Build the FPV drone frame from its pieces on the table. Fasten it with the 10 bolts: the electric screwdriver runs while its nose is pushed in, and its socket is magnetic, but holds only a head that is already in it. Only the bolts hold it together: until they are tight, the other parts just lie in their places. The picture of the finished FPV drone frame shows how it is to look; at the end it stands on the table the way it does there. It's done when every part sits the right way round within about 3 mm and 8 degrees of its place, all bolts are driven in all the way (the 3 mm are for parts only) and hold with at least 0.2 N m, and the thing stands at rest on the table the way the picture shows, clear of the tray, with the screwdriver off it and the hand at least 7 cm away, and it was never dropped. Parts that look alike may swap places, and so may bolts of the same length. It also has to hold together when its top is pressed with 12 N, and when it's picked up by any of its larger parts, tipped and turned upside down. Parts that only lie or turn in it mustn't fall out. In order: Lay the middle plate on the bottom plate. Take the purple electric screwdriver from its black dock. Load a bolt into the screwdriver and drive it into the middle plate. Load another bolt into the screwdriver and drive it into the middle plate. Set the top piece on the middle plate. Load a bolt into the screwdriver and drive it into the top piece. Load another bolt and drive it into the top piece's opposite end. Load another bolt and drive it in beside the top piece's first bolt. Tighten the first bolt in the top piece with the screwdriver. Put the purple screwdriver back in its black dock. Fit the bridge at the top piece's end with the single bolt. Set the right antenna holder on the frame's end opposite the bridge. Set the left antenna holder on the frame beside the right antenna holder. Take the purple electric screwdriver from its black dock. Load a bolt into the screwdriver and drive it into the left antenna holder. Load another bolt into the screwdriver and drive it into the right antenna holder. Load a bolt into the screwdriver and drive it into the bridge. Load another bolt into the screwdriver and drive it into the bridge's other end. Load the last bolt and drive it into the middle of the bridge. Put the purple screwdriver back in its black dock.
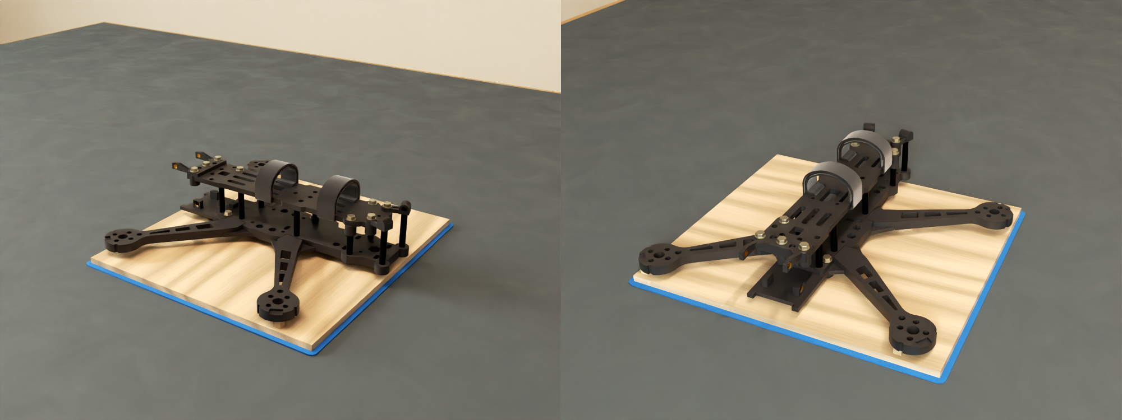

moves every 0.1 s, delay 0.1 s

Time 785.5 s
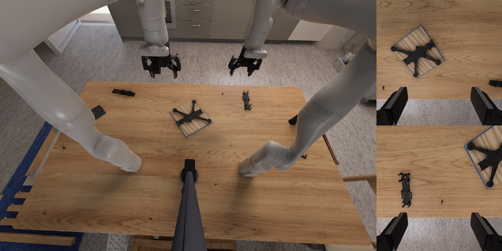C562 R570625394499600501400499504085e616537330 L476603366500600501400500504085e424524307

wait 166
R500500500500500500465
R503503502
R508507504
R517515508500501500500
R524522512
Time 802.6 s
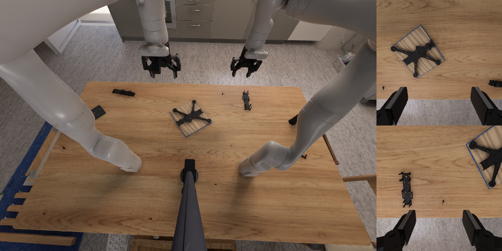C562 R574628396499600501400499504049e618538331 L476603366500600501400500504085e424524307

R531529515500501500500
R535531517500501500500
R538532518500501500500
R537531519500501500500
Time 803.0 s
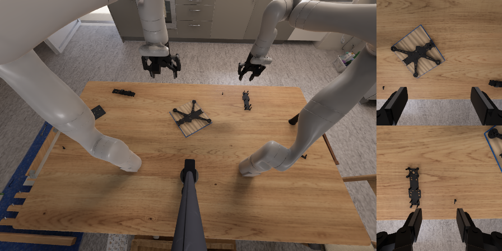C562 R588642403499600500400499506050e626544336 L476603366500600501400500504085e424524307

R537530519501502500500
R537530518
R535528516
R530526514500501499500
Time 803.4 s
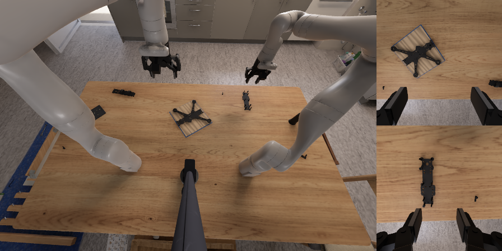C562 R602653410499600501400499507050e633550340 L476603366500600501400500504085e424524307

R522523511
R512521507
R504514503
R501509501
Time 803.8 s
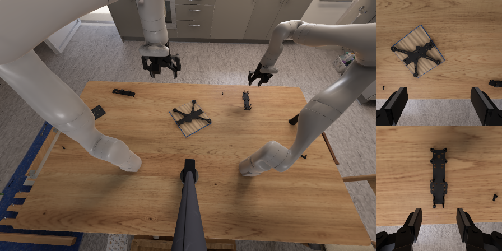C562 R610663413500600500400500508050e638557345 L476603366500600501400500504085e424524307

R500504501
hold
hold
hold
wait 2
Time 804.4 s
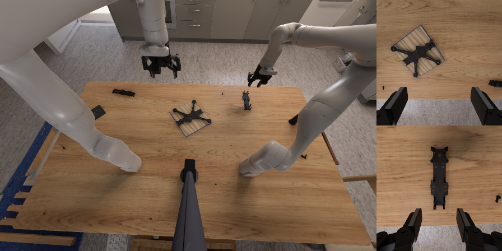C562 R610664414500600501400500508050e638558345 L476603366500600501400500504085e424524307

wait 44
R500502500500500500494
R500506499
R500513496
R500521494500500500504
R501528492
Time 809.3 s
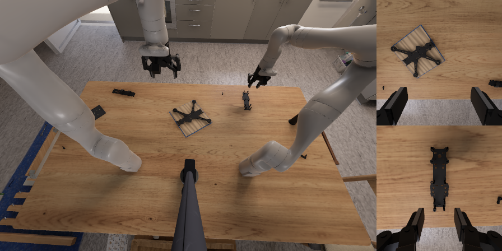C562 R610668413500600501400500508044e639559346 L476603366500600501400500504085e424524307

R501532491
R500532492501500501500
R499528495
R499523496
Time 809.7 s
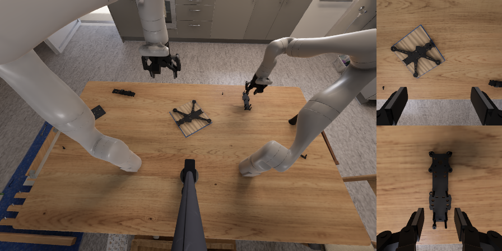C562 R611682409500600501400499508044e642563349 L476603366500600501400500504085e424524307

R498514498
R499507499
R500503500
hold
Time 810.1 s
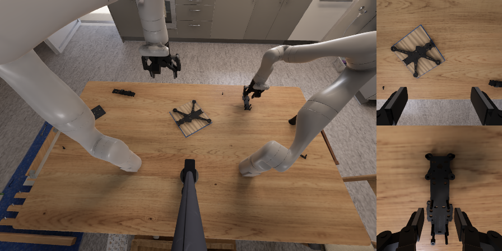C562 R610687409499600501400499508044e642565350 L476603366500600501400500504085e424524307

hold
hold
R500499500
hold
hold
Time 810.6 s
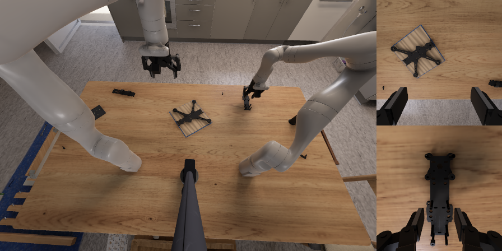C562 R610687409499600501400499508044e642565350 L476603366500600501400500504085e424524307

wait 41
R500502500
R499505500
R499509500
R499511500
R499512499
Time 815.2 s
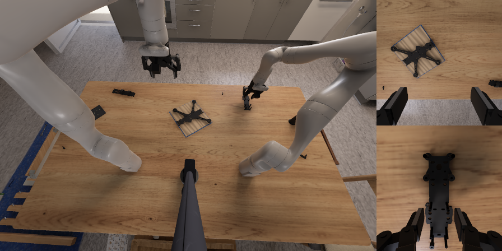C562 R610689409499600501400499508044e642566351 L476603366500600501400500504085e424524307

R499511499
R500508500e503507504
R501506500
hold
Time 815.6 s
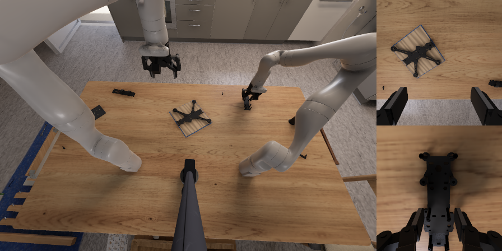C562 R610694409499600501400499508044e643569353 L476603366500600501400500504085e424524307

hold
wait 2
R500500500500500500460
R500500500500500500460
R500500500500500500460
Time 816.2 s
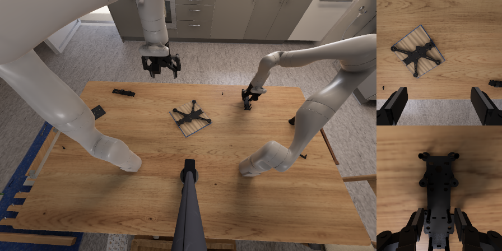C562 R610695408499600501400499508040e643569353 L476603366500600501400500504085e424524307

R500501500500500500468
hold
hold
hold
hold
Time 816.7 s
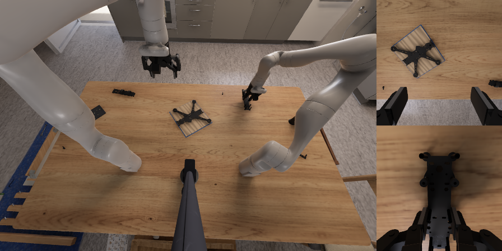C562 R610694409500600501400500508032e643569353 L476603366500600501400500504085e424524307

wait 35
R500499499 L498501500500499500460
R500496499 L492504500500498500460
R499489500 L483509501500495500460
R499481500 L473514502500492500460
R496478499500501500500 L465517503500489500460
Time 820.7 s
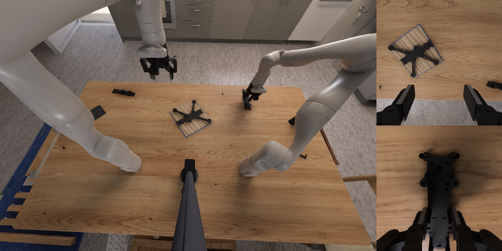C562 R609691408500600501400499508032e642566351 L471606366500600501400500498047e422524304

R489480496499503500500 L458518502500487500470
R478484493499506500500 L454521502500486500500
R468490489499508500500 L453523504500486500500
R461494486498509500500 L453524505500487500500
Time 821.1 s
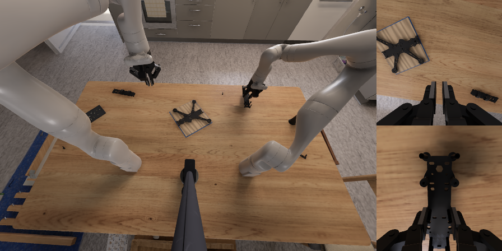C562 R603684406500600501401499515032e637560350 L453615367500600500402500479009e420523297

R458495485498510500500 L454522505501487500500
R457495485498510500500 L454521504501486500500
R458496485498510500500 L455521503500486500500
R458496484498510500500 L454522502500486500500
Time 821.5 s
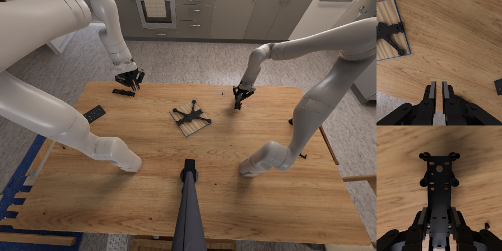C562 R585682400500600498404501529032e625556353 L433624369500600501408500460009e420523295

R459496484498510500500 L452523502500486501500
R458497485499510500500 L450523502500486501500
R457498487499511500500 L452524504500486501500
R455498487498510500500 L454524505501487500500
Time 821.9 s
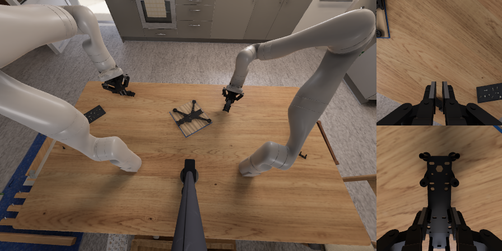C562 R567680393500600496410502544032e612552356 L412635370500600500419500442009e419523300

R455498485498510500500 L455524505500487500500
R455498484498510499500 L455523506500486501500
R456497485499510499500 L455524505500486501500
R457497486499511500500 L453524504501486501500
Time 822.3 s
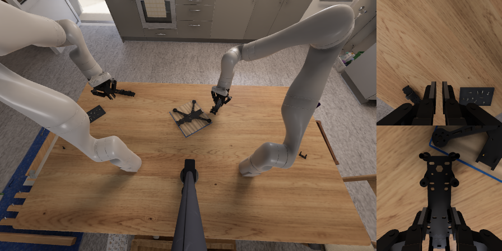C562 R550680387500600493417504556032e601552358 L395644372500600500430500428009e416524308

R457497485499511500500 L452522504501486500500
R457499484498510500500 L452521503500486500500
R457500484498510499500 L453522503500486501500
R457500484498510499500 L455523503500487501500
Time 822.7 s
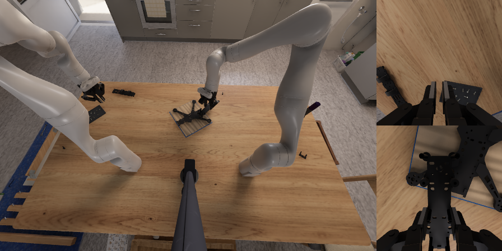C562 R529679380500600491429507570032e583552360 L372655374500600500449500414009e406529324

R455498483499510499500 L454522504501487501500
R457498484499510499500 L453523504501486500500
R459500485499509499500 L454524503500486500500
R466505487499508500500 L454524502500486500500
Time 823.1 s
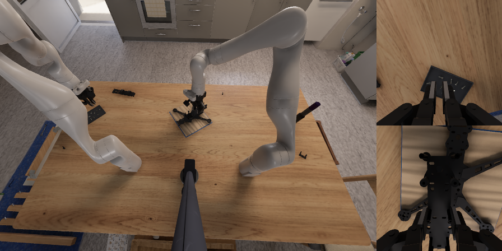C562 R512678374500599489439509579032e572553359 L355663375500600500465500406009e397533332

R475510491499506500500 L453524502501486501500
R485514495 L455523502501487501500e472522521
R494516498500501500500 L460521503500489500500
R499514500 L467516502500490500500
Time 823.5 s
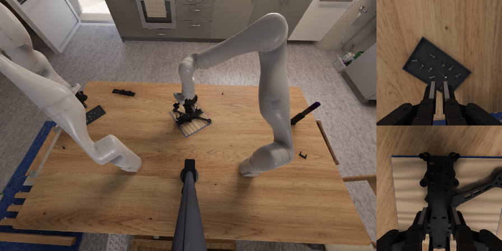C562 R501683370500599487446511583032e561558361 L333675376500600500487500401009e380545344

R501510500 L478511501500493501500
R500505500 L488506501501496501500
hold
L499500500
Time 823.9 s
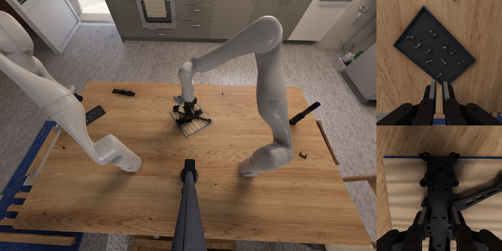C562 R501687370500599487446511584032e560559362 L324679377499600500496500400009e376549346

hold
hold
hold
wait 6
R500500500499501500500
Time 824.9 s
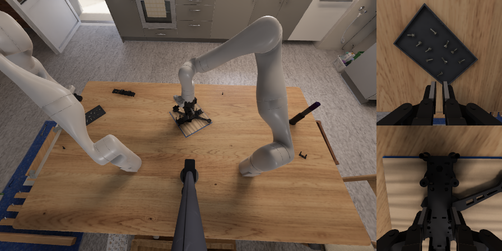C562 R501687370500599487446511584032e561559362 L324679377499600500496500400009e376549346

hold
R500500500500500500500
R500500500
hold
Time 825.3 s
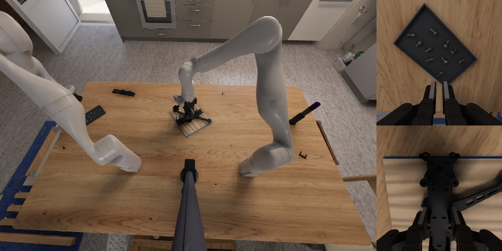C562 R501687370500599487447511584032e561559362 L324679377499600500496500400009e376549346

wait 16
R500501500
hold
R500503500
R500504500
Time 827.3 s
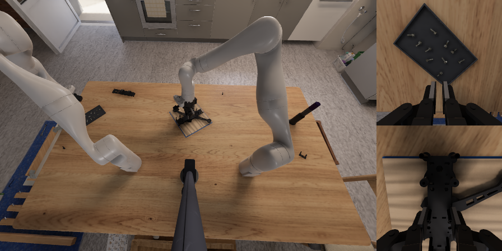C562 R501687370500599487447511584032e561559362 L324679377499600500496500400009e376549346

R500504500
R501503501
R501502502
R501502502
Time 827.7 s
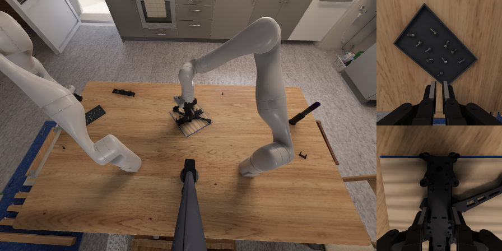C562 R501689370500599487447511584032e560560363 L324679377499600500496500400009e376549346

R500500503
hold
R500501502501500499500
R500501501501499498500
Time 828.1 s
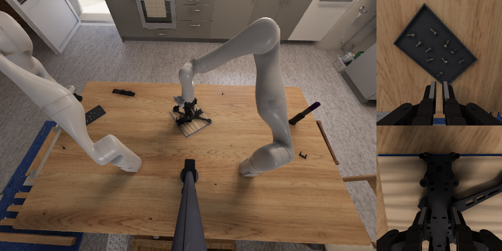C562 R501689371500599487447511584032e560560363 L324679377499600500496500400009e376549346

R500501501501499497500
R500501501502500498500
R500502501502500498500
R500502501502499498500
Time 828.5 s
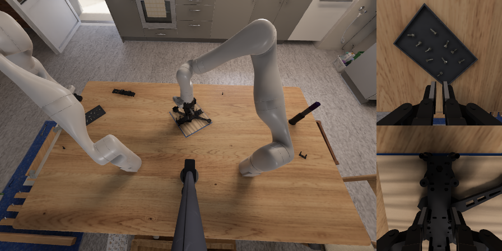C562 R501689371504599489447511584032e556561362 L324679377499600500496500400009e376549346

R500502501502500498500
R499502500502500499500
R499502500
R499502500501500501500
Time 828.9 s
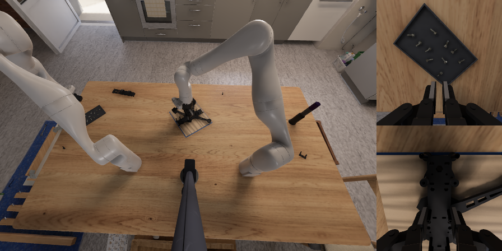C562 R501690371507599491447511584032e554560361 L324679377499600500496500400009e376549346

R499501500502500502500
R499501499503500502500
R499501499504500503500
R500501499504500503500
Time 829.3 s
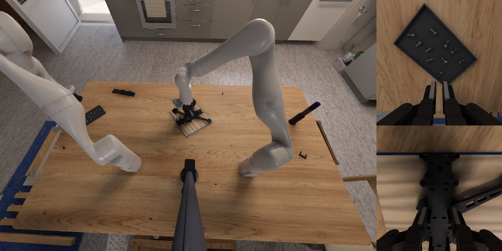C562 R501690370504600495448507585032e555558359 L324679377499600500496500400009e376549346

R500501499504500502500
R500501499503500502500
R501501499
hold
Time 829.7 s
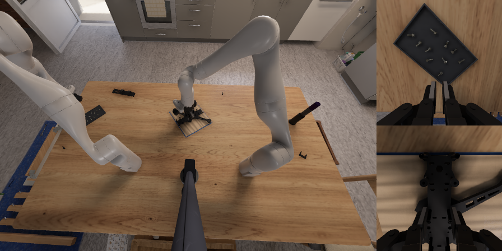C562 R501691370501600501448500585032e555555356 L324679377499600500496500400009e376549346

R501501500
R501501500500500500500
hold
hold
hold
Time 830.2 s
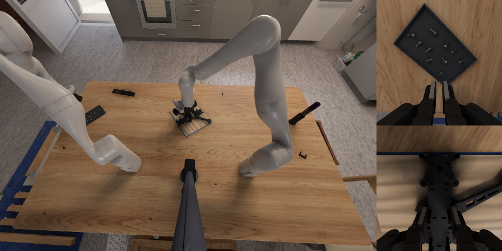C562 R501691370501600501447500585032e555555356 L324679377499600500496500400009e376549346

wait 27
R501501500500500500515
R501501500500500500510
hold
R500501500
hold
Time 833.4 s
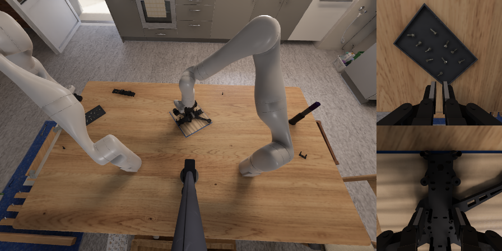C562 R501691370501600500448500585042e555555356 L324679377499600500496500400009e376549346

hold
hold
hold
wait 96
R500498500 L500500501500498500500
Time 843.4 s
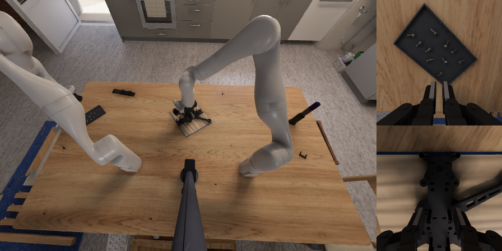C562 R501691370501600501447500585042e555555356 L324679377499600500496500400009e376549346

R500494500 L500500501500495500500
R500487500 L501501502500489500500
R501481500 L502501502500483500500
R503477500500501500500 L503502501499478500500
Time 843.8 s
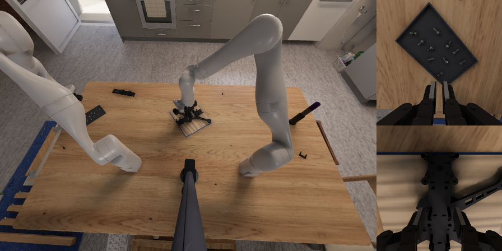C562 R501687370500600501447500585042e557553354 L325679378499600500508500400009e377549347

R507475501500503499506e515488493 L503501500500475500500
R516477501500506500500 L504502501500474500500
R527479501500509500500 L503501501500473500500
R537484500499512500500 L503502502500473500500e510504512
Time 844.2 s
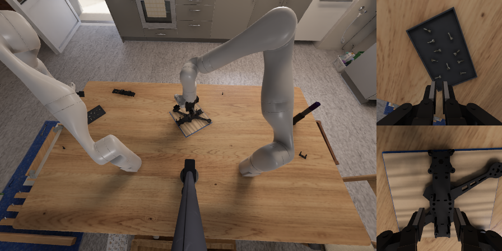C562 R504678370500600501451499587044e563548351 L326680378499600500540500408009e380550350

R540487499499514500500 L503502501500473500500
R544488499500516500500 L504502502500473500500
R545487498500516500500 L504503501500473500500
R547488497499516500500 L504503501500474500500
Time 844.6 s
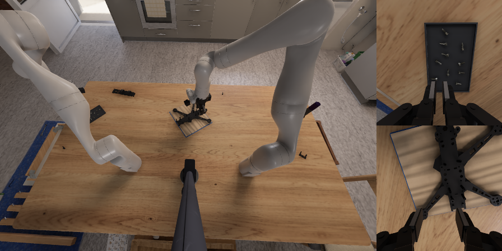C562 R524671370500600501473499596048e578538340 L327681379500600499577500436009e384552356

R548489496499516500500 L504502501500474500500
R548488497500516499500 L503501501500473500500
R547487499500515499500 L504501502500473500500
R546487499499515500500 L503502501500474500500e511505512
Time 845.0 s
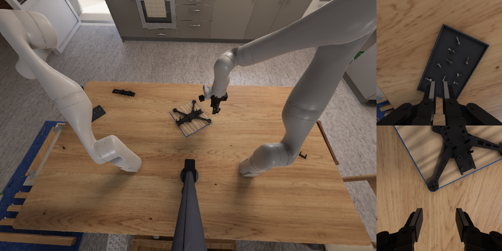C562 R544666369501600501497499600048e588531328 L329682379500600499596500471009e387553359

R546488498499516500500 L504502502500475500500
R545488497500516500500 L503505500500478500500
R544487497500516500500 L502508500500483500500
R545488497500516499500 L502512500500490500500
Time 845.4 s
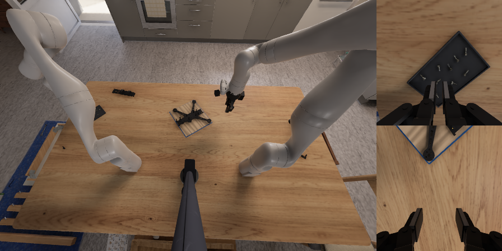C562 R564660368500600501520499598048e594527315 L330683380500600500600500506009e390556363

R546489498499516499500 L501514501500495500500
R546489497499516500500 L500514501
R546489499500516500500 L499510500
R546489498500515500500 L499505500
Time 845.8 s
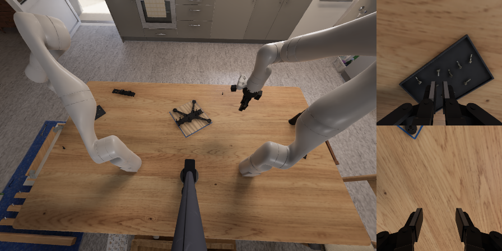C562 R581656367501600500540500592048e596526307 L331688380501600499599499513009e389558365

R547488498500515500500
R547487498500516500500
R548487498499516499500
R547488498499516499500
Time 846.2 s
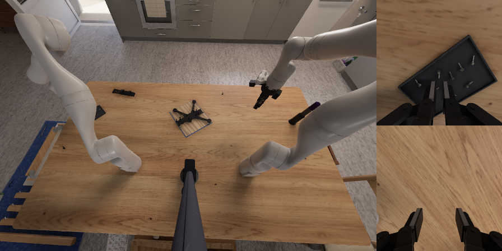C562 R602651366500600501560499580048e597525301 L331690380501600499599499513009e388559366

R547488499500516500500
R546489498500516500500
R545489497499515500500
R545488498499515499500
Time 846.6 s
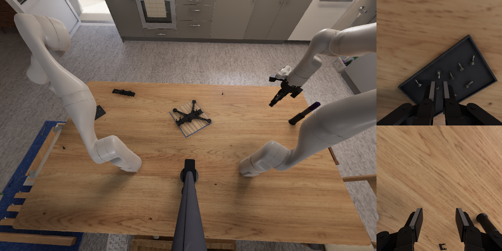C562 R624645365500600500579500561048e600525301 L331690380501600500599499513009e388559366

R546488499500516499500
R545488500500516500500
R545488501500516500500
R546488500500516500500
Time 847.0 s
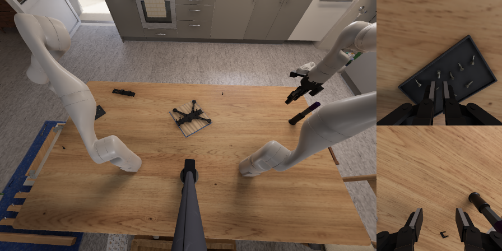C562 R644639365500600500591500541048e606526305 L331690380501600500599499513009e388559366

R547490498500516500500
R548493497500516500500
R548497497500517499500
R546502496499516500500
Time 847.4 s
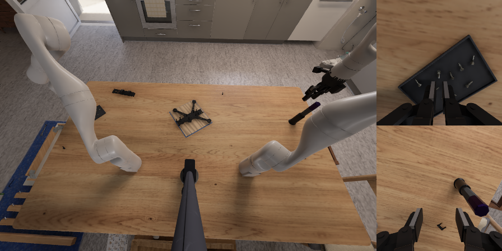C562 R664635364500600500598500517048e615530310 L331690380501600499599499513009e388559366

R540504497500514500500
R531507497500511500500
R521509499500507499500
R512510500500504499500
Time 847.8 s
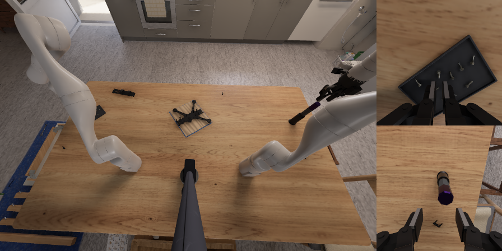C562 R680637362499600500600501498048e623534314 L331690380501600499599499513009e388559366

R506507500
R501504500
hold
hold
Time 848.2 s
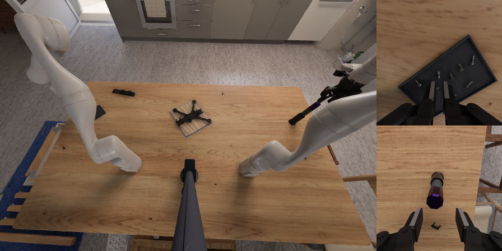C562 R682640362500600500600500496048e624534315 L331690380501600499599499513009e388559366

hold
hold
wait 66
R500501500500501500500 L500501500
R499502501500503500500 L500503500
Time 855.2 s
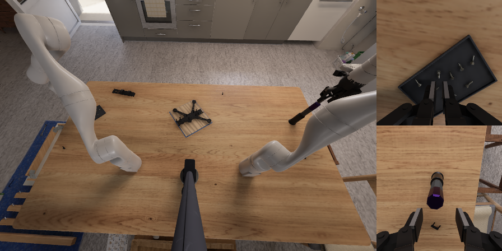C562 R682640362500600500600500496048e624534315 L331690380501600500599499513009e388559366

R498504502500506500500 L501506500
R496508503500509500500 L500509499500500501500
R496512503500509500500 L500509499
R497515502500507500500e504503503 L500508500
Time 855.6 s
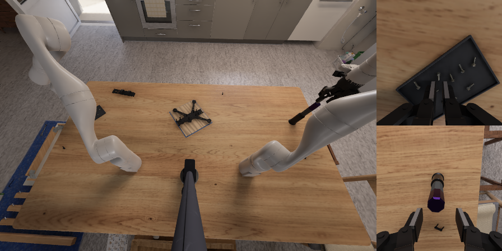C562 R681643363500600500599500486048e624535316 L331693380500600499599500513009e388560367

R499516501500504500500 L500506500
R500518500 L500506500
R500518501 L500505500
R500518500 L500504500
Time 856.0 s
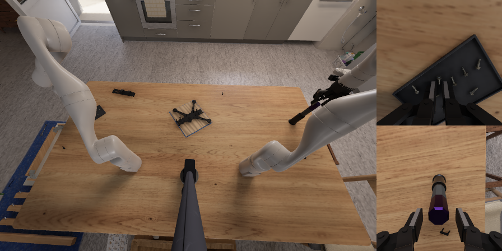C562 R681649364500600499598500481048e626536317 L331695380500600500599500513009e387561367

R500515500 L499502499
R500510500
R500507500
hold
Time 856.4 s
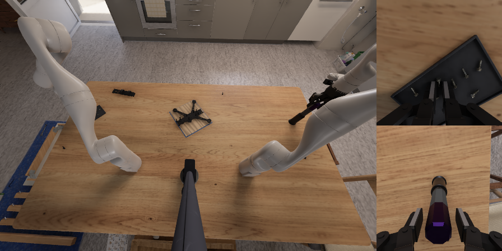C562 R681655364500600499598500481048e628537319 L331696380500600500599500513009e386562368

hold
L500501499499499500495
hold
L500501500500500500491
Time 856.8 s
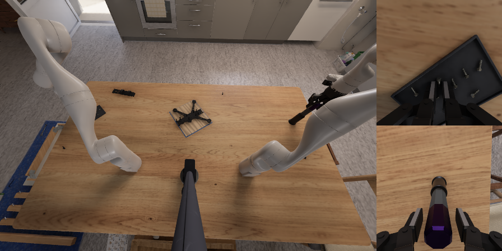C562 R681656364500600499598500481048e628537319 L331696380500600499599500514009e387562368

L500499500
L500501500
hold
hold
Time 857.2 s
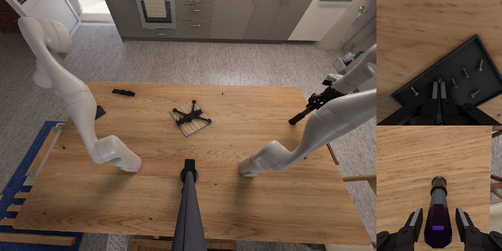C562 R681656364500600500598500481048e628537319 L331696380500600499599500514002e386562368

R500500500500501500460
R500500500500501500460
R500500500500500500460
R500500500500500500472
hold
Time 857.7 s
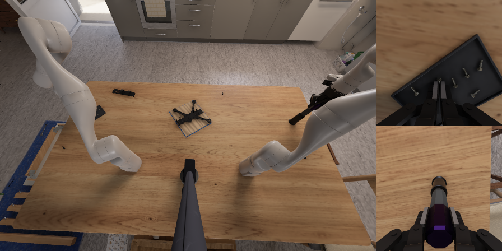C562 R681656364500600500598500480028e628537319 L331696380500600499599500514002e386562368

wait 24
R500497500
R500494500
R500486500
R501478501
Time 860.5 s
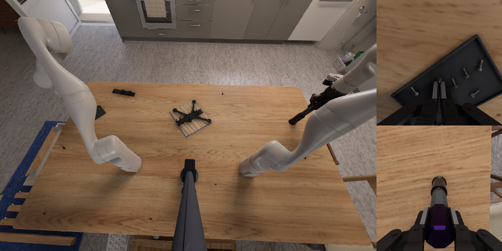C562 R680655364500600499598500480028e627537319 L331696380500600499599500514002e386562368

R501469500
R500463498
R500459499
R501459501
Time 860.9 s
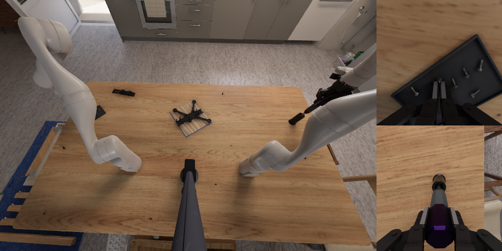C562 R681643363500600500598500480028e624534316 L331696380500600499599500514002e386562368

R501467502
R500478501
R500489500
hold
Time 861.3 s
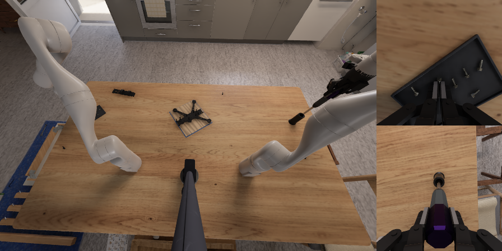C562 R681629364500600500598500480028e621533314 L331696380500600499599500514002e386562368

hold
R500499500
hold
R500499500
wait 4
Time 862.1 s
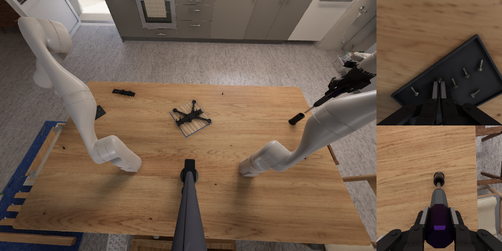C562 R681628364500600500598500480028e621533314 L331696380500600499599500514002e386562368

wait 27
R494499500 L500498501
R487499500500501500500 L500493501
R474498500500502500500 L501485501
R464498499500502500500 L502479501500501500500
R454497500500503499500 L507478499498504498500e511490496
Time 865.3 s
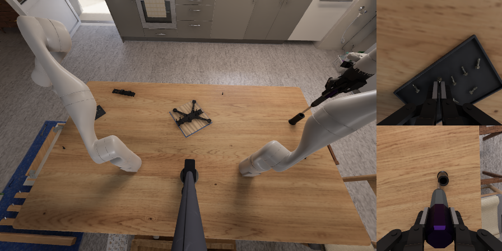C562 R673628363500600500598500478028e614530311 L331692380500600499599500513002e389559366

R450497500499504500500 L512479498497507497500
R448497500500504500500 L523485498495512494500
R449497499500503500500 L532491498494518491500
R448498500500503500500 L539498497493522489500
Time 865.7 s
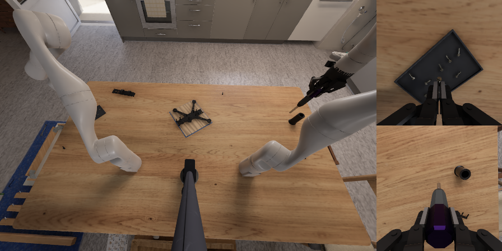C562 R654628363500600499596499473028e604526305 L336684379504600496600496503002e392556364

R446499499499504501500 L540499496494522488500e504503505
R446498500500504501500 L542500496494523486500
R446497501500503500500 L543499496495523485500
R447497501500503500500 L543499496496522484500
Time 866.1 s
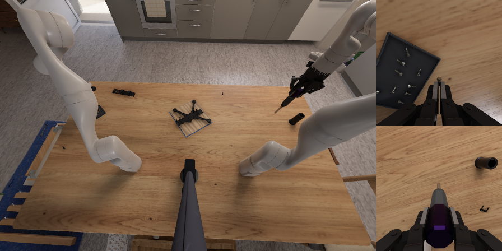C562 R629627363500600499595499467028e593524295 L356683377519596481591476468002e394556365

R448498499500504500500 L543498496496522484500
R449497499500504501500 L543499495497522483500
R448496499500503501500 L543499495498521482500e499508507
R449496499500503500500 L543500495499520482500
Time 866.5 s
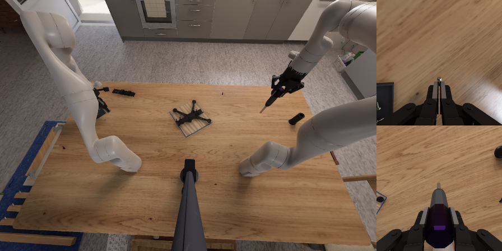C562 R606627363500600499593499462028e588523289 L374682375533589468568455442002e394558367

R450497499500504500500 L545501496500520481500
R449498500500504501500 L544502495501519480500
R448498501500503501500 L542500496502518480500
R448498501500503500500 L542498497502517479500
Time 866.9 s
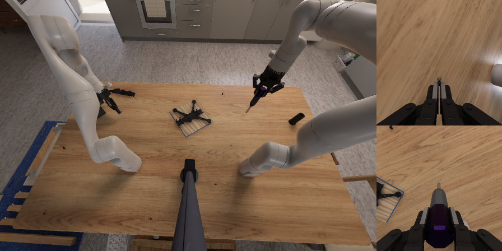C562 R584626363500600499590500457028e588523288 L393682373545578457533441427002e392562370

R448500501500504500500 L543496498502516479500e496514511
R447500501500504501500 L542497497503515478500
R447500501500504501500 L543498496504515477500
R447499501500503500500 L543499496505514477500
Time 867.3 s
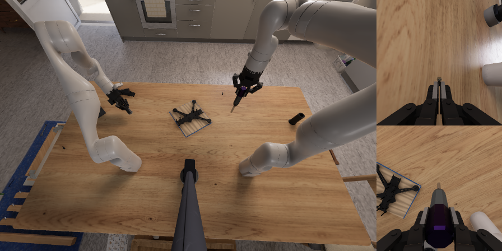C562 R564626363500600499588499453028e588523292 L409681372555566449500439421002e391566373

R447498500500503500500 L544498497505513477500e496519512
R447498501500504501500 L544498497506512476500
R448498501500504501500 L544499497506511476500
R450497501500503500500e489507533 L542499497506509476500
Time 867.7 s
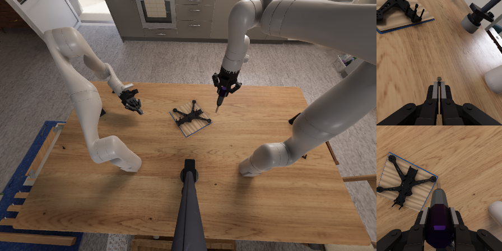C562 R538625363500600499585499447028e585525307 L430680370565548440460455420002e388577380

R450496501500503500500 L541497497507508475500
R449497501500504501500 L541498496507507475500e496528513
R449498499500504501500 L541500496507507476500
R449499499501504500500 L539500495506505479500
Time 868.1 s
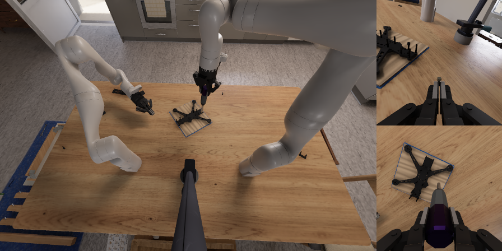C562 R517624363500600498582499442028e577529320 L448680369571529436438482424002e387589385

R450499500500504500500 L533500494505503484500
R449499500500503500500 L525500493503501490500
R449498500500503501500 L518499492502501495500
R448497500501503501500 L510499494501500498500
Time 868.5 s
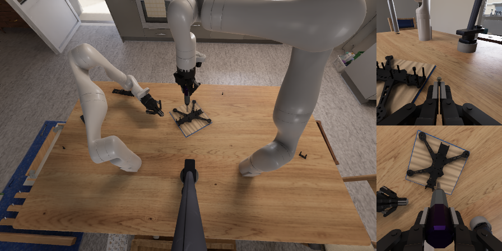C562 R495624363501600498579498438028e561536330 L461680366572518433432500426002e387596388

R449497501501504500500 L505499495
R451500499500504500500
R457503499500503500500e462524511
R468506500500502501500 L500500500
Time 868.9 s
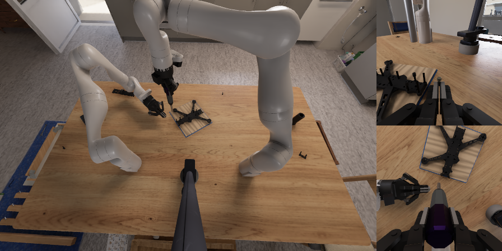C562 R474623363501600498575498434028e543545336 L463680364573517434432502426002e387596388

R480509500
R491511501500501501500
R497513501
R500510500
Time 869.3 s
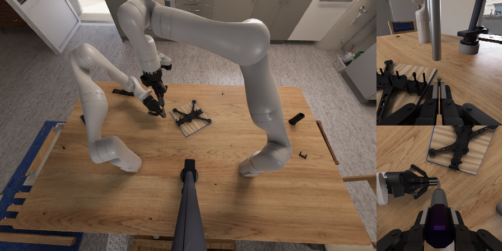C562 R466628363501600498574498432028e538549337 L463680364573518434432502426002e387596388

R501506499
hold
hold
hold
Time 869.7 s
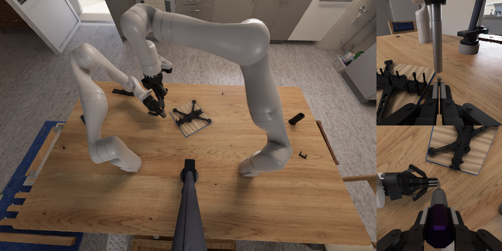C562 R466631363500600498574499432028e539549337 L463680364573518434432501426002e387596388

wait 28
R500500500
R500504499
R500508498
R500506499
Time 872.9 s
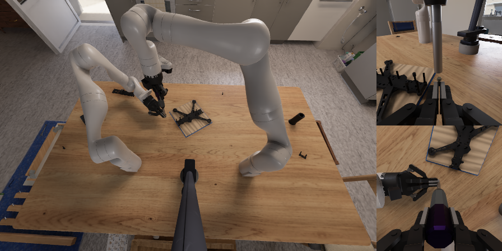C562 R466632362500600498574499432028e539549337 L463680364573518434432501426002e387596388

hold
hold
hold
hold
hold
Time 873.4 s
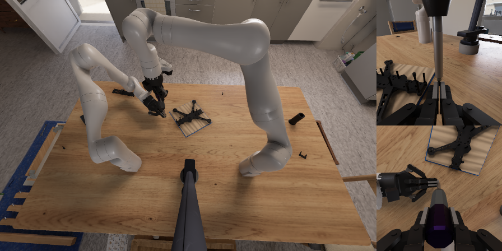C562 R466633362500600498574499432028e539549337 L463680364573518434432501426002e387596388

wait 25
R500500500
R500502500
R500503500
R500502500
hold
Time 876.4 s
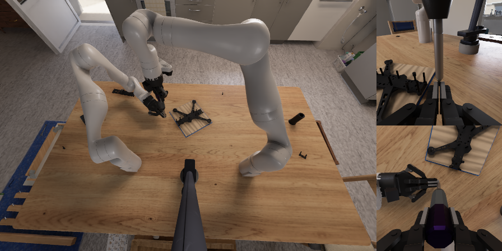C562 R466634362500600498574499432028e539549337 L463680364573518434432501426002e387596388

hold
R500501500
hold
Re496497491
hold
L500498500
hold
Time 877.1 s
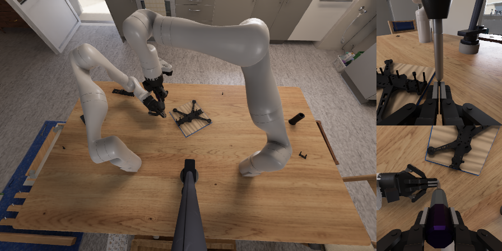C562 R466634362500600498574498432028e538548335 L463680364573518434432501426002e387596388

hold
hold
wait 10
R500502500500498500500
R500502500500491500500
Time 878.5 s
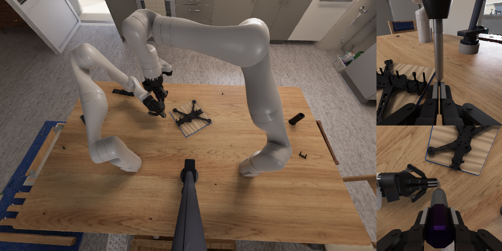C562 R466634362500600498574499433028e538548335 L463680364573518434432501426002e387596388

R500501500500485500500
R500501500500483500500
R500502500500482500500
R500502500500482500500
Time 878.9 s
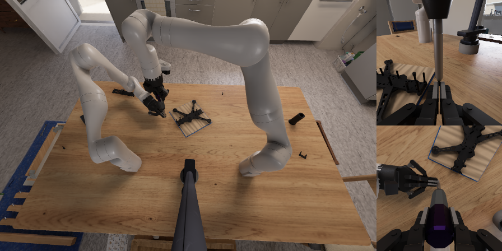C562 R466634362501600499586499450028e538548336 L463680364573518434432501426002e387596388

R500501500500482500500
R500501500500482501500
R500501500500482501500
R500501500500482500500
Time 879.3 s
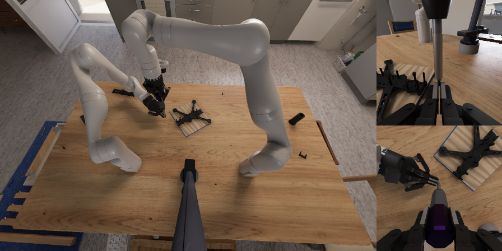C562 R466634362501600499597499475028e539549337 L463680364573518434432501426002e387596388

R500502500500482500500
R500501500500482500500
R500501500500483500500
R500501500500483500500
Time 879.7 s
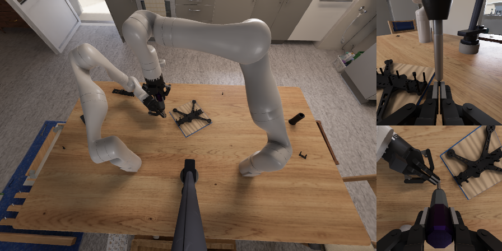C562 R466634362501600500600499498028e540549338 L463680364573518434432502426002e387595388

R500501500500482500500
R500501500500482500500
R501501500500483500500
R501501500499483500500
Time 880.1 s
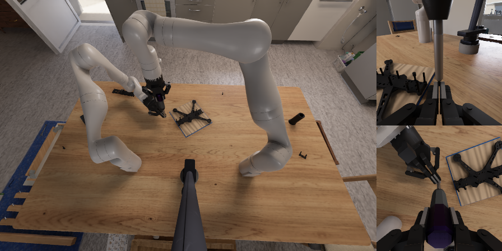C562 R466634362501600500596499528028e541549340 L463680364573518434432501426002e387595388

R500501500499482500500
R500501500500482500500
R500501500500482500500
R500501500500483500500
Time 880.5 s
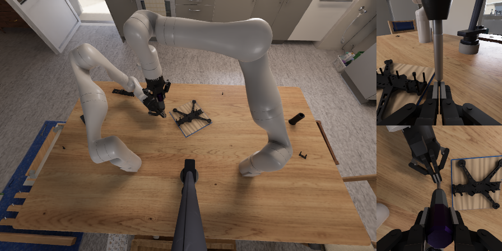C562 R466634363501600501585499552028e542550341 L463680364573518434432501426002e387596388

R500501500499485500500
R500501500500491500500
hold
hold
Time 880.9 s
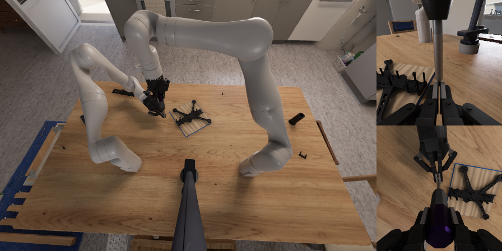C562 R466634363501600501575499566028e542550342 L463680364573518434432501426002e387596388

hold
Re492490477
hold
hold
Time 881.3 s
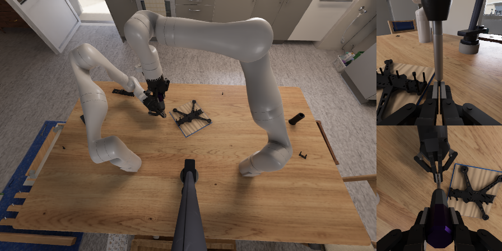C562 R466634363500600500575500566028e541549340 L463680364573518434432501426002e387596388

hold
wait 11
R500500500
R500499500
R500499500500506500500
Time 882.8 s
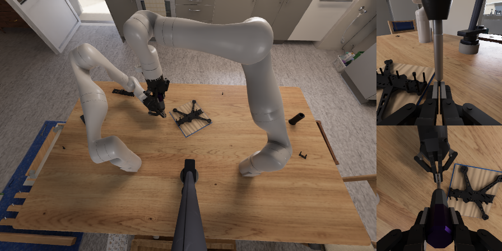C562 R466634363501600501575499566028e540548337 L463680364573518434432501426002e387595388

R500499500500513500500
R500500500500517500500
R499500500500517500500
R499500500500517500500
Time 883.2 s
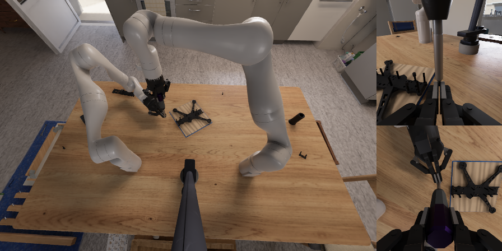C562 R466634363501600500586499551028e540547336 L463680364573518434432501426002e387596388

R500499500500518500500
R500499500500518500500
R500499500500518500500
R500500500500517500500
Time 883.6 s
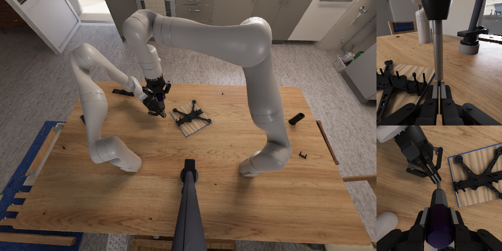C562 R466634363501600500597499523028e538547334 L463680364573518434432501426002e387596388

R500499500500517500500
R500499499500518500500
R500499499500518500500
R500498500500517500500
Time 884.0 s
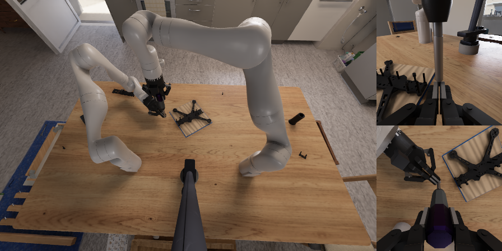C562 R466634362501600500600499496028e538546332 L463679364573517433432502426002e387596388

R500499500500517500500
R500498500500517500500
R500498500500518500500
R500498500500518500500
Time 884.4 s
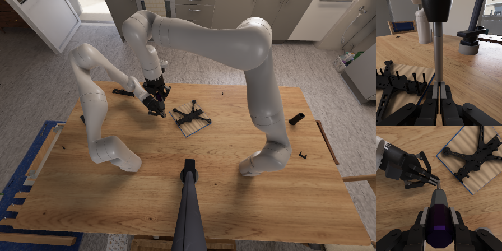C562 R466634362500600499596499470028e537546330 L463679364573517433432501426002e387596388

R500499500500517500500
R500498500500517500500
R500498500500518499500
R500498500500518499500
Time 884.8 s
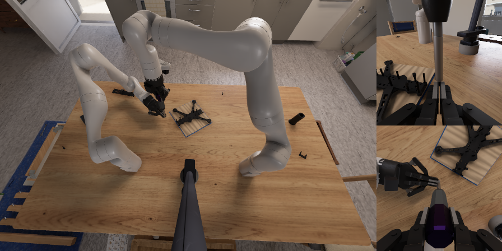C562 R466634362500600499584499446028e535546329 L463679364573517433432501426001e387596388

R500499500500517500500
R500498500500512500500
R500498500
R500498500500501500500
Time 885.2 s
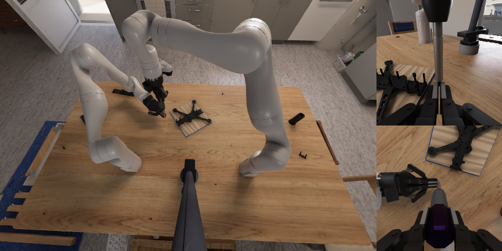C562 R466634362500600499574499433028e535546327 L463679364573517433432501426002e387596388

hold
hold
Re492499487
hold
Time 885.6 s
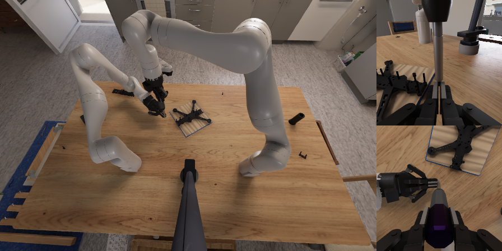C562 R466634363500600498574499432028e534546326 L463679364573517434432501426002e387596388

hold
hold
hold
hold
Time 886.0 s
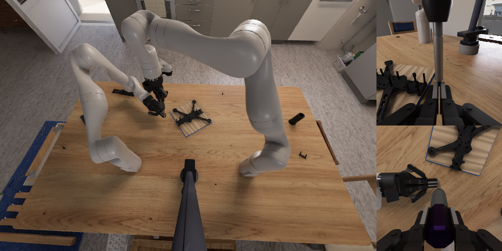C562 R466634362500600499574499432028e533546324 L463679364573517434432501426002e387596388

hold
hold
hold
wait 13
L500501500500500500514
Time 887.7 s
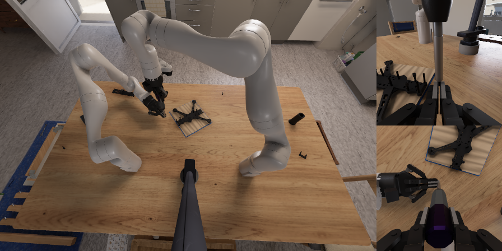C562 R466634362500600499574499432028e533546324 L463679364573517434432501426002e387596388

R500497500 L500501500500500500507
R500496500
R500496500
R500499500
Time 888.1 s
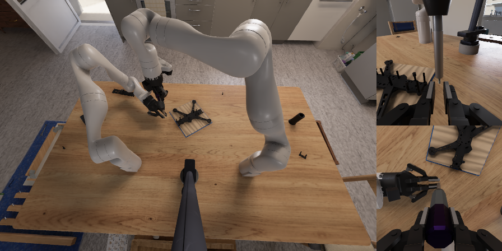C562 R466633362500600499574499432028e533545324 L463680364573517434432501426013e387596388

R500499500
R500497500
R500494500
R501491500
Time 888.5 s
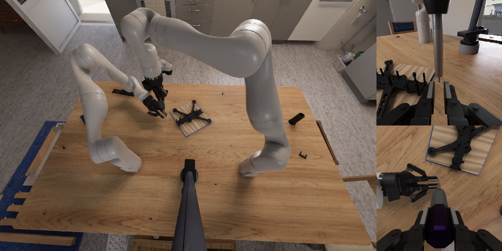C562 R466632362500600499574499432028e533545324 L463680364573517434432501426013e387596388

R506488500500498500500 L497499503
R513487501500495500500 L493499506500500501500
R522488502500490500500 L487498509499499503500
R529492503500486500500 L483497509496499506496e501493498
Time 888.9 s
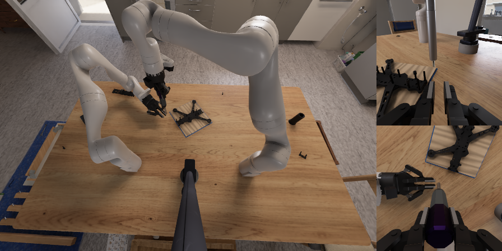C562 R471627363500600499579499439028e538542323 L460679367573518434433500426013e386595388

R534496503500483500500 L480498509493498511500
R536501503500482500500 L480499507491496515500
R537508502500481500500 L479500505489495519500
R538514503501481501500 L479500502487494521500
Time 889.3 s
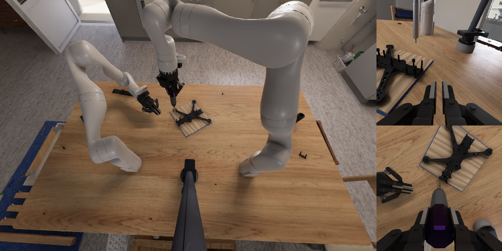C562 R486628364500600499592500462028e551535321 L451678370572525435440476424008e388589386

R538519504501481501500 L480500501486493522500
R537521505500481500500 L479500501487492523500
R533522505500484499500 L479500501487492522500e515482496
R526521504500488500500 L479501501487491522500
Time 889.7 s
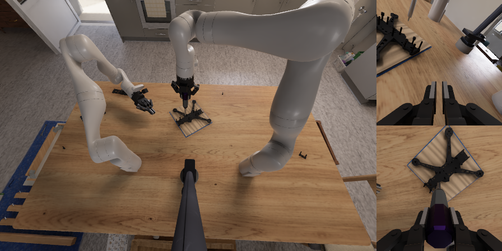C562 R502637366499600500599501488028e561532320 L442678370569536437462444426008e393581384

R516518501500492500500 L479502502487491522500
R508514500500496500500 L479502503488490521500
R503509499 L479503501488489521500
R501505500 L478502500489488521500
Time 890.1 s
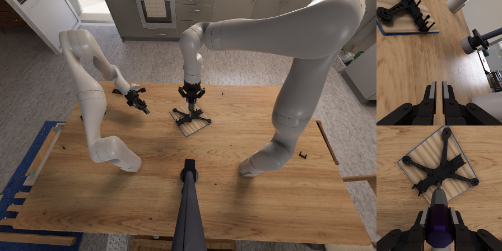C562 R506644366499600500600501496028e563531320 L434679371566545440490425434008e396577382

L480502501489488521500
L480501503489488521500
L480501503489487520500
L479501503489486520500e513492498
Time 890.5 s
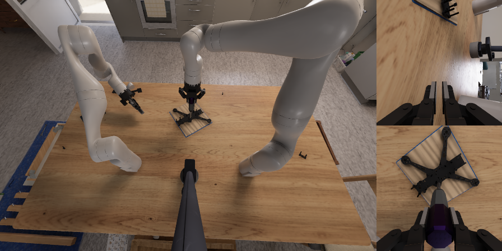C562 R506645366499600500600501496028e563532321 L424680372561556444530418452008e401571380

L479502502490485520500
L480501502490485519500
L478501501490484519500
L479501501491484519500
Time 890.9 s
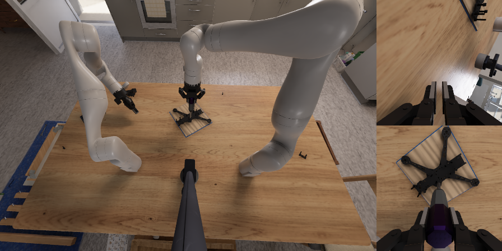C562 R506645366499600500600501496028e562532321 L415681373556564448562426475008e406569379

L479501502491483519500
L480501503491483518500
L479502503492482518500e512498500
L478501504493482518500
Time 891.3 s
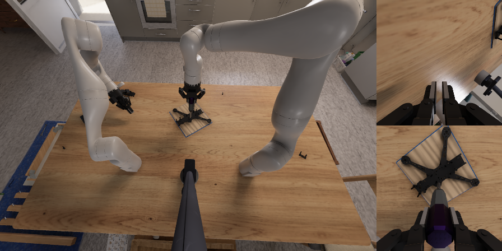C562 R506645366499600500600501496028e562532321 L407681374551571452581442500008e408567378

L479501503493481517500
L479500503493480517500
L479500502493480517500
L480500503494480516500
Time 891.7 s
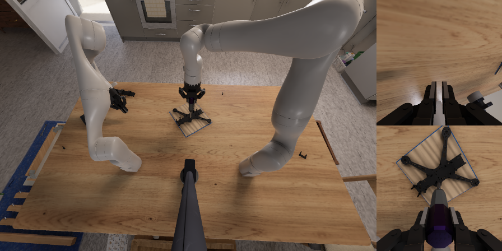C562 R506645366499600500600501496028e563532321 L397681376544580459589469534008e413566378

L479501502494479515500e509501501
L479500502495479515500
L479500501495479515500
L478500501496478515500
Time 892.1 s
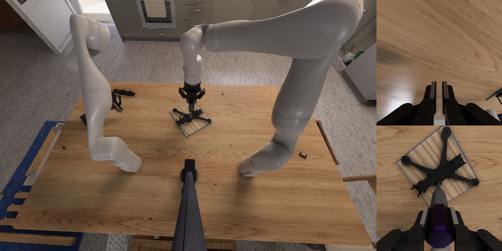C562 R506645366499600500600501496028e563532321 L389682376538585465579489560008e416566378

L478500502496478514500
L478499502497477513500e507504503
L478500502497477513500
L479501502497477513500
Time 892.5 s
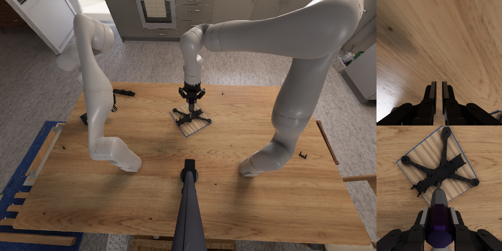C562 R506645366499600500600501496028e563532321 L378681377530591473551509586008e419567379

L480501501498476512500
L479501501499476512500
L478501502499476511500
L479501503500476511500
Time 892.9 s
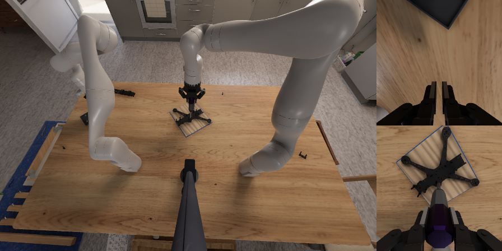C562 R506645366499600500600501496028e563532321 L370682378523595479520516597008e420568380

L477500503500475511500e503507505
L479501503501475510500
L479502503502475509500
L479501503502475509500e501508505
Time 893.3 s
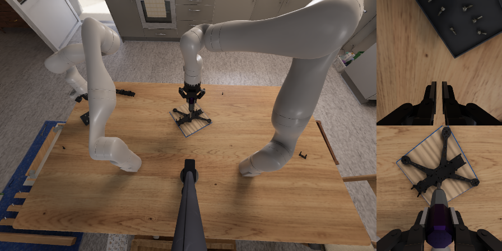C562 R506645366499600500600501496028e563532321 L360682379514598488475515596008e421571382

L479501503502475508500
L479501503503475508500
L479501501503475507500
L481502501504477506500e498508505
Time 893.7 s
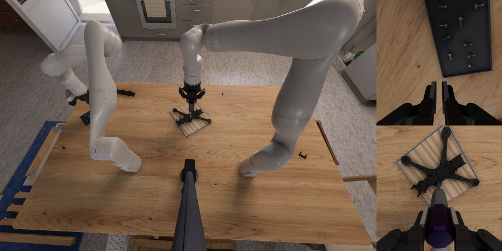C562 R506645366499600500600501496028e563532321 L351683380506600495440507580008e420575384

L484506501503482505500
L489510502502487504500
L494513501502492502500
L498515500
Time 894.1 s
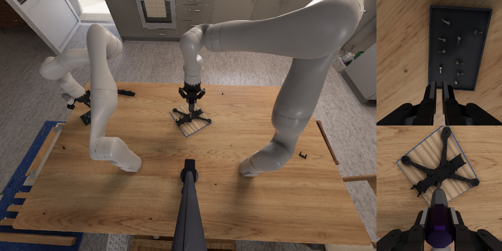C562 R506645366499600500600501496028e563532321 L346686381501600500424501565008e419579387

L500512500500499501500
L501507501
L501503500
hold
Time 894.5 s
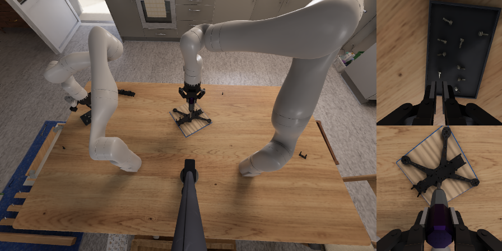C562 R506645366499600500600501496028e563532321 L346690381500600500424500565008e419581388

hold
hold
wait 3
Le495489494
Le490478487
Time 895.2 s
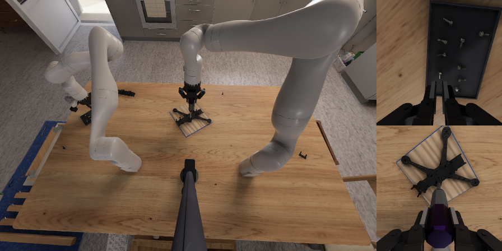C562 R506645366499600500600501496028e563532321 L346690381500600500424500565008e418579387

Le487473484
L500500500e486474483
Le486476482
Le485478482
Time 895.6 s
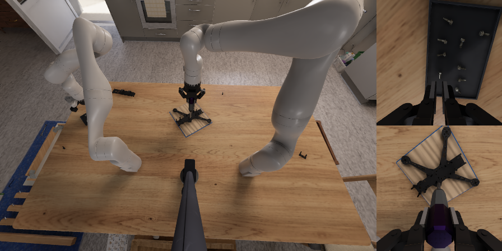C562 R506645366499600500600501496028e563532321 L346691381500600500424500565008e412568380

Le485479482
Le485481483
Le485483483
Le485485483
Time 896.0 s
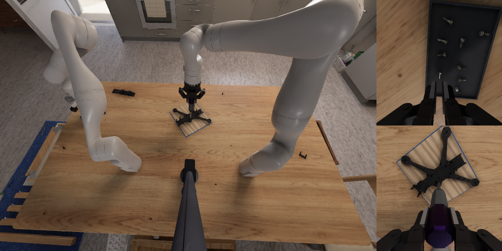C562 R506645366499600500600501496028e563532321 L346690381500600500424500565008e406560372

Le484486483
Le484487484
Le484489484
Le485490484
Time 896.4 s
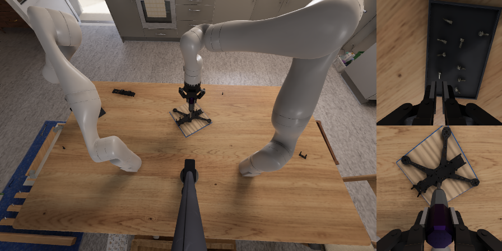C562 R506645366499600500600501496028e563532321 L346690381500600500424500565008e399554365

Le485491484
Le485492485
Le485493485
Le485494486
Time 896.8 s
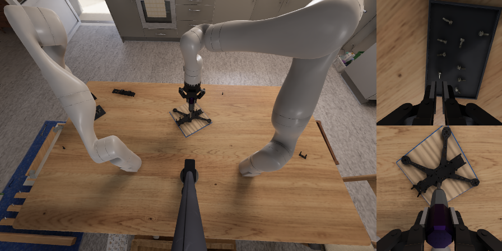C562 R506645366499600500600501496028e563532321 L345690381500600500424500565008e392551359

hold
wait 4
L500500500
hold
hold
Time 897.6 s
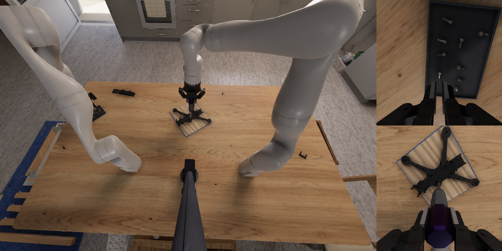C562 R506645366499600500600501496028e563532321 L345690381500600500424500565008e390550357

hold
hold
hold
hold
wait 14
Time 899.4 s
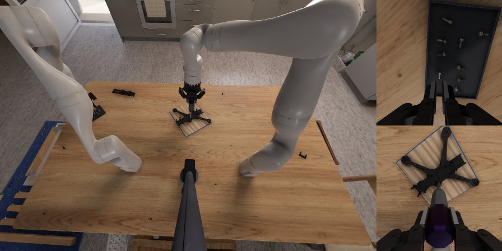C562 R506645366499600500600501496028e563532321 L345690381500600500424500565008e390550357

hold
hold
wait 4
R500500499
R501502499
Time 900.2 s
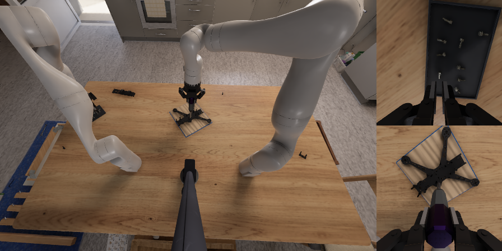C562 R506645366499600500600501496028e563532321 L345690381500600500424500565008e390550357

R501503498
R500504499
R500505500
R500506500
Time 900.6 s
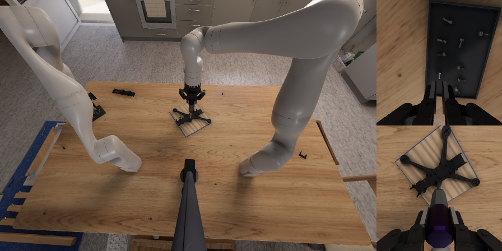C562 R506647366499600500600501496028e562532321 L345690381500600500424500565008e390550357

R500505500
R498504500
R498503500
hold
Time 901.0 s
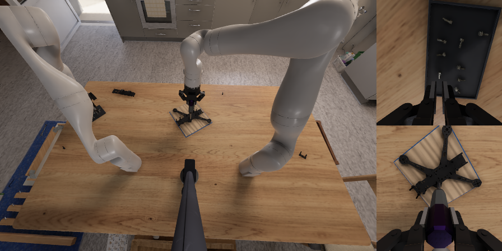C562 R506649366499600500600501496028e561532322 L345690381500600500424500565008e390550357

hold
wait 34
R501499501
R502499502499500501500
hold
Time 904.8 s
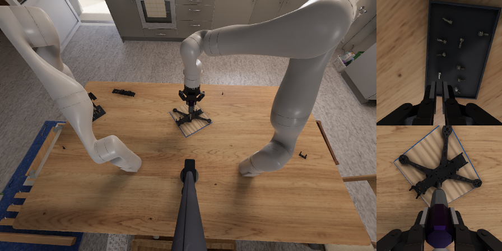C562 R506649366499600500600501496028e561532322 L345690381500600500424500565008e390550357

hold
hold
hold
hold
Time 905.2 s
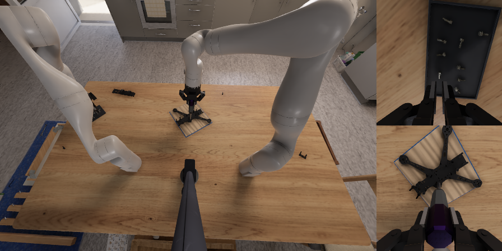C562 R507649366498600499600502496028e562532322 L345690381500600500424500565008e390550357

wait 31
R500500500
R500501500
R500502500
R500502500
R500502500
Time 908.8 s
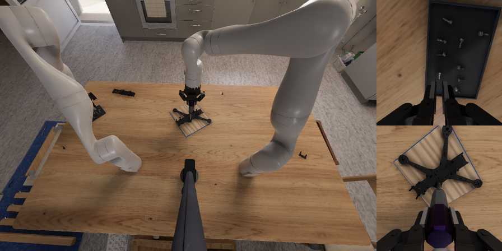C562 R507650366498600499600502496028e562532323 L345690381500600500424500565008e390550357

R500503500
R500502500
hold
hold
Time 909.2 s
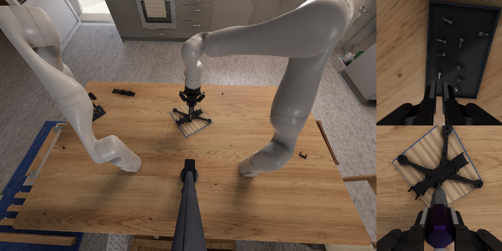C562 R507651366498600499600502496028e561533323 L345690381500600500424500565008e390550357

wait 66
R500500500
R500502500 L500502500
R500504501 L500504500
R500505501 L500508500
R500506501 L500509500501500500500
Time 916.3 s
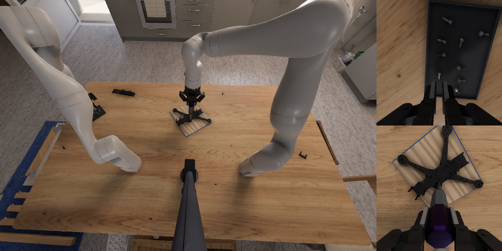C562 R506652367498600499600502496028e561533324 L345691381500600500424500565008e389551358

R500505501501500500500 L500508500
L500506500
R501504500 L500505500
L501505500
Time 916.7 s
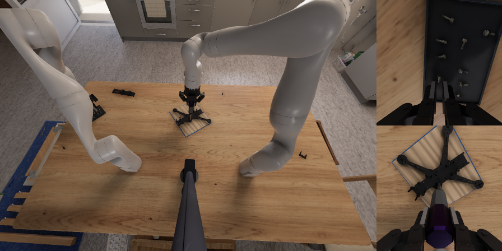C562 R506652367498600499600501496028e561533324 L345694381500600501424500565008e388552358

R501504500 L500504500
hold
R501504500
L500501500
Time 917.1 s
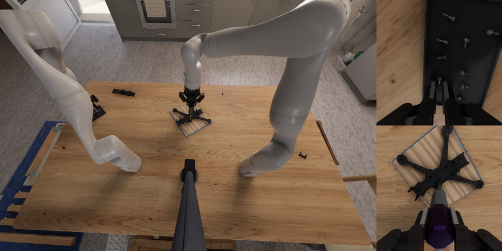C562 R506652366498600499600502496028e561533324 L346696381500600501424500565008e387553359

R501505499
L500501500500500500495
R501505500
hold
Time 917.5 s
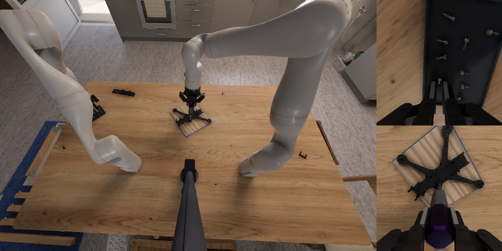C562 R506652366498600500600502496028e561533323 L346696381500600501424500565008e387553359

L499501500500500500495
hold
L500501500
hold
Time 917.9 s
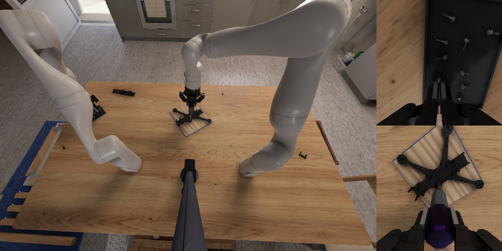C562 R506652366498600499600502496028e561533324 L346696381500600501424500565002e387553359

R500505500
hold
hold
hold
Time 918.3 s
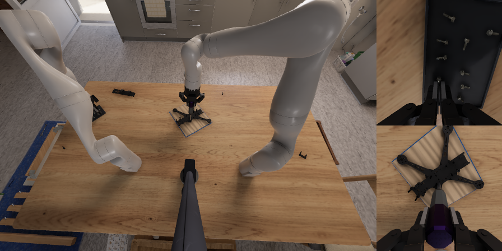C562 R506653366498600499600501496028e560533324 L346696381500600501424500565002e387553359

R501505500
hold
hold
hold
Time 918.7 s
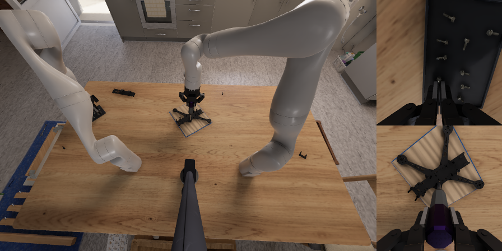C562 R506653366498600499600502496028e560533324 L346696381500600501424500565002e387553359

R501505500
hold
hold
R502505500
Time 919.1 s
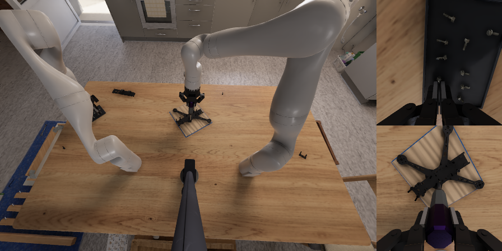C562 R506653366498600499600502496028e560533324 L346696381500600501424500565002e387553359

hold
R501505500
hold
hold
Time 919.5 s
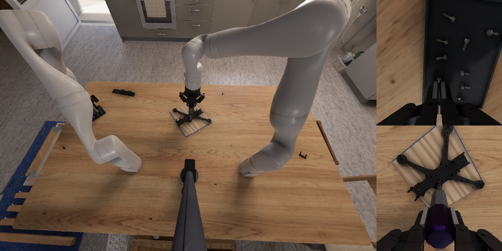C562 R506653366498600499600502496028e561533324 L346696381500600501424500565002e387553359

R501505500
hold
hold
hold
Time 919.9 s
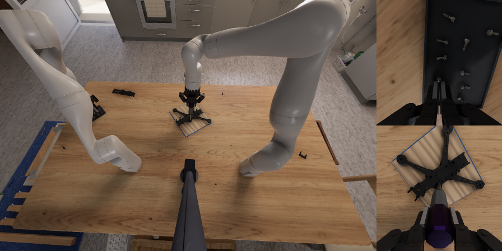C562 R506653366498600499600502496028e561533324 L346696381500600501424500565002e387553359

R501505501
hold
hold
hold
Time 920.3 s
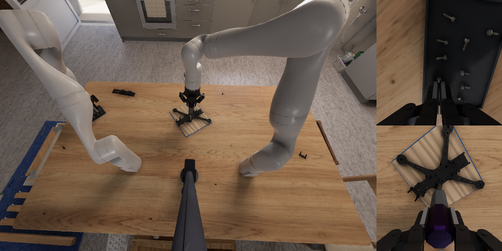C562 R506653367498600499600502496028e560533324 L346696381500600501424500565002e387553359

hold
hold
R501504500
hold
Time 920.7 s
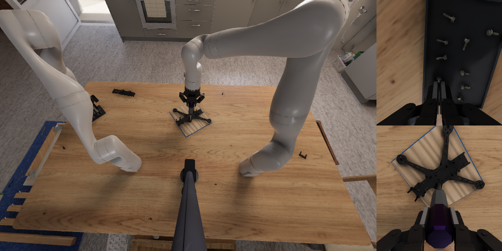C562 R506653367498600499600502496028e561533324 L346696381500600501424500565002e387553359

hold
hold
hold
hold
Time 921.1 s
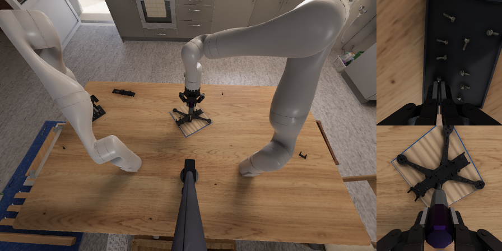C562 R506653366498600499600502496028e560533324 L346696381500600501424500565002e387553359

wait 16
R501501500
R502486500
R502471499
R502469499
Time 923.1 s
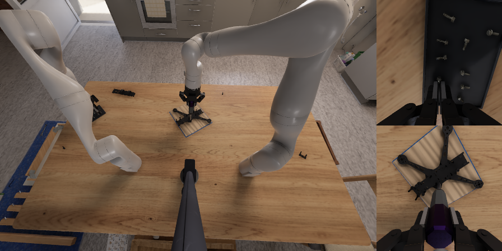C562 R507648366498600500600502496028e563532321 L346696381500600501424500565002e387553359

R500479500
R500492500
hold
hold
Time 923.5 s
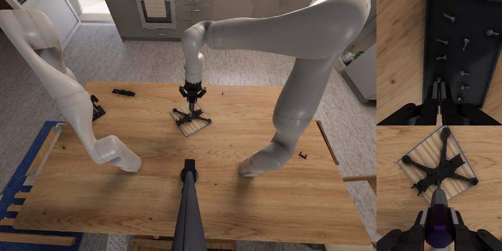C562 R507642366498600500600502496028e564531320 L346696381500600501424500565002e387553359

hold
hold
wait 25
L500500500
R497497500 L500497499
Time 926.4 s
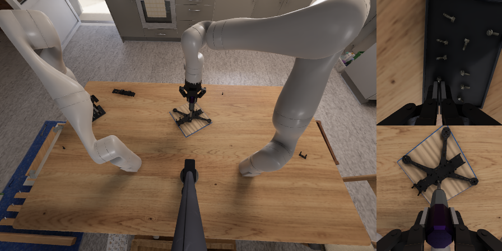C562 R507642366498600500600502496028e564531320 L346696381500600501424500565002e387553359

R494494500 L500492499
R490491499 L500483500
R488489499 L502477500500499499500
R485487499 L507477499499496497500
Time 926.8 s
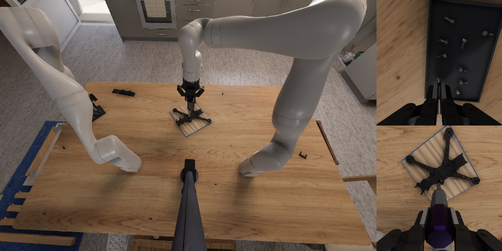C562 R503639366498600500600502496028e562531320 L346690381501600501423500564002e390549356

R484486499 L514480498499492495500
R482485498500500499500 L524487497498487491500
R482484499 L532493496497482488500
R482485499 L537498494496479486500
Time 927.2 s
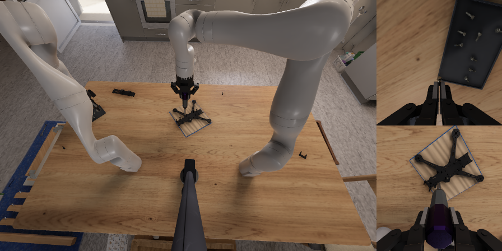C562 R496633365499600500600501496028e558533321 L355683379512599500413511549002e393547354

R483487499 L539499493495478486500
R484487498 L541500493494478485500
R484486499 L542501493493478485500
R482488499 L541500493492479485500
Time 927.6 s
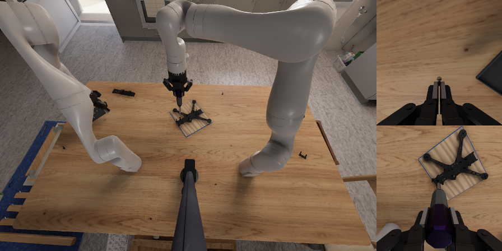C562 R489627365499600500600501496028e554534322 L372683376532595499407532517002e393548355

R479490498500500499500 L541499493491479485500e493506505
R478494497 L541498494489479485500
R478496498 L541498494488480485500
R477497499 L540499494487481485500
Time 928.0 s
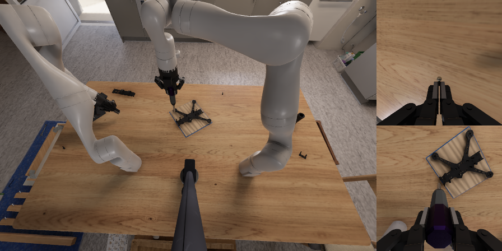C562 R480624364500600500600499496028e547538324 L390682374552586498416551482002e392550358

R476498499501500500500 L539499493487481485500
R477501497 L539499494486482485500
R479502497 L539498495485483486500
R483502498500500500500 L540498495483484486500
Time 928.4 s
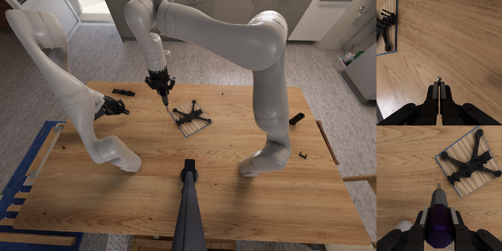C562 R470625363501600500600499496028e539543326 L407681371569572497437559450002e390556364

R486503500 L539498494482485486500
R491505500 L538499494482486485500
R496506500 L538499494481486485500
R499505500500500500500 L539499493480487486500
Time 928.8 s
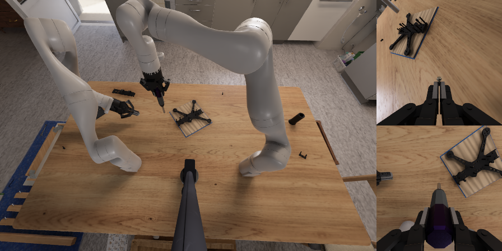C562 R466627363501600500600499496028e535545327 L424681369583555496462551423002e389565371

R500506499 L539499492480488487500
R500507499 L540499492480490486500
R500506499 L539498492479491486500e496530518
R500505500 L540498492478492486500
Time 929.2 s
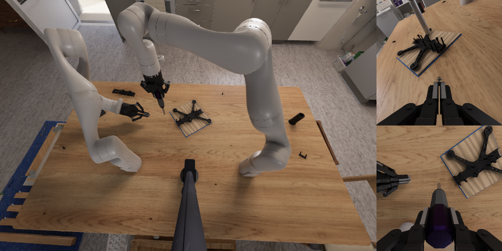C562 R466630362501600500600499496028e535546327 L439680366592539495481533407002e389574378

R500505500 L539498492479493487500
L536498494483495489500
R501501500 L531497497487496492500
R500499500 L525499498492498496500
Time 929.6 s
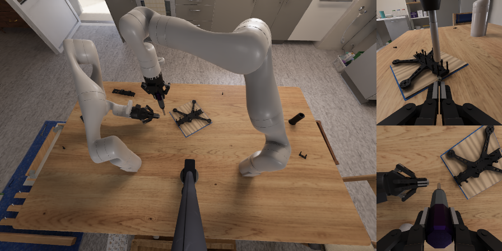C562 R466632362501600500600499496028e535546327 L455679363598520495494507400002e390587386

L519500498496499498500
L512500499
L507500500
hold
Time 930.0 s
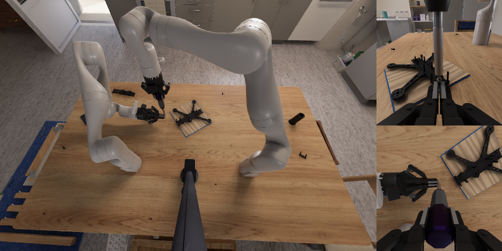C562 R466631362501600500600499496028e535546327 L463679362598517495495501400002e394591389

hold
hold
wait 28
R501500499
R501502498501500500500
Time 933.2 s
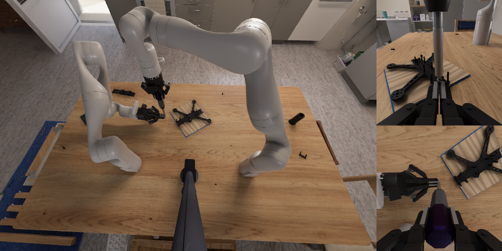C562 R466631362501600500600499496028e535546327 L463679362598517495495501400002e395591389

hold
hold
hold
hold
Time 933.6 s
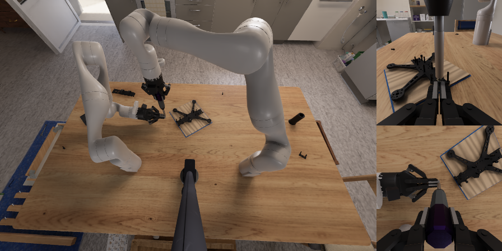C562 R466632362501600501600499496028e535545326 L463679362598517495495501400002e395591389

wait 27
R500500500
R500501500
R500502500
R500502500
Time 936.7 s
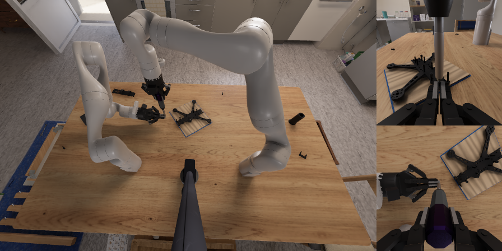C562 R466633362501600501600499496028e535545326 L463679362598517495495501400002e395591389

R500502500
hold
hold
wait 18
R500500500500504500500
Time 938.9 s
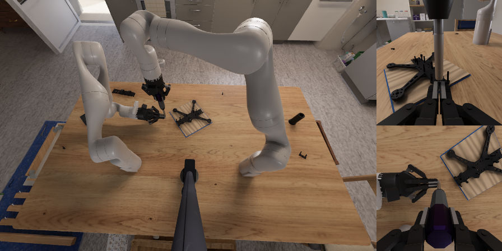C562 R466633362501600501600499496028e535545326 L463679362598518495495501400002e395591389

R500500500500512500500
R500501500500517500500
R500501500500517500500
R500501500500517500500
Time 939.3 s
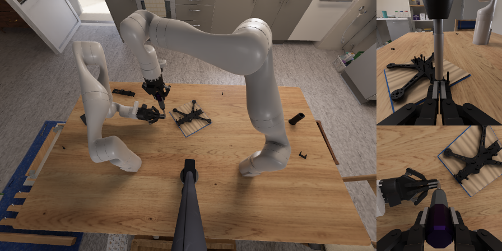C562 R466633362501600501598499481028e534545326 L463679362598518495495501400002e395591389

R500500500500518500500
R499501500500518500500
R499500500500517500500
R500501500500517500500
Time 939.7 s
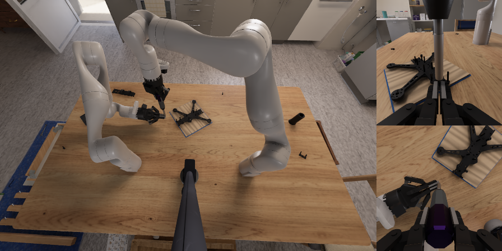C562 R466633362501600500588499453028e533546324 L463679362598518495495501400002e395591389

R500500500500518500500
R500501500500518500500
R500501500500517500500
R500500500499517500500
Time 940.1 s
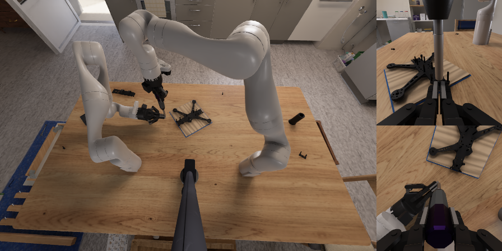C562 R466633362501600500573499431028e532546323 L463679362598518495495501400002e395591389

R499499500500518500500
R499499500500518500500
R499499500500517500500
R500499501499517500500
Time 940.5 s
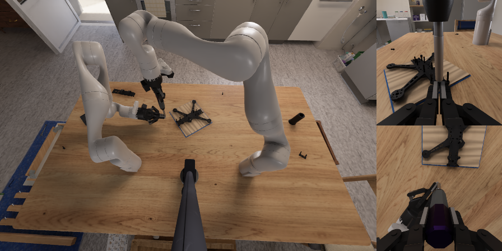C562 R465633362502600500552499415028e530546322 L463679362598517495495501400002e395591389

R500499501499518500500
R500500500500518500500
R500500499500517500500
R500499500500517500500
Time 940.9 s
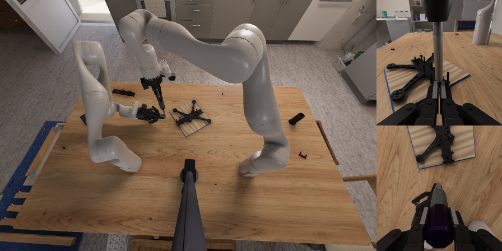C562 R465634362501600499528499404028e529546320 L463679362598518495495501400002e395591389

R500499500499518500500
R500499500499513500500
hold
R500499499500501500500
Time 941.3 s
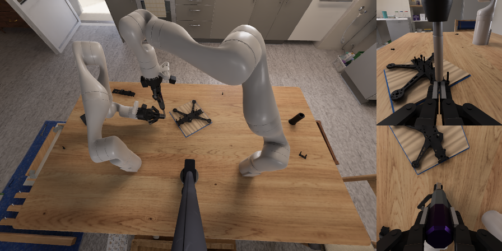C562 R465633362501600499507498400028e529547320 L463679362598518495495501400002e395591389

hold
hold
Re495502495
R500499500499500500500
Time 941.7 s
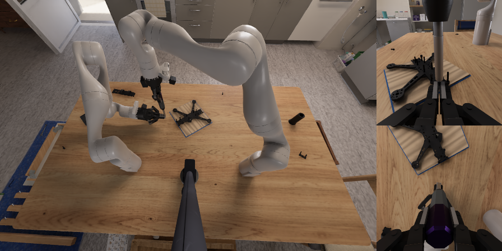C562 R465633362501600499506499400028e528547319 L463679362598517495495501400002e395591389

hold
hold
hold
hold
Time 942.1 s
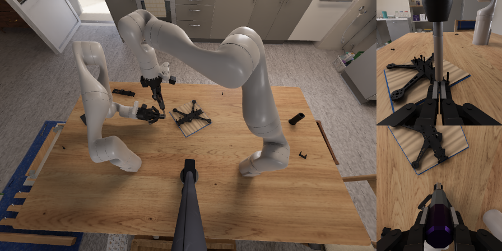C562 R465633362501600499506499400028e527547318 L463679362598517495495501400002e395591389

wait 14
L500500500500500500514
L500500500500500500507
R501498500
R501497501
R501496501
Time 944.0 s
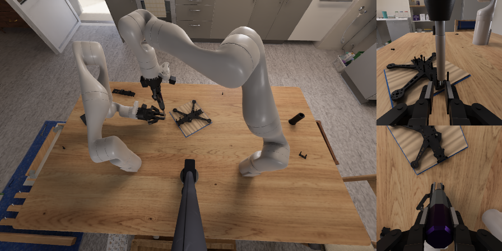C562 R465633362501600498507498400028e527547318 L463679362598517495495501400013e395591389

hold
R500497500
R500495500
R500492499
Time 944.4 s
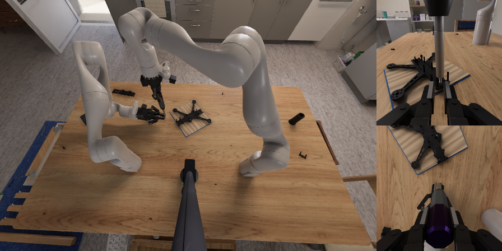C562 R465632362501600498506498400028e528547318 L463679362598517495495501400013e395591389

R502488501500498500500 L497499500
R505486502500494500500 L492498500
R511487505500490500500 L486497502502500501500
R516490507500486500500 L482497503505501502539
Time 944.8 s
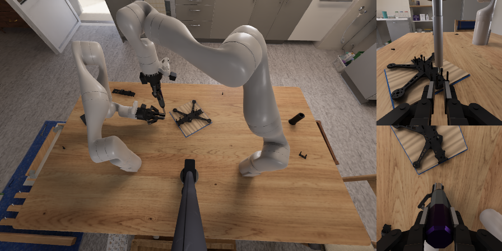C562 R467627362501600498513498401028e530545319 L460678362598518495495502400013e393590388

R521493510500481500500 L479496507510502503500
R524497510499478500500 L479496510515503505500
R526499511500478500500 L480495513520505508500
R526500512500478500500 L482495514522507509500
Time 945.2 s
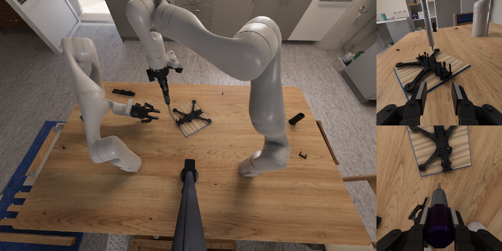C562 R476625367502600498540498409028e538541320 L452677366597524496491519402053e391580382

R525502511500477500500 L483495516523508509500
R526506511500477500500 L484495517524509509500
R526508511500478500500 L484495518523509510500
R526510511500478499500 L484494517522510510500
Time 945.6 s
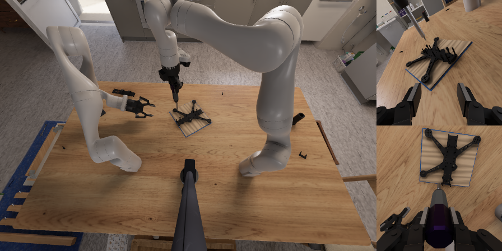C562 R488627372502600499569498428028e546537321 L444675373592539496476549416052e394567375

R526512510500478499500 L484494516522511509500
R525513509500478500500 L483494516522511509500
R526513510500478500500 L483494515521512510500
R526512510499478500500e519496508 L483495515520513510500
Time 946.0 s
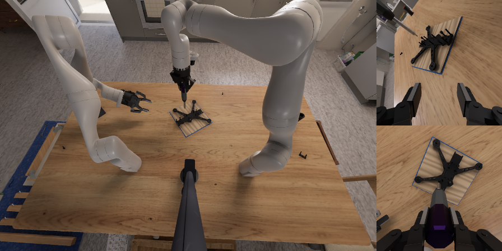C562 R499633376502600500589498454028e553535323 L437672380585552497456568442052e397557368

R526511510500479499500 L484495515519514509500
R524512510500479499500 L483495516519515510500
R519512507500482500500 L483494517519516510500
R516512506500486500500 L483494517519516510500
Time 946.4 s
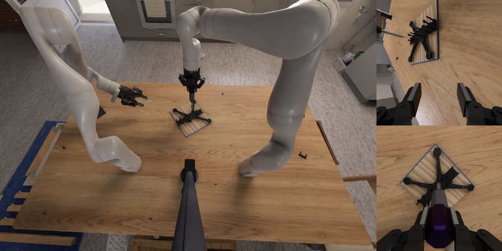C562 R508638380503600501598497481028e558535325 L430670385577563496439573470052e400552363

R510511504500491500500 L483494517518517510500
R505510503500496500500 L483493517517518510500
R502508501 L483494516516519510500
R500505500 L482495516516519510500
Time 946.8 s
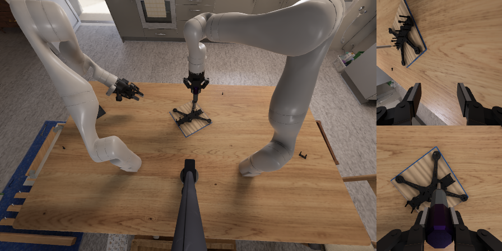C562 R513644382503600501600497496028e560535327 L422667394565576497425565512052e404546357

R500501500 L482495516515519510500
R500500500500499500500 L482494516515520510500
L482494516514521510500
L482495516512521510500
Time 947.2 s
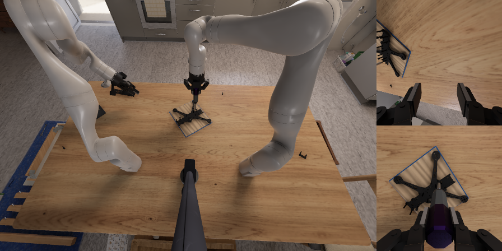C562 R513645382503600501600497496028e560535327 L414665401553585498426547548052e406544355

L482494517512521510500
L483494517511522510500
L483495517510523511500
L484497517509523511500
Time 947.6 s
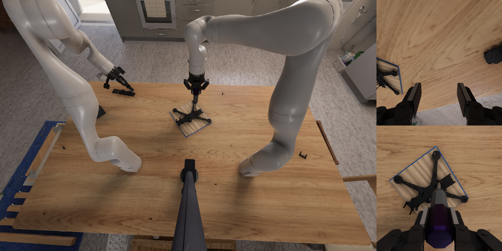C562 R513645382503600501600497496028e560535327 L406663408539592498441526577052e408543354

L482498516508523510500
L482499516507523510500
L483500516507524510500
L483500517506524511500
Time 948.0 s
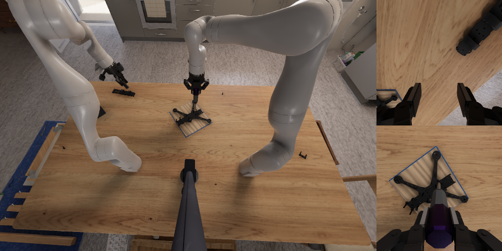C562 R513645382503600501600497496028e560535327 L400662414526597498465511593052e409544355

L482500517504524511500
L483500518504524510500
L484502515503521509500
L486504512502518508500
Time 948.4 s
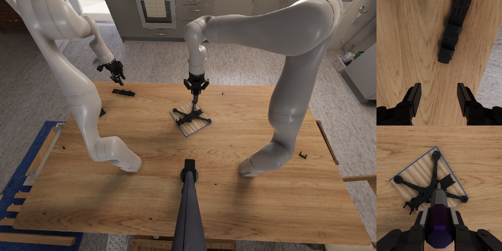C562 R513645382503600501600497496028e560535327 L391662423509600499505501600052e410546359

L491507508501513506500
L494510503501508504500
L497509501
L499506499500501501500
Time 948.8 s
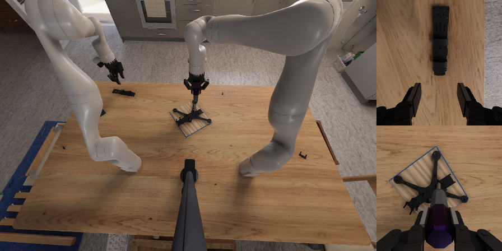C562 R513645382503600501600497496028e560535327 L388664426502600499521500598052e411548360

L500504499
hold
hold
hold
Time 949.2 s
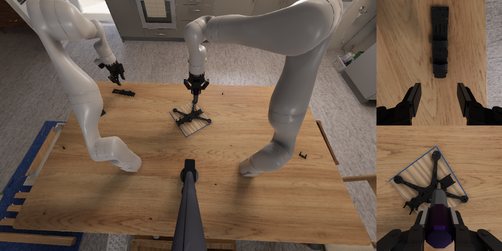C562 R513645382503600501600497496028e560535327 L388666425501600499522501598052e411548361

hold
hold
hold
hold
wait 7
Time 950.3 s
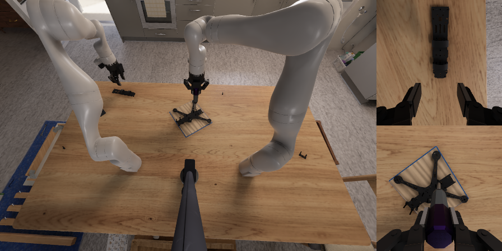C562 R513645382503600501600497496028e560535327 L388666425501600499522501598052e411548361

hold
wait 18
R499500499
R498501498
R498502498
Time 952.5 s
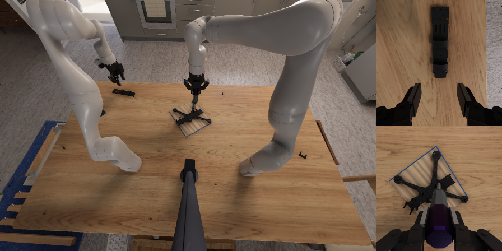C562 R513645382503600501600497496028e560535327 L388666425501600499522501598052e411548361

R499504499
R501505500
R501506500
R502505500
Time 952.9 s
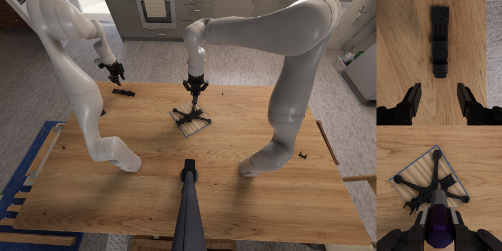C562 R512647381503600501600497496028e559535328 L388666425501600499522501598052e411548361

R502504500
R501502501
hold
hold
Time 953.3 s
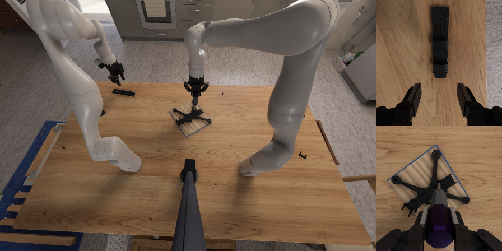C562 R513649382503600501600497496028e559535328 L388666425501600499522501598052e411548361

hold
hold
hold
hold
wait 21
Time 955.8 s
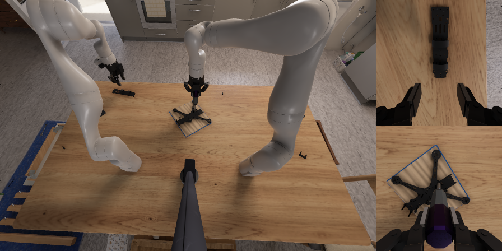C562 R513649382503600501600497496028e559535328 L388666425501600499522501598052e411548361

hold
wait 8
R500501500
R500502500
R500502500
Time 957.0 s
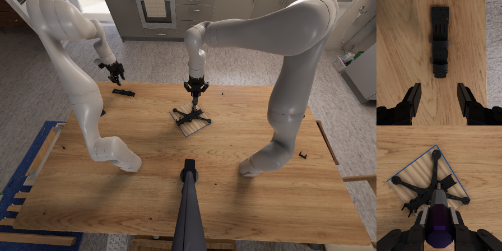C562 R513650382503600501600497496028e559536329 L388666425501600499522501598052e411548361

R500502500
R500502500
R500502500
hold
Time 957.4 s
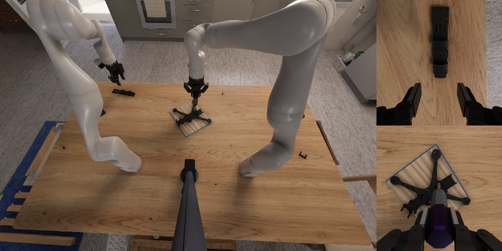C562 R513651382503600501600497496028e559536329 L388666425501600499522501598052e411548361

R500500500
hold
hold
hold
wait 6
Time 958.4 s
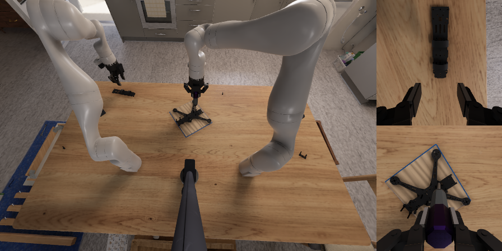C562 R513651382503600501600497496028e559536329 L388666425501600499522501598052e411548361

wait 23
R500502500
R500505500
R500505500
R500506501
hold
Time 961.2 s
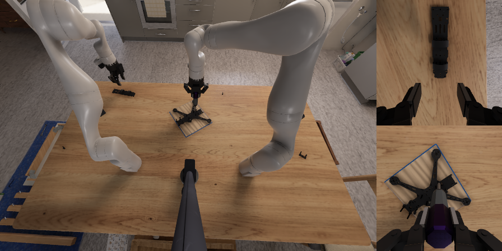C562 R513652382503600501600497496028e558536330 L388666425501600499522501598052e411548361

hold
hold
hold
R500505500
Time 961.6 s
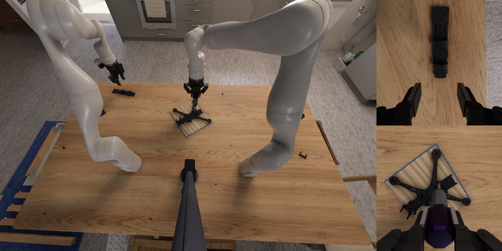C562 R513652382503600500600497496028e558536330 L388666425501600499522501598052e411548361

hold
hold
hold
hold
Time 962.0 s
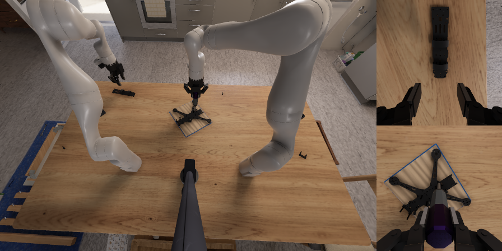C562 R513652382503600500600497496028e558536330 L388666425501600499522501598052e411548361

hold
hold
R500505500
hold
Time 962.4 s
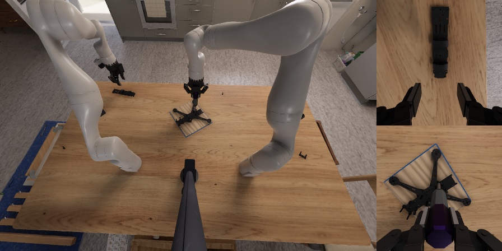C562 R513652382503600500600497496028e558536330 L388666425501600499522501598052e411548361

hold
hold
hold
R500505499
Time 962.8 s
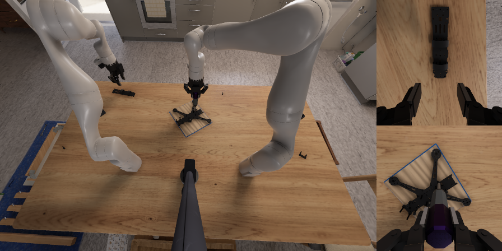C562 R513653382503600500600497496028e558536330 L388666425501600499522501598052e411548361

hold
hold
hold
hold
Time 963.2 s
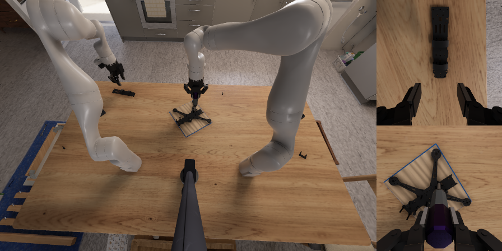C562 R513653382503600501600497496028e558536330 L388666425501600499522501598052e411548361

hold
hold
R499505500
hold
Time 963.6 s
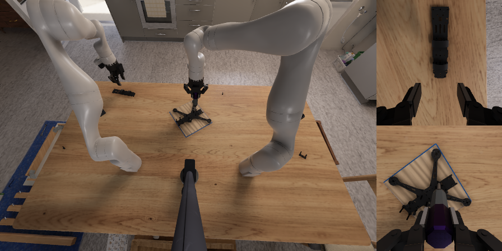C562 R513653382503600501600497496028e558536330 L388666425501600499522501598052e411548361

hold
R500504500
R501504500
hold
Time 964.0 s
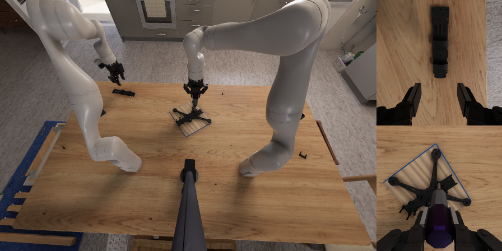C562 R513653382504600500600496496028e558537330 L388666425501600499522501598052e411548361

hold
hold
hold
hold
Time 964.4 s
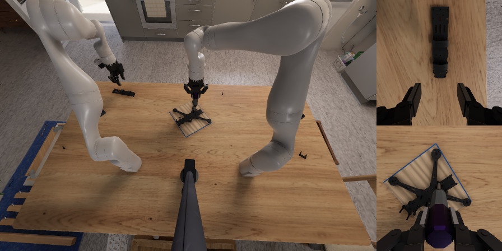C562 R513653382503600500600497496028e558536330 L388666425501600499522501598052e411548361

hold
hold
hold
hold
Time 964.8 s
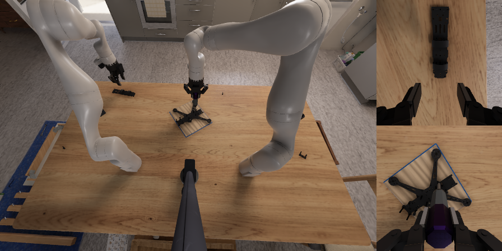C562 R513653382503600500600497497028e558536330 L388666425501600499522501598052e411548361

hold
hold
R500504500
hold
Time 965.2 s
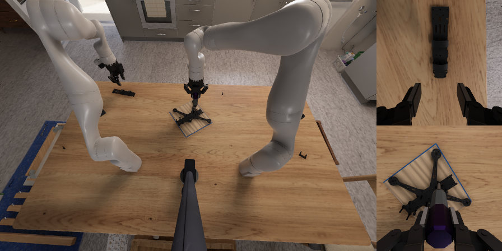C562 R513653382503600500600497496028e558536330 L388666425501600499522501598052e411548361

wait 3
R500502500
R500488499
R501472499
R501469499
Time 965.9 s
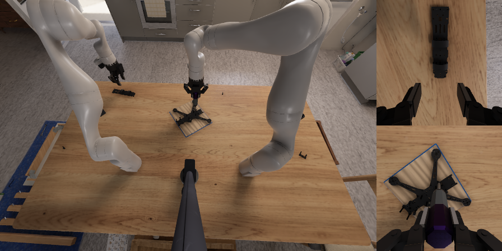C562 R513650381503600500600497496028e559535328 L388666425501600499522501598052e411548361

R500478501
R500492500
hold
hold
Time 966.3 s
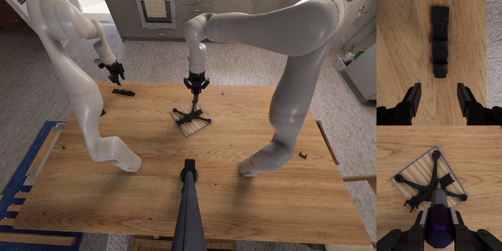C562 R513642382503600501600497496028e561534326 L388666425501600499522501598052e411548361

hold
hold
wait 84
R504499500 L499504500
R510499499 L497509500
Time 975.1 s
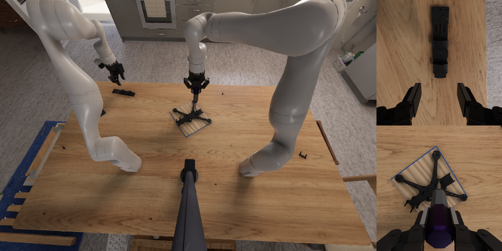C562 R513643382503600501600497496028e561534326 L388667426501600500522500598052e411548361

R520499499 L494519500
R529499499 L492526502
R538498499 L491533502
R543498498 L491534504
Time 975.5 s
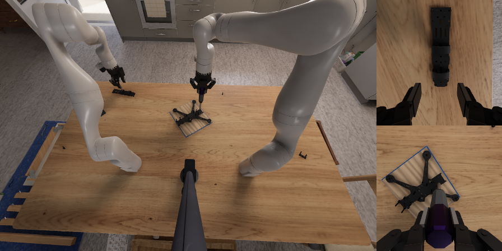C562 R523643381503600501600497496028e565532324 L385675426501600499522501598052e409551364

R546498498 L493530503
R547500498 L496523503
R547499499 L498514502
R548499498 L500509500
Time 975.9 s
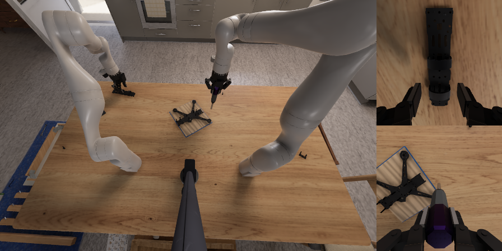C562 R545643380503600501600497496028e576528316 L382688427501600499522501598052e406559371

R548498498 L500504499
R546499497
R541499498
R536500498
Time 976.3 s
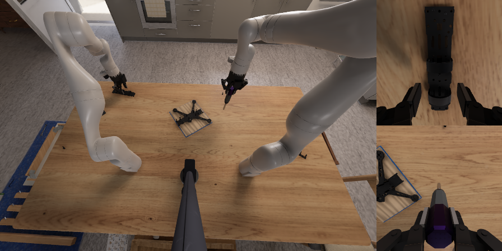C562 R565642379502600501600498496028e582526311 L382689427501600499522501598052e406559371

R527500499499500499500
R519499499
R509498500
hold
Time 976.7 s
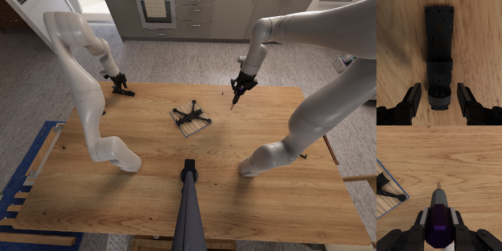C562 R574643379503600500600497496028e584526310 L382689427501600499522501598052e406559371

R500499501
hold
hold
hold
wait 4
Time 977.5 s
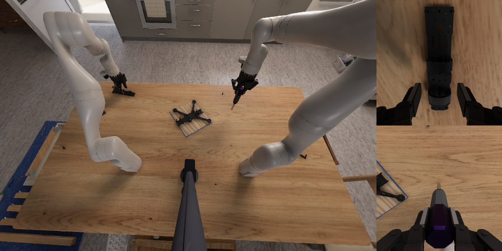C562 R574643379503600500600497496028e584526310 L382689427501600499522501598052e406559371

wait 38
L500501500
L501504500
L500507500
L500510500500499501500
L499511500
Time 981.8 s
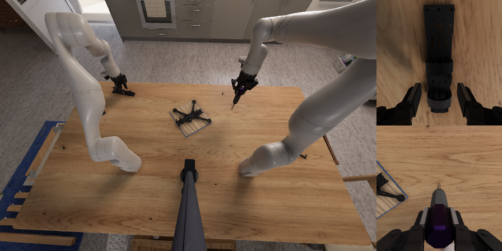C562 R574643379503600500600497496028e584526310 L382691427501600499522501598052e406560372

L499511500
L498509500
L499506500
L500504500
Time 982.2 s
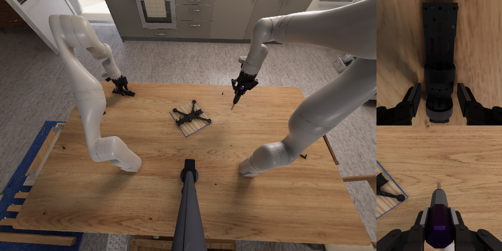C562 R574643379503600500600497496028e584526310 L382695427500600499521501598052e405562374

hold
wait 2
L500500500500500500460
L500500500500500500460
L500500500500500500460
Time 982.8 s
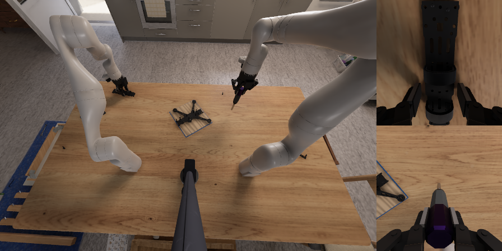C562 R574643379503600500600497496028e584526310 L382696427500600499521501598052e405562374

L500500500500500500460
L500500500500500500490
L500500500500500500490
L500500500500500500490
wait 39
L500498500
L500495499
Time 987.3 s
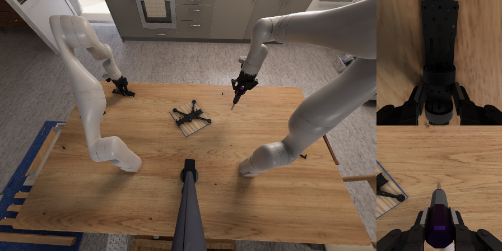C562 R574643379503600500600497496028e584526310 L382696427500600499521501598040e405562374

L501488499
L502481499500501500500
L506477498500504500500e501486487
L513479494500508500500
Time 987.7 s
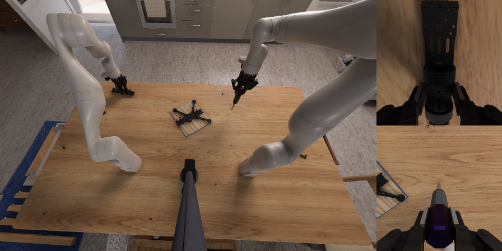C562 R574643379503600500600497496028e584526310 L382690427500600500522500597040e406558371

L522484488500513500500
L532490483500519500500
L538494481500522500500
L542496481500523500500
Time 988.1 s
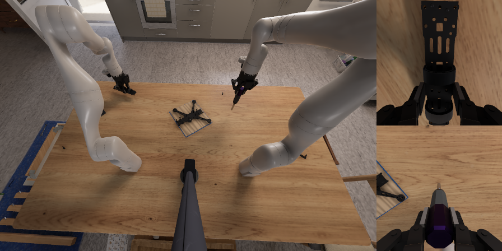C562 R574643379503600500600497496028e584526310 L393684421500600500544500590040e410550364

L543497481499524500500
L544497479499525500500
L545497478500525500500
L546496478500524499500
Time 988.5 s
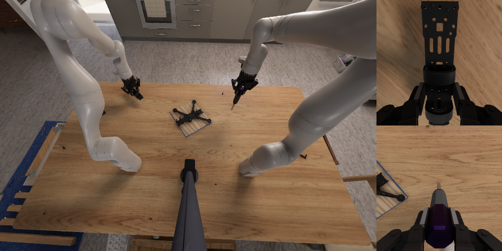C562 R574643379503600500600497496028e584526310 L412682412500600499573501568040e417545357

L546495479500524499500
L544494480500524500500
L544494481500524500500
L543495481500524500500
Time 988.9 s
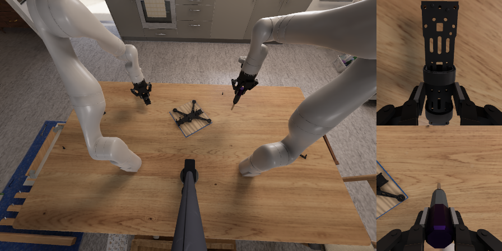C562 R574643379503600500600497496028e584526310 L432680403500600500593500538040e423540352

L542496480499525500500
L543494479499525499500
L542494480500524499500
L542496480500524500500
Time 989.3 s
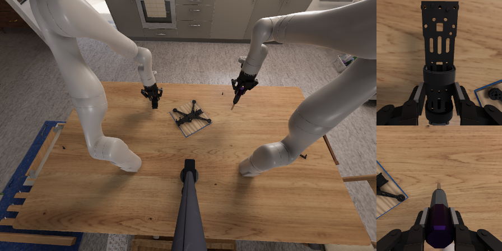C562 R574643379503600500600497496028e584526310 L450678395500600499600500501040e429538348

L541498479500524500500
L542496480500524499500
L542496479500524499500
L544497479500525500500
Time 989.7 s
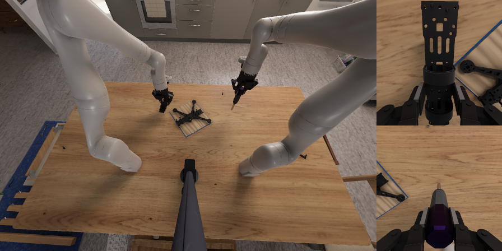C562 R574643379503600500600497496028e584526310 L468677386500600499594500466040e435538345

L545498479500525500500
L544498479500524500500
L542499479500523500500
L540502479500523500500
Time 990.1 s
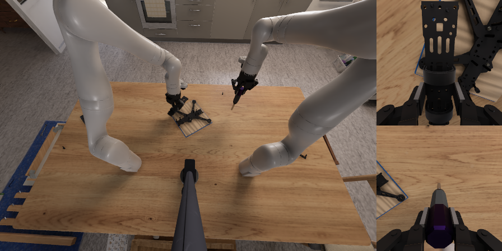C562 R574643379503600500600497496028e584526310 L487676377500600500575500434040e443539345

L535505482500520499500e516508507
L527508487500514499500
L517512492500509499500
L508515497
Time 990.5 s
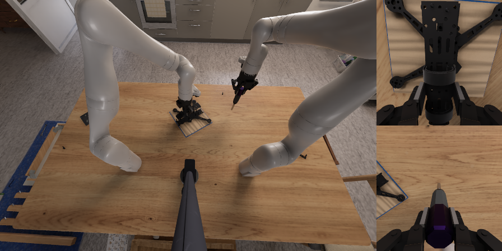C562 R574643379503600500600497496028e584526310 L500678370500600500556500417040e450543348

L502516499500501500500
L499512500
L499506500
L499502501
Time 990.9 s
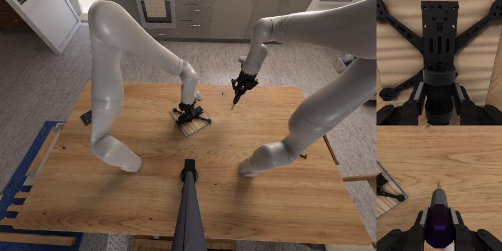C562 R574643379503600500600497496028e584526310 L501684369500600500554500416040e453545350

hold
L500500500
hold
hold
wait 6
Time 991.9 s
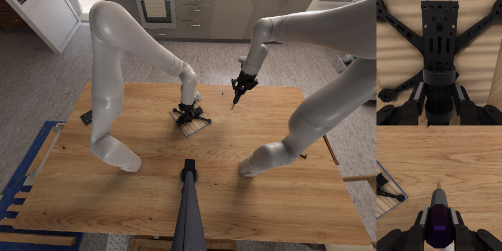C562 R574643379503600500600497496028e584526310 L501684369500600500554500416040e453545350

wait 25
L500502500
L500503500
L500504500
L501503501501500500500
L500502501
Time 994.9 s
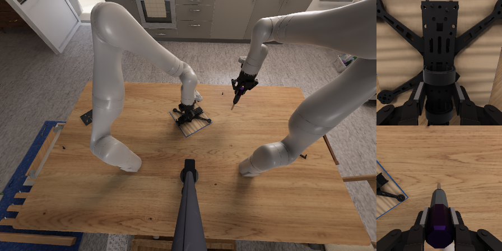C562 R574643379503600500600497496028e584526310 L501686370500600500554500416040e453546351

L499501500
hold
hold
hold
hold
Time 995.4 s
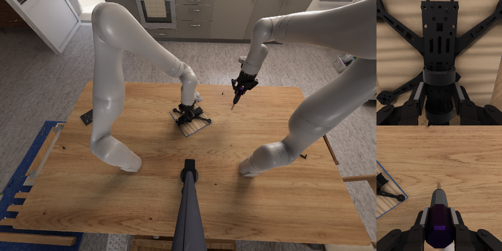C562 R574643379503600500600497496028e584526310 L501686370500600501554501416040e454546351

hold
hold
hold
hold
hold
hold
hold
hold
hold
hold
hold
hold
hold
hold
hold
hold
hold
hold
hold
hold
hold
hold
hold
hold
hold
hold
hold
hold
hold
hold
hold
hold
L500500502
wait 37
L501501500
L501501499
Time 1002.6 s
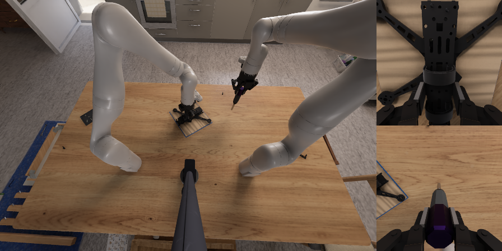C562 R574643379503600500600497496028e584526310 L501686370500600500554501416040e454546351

L501501498
hold
hold
hold
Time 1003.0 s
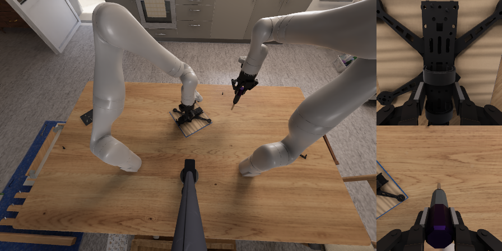C562 R574643379503600500600497496028e584526310 L502686370500600500554500416040e454546351

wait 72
L499501501
L498501501
hold
hold
hold
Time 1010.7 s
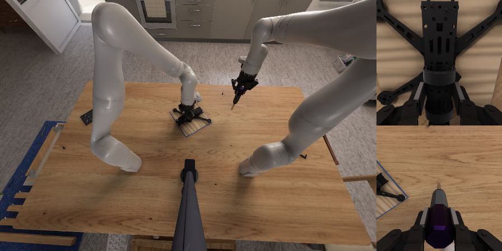C562 R574643379503600500600497496028e584526310 L501686370500600500554500416040e453546351

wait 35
L501501500
L502502500500501500500
hold
hold
hold
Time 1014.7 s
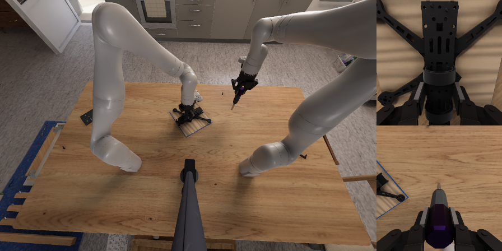C562 R574643379503600500600497496028e584526310 L502686370500600501553501415040e454546351

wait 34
L500502500500500500515
L500502500500500500510
hold
hold
hold
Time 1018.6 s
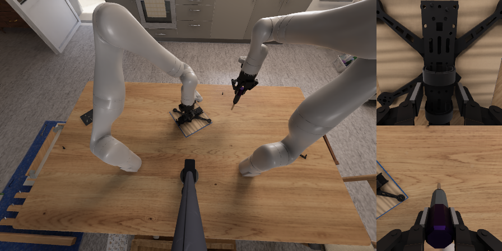C562 R574643379503600500600497496028e584526310 L501687370500600500553500415050e454546351

hold
L500499500
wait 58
L500497500
L500492500
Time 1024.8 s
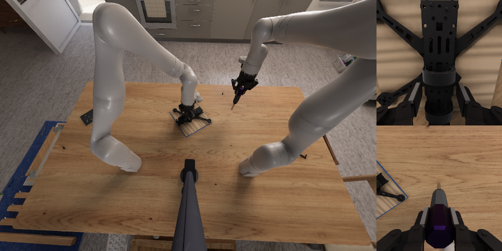C562 R574643379503600500600497496028e584526310 L501687370500600501553501415050e454546351

L501484500
L500478500
L496475501500497500500
L488477501500494500460
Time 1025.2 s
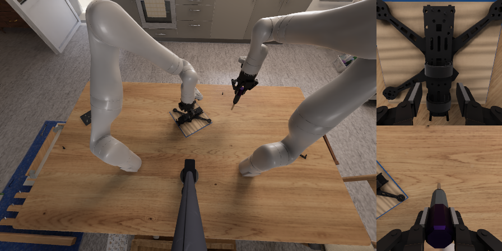C562 R574643379503600500600497496028e584526310 L502679370500600501553501415050e450542347

L478484501499488500460
L468491502499483500460
L459496502500478500500
L454498501500475500500
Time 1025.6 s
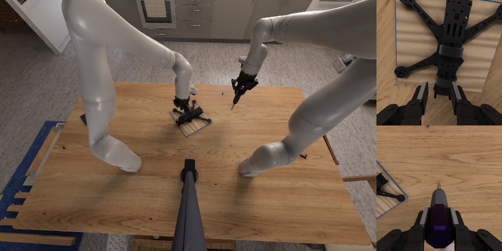C562 R574643379503600500600497496028e584526310 L490673371500600500569500428011e441536341

L452501502499474500500
L451502503499474500500
L452503502500474500500
L452504501500474500500
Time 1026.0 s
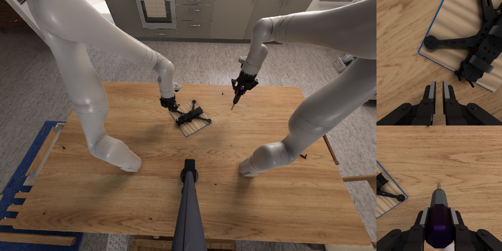C562 R574643379503600500600497496028e584526310 L470673372500600500592500460009e433532335

L452504500500474500500
L453502500500474500500
L454503501500474500500
L453505503500474500500
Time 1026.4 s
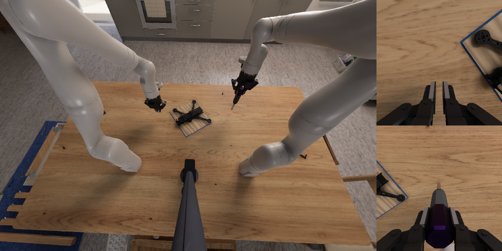C562 R574643379503600500600497496028e584526310 L450675372501600500600499498009e426530331

L452504502499474501500
L452502502500474501500
L453503501500474500500
L453504501500474500500
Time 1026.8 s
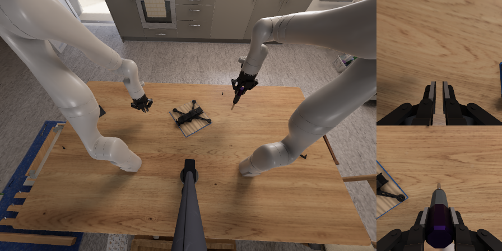C562 R574643379503600500600497496028e584526310 L429676373500600500593500537009e420530331

L453504502500474500500
L453503503500474501500
L452503504500474501500e482504507
L452503504500474500500
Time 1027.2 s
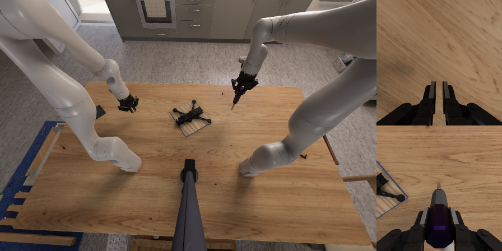C562 R574643379503600500600497496028e584526310 L411678374501600500575499566009e416531332

L451504503500474500500
L451503502500474500500
L450502501499474500500
L450502501499474501500
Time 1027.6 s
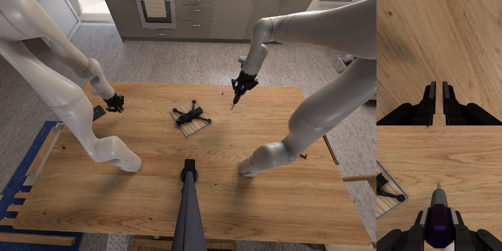C562 R574643379503600500600497496028e584526310 L387679375501600500539499592009e405534337

L451502501500474501500
L453502501500474500500
L453501502500474500500
L453502501500474500500
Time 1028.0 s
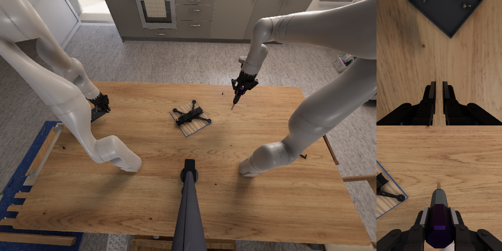C562 R574643379503600500600497496028e584526310 L366680375501600500501500600009e398538342

L453502501500474501500
L454504502500474501500
L455505502500475500500
L455507500500476500500
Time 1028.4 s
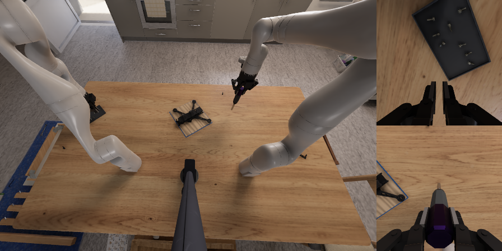C562 R574643379503600500600497496028e584526310 L346681376500600500463500593009e389544348

L463509500500481500500
L474512501500486500500
L485514501500491501500
L494514501
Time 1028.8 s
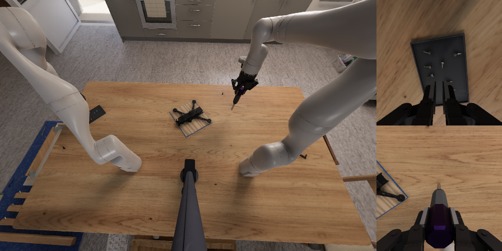C562 R574643379503600500600497496028e584526310 L332685376501600500440501580009e382551353

L499511500
L500508500500500500500
hold
L500501500
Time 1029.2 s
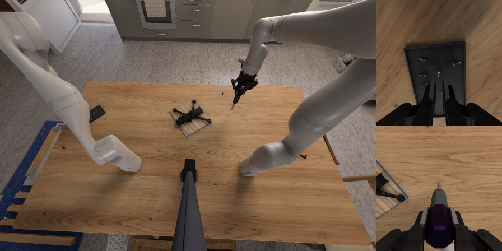C562 R574643379503600500600497496028e584526310 L331690376500600500438501579009e380553354

hold
L501500500
hold
hold
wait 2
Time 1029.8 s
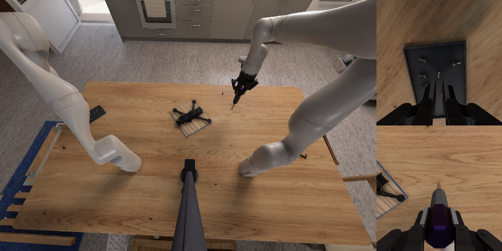C562 R574643379503600500600497496028e584526310 L331690376500600500438500579009e381552354

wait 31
L499503500
L499506500
L500508499
L500508499501500500500
L500508499
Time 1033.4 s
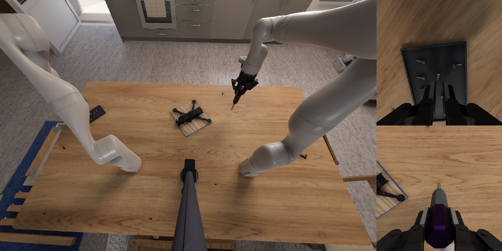C562 R574643379503600500600497496028e584526310 L331692376500600500438500579009e379554355

L500507500
L500505501
L500505500
L500504500
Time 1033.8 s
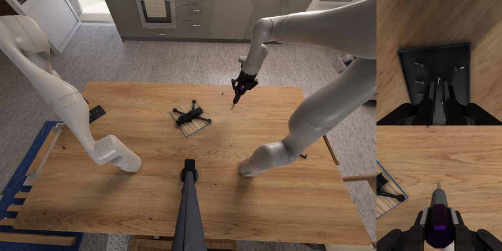C562 R574643379503600500600497496028e584526310 L331695376500600501438500579009e378555356

L501503500
hold
L500502500500500500497
hold
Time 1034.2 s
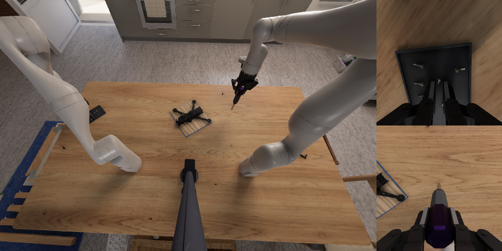C562 R574643379503600500600497496028e584526310 L331696376500600501438500579010e378555356

L500502499500500500495
L500502500
hold
hold
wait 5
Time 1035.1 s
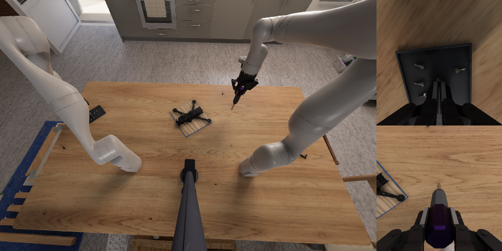C562 R574643379503600500600497496028e584526310 L331696376500600501438500579002e378555356

hold
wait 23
R496498499 L500498500
R492497499 L500494500
R483496498 L500486501
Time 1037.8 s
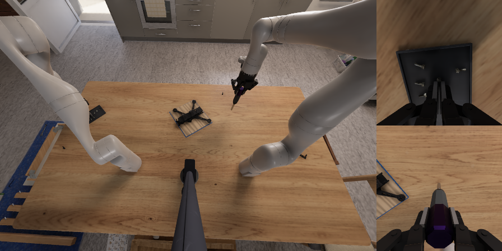C562 R572642379503600500600497496028e584526310 L331695376500600501438500579002e378555355

R476495497 L501479501
R470493494 L506477500499497498500
R468492493 L512480499499493496500
R466492494 L522485498499488493500
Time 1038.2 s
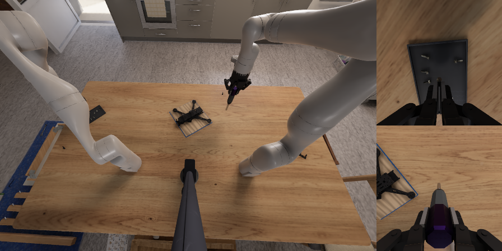C562 R560640377503600500600497496028e581526309 L334686376503600500435502576002e383550353

R467493495500500501500 L531491496498484490500
R468494494500500501500 L537495495497480488500
R467493494 L540498496496478487500
R467492494 L540498496494477486500
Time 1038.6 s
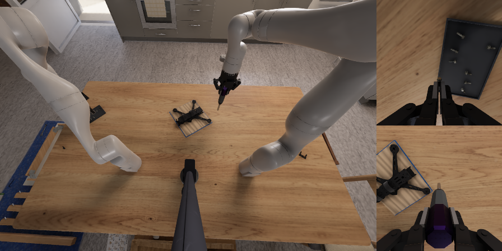C562 R546637374503600501600497496028e579526310 L349683374519598500417516554002e385549352

R468493495 L541499495493478486500
R467493496 L540499495492478486500e497504504
R466494495 L541500496491478486500
R465493495 L542500497490479486500
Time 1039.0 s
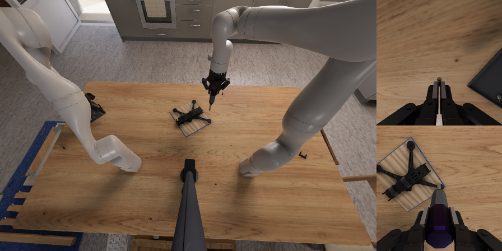C562 R531634372503600501600497496028e574527312 L366682372538592498410538521002e386550355

R466493495 L543500496490479486500
R466492496 L542499495489480487500
R466492496500500501500 L542499494487480486500
R465492496 L541497496486481486500
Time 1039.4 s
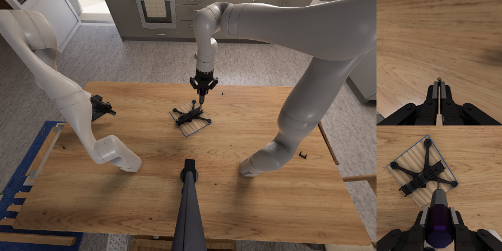C562 R517631370502600500600498496028e568529316 L385682370556583498418555486002e386553359

R465492496 L540497496485482487500
R465492495 L541497496485483487500
R465493495 L542498495484483486500
R465493495 L543498495483484486500
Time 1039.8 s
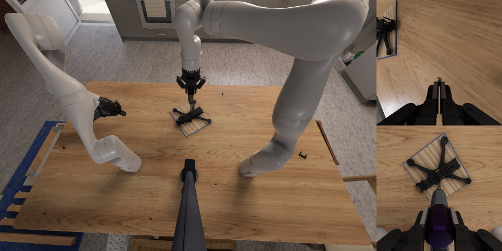C562 R502628368502600500600498496028e560532320 L403681368571570497437562453002e386558364

R466494495 L544498495482485487500
R465494495 L543498496481486487500
R463495494 L543499496481486487500
R463495494500500501500 L543499495480487487500
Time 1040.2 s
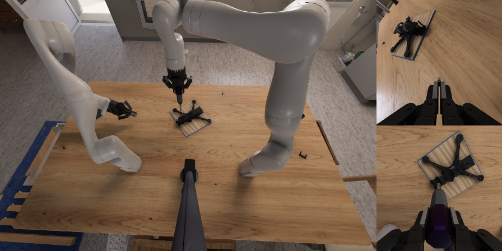C562 R486626366502600500600498496028e550536323 L422680366584554496462554425002e388566372

R463496495 L541499494479489487500
R464497495 L540499494479490487500
R466501494 L540499495479491487500
R474503495 L539498496479492487500
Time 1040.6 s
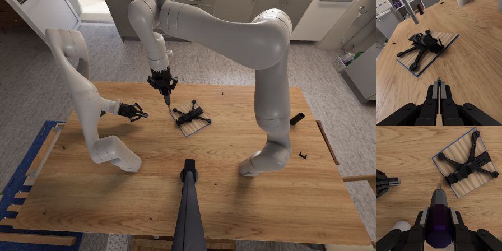C562 R471625363502600500600498496028e539543326 L439679364593536495483531407002e390577380

R483505497 L539498496479493487500
R491507499 L536499496481494490500
R497509500 L533500497485496492500e506524513
R500510500 L526500498491497494500
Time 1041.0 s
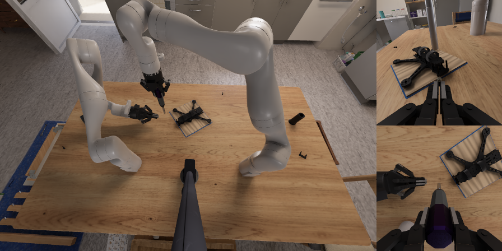C562 R466627362502600500600499496028e535545326 L453679363598521495493508401002e392587386

R500508500 L521499498495498497500
R500505500 L514499499
R500503500 L509501500
L504501500
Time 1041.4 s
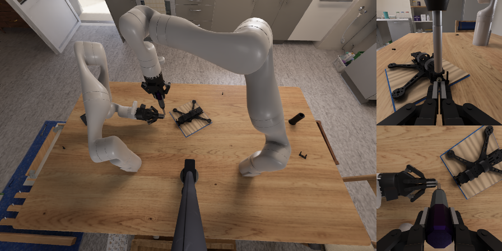C562 R466631362501600500600499496028e535545326 L462679362598517496496501400002e396592389

R500500500
hold
hold
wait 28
R500501500500501501500
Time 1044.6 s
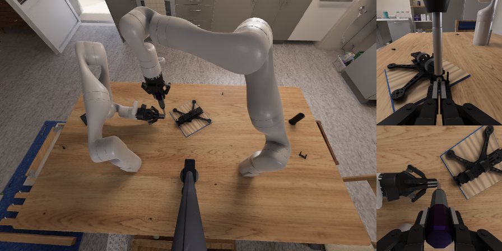C562 R466631362501600500600499496028e535545326 L462679362598517496496501400002e396592389

R499502499
R499502500
hold
hold
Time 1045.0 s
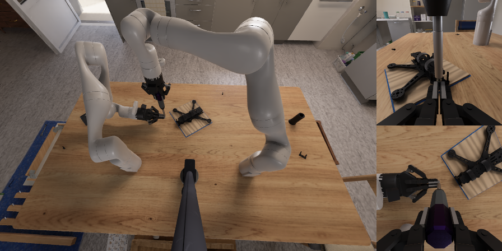C562 R466632362500600500600500495028e535545326 L462679362598517496496501400002e396592389

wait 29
R500500500
R500501500
R500502500
hold
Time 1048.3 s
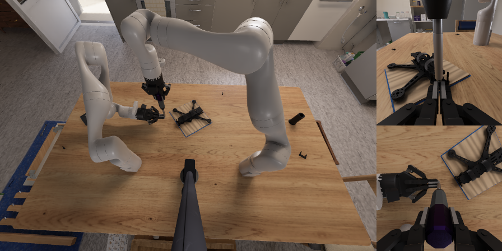C562 R466633362500600500600500496028e535545326 L462679362598517496496501400002e396592389

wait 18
R500501500
hold
R500501500500506500500
R500501500500514500500
R500501500500517500500
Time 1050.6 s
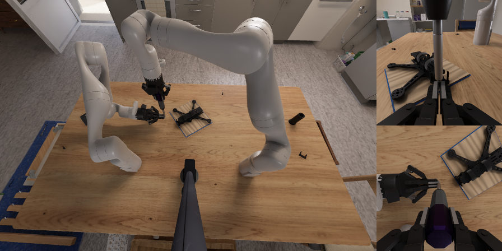C562 R466633362500600500599500489028e535545326 L462679362598518496496501400002e396592389

R500501499500518500500
R500501499501518500500
R500501499501517500500
R500501500500517500500
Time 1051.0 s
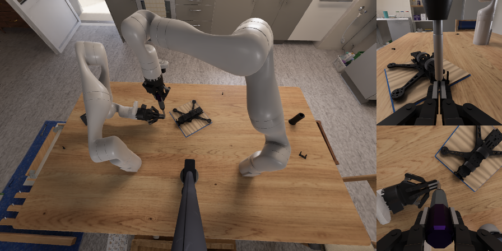C562 R466633362500600501593500463028e534545324 L462679362598518496496501400002e396592389

R500501501499518500500
R500501500500518499500
R500500500500517499500
R500500500500517500500
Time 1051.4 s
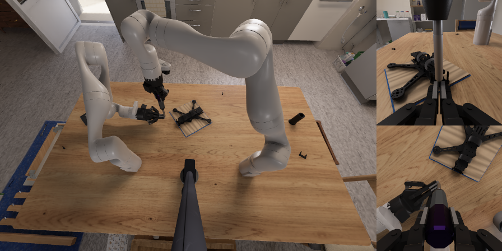C562 R466633362500600500582500443028e533545323 L462679362598518496496501400002e396592389

R500501500500518500500
R500501500501518499500
R500500499500517499500
R500501500500517500500
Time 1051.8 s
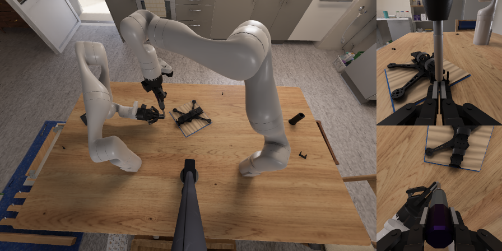C562 R465633362500600500561500421028e531545321 L462679362598517496496501400002e396592389

R500501500500518500500
R500500500500518499500
R500500500500517499500
R500501500500517500500
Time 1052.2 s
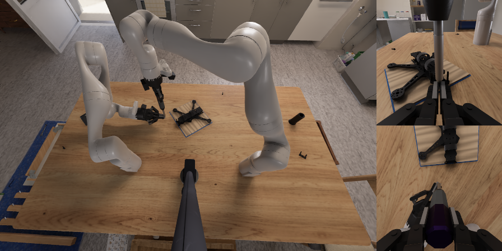C562 R465633362501600499538499408028e530546320 L462679362598517496496501400002e396592389

R500501500500518500500
R500500500500518500500
R500500500500516499500
R500501500500510499500
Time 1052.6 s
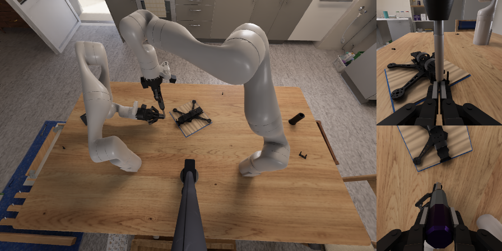C562 R465633362500600499516499401028e530546319 L462679362598517496496501400002e396592389

R500501500500504500500
hold
hold
Re495502495
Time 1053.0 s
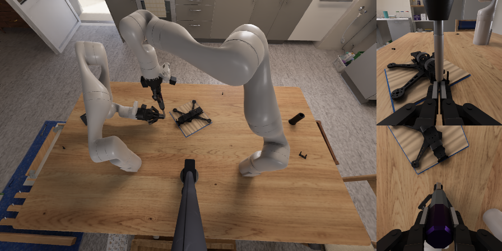C562 R465633362500600499506499400028e529546319 L462679362598518496496501400002e396592389

hold
hold
hold
hold
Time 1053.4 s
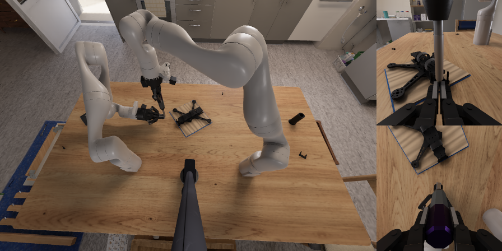C562 R465633362500600499506499400028e528546317 L462679362598518496496501400002e396592389

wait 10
R500500500
R500499500500498500500
R500499500500491500500
R501500500500485500500
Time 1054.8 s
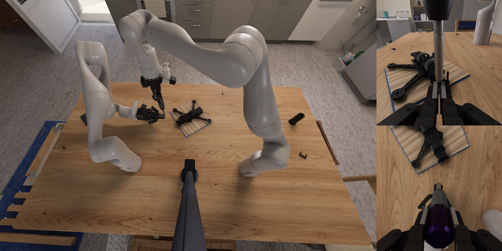C562 R465633362500600499512499401028e528546318 L462679362598517496496501400002e396592389

R500500500500483500500
R500500500500483500500
R500500500500482499500
R501500500500482500500
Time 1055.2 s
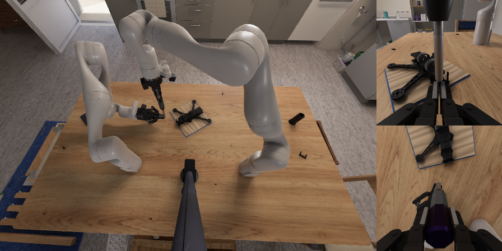C562 R465633362500600500538500407028e529546319 L462679362598517496496501400002e396592389

R501500500500483500500
R501499500500483499500
R500499500500482499500
R501500500500482500500
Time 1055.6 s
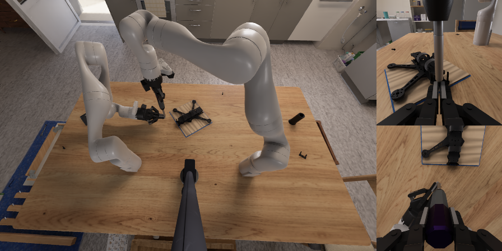C562 R465633362500600500561500421028e530545320 L462679362598517496496501400002e396592389

R501500501500483500500
R500499500500483499500
R500500500500482499500
R500500500500482500500 L500500500
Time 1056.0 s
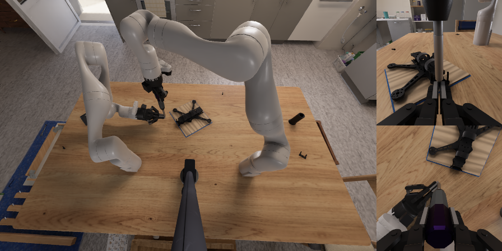C562 R465633362501600500580500440028e532545321 L462679362598517496496501400002e396592389

R501500500500483500500
R500499500500483500500
R500499500500482500500
R500499500500482500500
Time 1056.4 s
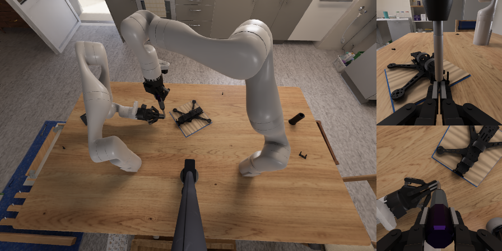C562 R466633362500600500593500463028e533545323 L462679362598517496496501400002e396592389

R500500500500483500500
R500499500500483500500
R500499500500483500500
R500500500500485500500
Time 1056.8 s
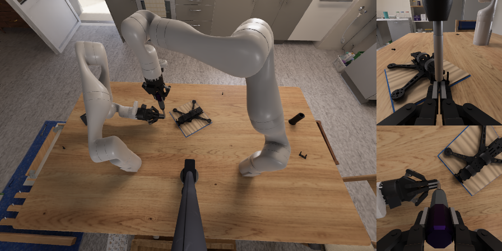C562 R466633362500600500599500488028e534545324 L462679362598517496496501400002e396592389

R500499500500491500500
hold
hold
R500499500
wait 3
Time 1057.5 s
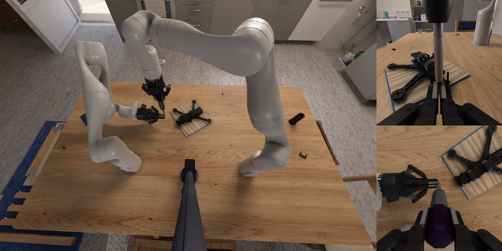C562 R466634362500600500600500496028e534545324 L462679362598517496496501400002e396592389

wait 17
L500500500500500500507
R500498500
hold
R500497500
hold
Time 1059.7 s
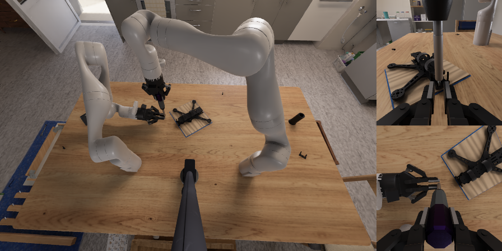C562 R466633362500600500600500496028e534545324 L462679362598517496496501400013e396592389

R500498500
R500498500
R500496500
R500492500
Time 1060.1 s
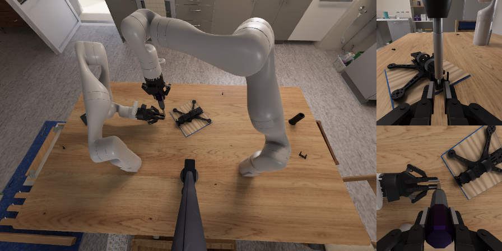C562 R466632362500600500600500496028e535545324 L462679362598517496496501400013e396592389

R503487501 L497500500
R507484502 L493500501
R514486504 L484499502501500501500
R521492504 L475498503502501503496
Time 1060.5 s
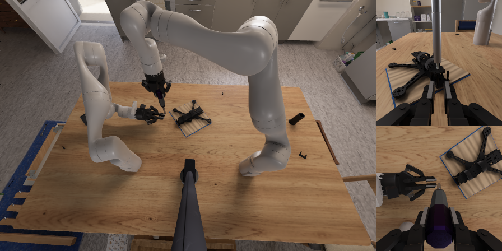C562 R469627363500600500600500496028e537543324 L459679362598518496496502400013e394591389

R527499505 L464499505504501507500
R530506506500500499500 L457500507506502511500
R531512508 L452501508508503514500
R530517506 L451502508509504516500
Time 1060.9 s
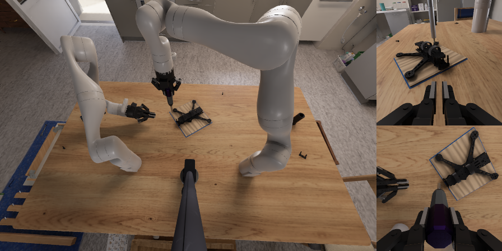C562 R481629366501600501600499496028e546538322 L441679365595532496493509401008e390580382

R524519504 L450503510510504517500
R516518502 L450503512510505518500
R508516501 L449502513509505518500
R503514500 L449502514509506518500
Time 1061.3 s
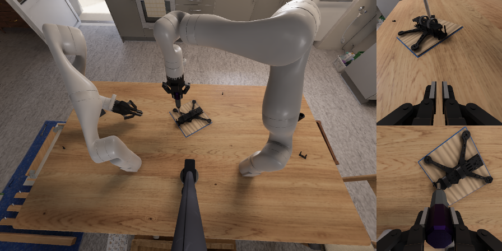C562 R489637367501600501600499496028e550536322 L420680370583556497483520404008e392568375

R500511500 L449502513508507518500
R500508500 L451502512508507518500
R499503500500499500500 L450503511508507518500
R500501500 L449504510507508518500
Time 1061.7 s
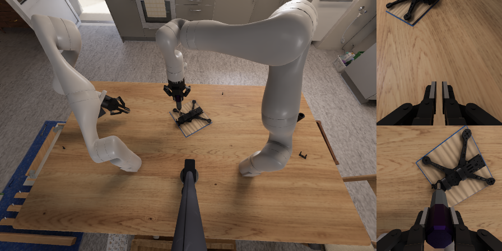C562 R489641367501600501600499496028e549537323 L398681375566575498467525409008e395560370

L449503511506509518500
L449502512506509519500
L448501513506509519500
L445501513505509518500
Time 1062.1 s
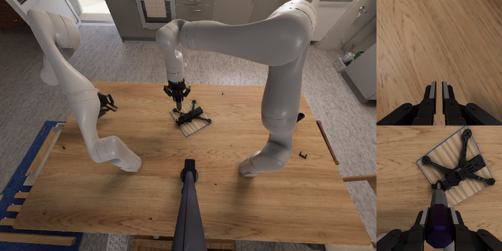C562 R489641367501600500600499496028e549537323 L375682380543590498450523417008e397557368

L444501513504509518500
L445501512504509518500
L449501512503510518500
L451501512502510518500
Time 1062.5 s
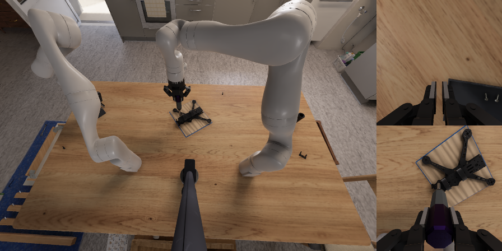C562 R489641367501600500600499496028e549537323 L352682385519598499434512426008e398558368

L459505512502508516500
L467510507501506512500
L479514504500504508500
L490516501500502505500
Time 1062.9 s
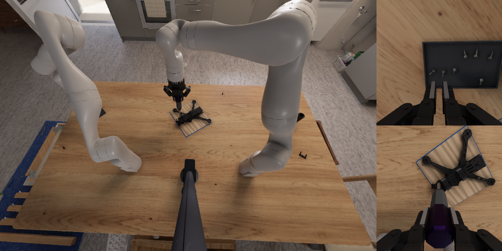C562 R489641367501600501600499496028e549537323 L337685388502600500426501433008e398561371

L498514500
L501511500
L501505501
hold
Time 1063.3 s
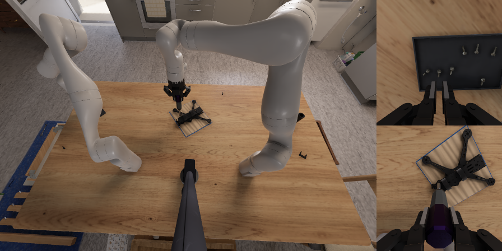C562 R489641367501600500600499496028e549537323 L337689389499600500426500433008e398563373

hold
hold
hold
hold
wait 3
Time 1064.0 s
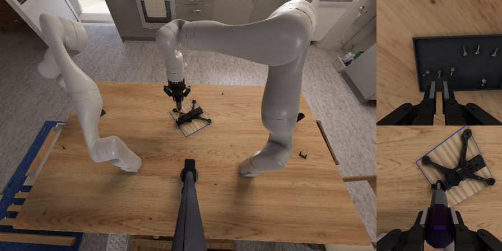C562 R489641367501600500600499496028e549537323 L337690389499600500426500433008e398563373

hold
hold
hold
hold
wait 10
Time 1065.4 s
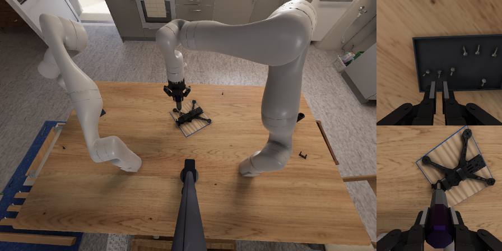C562 R489641367501600500600499496028e549537323 L337690389499600500426500433008e398563373

hold
hold
hold
hold
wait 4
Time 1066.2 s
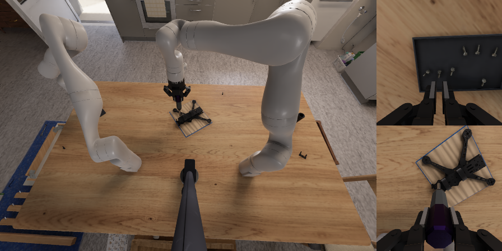C562 R489641367501600500600499496028e549537323 L337690389499600500426500433008e398563373

hold
hold
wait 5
R499500499
R499501499
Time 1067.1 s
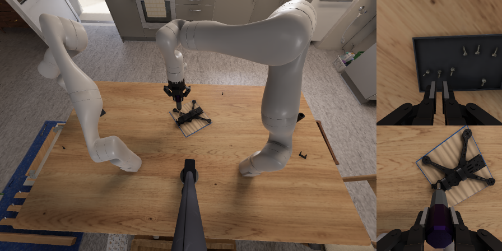C562 R489641367501600500600499496028e549537323 L337690389499600500426500433008e398563373

hold
hold
hold
hold
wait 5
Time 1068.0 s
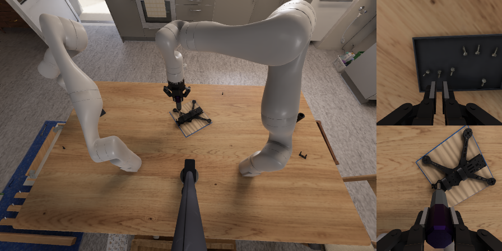C562 R488642367501600500600499496028e549537323 L337690389499600500426500433008e398563373

hold
hold
hold
hold
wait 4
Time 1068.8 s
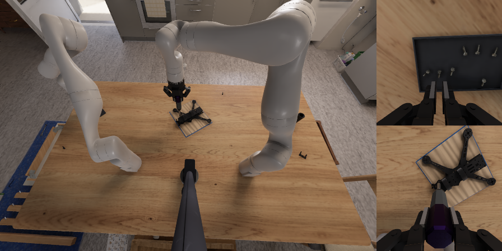C562 R488642367501600500600499496028e549537323 L337690389499600500426500433008e398563373

hold
hold
hold
hold
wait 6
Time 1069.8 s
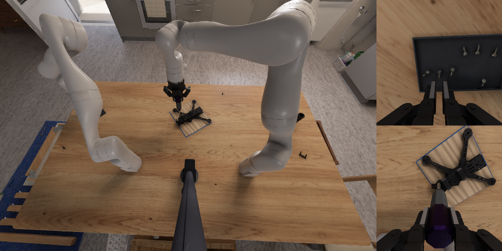C562 R488642367501600500600499496028e549537323 L337690389499600500426500433008e398563373

hold
hold
hold
hold
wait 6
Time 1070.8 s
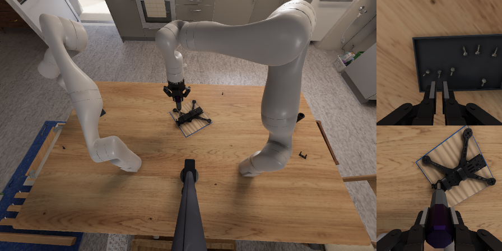C562 R488642367501600500600499496028e549537323 L337690389499600500426500433008e398563373

hold
R500500500
R500502500
R500503500
R500503500
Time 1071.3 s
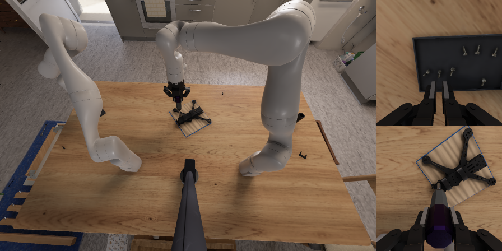C562 R488643367501600500600499496028e549537323 L337690389499600500426500433008e398563373

R500502500
hold
hold
hold
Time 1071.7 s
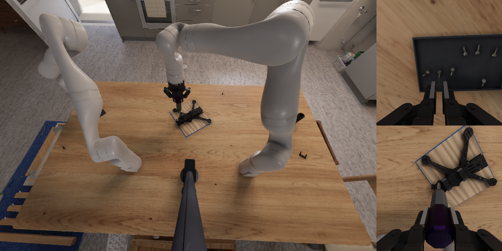C562 R488644367501600500600499496028e548537323 L337690389499600500426500433008e398563373

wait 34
R500499500499500500500
hold
R500500501
hold
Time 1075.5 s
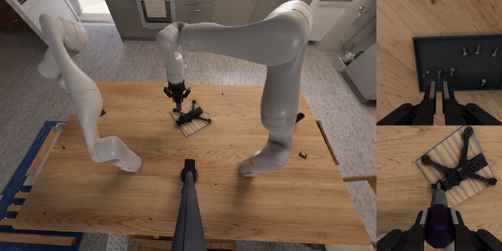C562 R488644367501600500600499496028e548537324 L337690389499600500426500433008e398563373

hold
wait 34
R500500500
R500501500
hold
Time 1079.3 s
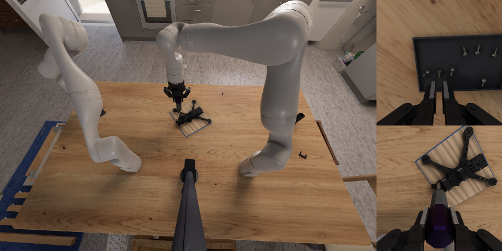C562 R488644367501600500600499496028e548537324 L337690389499600500426500433008e398563373

R500501500
hold
R500500500
R500501500
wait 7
R500502500
R500504500
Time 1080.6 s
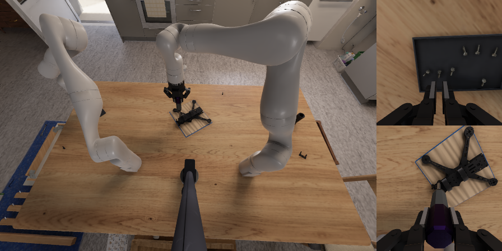C562 R488644367501600500600499496028e548538324 L337690389499600500426500433008e398563373

R500506500
R500506500
R500506500
hold
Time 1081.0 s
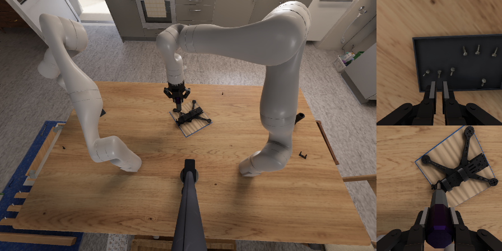C562 R488645367501600499600499496028e548538324 L337690389499600500426500433008e398563373

hold
hold
hold
hold
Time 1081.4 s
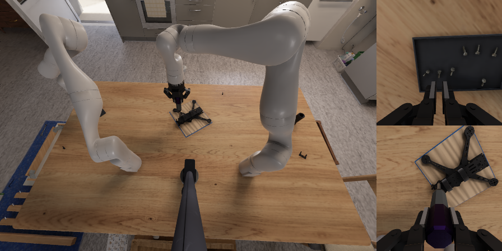C562 R488645367501600499600499496028e548538325 L337690389499600500426500433008e398563373

hold
hold
hold
hold
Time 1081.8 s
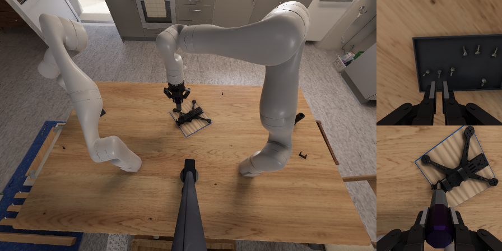C562 R488645367501600499600499496028e548538325 L337690389499600500426500433008e398563373

hold
hold
hold
hold
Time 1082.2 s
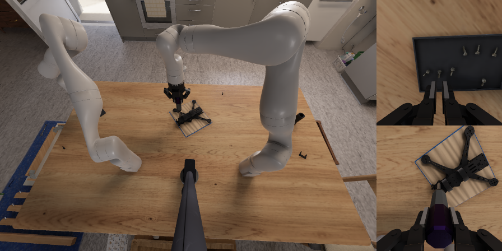C562 R488645367501600499600499496028e548538325 L337690389499600500426500433008e398563373

R500502500
R500499500
R501499500
R501500499
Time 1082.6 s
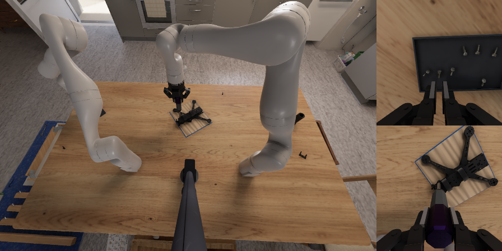C562 R488645367501600500600499496028e548538324 L337690389499600500426500433008e398563373

R500500500
hold
hold
hold
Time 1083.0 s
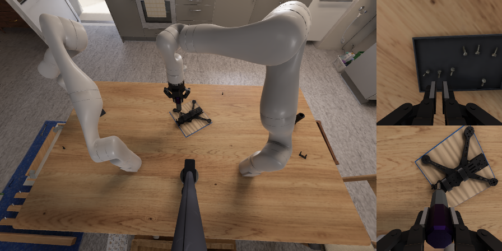C562 R488645367501600500600499496028e548538324 L337690389499600500426500433008e398563373

hold
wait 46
R500497500 L500501500
R500486500 L500503500500503500500
R500474500 L500505500500505500500
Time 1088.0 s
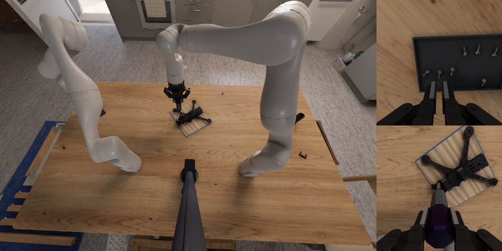C562 R489643367501600499600499496028e548537324 L337690389499600500425500434008e398563373

R499473500 L500507500500506500500
R500484500 L500508500500507500500
L501508500
R500496501 L501507500500502500500
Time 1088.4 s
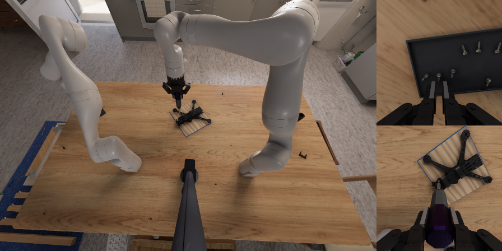C562 R488635367501600500600499496028e550536322 L337693389499600500419500441008e396564373

L501507501
L500506500
L500504500
hold
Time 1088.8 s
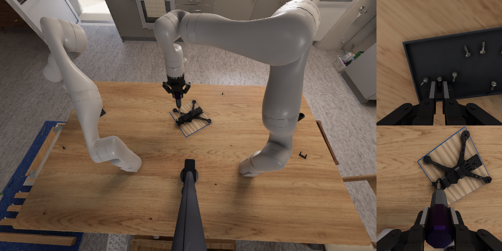C562 R489635367501600500600499496028e550536323 L337696389500600500419500441008e396565374

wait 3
L500502500500500500495
hold
hold
L500501500500500500494
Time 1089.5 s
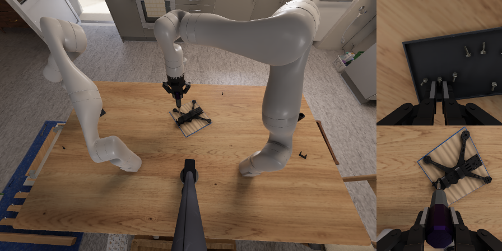C562 R488635367501600500600499496028e550536323 L337696389500600500419500441002e395565374

hold
hold
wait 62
R499499500 L500500500
R498497499 L501497500
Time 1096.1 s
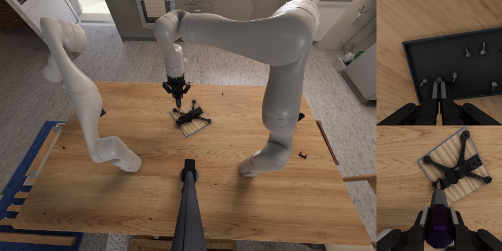C562 R488635367501600500600499496028e550536323 L337696389500600500419500441002e395565374

R495495499 L501491500
R491492498 L499482500
R489490498 L501478499500499499500
R488488498 L509478496499498496500
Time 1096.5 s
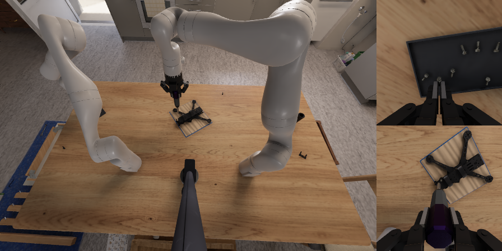C562 R485632366501600500600499497028e548537323 L337690388500600501419500441002e397562372

R487487498 L519481494499496493500
R486487497 L530487492499493489500
R486487496 L540494492498491486500
R487488496501501500500 L547497491497490484500
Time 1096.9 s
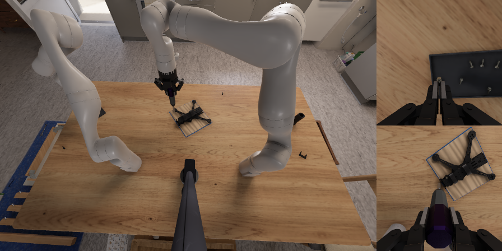C562 R479627365501600500600499496028e544539323 L349684385514599500426510433002e399558369

R486491496 L551497492497490482500
R484494496 L552498491497490482500
R484497497 L552499490496490482500
R483499496 L551497489495490482500
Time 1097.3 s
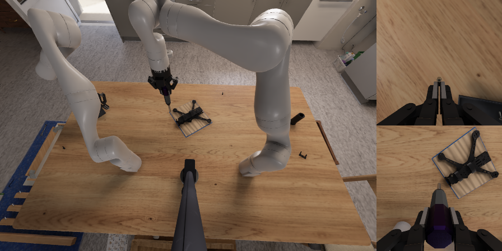C562 R473624363501600500600499496028e540541323 L372683381538592499441523423002e398557368

R485500497 L550497490494490482500
R486500496 L550497490493490482500
R488501497 L551498490493491482500
R492502498 L551498489493491482500
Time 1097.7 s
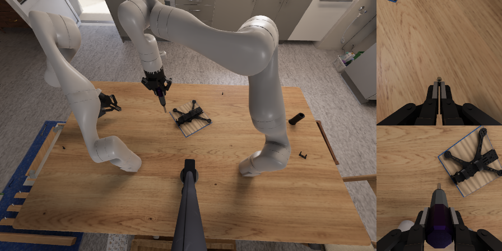C562 R467625362501600500600499496028e536543324 L391681378558581497458528414002e397559369

R497503500 L553499488492492482500
R499505500 L553500487491492482500e491515509
R499505499 L553500486491493482500
R500505500 L553499487491493482500
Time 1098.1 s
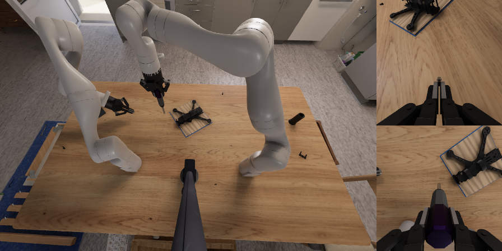C562 R466627362501600500600499496028e534545324 L413681372577563497475525406002e394564372

R500505500 L552499487490494483500
R500505500 L551500488490495483500
R499505500 L550500490490495483500
R499505500 L549498490489496483500
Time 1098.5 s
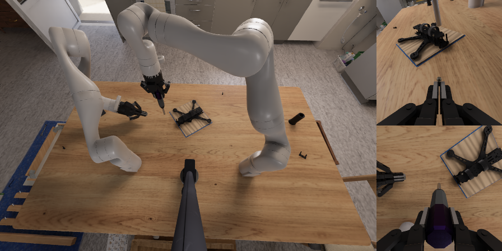C562 R466630362501600500600499496028e534545324 L438680367592538496490514401002e392578381

R500504500 L547497491490497485500
R500502501 L544496492492497487500
R500501501 L537497493494498491500
L527499495496499495500
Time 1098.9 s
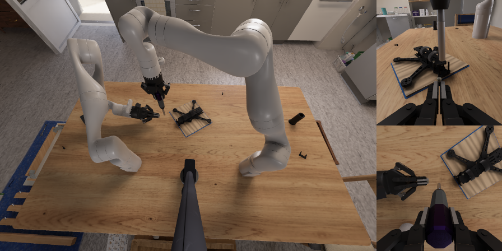C562 R466631362501600500600499496028e534545324 L455679364598520496495503400002e393588387

L518501497
L511501499500500499500
L506501499
L502500500
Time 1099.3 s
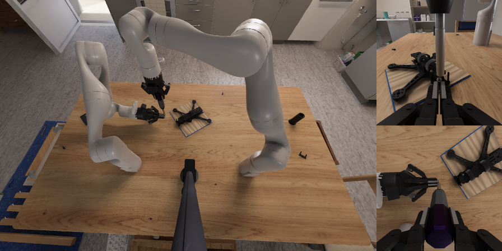C562 R466631362501600500600499496028e534545324 L463679363599517496496501400002e397592390

hold
hold
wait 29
R499500500
R499502500501500499500
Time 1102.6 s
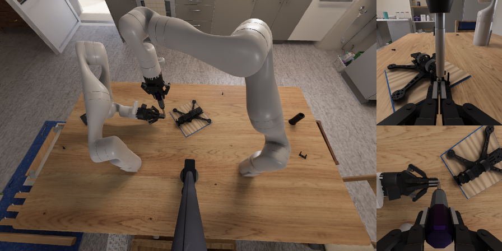C562 R466631362501600500600499496028e534545324 L463679363598517496496501400002e397592389

hold
hold
hold
hold
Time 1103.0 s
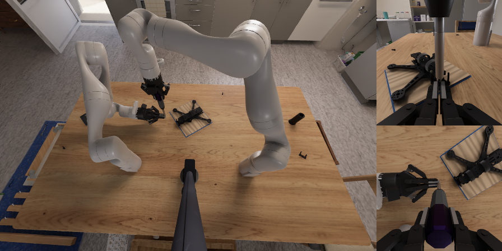C562 R465632362502600501600498496028e533545324 L463679363598517496496501400002e397592389

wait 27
R500500500
R500501500
R500502500
R500503500
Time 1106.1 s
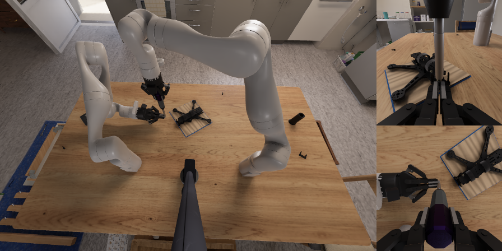C562 R465633362502600501600498496028e533545324 L463679363598517496496501400002e397592389

hold
hold
hold
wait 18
R500501500500506500500
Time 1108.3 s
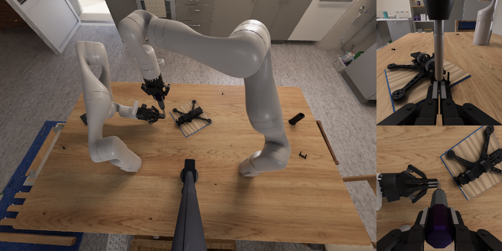C562 R465633362502600501600498496028e533545324 L463679363598517496496501400002e397592390

R500501500500514500500
R499501500500518500500
R499501500500518500500
R499501500500517500500
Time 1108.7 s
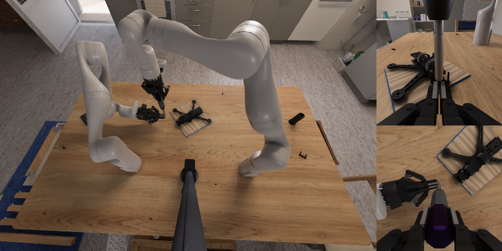C562 R465633362502600501596498472028e531546323 L463679363598517496496501400002e397592390

R500501500500517500500
R500500501500518500500
R500500500500518500500
R500499501500518500500
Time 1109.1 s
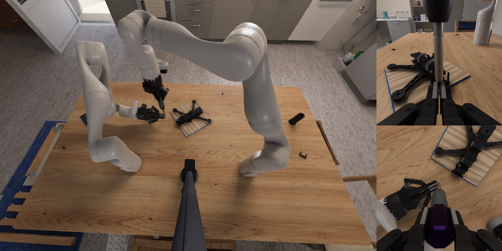C562 R465633362502600500586498448028e530546322 L463679363598517496496501400002e397592389

R500500501500518500500
R500500500500517500500
R500499500500517500500
R500499500500518500500
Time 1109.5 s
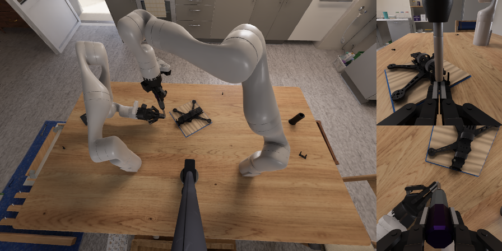C562 R465633362502600499569498428028e529547321 L463679363598517496496501400001e397592389

R500499500500518500500
R500500501500517500500
R500500501500517500500
R500499501500518500500
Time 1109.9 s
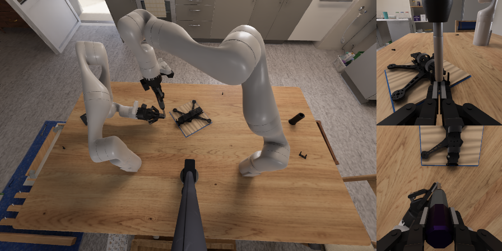C562 R465633363502600499548498412028e528547320 L463679363598517496496501400002e397592389

R500499500500518500500
R500499500499517500500
R500499500500517500500
R500499500500518500500
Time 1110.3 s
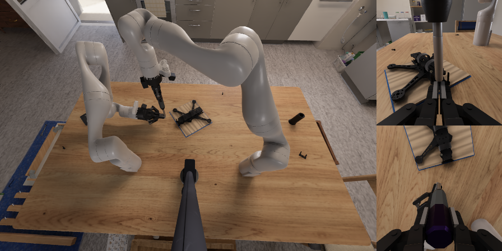C562 R465633363502600498523498403028e527547319 L463679363598517496496501400002e397592389

R500499500500517500500
R500500500499511500500
hold
hold
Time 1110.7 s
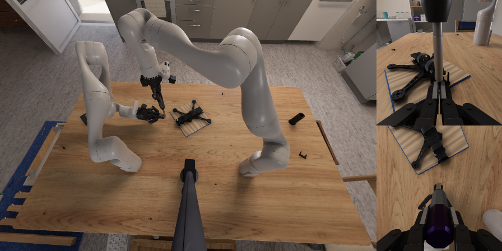C562 R465633363501600498506498400028e526548319 L463679363598517496496501400001e397592389

R500499500
Re497501497
hold
hold
hold
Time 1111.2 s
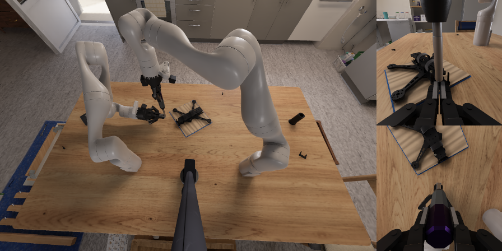C562 R465633363501600498506498400028e526548318 L463679363598517496496501400001e397592389

hold
hold
hold
hold
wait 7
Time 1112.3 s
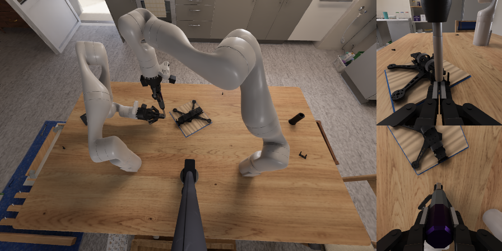C562 R465633363501600498506498400028e526548318 L463679363598517496496501400001e397592389

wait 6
L500500500500500500514
L500500500500500500507
R500498500
hold
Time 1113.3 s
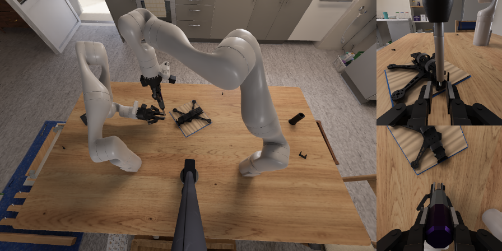C562 R465633363501600497506497400028e526548318 L463679363598517496496501400013e397592389

R500497500
R500497500
R500496500
R500494501
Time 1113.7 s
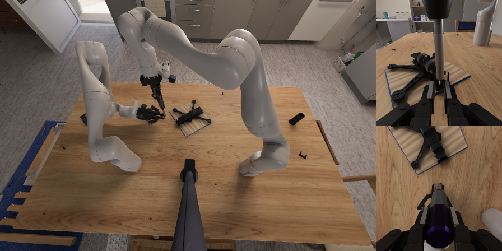C562 R465632363501600497506497400028e526548318 L463679363598517496496501400013e397592389

R500490501
R503487501500497500500 L496500500
R507486502500494500500 L491499500
R514488504500489500500 L480498500502500502500
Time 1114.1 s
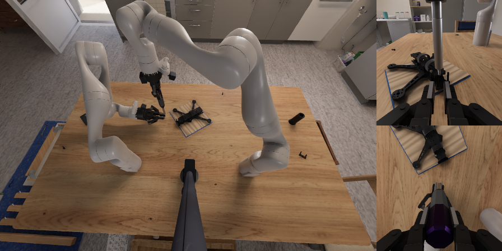C562 R466628363501600497511497401028e527547318 L461679363598517496496501400013e395592389

R521490505500484500500 L471498500503501505496
R526495507500480501500e525485502 L461498504506501508500
R528497508500478501500 L456498507508502511500
R529500508500478500500 L453499509510504514500
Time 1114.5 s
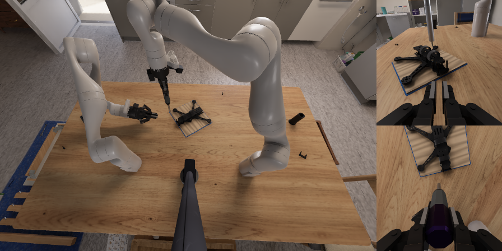C562 R475625366501600498534498406028e534543318 L448678363597526497495507400008e391586385

R529502506500478500500 L453500510511505516500
R529503506500478500500 L452502510512505516500
R528503507500478500500 L451503509512506516500
R528504507500478500500 L451504508511507516500
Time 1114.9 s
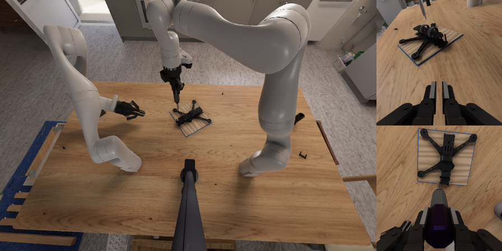C562 R489627369501600499566498425028e546536319 L425678368587550497483523404008e391569375

R529506507500478500500e525491504 L452503508510507516500
R530506508500478500500e530492508 L452503508510507517500
R531506508500477500500e531493509 L450503510510508517500
R531505508500477501500e532494508 L448503511509509518500
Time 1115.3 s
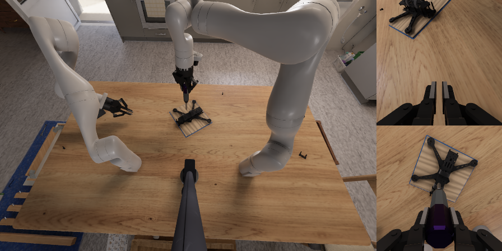C562 R502630373502600499588498452028e558533321 L403680371572570498467532411008e392561369

R531505508500477500500e531495508 L448503511509510518500
R530506507500477500500e528496507 L449503511508510518500
R527508505500479500500 L448504511507511518500
R523510504500483500500 L448504512507511518500
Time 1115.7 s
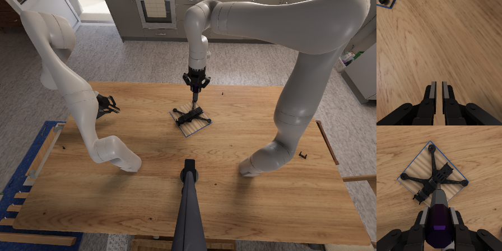C562 R515633376501600500599499484028e569531324 L381681376551586498446530422008e394557366

R515512503500488500500 L448502512506512518500
R509513502500493500500 L448500511506512518500
R503512501 L447499509505512518500
R501511500 L447500508504512518500
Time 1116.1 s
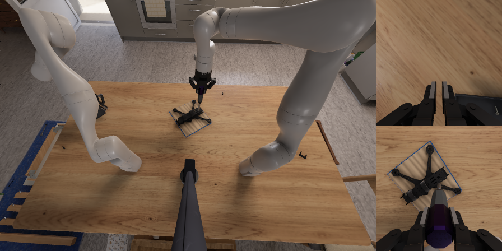C562 R519639377501600500600499496028e572531324 L358682381527596499427520435008e395556365

R500508501 L450501509503512518500
R501504501 L455504508502511517500
L464509506501509514500
L475513504501506509500
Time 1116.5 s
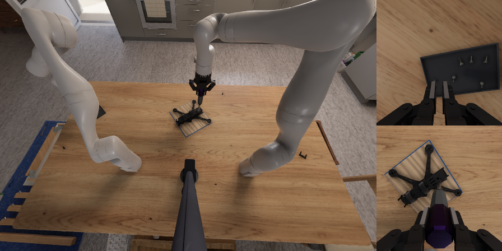C562 R520642377501600500600499496028e571532325 L338683384505600500414504449008e396557367

L487516502501503505500
L495515500500501503500
L500512500
L500507500
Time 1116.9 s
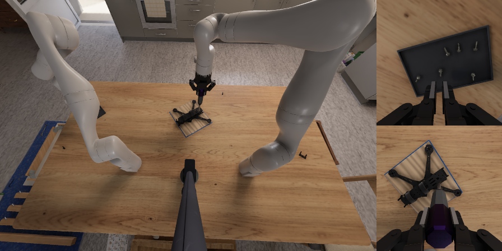C562 R520641377501600500600499496028e571531325 L335689384500600500413500451008e394560369

hold
hold
L500500500
hold
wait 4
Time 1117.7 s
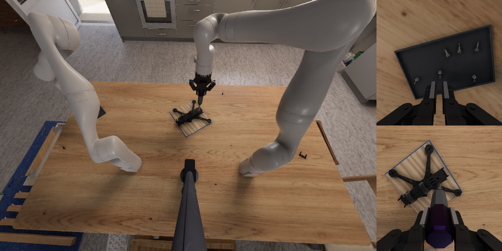C562 R520641377501600500600499496028e571531325 L335690384499600500413500451008e394560369

hold
hold
hold
hold
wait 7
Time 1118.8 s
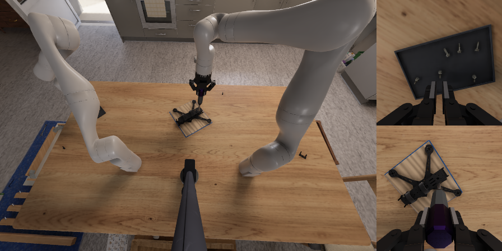C562 R520641377501600500600499496028e571531325 L335690384500600500413500451008e394560369

hold
hold
hold
hold
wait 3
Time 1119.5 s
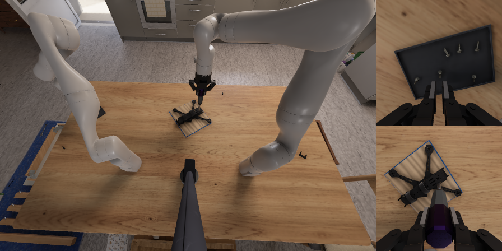C562 R520641377501600500600499496028e571531325 L335690384500600500413500451008e394560369

hold
hold
hold
hold
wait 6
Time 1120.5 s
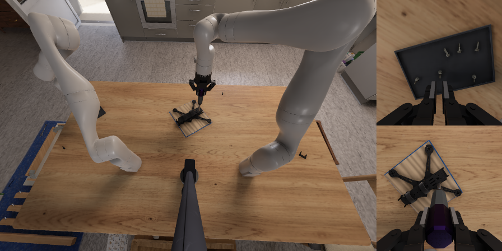C562 R520641377501600500600499496028e571531325 L335690384500600500413500451008e394560369

R499500500
R498501501
hold
hold
hold
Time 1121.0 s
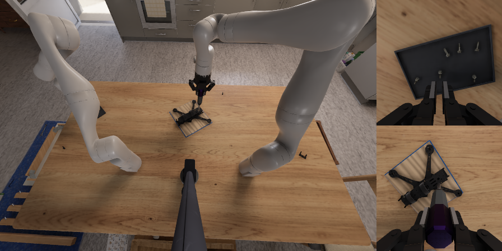C562 R519642377501600500600499496028e571532326 L335690384500600500413500451008e394560369

hold
hold
hold
hold
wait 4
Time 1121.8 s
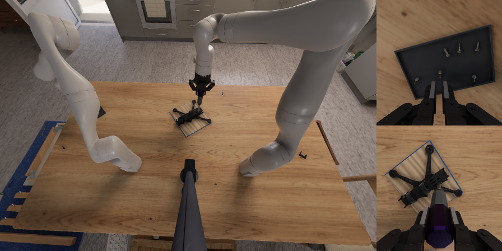C562 R519642377501600500600499496028e571532326 L335690384500600500413500451008e394560369

hold
hold
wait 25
R500501500
R500502500
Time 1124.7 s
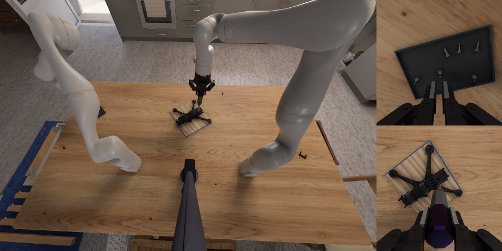C562 R519642377501600500600499496028e571532326 L335690384500600500413500451008e394560369

R500502500
R500502500
R500502500
R500503500
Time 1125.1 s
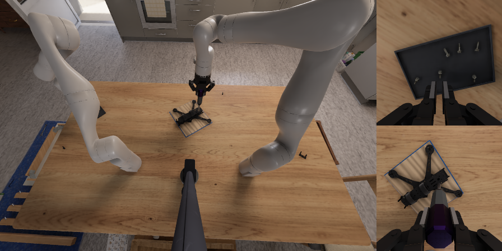C562 R519643377501600500600499496028e570532326 L335690384500600500413500451008e394560369

R500501500
hold
hold
hold
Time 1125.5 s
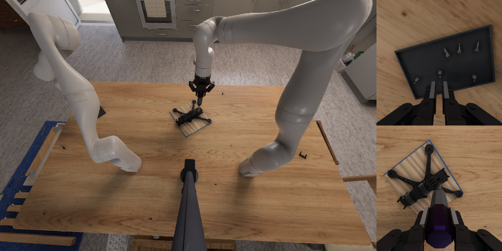C562 R519644377501600500600499496028e570532327 L335690384500600500413500451008e394560369

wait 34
R500498499
hold
hold
hold
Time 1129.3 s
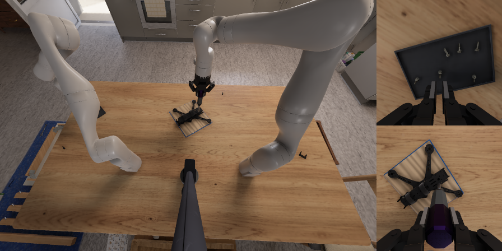C562 R519644377501600501600499496028e570532326 L335690384500600500413500451008e394560369

hold
Re497500497
hold
hold
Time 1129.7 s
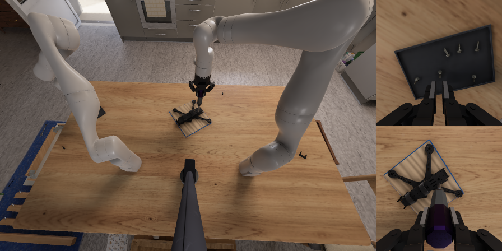C562 R519644377501600500600499496028e570532326 L335690384500600500413500451008e394560369

R500499500
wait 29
R500500500
R500501500
R500501500
R500501500
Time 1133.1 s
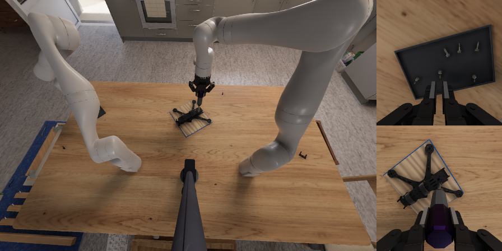C562 R519644377501600500600499496028e569532326 L335690384500600500413500451008e394560369

hold
R500501500
hold
R500502500
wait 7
R500504500
R500506500
R500507500
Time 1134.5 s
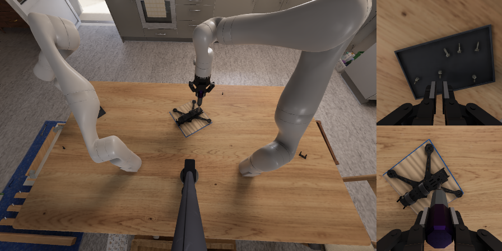C562 R519645377501600500600499496028e569532326 L335690384500600500413500451008e394560369

R500506500
hold
hold
hold
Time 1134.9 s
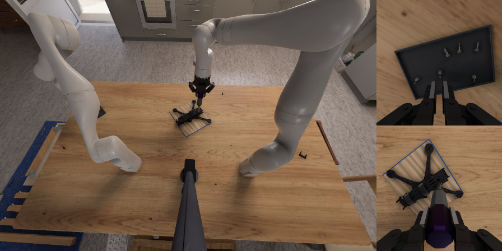C562 R519645377501600500600499496028e569532326 L335690384500600500413500451008e394560369

hold
hold
hold
hold
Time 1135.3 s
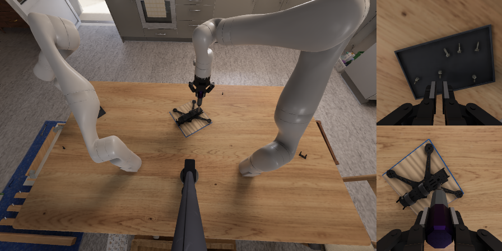C562 R519645377501600500600499496028e569532326 L335690384500600500413500451008e394560369

hold
hold
hold
hold
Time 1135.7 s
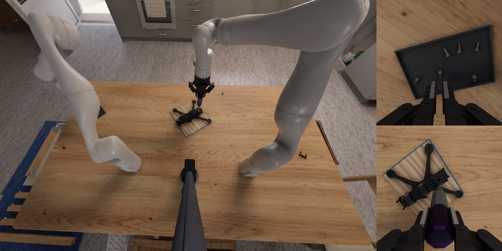C562 R519645377501600500600499496028e569532326 L335690384500600500413500451008e394560369

hold
hold
hold
R500501500
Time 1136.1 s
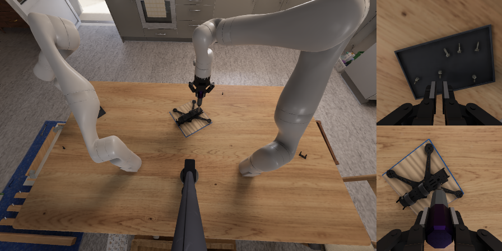C562 R519645377501600500600499496028e569532326 L335690384500600500413500451008e394560369

R500499500
hold
hold
R500501500
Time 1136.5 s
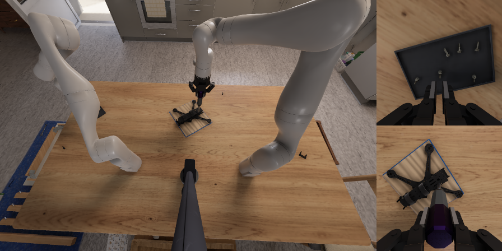C562 R519645377501600500600499496028e569532326 L335690384500600500413500451008e394560369

hold
hold
hold
Re492498492
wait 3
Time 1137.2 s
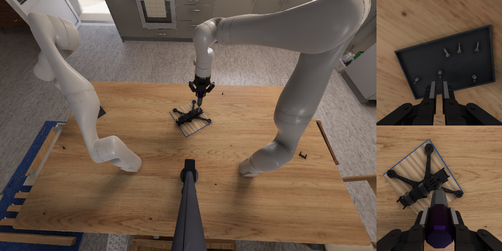C562 R519645377501600500600499496028e567532324 L335690384500600501413500451008e394560369

hold
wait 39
R500504499 L500503500
R500506499 L499505500500499500500
R500506500 L499508499500498500500
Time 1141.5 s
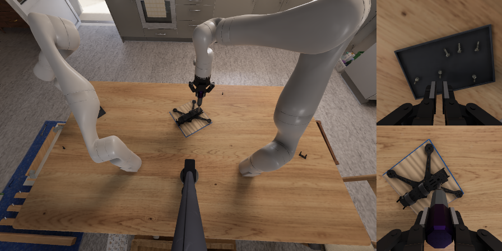C562 R519645377501600500600499496028e567532324 L335690385500600500413500451008e394561370

L499508500500498500500
L500509500
L500507500
L499506500
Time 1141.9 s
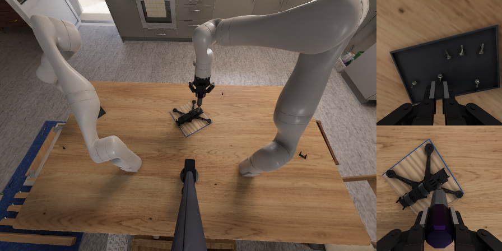C562 R519646377501600500600499496028e567532325 L334693384500600500414500449008e393563371

L500505500
R500504499 L500504500
L500503499
L500502499
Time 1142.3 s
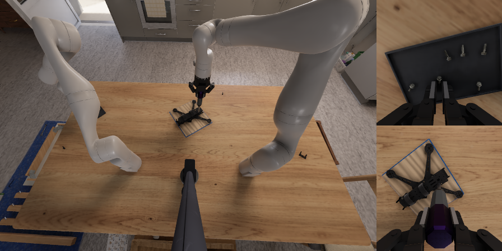C562 R519646377501600500600499496028e567532325 L334695385500600500414500449008e392564372

R501504500
hold
hold
hold
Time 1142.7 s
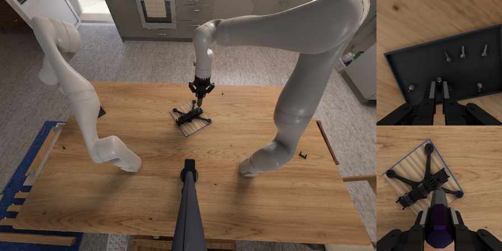C562 R519646377501600500600499496028e567532325 L334696384500600500414500449008e392564372

L500500500500499500495
R500504500
L500500500500500500500
hold
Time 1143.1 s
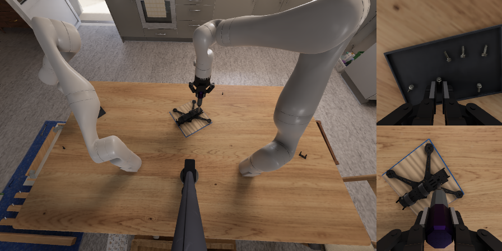C562 R519646377501600500600499496028e567532325 L334696384500600500414500449002e392564372

R500504499
hold
hold
hold
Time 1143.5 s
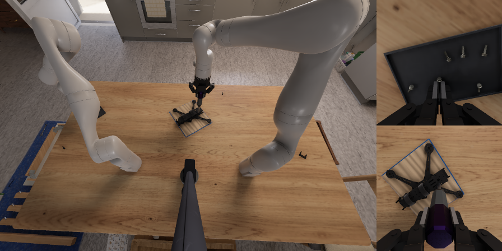C562 R519646377501600500600499496028e567532325 L334696384500600500414500449002e392564372

hold
R500503500
R499503500500500500500
hold
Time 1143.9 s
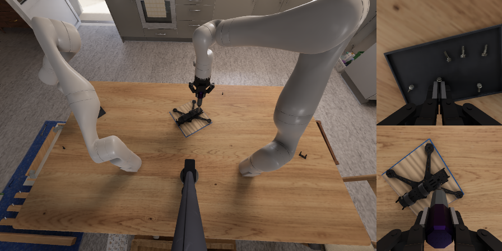C562 R519646377501600500600499497028e567532325 L334696384500600500414500449002e392564372

R500504500
hold
hold
hold
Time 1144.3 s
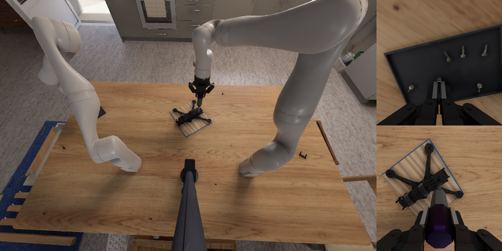C562 R519646377501600500600499496028e567532325 L334696384500600500414500449002e392564372

hold
hold
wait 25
R500497499
R499480499
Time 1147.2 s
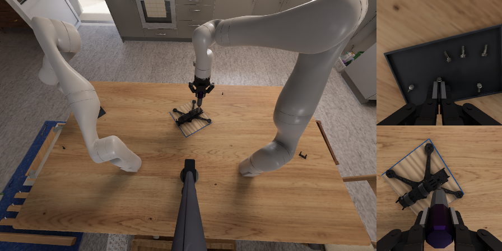C562 R519645377501600500600499496028e567532325 L334696384500600500414500449002e392564372

R499469498
R498470500
R499484500
hold
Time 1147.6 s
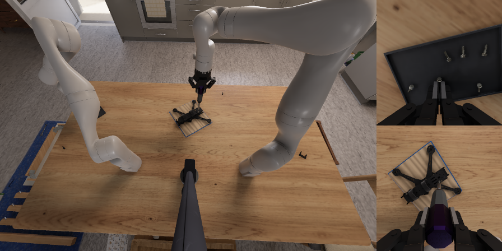C562 R519636377501600500600499496028e569530321 L334696384500600500414500449002e392564372

hold
hold
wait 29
R497498499 L500497500
R492497498 L500493499
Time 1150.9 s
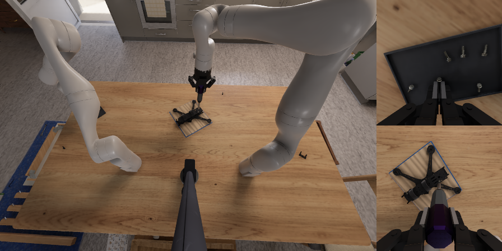C562 R518635377501600500600499496028e568530321 L334696384500600500414500449002e392564372

R485495496 L501485500
R479494494 L502480501500500499500e504488491
R473492493 L508477501500498497500
R469492491 L516480498499496494500
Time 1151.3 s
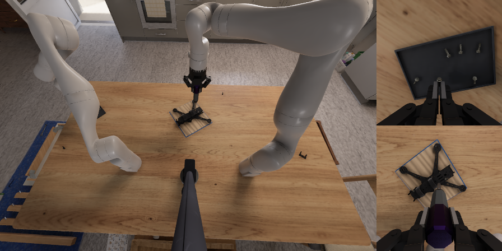C562 R511633375501600500600499496028e566531322 L335689384500600501414501449002e393560369

R469490492 L529486496499494491500
R470489492 L539493493498491487500
R470489492 L548497491497489484500
R469490491 L553497490497489483500
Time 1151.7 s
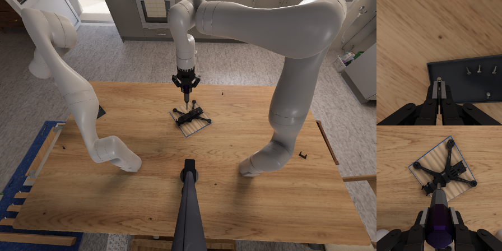C562 R497629371501600500600499496028e558534324 L351683382518598499423514437002e396556366

R469491490 L555499490496489482500
R470492491 L554500490496489482500
R470494491 L553500490495489482500
R470496491 L553498490494489482500
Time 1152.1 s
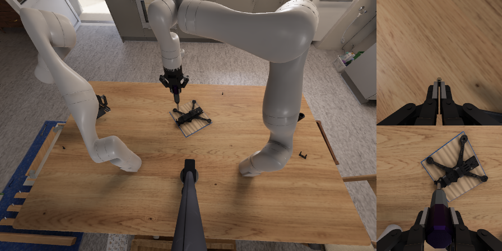C562 R483625367501600500600499496028e549538325 L374683377542591499440527425002e395556366

R469498491 L553499489493489482500
R469498492 L552500490492490482500
R472500493 L551499491492490482500
R477502495 L551496492492491482500
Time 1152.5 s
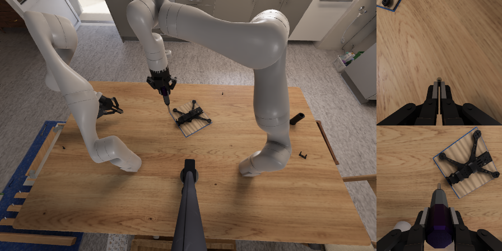C562 R471625363502600500600498496028e539543327 L397682373564577497460530414002e394560369

R484504498 L551497491491491482500
R491506499 L550499491490492482500
R496508499 L550500491490493482500
R498509499 L549499492490493483500
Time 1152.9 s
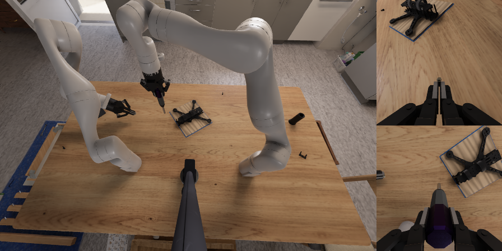C562 R466628362501600500600499496028e535546327 L419681369582557496478525406002e391567374

R500508500 L551498490489493483500
R501507500 L553496488488494483500
R501504500 L551497489489495483500
R501502499 L548498492489496484500
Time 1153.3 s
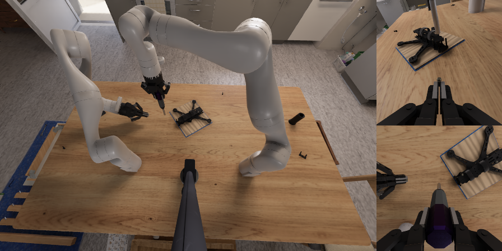C562 R466631362501600500600499496028e535546328 L438680366593538496490514402002e391576380

L544499493490497486500
L540499494492498489500e504528514
L532500495495498493500
L524500496498499497500
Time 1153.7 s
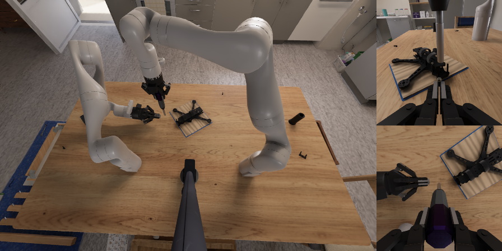C562 R466631362501600500600499496028e536545327 L458679363598518496496502400002e393591388

L515500498499500499500
L508500499
L503500500
L501500500
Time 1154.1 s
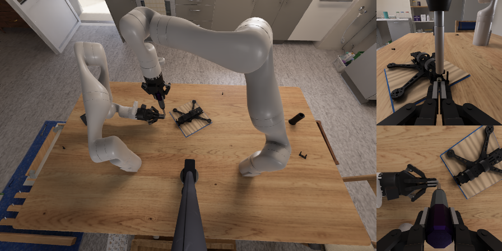C562 R466631362501600500600499496028e536545327 L462679362598517496496501400002e395592389

L500499500
hold
L500500500
hold
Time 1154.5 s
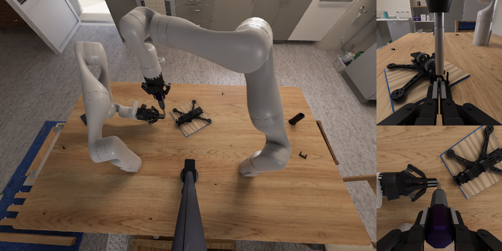C562 R466631362501600500600499496028e536545327 L462679362598517496496501400002e395592389

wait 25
R499500500
R498502501
R497503501
hold
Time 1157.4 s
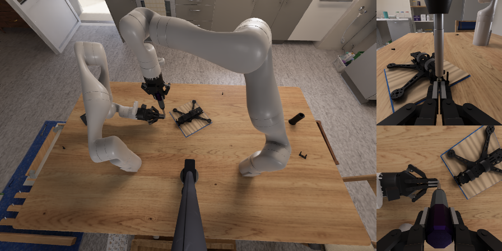C562 R465632362501600500600499496028e535546328 L462679362598517496496501400002e395592389

hold
hold
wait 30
R499499500
R499499500501500499500
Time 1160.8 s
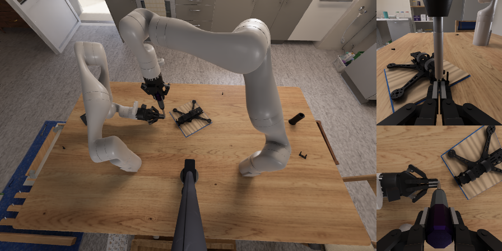C562 R465632362501600500600499496028e535546328 L462679362598517496496501400002e395592389

hold
R500500500500500500500
hold
hold
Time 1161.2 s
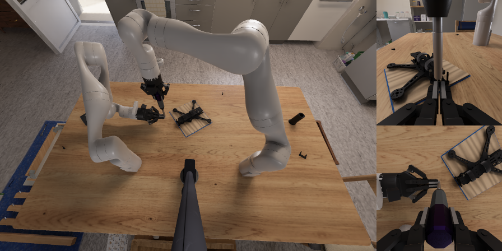C562 R465633362502600501600498496028e534546328 L462679362598517496496501400002e395592389

hold
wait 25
R500499499
R501499499
hold
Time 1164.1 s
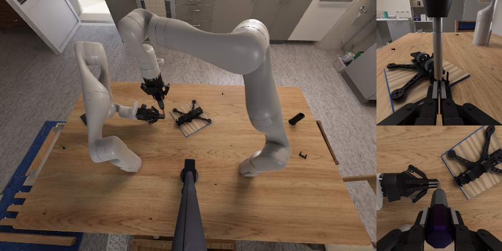C562 R465633362502600501600498496028e534546328 L462679362598517496496501400002e395592389

hold
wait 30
R500501500
R500502500
R500503500
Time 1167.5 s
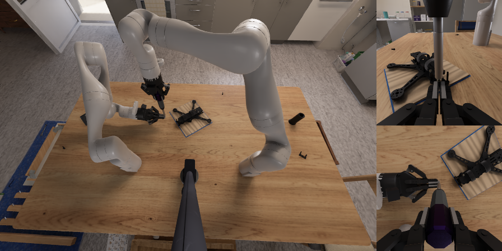C562 R465633362502600501600498496028e534546328 L462679362598517496496501400002e395592389

hold
hold
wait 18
R500500500500501500500
R500500500500508500500
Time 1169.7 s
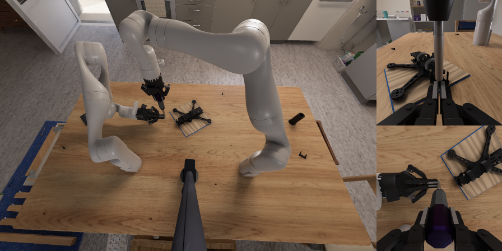C562 R465633362502600501600498496028e534546328 L462679362598517496496501400002e395592389

R500500500500514500500
R500500500500517500500
R500500500500518500500
R500500500500518499500
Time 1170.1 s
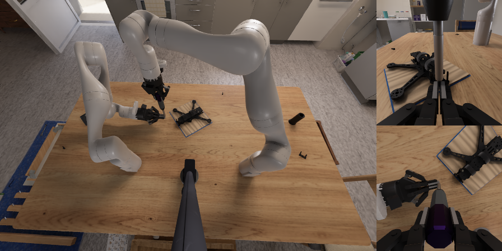C562 R465633362502600500597498475028e534546327 L462679362598517496496501400002e396592389

R500500500500517499500
R500501500500517500500
R500500500500518500500
R500500500500518500500
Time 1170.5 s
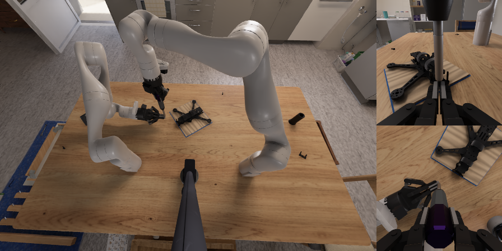C562 R465633362502600499585498448028e532546325 L462679362598517496496501400002e395592389

R500500500500517500500
R501500500500517500500
R500500500500518499500
R500500500500518499500
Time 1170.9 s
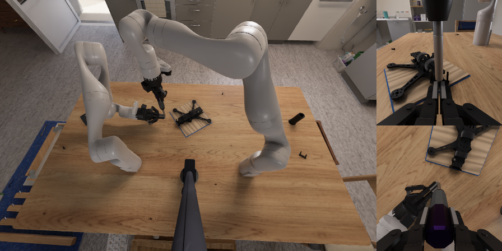C562 R465634362502600499568498427028e531547324 L462679362598517496496501400002e395592389

R500499500500517500500
R501499501500517500500
R501499500500518500500
R500499500500518499500
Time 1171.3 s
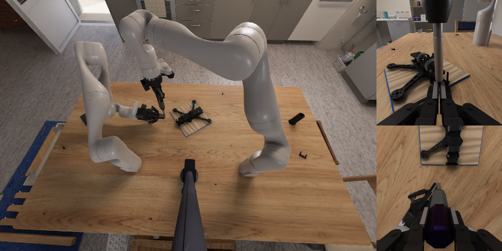C562 R465634362501600498550498413028e531547323 L462679362598517496496501400001e395592389

R500499500500517499500
R501499500500517500500
R501499500500518500500
R500499500499518499500
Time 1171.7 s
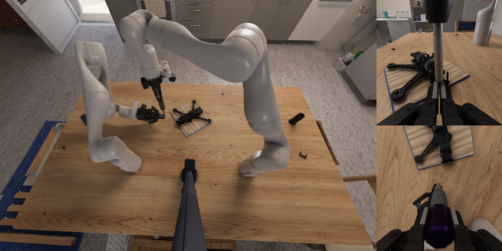C562 R465634362500600498522498402028e530546321 L462679362598517496496501400002e395592389

R500499500499516499500
R501499500500510500500
hold
hold
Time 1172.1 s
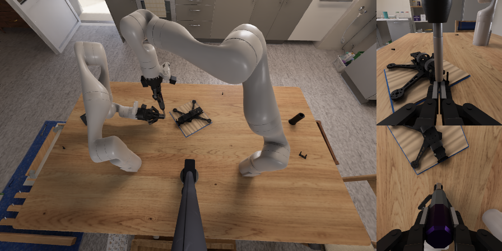C562 R465634362501600498506498400028e529547321 L462679362598517496496501400002e395592389

hold
Re494501493
hold
hold
hold
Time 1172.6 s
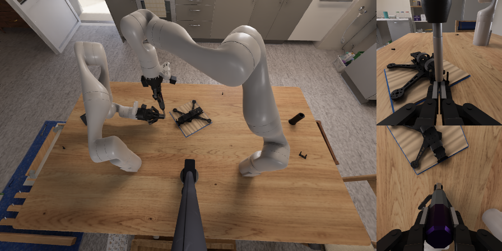C562 R465634362500600498507498400028e528547319 L462679362598517496496501400002e395592389

hold
hold
hold
hold
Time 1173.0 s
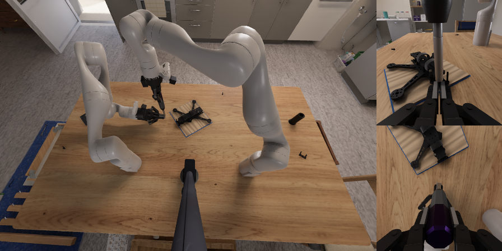C562 R465634362501600498507498400028e528547319 L462679362598517496496501400002e395592389

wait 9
L500500500500500500514
R500498500 L500500500500500500507
R500497500
R500497500
R500497499
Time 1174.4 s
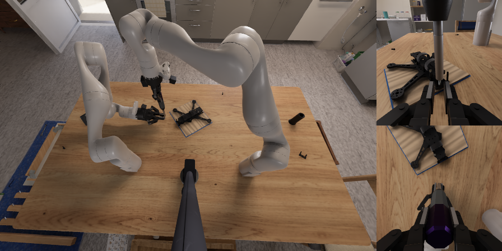C562 R465633362501600498507498400028e528547319 L462679362598517496496501400013e395592389

hold
R500497500
R500495501
R500491501
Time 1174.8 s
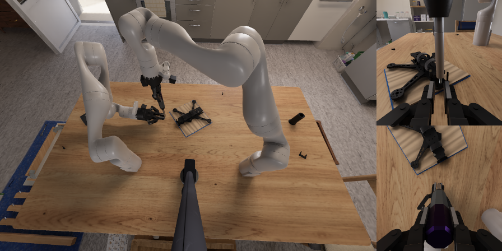C562 R465632362501600498507498400028e528547319 L462679362598517496496501400013e395592389

R501488500500497500500 L497500500
R503487500500494500500 L493498500
R508488499500489500500 L485496500
R512490499500484501500 L479494500
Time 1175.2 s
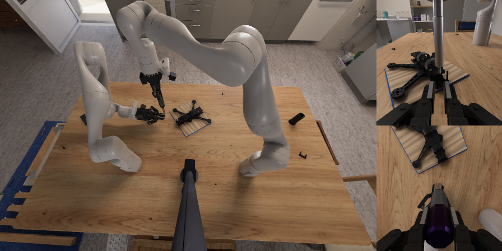C562 R466628362501600498511498401028e528546319 L461679362598517496496501400013e395592389

R514495498500480501500 L473492502
R516498498500477500500 L470488502
R516500498500476500500 L469486502
R515499499500476500500 L471487502
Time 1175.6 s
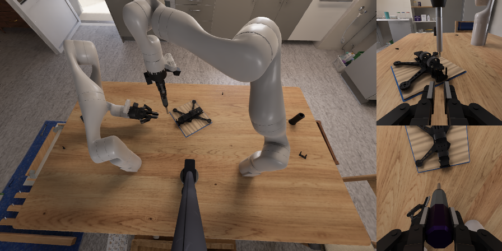C562 R473626362501600498543498410028e537541318 L448674363598517496496501400013e387586384

R515499499500477500500 L478490502
R515501498500477500500 L486493501
R515502498501476500500 L494496501
R515505498500476500500
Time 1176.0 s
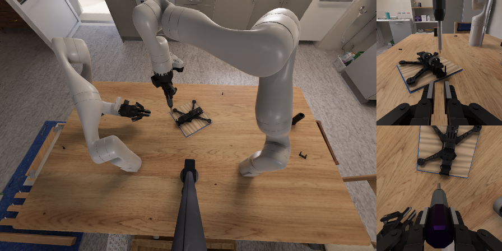C562 R479627361501600499572499430028e543537317 L440670363598517496496501400013e384583381

R516507498500476500500 L500500500
R517508499500476500500
R515508498501476500500
R515509498500477500500
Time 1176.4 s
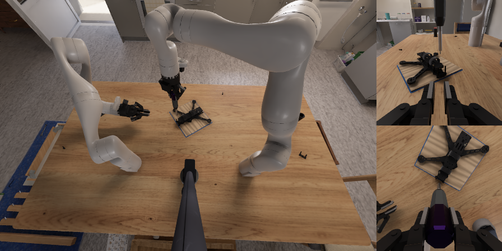C562 R486630360501600500592499461028e550534317 L440670363598517496496501400013e384583381

R515509497500479500500
R515509498500481500500
R510510498500486500500
R507512500500491500500
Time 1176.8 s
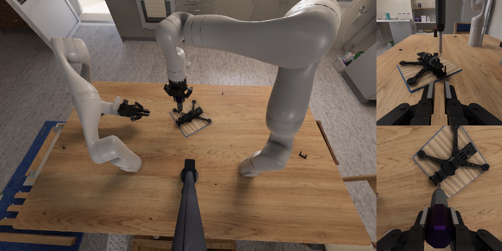C562 R492635360501600501600499490028e554533317 L440670363598517496496501400013e384583381

R503513500
R501513500
R500509500500500500500
R500506499
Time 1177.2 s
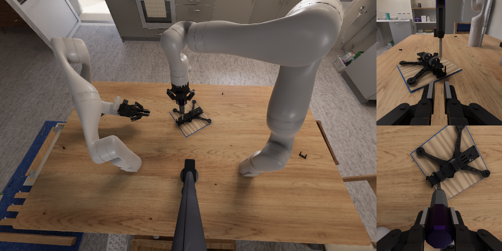C562 R493640360501600500600499496028e554533318 L440670363598517496496501400013e384583381

hold
hold
hold
hold
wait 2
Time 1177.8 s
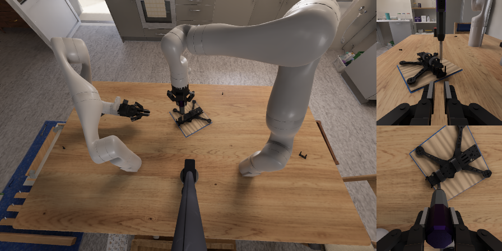C562 R493642359501600500600499496028e554533318 L440670363598517496496501400013e384583381

hold
hold
hold
hold
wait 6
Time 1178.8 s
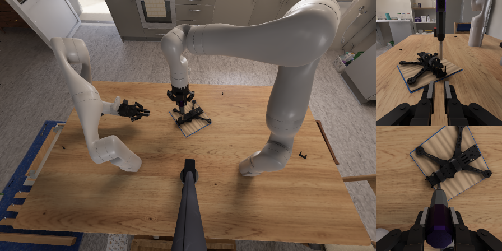C562 R493642359501600500600499496028e554533318 L440670363598517496496501400013e384583381

hold
hold
hold
hold
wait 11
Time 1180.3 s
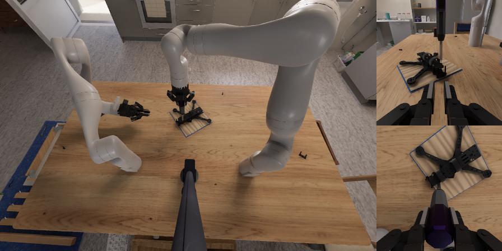C562 R493642359501600500600499496028e554533318 L440670363598517496496501400013e384583381

hold
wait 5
R499500499501500500500
R498500498
hold
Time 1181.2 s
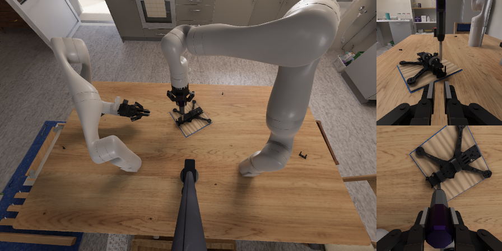C562 R493642359501600501600499496028e553533318 L440670363598517496496501400013e384583381

hold
hold
hold
hold
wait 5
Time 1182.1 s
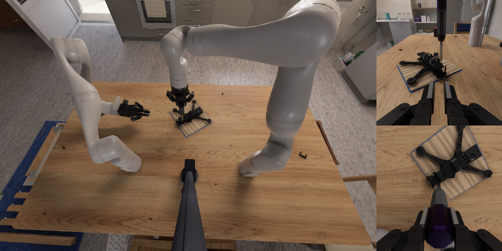C562 R493642359501600501600499496028e553533318 L440670363598517496496501400013e384583381

hold
hold
hold
hold
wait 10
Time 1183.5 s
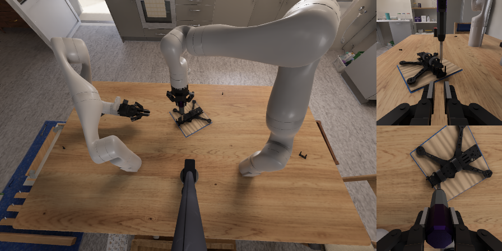C562 R493642359501600501600499496028e553533318 L440670363598517496496501400013e384583381

hold
hold
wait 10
R500501500
R500502500
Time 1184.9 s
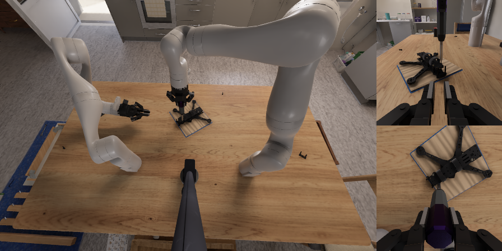C562 R493642359501600501600499496028e553533318 L440670363598517496496501400013e384583381

R500503500
R500502500
R500502500
R500502500
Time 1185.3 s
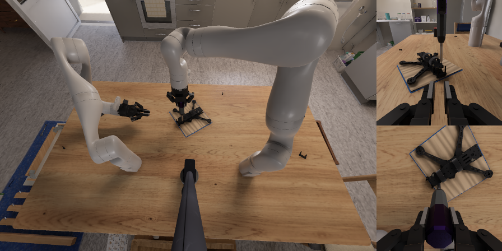C562 R493643359501600501600499496028e553533318 L440670363598517496496501400013e384583381

hold
hold
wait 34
R500500500
R500504500
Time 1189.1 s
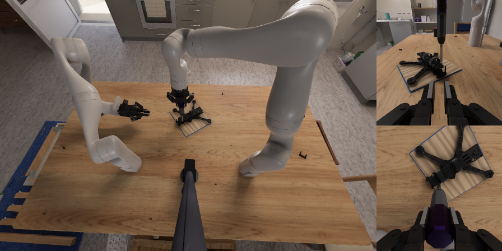C562 R493644359501600501600499496028e553533318 L440670363598517496496501400013e384583381

R499506500
R499506500
R500507500
hold
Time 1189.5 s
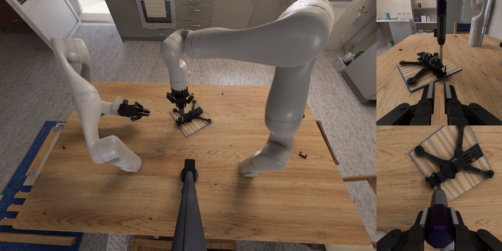C562 R493645359501600501600499496028e552534318 L440670363598517496496501400013e384583381

hold
hold
hold
hold
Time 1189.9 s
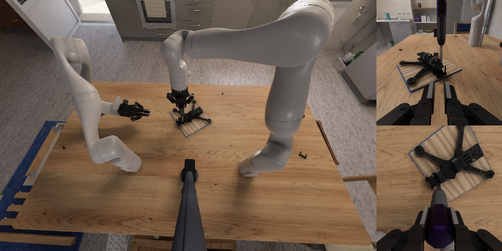C562 R493645359501600501600499496028e552534319 L440670363598517496496501400013e384583381

R501505500
R501504500
hold
hold
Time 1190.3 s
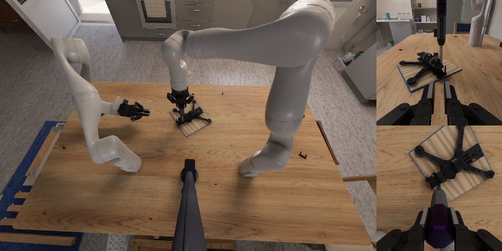C562 R493645359501600501600499496028e552534318 L440670363598517496496501400013e384583381

hold
hold
hold
hold
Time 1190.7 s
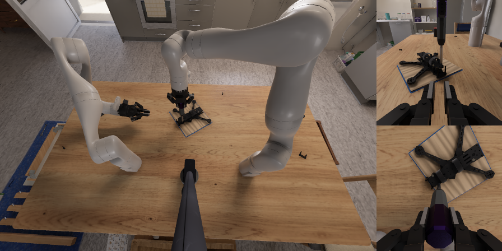C562 R493645359501600501600499496028e552534318 L440670363598517496496501400013e384583381

R500505500
hold
hold
hold
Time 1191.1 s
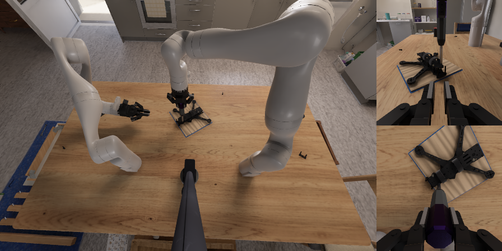C562 R493645359501600501600499496028e552534319 L440670363598517496496501400013e384583381

R501505499
hold
hold
R500504500
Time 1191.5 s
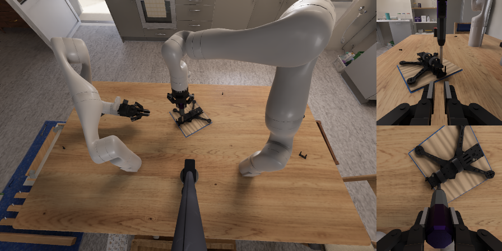C562 R493646359501600501600499496028e552534318 L440670363598517496496501400013e384583381

hold
R500505500
hold
hold
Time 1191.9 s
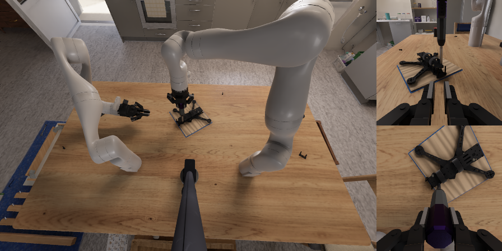C562 R493646359501600501600499496028e552534319 L440670363598517496496501400013e384583381

R501505500
hold
hold
R501505500
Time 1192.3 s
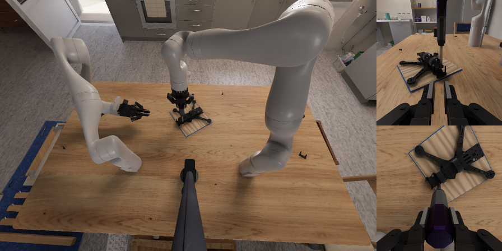C562 R493646359501600501600499496028e552534319 L440670363598517496496501400013e384583381

hold
hold
hold
hold
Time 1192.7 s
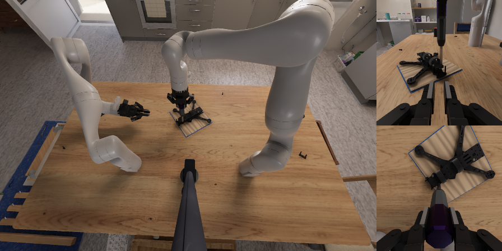C562 R493646359501600501600499496028e552534319 L440670363598517496496501400013e384583381

hold
hold
hold
hold
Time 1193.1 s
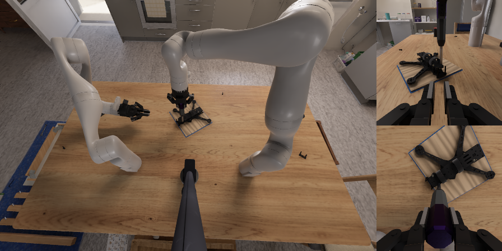C562 R493646359501600501600499497028e552534319 L440670363598517496496501400013e384583381

hold
hold
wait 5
R500496500
R500478502
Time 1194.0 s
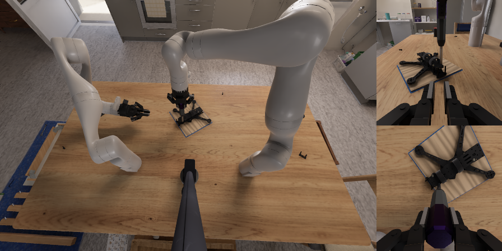C562 R493646359501600501600499496028e552534319 L440670363598517496496501400013e384583381

R500468502501500500500
R499471502
R500487499
hold
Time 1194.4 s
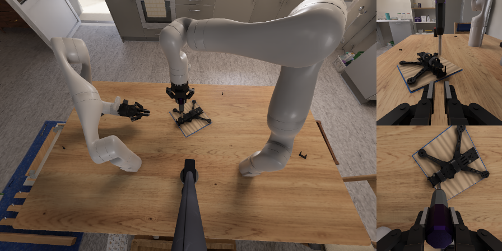C562 R493636360501600502600499496028e555532316 L440670363598517496496501400013e384583381

hold
hold
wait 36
R500499501
R497501505
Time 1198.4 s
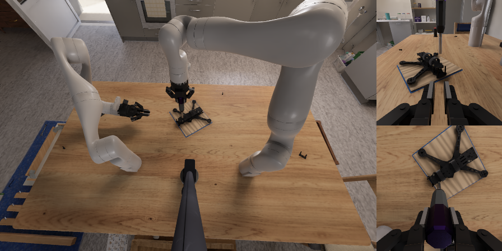C562 R493635360501600502600499496028e555532316 L440670363598517496496501400013e384583381

R494504510
R493508515499500500500
R492510516
R494512512
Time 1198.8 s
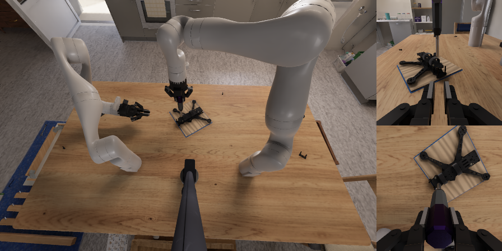C562 R490638364501600501600499496028e551535321 L440670363598517496496501400013e384583381

R496512506
R499508502
R500505500
hold
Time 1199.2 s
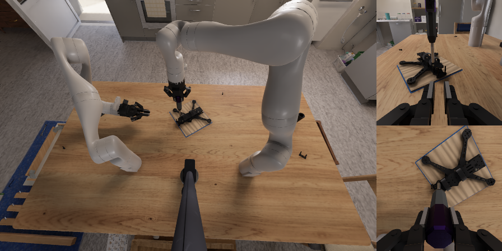C562 R489642367501600501600499496028e549537323 L440670363598517496496501400013e384583381

hold
hold
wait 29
R500500500499500500500
R499501500
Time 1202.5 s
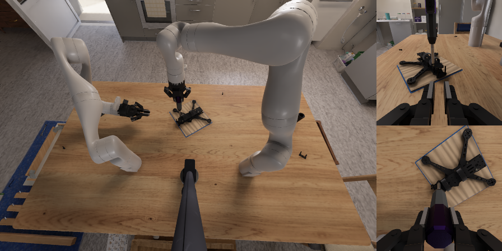C562 R489643367501600501600499496028e549537323 L440670363598517496496501400013e384583381

R498501500
hold
hold
hold
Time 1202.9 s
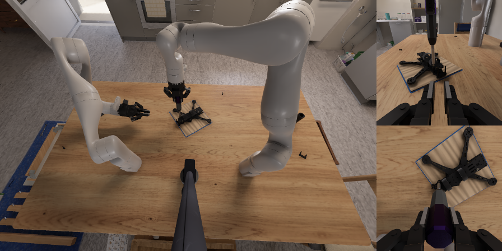C562 R488643367501600500600499496028e549537323 L440670363598517496496501400013e384583381

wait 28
R500500500
R500502500
R500503500
R500502500
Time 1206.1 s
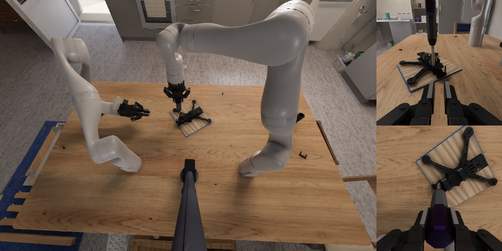C562 R488644367501600500600499496028e548537324 L440670363598517496496501400013e384583381

hold
hold
hold
hold
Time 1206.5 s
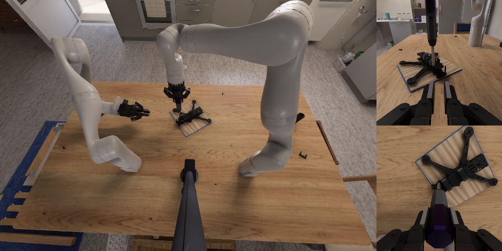C562 R488644367501600500600499496028e548537324 L440670363598517496496501400013e384583381

hold
hold
hold
R500502500
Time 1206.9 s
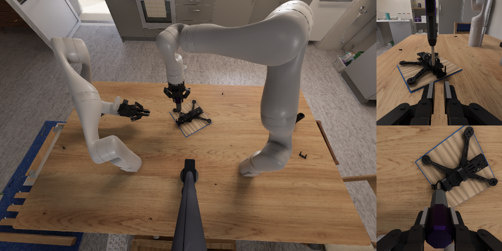C562 R488644367501600500600499496028e548537324 L440670363598517496496501400013e384583381

R500504500
R500506500
R500507500
hold
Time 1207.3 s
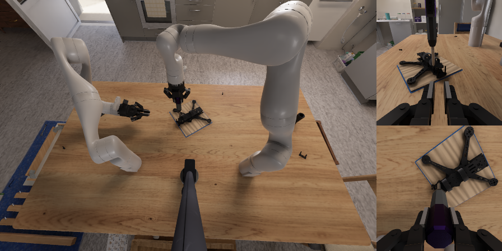C562 R488645367501600500600499496028e548537324 L440670363598517496496501400013e384583381

hold
hold
R500504500
hold
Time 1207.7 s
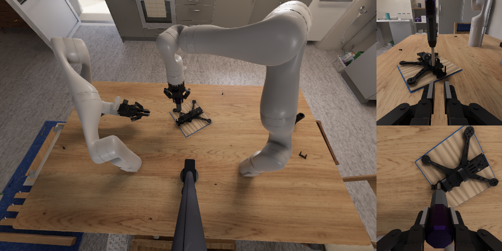C562 R488645367501600500600499496028e548538324 L440670363598517496496501400013e384583381

hold
R501505500
hold
hold
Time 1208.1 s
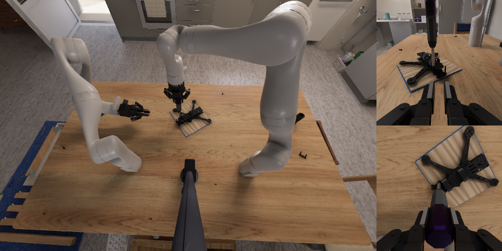C562 R488646367501600500600499496028e548537324 L440670363598517496496501400013e384583381

R500504500
R500505500
hold
hold
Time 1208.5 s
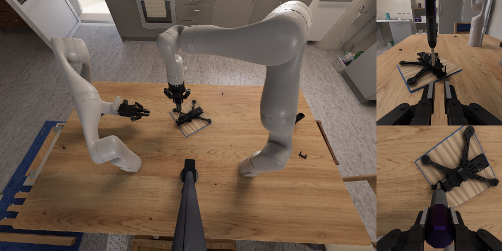C562 R488646367501600500600499496028e548538324 L440670363598517496496501400013e384583381

hold
hold
R500505500
hold
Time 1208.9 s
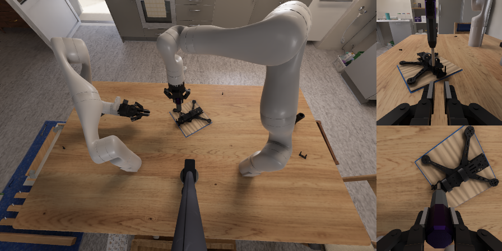C562 R488646367501600500600499496028e548538324 L440670363598517496496501400013e384583381

hold
hold
hold
hold
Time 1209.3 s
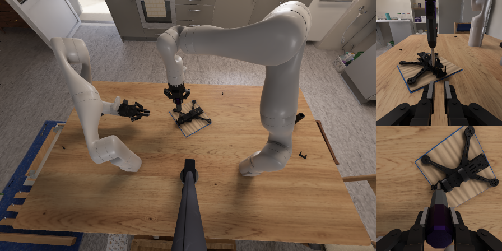C562 R488646367501600500600499496028e548538324 L440670363598517496496501400013e384583381

hold
hold
hold
hold
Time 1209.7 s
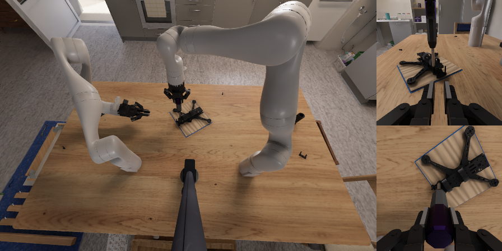C562 R488646367501600500600499497028e548538324 L440670363598517496496501400013e384583381

hold
hold
hold
hold
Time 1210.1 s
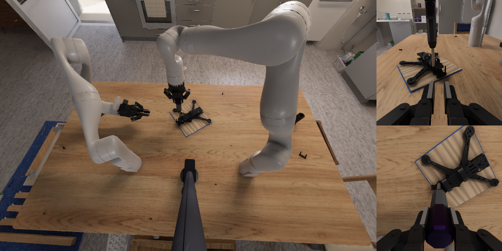C562 R488646367501600500600499496028e548538324 L440670363598517496496501400013e384583381

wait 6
R501491499
R500473498
R500468498
R498475501
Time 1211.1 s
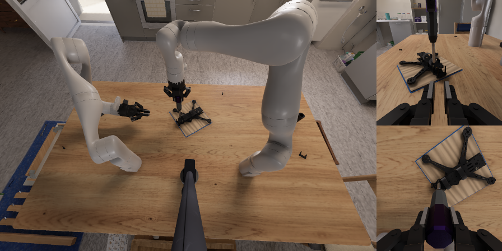C562 R488639366500600501600500496028e549537323 L440670363598517496496501400013e384583381

R500490500
R499495501
hold
hold
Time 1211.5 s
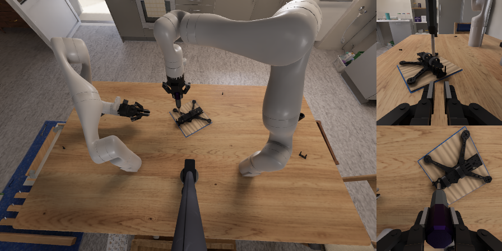C562 R488635366501600500600499496028e550536322 L440670363598517496496501400013e384583381

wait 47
R503499500
R508499500
R517499501
R528500501
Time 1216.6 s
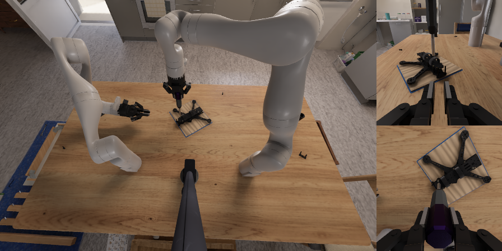C562 R491635366501600500600499496028e552535321 L440670363598517496496501400013e384583381

R539499500
R546497500
R549496499
R550496498
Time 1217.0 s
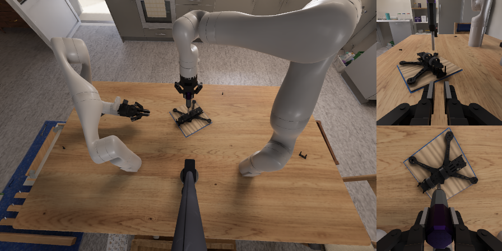C562 R508635367500600501600500496028e565529315 L440670363598517496496501400013e384583381

R548495498
R547496499
R548497499
R548496498
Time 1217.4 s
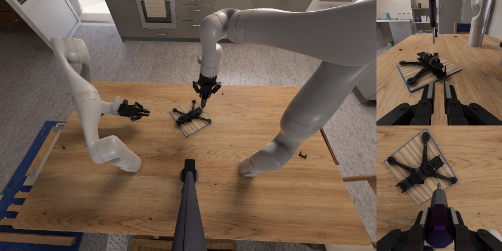C562 R528634366500600501600500496028e576526307 L440670363598517496496501400013e384583381

R548494497
R549494497
R550494498
R551494499
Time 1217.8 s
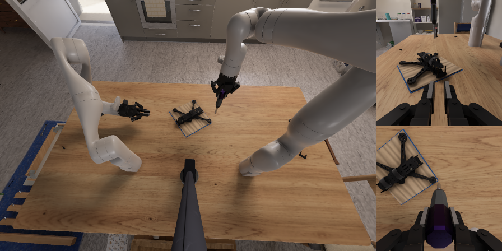C562 R550632365500600501600500496028e583524297 L440670363598517496496501400013e384583381

R551495500
R548496500
R546496499
R547495498
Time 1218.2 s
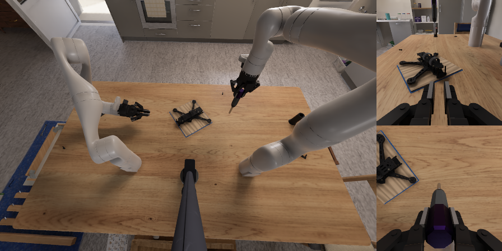C562 R571630365500600501600500496028e587523291 L440670363598517496496501400013e384583381

R548495498
R548496499
R548496501
R548494502
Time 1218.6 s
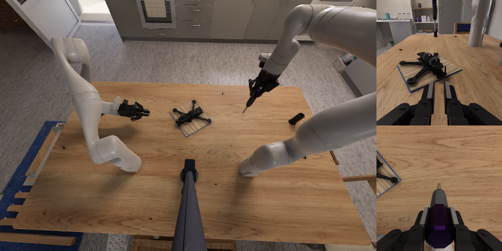C562 R591629364500600501600500496028e587523288 L440670363598517496496501400013e384583381

R548494502499500499500
R547495501
R546497500
R548497499
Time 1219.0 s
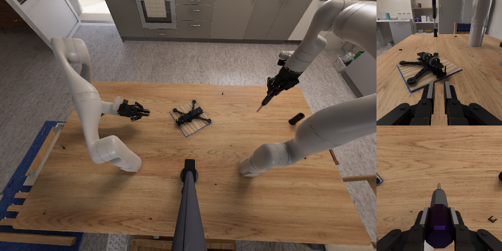C562 R612627365501600500600499497028e588523293 L440670363598517496496501400013e384583381

R549498498
R550497499
R549497500
R549497500
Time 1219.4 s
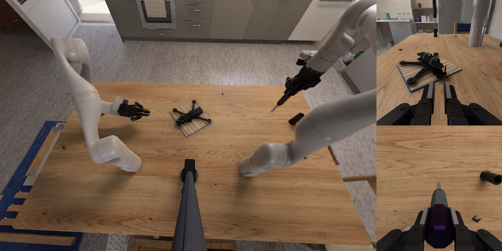C562 R633626364501600500600499497028e590524302 L440670363598517496496501400013e384583381

R549497500
R550497501
R550496501
R550497500
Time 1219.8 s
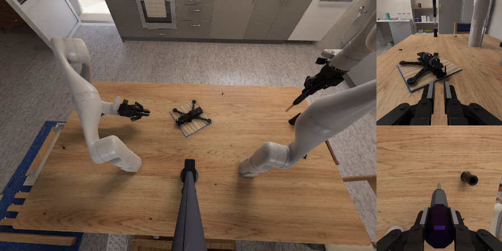C562 R655625365501600500600499497028e598527314 L440670363598517496496501400013e384583381

R548499499
R543503499e523512524
R536506500
R527509499
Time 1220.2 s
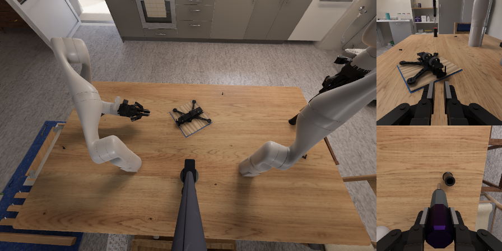C562 R674625364501600500600499497028e608532324 L440670363598517496496501400013e384583381

R517510499
R509509500
R503506500
R500503499
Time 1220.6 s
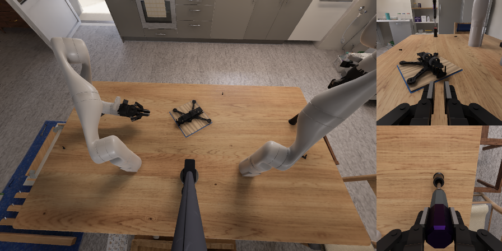C562 R681629364501600500600499497028e611534326 L440670363598517496496501400013e384583381

hold
hold
hold
hold
hold
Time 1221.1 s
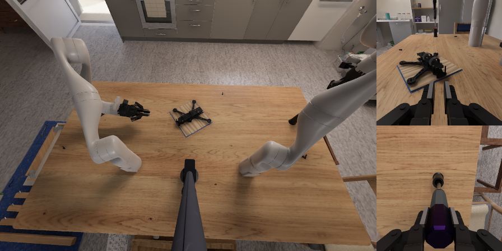C562 R681630364502600500600498497028e611534326 L440670363598517496496501400013e384583381

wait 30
R500502500
R500506500
R500513500
R499519501
R500525501
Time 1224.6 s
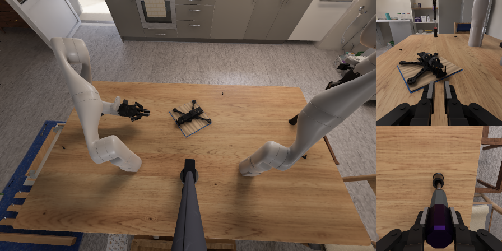C562 R681634364502600500600498497028e612535328 L440670363598517496496501400013e384583381

R500528500
R500527499
R499525499
R500520499
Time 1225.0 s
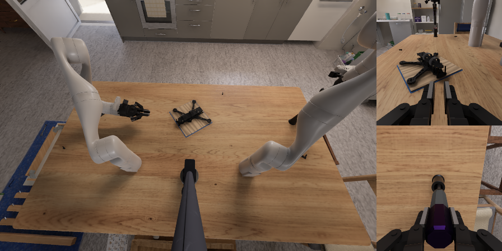C562 R681646364502600500600498496028e614537331 L440670363598517496496501400013e384583381

R500514499
R501506500
R500502500500500501500
R500499500
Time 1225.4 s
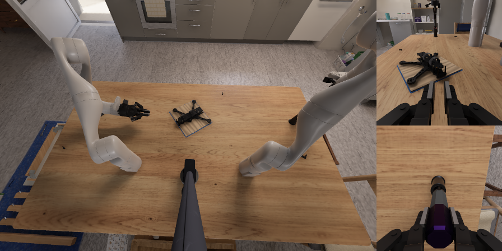C562 R681652364501600500600499496028e615538332 L440670363598517496496501400013e384583381

hold
hold
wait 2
R500500500
R500502500
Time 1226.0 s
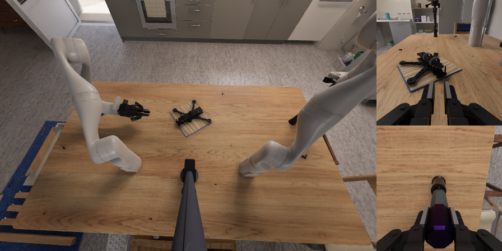C562 R681652364501600500600499496028e616538332 L440670363598517496496501400013e384583381

R500504500
R500504500
R500504500
R500504499
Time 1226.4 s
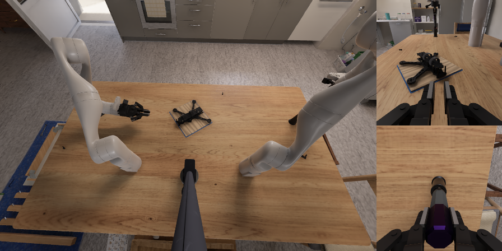C562 R681654364501600500600499496028e616538332 L440670363598517496496501400013e384583381

R500505499
R500505500
R500504500
hold
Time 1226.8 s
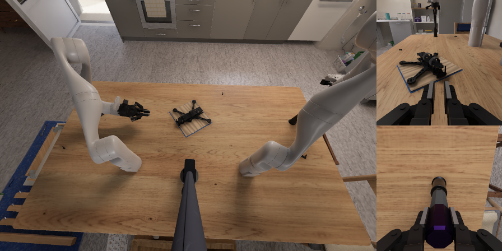C562 R680656364501600500600499496028e617539333 L440670363598517496496501400013e384583381

hold
R501500499500500499500
hold
hold
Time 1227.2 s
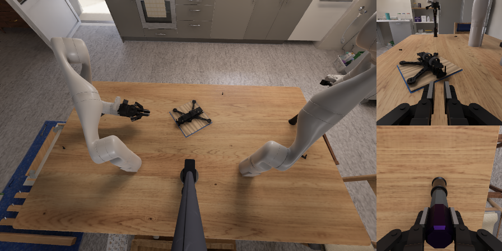C562 R680656364500600501600500496028e617539333 L440670363598517496496501400013e384583381

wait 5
R501500500500500499520
hold
hold
R499501500499500500500
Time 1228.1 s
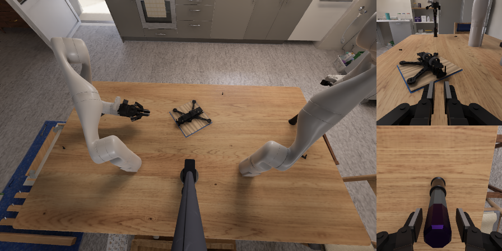C562 R681656364501600501600499496048e617538332 L440670363598517496496501400013e384583381

hold
hold
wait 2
R500498500
R500494501
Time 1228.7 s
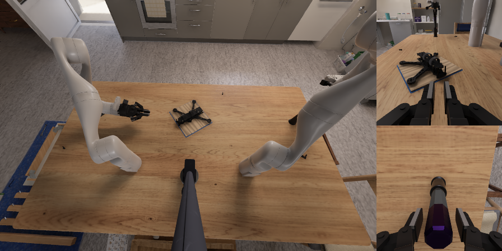C562 R681656364501600500600499496048e617539333 L440670363598517496496501400013e384583381

R500487501
R500480500
R499475499
R500472498500501500500
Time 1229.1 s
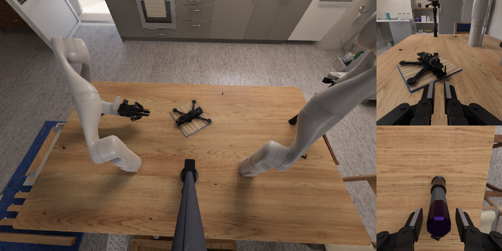C562 R681650364501600501600499496048e615537330 L440670363598517496496501400013e384583381

R500474494500502500505
R499480485500505500500
R496489476500507501500e491493489
R495496467500510501497
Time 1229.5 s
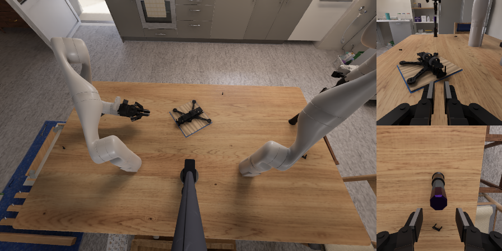C562 R680640359501600501600499491053e611533325 L440670363598517496496501400013e384583381

R495504463500511500500
R495511460499512500500
R496517460499512500500
R497522463500511500500
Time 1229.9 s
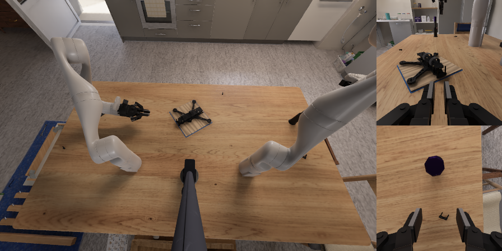C562 R678642343501600500597499475050e609531319 L440670363598517496496501400013e384583381

R498526464500511500500
R497531466500510500500
R498533465500510500500
R497532465500510500500
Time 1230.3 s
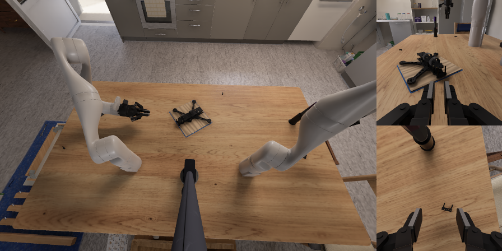C562 R677653330501600500592499461050e611531317 L440670363598517496496501400013e384583381

R496530465500510500500
R495530465500510500500
R495530467500509500500
R496530472500508500500
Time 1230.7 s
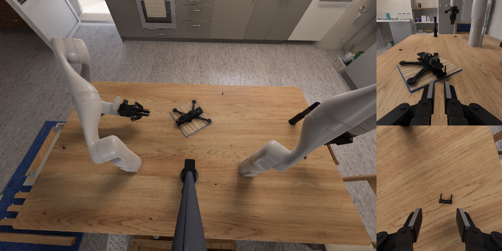C562 R675668313500600500584500446050e620533316 L440670363598517496496501400013e384583381

R497528478499507500500
R498523486
R499517493500502499500
R499511498
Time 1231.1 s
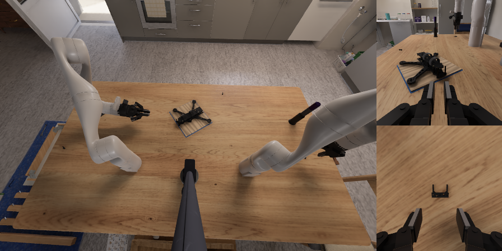C562 R675678305500600499580500440050e627536317 L440670363598517496496501400013e384583381

R500505500
hold
hold
hold
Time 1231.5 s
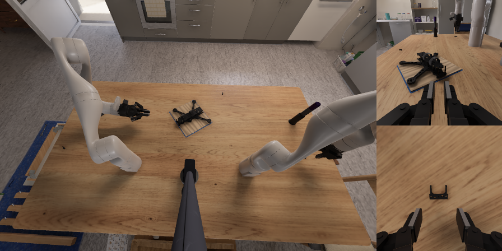C562 R674682304500600500579500439050e630537317 L440670363598517496496501400013e384583381

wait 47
R500501500
R499504500
R499507499
R499512498500499501500
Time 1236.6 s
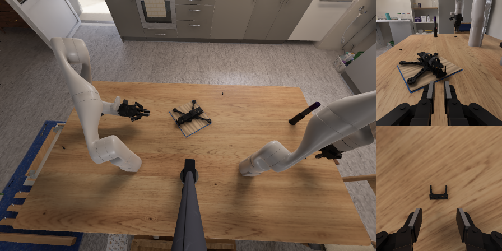C562 R674683304500600500579500439050e631538317 L440670363598517496496501400013e384583381

R499515498
R499517498500499500500
R500516498e513509503
R500511499
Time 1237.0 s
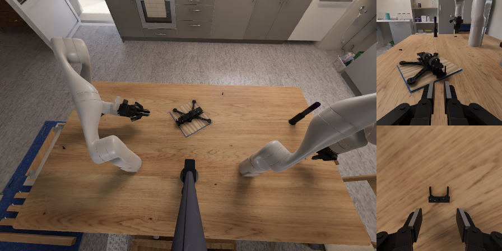C562 R674689303499600499580500440050e637542317 L440670363598517496496501400013e384583381

R499507499
hold
hold
hold
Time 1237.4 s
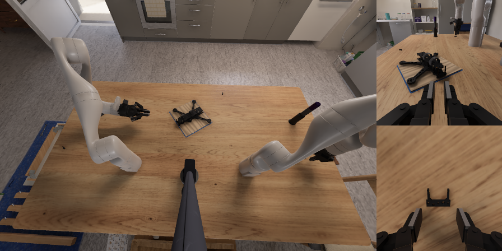C562 R674692303500600500580500440050e639542318 L440670363598517496496501400013e384583381

R500500500
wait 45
R500501500
R500502500
R500505500
R499507500499500500500
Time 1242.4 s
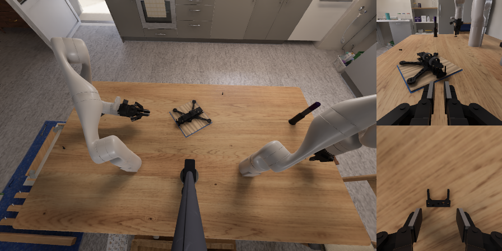C562 R674692303500600500580500440050e640543317 L440670363598517496496501400013e384583381

R499508500
R499507501
R500506500
R499505501
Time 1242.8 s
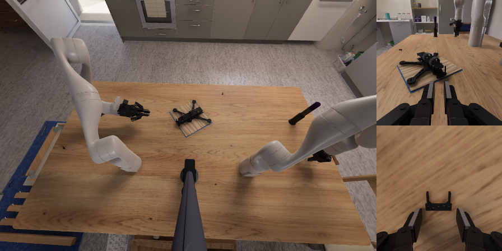C562 R673696303500600499580499440050e642545318 L440670363598517496496501400013e384583381

R500503501
hold
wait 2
R501500500500500500460
R501500500500500500460
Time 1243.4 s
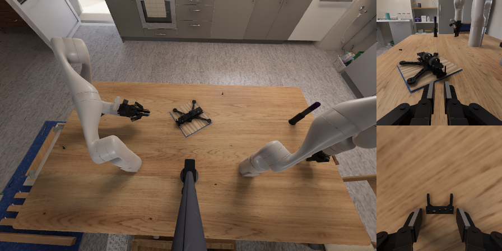C562 R673697303500600499580499440050e643545318 L440670363598517496496501400013e384583381

R500500500500500500460
hold
R500500500500500500490
R500500500500500500490
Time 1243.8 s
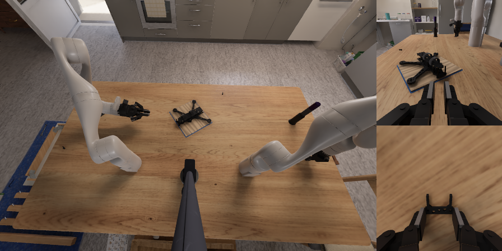C562 R673697303500600499580499440038e643545318 L440670363598517496496501400013e384583381

R500500500500500500490
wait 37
L500500500501500500532
R500497500 L504497500502500500500
R500493500 L509492499505501499500
R500486500 L517485501510502499500
R498481499500499501500 L524479504514503498500
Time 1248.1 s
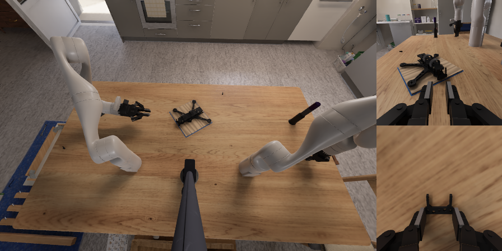C562 R673695303500600499580499440038e640543318 L442668363599516496495506400041e385580380

R492478503500498504500 L532475506518504498500
R484478509500497507500 L537474508520504497500
R474481515499495510500 L541475508522504497500
R466486519500493513500 L543478506523503497500
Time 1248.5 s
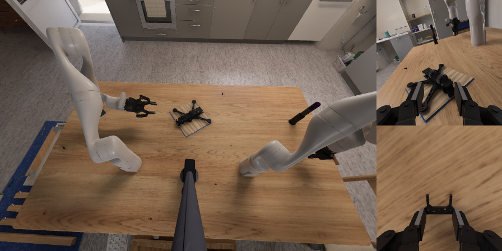C562 R668685306494600499582505443038e631539320 L457658366599514494490533406045e395569377

R459489521500492516500 L544481506524503497500
R455489521501491518500 L543484507524503496500
R454490523502491518500 L543487507524503496500
R454492525503491518500 L544489506524503496500
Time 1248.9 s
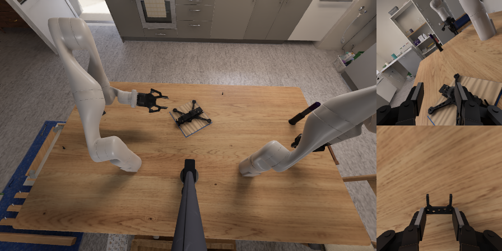C562 R651680315472596498585524454038e628539323 L476650369599511494488565425045e406563375

R453492525503491518500e504508513 L544492506523502497500
R454491524504492518500 L542495507523502496500
R455490524504493518500 L542498507524502496500
R455490525505493518500 L543501507524502496500
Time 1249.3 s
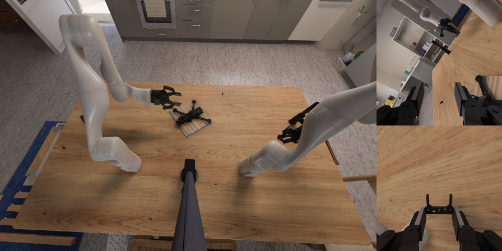C562 R632676325449586497582547466038e629541327 L494647371599507492490587452045e416563376

R454490525505493518500 L544504506524502496500
R454489524506493518500 L543507506524501496500
R454488524506494518500 L542510506523501496500
R454488523507495518500 L541512506523501496500
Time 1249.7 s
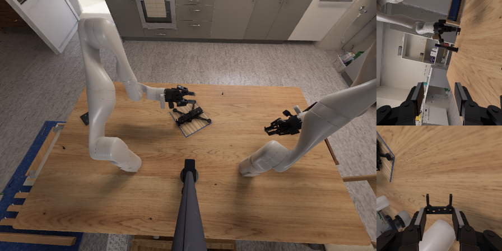C562 R612672336430571496570568479038e632545332 L513649374599504491495599486045e427568380

R453489523507495519500e511517518 L539513505520500497500
R453489524507495519500 L536512505516500497500
R453489525508496518500 L530509504511500498500
R455488526508497517500 L524506501506500499500
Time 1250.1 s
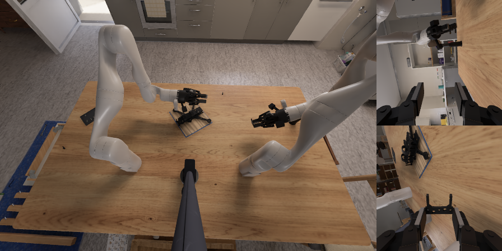C562 R592667346414551496551585492038e636553340 L529653376599501490500599513045e438575383

R455487525508497518500 L517502499
R456487525508498518500 L510501500
R454487525509499518500 L504501500500499501500
R453486526509499517500
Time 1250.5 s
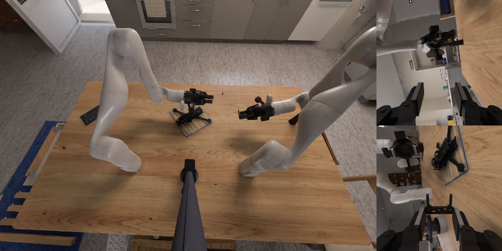C562 R573661357404529496528596504038e640563349 L536654376599501490501599517045e441576383

R456487524508499516500e502529527 L500500500
R462490521507500515500
R473493516505501512500
R483495512504501508500
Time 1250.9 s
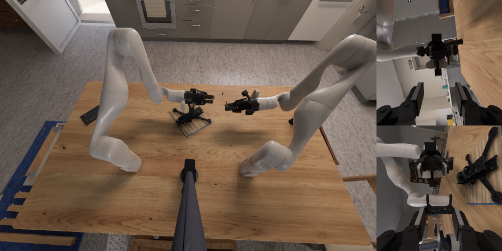C562 R555656366400507495506599516038e640574360 L536654376600501490500599517045e442576383

R492497507
hold
hold
hold
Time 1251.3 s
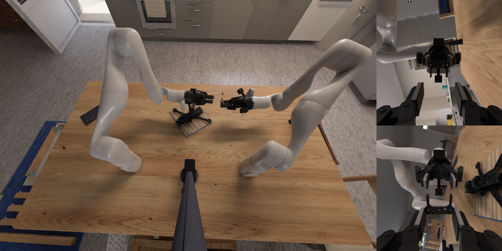C562 R552655369400502496502598518038e641576361 L536654376600501490500599517045e441576383

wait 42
L501500500
L504500500
L509500500501501500500
L513500499
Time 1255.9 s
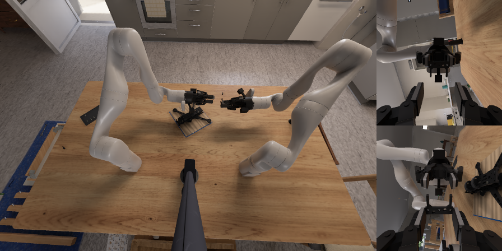C562 R552655369400502496502598518038e641576361 L536654376600501490500599517045e442576383

L516500498
L516500498
L514500498500500500500
L512500498
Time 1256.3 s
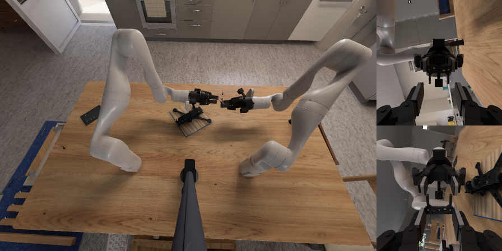C562 R552655369400502496502598518038e641576361 L543654375599501489500598518045e446576382

L510499498
L507500500
L505500499
L503501500
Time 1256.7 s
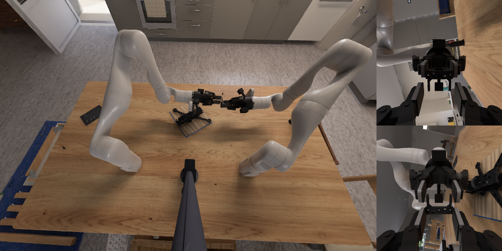C562 R552655369400502496502598518038e641576361 L547654375599501489501598518045e449577381

hold
hold
L500500500500500500460
L500500500500500500460
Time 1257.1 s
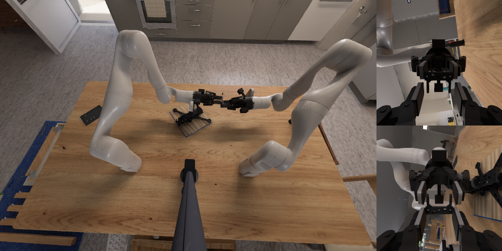C562 R552655369400502496502598518038e641576361 L548655375599501489501598518045e449577382

L500500500500500500460
L499500500500500500462
hold
L500500500
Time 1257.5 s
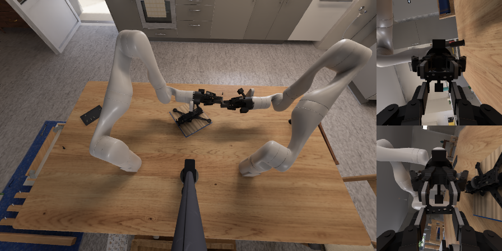C562 R552655369400502496502598518038e641576361 L548654375599501489501598518033e449577382

hold
hold
R500500500
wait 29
R500500500500500500515
R500500500500500500512
hold
hold
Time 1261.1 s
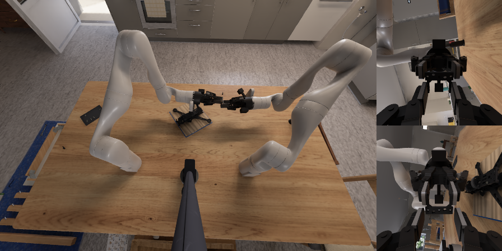C562 R552656369400502496502598518053e641576361 L548654375599501489501598518033e449577381

hold
hold
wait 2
R501500500
R505500500
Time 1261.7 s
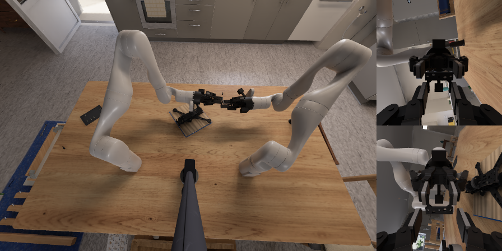C562 R552656369400502496502598518050e641576361 L548654375599501489501598518033e449577381

R511500500
R519500500
R526500500 L498500500
R530500500 L495500501
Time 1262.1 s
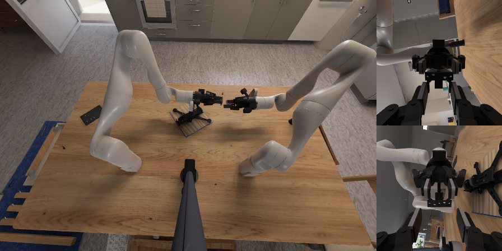C562 R560655369400503497502598518050e644576358 L548654375599501489501598518033e449577382

R528500500 L491501502501500501500
R521500499 L489502503503501505500
R514500499 L488505503506501510500
R506500500 L488507505509501515500e503465475
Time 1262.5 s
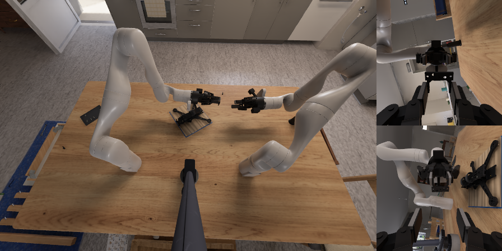C562 R570655368400503497502598518050e648576355 L543656376599509489494597522033e447572379

L489510504511502519500
L491510505513503522500
L492511506513504524500
L492511505513505524500
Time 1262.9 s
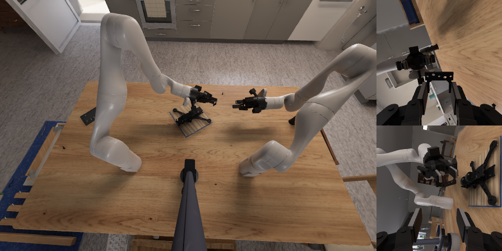C562 R570655368400502496502598518050e648577355 L539660378591540489468586540033e450555364

L491511505513506524500e517470456
L491510506513506524500e527476453
L492509506512507524500e534483453
L492509505510508524500e537491457
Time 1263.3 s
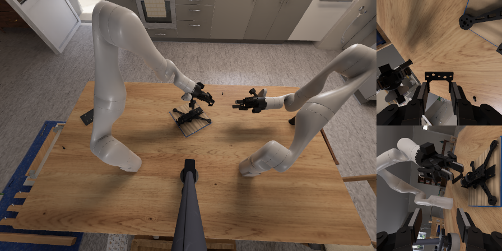C562 R570655368400502496502598518050e648577355 L535664380574566491449565556033e456547350

L492510505509508523500e540498460
L493511504509509524500e545506462
L493512503508510525500e550514463
L493512504508511525500e550520467
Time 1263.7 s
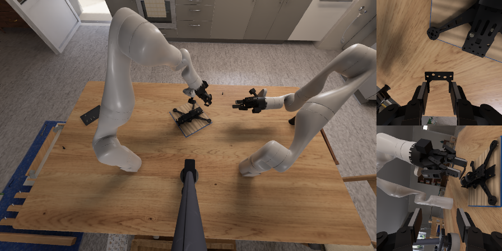C562 R570655368400502496502598518050e648577355 L531669383543590494439534572033e477547330

L491512504507511525500
L491513504505510524500
L492514503504509521500
L493517502502507516500
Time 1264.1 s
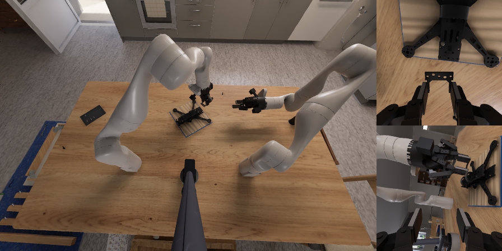C562 R570655368400502496502598518050e648577355 L528672385514599499443509581033e490554323

L496519500501505511500
L498521500500503506500
L501518499
L500514499500500501500
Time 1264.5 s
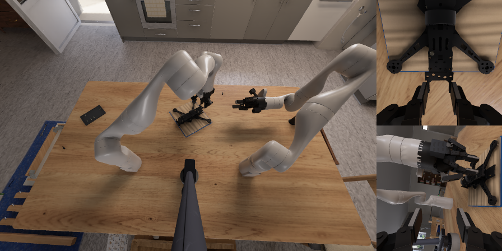C562 R570655368400502496502598518050e648577355 L527681386501600500447501585033e499564323

L499509499
hold
hold
hold
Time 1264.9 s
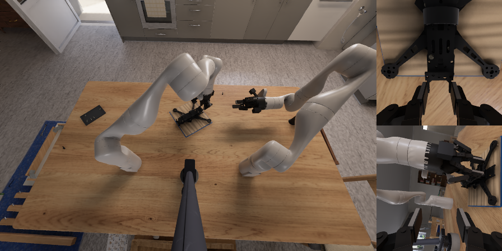C562 R570655368400502496502598518050e648577355 L527683385500600500447500585033e500565323

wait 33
L500502501
L500504502
L500505502
L500504501
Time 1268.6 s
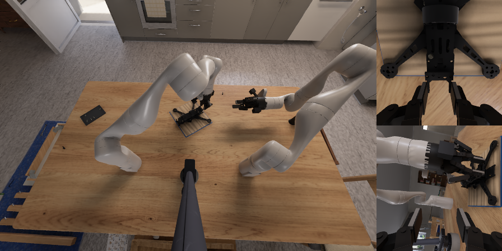C562 R570655368400502496502598518050e648577355 L527684386500600500447500585033e500565324

hold
L499502499
hold
hold
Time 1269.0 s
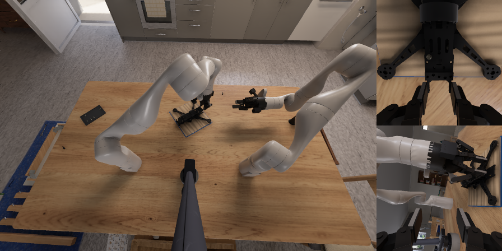C562 R570655368400502496502598518050e648577355 L527685386500600500447500585033e500566324

hold
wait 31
L500500500500500499515
L500500500500500499510
hold
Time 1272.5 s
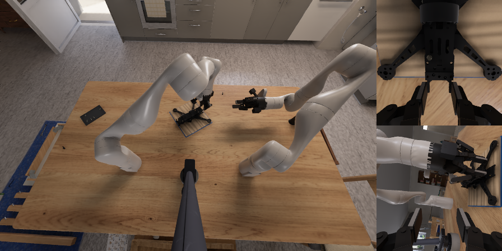C562 R570655368400502496502598518050e648577355 L527685386501600500447501585048e500565324

hold
hold
hold
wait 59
R500502504499500497500 L499497500
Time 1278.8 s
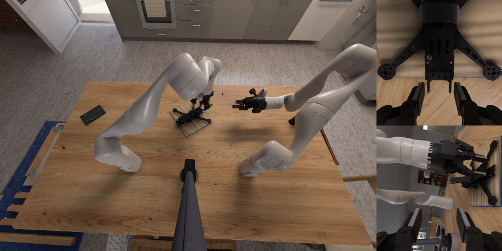C562 R570655368400502496502598518050e648577355 L527685386501600500447501585043e500565324

R500505509499500493500 L499492500
R499508516498501487500 L500484500
R499511522497501482500 L501479499
R499514528497501478500e457465501 L496476499
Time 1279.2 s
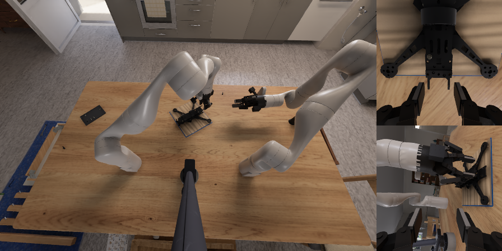C562 R570658373401516497515598516050e640568355 L526680386501600500447501585043e498562322

R500516532497501475500 L488476500
R499515534497502473500 L476479501
R500514534497503473500 L465484500
R499514533497503473500 L454489502
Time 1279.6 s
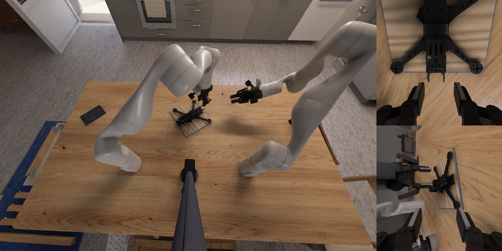C562 R569665387413549497549587510050e620555355 L519671385501600500447501585043e491555321

R499514533497503473500 L449492504
R498514532498503474500 L449495502e480484501
R499515532498504474500e444489501 L452496501
R500515532499504474500e435496504 L454496501500500501500
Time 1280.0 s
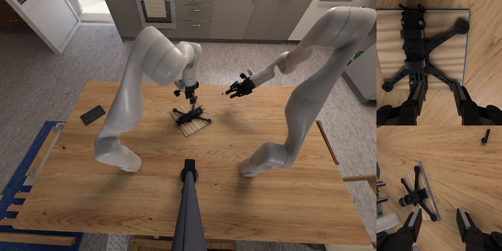C562 R569671401437578497578563503050e598548355 L498668386501600500447501585043e482547321

R500514532499504474500e429503506 L452495504
R501514532499504473500e425510507 L451496503
R500514532499504473500e422519507 L449495503
R500514530500504475500 L449494502
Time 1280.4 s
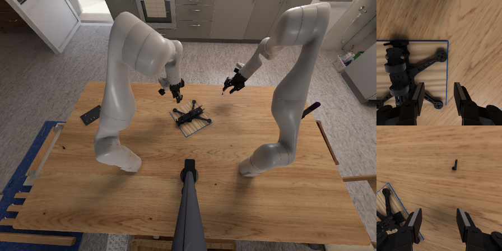C562 R569676415470595498595530497050e568552358 L477666388501600500447501585043e472541323

R500515528500504478500 L450493502
R500516521500502483500 L450492499
R500517512500501489500 L449491498
R501515505500501494500e482514505 L452492499
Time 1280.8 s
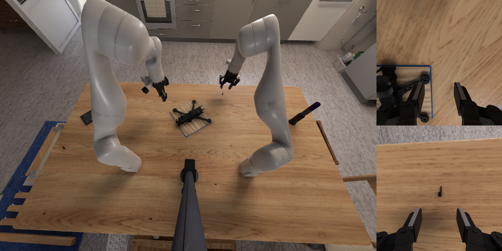C562 R569682425496600499600503492050e552562361 L455663388501600500447501585043e461536325

R501512501 L457494501
L468496502
R502503499 L479497502
L489498501
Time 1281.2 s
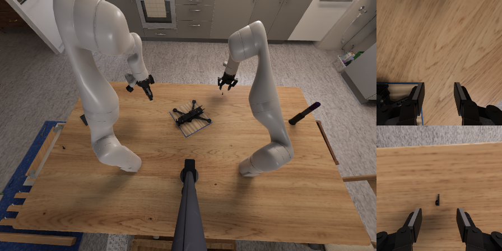C562 R569686426500600499600500491050e549564362 L439660388501600500447501585043e454534327

R500500499
hold
hold
R500500500
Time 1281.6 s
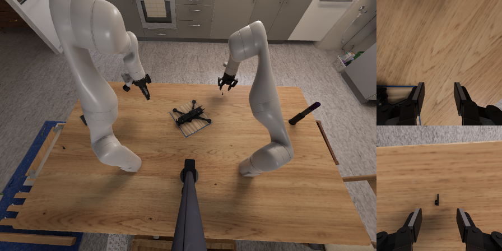C562 R569686426500600499600500491050e549564362 L437660388501600500447501585043e454534327

hold
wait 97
R500500501500500500464
R500501504
R501503507
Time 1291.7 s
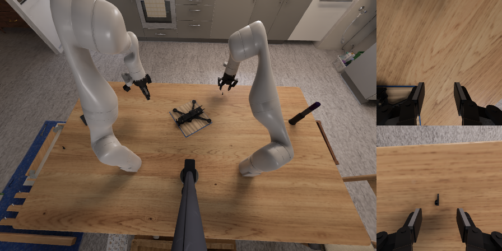C562 R569686427500600499600500492050e549565363 L437660388500600500447500585043e454534327

R501506509500501500500
R500509509
R500511507500501500500
R500510505
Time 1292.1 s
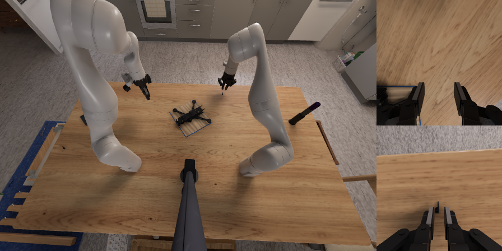C562 R569688430500600499600500491014e550568365 L437660388500600500447500585043e454534327

R500507503
R500505500
R500502500
hold
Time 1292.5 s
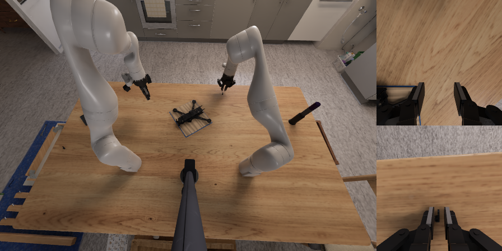C562 R570692431500600499600500490014e550570367 L437660388501600500447500585043e454534327

hold
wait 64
R500501500
R500502501500499500500
R500505500
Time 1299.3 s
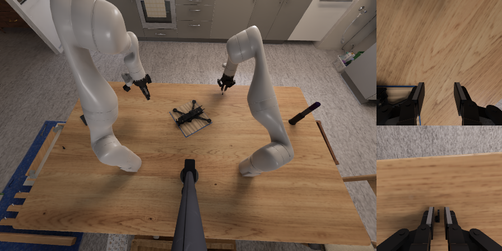C562 R569692431500600499600500490014e550570367 L437660388501600500447500585043e454534327

R500507500500499500500
R501508499
R501508500
R501507500
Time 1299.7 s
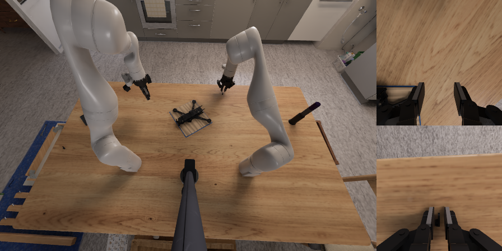C562 R570695431500600499600500492014e550572368 L437660388501600500447500585043e454534327

R500505500
R500502500
hold
hold
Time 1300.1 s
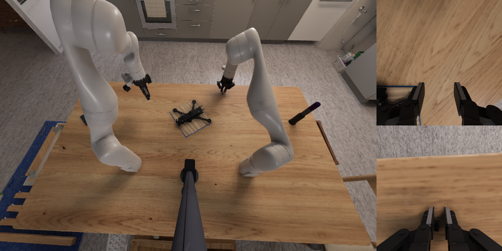C562 R570697431500600499600500492014e550572369 L437660388501600500447500585043e454534327

R500501499500500500486
hold
hold
hold
hold
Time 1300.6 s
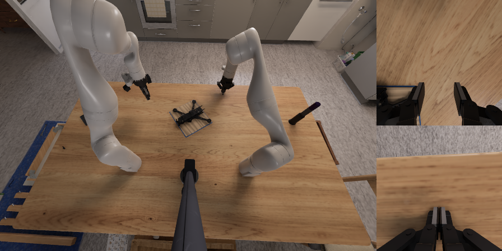C562 R570697431500600499600500492002e550572369 L437660388501600500447500585043e454534327

hold
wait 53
R500499500 L502500500500501500477
R500495500 L506500500500504499500
R500488500 L513498499501508498500
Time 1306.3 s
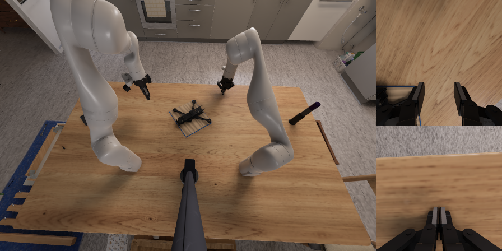C562 R570697431500600499600500492002e550572368 L438660388501600500448501586043e454534327

R499480499 L522495496502514497500
R497476494500499503500 L531494493502519496500
R495475486501499508500 L537494492502523496500
R493477478503499513500e524467482 L539494492503524496500
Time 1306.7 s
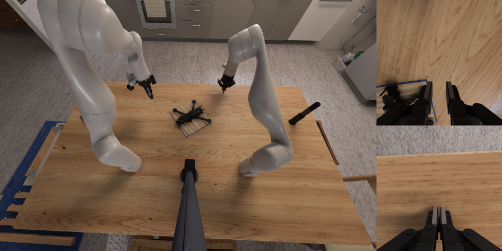C562 R569688429497600500600503493002e553564364 L448658387506600501469500595020e451531322

R489480470504499518500 L538494492503524496500
R486481465504498522500 L535493493503523496500
R487482463504498523500e558468481 L534493494504522496500
R487484463504498524500e567474482 L534492494504521496500
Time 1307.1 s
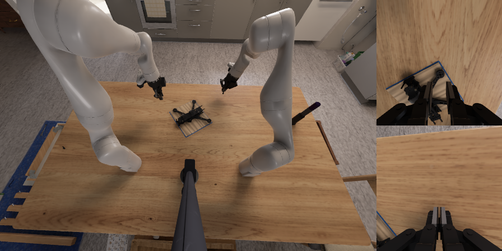C562 R565681418475597504597526495002e565552357 L463656384511599502500498600020e449530318

R487484464505499523500e570481483 L534493493504520496500
R488484464505499522500e569489484 L533494494504520496500
R488484464504498522500e567496486 L531495494505519496500
R488484465504498522500e566503489 L531494494505519496500
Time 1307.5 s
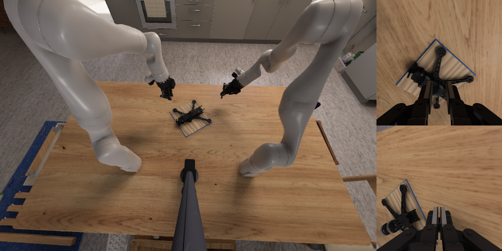C562 R559673400442581510582558501002e599543347 L479653381518598504534490593020e447529315

R489483466505499523500e567510490 L530493493505519497500
R489483466505499523500e569517491 L531493493506520497500
R489483465505499523500e572524490 L536493492507522496500
R490483468505499520500e564527491 L540493492508524496500
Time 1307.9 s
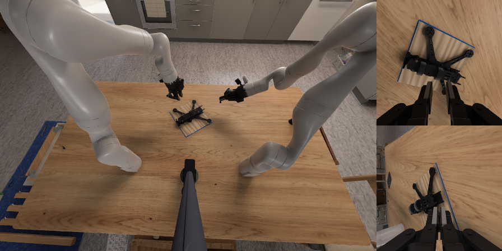C562 R554666386420559514560580507002e627548342 L493650378524597506559481578020e447528313

R493487476504500516500 L542493491508525497500
R496492486502499510500 L541494491509524497500
R498497494 L541495491509524496500
L540496492510524496500
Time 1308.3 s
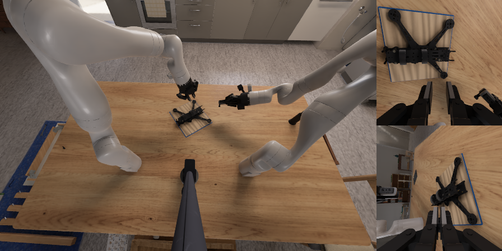C562 R551662377411542516544589512002e639555341 L511647374531595508582469549020e449529313

L539496492510524497500
L540497491511523497500
L540498491511522497500
L537501491510520497500
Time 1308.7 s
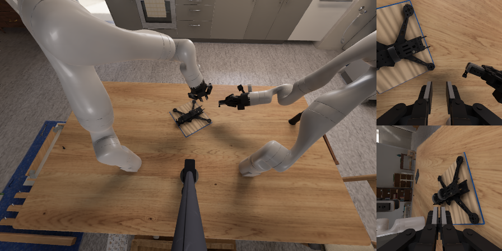C562 R551662376411542516544589512002e639555341 L528646370538592510591461512020e452530315

L529504494508517498500
L522509496506512498500
L515511499504506498500
L509511501
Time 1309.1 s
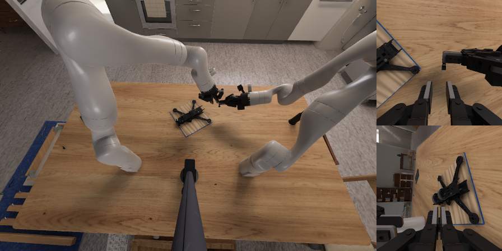C562 R551662377411542516544589512002e639555341 L540648368543590511590459487020e457532317

L505508501500501500500
L503504501
hold
hold
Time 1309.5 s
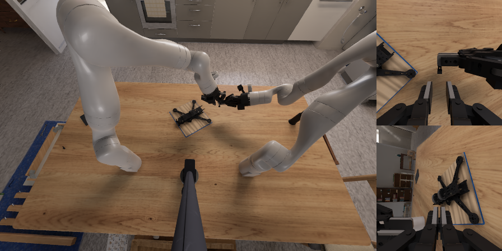C562 R551662377411542516544589512002e639555341 L542651368543590510590459485020e459533319

hold
hold
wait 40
L501501500
L502503500
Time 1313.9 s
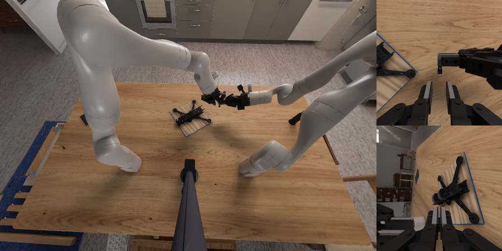C562 R551662377411542516544589512002e639555341 L542651368543590510590459485020e459533319

L504507501
L505511502501500499500
L506514502
L505513501
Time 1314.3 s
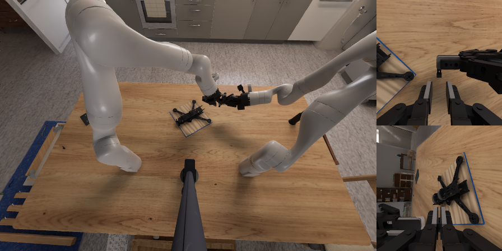C562 R551662377411542516544589512002e639555341 L544656369543589511590458485020e461535321

L505510501
L505509502
L505509502e509505503
L504506501
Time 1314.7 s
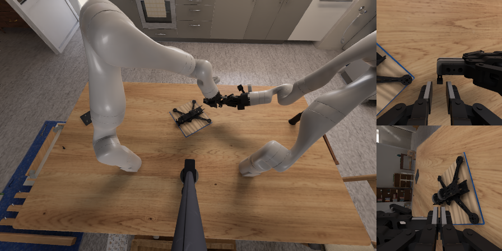C562 R551662377411542516544589512002e639555341 L547660369543589511590458485020e465537323

L502504500
hold
hold
hold
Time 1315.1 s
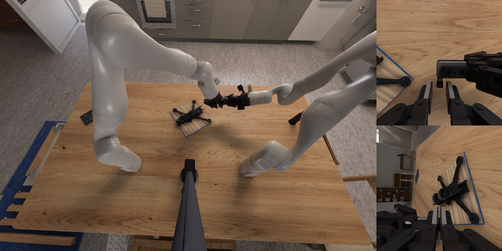C562 R551662377411542516544589512002e639555341 L547661369543589511590458485020e466538323

L500499500500500500480
hold
hold
hold
hold
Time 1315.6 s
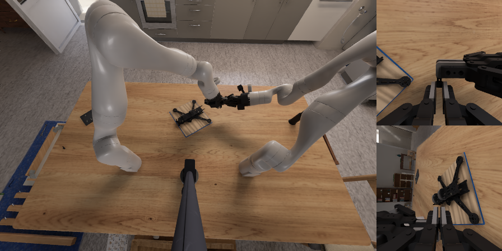C562 R551662377411542516544589512002e639555341 L547661369544589511590458485008e466538323

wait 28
R500500500500500500514
R500500500500500500508
hold
hold
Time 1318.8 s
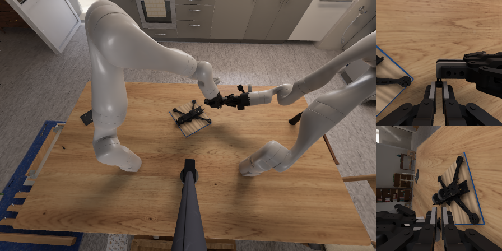C562 R551662377411542516544589512013e639555341 L547661369543589511590458485008e466538323

hold
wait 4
R502499499
R506497498
R513495497
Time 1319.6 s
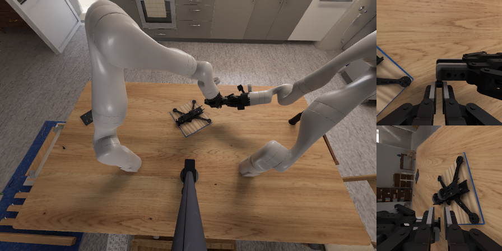C562 R552662376411542516544589512014e639554340 L547661369544589511590458485008e466538323

R520493496
R525493497 L499498499
R527495498 L497495499500501500500
R526500499 L492492498501503501500
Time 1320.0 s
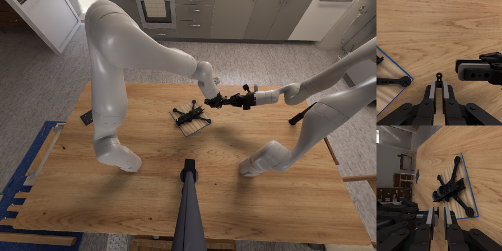C562 R561659375411542516544589512014e641551334 L547660369544589511590458485008e465537323

R524506501 L484492497502506503500
R518509501 L474493496503510506500
R511509500 L463496496505515508500
R506507500 L456500496505519510500
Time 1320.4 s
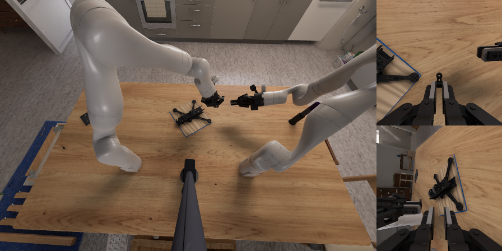C562 R570661375411542516544589512014e645555334 L538657368539591510589464473008e458534320

L455504496505522511500
L457508496505523512500
L457512498504523512500
L455514498503523511500
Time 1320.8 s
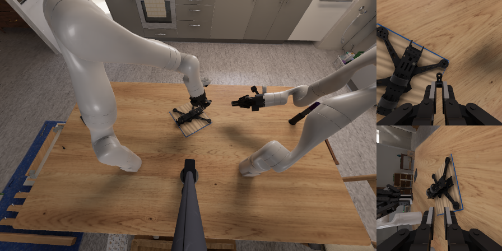C562 R571662375411542516544589512014e645555334 L519659366527596506580482442008e452531321

L454516497502523511500
L454517495502523510500
L454517496501523510500
L457518496500523510500
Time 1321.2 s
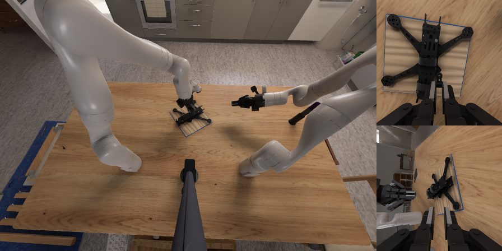C562 R571662375411542516544589512014e645555334 L499666365514599503557495418008e448531324

L461519496500521510500
L468520496500517508500e505504508
L477520497500513505500
L486520498500508503500
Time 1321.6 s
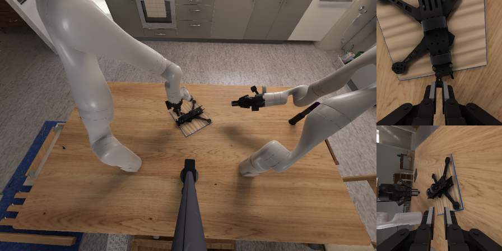C562 R571662375411542516544589512014e645555334 L484675363502600501531500405008e449533328

L494518499
L499514500
L500510500500500500500
L500505500
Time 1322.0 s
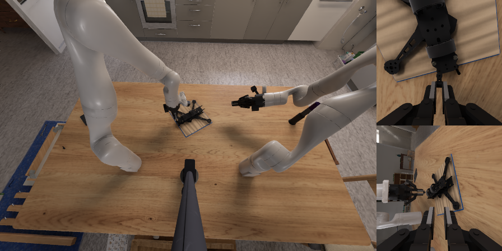C562 R571662375411542516544589512014e645555334 L481682363500600500526500404008e452535332

hold
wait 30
L499501500
L499502501500500501500
L499503500
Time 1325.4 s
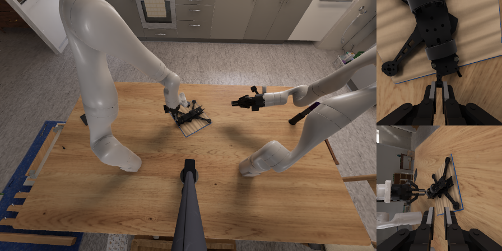C562 R571662375411542516544589512014e645555334 L481683363500600500526500404008e453536333

L500504500500500501500
L499504500
hold
L500502500
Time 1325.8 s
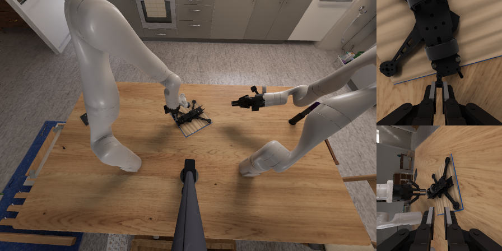C562 R571662375411542516544589512014e645555334 L481684363499600500526501404008e454536333

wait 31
L501502499
L503502498
L504502498
hold
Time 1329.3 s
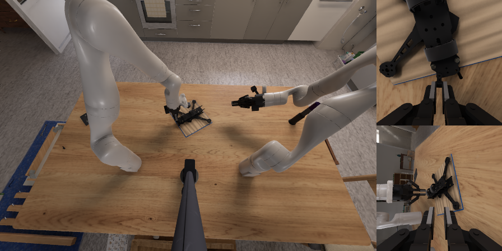C562 R571662375411542516544589512014e645555334 L482684363498600501527501404008e455536333

L500501499
L498501501
L497501501
hold
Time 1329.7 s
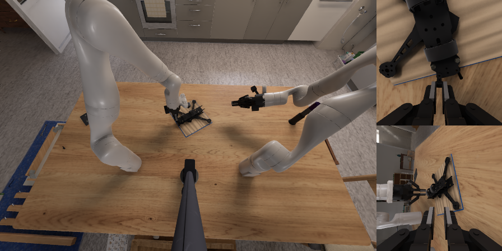C562 R571662375411542516544589512014e645555334 L481684363499600500526500403008e454536333

L499501501500500501500
L501501500
L502501500
hold
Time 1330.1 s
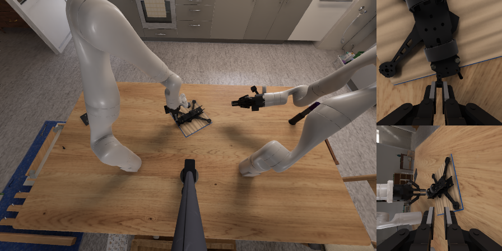C562 R571662375411542516544589512014e645555334 L481684363498600500526501404008e454537333

L500501500
L498501500
hold
L498501500
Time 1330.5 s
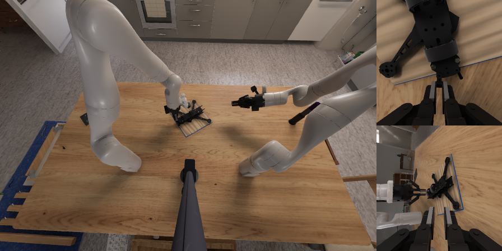C562 R571662375411542516544589512014e645555334 L481684363499600500526501403008e454536333

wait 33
L499501501
hold
L500500502
hold
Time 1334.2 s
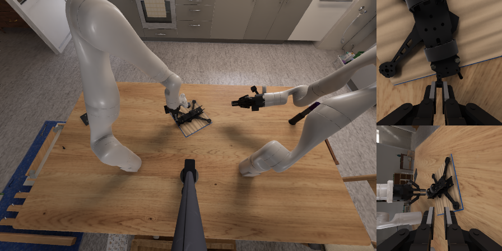C562 R571662375411542516544589512014e645555334 L481684363499600500526500403008e454537333

hold
L500500502500500500514
L500500502500500500510
hold
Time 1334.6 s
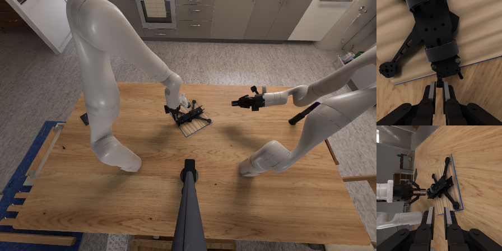C562 R571662375411542516544589512014e645555334 L481684363498600500526500403022e454537334

hold
hold
hold
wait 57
L500497500
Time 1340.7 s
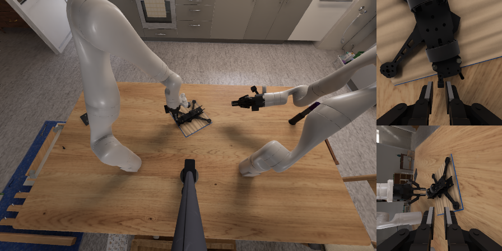C562 R571662375411542516544589512014e645555334 L481684363498600500526500403018e454537334

L500492500
L500485501
L499479501
L496475499500498500500
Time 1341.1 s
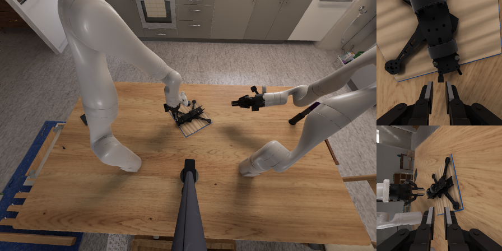C562 R571662375411542516544589512014e645555334 L481678363498600500526500403018e451534330

L490473495500496500532
L480477493500492500500
L470481493500489500500
L461485491500486500500
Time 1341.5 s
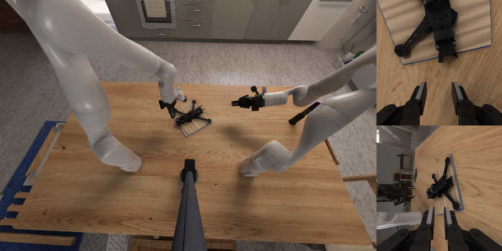C562 R571662375411542516544589512014e645555334 L473668361499600500536501407050e441529321

L456486488500484500500
L452487486500483500500
L451488486500482500500
L451491487500482500500
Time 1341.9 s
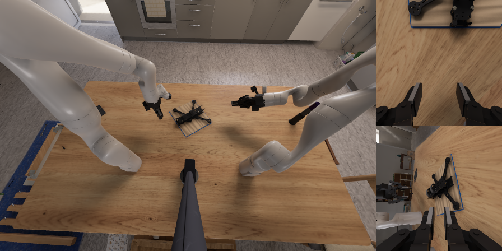C562 R571662375410542516544589512014e645555334 L453662355499600500559501419050e428524308

L451492487500482501500
L451495487499482501500
L452497487499482500500
L452499489500482500500
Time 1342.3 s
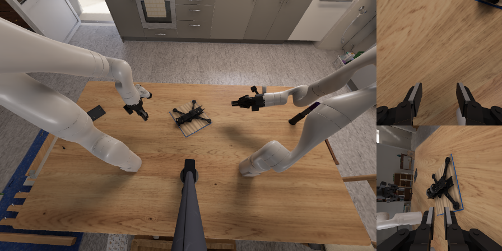C562 R571662375411542516544589512014e645555334 L432660350500600500578500438050e421523296

L453499490500481501500
L453499488500481501500
L453500486500482501500
L452500487500482501500
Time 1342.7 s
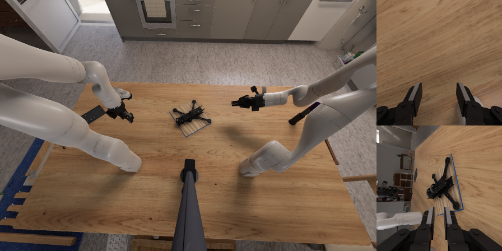C562 R571662375411542516544589512014e645555334 L412660345501600500592499461050e419523290

L451500490499481501500
L450502491499481501500
L449504490500482502500
L448506489500482502500
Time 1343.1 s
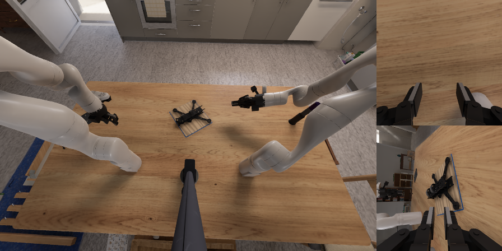C562 R571662375411542516544589512014e645555334 L391660340501600500599499488050e420523294

L448506488499482501500
L448507488499482501500e493504545
L449508487500481501500
L450509488500481501500
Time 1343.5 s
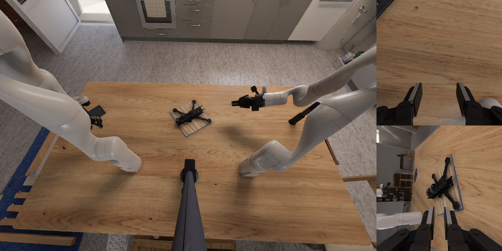C562 R571662375411542516544589512014e645555334 L372663335500600499599500512050e418524307

L450508489500482501500
L452509488500482501500
L453511487500482500500
L453512487500483500500
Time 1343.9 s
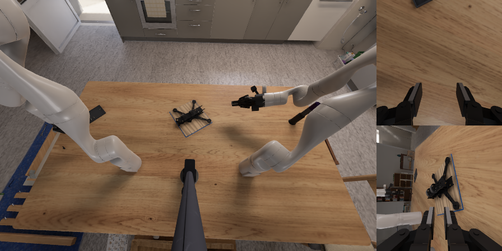C562 R571662375411542516544589512014e645555334 L348668329501600499591500542050e402531328

L452511488500483501500
L454512488500484501500
L455513488500484500500e459523518
L456515488501483500500
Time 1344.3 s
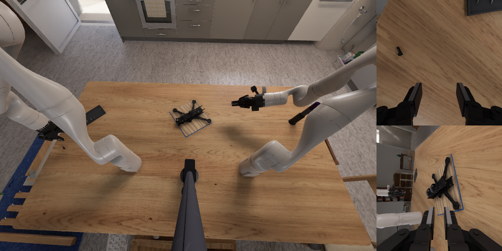C562 R571662375411542516544589512014e645555334 L328673324501600499578500563050e385540337

L456516488501483501500
L460518489500485501500
L465519491500487500500
L474519493501490500500e472523506
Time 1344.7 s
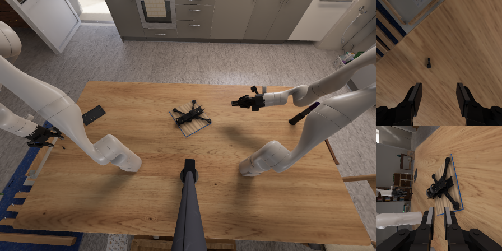C562 R571662375411542516544589512014e645555334 L311681320501600499561500579050e368551341

L483516496501494501500
L492512499500497501500
L498508500
hold
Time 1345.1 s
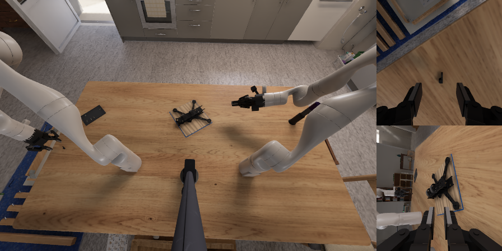C562 R571662375411542516544589512014e645555334 L306686319501600499556500583050e362556343

L501501500
hold
hold
hold
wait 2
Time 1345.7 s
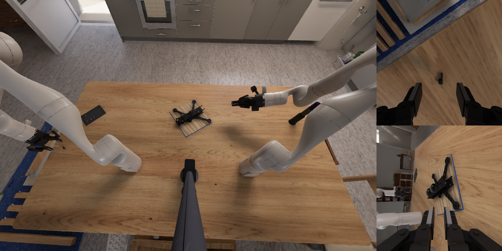C562 R571662375411542516544589512014e645555334 L307686319501600499556500583050e362556343

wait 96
L499500501500500500464
L499501502
L498502504
L498505505
L497507505
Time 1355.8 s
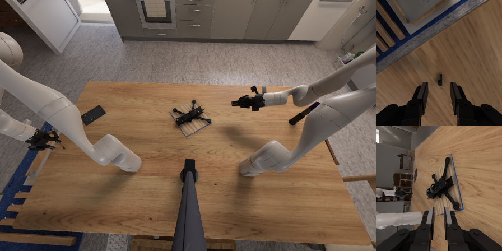C562 R571662375411542516544589512014e645555334 L306687320501600500556500583013e362557344

L498509504500499500500
L498508503
L499507501
L499505500
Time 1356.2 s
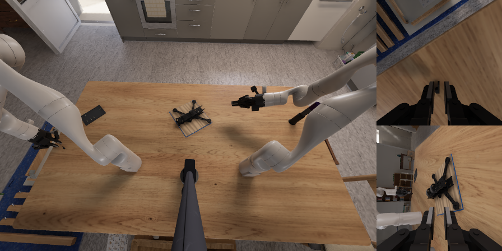C562 R571662375411542516544589512014e645555334 L305691321501600499555500583014e360560345

L500502500
hold
hold
hold
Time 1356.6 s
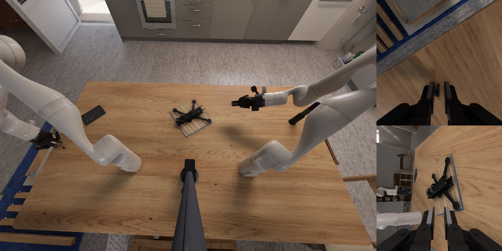C562 R571662375411542516544589512014e645555334 L305691321501600500555500583014e360560345

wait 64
L500501500
L500503500
L500506500
L500508500
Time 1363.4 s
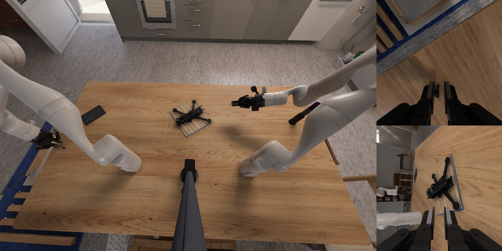C562 R571662375411542516544589512014e645555334 L305693321501600500555500583014e359561345

L501508500
L501508500
L501506500
L500505500
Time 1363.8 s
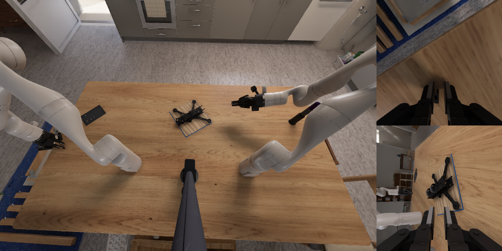C562 R571662375411542516544589512014e645555334 L305696322501600499555500583014e358562345

hold
hold
hold
L500500501500500500486
hold
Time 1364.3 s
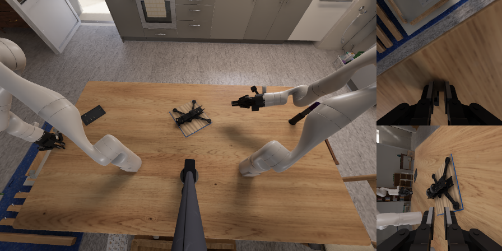C562 R571662375411542516544589512014e645555334 L305697321501600500555500583014e357562345

L500500500
hold
hold
hold
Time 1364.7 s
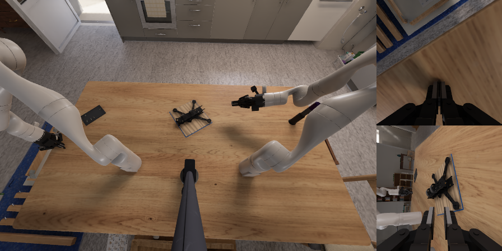C562 R571662375411542516544589512014e645555334 L305697322501600499555500583002e357562345

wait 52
R500500500499500500506
R498500500497501501500 L500496500
R495499501494502502500 L500491500
R489499501488504504500 L500484500
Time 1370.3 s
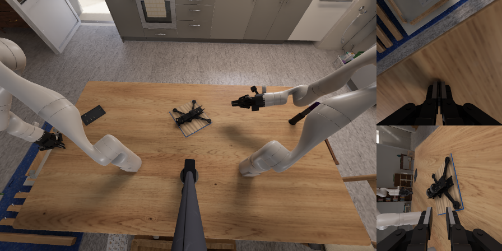C562 R570662375410541516543590509020e645555335 L305695321501600500555500583002e358561345

R484498502482505505500 L502480499500502500500
R479498501478506505500 L508477501499506500500
R477498502476506505500 L516478503499510499500
R476498502474506506500 L525484508498516499500
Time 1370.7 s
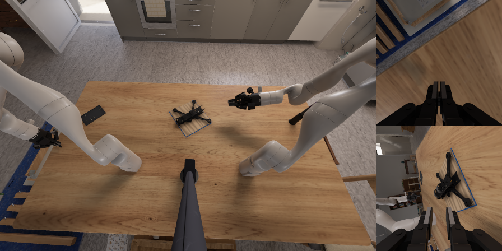C562 R563662376408539511536591480020e640556342 L308687322500600499560500580002e365555343

R477498503474507506500 L531489511498521499500e527483502
R476498503474507505500 L536493513497525498500
R476499503474506504500 L537493512497525498500
R476498503474505504500e478504520 L537492512498525497500
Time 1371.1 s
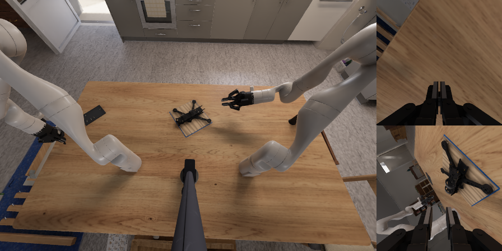C562 R552661377406534506525578443020e633558350 L321682326501600496583501556002e377547343

R477498502475505504500 L537491512498525497500
R478498503475505504500 L536491511498525497500
R479498503475505503500 L536492512498524497500
R478498502475504503500 L535492512498524497500
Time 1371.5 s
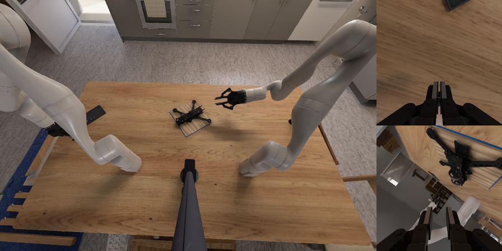C562 R543660378404530501515552416020e625560357 L337678331503600492598499522002e389539340

R478499502475504502500 L535491514498525497500
R478499502475504502500 L535491513498524496500
R479498502475504502500 L535493511498523496500e524491493
R479499501475503502500 L534494509499523496500
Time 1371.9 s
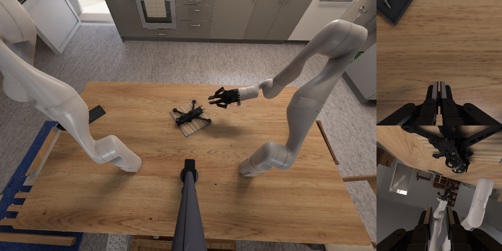C562 R533659379403525496509517402020e618563363 L352675336504599489599495486002e400534336

R479500501476503501500 L534493509499523496500
R478499501476502501500 L534492510499523496500
R479498501475502501500 L534492510499523496500
R479498501475502500500 L534491510499523495500
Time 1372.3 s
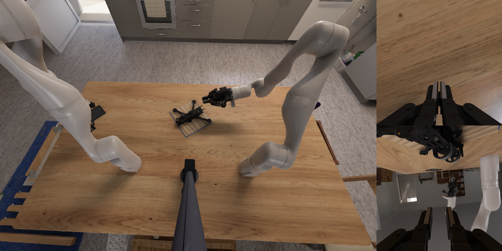C562 R524659379403521491505480402020e611566368 L367672340505599486588489453002e408530330

R479498502476502500500 L533492510499523495500
R479498502477502500500 L532493511499522495500
R480499503477502499500 L532494511499522495500
R480499503476501499500 L531494511499522495500
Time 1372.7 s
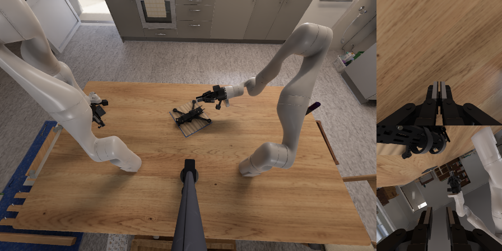C562 R515658380402517487502447415020e603568372 L381668345506598483566483427002e413528325

R480499502476501499500 L532495511499522494500
R480499502477501499500 L533494511499522494500
R481499502477500499500 L533493511500522494500
R481499502476500498500 L533494510500521494500
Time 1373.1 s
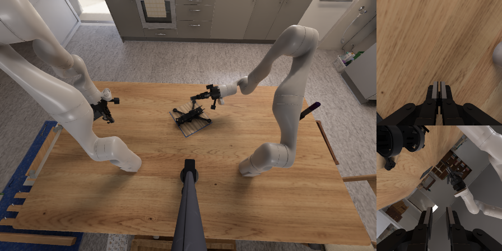C562 R506657381403513482500420439020e597572376 L395665349507598479537478410002e417527323

R480498502476500498500 L532495510500521494500
R480499502477500498500 L532494510499522493500e508500503
R480500502477500497500 L531492511500522493500
R479499502477499497500 L532492510500521493500
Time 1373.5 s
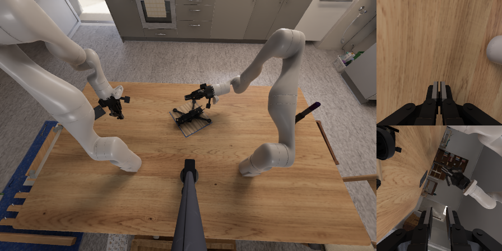C562 R498657382403509478498404471020e590576378 L409663354508597476503476403002e420527323

R480499502477499497500 L532492510500520493500
R481499502477499497500 L531493510499521493500
R481498502478499496500 L532493509500521493500
R481499501478498496500 L534492508500521493500
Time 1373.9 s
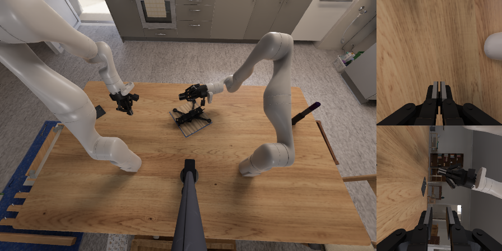C562 R489656383404505473493400506020e583580381 L422659358510596473471477407002e421528324

R480498501480498497500 L536491510500522492500
R480499499483499497500 L538492511500524491500
R480499497488500498500 L539492512500524491500
R483500496494500499500 L540493512500524491500
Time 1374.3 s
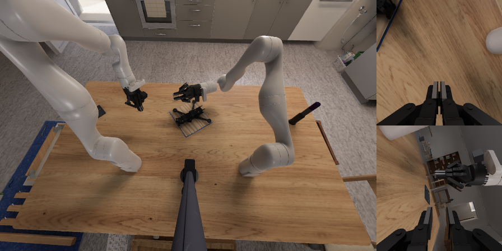C562 R480656383405502469488406533020e577583382 L438656362511595470439483423002e424529328

R487500496498500499500 L539494513501524491500
R491500498 L537495512501524490500
R496500500500500500500 L534495511501522490500
L530496510500519492500e508507515
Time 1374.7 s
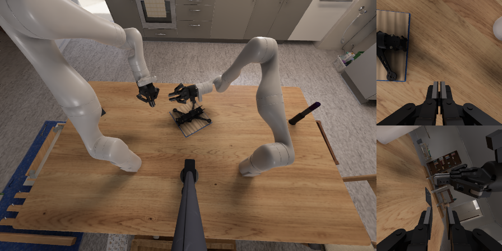C562 R475656382405502469487408536020e574584382 L455653368512594467414494450002e426532335

R500500500 L522496508500515494500
L514497504500510496500
L507498502501505497500
hold
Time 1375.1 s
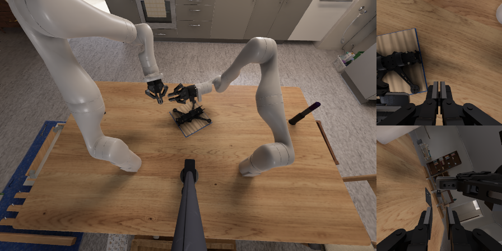C562 R475656382405502469487408536020e574584382 L463651370513593465405501468002e428533339

hold
hold
hold
hold
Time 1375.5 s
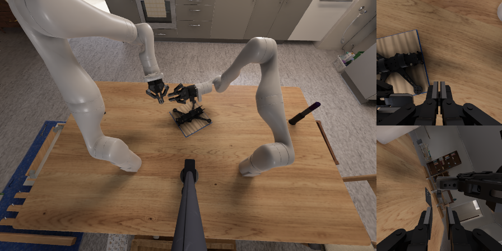C562 R475656382405502469487408536020e574584382 L463651370513593465405502468002e428533338

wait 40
R497500499
R493501497
R489501495499500500500
R487501496
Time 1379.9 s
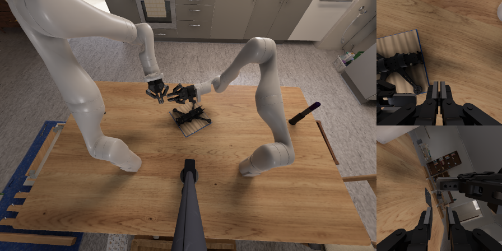C562 R472656381405502469487408536020e573584382 L463651370513593465405502468002e428533338

R488500495
R488499495
R489500495
R490500496
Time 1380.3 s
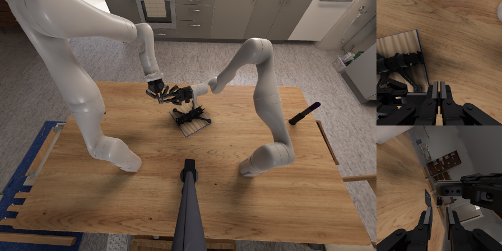C562 R467656379405502469487408537020e569584381 L463651370513593465405502468002e428533338

R493500497
R494500498
hold
hold
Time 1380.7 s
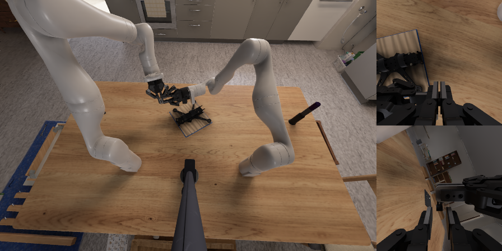C562 R465656377405501469487408537020e568585381 L463651370513593465405502468002e428533338

hold
R501500501500500500480
hold
R500500500
hold
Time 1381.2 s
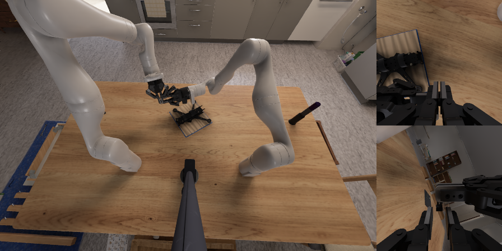C562 R465656378405501469487408537008e568585381 L463651370513593465405502468002e428533338

hold
hold
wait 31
L500500500500500500514
L500500500500500500508
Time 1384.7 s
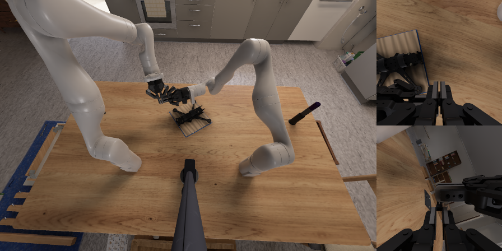C562 R465656378405501469487408537008e568585381 L463651370513593465405502468005e428533338

hold
hold
hold
hold
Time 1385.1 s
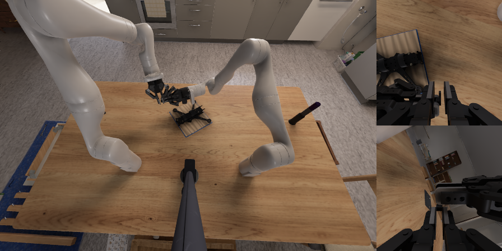C562 R465656378405501469487408537008e568585381 L463651370513593465405502468014e428533338

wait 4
L500498501
L499495502
L498490504
L496484506500499500500
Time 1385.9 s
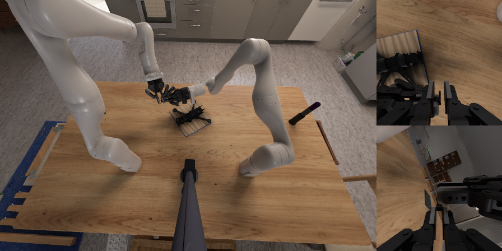C562 R465656378405501469487408537008e568585381 L463650371513593465405502468014e428533338

R501500501 L493480507500497501497
R503500501 L487481507500493503500
R507501502501500499500 L480485505499488505500
R510501501505500498500e501490496 L471492502499482507500
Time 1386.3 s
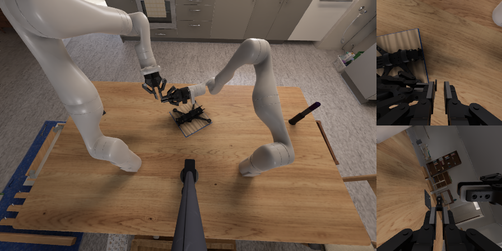C562 R465656378405501469487408537008e568585381 L460643373513593466407500464011e426532335

R511501500510499497500 L464499498499478509500
R510503496516498496500 L462505497499476510500
R509505495521498495500 L463507497500476510500
R507505494524497494500 L462510496500475509500
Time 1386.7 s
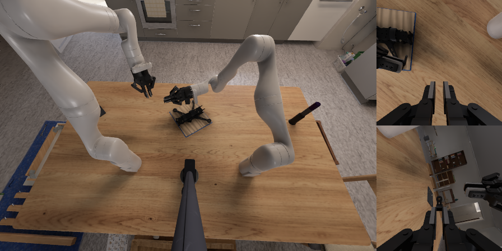C562 R470657377406512469482404519008e569576377 L444642373512594469426487434011e423529329

R505505493525495493500 L461510495500475509500
R504506492525493493500 L461512496500475509500
R504506491525493493500 L462512496501475509500
R505506491525492493500 L462513496501475508500
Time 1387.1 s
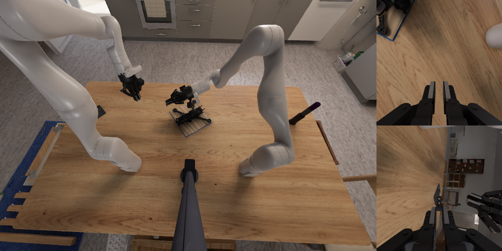C562 R472660374410531470473405481008e566564368 L427647371510596473458480411011e421528326

R505505492525491493500 L462512496501475508500
R505505493524489492500 L461511496500474508500
R506505494523489492500 L462511495501474508500e499500501
R506505493522488492500 L462514497501474507500
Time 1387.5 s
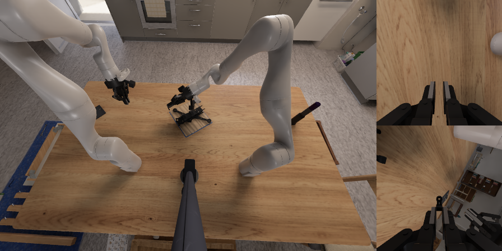C562 R475662371418551473470422445008e563553357 L411652370508597478498478403011e419528326

R505505491522487492500 L464516498501475507500
R505505492522486491500 L462516498501475507500
R506506492521485491500 L463515498502474506500
R505506492520483491500 L462513497502474506500
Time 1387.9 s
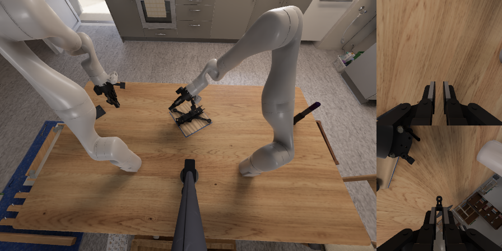C562 R477665367430568477476448418008e559546347 L394659369507598482537480409011e416530331

R505506492519483490500 L462512496501474506500
R504506492518482490500 L462513495501474506500
R504506492517482490500 L461514496502474505500
R505506493516481490500 L460513497502474505500
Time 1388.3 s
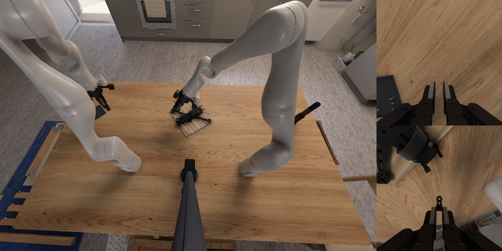C562 R479667364444580481492472404008e555542339 L380664367505599485567485427011e413532335

R505505492515480489500 L461512498502474505500
R505505492514480489500 L463512498503474505500e488510517
R505505492513479489500 L463513498503474504500
R506505492512479488500 L463514499502474503500
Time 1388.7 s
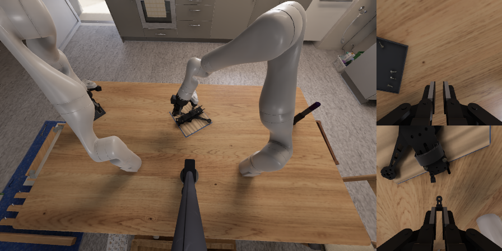C562 R481670360464592487523495403008e546540328 L362670366503600491593493463011e406537343

R506504492511479488500 L462515499502473503500
R506505491510478487500 L462515498503473503500
R506505492509478487500 L462514496503474503500
R506506492507479487500 L462514496503475503500
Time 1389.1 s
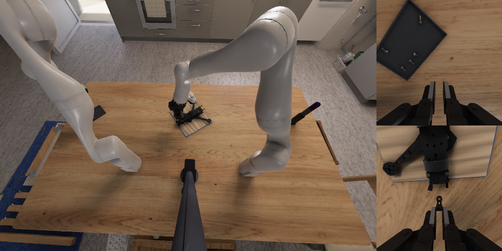C562 R484671357481598493549503413008e541540322 L347676366503600494600497497011e399542349

R505509494506482489500 L465515496503477502500
R504513495504487491500 L472516497502481502500
R502515497502491494500 L481517498502486501500
R502517499 L489517499501493501500
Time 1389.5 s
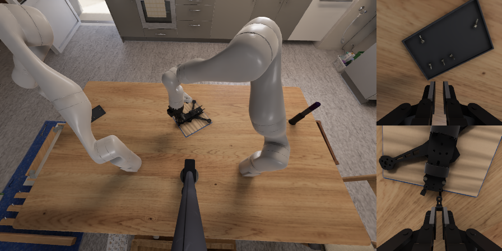C562 R486675355498600499572501430008e531544318 L332683364501600499594500533011e387550355

R502517499 L494516498501497501500e492510508
R502513499500500500500 L500512501
R500507500 L501508499
R499503500 L501503501
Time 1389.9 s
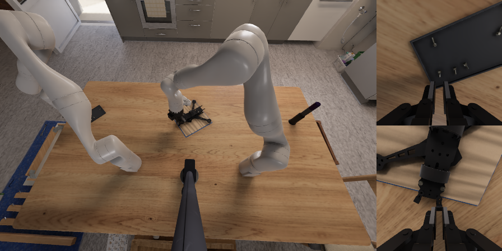C562 R486682354500600499573499432008e529546319 L329689364500600500593500538011e384553357

hold
hold
hold
hold
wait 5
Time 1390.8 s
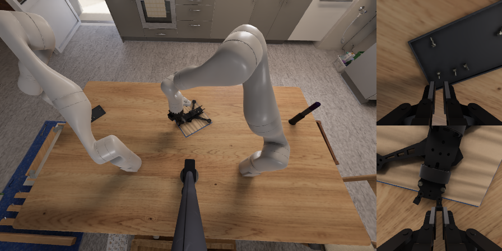C562 R486682354500600499573499432008e529546319 L330690364500600500593500537011e384553357

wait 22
R500501500
R499504499
R499506499
R499505499500499500500
R499503500
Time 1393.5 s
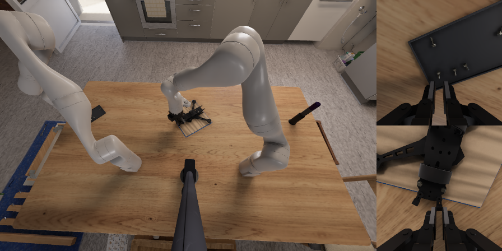C562 R486684354500600499573499432008e528547320 L330690364500600500593500537011e384553357

hold
R500504500
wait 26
R500504500499500500500
hold
hold
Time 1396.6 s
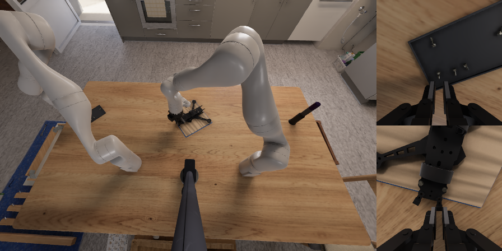C562 R486684354500600499574499433008e528547320 L330690364500600500593500537011e384553357

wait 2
R501503500
R501503501
R501502502
hold
R501501500
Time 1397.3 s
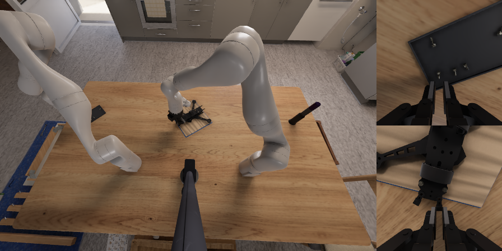C562 R486684355500600499574499433008e528547321 L330690364500600500593500537011e384553357

R500501499
R499501498
hold
hold
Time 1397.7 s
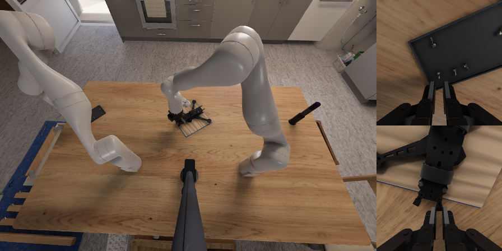C562 R486684355500600499574499433008e528547320 L330690364500600500593500537011e384553357

R500501500
R501501501
hold
R500501500
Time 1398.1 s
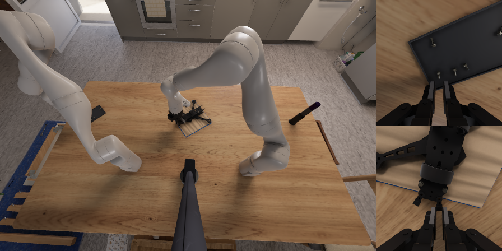C562 R486684355500600499574499433008e528547321 L330690364500600500593500537011e384553357

R500501498
R499501497
hold
R499501497
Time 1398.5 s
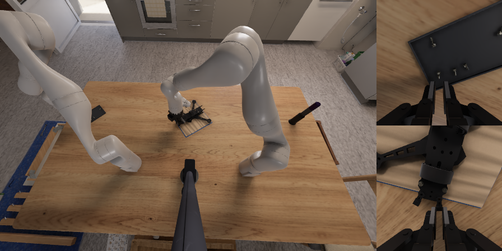C562 R486684355500600499574499432008e528547320 L330690364500600500593500537011e384553357

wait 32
R500501497
R500501498
R501501498
hold
R501501499
R501501499500500500514
R501501499500500500510
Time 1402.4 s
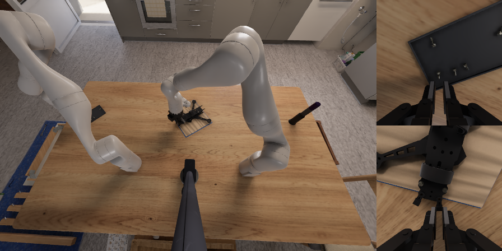C562 R486684354500600499574500433008e528547320 L330690364500600500593500537011e384553357

hold
hold
hold
hold
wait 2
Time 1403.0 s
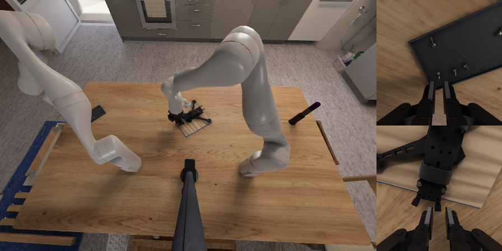C562 R486684354500600499574500433018e528547320 L330690364500600500593500537011e384553357

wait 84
R500499500 L500501501
R500496500 L499503503
R500490500 L497505505
R501483501 L496507506
R503478501 L496509506
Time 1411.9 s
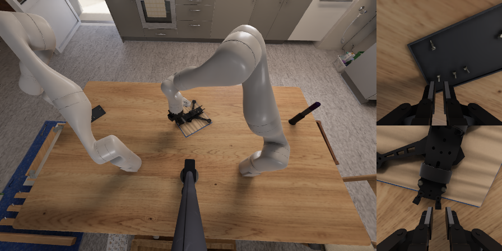C562 R486681354500600499574500433018e530545319 L329691365500600500593500537011e383555359

R507475501 L498509505
R514477501500499500530 L499508503
R525481501499497500500 L500507500
R536485500499496500500 L500506499
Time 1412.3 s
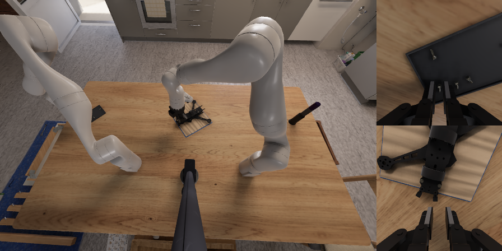C562 R491671355499600499575500434028e538539316 L328695367500600500593500537011e381557361

R545488500500496500500 L500503500
R549490500500495500500 L501501500500500500496
R551490502500495499500 L501501500
R549489503500495499500
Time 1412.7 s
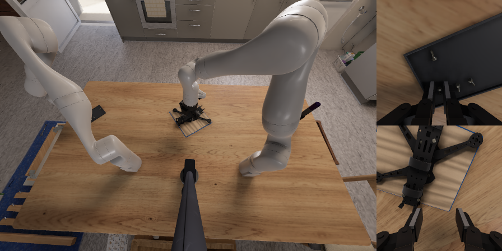C562 R507667355499600499579500438048e549534314 L328696367500600500593500537010e381558361

R548488503500495500500 L501501500500500500497
R548488503500495500500
R549489501500495499500
R550490500500495499500 L500501500
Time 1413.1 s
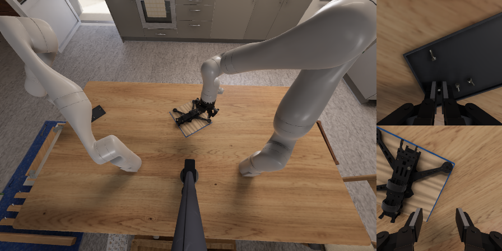C562 R531661356499600499584500445048e567527309 L328696367500600500593500537006e381558361

R550490501500495499500 L500500500
R550490502499495500500 L500499501
R550490503499495500500 L500498503
R550491503500495499500 L499498505
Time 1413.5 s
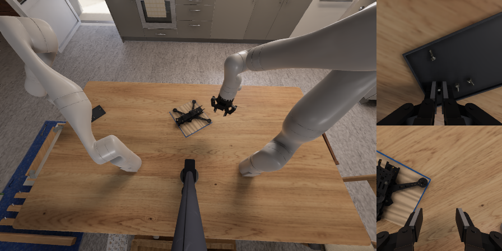C562 R553657357499600499588500452048e578525302 L328696367500600500593500537006e381558361

R549490504500495499500 L500500505
R548489502500495499500 L500502503
R548488502500495499500
R549489502500495499500 L500500501
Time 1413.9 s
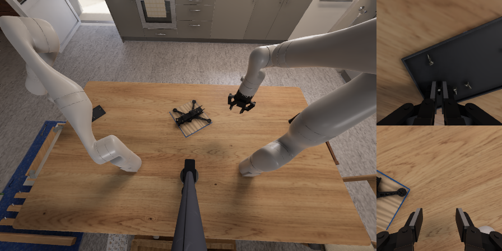C562 R574652358500600499591500459048e584524296 L328696369500600500593500537006e382558362

R550489503500495500500
R551490502500495500500 L500500500500500500505
R551490502499496499500
R550491502499496499500
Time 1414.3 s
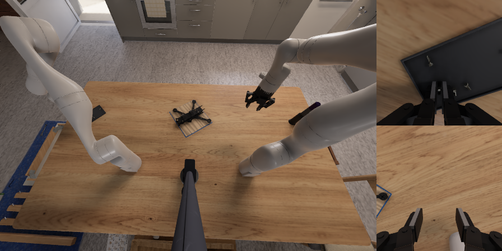C562 R595648359499600500594500467048e586523294 L328696369500600500593500537006e382558362

R548492502500495500500
R548492502500495500500
R549491502500495499500 L500499500
R549490502499495499500 L500496500
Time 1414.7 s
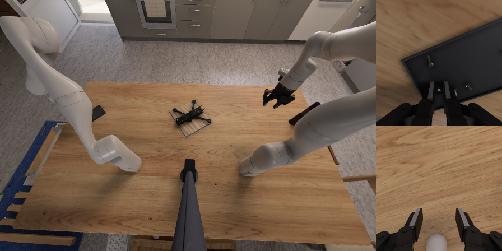C562 R617644360500600499596500473048e587524299 L328696369500600500593500537011e382558362

R549489503500495500500 L500492500
R549490503500495500500 L501490499
R550490502500495500500e508505527 L503490496
R549491500500495500500 L504491494
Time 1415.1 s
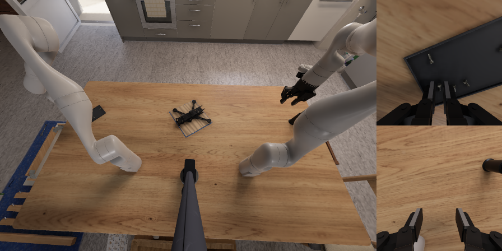C562 R638639361500600499598500481048e591526309 L329692368500600500593500537011e383556360

R550492501500495500500 L503493494
R550493502500495500500 L501495495
R549495502500495500500 L500498496
R549497501500495499500
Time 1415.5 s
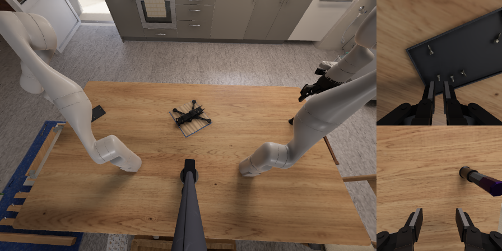C562 R659636361500600499599500489048e599529321 L330690366500600500593500537011e384554358

R545502502500496500500
R538506502500497500500
R527509501500497500500
R517509500
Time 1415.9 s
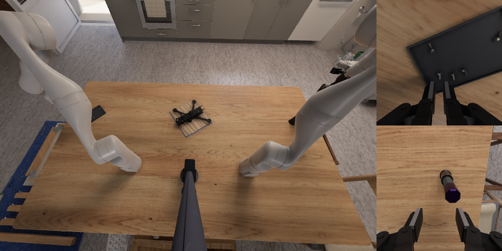C562 R676636362500600499600500495048e608534328 L330690366500600500593500537011e384554358

R508509500
R503506500
R500503500
R500501500
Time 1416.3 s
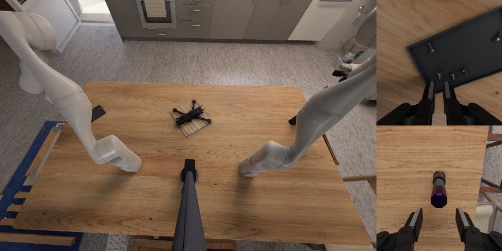C562 R681640362500600499600500496048e612536330 L330690366500600500593500537011e384554358

hold
hold
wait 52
L501500500500500500503
R500501501 L500501500500500500503
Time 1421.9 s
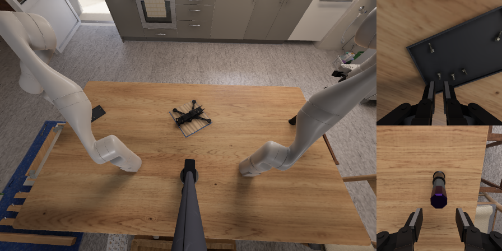C562 R681640362500600499600500496048e612536330 L330690366500600500593500537011e384554358

R500503502 L500503500500499500503
R500507504500499500500 L500507499500499500495
R501511505 L501509500
R501514504500499500500 L500508500
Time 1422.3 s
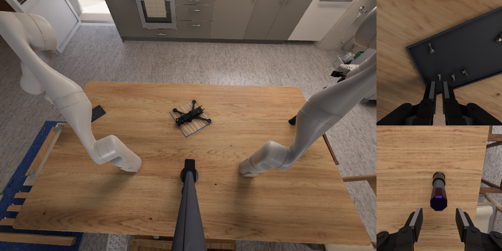C562 R681641363500600499600500497048e613536331 L330691366500600500592500538008e384554359

R500515502 L500506500500500500500
R500517502 L500506499
R500518501 L501506500
R500518500 L500505500
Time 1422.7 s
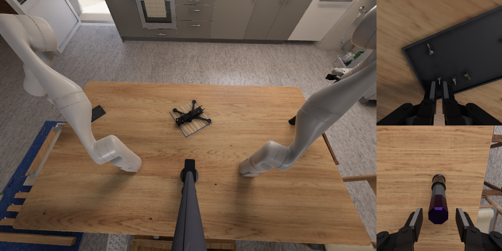C562 R681649364500600499600500498048e615539334 L330695366500600500592500538007e382556360

R500516500 L500503500
R500513500
R500509500
R500504500
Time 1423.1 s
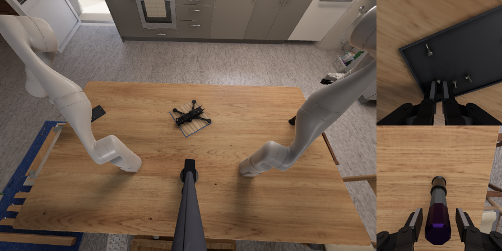C562 R681656364500600499600500497048e616540336 L330696366500600500592500538007e382557360

hold
hold
L500500500500500500495
hold
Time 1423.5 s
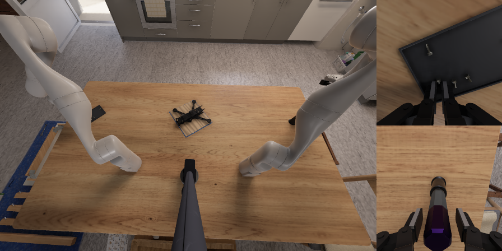C562 R681656364500600499600500497048e616540336 L330696366500600500592500538007e382557360

hold
hold
R500500500500500500460
R500500500500500500460
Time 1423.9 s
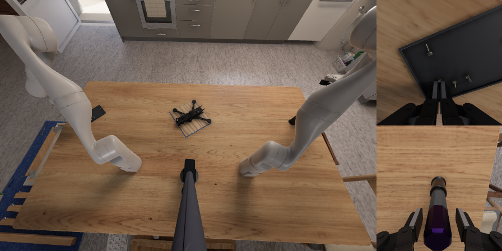C562 R681656364500600499600500497048e616540336 L330696366500600500592500538002e382557360

R500500500500500500460
R500500500500500500463
hold
hold
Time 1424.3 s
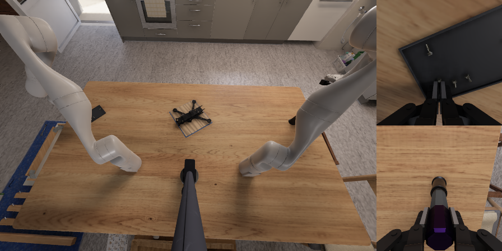C562 R681656364500600499600500497028e616540336 L330696366500600500592500538002e382557360

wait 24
R501499500
R501497500
R501493500
R501484500e492496498
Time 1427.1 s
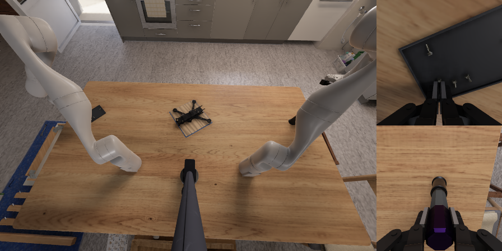C562 R681655364500600499600500497028e616540336 L330696366500600500592500538002e382557360

R500475501
R498466501
R498461499
R499459500
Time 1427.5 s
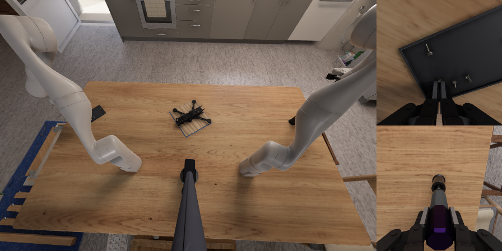C562 R681642364501600499600499497028e612537332 L330696366500600500592500538002e382557360

R498463501
R499471500
R500481500
R500491500
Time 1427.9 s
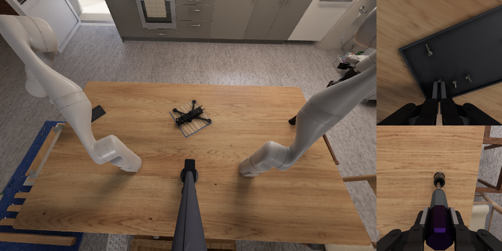C562 R680630364501600499600499498028e611535329 L330696366500600500592500538002e382557360

hold
hold
hold
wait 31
R498499500 L500499500
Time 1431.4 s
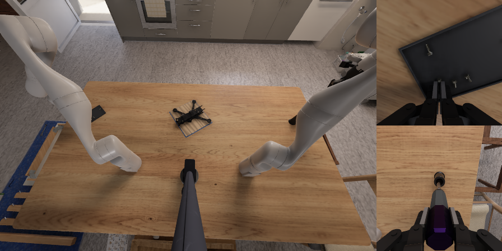C562 R680629364500600499600500498028e611535329 L330696366500600500592500538002e382557360

R492498500 L499496500
R482498500500501500500 L499490500
R470498500 L499483500
R459499499500502499500 L502479500499501499500
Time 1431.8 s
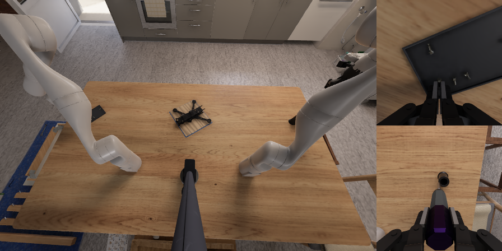C562 R675629364500600499600500497028e608534327 L330693366500600500592500538002e382556359

R452497500500503499500 L508478500499504497500
R450497500 L517481500498509495500
R449499500499502500500 L526486500498514492500
R449500499500503501500 L535493501497518489500e504498500
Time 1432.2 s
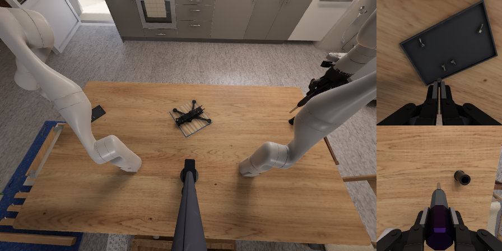C562 R652628364501600499600499493028e594527313 L336683366507600497596494527002e387550355

R448499500 L540497501497521487500
R449497500500502500500 L543499501498522485500
R448496502499502500500 L544500500499522485500
R449495501500503500500 L543500500501522484500
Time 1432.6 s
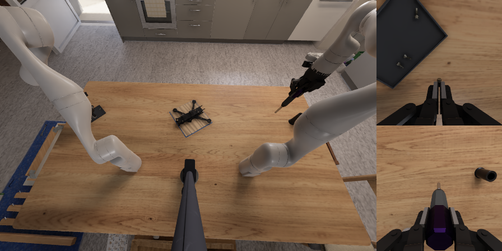C562 R630628364501600499599499489028e588524301 L354682366524597490597476496002e387549355

R449496499500503501500 L543500501502522484500
R449498498 L542501502502521483500e492507505
R448498499500502500500 L543501501503521483500
R447497501500502500500 L542500500504520483500
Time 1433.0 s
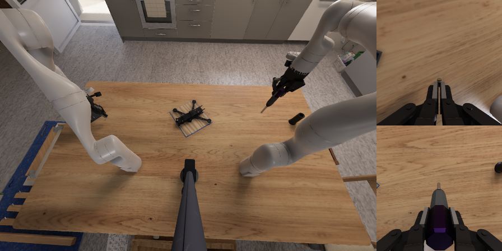C562 R607627363501600499599499485028e587523291 L373682366542589482582455465002e384552356

R448497501500502500500 L543499500506519483500
R447498501500503501500 L545499500507519482500
R446498500500503501500 L545499500507518482500e491510506
R446499500500502500500 L545499499508517481500
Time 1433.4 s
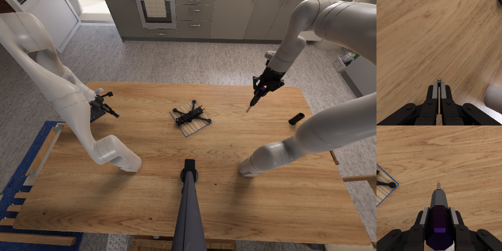C562 R584626364501600499598499481028e587523288 L392682366557579476555442440002e381555357

R448499499500502500500 L544499499509516481500
R449499498500502501500 L544499499510516481500
R450499498500502501500 L544499501511515481500e489517510
R450499499500502500500 L543499502511514480500
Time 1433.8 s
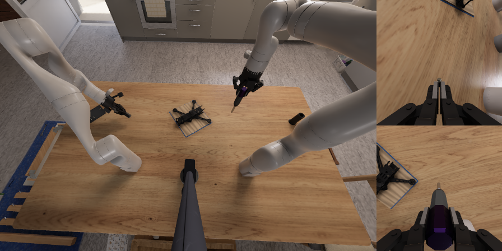C562 R562626363501600499598499478028e586523292 L411681366571565471521442421002e376560360

R450498501500503500500 L543498501512513480500
R449498501 L542497501512512480500
R449498500500502501500 L542496500513511480500
R448498499500503501500 L541497499513510480500
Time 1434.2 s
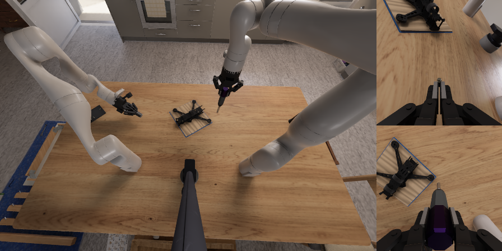C562 R540626363501600499597499474028e580524300 L429680366581547466489456411002e370570365

R448500499500503500500e476505517 L540498499514508480500e487529512
R447501498500502500500 L540499500514507479500
R448500499500502500500 L541498501515507479500
R449498500500502501500 L540497501514506481500
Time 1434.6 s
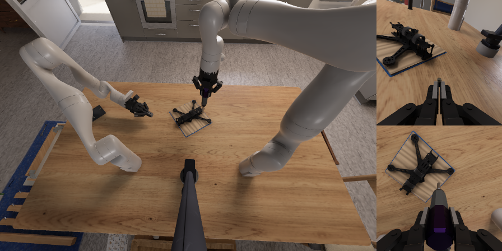C562 R520626362501600498596498471028e572526306 L444679366588531464470478407002e366579369

R450497499500503501500 L536497499511504485500
R449497499 L531498497508502490500
R449498499500502500500 L524499496505501494500
R449500500500503500500 L517500495502500497500
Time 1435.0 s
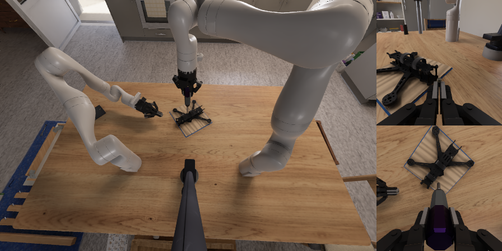C562 R498625362501600498595499468028e559530313 L459678365591518463462500408002e363592374

R448500500500503500500 L510501496e504502504
R449500500500502500500 L505501498
R454501501500502501500 L501501499
R461503502500502501500
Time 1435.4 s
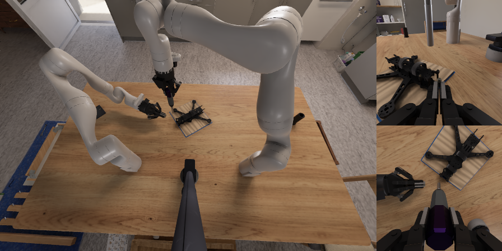C562 R474625362501600498593498463028e539541321 L463679364591517463462501407002e364594375

R472506502
R483510501 L500500500
R493511501
R498510501
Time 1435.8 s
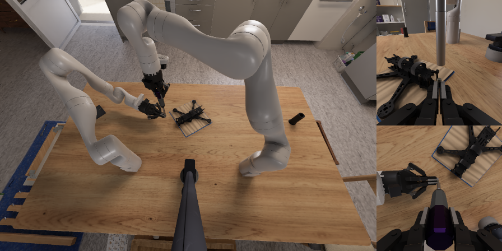C562 R466629362501600498593498463028e532546323 L463679364591517463462501407002e364594375

R499508501
R500504501
hold
hold
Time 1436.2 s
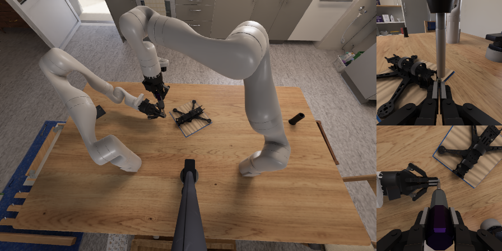C562 R466632363501600498593498463028e532546324 L463679364591517463462501407002e364594375

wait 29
R500500500
R502501501
R504503502
R503502502499501501500
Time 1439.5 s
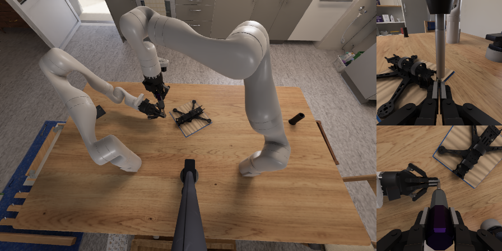C562 R466632363501600498593498463028e532546324 L463679364591517463462501407002e364594375

R501500501
hold
hold
hold
hold
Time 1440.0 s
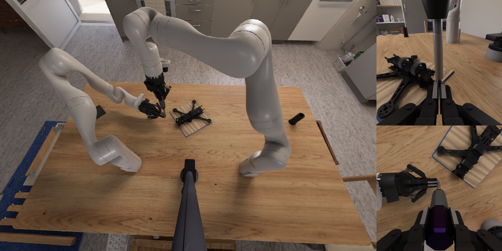C562 R467633363500600497592499462028e533546324 L463679364591517463462501407002e364594375

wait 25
R500500500
R500501500
R500501500
R500501500
hold
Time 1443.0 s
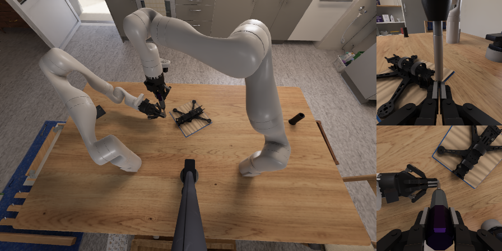C562 R467633363500600497592499462028e533546324 L463679364591517463462501407002e364594375

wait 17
R500500500
R500501500
R500501500500497500500
R500501500500491500500
R500501500500485500500
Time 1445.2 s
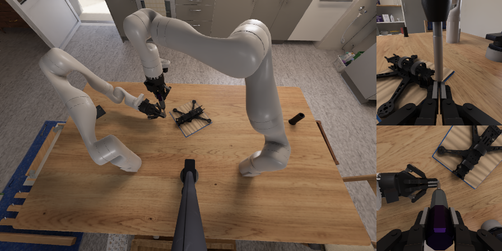C562 R467634363500600497594499465028e533546324 L463679364591517463462501407002e364594375

R500501500500483500500
R500500500500483500500
R500500500500482500500
R500500500500482500500
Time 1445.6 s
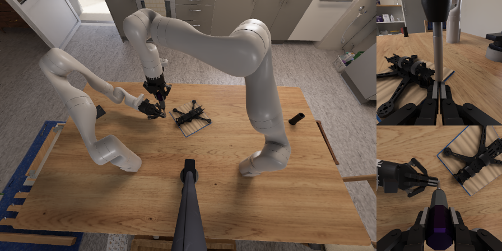C562 R467634363501600498599499490028e534546326 L463679364591518463462501407002e364594375

R500501501500483500500
R499499500500483500500
R499499500500482500500
R500499500500482500500
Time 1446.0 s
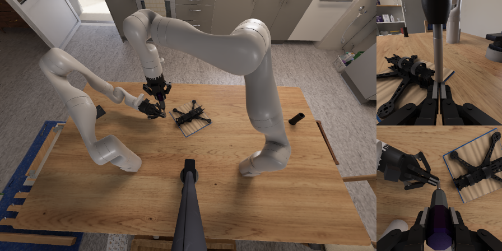C562 R466634364501600498599499516028e534546327 L463679364591517463462501407002e364594375

R500500500500482500500
R500500500500483500500
R500499500500483500500
R499499500500482500500
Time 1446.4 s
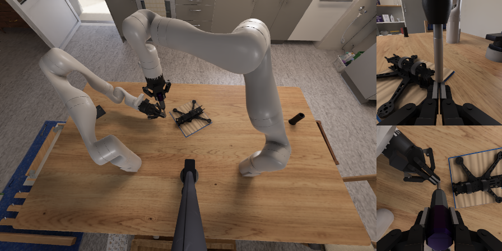C562 R466634364502600499592499539028e535546328 L463679364591517463462501407002e364594375

R499499500500482500500
R499499500500483500500
R500499500500483501500
R500499500500482500500
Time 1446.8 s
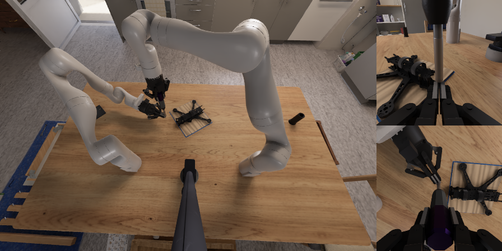C562 R466634364502600499577499564028e535547330 L463679364591517463462501407002e364594375

R500499500500482500500
R499500500500483500500
R500499500500483500500
R500499500500485500500
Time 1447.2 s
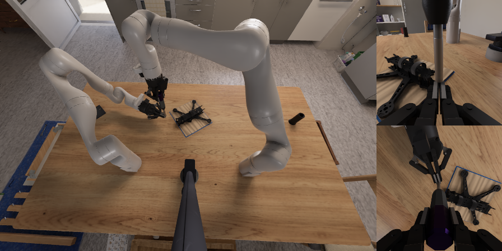C562 R466634363502600500559499580028e536547331 L463679364591517463462501407002e364594375

R500499500500491501500
hold
R499499500500500500500
hold
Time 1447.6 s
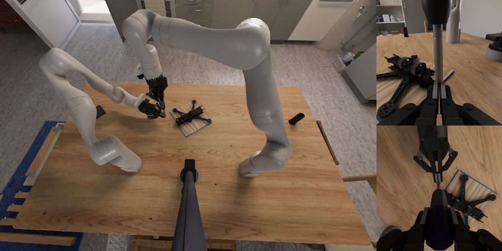C562 R466634364502600500547499588028e537547332 L463679364591517463462501407001e364594375

hold
hold
hold
hold
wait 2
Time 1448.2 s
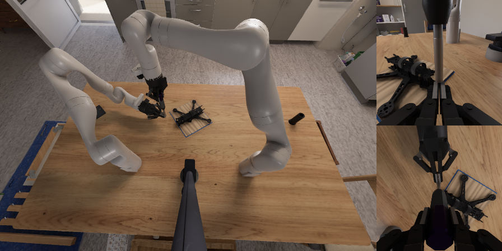C562 R466634363502600500547499588028e536547332 L463679364591517463462501408001e364594375

hold
hold
hold
hold
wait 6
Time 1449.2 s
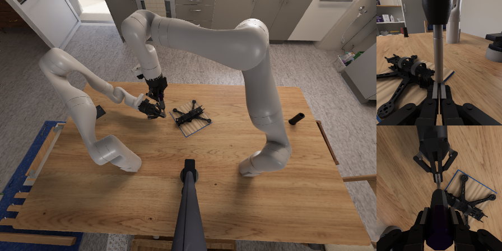C562 R466634364502600500547499588028e536547332 L463679364591517463462501407001e364594375

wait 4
L500500500500500500514
R500498500 L500500500500500500507
R501497500
R501496500
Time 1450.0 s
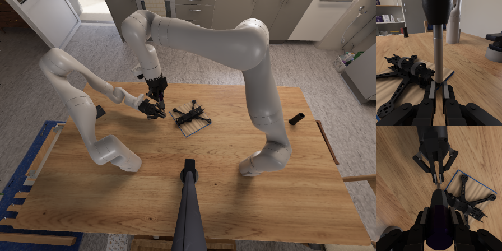C562 R466634363502600500547499588028e536547332 L463679364591517463462501407012e364594375

hold
R500498500
R500497500
R500494500
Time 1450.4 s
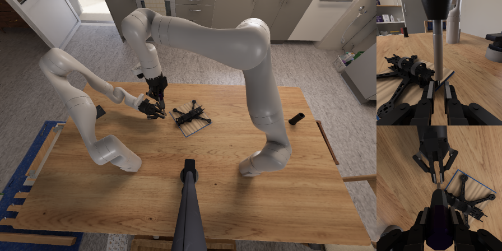C562 R466633364502600500547499588028e537547332 L463679364591517463462501407013e364594375

R500490500500501500500 L499500500
R501486499500503500500 L495499502
R504485499500507500500 L489499504499500501500
R509487499500512500500 L483499506498500503500
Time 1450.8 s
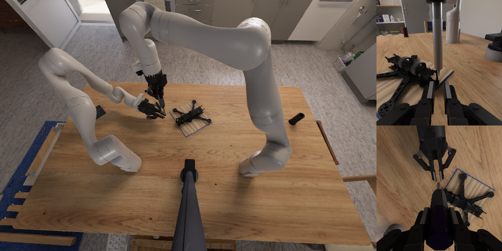C562 R467628363502600500552499585028e537546330 L461678365591517463462500408013e364593375

R512492499500516500500 L477499505495498506503
R515496498500519500500 L471500504491497509500
R516498497500521500500 L469501502488496513500
R517500497501521500500 L469500502485495517494
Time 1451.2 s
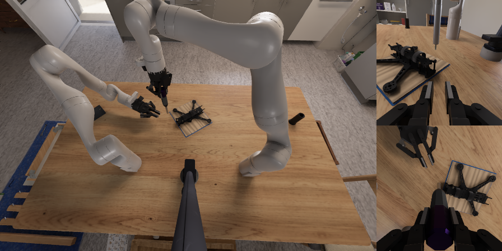C562 R473626362501600499573499568028e542542327 L449678366590525464467484407016e364586371

R517501497501521499500 L468500502483493519500
R517502497500521500500 L468502502483492519500e518471494
R517505497500521500500 L468503502483491519500
R517506498500522500500 L469501502483491519500
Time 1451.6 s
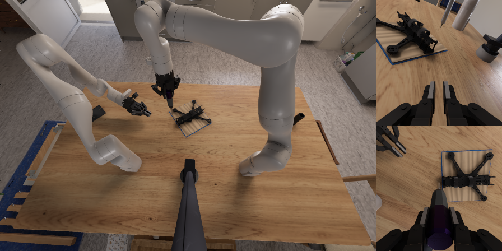C562 R479627361501600500589499545028e546538324 L437679367586539466484458411011e368576368

R516508496500522500500 L468500502484490519500
R516508495501521499500 L468501501485489519500
R514508495500519499500 L467502501485487519500
R511509497500517500500 L467502501485486518500
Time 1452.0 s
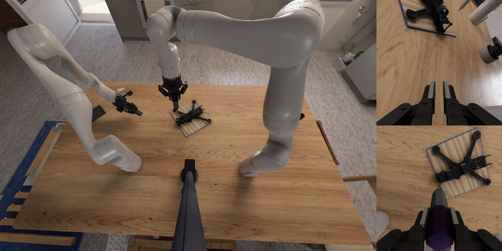C562 R487631359502600499599498511028e551535319 L422679368577556469517435426011e377564364

R509512500500513500500 L467502501486486518500
R505514500500508500500 L467502501487485518500
R502515500500504500500 L467502502488484518500e517488497
R501513499 L466503502488484517500
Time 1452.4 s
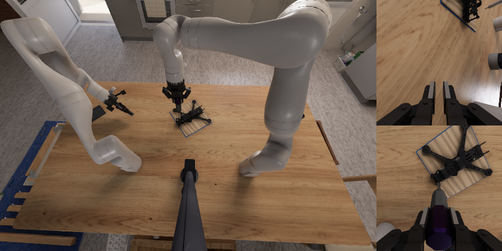C562 R489637359501600499600499497028e551534318 L407680368567569473550431448011e383558362

R500510499 L467502502488483517500
R499506500 L467501502489482517500
R499503500 L467501502490481517500
L467501502491481516500
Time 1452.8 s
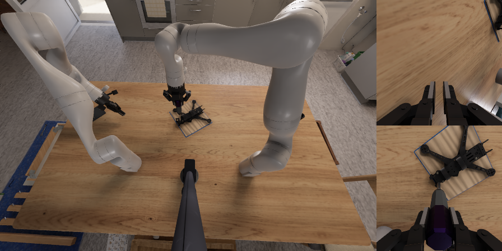C562 R489641359501600499600498497028e550535319 L393681369555580477577440476011e388554361

L467500502492480516500
L468500502493479516500
L467501502494479515500
L467501502494479515500e512497502
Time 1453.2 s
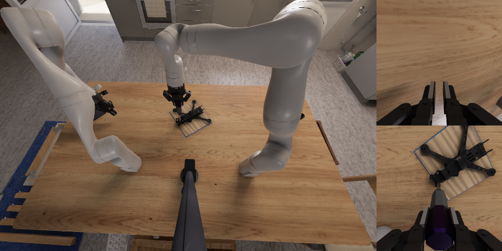C562 R489641359501600499600499497028e550535319 L378681370542589483591459509011e392552360

L467501502495478515500
L466501502496477514500
L466502501497477514500
L468502502498477514500
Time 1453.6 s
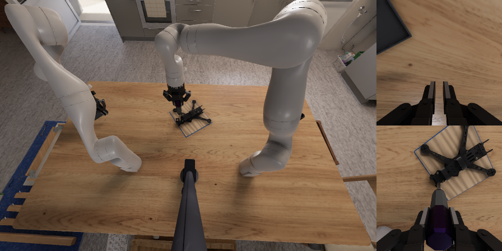C562 R489641359501600499600499497028e550535319 L364682371528596489588479542011e395551361

L469501501499477513500
L469501500500476513500e510502505
L469501500500476512500
L470501502501477511500
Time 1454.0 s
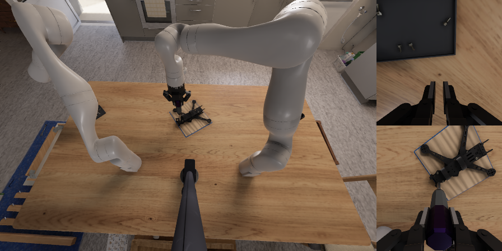C562 R489641359501600499600499497028e550535319 L350682372512599495570495571011e399552362

L472503502502480510500
L479508501502485508500
L487513500501490505500
L493515500501495503500
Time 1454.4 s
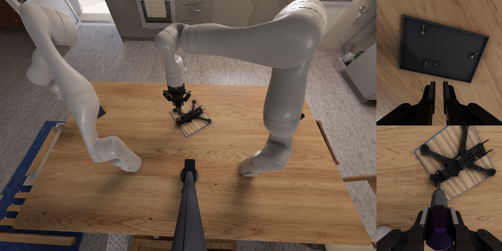C562 R489641359501600499600499497028e550535319 L341685372502600499551500586011e399554365

L497514500
L499510500
L499506500
hold
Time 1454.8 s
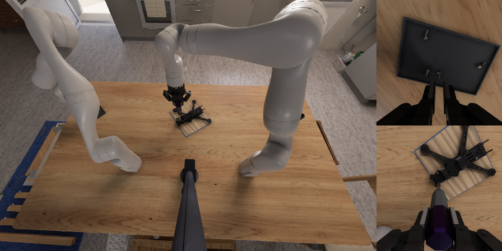C562 R489641359501600499600499497028e550535319 L340690372501600500550500587011e397556366

hold
hold
hold
hold
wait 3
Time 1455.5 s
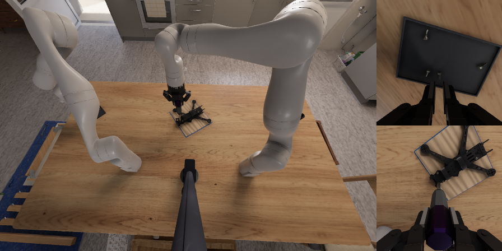C562 R489641359501600499600499497028e550535319 L340690372501600500550500586011e397556366

hold
hold
hold
hold
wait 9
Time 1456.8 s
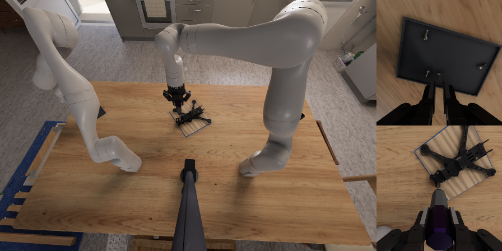C562 R489641359501600499600499497028e550535319 L340690372501600500550500586011e397556366

hold
hold
hold
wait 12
R501500500
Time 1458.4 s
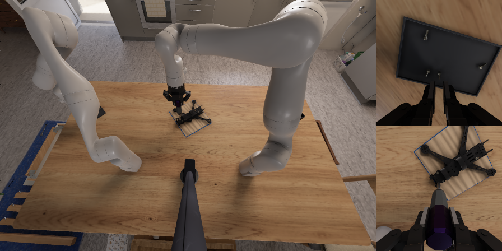C562 R489641359501600499600499497028e550535319 L340690372501600500550500586011e397556366

hold
hold
hold
hold
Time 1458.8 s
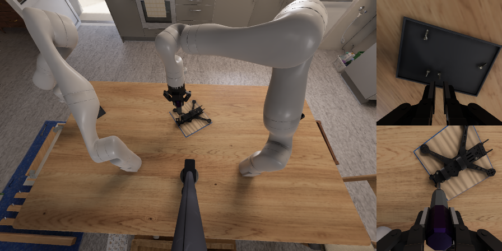C562 R489641359501600499600499497028e550535319 L340690372501600500550500586011e397556366

R500499499
hold
hold
hold
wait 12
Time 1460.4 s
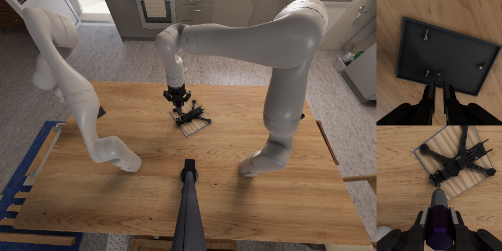C562 R489641359501600499600499497028e550535319 L340690372501600500550500586011e397556366

hold
hold
hold
hold
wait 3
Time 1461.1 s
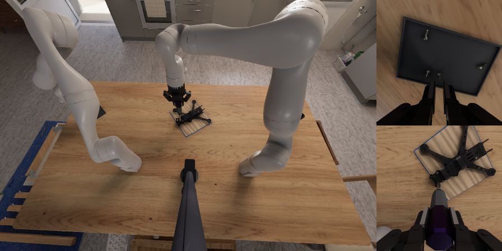C562 R489641359501600499600499497028e550535319 L340690372501600500550500586011e397556366

hold
hold
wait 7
R500500501499500500500
hold
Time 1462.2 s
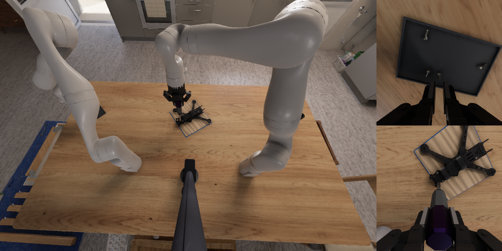C562 R489641359501600499600499497028e550535319 L340690372501600500550500586011e397556366

R500500501
hold
hold
hold
hold
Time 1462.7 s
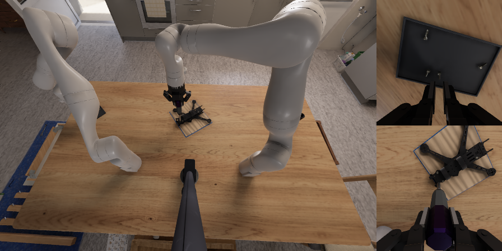C562 R489641359501600498600499497028e550535319 L340690372501600500550500586011e397556366

hold
hold
hold
hold
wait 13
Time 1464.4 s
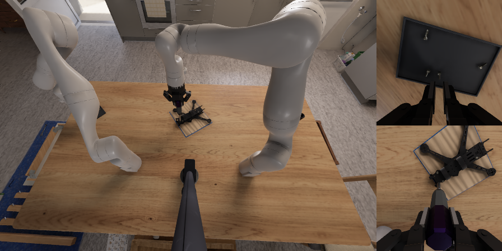C562 R489641359501600498600499497028e550535319 L340690372501600500550500586011e397556366

hold
hold
hold
hold
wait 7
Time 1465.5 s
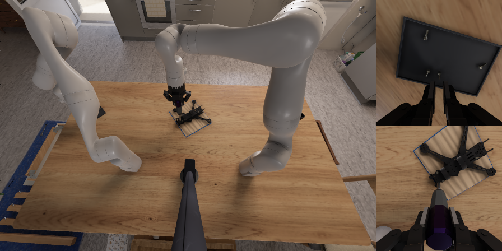C562 R489641359501600498600499497028e550535319 L340690372501600500550500586011e397556366

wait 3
R500500500
R500502500
R500503500
R500503500
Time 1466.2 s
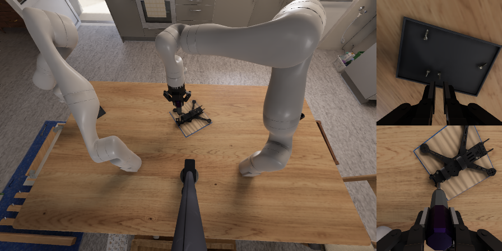C562 R489642359501600498600499497028e550535320 L340690372501600500550500586011e397556366

R500502500
hold
hold
hold
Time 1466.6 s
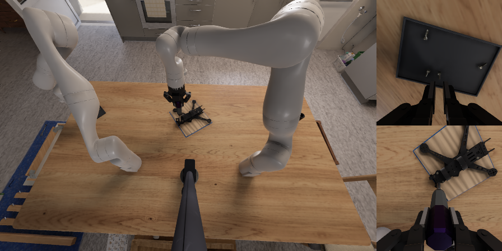C562 R489643359501600498600499497028e550535320 L340690372501600500550500586011e397556366

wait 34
R500500500
R500501500
hold
R500500500
R500500500
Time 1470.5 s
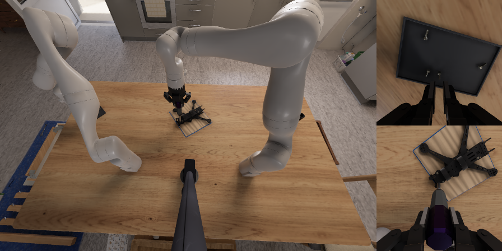C562 R489644359501600498600499497028e550535320 L340690372501600500550500586011e397556366

R500501500
R500502500
hold
hold
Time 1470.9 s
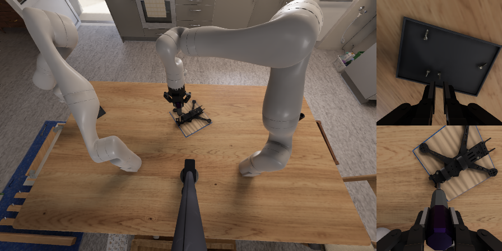C562 R489644359502600498600498497028e549535320 L340690372501600500550500586011e397556366

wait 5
R500503500
R500505500
R500506500
R500506500
hold
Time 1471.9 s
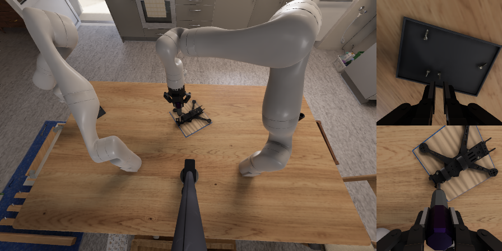C562 R489644359502600498600498497028e549536320 L340690372501600500550500586011e397556366

hold
hold
R500505500
hold
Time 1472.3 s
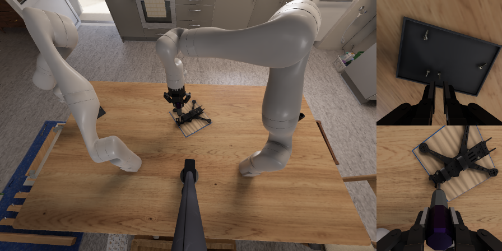C562 R489645359502600498600498497028e549536320 L340690372501600500550500586011e397556366

hold
hold
hold
hold
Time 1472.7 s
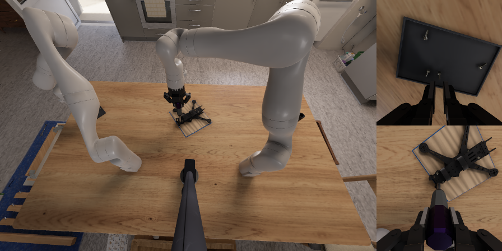C562 R489645359502600498600498497028e549536320 L340690372501600500550500586011e397556366

hold
hold
hold
hold
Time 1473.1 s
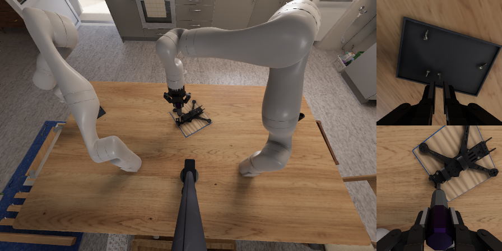C562 R489645359502600498600498497028e549536320 L340690372501600500550500586011e397556366

hold
R500501500
R500498500
hold
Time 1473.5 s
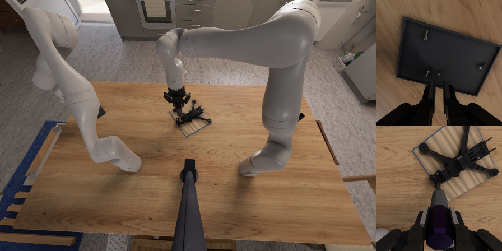C562 R489644359502600498600498497028e549536320 L340690372501600500550500586011e397556366

hold
hold
hold
hold
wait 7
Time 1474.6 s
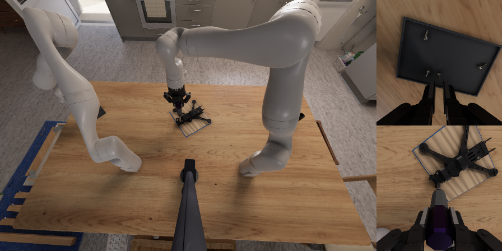C562 R489644359502600498600498497028e549536320 L340690372501600500550500586011e397556366

hold
hold
hold
hold
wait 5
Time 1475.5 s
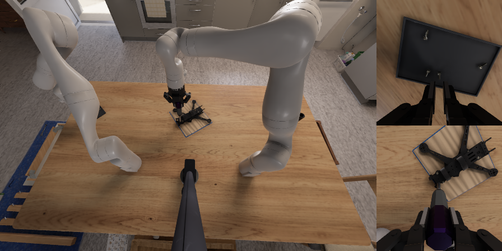C562 R489644359502600498600498497028e549536320 L340690372501600500550500586011e397556366

hold
hold
hold
hold
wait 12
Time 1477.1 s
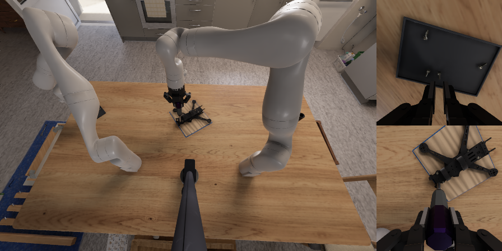C562 R489644359502600498600498497028e549536320 L340690372501600500550500586011e397556366

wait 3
R500502500 L500502501
R500504500 L499504501
R500505500 L498508501
L497510501
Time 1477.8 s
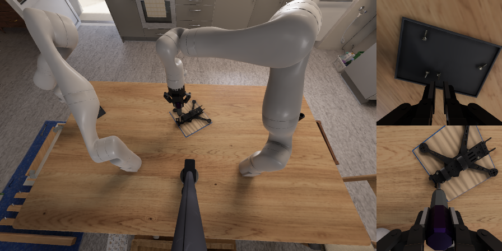C562 R489645359502600498600498497028e549536320 L339691372501600500550500587011e396557367

L499510502
L499508501
L499506500
R500504500 L499504499
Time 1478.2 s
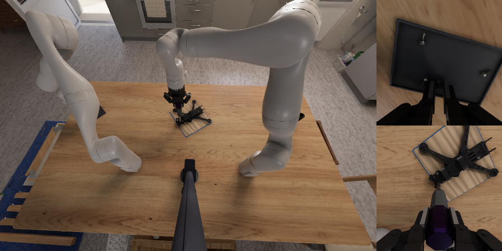C562 R489645359502600498600498497028e549536320 L339695373501600500550500586011e394560369

L500502500
R501504501
L500501500500500500495
R500504500
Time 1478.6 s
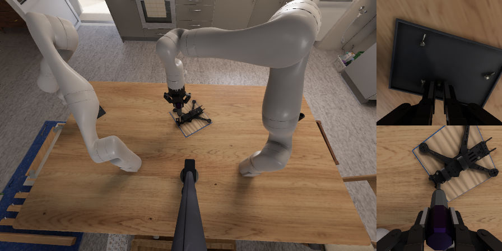C562 R489645359501600498600499497028e549536320 L338696373501600500550500586011e393560369

hold
hold
hold
hold
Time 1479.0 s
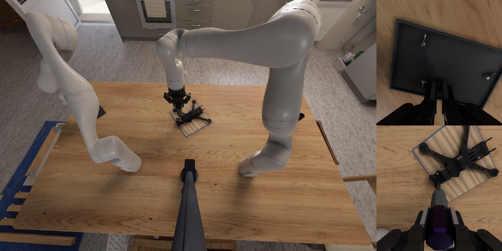C562 R489645359502600498600498497028e549536320 L338696373501600500550500587006e393560369

hold
L501500500
R500504500 L501499500
L501498501
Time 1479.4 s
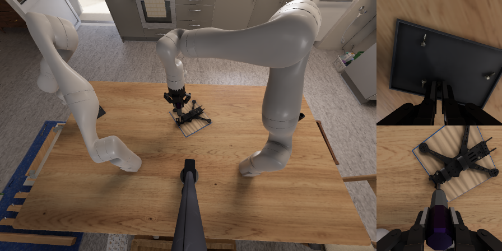C562 R489645359502600498600498497028e549536320 L338696373501600500550500587006e393560369

L499496502
L499498505
L499501506
L500503504
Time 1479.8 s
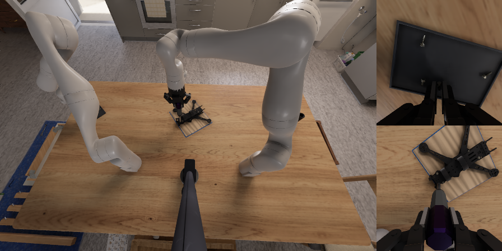C562 R489645359502600498600498497028e549536320 L338695374500600500550500587006e394559369

L499502502
L499501501
hold
hold
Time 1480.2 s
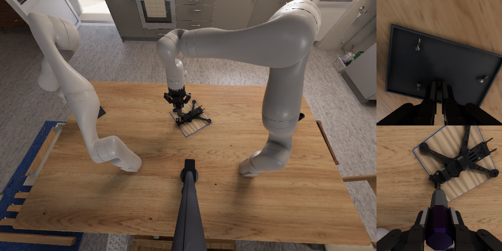C562 R489645359502600498600498497028e549536320 L338696375501600500550500586006e394560369

L500500500500500500505
hold
hold
hold
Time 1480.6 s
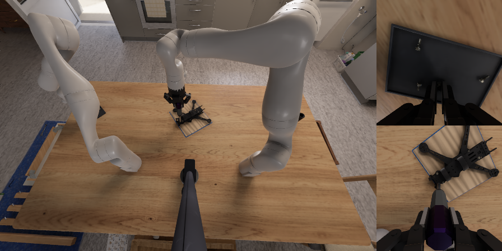C562 R489645359502600498600498497028e549536320 L338696375501600500550500586012e394560369

hold
hold
L500499500
L500496499
L500493499
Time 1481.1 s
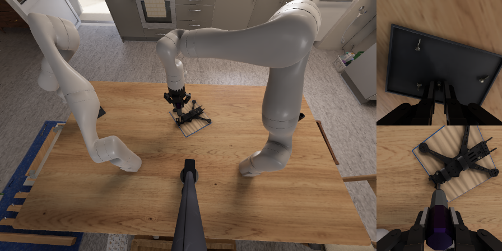C562 R489645359502600498600498497028e549536320 L338695375501600500550500586011e394560369

L501491499
L502490499
L503490498
L503493499
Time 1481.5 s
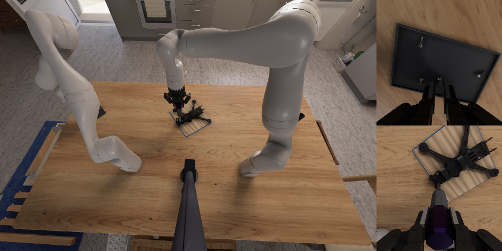C562 R489645359502600498600498497028e549536320 L338691374501600500550500586011e396557367

L502496500
L501499500
hold
hold
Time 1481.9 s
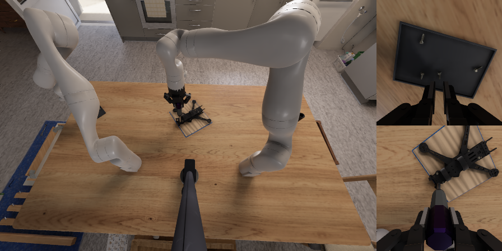C562 R489645359502600498600498497028e549536320 L339690374501600500550500586011e397557367

hold
hold
hold
hold
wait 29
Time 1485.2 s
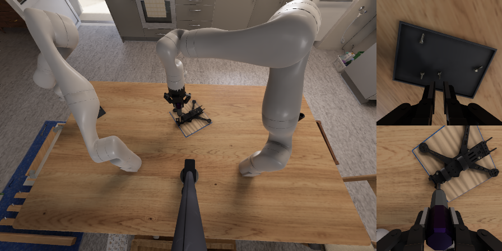C562 R489645359502600498600498497028e549536320 L339690374501600500550500586011e397557367

R500499500 L500501500500500500503
R500484500 L500502500500500500503e502504504
R500471500 L501504500500499500503
R500468500 L501507500500499500494
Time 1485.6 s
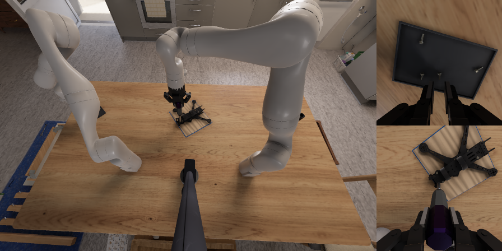C562 R489642359502600498600498497028e549535320 L339691374501600500550500587014e397557367

R501480500 L500509499
R501492500 L500509499
L500506500500500500504
L500506500
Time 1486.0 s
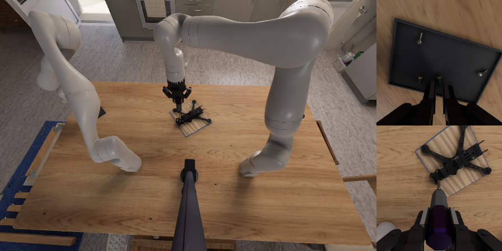C562 R490635359501600498600499497028e552534318 L339694374501600500549500587008e396560369

L500505500
L500504500
L500503500
hold
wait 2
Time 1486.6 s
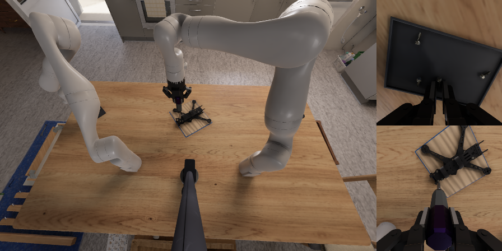C562 R490635359501600498600499497028e552534318 L339696374501600500550500587008e395560370

L499502500500500500495
hold
hold
hold
hold
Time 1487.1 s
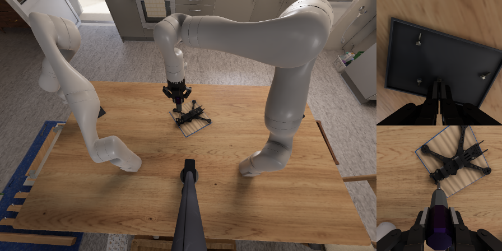C562 R490635359501600498600499497028e552534318 L339696374501600500550500587002e395560370

hold
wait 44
R499498500500501500500 L501500500
R497497500 L501496501
R495495500500502500500 L501489501
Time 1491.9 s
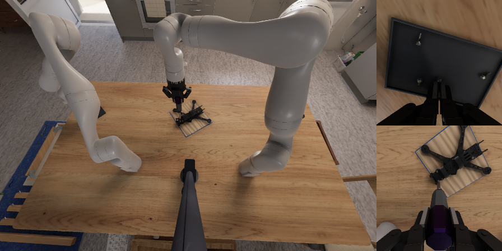C562 R489634359501600498600499496028e551534318 L340695374501600500550500587002e395560370

R493494501500503500500 L499480502
R491492502500504500500 L503476501499502499500
R490491502500504500500 L509478500498506497500
R488490503500504500500 L516484499498511495500
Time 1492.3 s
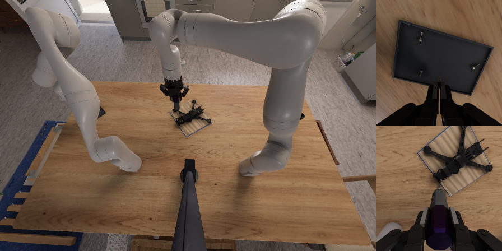C562 R485631360501600498600499491028e549535319 L341686374502600499553500585002e399555366

R489489503500505500500 L524491498498517492500
R490490503500505500500 L531496498498521490500
R489490502501505500500 L534497498499524489500
R488491501501505500500 L535497499500525487500
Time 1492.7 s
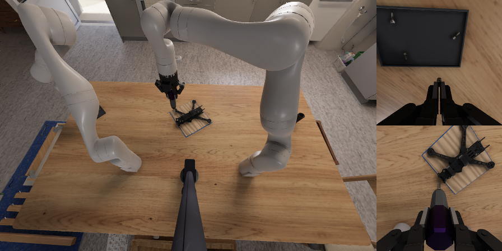C562 R481627361501600498599498483028e545537320 L354684374514599494575493565002e399552363

R487493501500505500500 L535498496500524487500e495500498
R488494502500505500500 L534499495501524487500
R487497503500506500500 L535499497502524486500
R486498502500506500500 L533499499503523485500
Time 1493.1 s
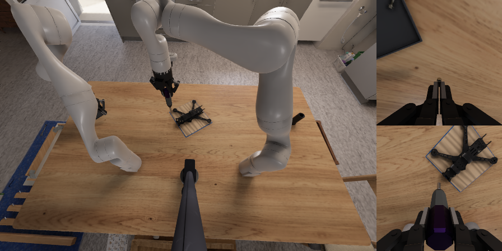C562 R475625361501600498597498475028e541540321 L369683372530595487591476534002e397551361

R486500503500506500500 L533500499504523485500
R485500503500505500500 L532501498505523485500
R485500502501505500500 L533500497506522484500
R486499501501505500500 L533499496507521484500
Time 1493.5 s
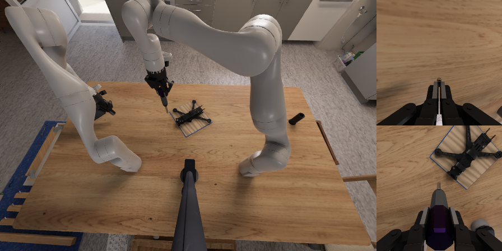C562 R469625362501600498594498467028e535544323 L383683371545587481589454500002e392553361

R489500500500505500500 L534499497508521484500e490506502
R493501502500504500500 L535499497509520483500
R496503501 L535499497509520483500
R497503500 L534499498510519483500
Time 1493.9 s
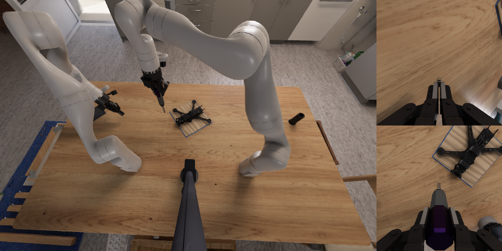C562 R466626363501600499593498462028e532546323 L398682370558578476571437467002e387555362

R499504500 L535499498511518482500
R500505500 L533499497512517482500
R500504500 L534497498513516482500
R500504500 L534497497513516482500e488513505
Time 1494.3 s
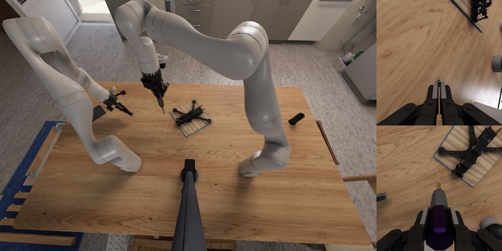C562 R465628363501600499593498462028e531546323 L413681369570566471540431440002e381560363

R500504499 L534498497514515481500
R500504499 L534500498515514481500
R500504500 L532499499515513481500
R501504500 L532498499515512481500
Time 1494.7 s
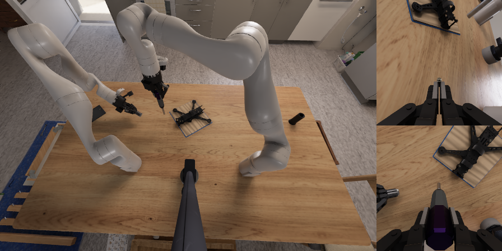C562 R465630363501600499593498462028e531546323 L426681368578554468510438422002e376565365

R501504500 L531498499516511481500
R500502500 L532497498517510481500e485524508
L533498497517509480500
R500500500 L533499496517508480500
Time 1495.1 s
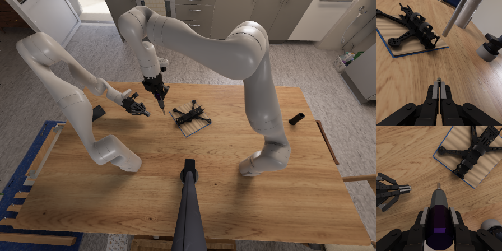C562 R465631363501600499593498462028e531546323 L441680367586536465478464409002e368577369

L531499495517507480500
R500500501 L529498495516506482500
L529499495514504485500
L526500496510502489500e497520508
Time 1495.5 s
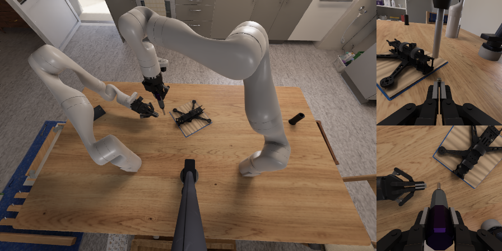C562 R465632363501600499593498462028e531546323 L454679365591521463463494407002e362591372

L520501496506501494500
L515500496
L510501497501500499500e497505500
L507500498
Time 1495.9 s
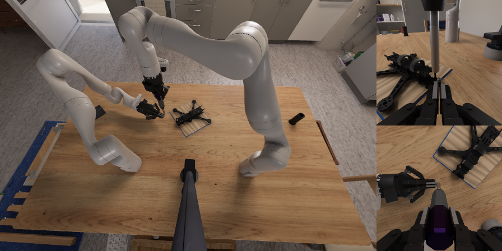C562 R465632363501600499593498462028e531546323 L461679363591517463462502407002e362595374

hold
hold
hold
hold
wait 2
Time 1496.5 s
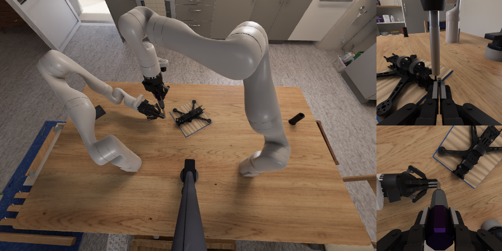C562 R465632363501600499593498462028e531546323 L462679363591517463462502407002e362595374

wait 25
R500501498
R499503497500500501500
R499503496
hold
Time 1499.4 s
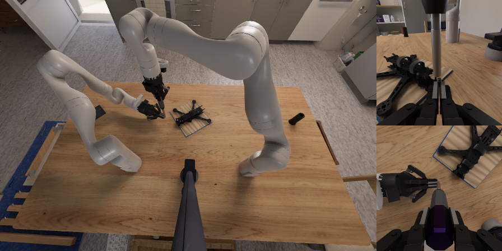C562 R465633362501600499593499462028e532546323 L462679363591517463462502407002e362595374

hold
hold
hold
hold
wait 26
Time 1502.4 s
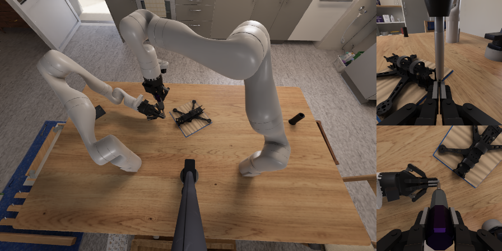C562 R465633362501600499593499462028e532546323 L462679363591517463462502407002e362595374

R501499501
hold
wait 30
R500500500
R500501500
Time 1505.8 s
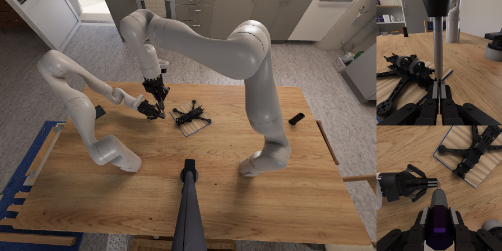C562 R465633362500600499593499462028e532545323 L462679363591517463462502407002e362595374

R500502500
R500502500
hold
R500500500
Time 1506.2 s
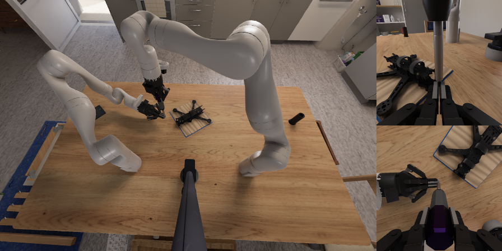C562 R465634362500600499593499462028e532546323 L462679363591517463462502407002e362595374

hold
hold
hold
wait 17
L500500500500500500507
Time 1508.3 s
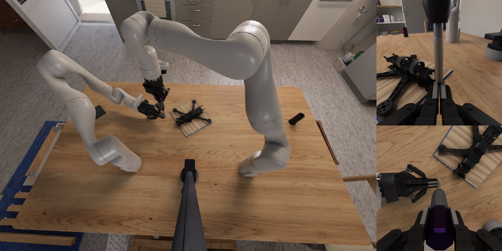C562 R465634362500600499593499462028e532546323 L462679363591517463462502407002e362595374

R501498500
hold
R500497500
hold
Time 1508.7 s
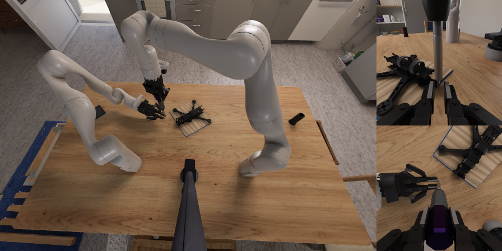C562 R466634362500600499593499462028e532545323 L462679363591517463462502407013e362595374

R500497500
R500497500
R499493501
R500490501 L499500500
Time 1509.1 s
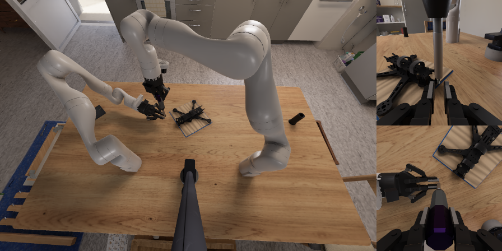C562 R466633362501600499593499462028e532546323 L462679363591517463462502407013e362595374

R503486501500498500500 L497499502
R508485501500496500500 L493499504499500501500
R515487503500492501500 L486498505498500502500
R522494503500489500500 L480498506496499504503
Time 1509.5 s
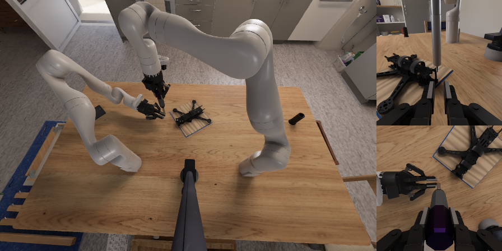C562 R468627363500600499594499467028e536543323 L460679364591517463462500407013e361594373

R527503504500487499500 L474498506493498509500
R527508503500486499500 L470498504490497513500
R527514503500487499500 L467499502487495516494
R523516501499489500500 L466499501484493518500
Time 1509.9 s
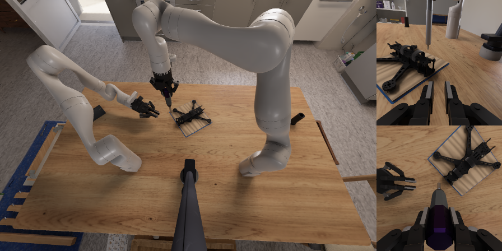C562 R479629364501600499599499486028e544538322 L448678366589527464467484407016e363583369

R516517499499492500500 L465499501484492519500
R510516499500495500500 L463501501484492520500
R506514499 L463502501484491520500
R504512501 L464503501485490519500
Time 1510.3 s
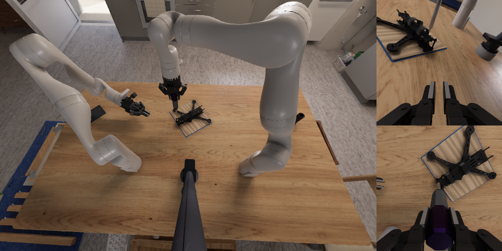C562 R485637364501600499600499496028e547537322 L433678366584543466488455412011e369570364

R501508501 L464504501486489519500
R500506501 L465504500486488519500
R499502500 L465502499487487519500e518481494
L465502499487486518500
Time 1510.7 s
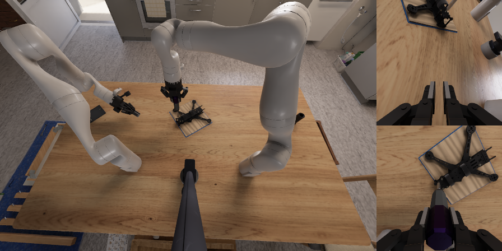C562 R486641365501600499600499496028e547538323 L417680367575559470518438424011e375561360

L465501499488485518500
L464502499488484518500
L462501500489484518500
L462501500490483518500
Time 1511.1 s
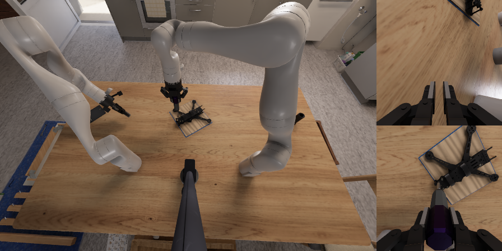C562 R485641364501600499600499496028e547538323 L402680366564572474551434444011e380555358

L463501501491482517500
L464501500492482517500
L464502500492481517500e514492499
L463501500493480516500
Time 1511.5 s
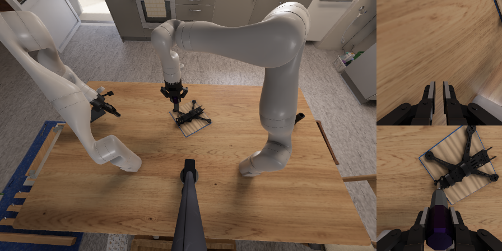C562 R485641364501600499600499496028e547538323 L386681367551584479578445470011e385551356

L462502501494480516500
L463501502495479516500
L464501501496479515500
L463502500497478515500
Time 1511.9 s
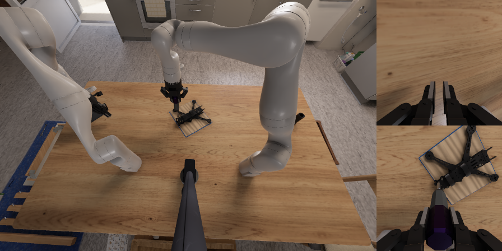C562 R485641364501600499600499496028e547538323 L369681367536592485593464502011e389549355

L462503500498478515500e509499503
L462502499499478514500
L463502499500477514500
L465502500500477513500
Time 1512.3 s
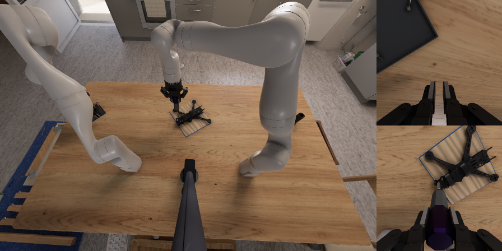C562 R485641364501600499600499496028e547538323 L353682367520598492592484535011e391549356

L466502501501478512500
L469504501502480511500
L476507501502484509500
L483510500501489507500
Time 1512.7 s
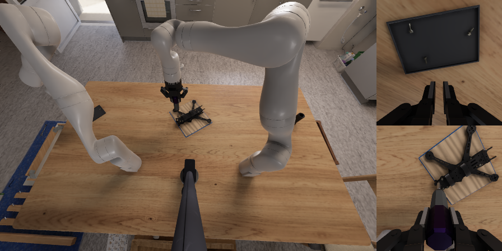C562 R485641364501600499600499496028e547538323 L339684367505600498578497562011e391550358

L490513500501494504500
L496513500
L500511499
L500506501
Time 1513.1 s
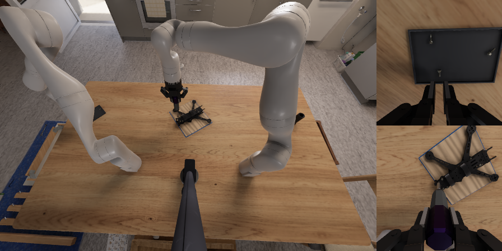C562 R485641364501600499600499496028e547538323 L335689367501600499573500568011e389553360

L500503500
hold
hold
hold
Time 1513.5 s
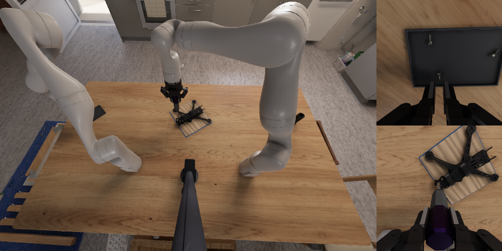C562 R485641364501600499600499496028e547538323 L335690367501600499573500568011e389553360

hold
hold
hold
hold
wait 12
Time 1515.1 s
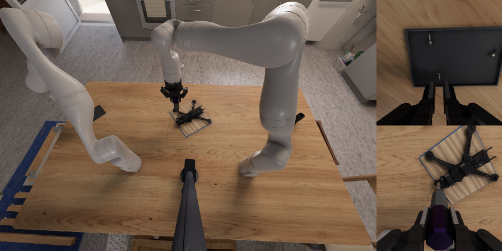C562 R485641364501600499600499496028e547538323 L335690367501600499573500568011e389553360

hold
hold
hold
hold
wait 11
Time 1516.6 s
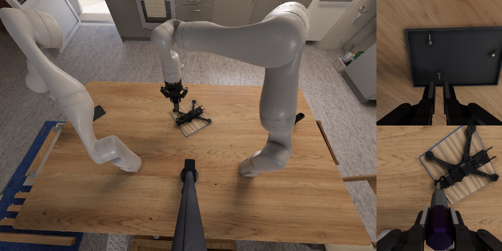C562 R485641364501600499600499496028e547538323 L335690367501600499573500568011e389553360

R501500500
hold
R501500499
hold
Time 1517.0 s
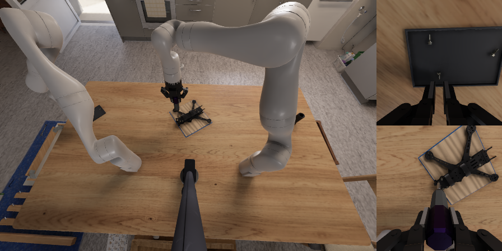C562 R486641364501600499600499496028e547537323 L335690367501600499573500568011e389553360

hold
hold
hold
hold
hold
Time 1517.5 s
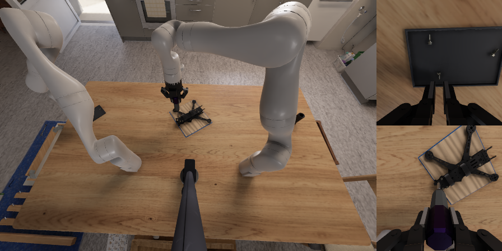C562 R486641364501600499600499496028e547537323 L335690367501600499573500568011e389553360

hold
hold
hold
hold
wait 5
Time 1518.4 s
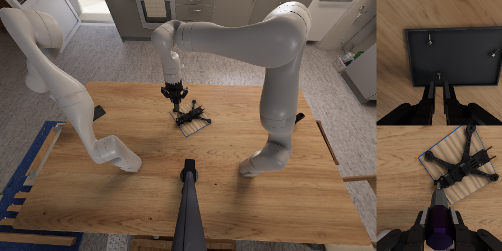C562 R486641364501600499600499496028e547537323 L335690367501600499573500568011e389553360

hold
hold
hold
hold
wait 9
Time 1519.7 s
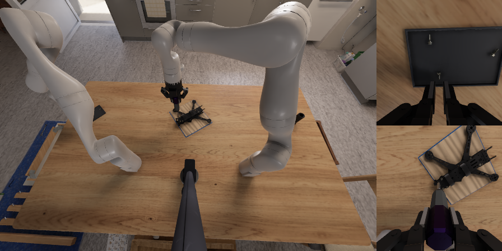C562 R486641364501600499600499496028e547537323 L335690367501600499573500568011e389553360

hold
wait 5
R500500500
R499500500500500499500
hold
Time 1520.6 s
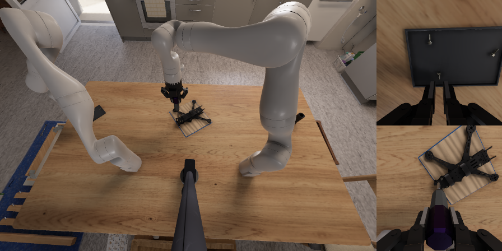C562 R486641364501600499600499496028e546538323 L335690367501600499573500568011e389553360

hold
R500499501
hold
hold
hold
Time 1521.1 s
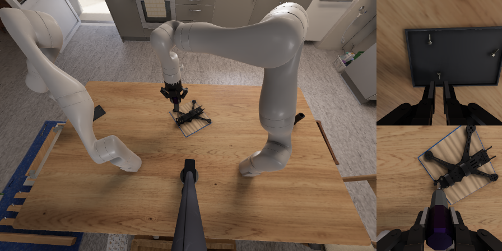C562 R485641364502600499600498496028e546538323 L335690367501600499573500568011e389553360

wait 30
R500500500
R500501500
R500502500
R500502500
R500502500
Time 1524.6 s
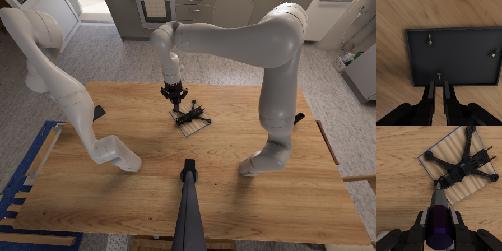C562 R485642364502600499600498496028e546538323 L335690367501600499573500568011e389553360

R500502500
hold
R500500500
hold
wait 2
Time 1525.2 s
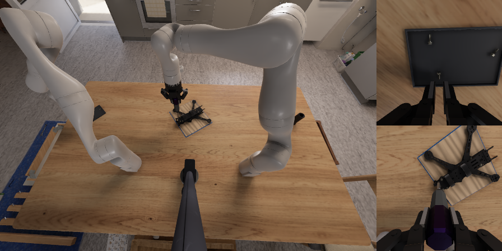C562 R485643364502600499600498496028e546538323 L335690367501600499573500568011e389553360

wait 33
R500500500
hold
R500501500
hold
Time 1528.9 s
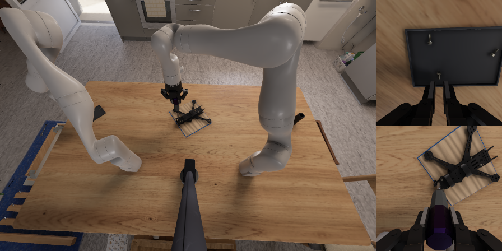C562 R485643364502600499600498496028e546538323 L335690367501600499573500568011e389553360

R500501500
hold
R501502500
hold
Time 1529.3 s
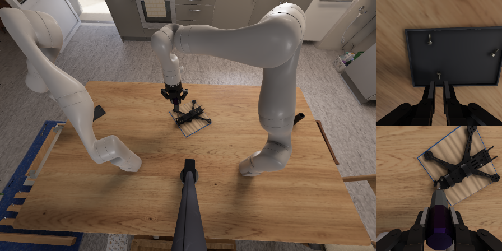C562 R485644364502600499600498496028e546538323 L335690367501600499573500568011e389553360

hold
R500502500
hold
hold
hold
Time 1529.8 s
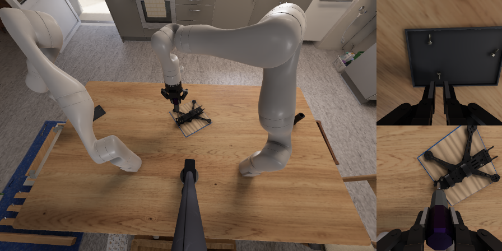C562 R485644364502600499600498496028e546538323 L335690367501600499573500568011e389553360

hold
R501503500
R501505500
R500506500
R500506500
R500506500
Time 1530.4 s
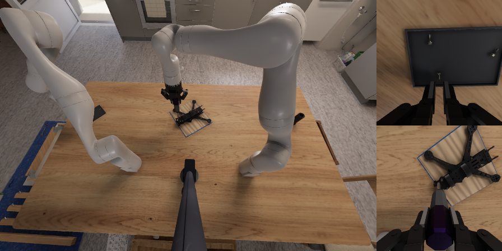C562 R485644364502600498600498496028e545539324 L335690367501600499573500568011e389553360

hold
hold
hold
hold
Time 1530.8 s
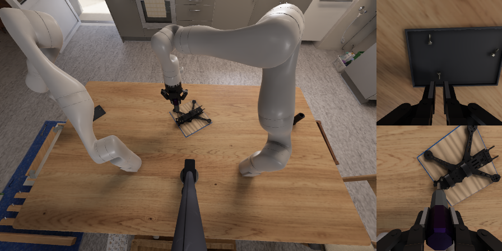C562 R485645364502600499600498496028e545539324 L335690367501600499573500568011e389553360

hold
hold
hold
hold
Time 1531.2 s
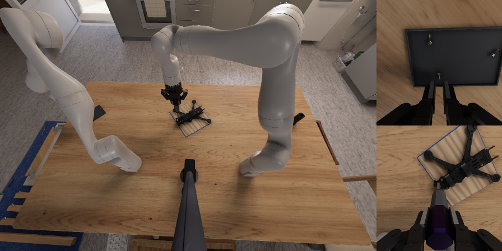C562 R485645364502600499600498496028e545539324 L335690367501600499573500568011e389553360

hold
hold
hold
hold
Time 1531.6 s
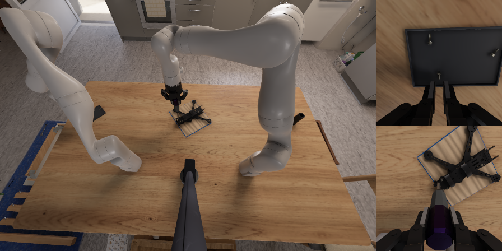C562 R485645364502600499600498496028e545539324 L335690367501600499573500568011e389553360

hold
R501502500
R501500500
R501499500
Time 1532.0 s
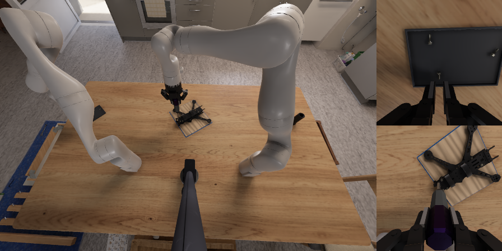C562 R485645364502600499600498496028e545539324 L335690367501600499573500568011e389553360

R500500500
hold
hold
hold
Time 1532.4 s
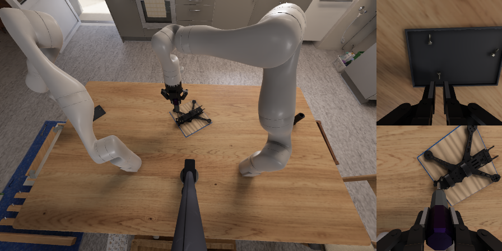C562 R486644364502600499600498496028e545538323 L335690367501600499573500568011e389553360

hold
hold
hold
hold
hold
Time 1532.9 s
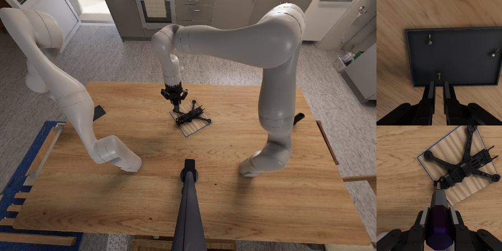C562 R485644364502600499600498496028e545538323 L335690367501600499573500568011e389553360

hold
hold
hold
hold
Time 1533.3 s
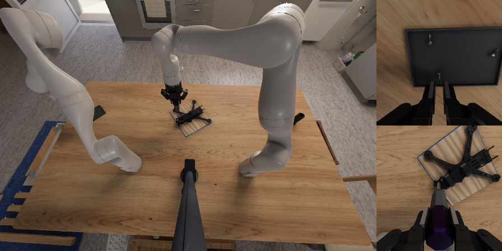C562 R485644364502600499600498496028e545538323 L335690367501600499573500568011e389553360

hold
hold
hold
hold
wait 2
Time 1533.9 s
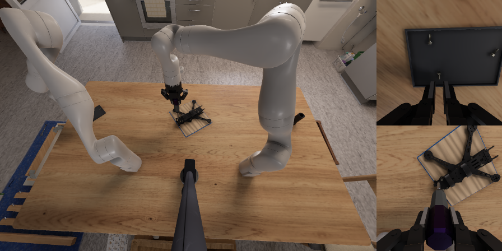C562 R485644364502600499600498496028e545538323 L335690367501600499573500568011e389553360

hold
hold
hold
hold
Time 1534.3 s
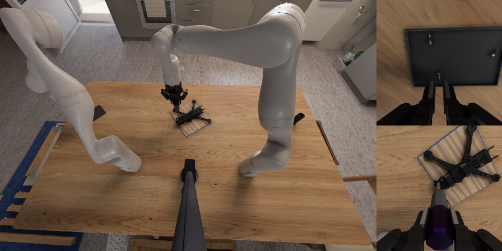C562 R485644364502600499600498496028e545538323 L335690367501600499573500568011e389553360

hold
hold
hold
hold
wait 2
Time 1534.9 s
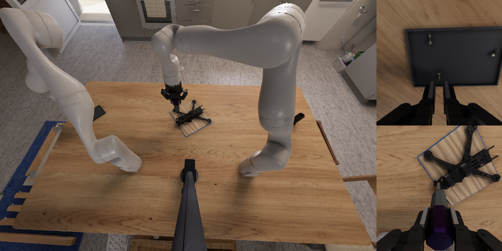C562 R485644364502600499600498496028e545538323 L335690367501600499573500568011e389553360

hold
hold
hold
hold
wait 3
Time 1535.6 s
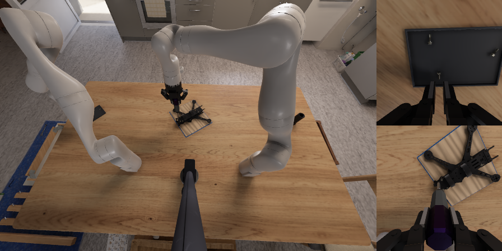C562 R485644364502600499600498496028e545538323 L335690367501600499573500568011e389553360

hold
hold
hold
R500501500 L499501500
R501504500 L498503501
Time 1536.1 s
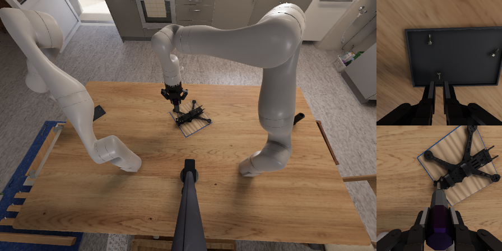C562 R485644364502600499600498496028e545538323 L335690367501600499573500568011e389553360

R501506500 L498506502
R501506500 L498508502
L499510501
R500505500 L499509501
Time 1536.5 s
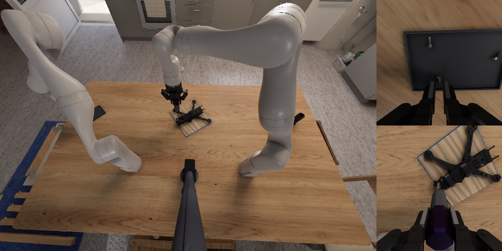C562 R486645364502600499600498496028e546538323 L334693368501600499573500568011e387555362

L501508501
L500505500e500504504
R501505500 L501503500
hold
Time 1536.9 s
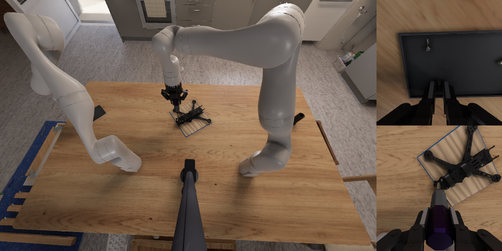C562 R486645364502600499600498496028e545538324 L334696368501600499573500568011e386557363

hold
L501501500
L500501500500500500496
L500498500
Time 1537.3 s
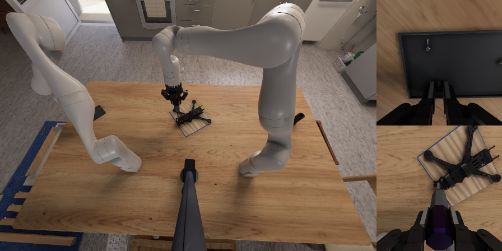C562 R486645364502600499600498496028e546538323 L334696368500600499573500568011e387557363

hold
L500501500500500500497
hold
R500504500
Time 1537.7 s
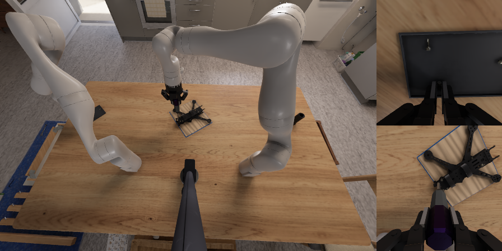C562 R486645364502600499600498496028e546538323 L335696368501600499573500568006e387557363

hold
hold
R499505499
hold
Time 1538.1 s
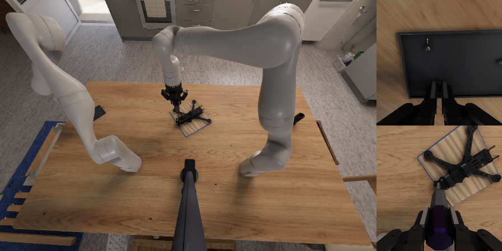C562 R486645364502600499600498496028e545539324 L335696368501600499573500568006e387557363

L500500500
L499499501
R500505500 L498498502
L496499503
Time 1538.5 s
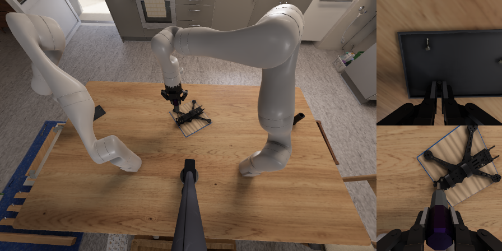C562 R485645364502600499600498496028e545539323 L334696369501600499573500568006e387557363

L497501503
R500504500 L498502502
hold
hold
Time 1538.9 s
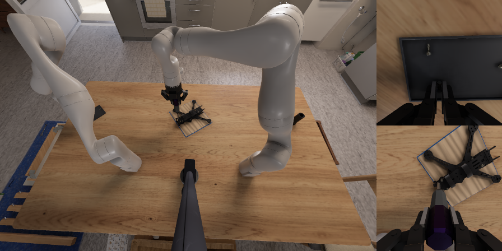C562 R485646364502600499600498496028e545539324 L333696370501600499573500568006e386558364

L500501500500500500505
hold
hold
hold
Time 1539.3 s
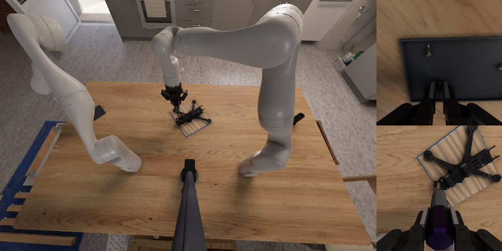C562 R485646364502600499600498496028e545539324 L333696370501600499573500568011e386558364

hold
hold
hold
L501500500
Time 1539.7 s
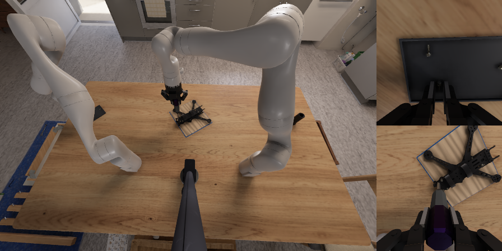C562 R485646364502600499600498496028e545539324 L333696370501600499573500568011e386558364

L501498500
L500495500
L499492500
L501490499
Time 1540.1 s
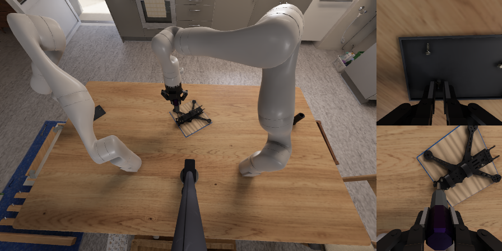C562 R485646364502600499600498496028e545539324 L333694369501600499573500568011e387557363

L502489498
L502491498
L501494498
L501497499
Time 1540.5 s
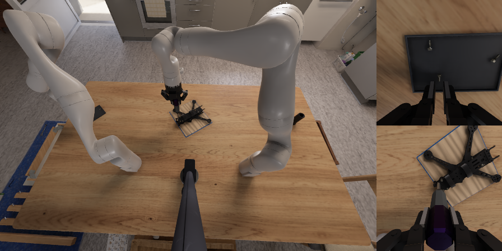C562 R485646364502600499600498496028e545539324 L334691369501600499573500568011e389554361

hold
hold
hold
hold
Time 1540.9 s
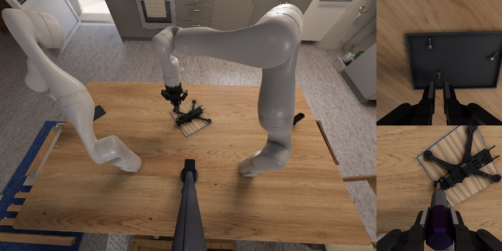C562 R485646364502600499600498496028e545539324 L334690369501600499573500568011e389554361

hold
hold
hold
hold
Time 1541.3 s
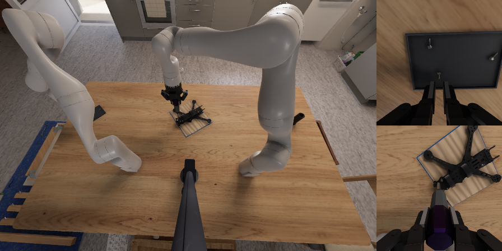C562 R485646364502600499600498496028e545539324 L334690369501600499573500568011e389554361

hold
hold
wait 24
L500500500500500500503
R500493500 L500501500
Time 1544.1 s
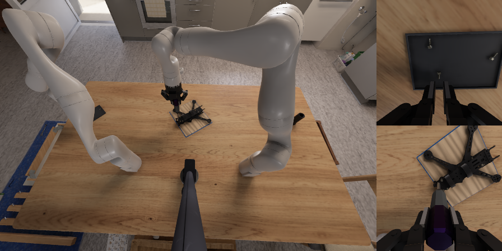C562 R485646364502600499600498496028e545539324 L334690369501600499573500568011e389554361

R500475500 L500503500500501500500
R500468499 L500506499500501500495
R499472500 L500508499500502500500
R500488499 L501508500
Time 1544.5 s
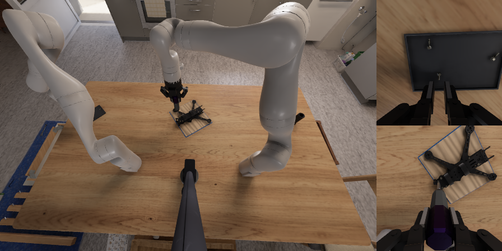C562 R485636364502600499600498496028e547537322 L334692368501600499574500567009e388555362

L501507500
L500506500
L500506500
L500505500
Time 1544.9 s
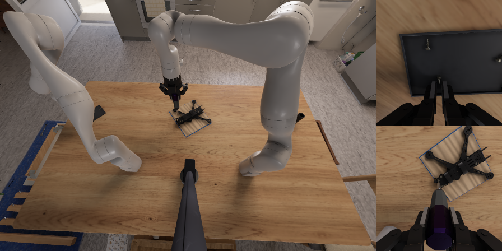C562 R485635364502600499600498496028e547537322 L334695369501600499575500566007e386557362

L500503499
L500502499
hold
hold
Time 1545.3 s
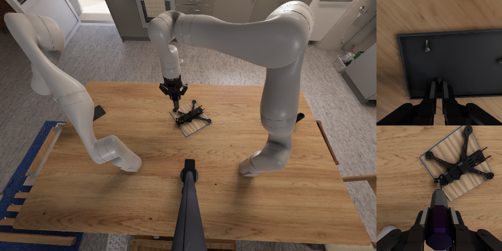C562 R485635364502600499600498496028e547537322 L334696368501600499575500566007e386557362

L500501500500500500493
hold
R500498500
hold
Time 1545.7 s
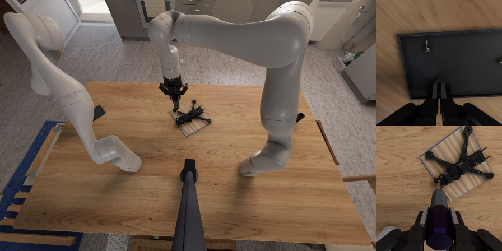C562 R485635364502600499600498496028e547537322 L334696368500600499575500566002e386557362

hold
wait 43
R499498500 L500498500
R498497501500501500500 L500494499
R495494501500503500500 L500486500
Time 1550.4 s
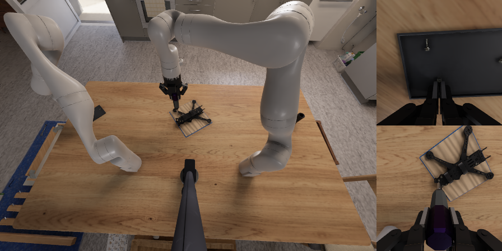C562 R485634364502600499600498496028e547537322 L334695368501600499575500566002e386556362

R492492500500504500500 L501480500
R490489500500505500500 L505477501500503499500
R489488500500505500500 L511479500499507497500
R489487499500506500500 L519485499498512494500e508493496
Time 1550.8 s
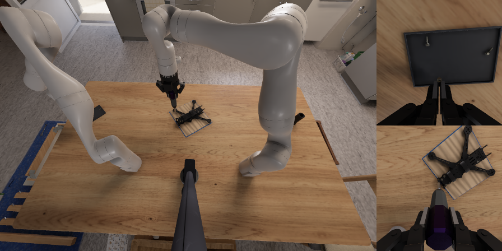C562 R481630364502600499599498489028e544538322 L337686368502600499578499563002e391551358

R489488498500506500500 L527491499497517491500
R489490499500506500500 L534496501497521488500
R488492500500506500500 L537497501498523487500
R487494500500506500500 L538499500499523486500
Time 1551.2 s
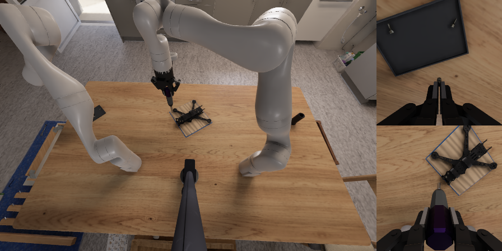C562 R476626364502600498598498480028e541540322 L350683368516598493592488537002e392549357

R487496500500507500500 L538500500501523486500
R487497499500507500500 L539500500502523485500
R485497498501507501500 L540499499502523485500
R486499498501507501500 L538499500503522484500
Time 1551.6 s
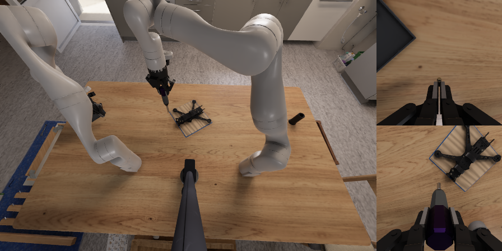C562 R470624363501600499595498469028e536543323 L367683368532594486595468504002e389550356

R488501498500506500500 L537499499504522484500e491507504
R491501499500505500500 L537499499505521484500
R493503500 L538500499506521483500
R497505500500501501500 L538500498507520483500
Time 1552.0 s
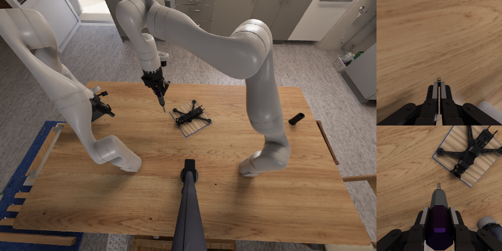C562 R466625363501600499593498463028e532545323 L383682367548585479580448472002e385552357

R499505500 L539498498508519483500
R500504500500501500500 L539498498509518482500
R500503500 L538500499510518482500
R500505500 L538499500511517482500
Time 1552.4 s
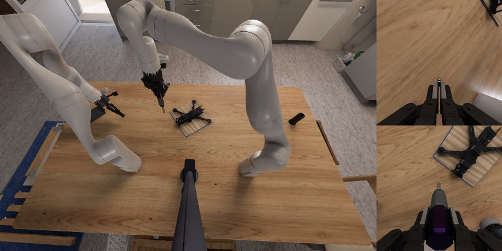C562 R466628363501600499592499462028e532545323 L400682367562574474553436444002e380556358

R501505500 L539497500511516482500e489514508
R501505500 L538498500511515481500
R501504500 L537499500512515481500
R500503500 L537499500513514481500
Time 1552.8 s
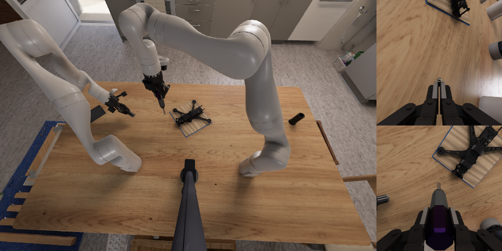C562 R466630363501600499592499462028e532545323 L416681367574560469519438424002e374563361

R500503499 L539498499514513481500
R499502499 L540498499514512480500
R499501500 L539498500515510480500
L538498500515509480500
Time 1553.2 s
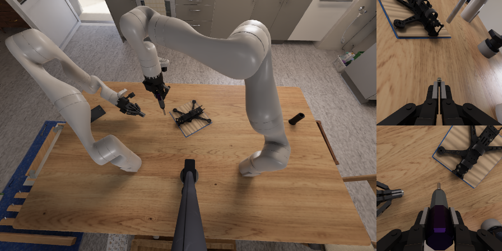C562 R466631363501600499592499462028e532545323 L433680366583544466488455412002e368572365

L537498500516509480500e487530511
L536498500516508480500
L536499498516507480500
L534500496514505483500
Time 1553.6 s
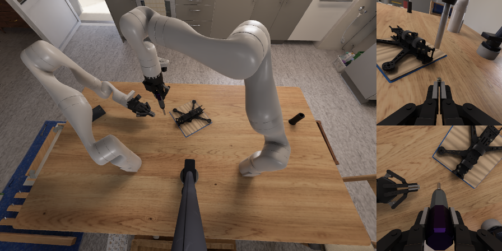C562 R466632363501600499592499462028e532546323 L449679366589526463466484407002e362586370

L530500495511503486500
L524499496508501491500
L519499496504501495500
L513499496
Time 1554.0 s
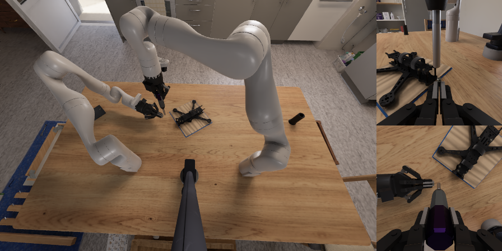C562 R466632363501600499592499462028e532546323 L460679364591517463462501408002e360596373

L509500497500500500500
L504500499
hold
L500499500
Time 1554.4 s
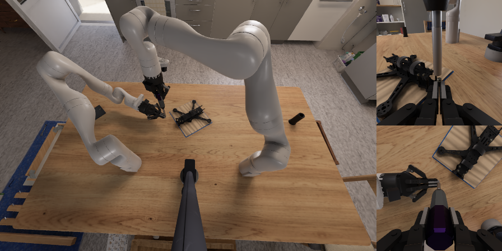C562 R466632363501600499592499462028e532546323 L463679363591517463462501408002e360596373

Le503498501
hold
hold
hold
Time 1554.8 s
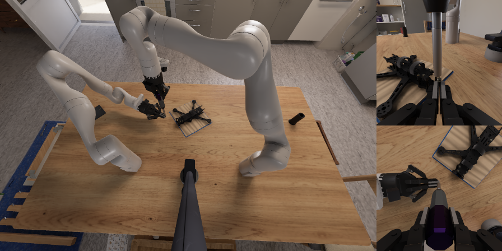C562 R466632363501600499592499462028e532546323 L463679363591517463462501408002e361595374

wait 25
R500500499
R499502498
R498503498500500499500
hold
hold
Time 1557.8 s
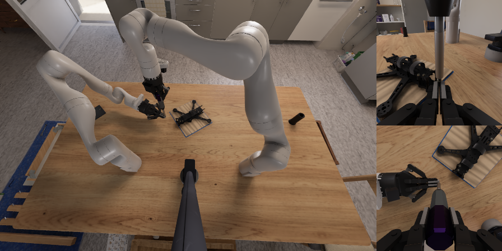C562 R465633362502600499592498462028e532546323 L463679363591517463462501408002e361595374

hold
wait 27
R500500500
R500501500
R500502500
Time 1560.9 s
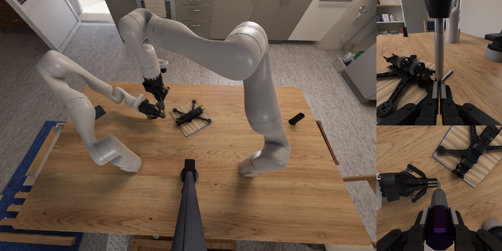C562 R465633362502600499592498462028e531546323 L463679363591517463462501408002e361595374

hold
R500500500
hold
R500499500
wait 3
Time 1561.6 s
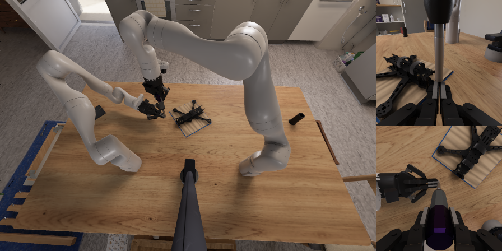C562 R465634362502600499592498462028e531546323 L463679363591517463462501408002e361595374

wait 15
L500501500500500500514
R500498500 L500501500500500500507
hold
R500497500
hold
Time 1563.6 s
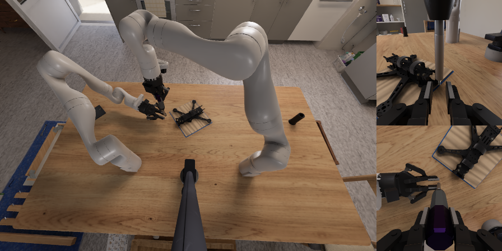C562 R465633362502600499592498462028e531546323 L463679363591517463462501407014e361596374

R500497500
R500497500
R500495500
R500493500
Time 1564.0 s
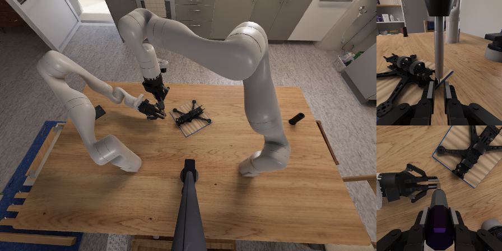C562 R465632362502600499592498462028e531546323 L463679363591517463462501408013e361596374

R503489501500499500500 L497499501
R507486502 L492499503
R516486504500498500500 L486498506499499501500
R523489507500496500500 L482498507496499503503
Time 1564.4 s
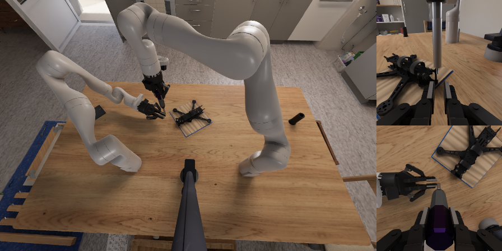C562 R468628363502600499593498463028e534544323 L461679364591517463462500407013e360595372

R532493510500494500500 L479499508491498507503
R539498510499494500500 L478499507486497511503
R542501511499494500500 L478500507483495513496
R541503512500493500500 L480501505481494515500
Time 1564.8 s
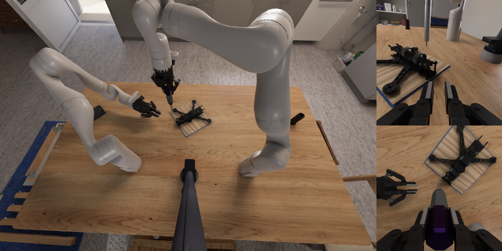C562 R480626366502600498595498470028e542539322 L453678367590522463466485407016e361589371

R540503512500493500500 L480501504480494516500
R541504511500493500500 L480501505480493516500e520478501
R541505512500493500500 L480502504480492516500
R539505513500493500500 L481502504481492515500
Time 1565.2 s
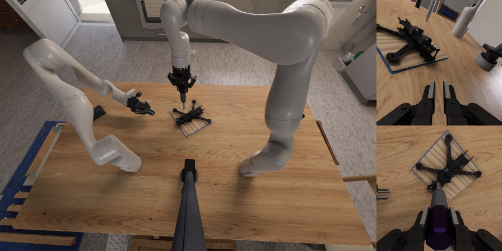C562 R500628372501600498598498481028e557533320 L443679369587533465485449415011e369578370

R539505513500494500500 L481501504481491515500
R541504511500494500500 L481501504481490516500
R538505510500494500500 L481500504481490516500
R532507510500495500500 L479500505482489515500
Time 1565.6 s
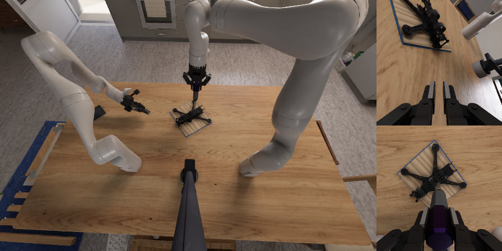C562 R517631377501600499600499491028e565530319 L434679371584543466511426433011e376571370

R523511507500496499500 L479500505482488515500
R515513505 L480501505482488515500
R507514502500499500500 L482501505483488515500
R503514502 L481501505483487515500
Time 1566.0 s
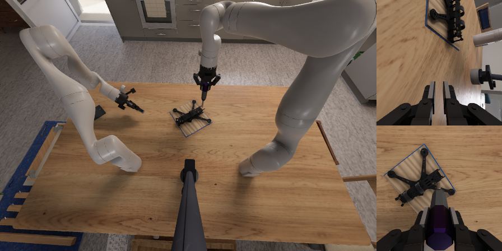C562 R526636380501600499600499496028e568530320 L426679374579552468539417460011e382567369

R500510501 L480500505483486515500
R499506500 L480500505483485514500
R499502500 L481500505484485514500e516493502
R500501499 L481501506485484514500
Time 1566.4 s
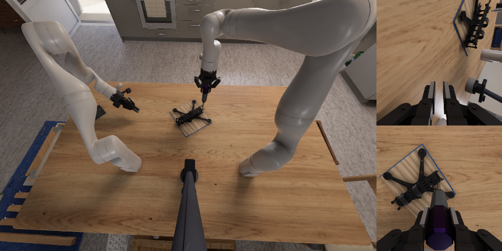C562 R526640380501600499600499496028e567531321 L417679376573561470562422492011e388563370

L481501506485484514500
L479502505485483514500
L481501505486483514500
L480501505486483514500
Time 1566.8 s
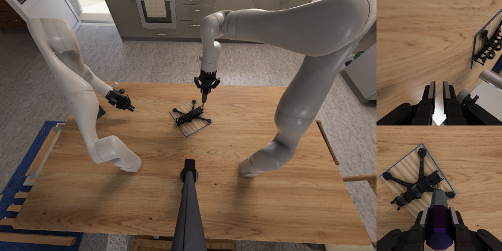C562 R526641380501600499600499496028e567531321 L410680378568568472573436521011e392562370

L481501506486482513500
L480502505487481513500
L480502504488481513500
L480501504488481513500
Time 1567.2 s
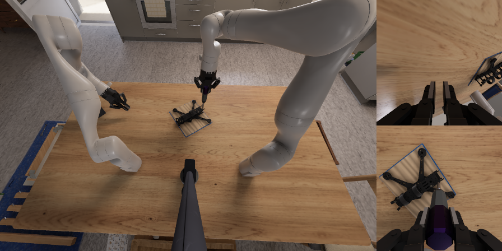C562 R526641380501600499600499496028e567531321 L400681380560576476573461557011e397561371

L479501504488480513500e514501504
L479501505489479513500
L479501504490479512500
L479501504490479512500
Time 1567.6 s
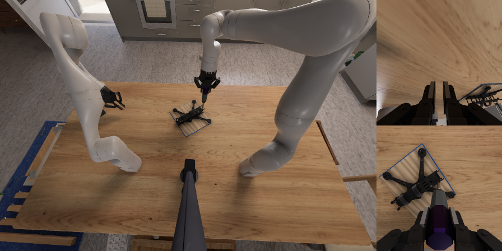C562 R526641380501600499600499496028e567531321 L391681382552583479556486582011e402561372

L479501504491479512500
L480501504491478511500
L479501504492477511500
L480501505492477511500
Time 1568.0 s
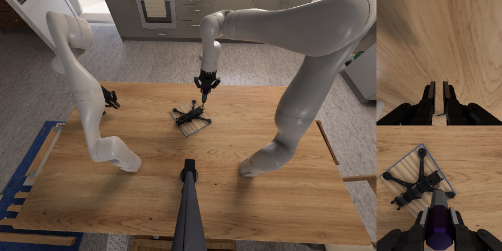C562 R526641380501600499600499496028e567531321 L381681384543589483527505596011e405562374

L480501505493477511500e512505507
L479501505494477511500
L480501505494477510500
L479501505494476510500
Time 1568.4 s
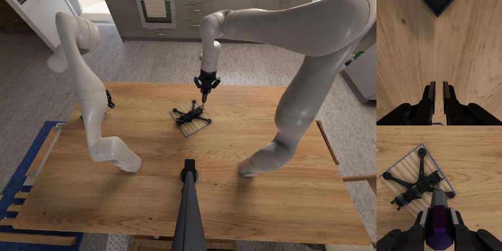C562 R526641380501600499600499496028e567531321 L372682386534593487490517598011e409564376

L480501505495476510500
L479500505496476510500
L479500505497476509500
L480501506498476509500
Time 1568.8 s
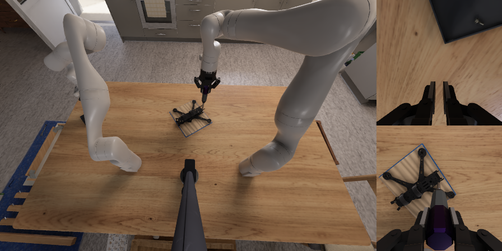C562 R526641380501600499600499496028e567531321 L364682388524597491453520586011e412567379

L479501505498475509500e508509507
L479500504498475509500
L479499504499475508500
L480500505500475508500
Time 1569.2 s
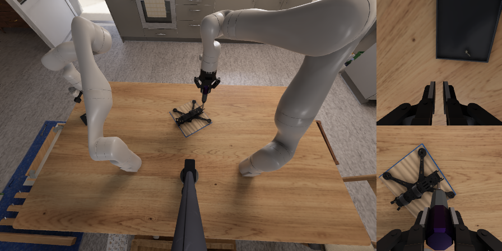C562 R526641380501600499600499496028e567531321 L356682390515599494426515566011e414570381

L480501504501475508500
L481502504502476507500e506511507
L483506503501480506500
L489509503501484505500
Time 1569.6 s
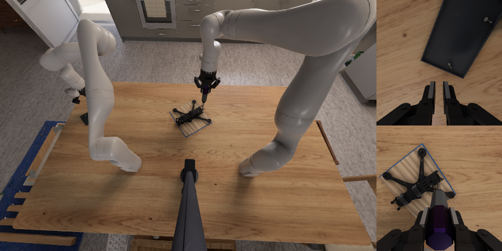C562 R526641380501600499600499496028e567531321 L346682392504600499405504530011e416575385

L493511502501490503500
L496513501
L497512500500499501500
L499509500
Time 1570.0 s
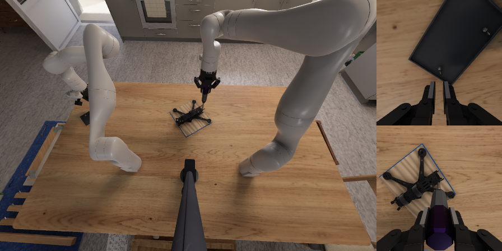C562 R526641380501600499600499496028e567531321 L343688393501600500402500518011e416579387

L500505500
hold
hold
hold
hold
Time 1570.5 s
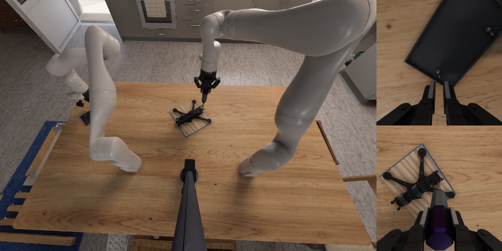C562 R526641380501600499600499496028e567531321 L343689393500600500402500518011e416579387

hold
hold
Le496493496
Le490483490
Le487477486
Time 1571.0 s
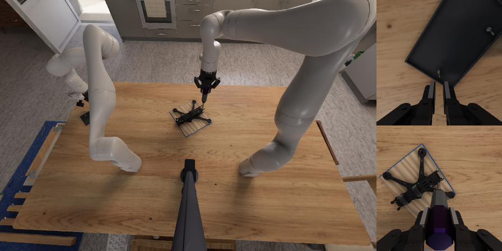C562 R526641380501600499600499496028e567531321 L343689393500600501402500518011e414576385

Le486477485
Le486479484
Le485481485
Le485482484
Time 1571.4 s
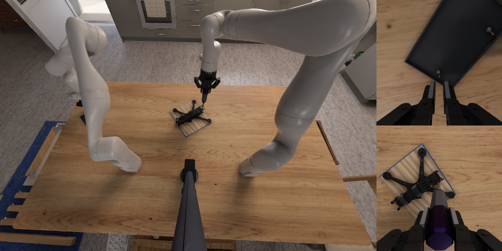C562 R526641380501600499600499496028e567531321 L343689393500600501402500518011e408567378

Le485484484
Le485485485
Le484487485
Le484488485
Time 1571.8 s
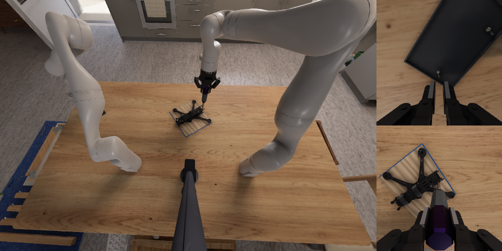C562 R526641380501600499600499496028e567531321 L343689393500600501402500518011e401560372

Le484489485
Le484490485
Le484491486
Le484492486
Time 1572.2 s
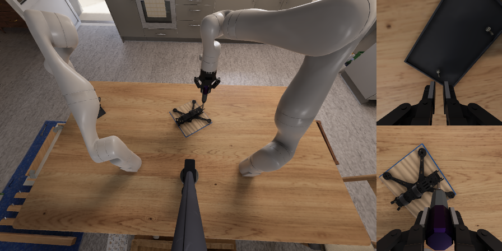C562 R526641380501600499600499496028e567531321 L343689393500600501402500518011e395556366

Le484493486
Le484494487
Le485495487
Le486496488
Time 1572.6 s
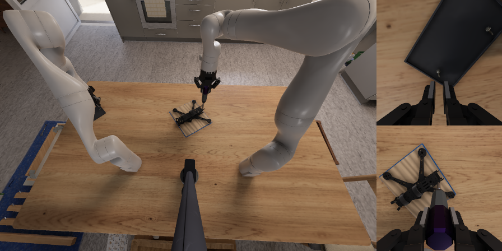C562 R526641380501600499600499496028e567531321 L343689393500600501402499518011e388553360

hold
hold
hold
hold
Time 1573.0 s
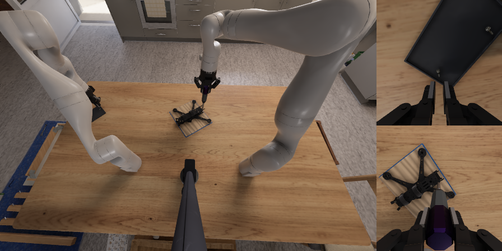C562 R526641380501600499600499496028e567531321 L343689393500600501402500518011e386553358

hold
hold
hold
hold
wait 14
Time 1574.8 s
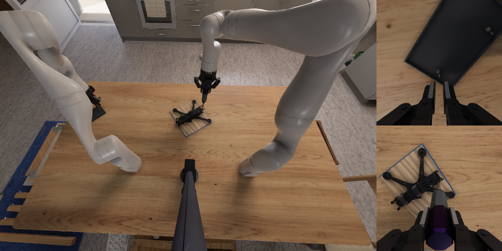C562 R526641380501600499600499496028e567531321 L343689393500600501402500518011e386553358

hold
hold
hold
hold
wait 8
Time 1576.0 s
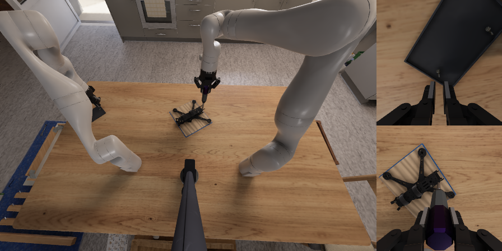C562 R526641380501600499600499496028e567531321 L343689393500600501402500518011e386553358

R498501500500499499500
R496502500
R497502500500500499500
hold
hold
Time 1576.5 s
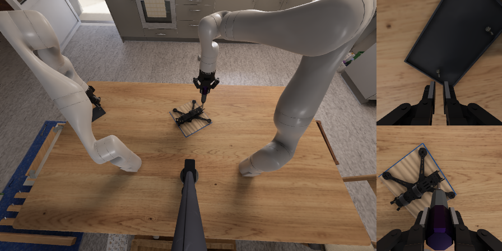C562 R525641380502600499600497496028e566531322 L343689393500600501402500518011e386553358

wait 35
R499499500
R499499499
R499499499
hold
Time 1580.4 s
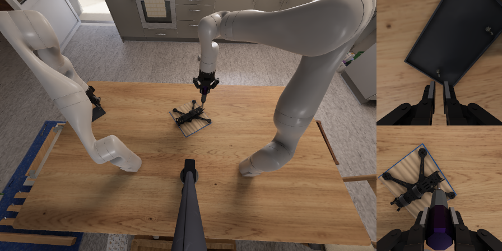C562 R525641380502600499600498496028e566531322 L343689393500600501402500518011e386553358

hold
hold
hold
hold
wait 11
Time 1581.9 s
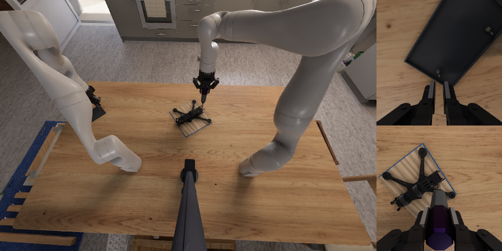C562 R525641380502600499600498496028e566531322 L343689393500600501402500518011e386553358

hold
hold
hold
hold
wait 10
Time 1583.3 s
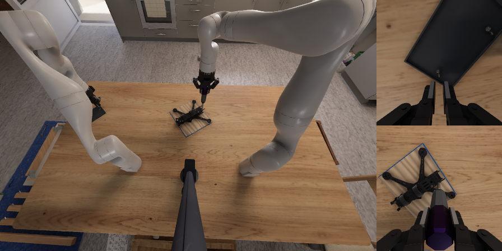C562 R525641380502600499600498496028e566531322 L343689393500600501402500518011e386553358

hold
hold
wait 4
R500500500
R500502500
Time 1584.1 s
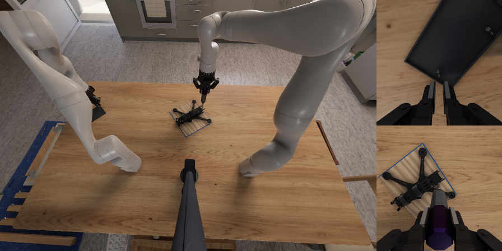C562 R525641380502600499600498496028e566531322 L343689393500600501402500518011e386553358

R500503500
R500502500
R500501500
R500502500
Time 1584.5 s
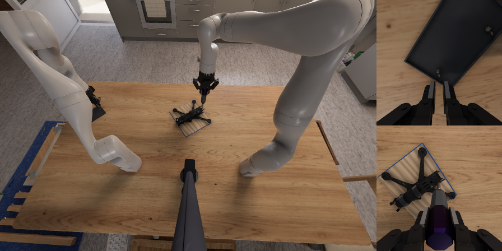C562 R525643380502600499600498496028e565531322 L343689393500600501402500518011e386553358

hold
hold
hold
hold
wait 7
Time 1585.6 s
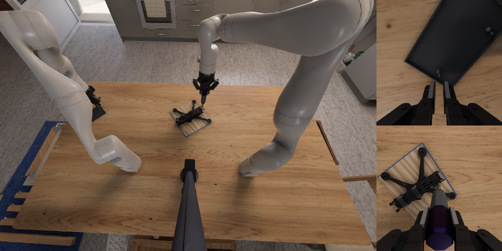C562 R525643380502600499600498496028e565531322 L343689393500600501402500518011e386553358

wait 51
R500500500 L500501499500499500500
R500503500 L499503496500497500500
R500505499 L499505492500494500500
R500505499 L499507489500491500500
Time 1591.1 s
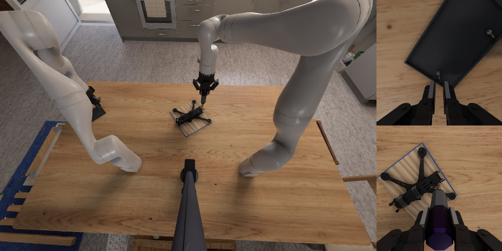C562 R525644380503600499600497496028e565531322 L343690392500600501401500515011e386553358

R500506499 L499508488500491500500
L499509490500493499500
L499509495500496500500
L500508498500498500500
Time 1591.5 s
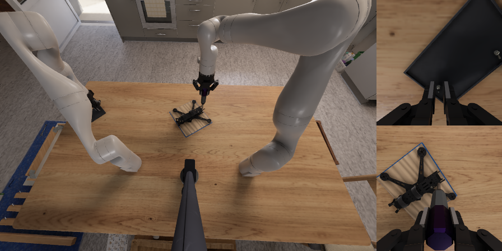C562 R525644380503600499600497496028e565532323 L342694387500600501400500503011e384554359

L501506500
R500505500 L499503500
hold
L500501500
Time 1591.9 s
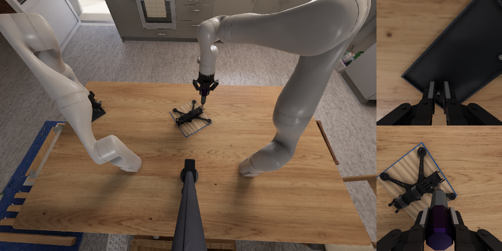C562 R525645380503600499600497496028e565532323 L342696387500600501400500502011e384555359

L501501500500500500495
hold
R501505499
hold
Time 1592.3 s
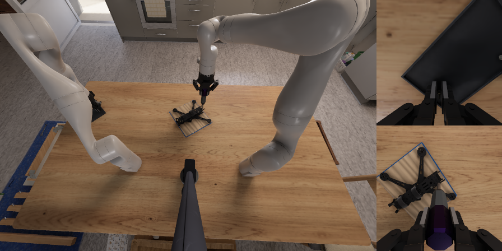C562 R525645380503600499600497496028e565532323 L342696387500600501400500502006e384555359

hold
hold
hold
hold
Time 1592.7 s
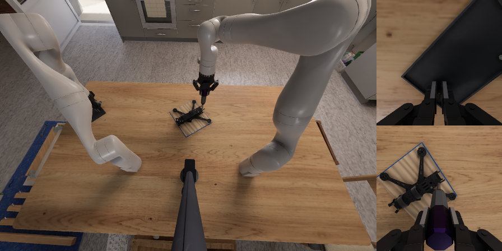C562 R525645380502600499600497496028e565532323 L342696387500600501400500502006e384555359

hold
L500500500
L501499500
L499499499
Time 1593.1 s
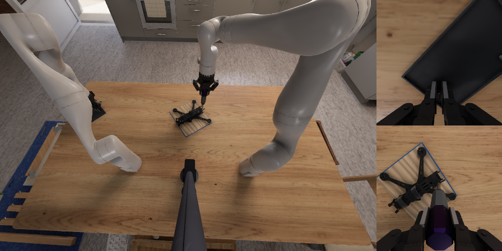C562 R525645380502600499600497496028e565532323 L343696387500600501400500502006e384555359

L497498498
L494498495
R500504500 L493499493
L494501493
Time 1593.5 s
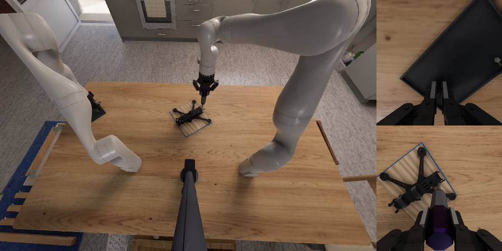C562 R525645380503600499600497496028e565532323 L341695385500600501400500502006e383554358

R500505500 L496502496
R500505499
L499501499
hold
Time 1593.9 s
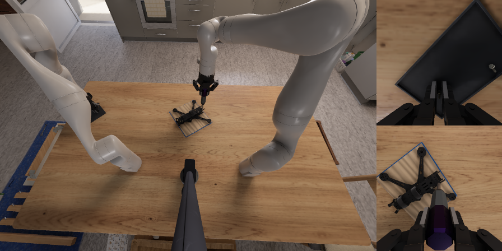C562 R525645380503600499600497496028e565532323 L340696384500600501400500502006e382555358

R499504499 L500500500500500500505
hold
R499504500
hold
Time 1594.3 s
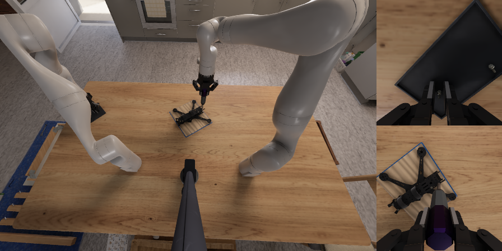C562 R524645380503600499600497496028e564532323 L340696384500600501400500502012e382555358

hold
hold
hold
L500498500
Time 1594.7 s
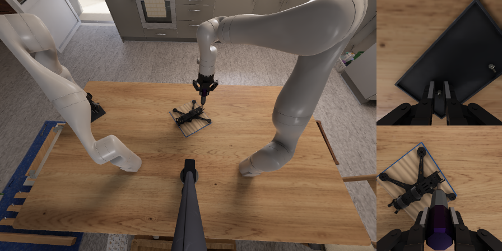C562 R524645380503600499600497496028e564532323 L340696384500600501400500502011e382555358

R500504499 L500496501
L500493503
L500491504
L500491508
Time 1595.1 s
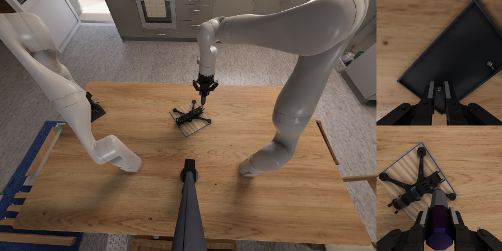C562 R524645380503600499600497497028e565532323 L340693385500600501400500502011e383554357

L500492511
L501494511
L500495508
L501498505
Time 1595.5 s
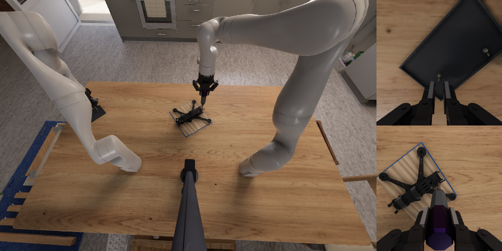C562 R525645380503600499600497496028e565532323 L340690389500600501400500502011e385553358

hold
hold
hold
hold
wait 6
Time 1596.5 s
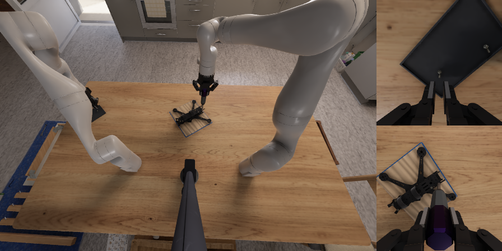C562 R525645380503600499600497496028e565532323 L340690390500600501400500502011e385554358

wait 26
R500499499 L500500500500501500503
R500483499 L500502499500502500503
R500471499 L500505499500503500503
R499470500 L500508499500504500496
R500483500 L500509500500504500500
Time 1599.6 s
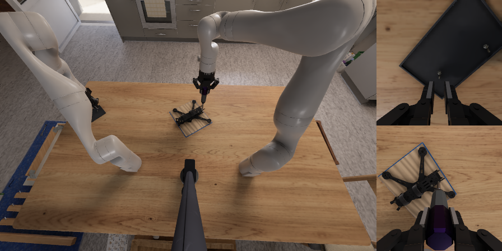C562 R524637380502600499600498496028e567530320 L340691389500600501400500506014e384554359

R500493500 L499507500500503500500
L499506500
R500499500 L500506500
L501506500
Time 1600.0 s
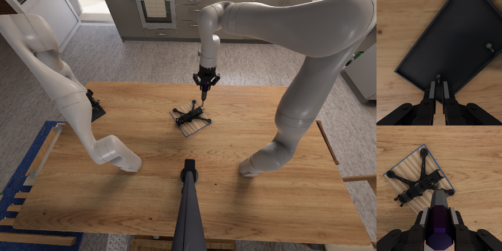C562 R524635380502600499600498496028e567530320 L340694389500600501400500509009e383556360

L500504500
L500502500
L500501500
hold
hold
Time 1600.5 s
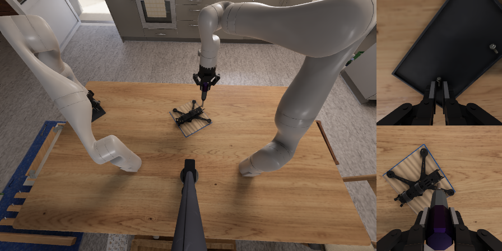C562 R524635380502600499600498496028e567530320 L340696389500600501400500509009e382556360

L500501500500500500495
hold
L500501500500500500493
hold
hold
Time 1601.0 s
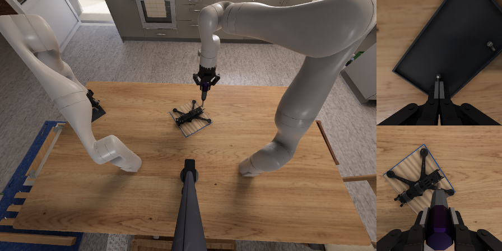C562 R524635380502600499600498496028e567530320 L339695390500600501400500509000e383556360

hold
L500500500500500500500
hold
hold
hold
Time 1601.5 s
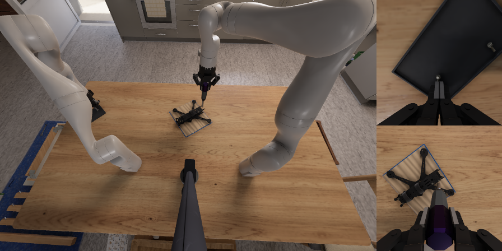C562 R524635380502600499600498496028e567530320 L340695390500600501400500509000e383556360

hold
hold
hold
hold
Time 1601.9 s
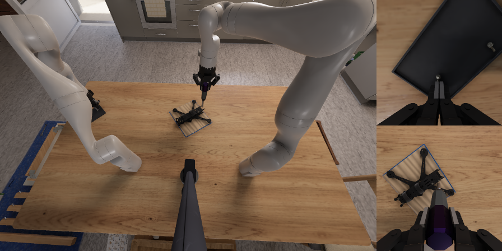C562 R524635380502600499600498496028e567530320 L340695390500600501400500509000e383556360

hold
hold
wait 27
L500500500500500500514
L500500500500500500509
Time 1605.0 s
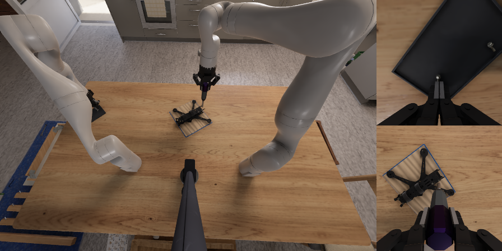C562 R524635380502600499600498496028e567530320 L340695390500600501400500509000e383556360

hold
L500501500
hold
hold
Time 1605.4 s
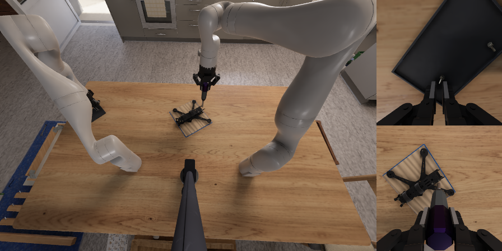C562 R524635380502600499600498496028e567530320 L340695390500600501400500509008e383556360

L500498501
L501496500
L501493500
L501491499
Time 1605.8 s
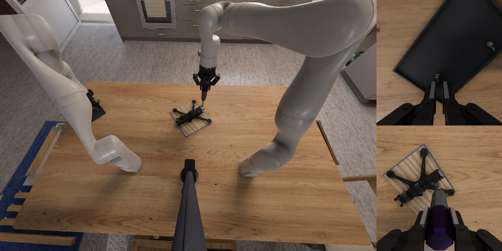C562 R524635380502600499600498496028e567530320 L340694390500600501400500509008e383555359

L501490500
L500492499
L500495499
hold
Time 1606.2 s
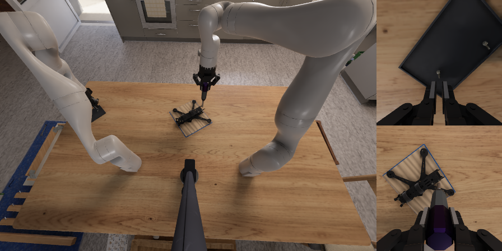C562 R524635380502600499600498496028e567530320 L340690389500600501400500509008e385553358

L500499500
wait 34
L500501500500499500500
L500503500500497500500
L500505500499494500500
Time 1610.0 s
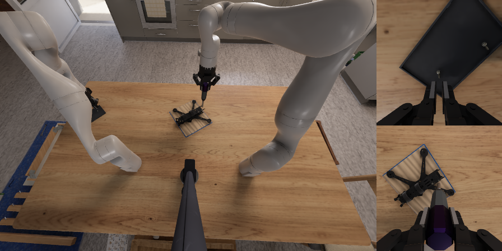C562 R524635380502600499600498496028e567530320 L340690390500600501400500508008e385554358

L500508500499492500500
L500508500500494500500
L500508499500496500500
L500507499
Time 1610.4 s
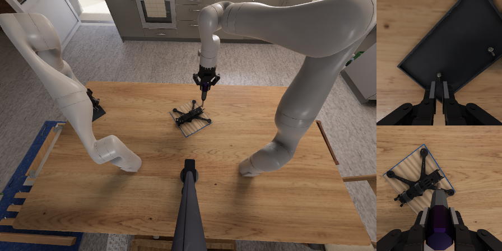C562 R524635380502600499600498496028e567530320 L340693389500600500400500499008e385556361

L500507499
L500504500
L500502501
L500501501
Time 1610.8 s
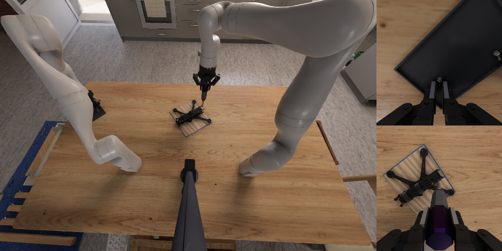C562 R524635380502600499600498496028e567530320 L340696389500600500400500498008e384557362

hold
hold
hold
L500501500500500500495
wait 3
L500501500
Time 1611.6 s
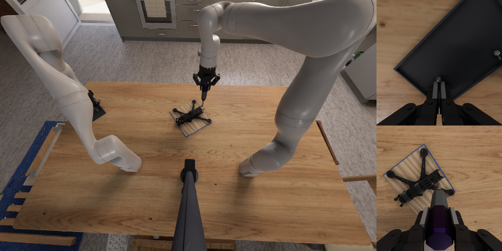C562 R524635380502600499600498496028e567530320 L340696389500600500400500498002e384557362

hold
hold
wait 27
R498499499 L500499500
R495497499 L500495500
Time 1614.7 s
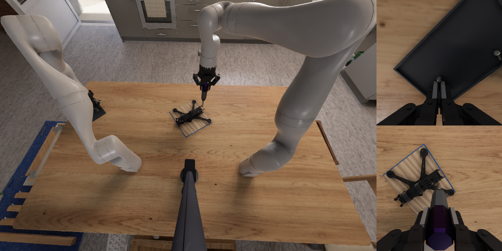C562 R524635380502600499600498496028e567530320 L340696389500600500400500498002e384557362

R489496497 L500488500
R483494496 L500481500
R478494494 L505479499500499498500
R475493493 L512479498500496496500
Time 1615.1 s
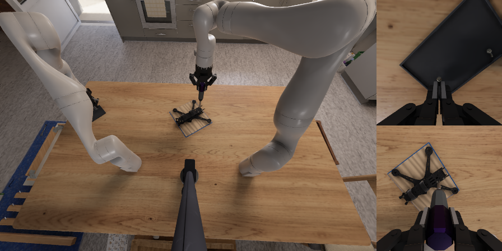C562 R519633378502600499600498496028e565531320 L340690389500600500400500498002e386554360

R473494492 L522482496499492493500
R472493492 L533488494498488489500
R473492492 L542494491497485485500
R474492491500500501500 L546497489496483483500e494498494
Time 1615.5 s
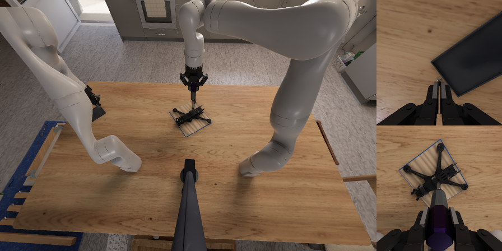C562 R506630374503600499600497496028e559533321 L354683387516599499403515481002e389550356

R473493492 L549499488495482483500
R472494493 L551501489494482482500
R471494493 L550501488493483482500
R472494492 L549500488492483482500
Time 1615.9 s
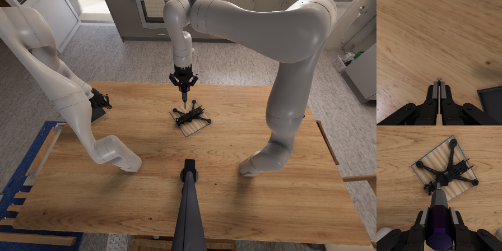C562 R494627371502600499600498496028e553535322 L375683381540592498418535454002e387550355

R472494492 L550498487491484482500
R472494491 L550497486489484482500
R472495492 L550496486488485482500
R471497492 L550498487488486482500e488513508
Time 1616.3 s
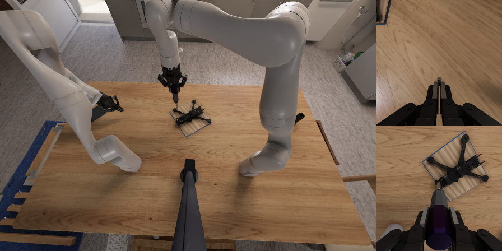C562 R482625368502600499600498496028e545539324 L397682376562578497442544431002e385553358

R472498492 L551499488487486482500
R472499493 L550498488486487482500
R475500494 L550497489485488482500
R478503494500500501500 L549498490484489483500
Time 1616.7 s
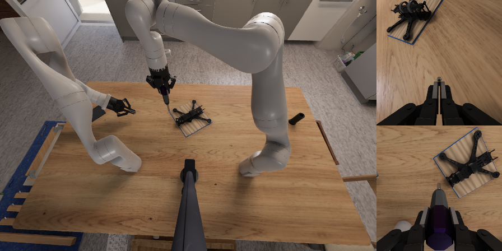C562 R470625364502600499600498496028e536544325 L418681371580559497468539414002e381561363

R484504495 L550498490484491483500
R490505497 L550499489483491483500e490533521
R496507499 L549499487483492483500
R499509500 L548498486483493483500
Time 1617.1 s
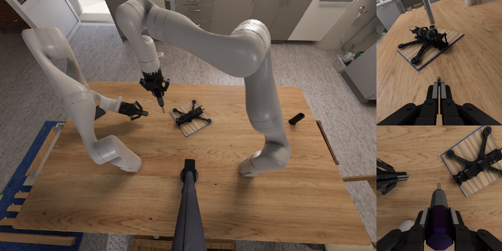C562 R465627363501600499600499496028e533546325 L440680366593537496488521403002e378574373

R500508500 L545498487484495485500
R500507500 L541499490487496488500
R501505499 L534499494492498492500
R501504499 L525499497496499496500
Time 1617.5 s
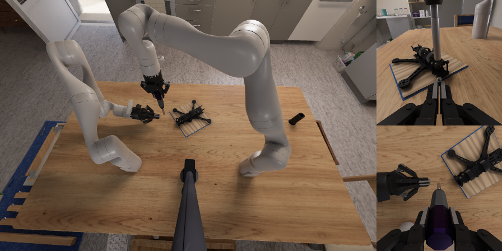C562 R465631363501600499600499496028e533546325 L458679362598519496495503400002e379588381

R500501500 L516499499498499498500
L509500499
L504500499
L501500500
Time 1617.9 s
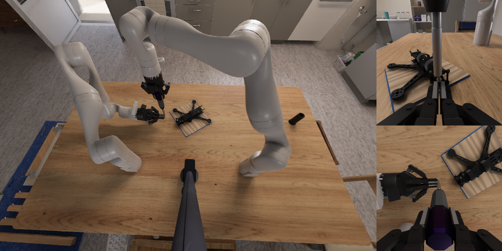C562 R465632363501600499600499496028e533546325 L462679362599517497496501400002e381590383

hold
hold
L500500500
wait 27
R500501499
R500503498500500499500
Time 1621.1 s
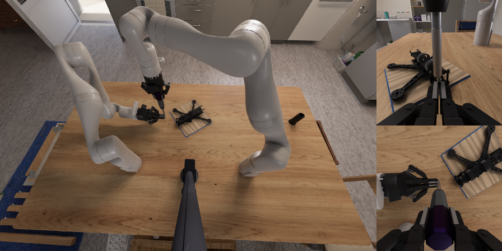C562 R465632363501600499600499496028e533546325 L462679362598517497496501400002e381590383

hold
hold
hold
hold
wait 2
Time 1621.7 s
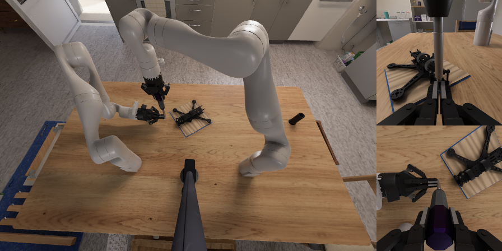C562 R465633362502600499600498496028e532546325 L462679362598517497496501400002e381590383

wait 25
R500500500
R500501500
hold
R500501500
R500502500
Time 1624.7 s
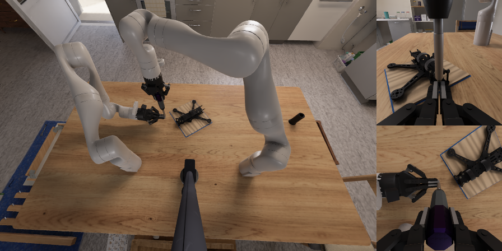C562 R465633362502600499600498496028e532546325 L462679362598517497496501400002e381590383

hold
hold
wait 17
R500501500500501500500
R501501500500506500500
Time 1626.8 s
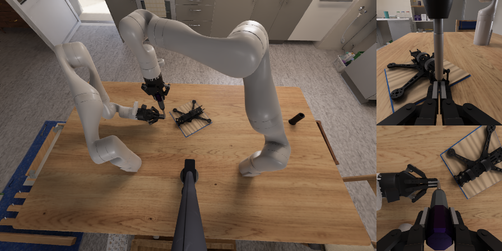C562 R465633362502600499600498496028e532546325 L462679362598517497496501400002e381590383

R501501500500513500500
R501501500500517500500
R500501500500518499500
R500501500500518499500
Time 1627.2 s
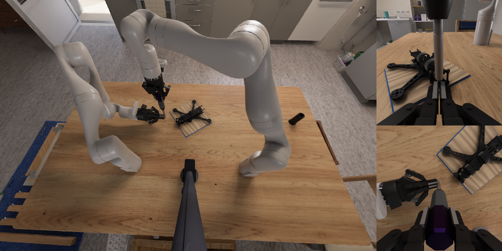C562 R466633362501600498597498477028e532546324 L463679362598517497496501400002e381590383

R500501500500518500500
R501501500500518500500
R500500500500517499500
R500500500500517499500
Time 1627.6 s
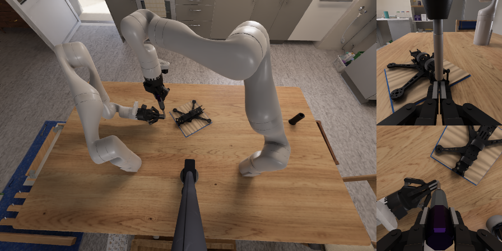C562 R466633362501600498586498449028e531546322 L463679362598517497496501400002e381590383

R501501500500518500500
R501501500500518500500
R500500500500517499500
R500501500499517499500
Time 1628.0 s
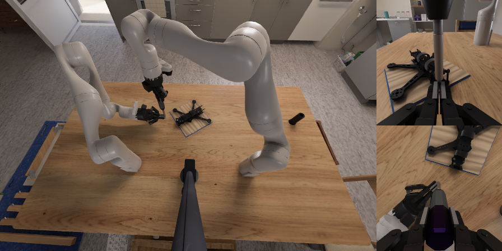C562 R466633362500600498569498428028e530546321 L463679362598517497496501400002e381589383

R501500500500517500500
R501500500500518499500
R500500500500518499500
R501500500500517499500
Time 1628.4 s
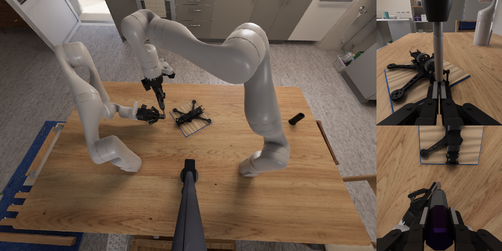C562 R466634362500600497548498412028e530546320 L463679362598517497496501400001e381590383

R501499500500517500500
R501499500500518499500
R500499500500518499500
R500499500500517499500
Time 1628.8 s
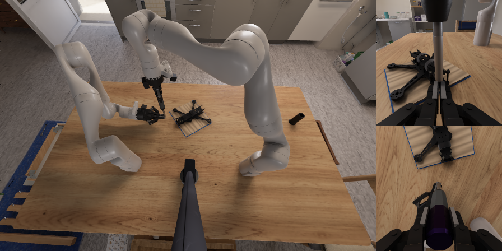C562 R466634362499600498523498403028e529546318 L463679362598517497496501400002e381589383

R501499500499517500500
R501499500499512500500
hold
hold
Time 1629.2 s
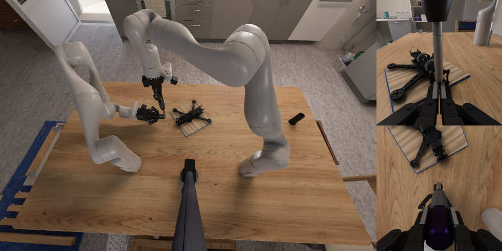C562 R466634362499600497506498400028e529546317 L463679362598517497496501400002e381590383

hold
hold
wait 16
L500501500500500500507
hold
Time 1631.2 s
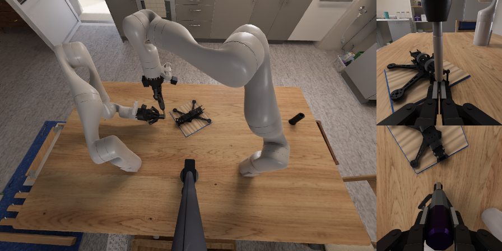C562 R466634362499600498507498400028e529546317 L463679362598517497496501400002e381590383

R500498500
R500498501 L500499500
R500498500
R500498500
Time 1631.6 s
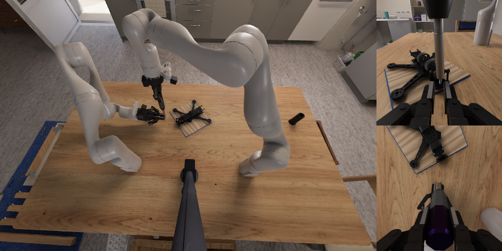C562 R466633362499600497507497400028e529546318 L462679362598517497496501400013e381590383

R500497500
R500495500
R500491500
R503487502500498500500 L498500500
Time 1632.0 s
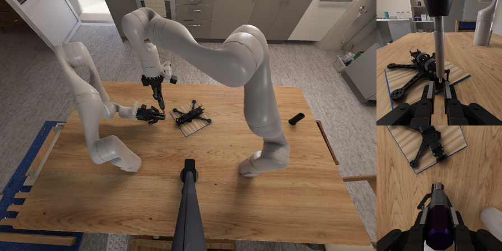C562 R466632362499600497507497400028e529546318 L462679362598517497496501400013e381590383

R507485504501495500500 L494499500
R515487507500490500500 L486498501501500501500
R520490509500485500500 L479498502501500502503e490490490
R526495513500481500500 L470500503503501505503
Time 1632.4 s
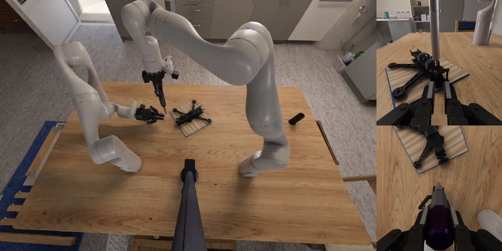C562 R470626364499600497518498402028e533543319 L458678362598518497496502400013e378587381

R528497513500478501500e527489511 L463501503505502508503
R531499515500476500500e532489516 L456501504506502510494
R532500515500476500500e533491518 L453502505508503513500
R531502514500476500500e532492516 L451502506509503515500
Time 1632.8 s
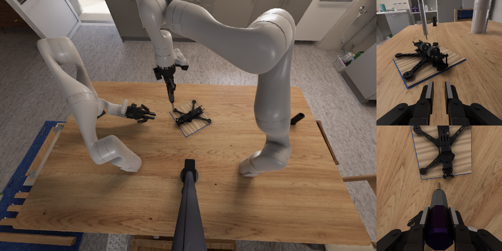C562 R481626370500600498545498411028e542540323 L444679363596528496494507400016e376579375

R532503514500477500500e533493515 L451502507508504515500
R532505513500476500500e532495515 L450502508508504515500
R531506513500476500500e532497515 L450501508508505515500
R530506514500477500500e531499516 L449502507508505516500
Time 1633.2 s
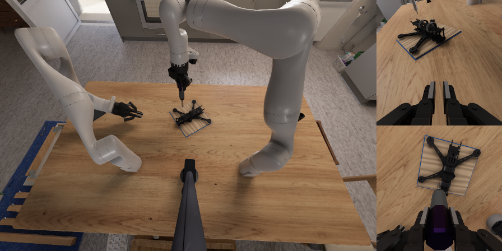C562 R497628376500600498577498436028e559537331 L420680366586551497486519403011e378564365

R531506515500477500500e531501517 L448504507508506516500
R531506515500476500500e532501516 L447504507507506515500
R532506512499476500500e533502516 L448502507506506515500
R529507510499478500500 L449501507506506516500
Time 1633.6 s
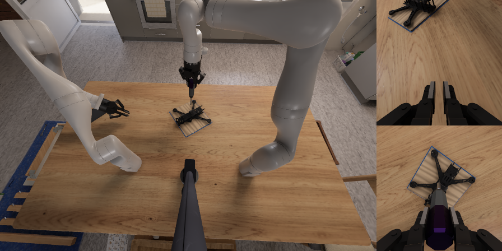C562 R510631382501600499595499467028e573537338 L398681369572569497473525407011e379558360

R526507511500481500500e522501507 L449501507506507516500
R518508509500485500500 L450501507506508515500
R513511507500490500500e506500501 L451501507506508515500
R507512503500495500500 L451502507505507516500
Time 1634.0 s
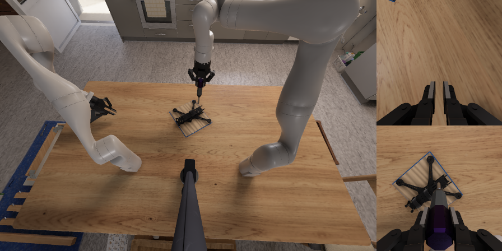C562 R520635387501600499600499493028e579538340 L376681372555584498457526413011e381555357

R503512500 L450501506504507516500
R501509500 L449500506504508516500
R500507499 L447500505504509516500e500497496
R500503500 L447500506503509516500
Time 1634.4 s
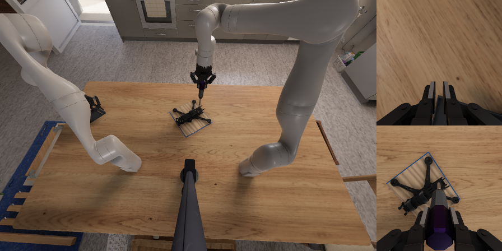C562 R521640387501600499600499496028e579538340 L357682375536593499445521419011e381554356

L448501507502508516500
L450502507502508515500
L452504504502508515500
L459506503501507513500
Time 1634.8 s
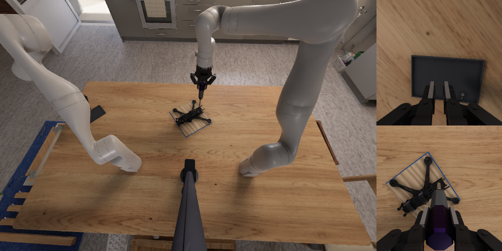C562 R521641387501600499600499496028e579538341 L331682378512599500430508429011e380555357

L471509504501505509500
L483513503500503506500
L492515501
L498513501
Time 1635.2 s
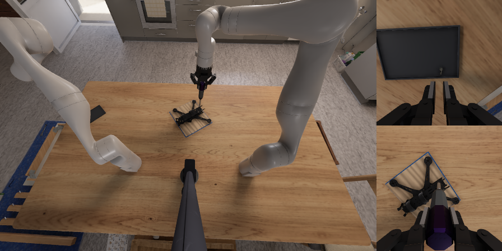C562 R521641387501600499600499496028e579538341 L320686379500600500425500434011e378558359

L499510499500500501500
L501506500
hold
hold
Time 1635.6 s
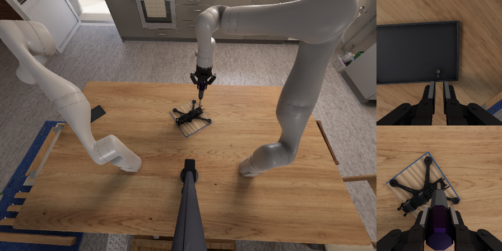C562 R521641387501600499600499496028e579538341 L320690379499600500425500434011e377560360

hold
hold
hold
hold
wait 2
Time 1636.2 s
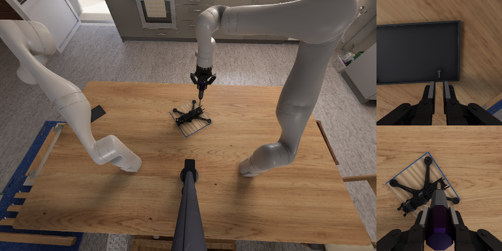C562 R521641387501600499600499496028e579538341 L320690379499600500425500434011e378560360

hold
hold
hold
hold
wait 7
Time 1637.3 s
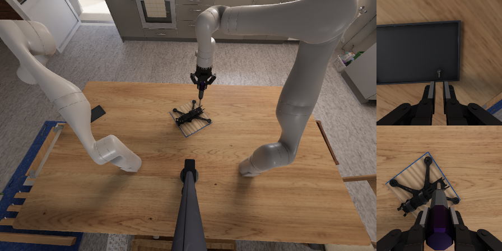C562 R521641387501600499600499496028e579538341 L320690379499600500425500434011e378560360

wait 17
R500501499501499500500
R501502498
R500501498501500501500
hold
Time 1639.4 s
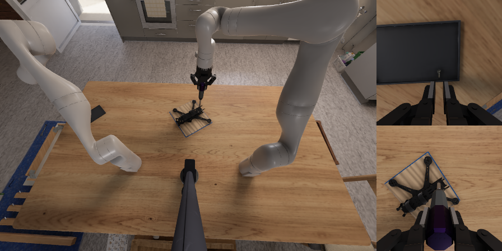C562 R521642386501600500600499496028e580537340 L320690379499600500425500434011e377560360

hold
hold
hold
hold
hold
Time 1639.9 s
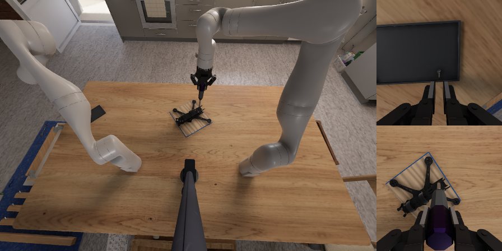C562 R521641386500600500600500496028e580537340 L320690379499600500425500434011e378560360

hold
hold
hold
hold
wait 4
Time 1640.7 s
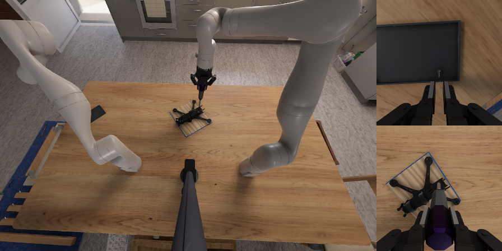C562 R521641386500600500600500496028e580537340 L320690379499600500425500434011e378560360

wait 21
R500499501499500499500
R499499501
hold
hold
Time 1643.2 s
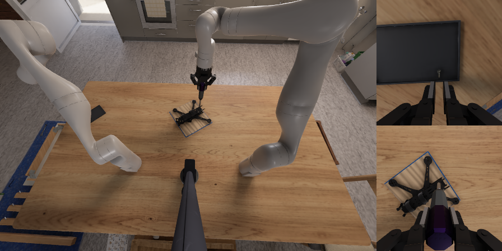C562 R521641387501600499600499496028e579538340 L320690379499600500425500434011e378560360

hold
hold
Re495498496
hold
hold
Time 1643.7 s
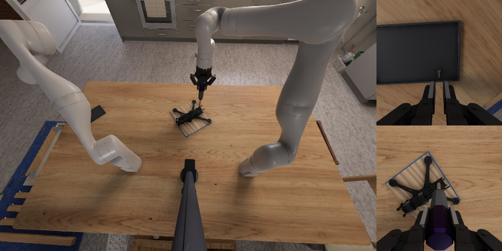C562 R521642387501600499600499496028e578537340 L320690379499600500425500434011e378560360

hold
hold
hold
hold
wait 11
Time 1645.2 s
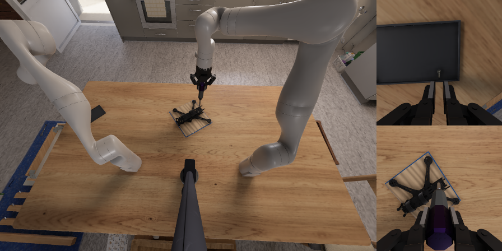C562 R521641387501600499600499496028e578537339 L320690379499600500425500434011e378560360

hold
hold
hold
hold
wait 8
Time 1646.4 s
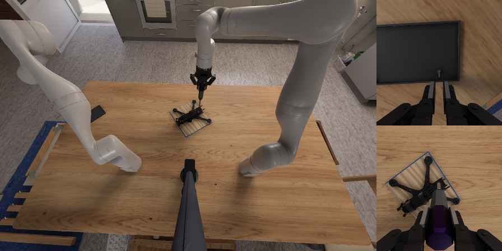C562 R521641387501600499600499496028e578537339 L320690379499600500425500434011e378560360

hold
R500500500
R500501500
R500502500
R500502500
R500502500
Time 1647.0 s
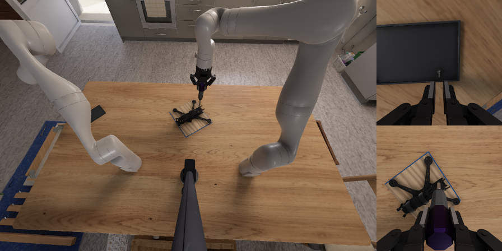C562 R521642387501600499600499496028e578538340 L320690379499600500425500434011e378560360

R500502500
R500502500
hold
hold
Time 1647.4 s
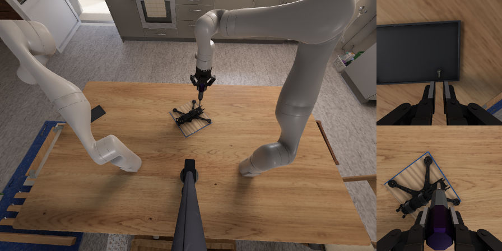C562 R521643387501600499600499496028e578538340 L320690379499600500425500434011e378560360

hold
Re493497493
hold
hold
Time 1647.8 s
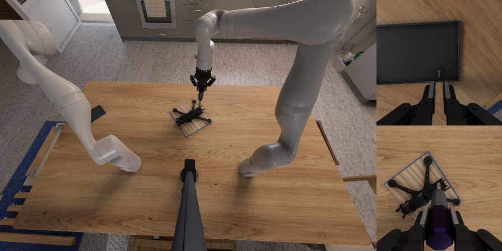C562 R521643387501600499600499496028e576537338 L320690379499600500425500434011e378560360

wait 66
R500501500 L501501499
R501504500 L502503497
R501506500 L504506496
R500505500 L505508496
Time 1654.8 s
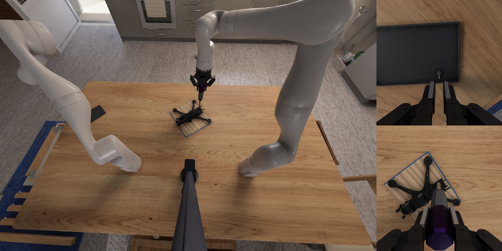C562 R521644387501600499600499496028e576537339 L320691378499600500425500434011e377560360

R500506500 L504509496
L503509497
L501509498
L500507500e495502498
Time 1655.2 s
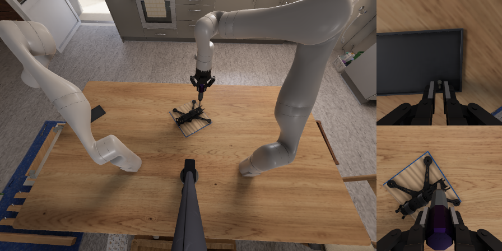C562 R521644387501600499600498496028e576537339 L322694377500600500425500434011e377561361

L500505500
R500504499 L500502501
L500502501
hold
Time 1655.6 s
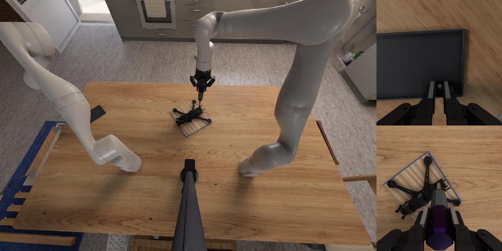C562 R521645387502600499600498496028e576537339 L322696377499600500425500434011e376561360

L500502500500500500496
hold
hold
L500502500500500500497
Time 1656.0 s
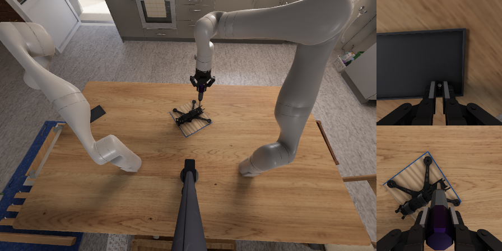C562 R521645387502600499600498496028e575537339 L322696377499600500425500434006e376561360

hold
hold
L500502499
hold
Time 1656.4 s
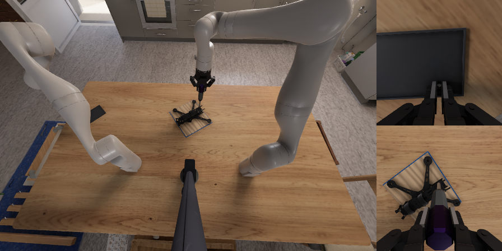C562 R521645387502600499600498496028e575537339 L322696377499600500425500434006e376561360

L500501499
R501504499 L500499499
L501499497
R501505500 L504499496
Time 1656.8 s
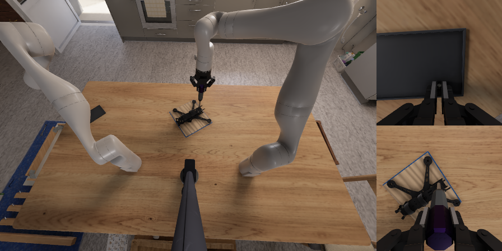C562 R521645387501600500600498496028e576537339 L322696377500600500425500434006e376560360

L506500495
L506500495
L503500497
L501501498
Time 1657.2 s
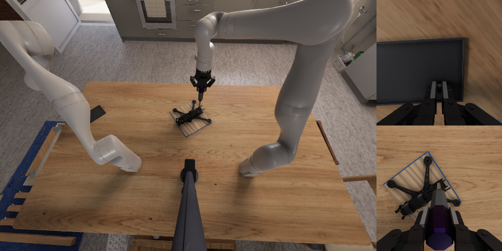C562 R521645387501600499600499496028e576537339 L324696375499600500425500434006e377559359

R500505500
hold
L500501500500500500505
hold
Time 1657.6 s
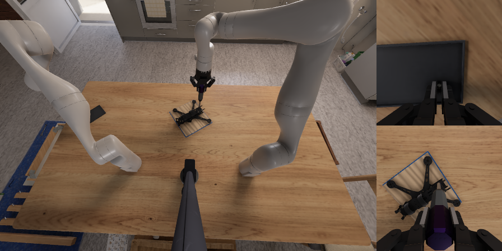C562 R521645387502600499600498496028e575537339 L324696374499600500425500434006e376559359

R501505499
hold
hold
R500505500
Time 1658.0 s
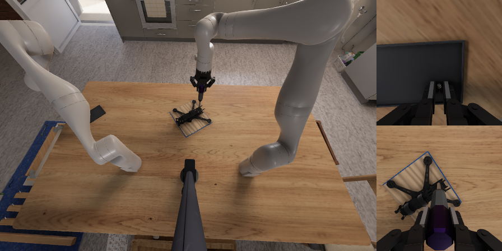C562 R521645387501600499600499496028e576537339 L324696374499600500425500434011e376559359

L501500500
L501499500
L500496500
L498493501
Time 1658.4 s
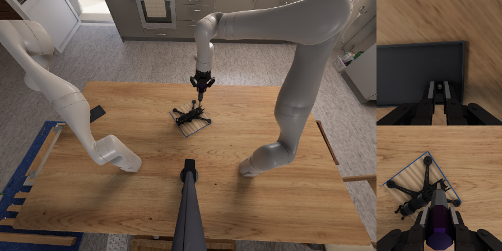C562 R521646387502600499600498496028e575537339 L324696374500600500425500434011e377559359

L497490502
L497490504
R500504500 L496491505
L496493505
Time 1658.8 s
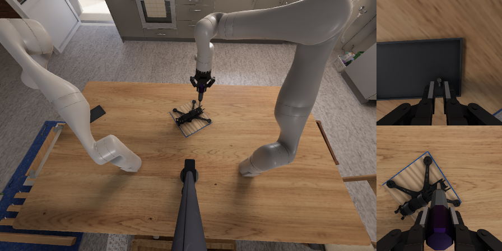C562 R521646387502600499600498497028e575537339 L323692375499600501425500434011e378558358

L497496503
hold
L500500500
hold
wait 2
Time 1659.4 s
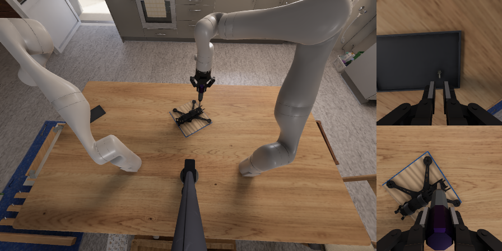C562 R521646387502600499600498496028e575537339 L322690377499600500425500434011e378558359

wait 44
R500496499 L500501500500499500503
R500480499 L500503500500498500500
R500470499 L500506500500498500500
R500471501 L500508501500497500494
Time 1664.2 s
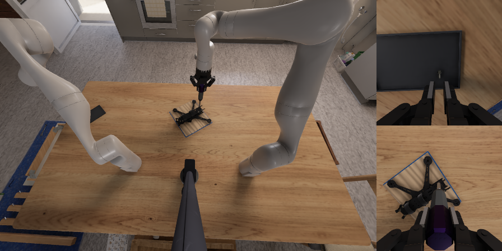C562 R521641386501600499600499496028e576536336 L322691377499600500426500433014e378558359

R501485500 L500509501500497500500
R500494500 L500508500
L500506499
L500505499
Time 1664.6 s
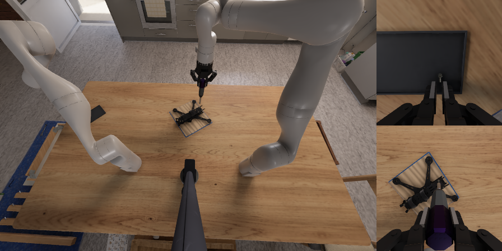C562 R521635386501600499600499496028e577535335 L322694377499600500428500431007e377560360

L500505499
L499504499
L499503499
hold
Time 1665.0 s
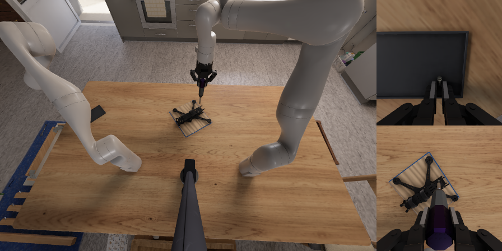C562 R521635386501600499600499496028e576535335 L322696377499600501428500431007e376561361

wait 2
L500502500500499500495
hold
L500502500500500500500
L500499500
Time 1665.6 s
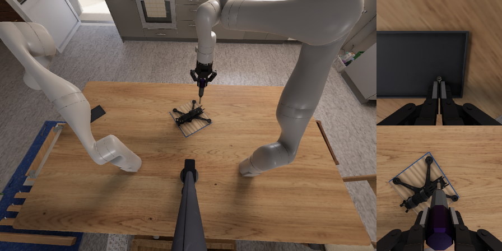C562 R521635386501600499600499496028e576535335 L322696377500600501428500430002e376561361

hold
L500502500
hold
hold
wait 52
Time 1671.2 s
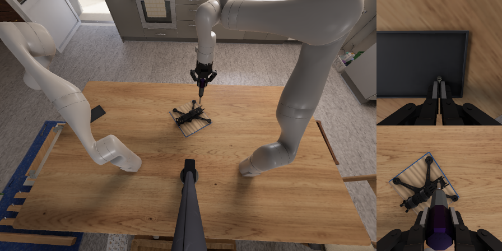C562 R521635386501600499600499496028e576535335 L322696377499600501428500430002e376561361

hold
R499499500 L500501499
R496498499 L500497499
R491497497 L501492499
R485494494 L500482500
R480492492 L503477499500500499500
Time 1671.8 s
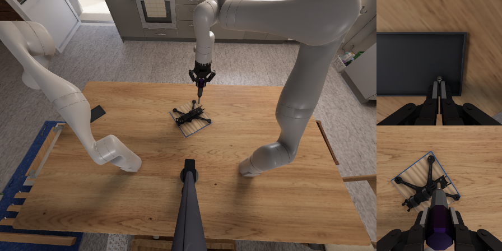C562 R517634385501600499600499496028e575536336 L322692376500600501428500430002e378559360

R477492490 L509476499500498497500
R476492490 L520482499499497494500
R474491490 L532487499499495490500
R473491490 L542493496498493487500
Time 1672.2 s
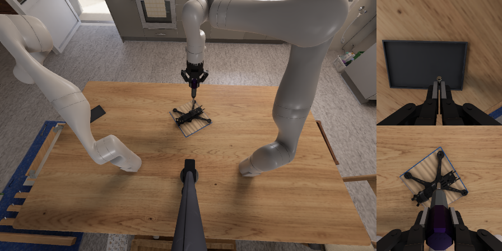C562 R507630381501600499600499496028e569537336 L330684376508600500432505427002e381554357

R473492489 L548496495498492485500
R474493488 L551499495498493484500e498498496
R473493487 L552499495497492483500
R473493487 L553500496497492483500
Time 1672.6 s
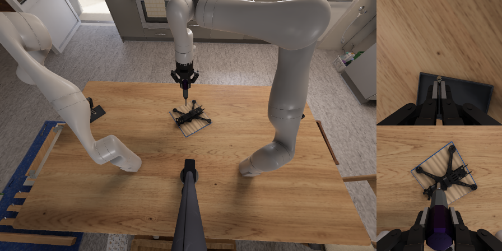C562 R495627376501600499600499496028e562539336 L352683373530596499443517419002e382553356

R473493488 L554500495496492484500
R474493488 L556500494496492484500
R474494489 L556499495496493483500
R473496491 L554499496495493483500e494507504
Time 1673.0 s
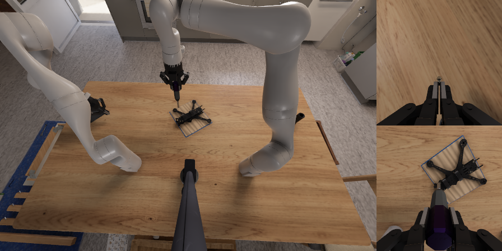C562 R484625371501600499600499496028e553541336 L375682371551586498458523412002e382554357

R474496491 L552499497494493484500
R475498490 L550499497494493484500
R474500489 L551499498494494484500
R474502489 L552499497494494484500
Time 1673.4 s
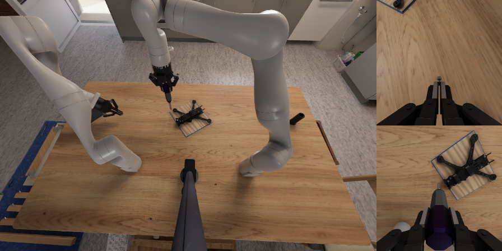C562 R473624366501600499600499496028e544545336 L398682370570572497472523407002e381558361

R479502490e483511502 L553499495494495484500
R485503493 L553500492493495484500
R491506496 L553499492492495484500e491521514
R495508498 L553498492492495484500
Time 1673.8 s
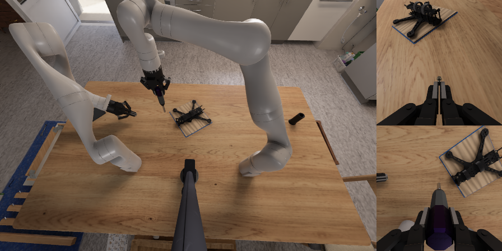C562 R466626363502600499600498496028e538549337 L421682367585553496484518403002e379566367

R499508499 L551497493492495484500
R500508499 L550497494492496485500
R501508500 L548497494492497485500
R500506500 L547497493493497485500
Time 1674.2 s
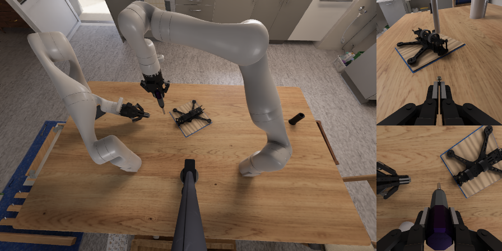C562 R465630363501600499600499496028e538549337 L443680364595532495493508401002e378578375

R500503500 L544497495494497488500
R500502500 L539498497495498491500
L529499498497500495500e505515510
L519500499499500498500
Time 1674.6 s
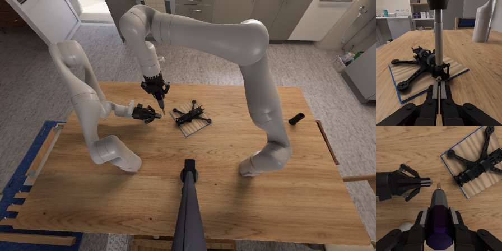C562 R465631363501600499600499496028e538549338 L458679363598518496496501400002e379587381

L512500499
L507500499
hold
L500500500500500500500
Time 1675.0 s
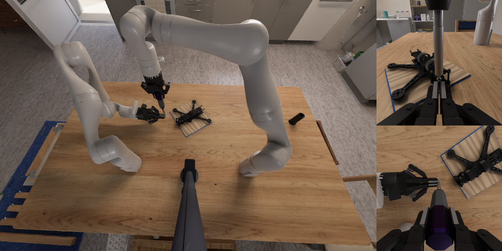C562 R465631363501600499600499496028e538549338 L463679363598517496496501400002e381589383

hold
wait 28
R501500500
R501502500
R501502500
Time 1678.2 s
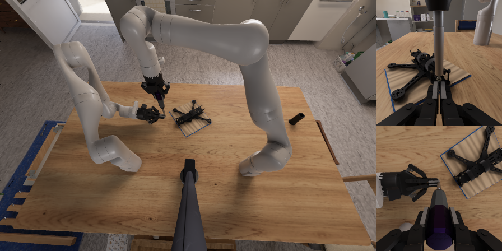C562 R466632363501600499600499496028e539549338 L462679363598517496496501400002e380589383

hold
hold
R500499500
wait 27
R500500500
R500501500
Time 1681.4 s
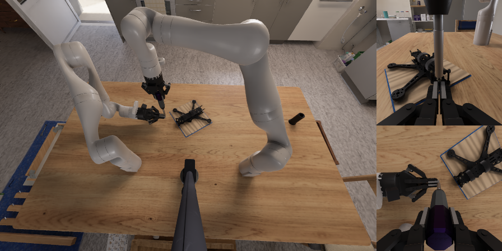C562 R466632363501600499600499496028e539549338 L462679363598517496496501400002e380589383

R500502500
R500502500
R500501500
hold
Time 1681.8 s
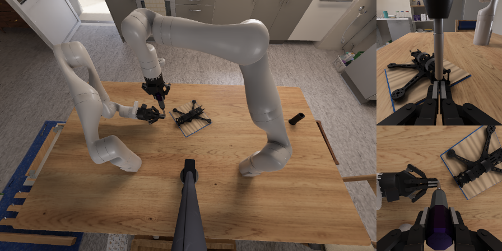C562 R466633363501600499600499496028e539549338 L462679363598518496496501400002e380589383

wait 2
Re497498493
hold
R500500500
hold
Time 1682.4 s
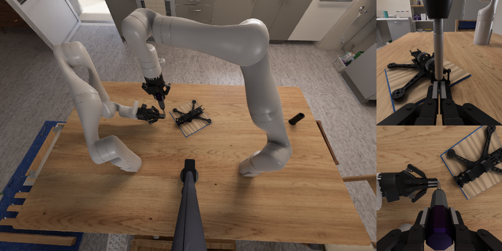C562 R466633363501600499600499496028e538548336 L462679363598518496496501400002e380589383

hold
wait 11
R500500500500501500500
R500500500500508500500
R500500500500514500500
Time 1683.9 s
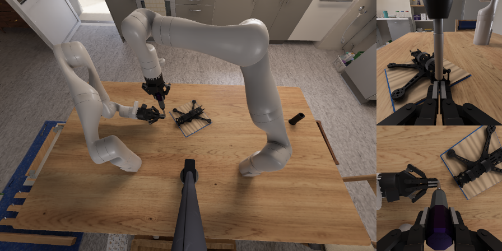C562 R466633363501600499600499494028e538548336 L463679363598518496496501400002e381589383

R500500500500517500500
R500500500500518500500
R500500500500518500500 L500499500
R500500500500517500500
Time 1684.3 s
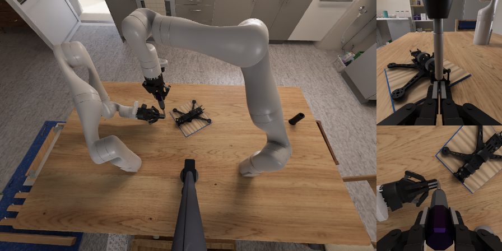C562 R466633363501600498596499472028e538548335 L462679363598518496496501400002e381589383

R500500500500517500500
R500500500500518500500
R500501500500518500500
R500500499500517500500
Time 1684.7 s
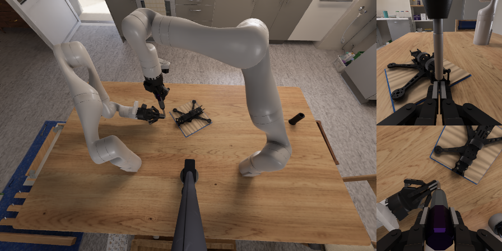C562 R466633363500600498583498445028e537547333 L462679363598517496496501400002e380589383

R500500500500517500500
R500500500500518500500
R500500500500518500500
R500499499500517500500
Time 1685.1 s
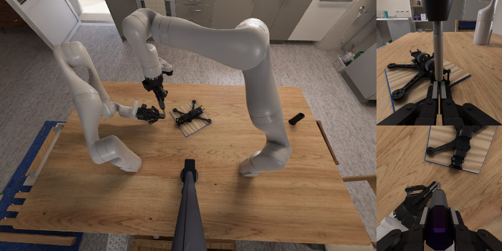C562 R466634363500600498568498427028e536547332 L463679363598517496496501400002e380589382

R500499500500517500500
R500499500500518500500
R500499500500518500500
R500499500500517500500
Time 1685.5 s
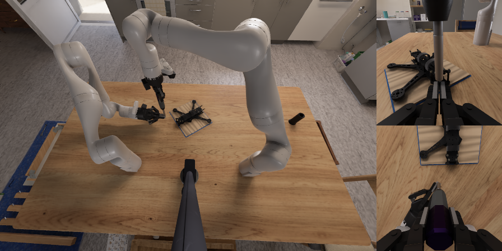C562 R466634363500600498547498412028e536547330 L463679363598517496496501400001e381589383

R500499500500517500500
R500499500500518500500
R500499500500518500500
R500499500500516500500
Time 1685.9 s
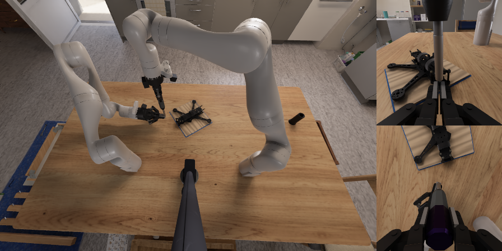C562 R466634363499600498518498402028e535546328 L463679363598517496496501400002e380589382

R500499500500510500500
hold
R500499500
hold
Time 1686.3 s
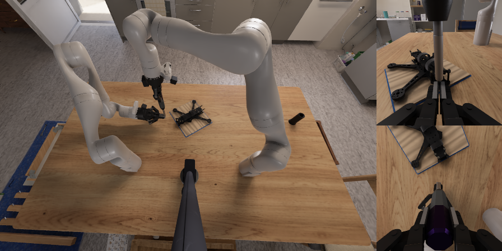C562 R466633363499600498506498400028e534546327 L463679363598517496496501400002e380589383

Re490499484
hold
hold
hold
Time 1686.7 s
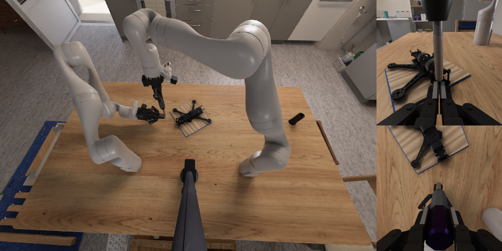C562 R466634363499600498507498400028e532546323 L462679363598517496496501400002e380589383

hold
hold
hold
hold
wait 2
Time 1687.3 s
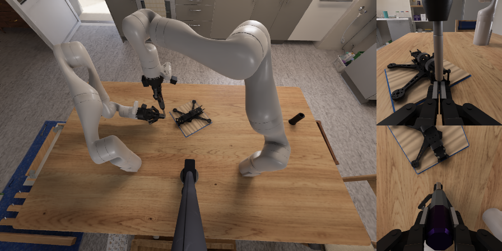C562 R466633363499600498507498400028e532546323 L462679363598517496496501400002e380589382

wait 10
L500500500500500500514
L500500500500500500507
R500498500
R500497500
hold
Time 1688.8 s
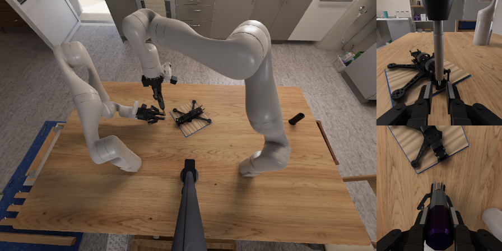C562 R466633363499600498507498400028e532545323 L462679363598517496496501400013e380589383

R500498500
R500498500
R500495500
R500492501
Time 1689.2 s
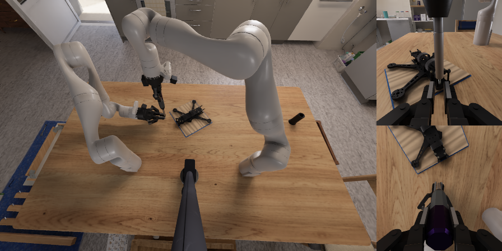C562 R466632363499600498507498400028e532545323 L462679363598517496496501400013e380589383

R503488502500498500500 L497500500
R507485502500495500500 L494500500
R513485505500490500500 L487498501
R520489507500485500500 L480495502
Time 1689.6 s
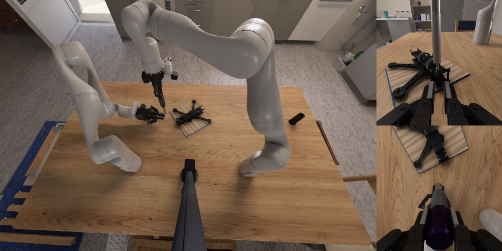C562 R468627364499600498515498401028e535544323 L460679363598517496496501400013e379588382

R528495510500481500500e523490507 L472491502
R532498511500478500500e531489512 L469488501
R534500513500476500500e534491516 L469488501
R533502513500476500500e534493517 L472488501e493490490
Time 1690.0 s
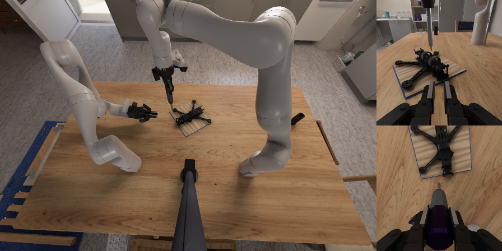C562 R480626368499600498541499409028e543540326 L449675363598518496496501400013e375584377

R533503513500476500500e533495517 L478489501e501493497
R533504514500476500500e533496516 L486492501e505497501
R533505513499477500500 L493496501
R530504512499478500500
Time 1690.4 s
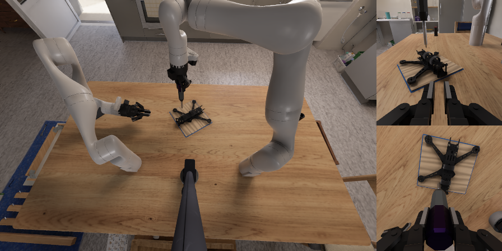C562 R496628374500600498574499432028e561537334 L440671364598518496496501400013e375580375

R529503510500478500500
R529504509500479500500
R529504509500479500500e522497502
R529504510500478499500
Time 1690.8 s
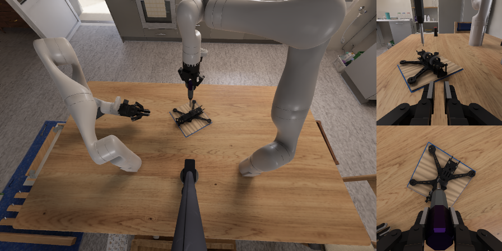C562 R508630379500600498591499460028e570536334 L440671364598517496496501400013e375580375

R528505511500479499500
R526507509500480500500
R524508508500482500500
R517511506500487500500
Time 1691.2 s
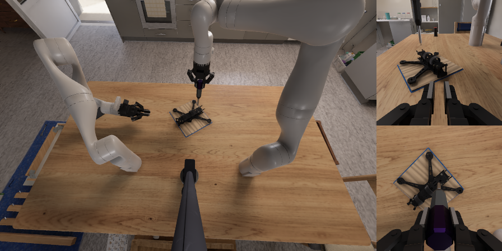C562 R520633383501600499599499489028e577535334 L440671364598517496496501400013e374580375

R511514504500492500500
R504514501
R502512500
R501509500
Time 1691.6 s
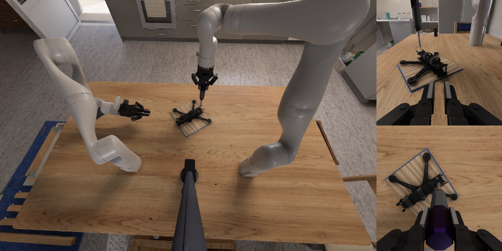C562 R522639384501600499600499496028e579535336 L440671364598517496496501400013e374580375

R500506500
hold
R500500500
hold
hold
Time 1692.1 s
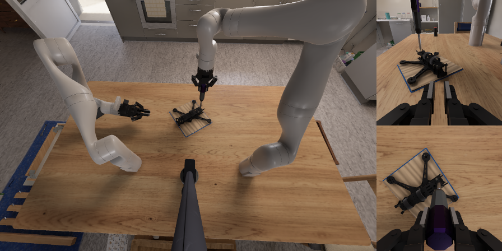C562 R523641384501600499600499496028e579536336 L440671364598517496496501400013e375580375

hold
hold
hold
hold
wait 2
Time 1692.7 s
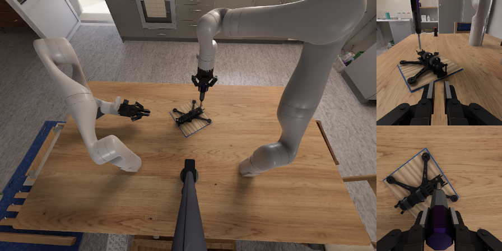C562 R523641384501600499600499496028e579536336 L440671364598517496496501400013e375580375

hold
hold
hold
hold
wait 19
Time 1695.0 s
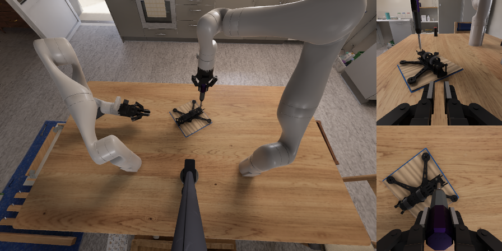C562 R523641384501600499600499496028e579536336 L440671364598517496496501400013e375580375

hold
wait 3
R501500499
hold
hold
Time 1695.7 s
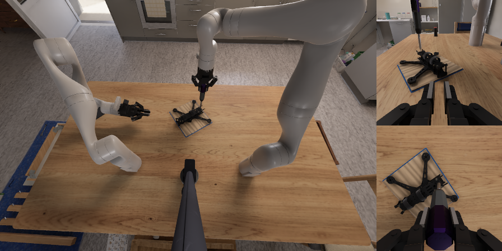C562 R523641384501600499600499496028e579536336 L440671364598517496496501400013e375580375

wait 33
R500500500
R500501500
R500502500
R500502500
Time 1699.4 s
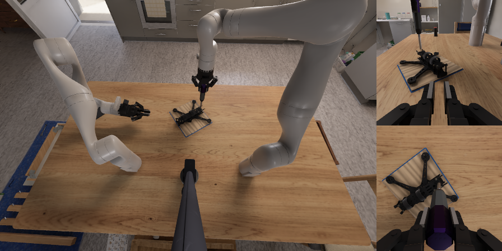C562 R523642384501600499600499496028e579536336 L440671364598517496496501400013e375580375

R500502500
R500502500
R500502500
hold
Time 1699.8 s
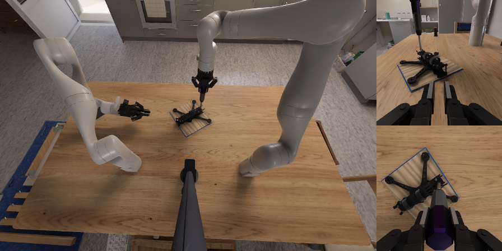C562 R523643384501600499600499496028e579536337 L440671364598517496496501400013e375580375

hold
hold
hold
Re492497493
hold
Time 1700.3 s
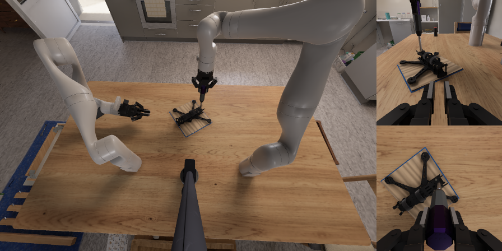C562 R523644384501600499600499496028e577536336 L440671364598517496496501400013e375580375

hold
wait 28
R500500500
R500503500
R500505501
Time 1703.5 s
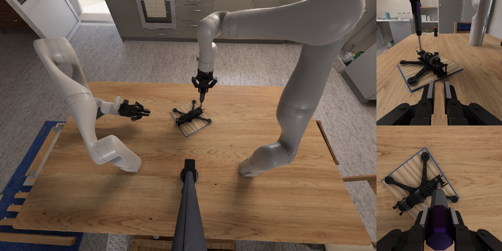C562 R523644384501600499600499496028e577535335 L440671364598517496496501400013e375580375

R500505501
R500506500
hold
hold
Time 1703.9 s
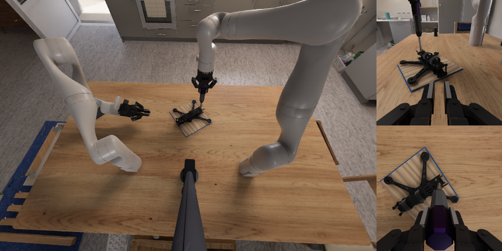C562 R523645384502600498600498496028e576536336 L440671364598517496496501400013e375580375

hold
R501505500
hold
hold
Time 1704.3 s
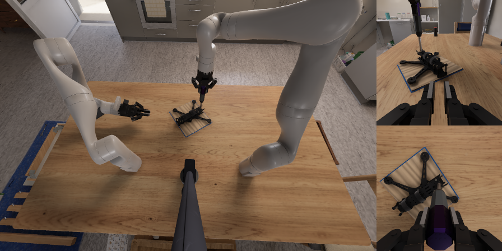C562 R523645384502600499600498496028e576535336 L440671364598517496496501400013e375580375

R500504501
hold
hold
R500504500
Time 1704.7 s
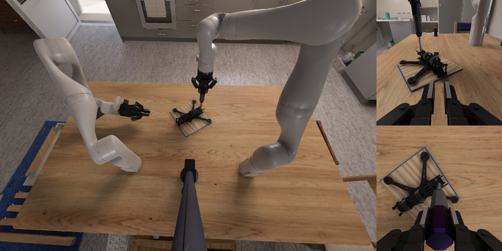C562 R523645384502600498600498496028e576536336 L440671364598517496496501400013e375580375

hold
R500504499
R500505499
hold
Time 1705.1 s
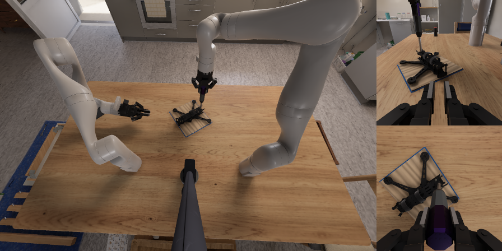C562 R523645384502600499600498496028e576536336 L440671364598517496496501400013e375580375

hold
hold
hold
hold
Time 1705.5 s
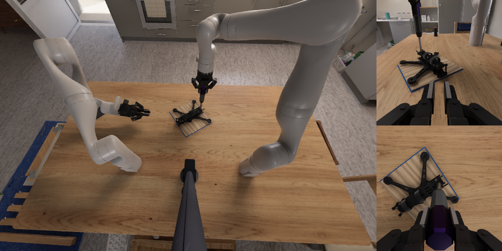C562 R523645384502600499600498496028e576536336 L440671364598517496496501400013e375580375

hold
hold
R501504500
hold
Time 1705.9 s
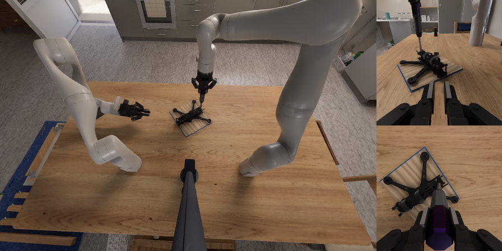C562 R523645384502600499600498496028e576536336 L440671364598517496496501400013e375580375

R500504500
hold
hold
hold
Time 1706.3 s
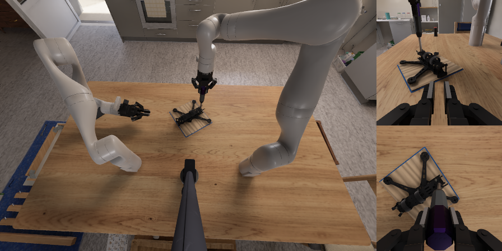C562 R523645384502600499600498496028e576536336 L440671364598517496496501400013e375580375

R500505499
hold
R501505500
hold
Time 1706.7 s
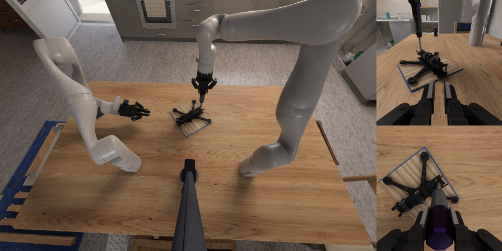C562 R523645384502600499600498496028e576536336 L440671364598517496496501400013e375580375

hold
hold
R500504500
hold
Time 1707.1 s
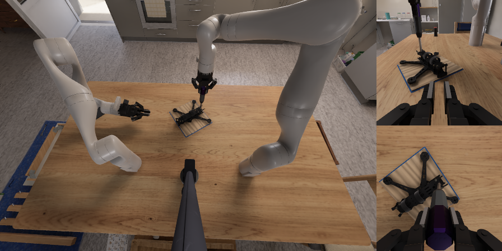C562 R523646384502600499600498496028e576536336 L440671364598517496496501400013e375580375

hold
hold
hold
hold
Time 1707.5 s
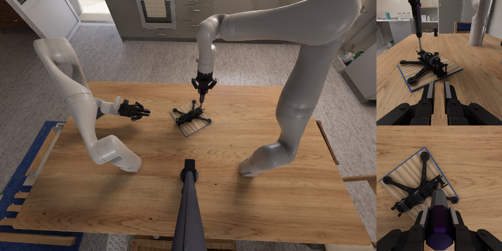C562 R523646384502600498600498496028e576536336 L440671364598517496496501400013e375580375

hold
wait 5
R500500499
R500484498
R499470497
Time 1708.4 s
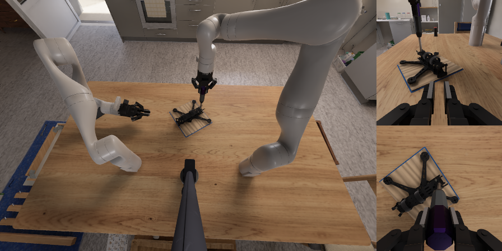C562 R523644383502600499600498496028e576535335 L440671364598517496496501400013e375580375

R499469497
R500481499
R500493500
hold
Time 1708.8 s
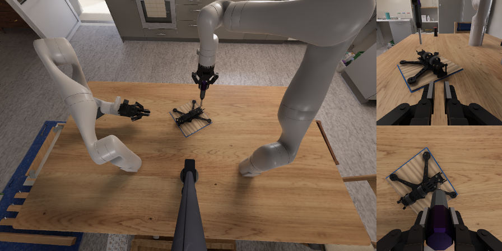C562 R523635383501600499600499496028e577533332 L440671364598517496496501400013e375580375

R500499500
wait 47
R501499500
R506499500
R514499499
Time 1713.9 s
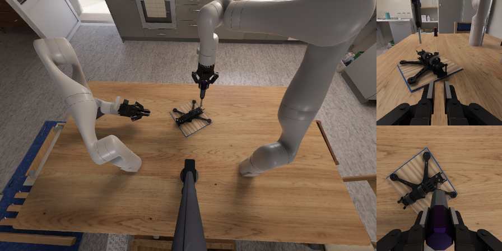C562 R523635383501600499600499496028e577533332 L440671364598517496496501400013e375580375

R526498499
R538497498
R547495497
R551495496
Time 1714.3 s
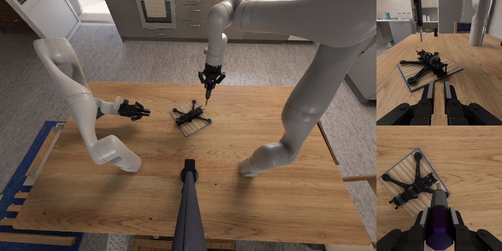C562 R536634382501600499600499496028e585530324 L440671364598517496496501400013e374580375

R551495495
R549496494
R549495494
R551495494
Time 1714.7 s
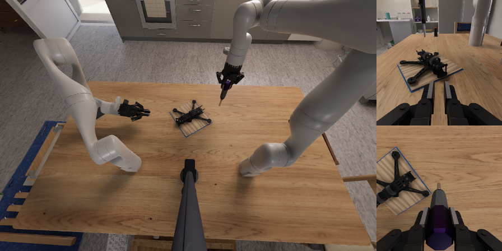C562 R557632380501600499600499496028e591526312 L440671364598517496496501400013e374580375

R552495493
R551495492
R550495491499500499500
R550496491
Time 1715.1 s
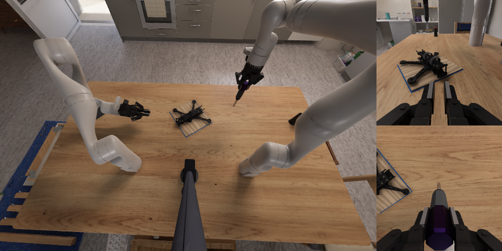C562 R577631377501600499600499496028e593525305 L440671364598517496496501400013e374580375

R550495493
R551495494
R551496494500500500500
R551497494
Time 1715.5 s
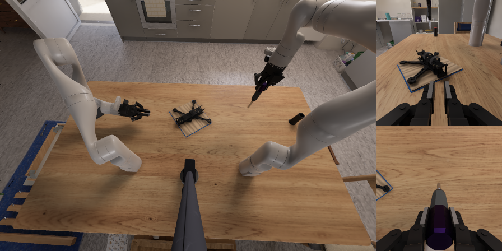C562 R601629374501600499600499496028e594524299 L440671364598517496496501400013e374580375

R550498495
R551498495e513502504
R552498495
R552496496
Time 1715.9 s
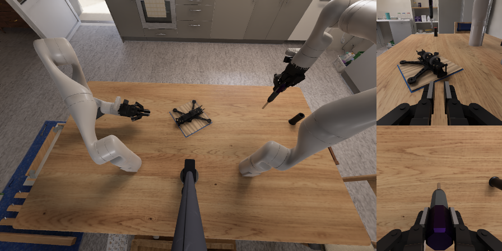C562 R621628372501600499600499496028e597525300 L440671364598517496496501400013e374580375

R551496496
R551495497
R551495496
R551494494
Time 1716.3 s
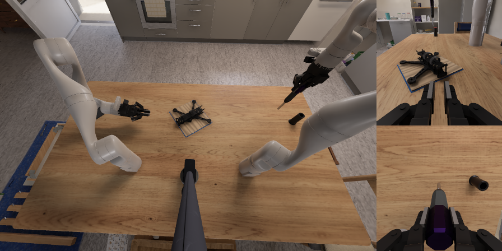C562 R646627370501600499600499497028e607527305 L440671364598517496496501400013e375580375

R551496492
R550497493
R548499493
R545500494
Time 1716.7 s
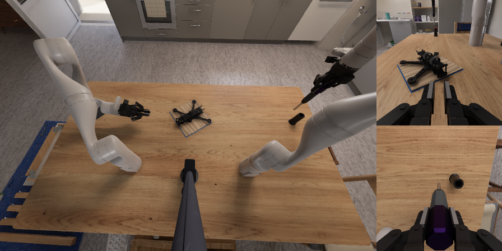C562 R667625367501600499600499496028e617530309 L440671364598517496496501400013e375580375

R535506495
R523510497
R511511500
R504508500
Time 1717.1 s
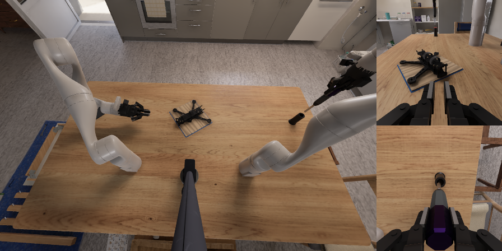C562 R681628365501600499600499496028e624533312 L440671364598517496496501400013e375580375

R500504500
hold
hold
hold
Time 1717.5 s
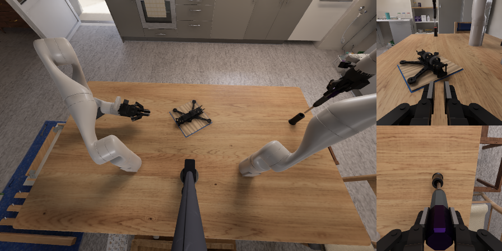C562 R681630365502600499600498496028e624533312 L440671364598517496496501400013e375580375

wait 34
R500500500
R499501500
R498503500
R498505499
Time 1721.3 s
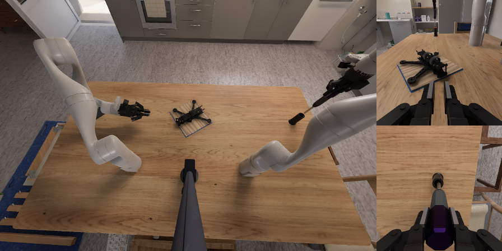C562 R681631365502600499600498496028e624533312 L440671364598517496496501400013e375580375

R499510500e505502499
R500517500
R500524500
R499527500
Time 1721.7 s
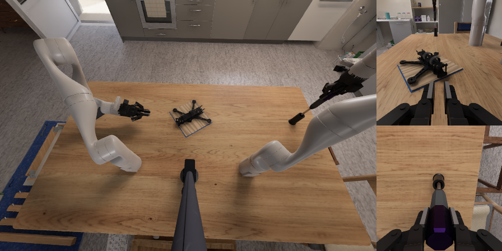C562 R680638365502600499600498496028e626534312 L440671364598517496496501400013e375580375

R500527500
R501526500
R502521500
R500516499
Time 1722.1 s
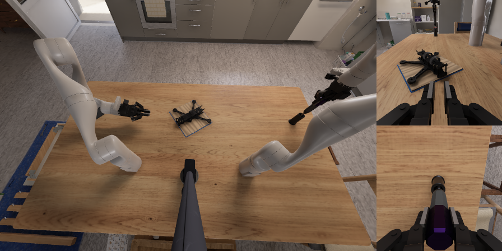C562 R681650365502600499600498496028e629536314 L440671364598517496496501400013e375580375

R500507499
hold
hold
hold
R500499501
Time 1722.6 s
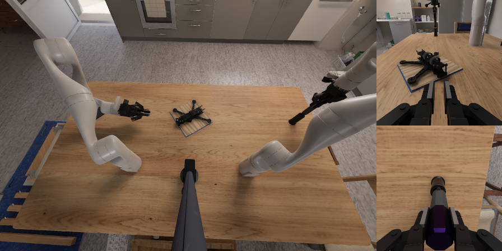C562 R681652365502600499600498496028e630537315 L440671364598517496496501400013e375580375

hold
hold
R499500500
R499502499
R499504499
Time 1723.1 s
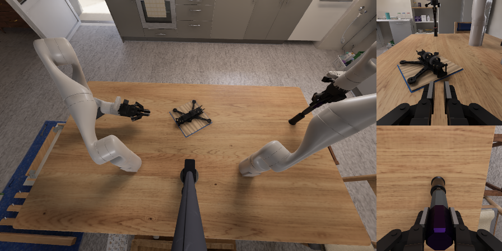C562 R681652365502600499600498496028e630537315 L440671364598517496496501400013e375580375

R500505499
R500505500
R500505500
R499505500
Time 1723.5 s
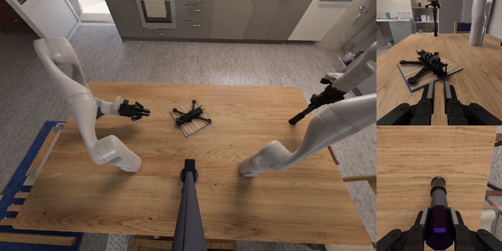C562 R681655365502600499600498496028e631537315 L440671364598517496496501400013e375580375

R499504501
R500502502
R500501502
hold
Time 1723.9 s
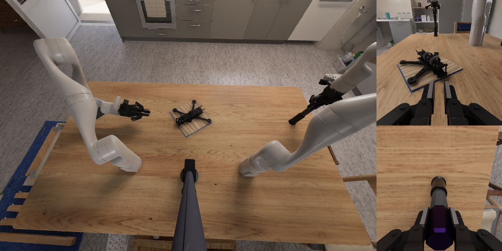C562 R680656364502600498600498496028e631538316 L440671364598517496496501400013e375580375

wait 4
R500501501501499500520
hold
hold
R500501501
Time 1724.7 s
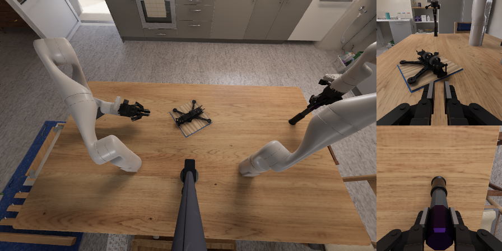C562 R680656365502600498600498497040e631538316 L440671364598517496496501400013e375580375

hold
hold
hold
hold
hold
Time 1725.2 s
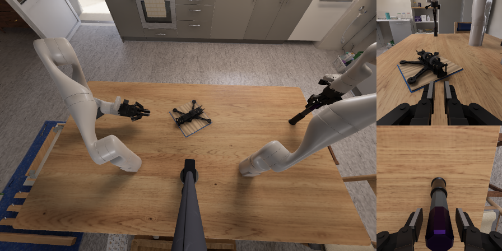C562 R680656365502600499600498497048e631538316 L440671364598517496496501400013e375580375

hold
R500498500
R500493501
R501485501
R501477500
R500472499
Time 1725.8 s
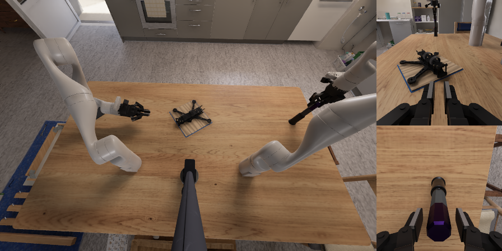C562 R681650365502600499600498497048e629536314 L440671364598517496496501400013e375580375

R499469499
R498472499
R499480499
R500489499
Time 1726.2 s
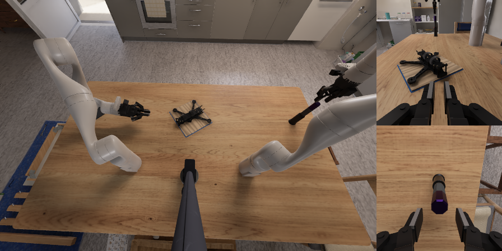C562 R680639365502600499600498497048e625534312 L440671364598517496496501400013e375580375

R500496499
hold
hold
hold
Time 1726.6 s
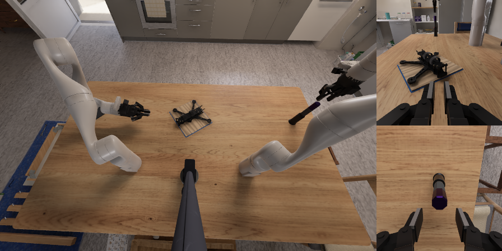C562 R680638364502600499600498497048e625534312 L440671364598517496496501400013e375580375

hold
hold
hold
hold
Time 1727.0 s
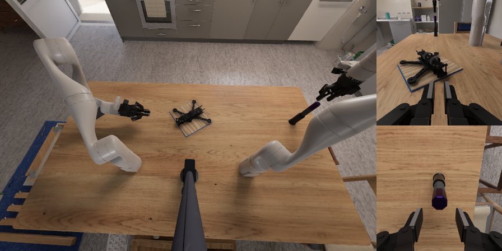C562 R680638364502600499600498497048e625534312 L440671364598517496496501400013e375580375

hold
hold
hold
hold
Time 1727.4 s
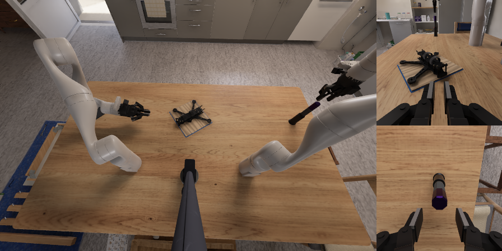C562 R680638364502600499600498497048e625534312 L440671364598517496496501400013e375580375

done
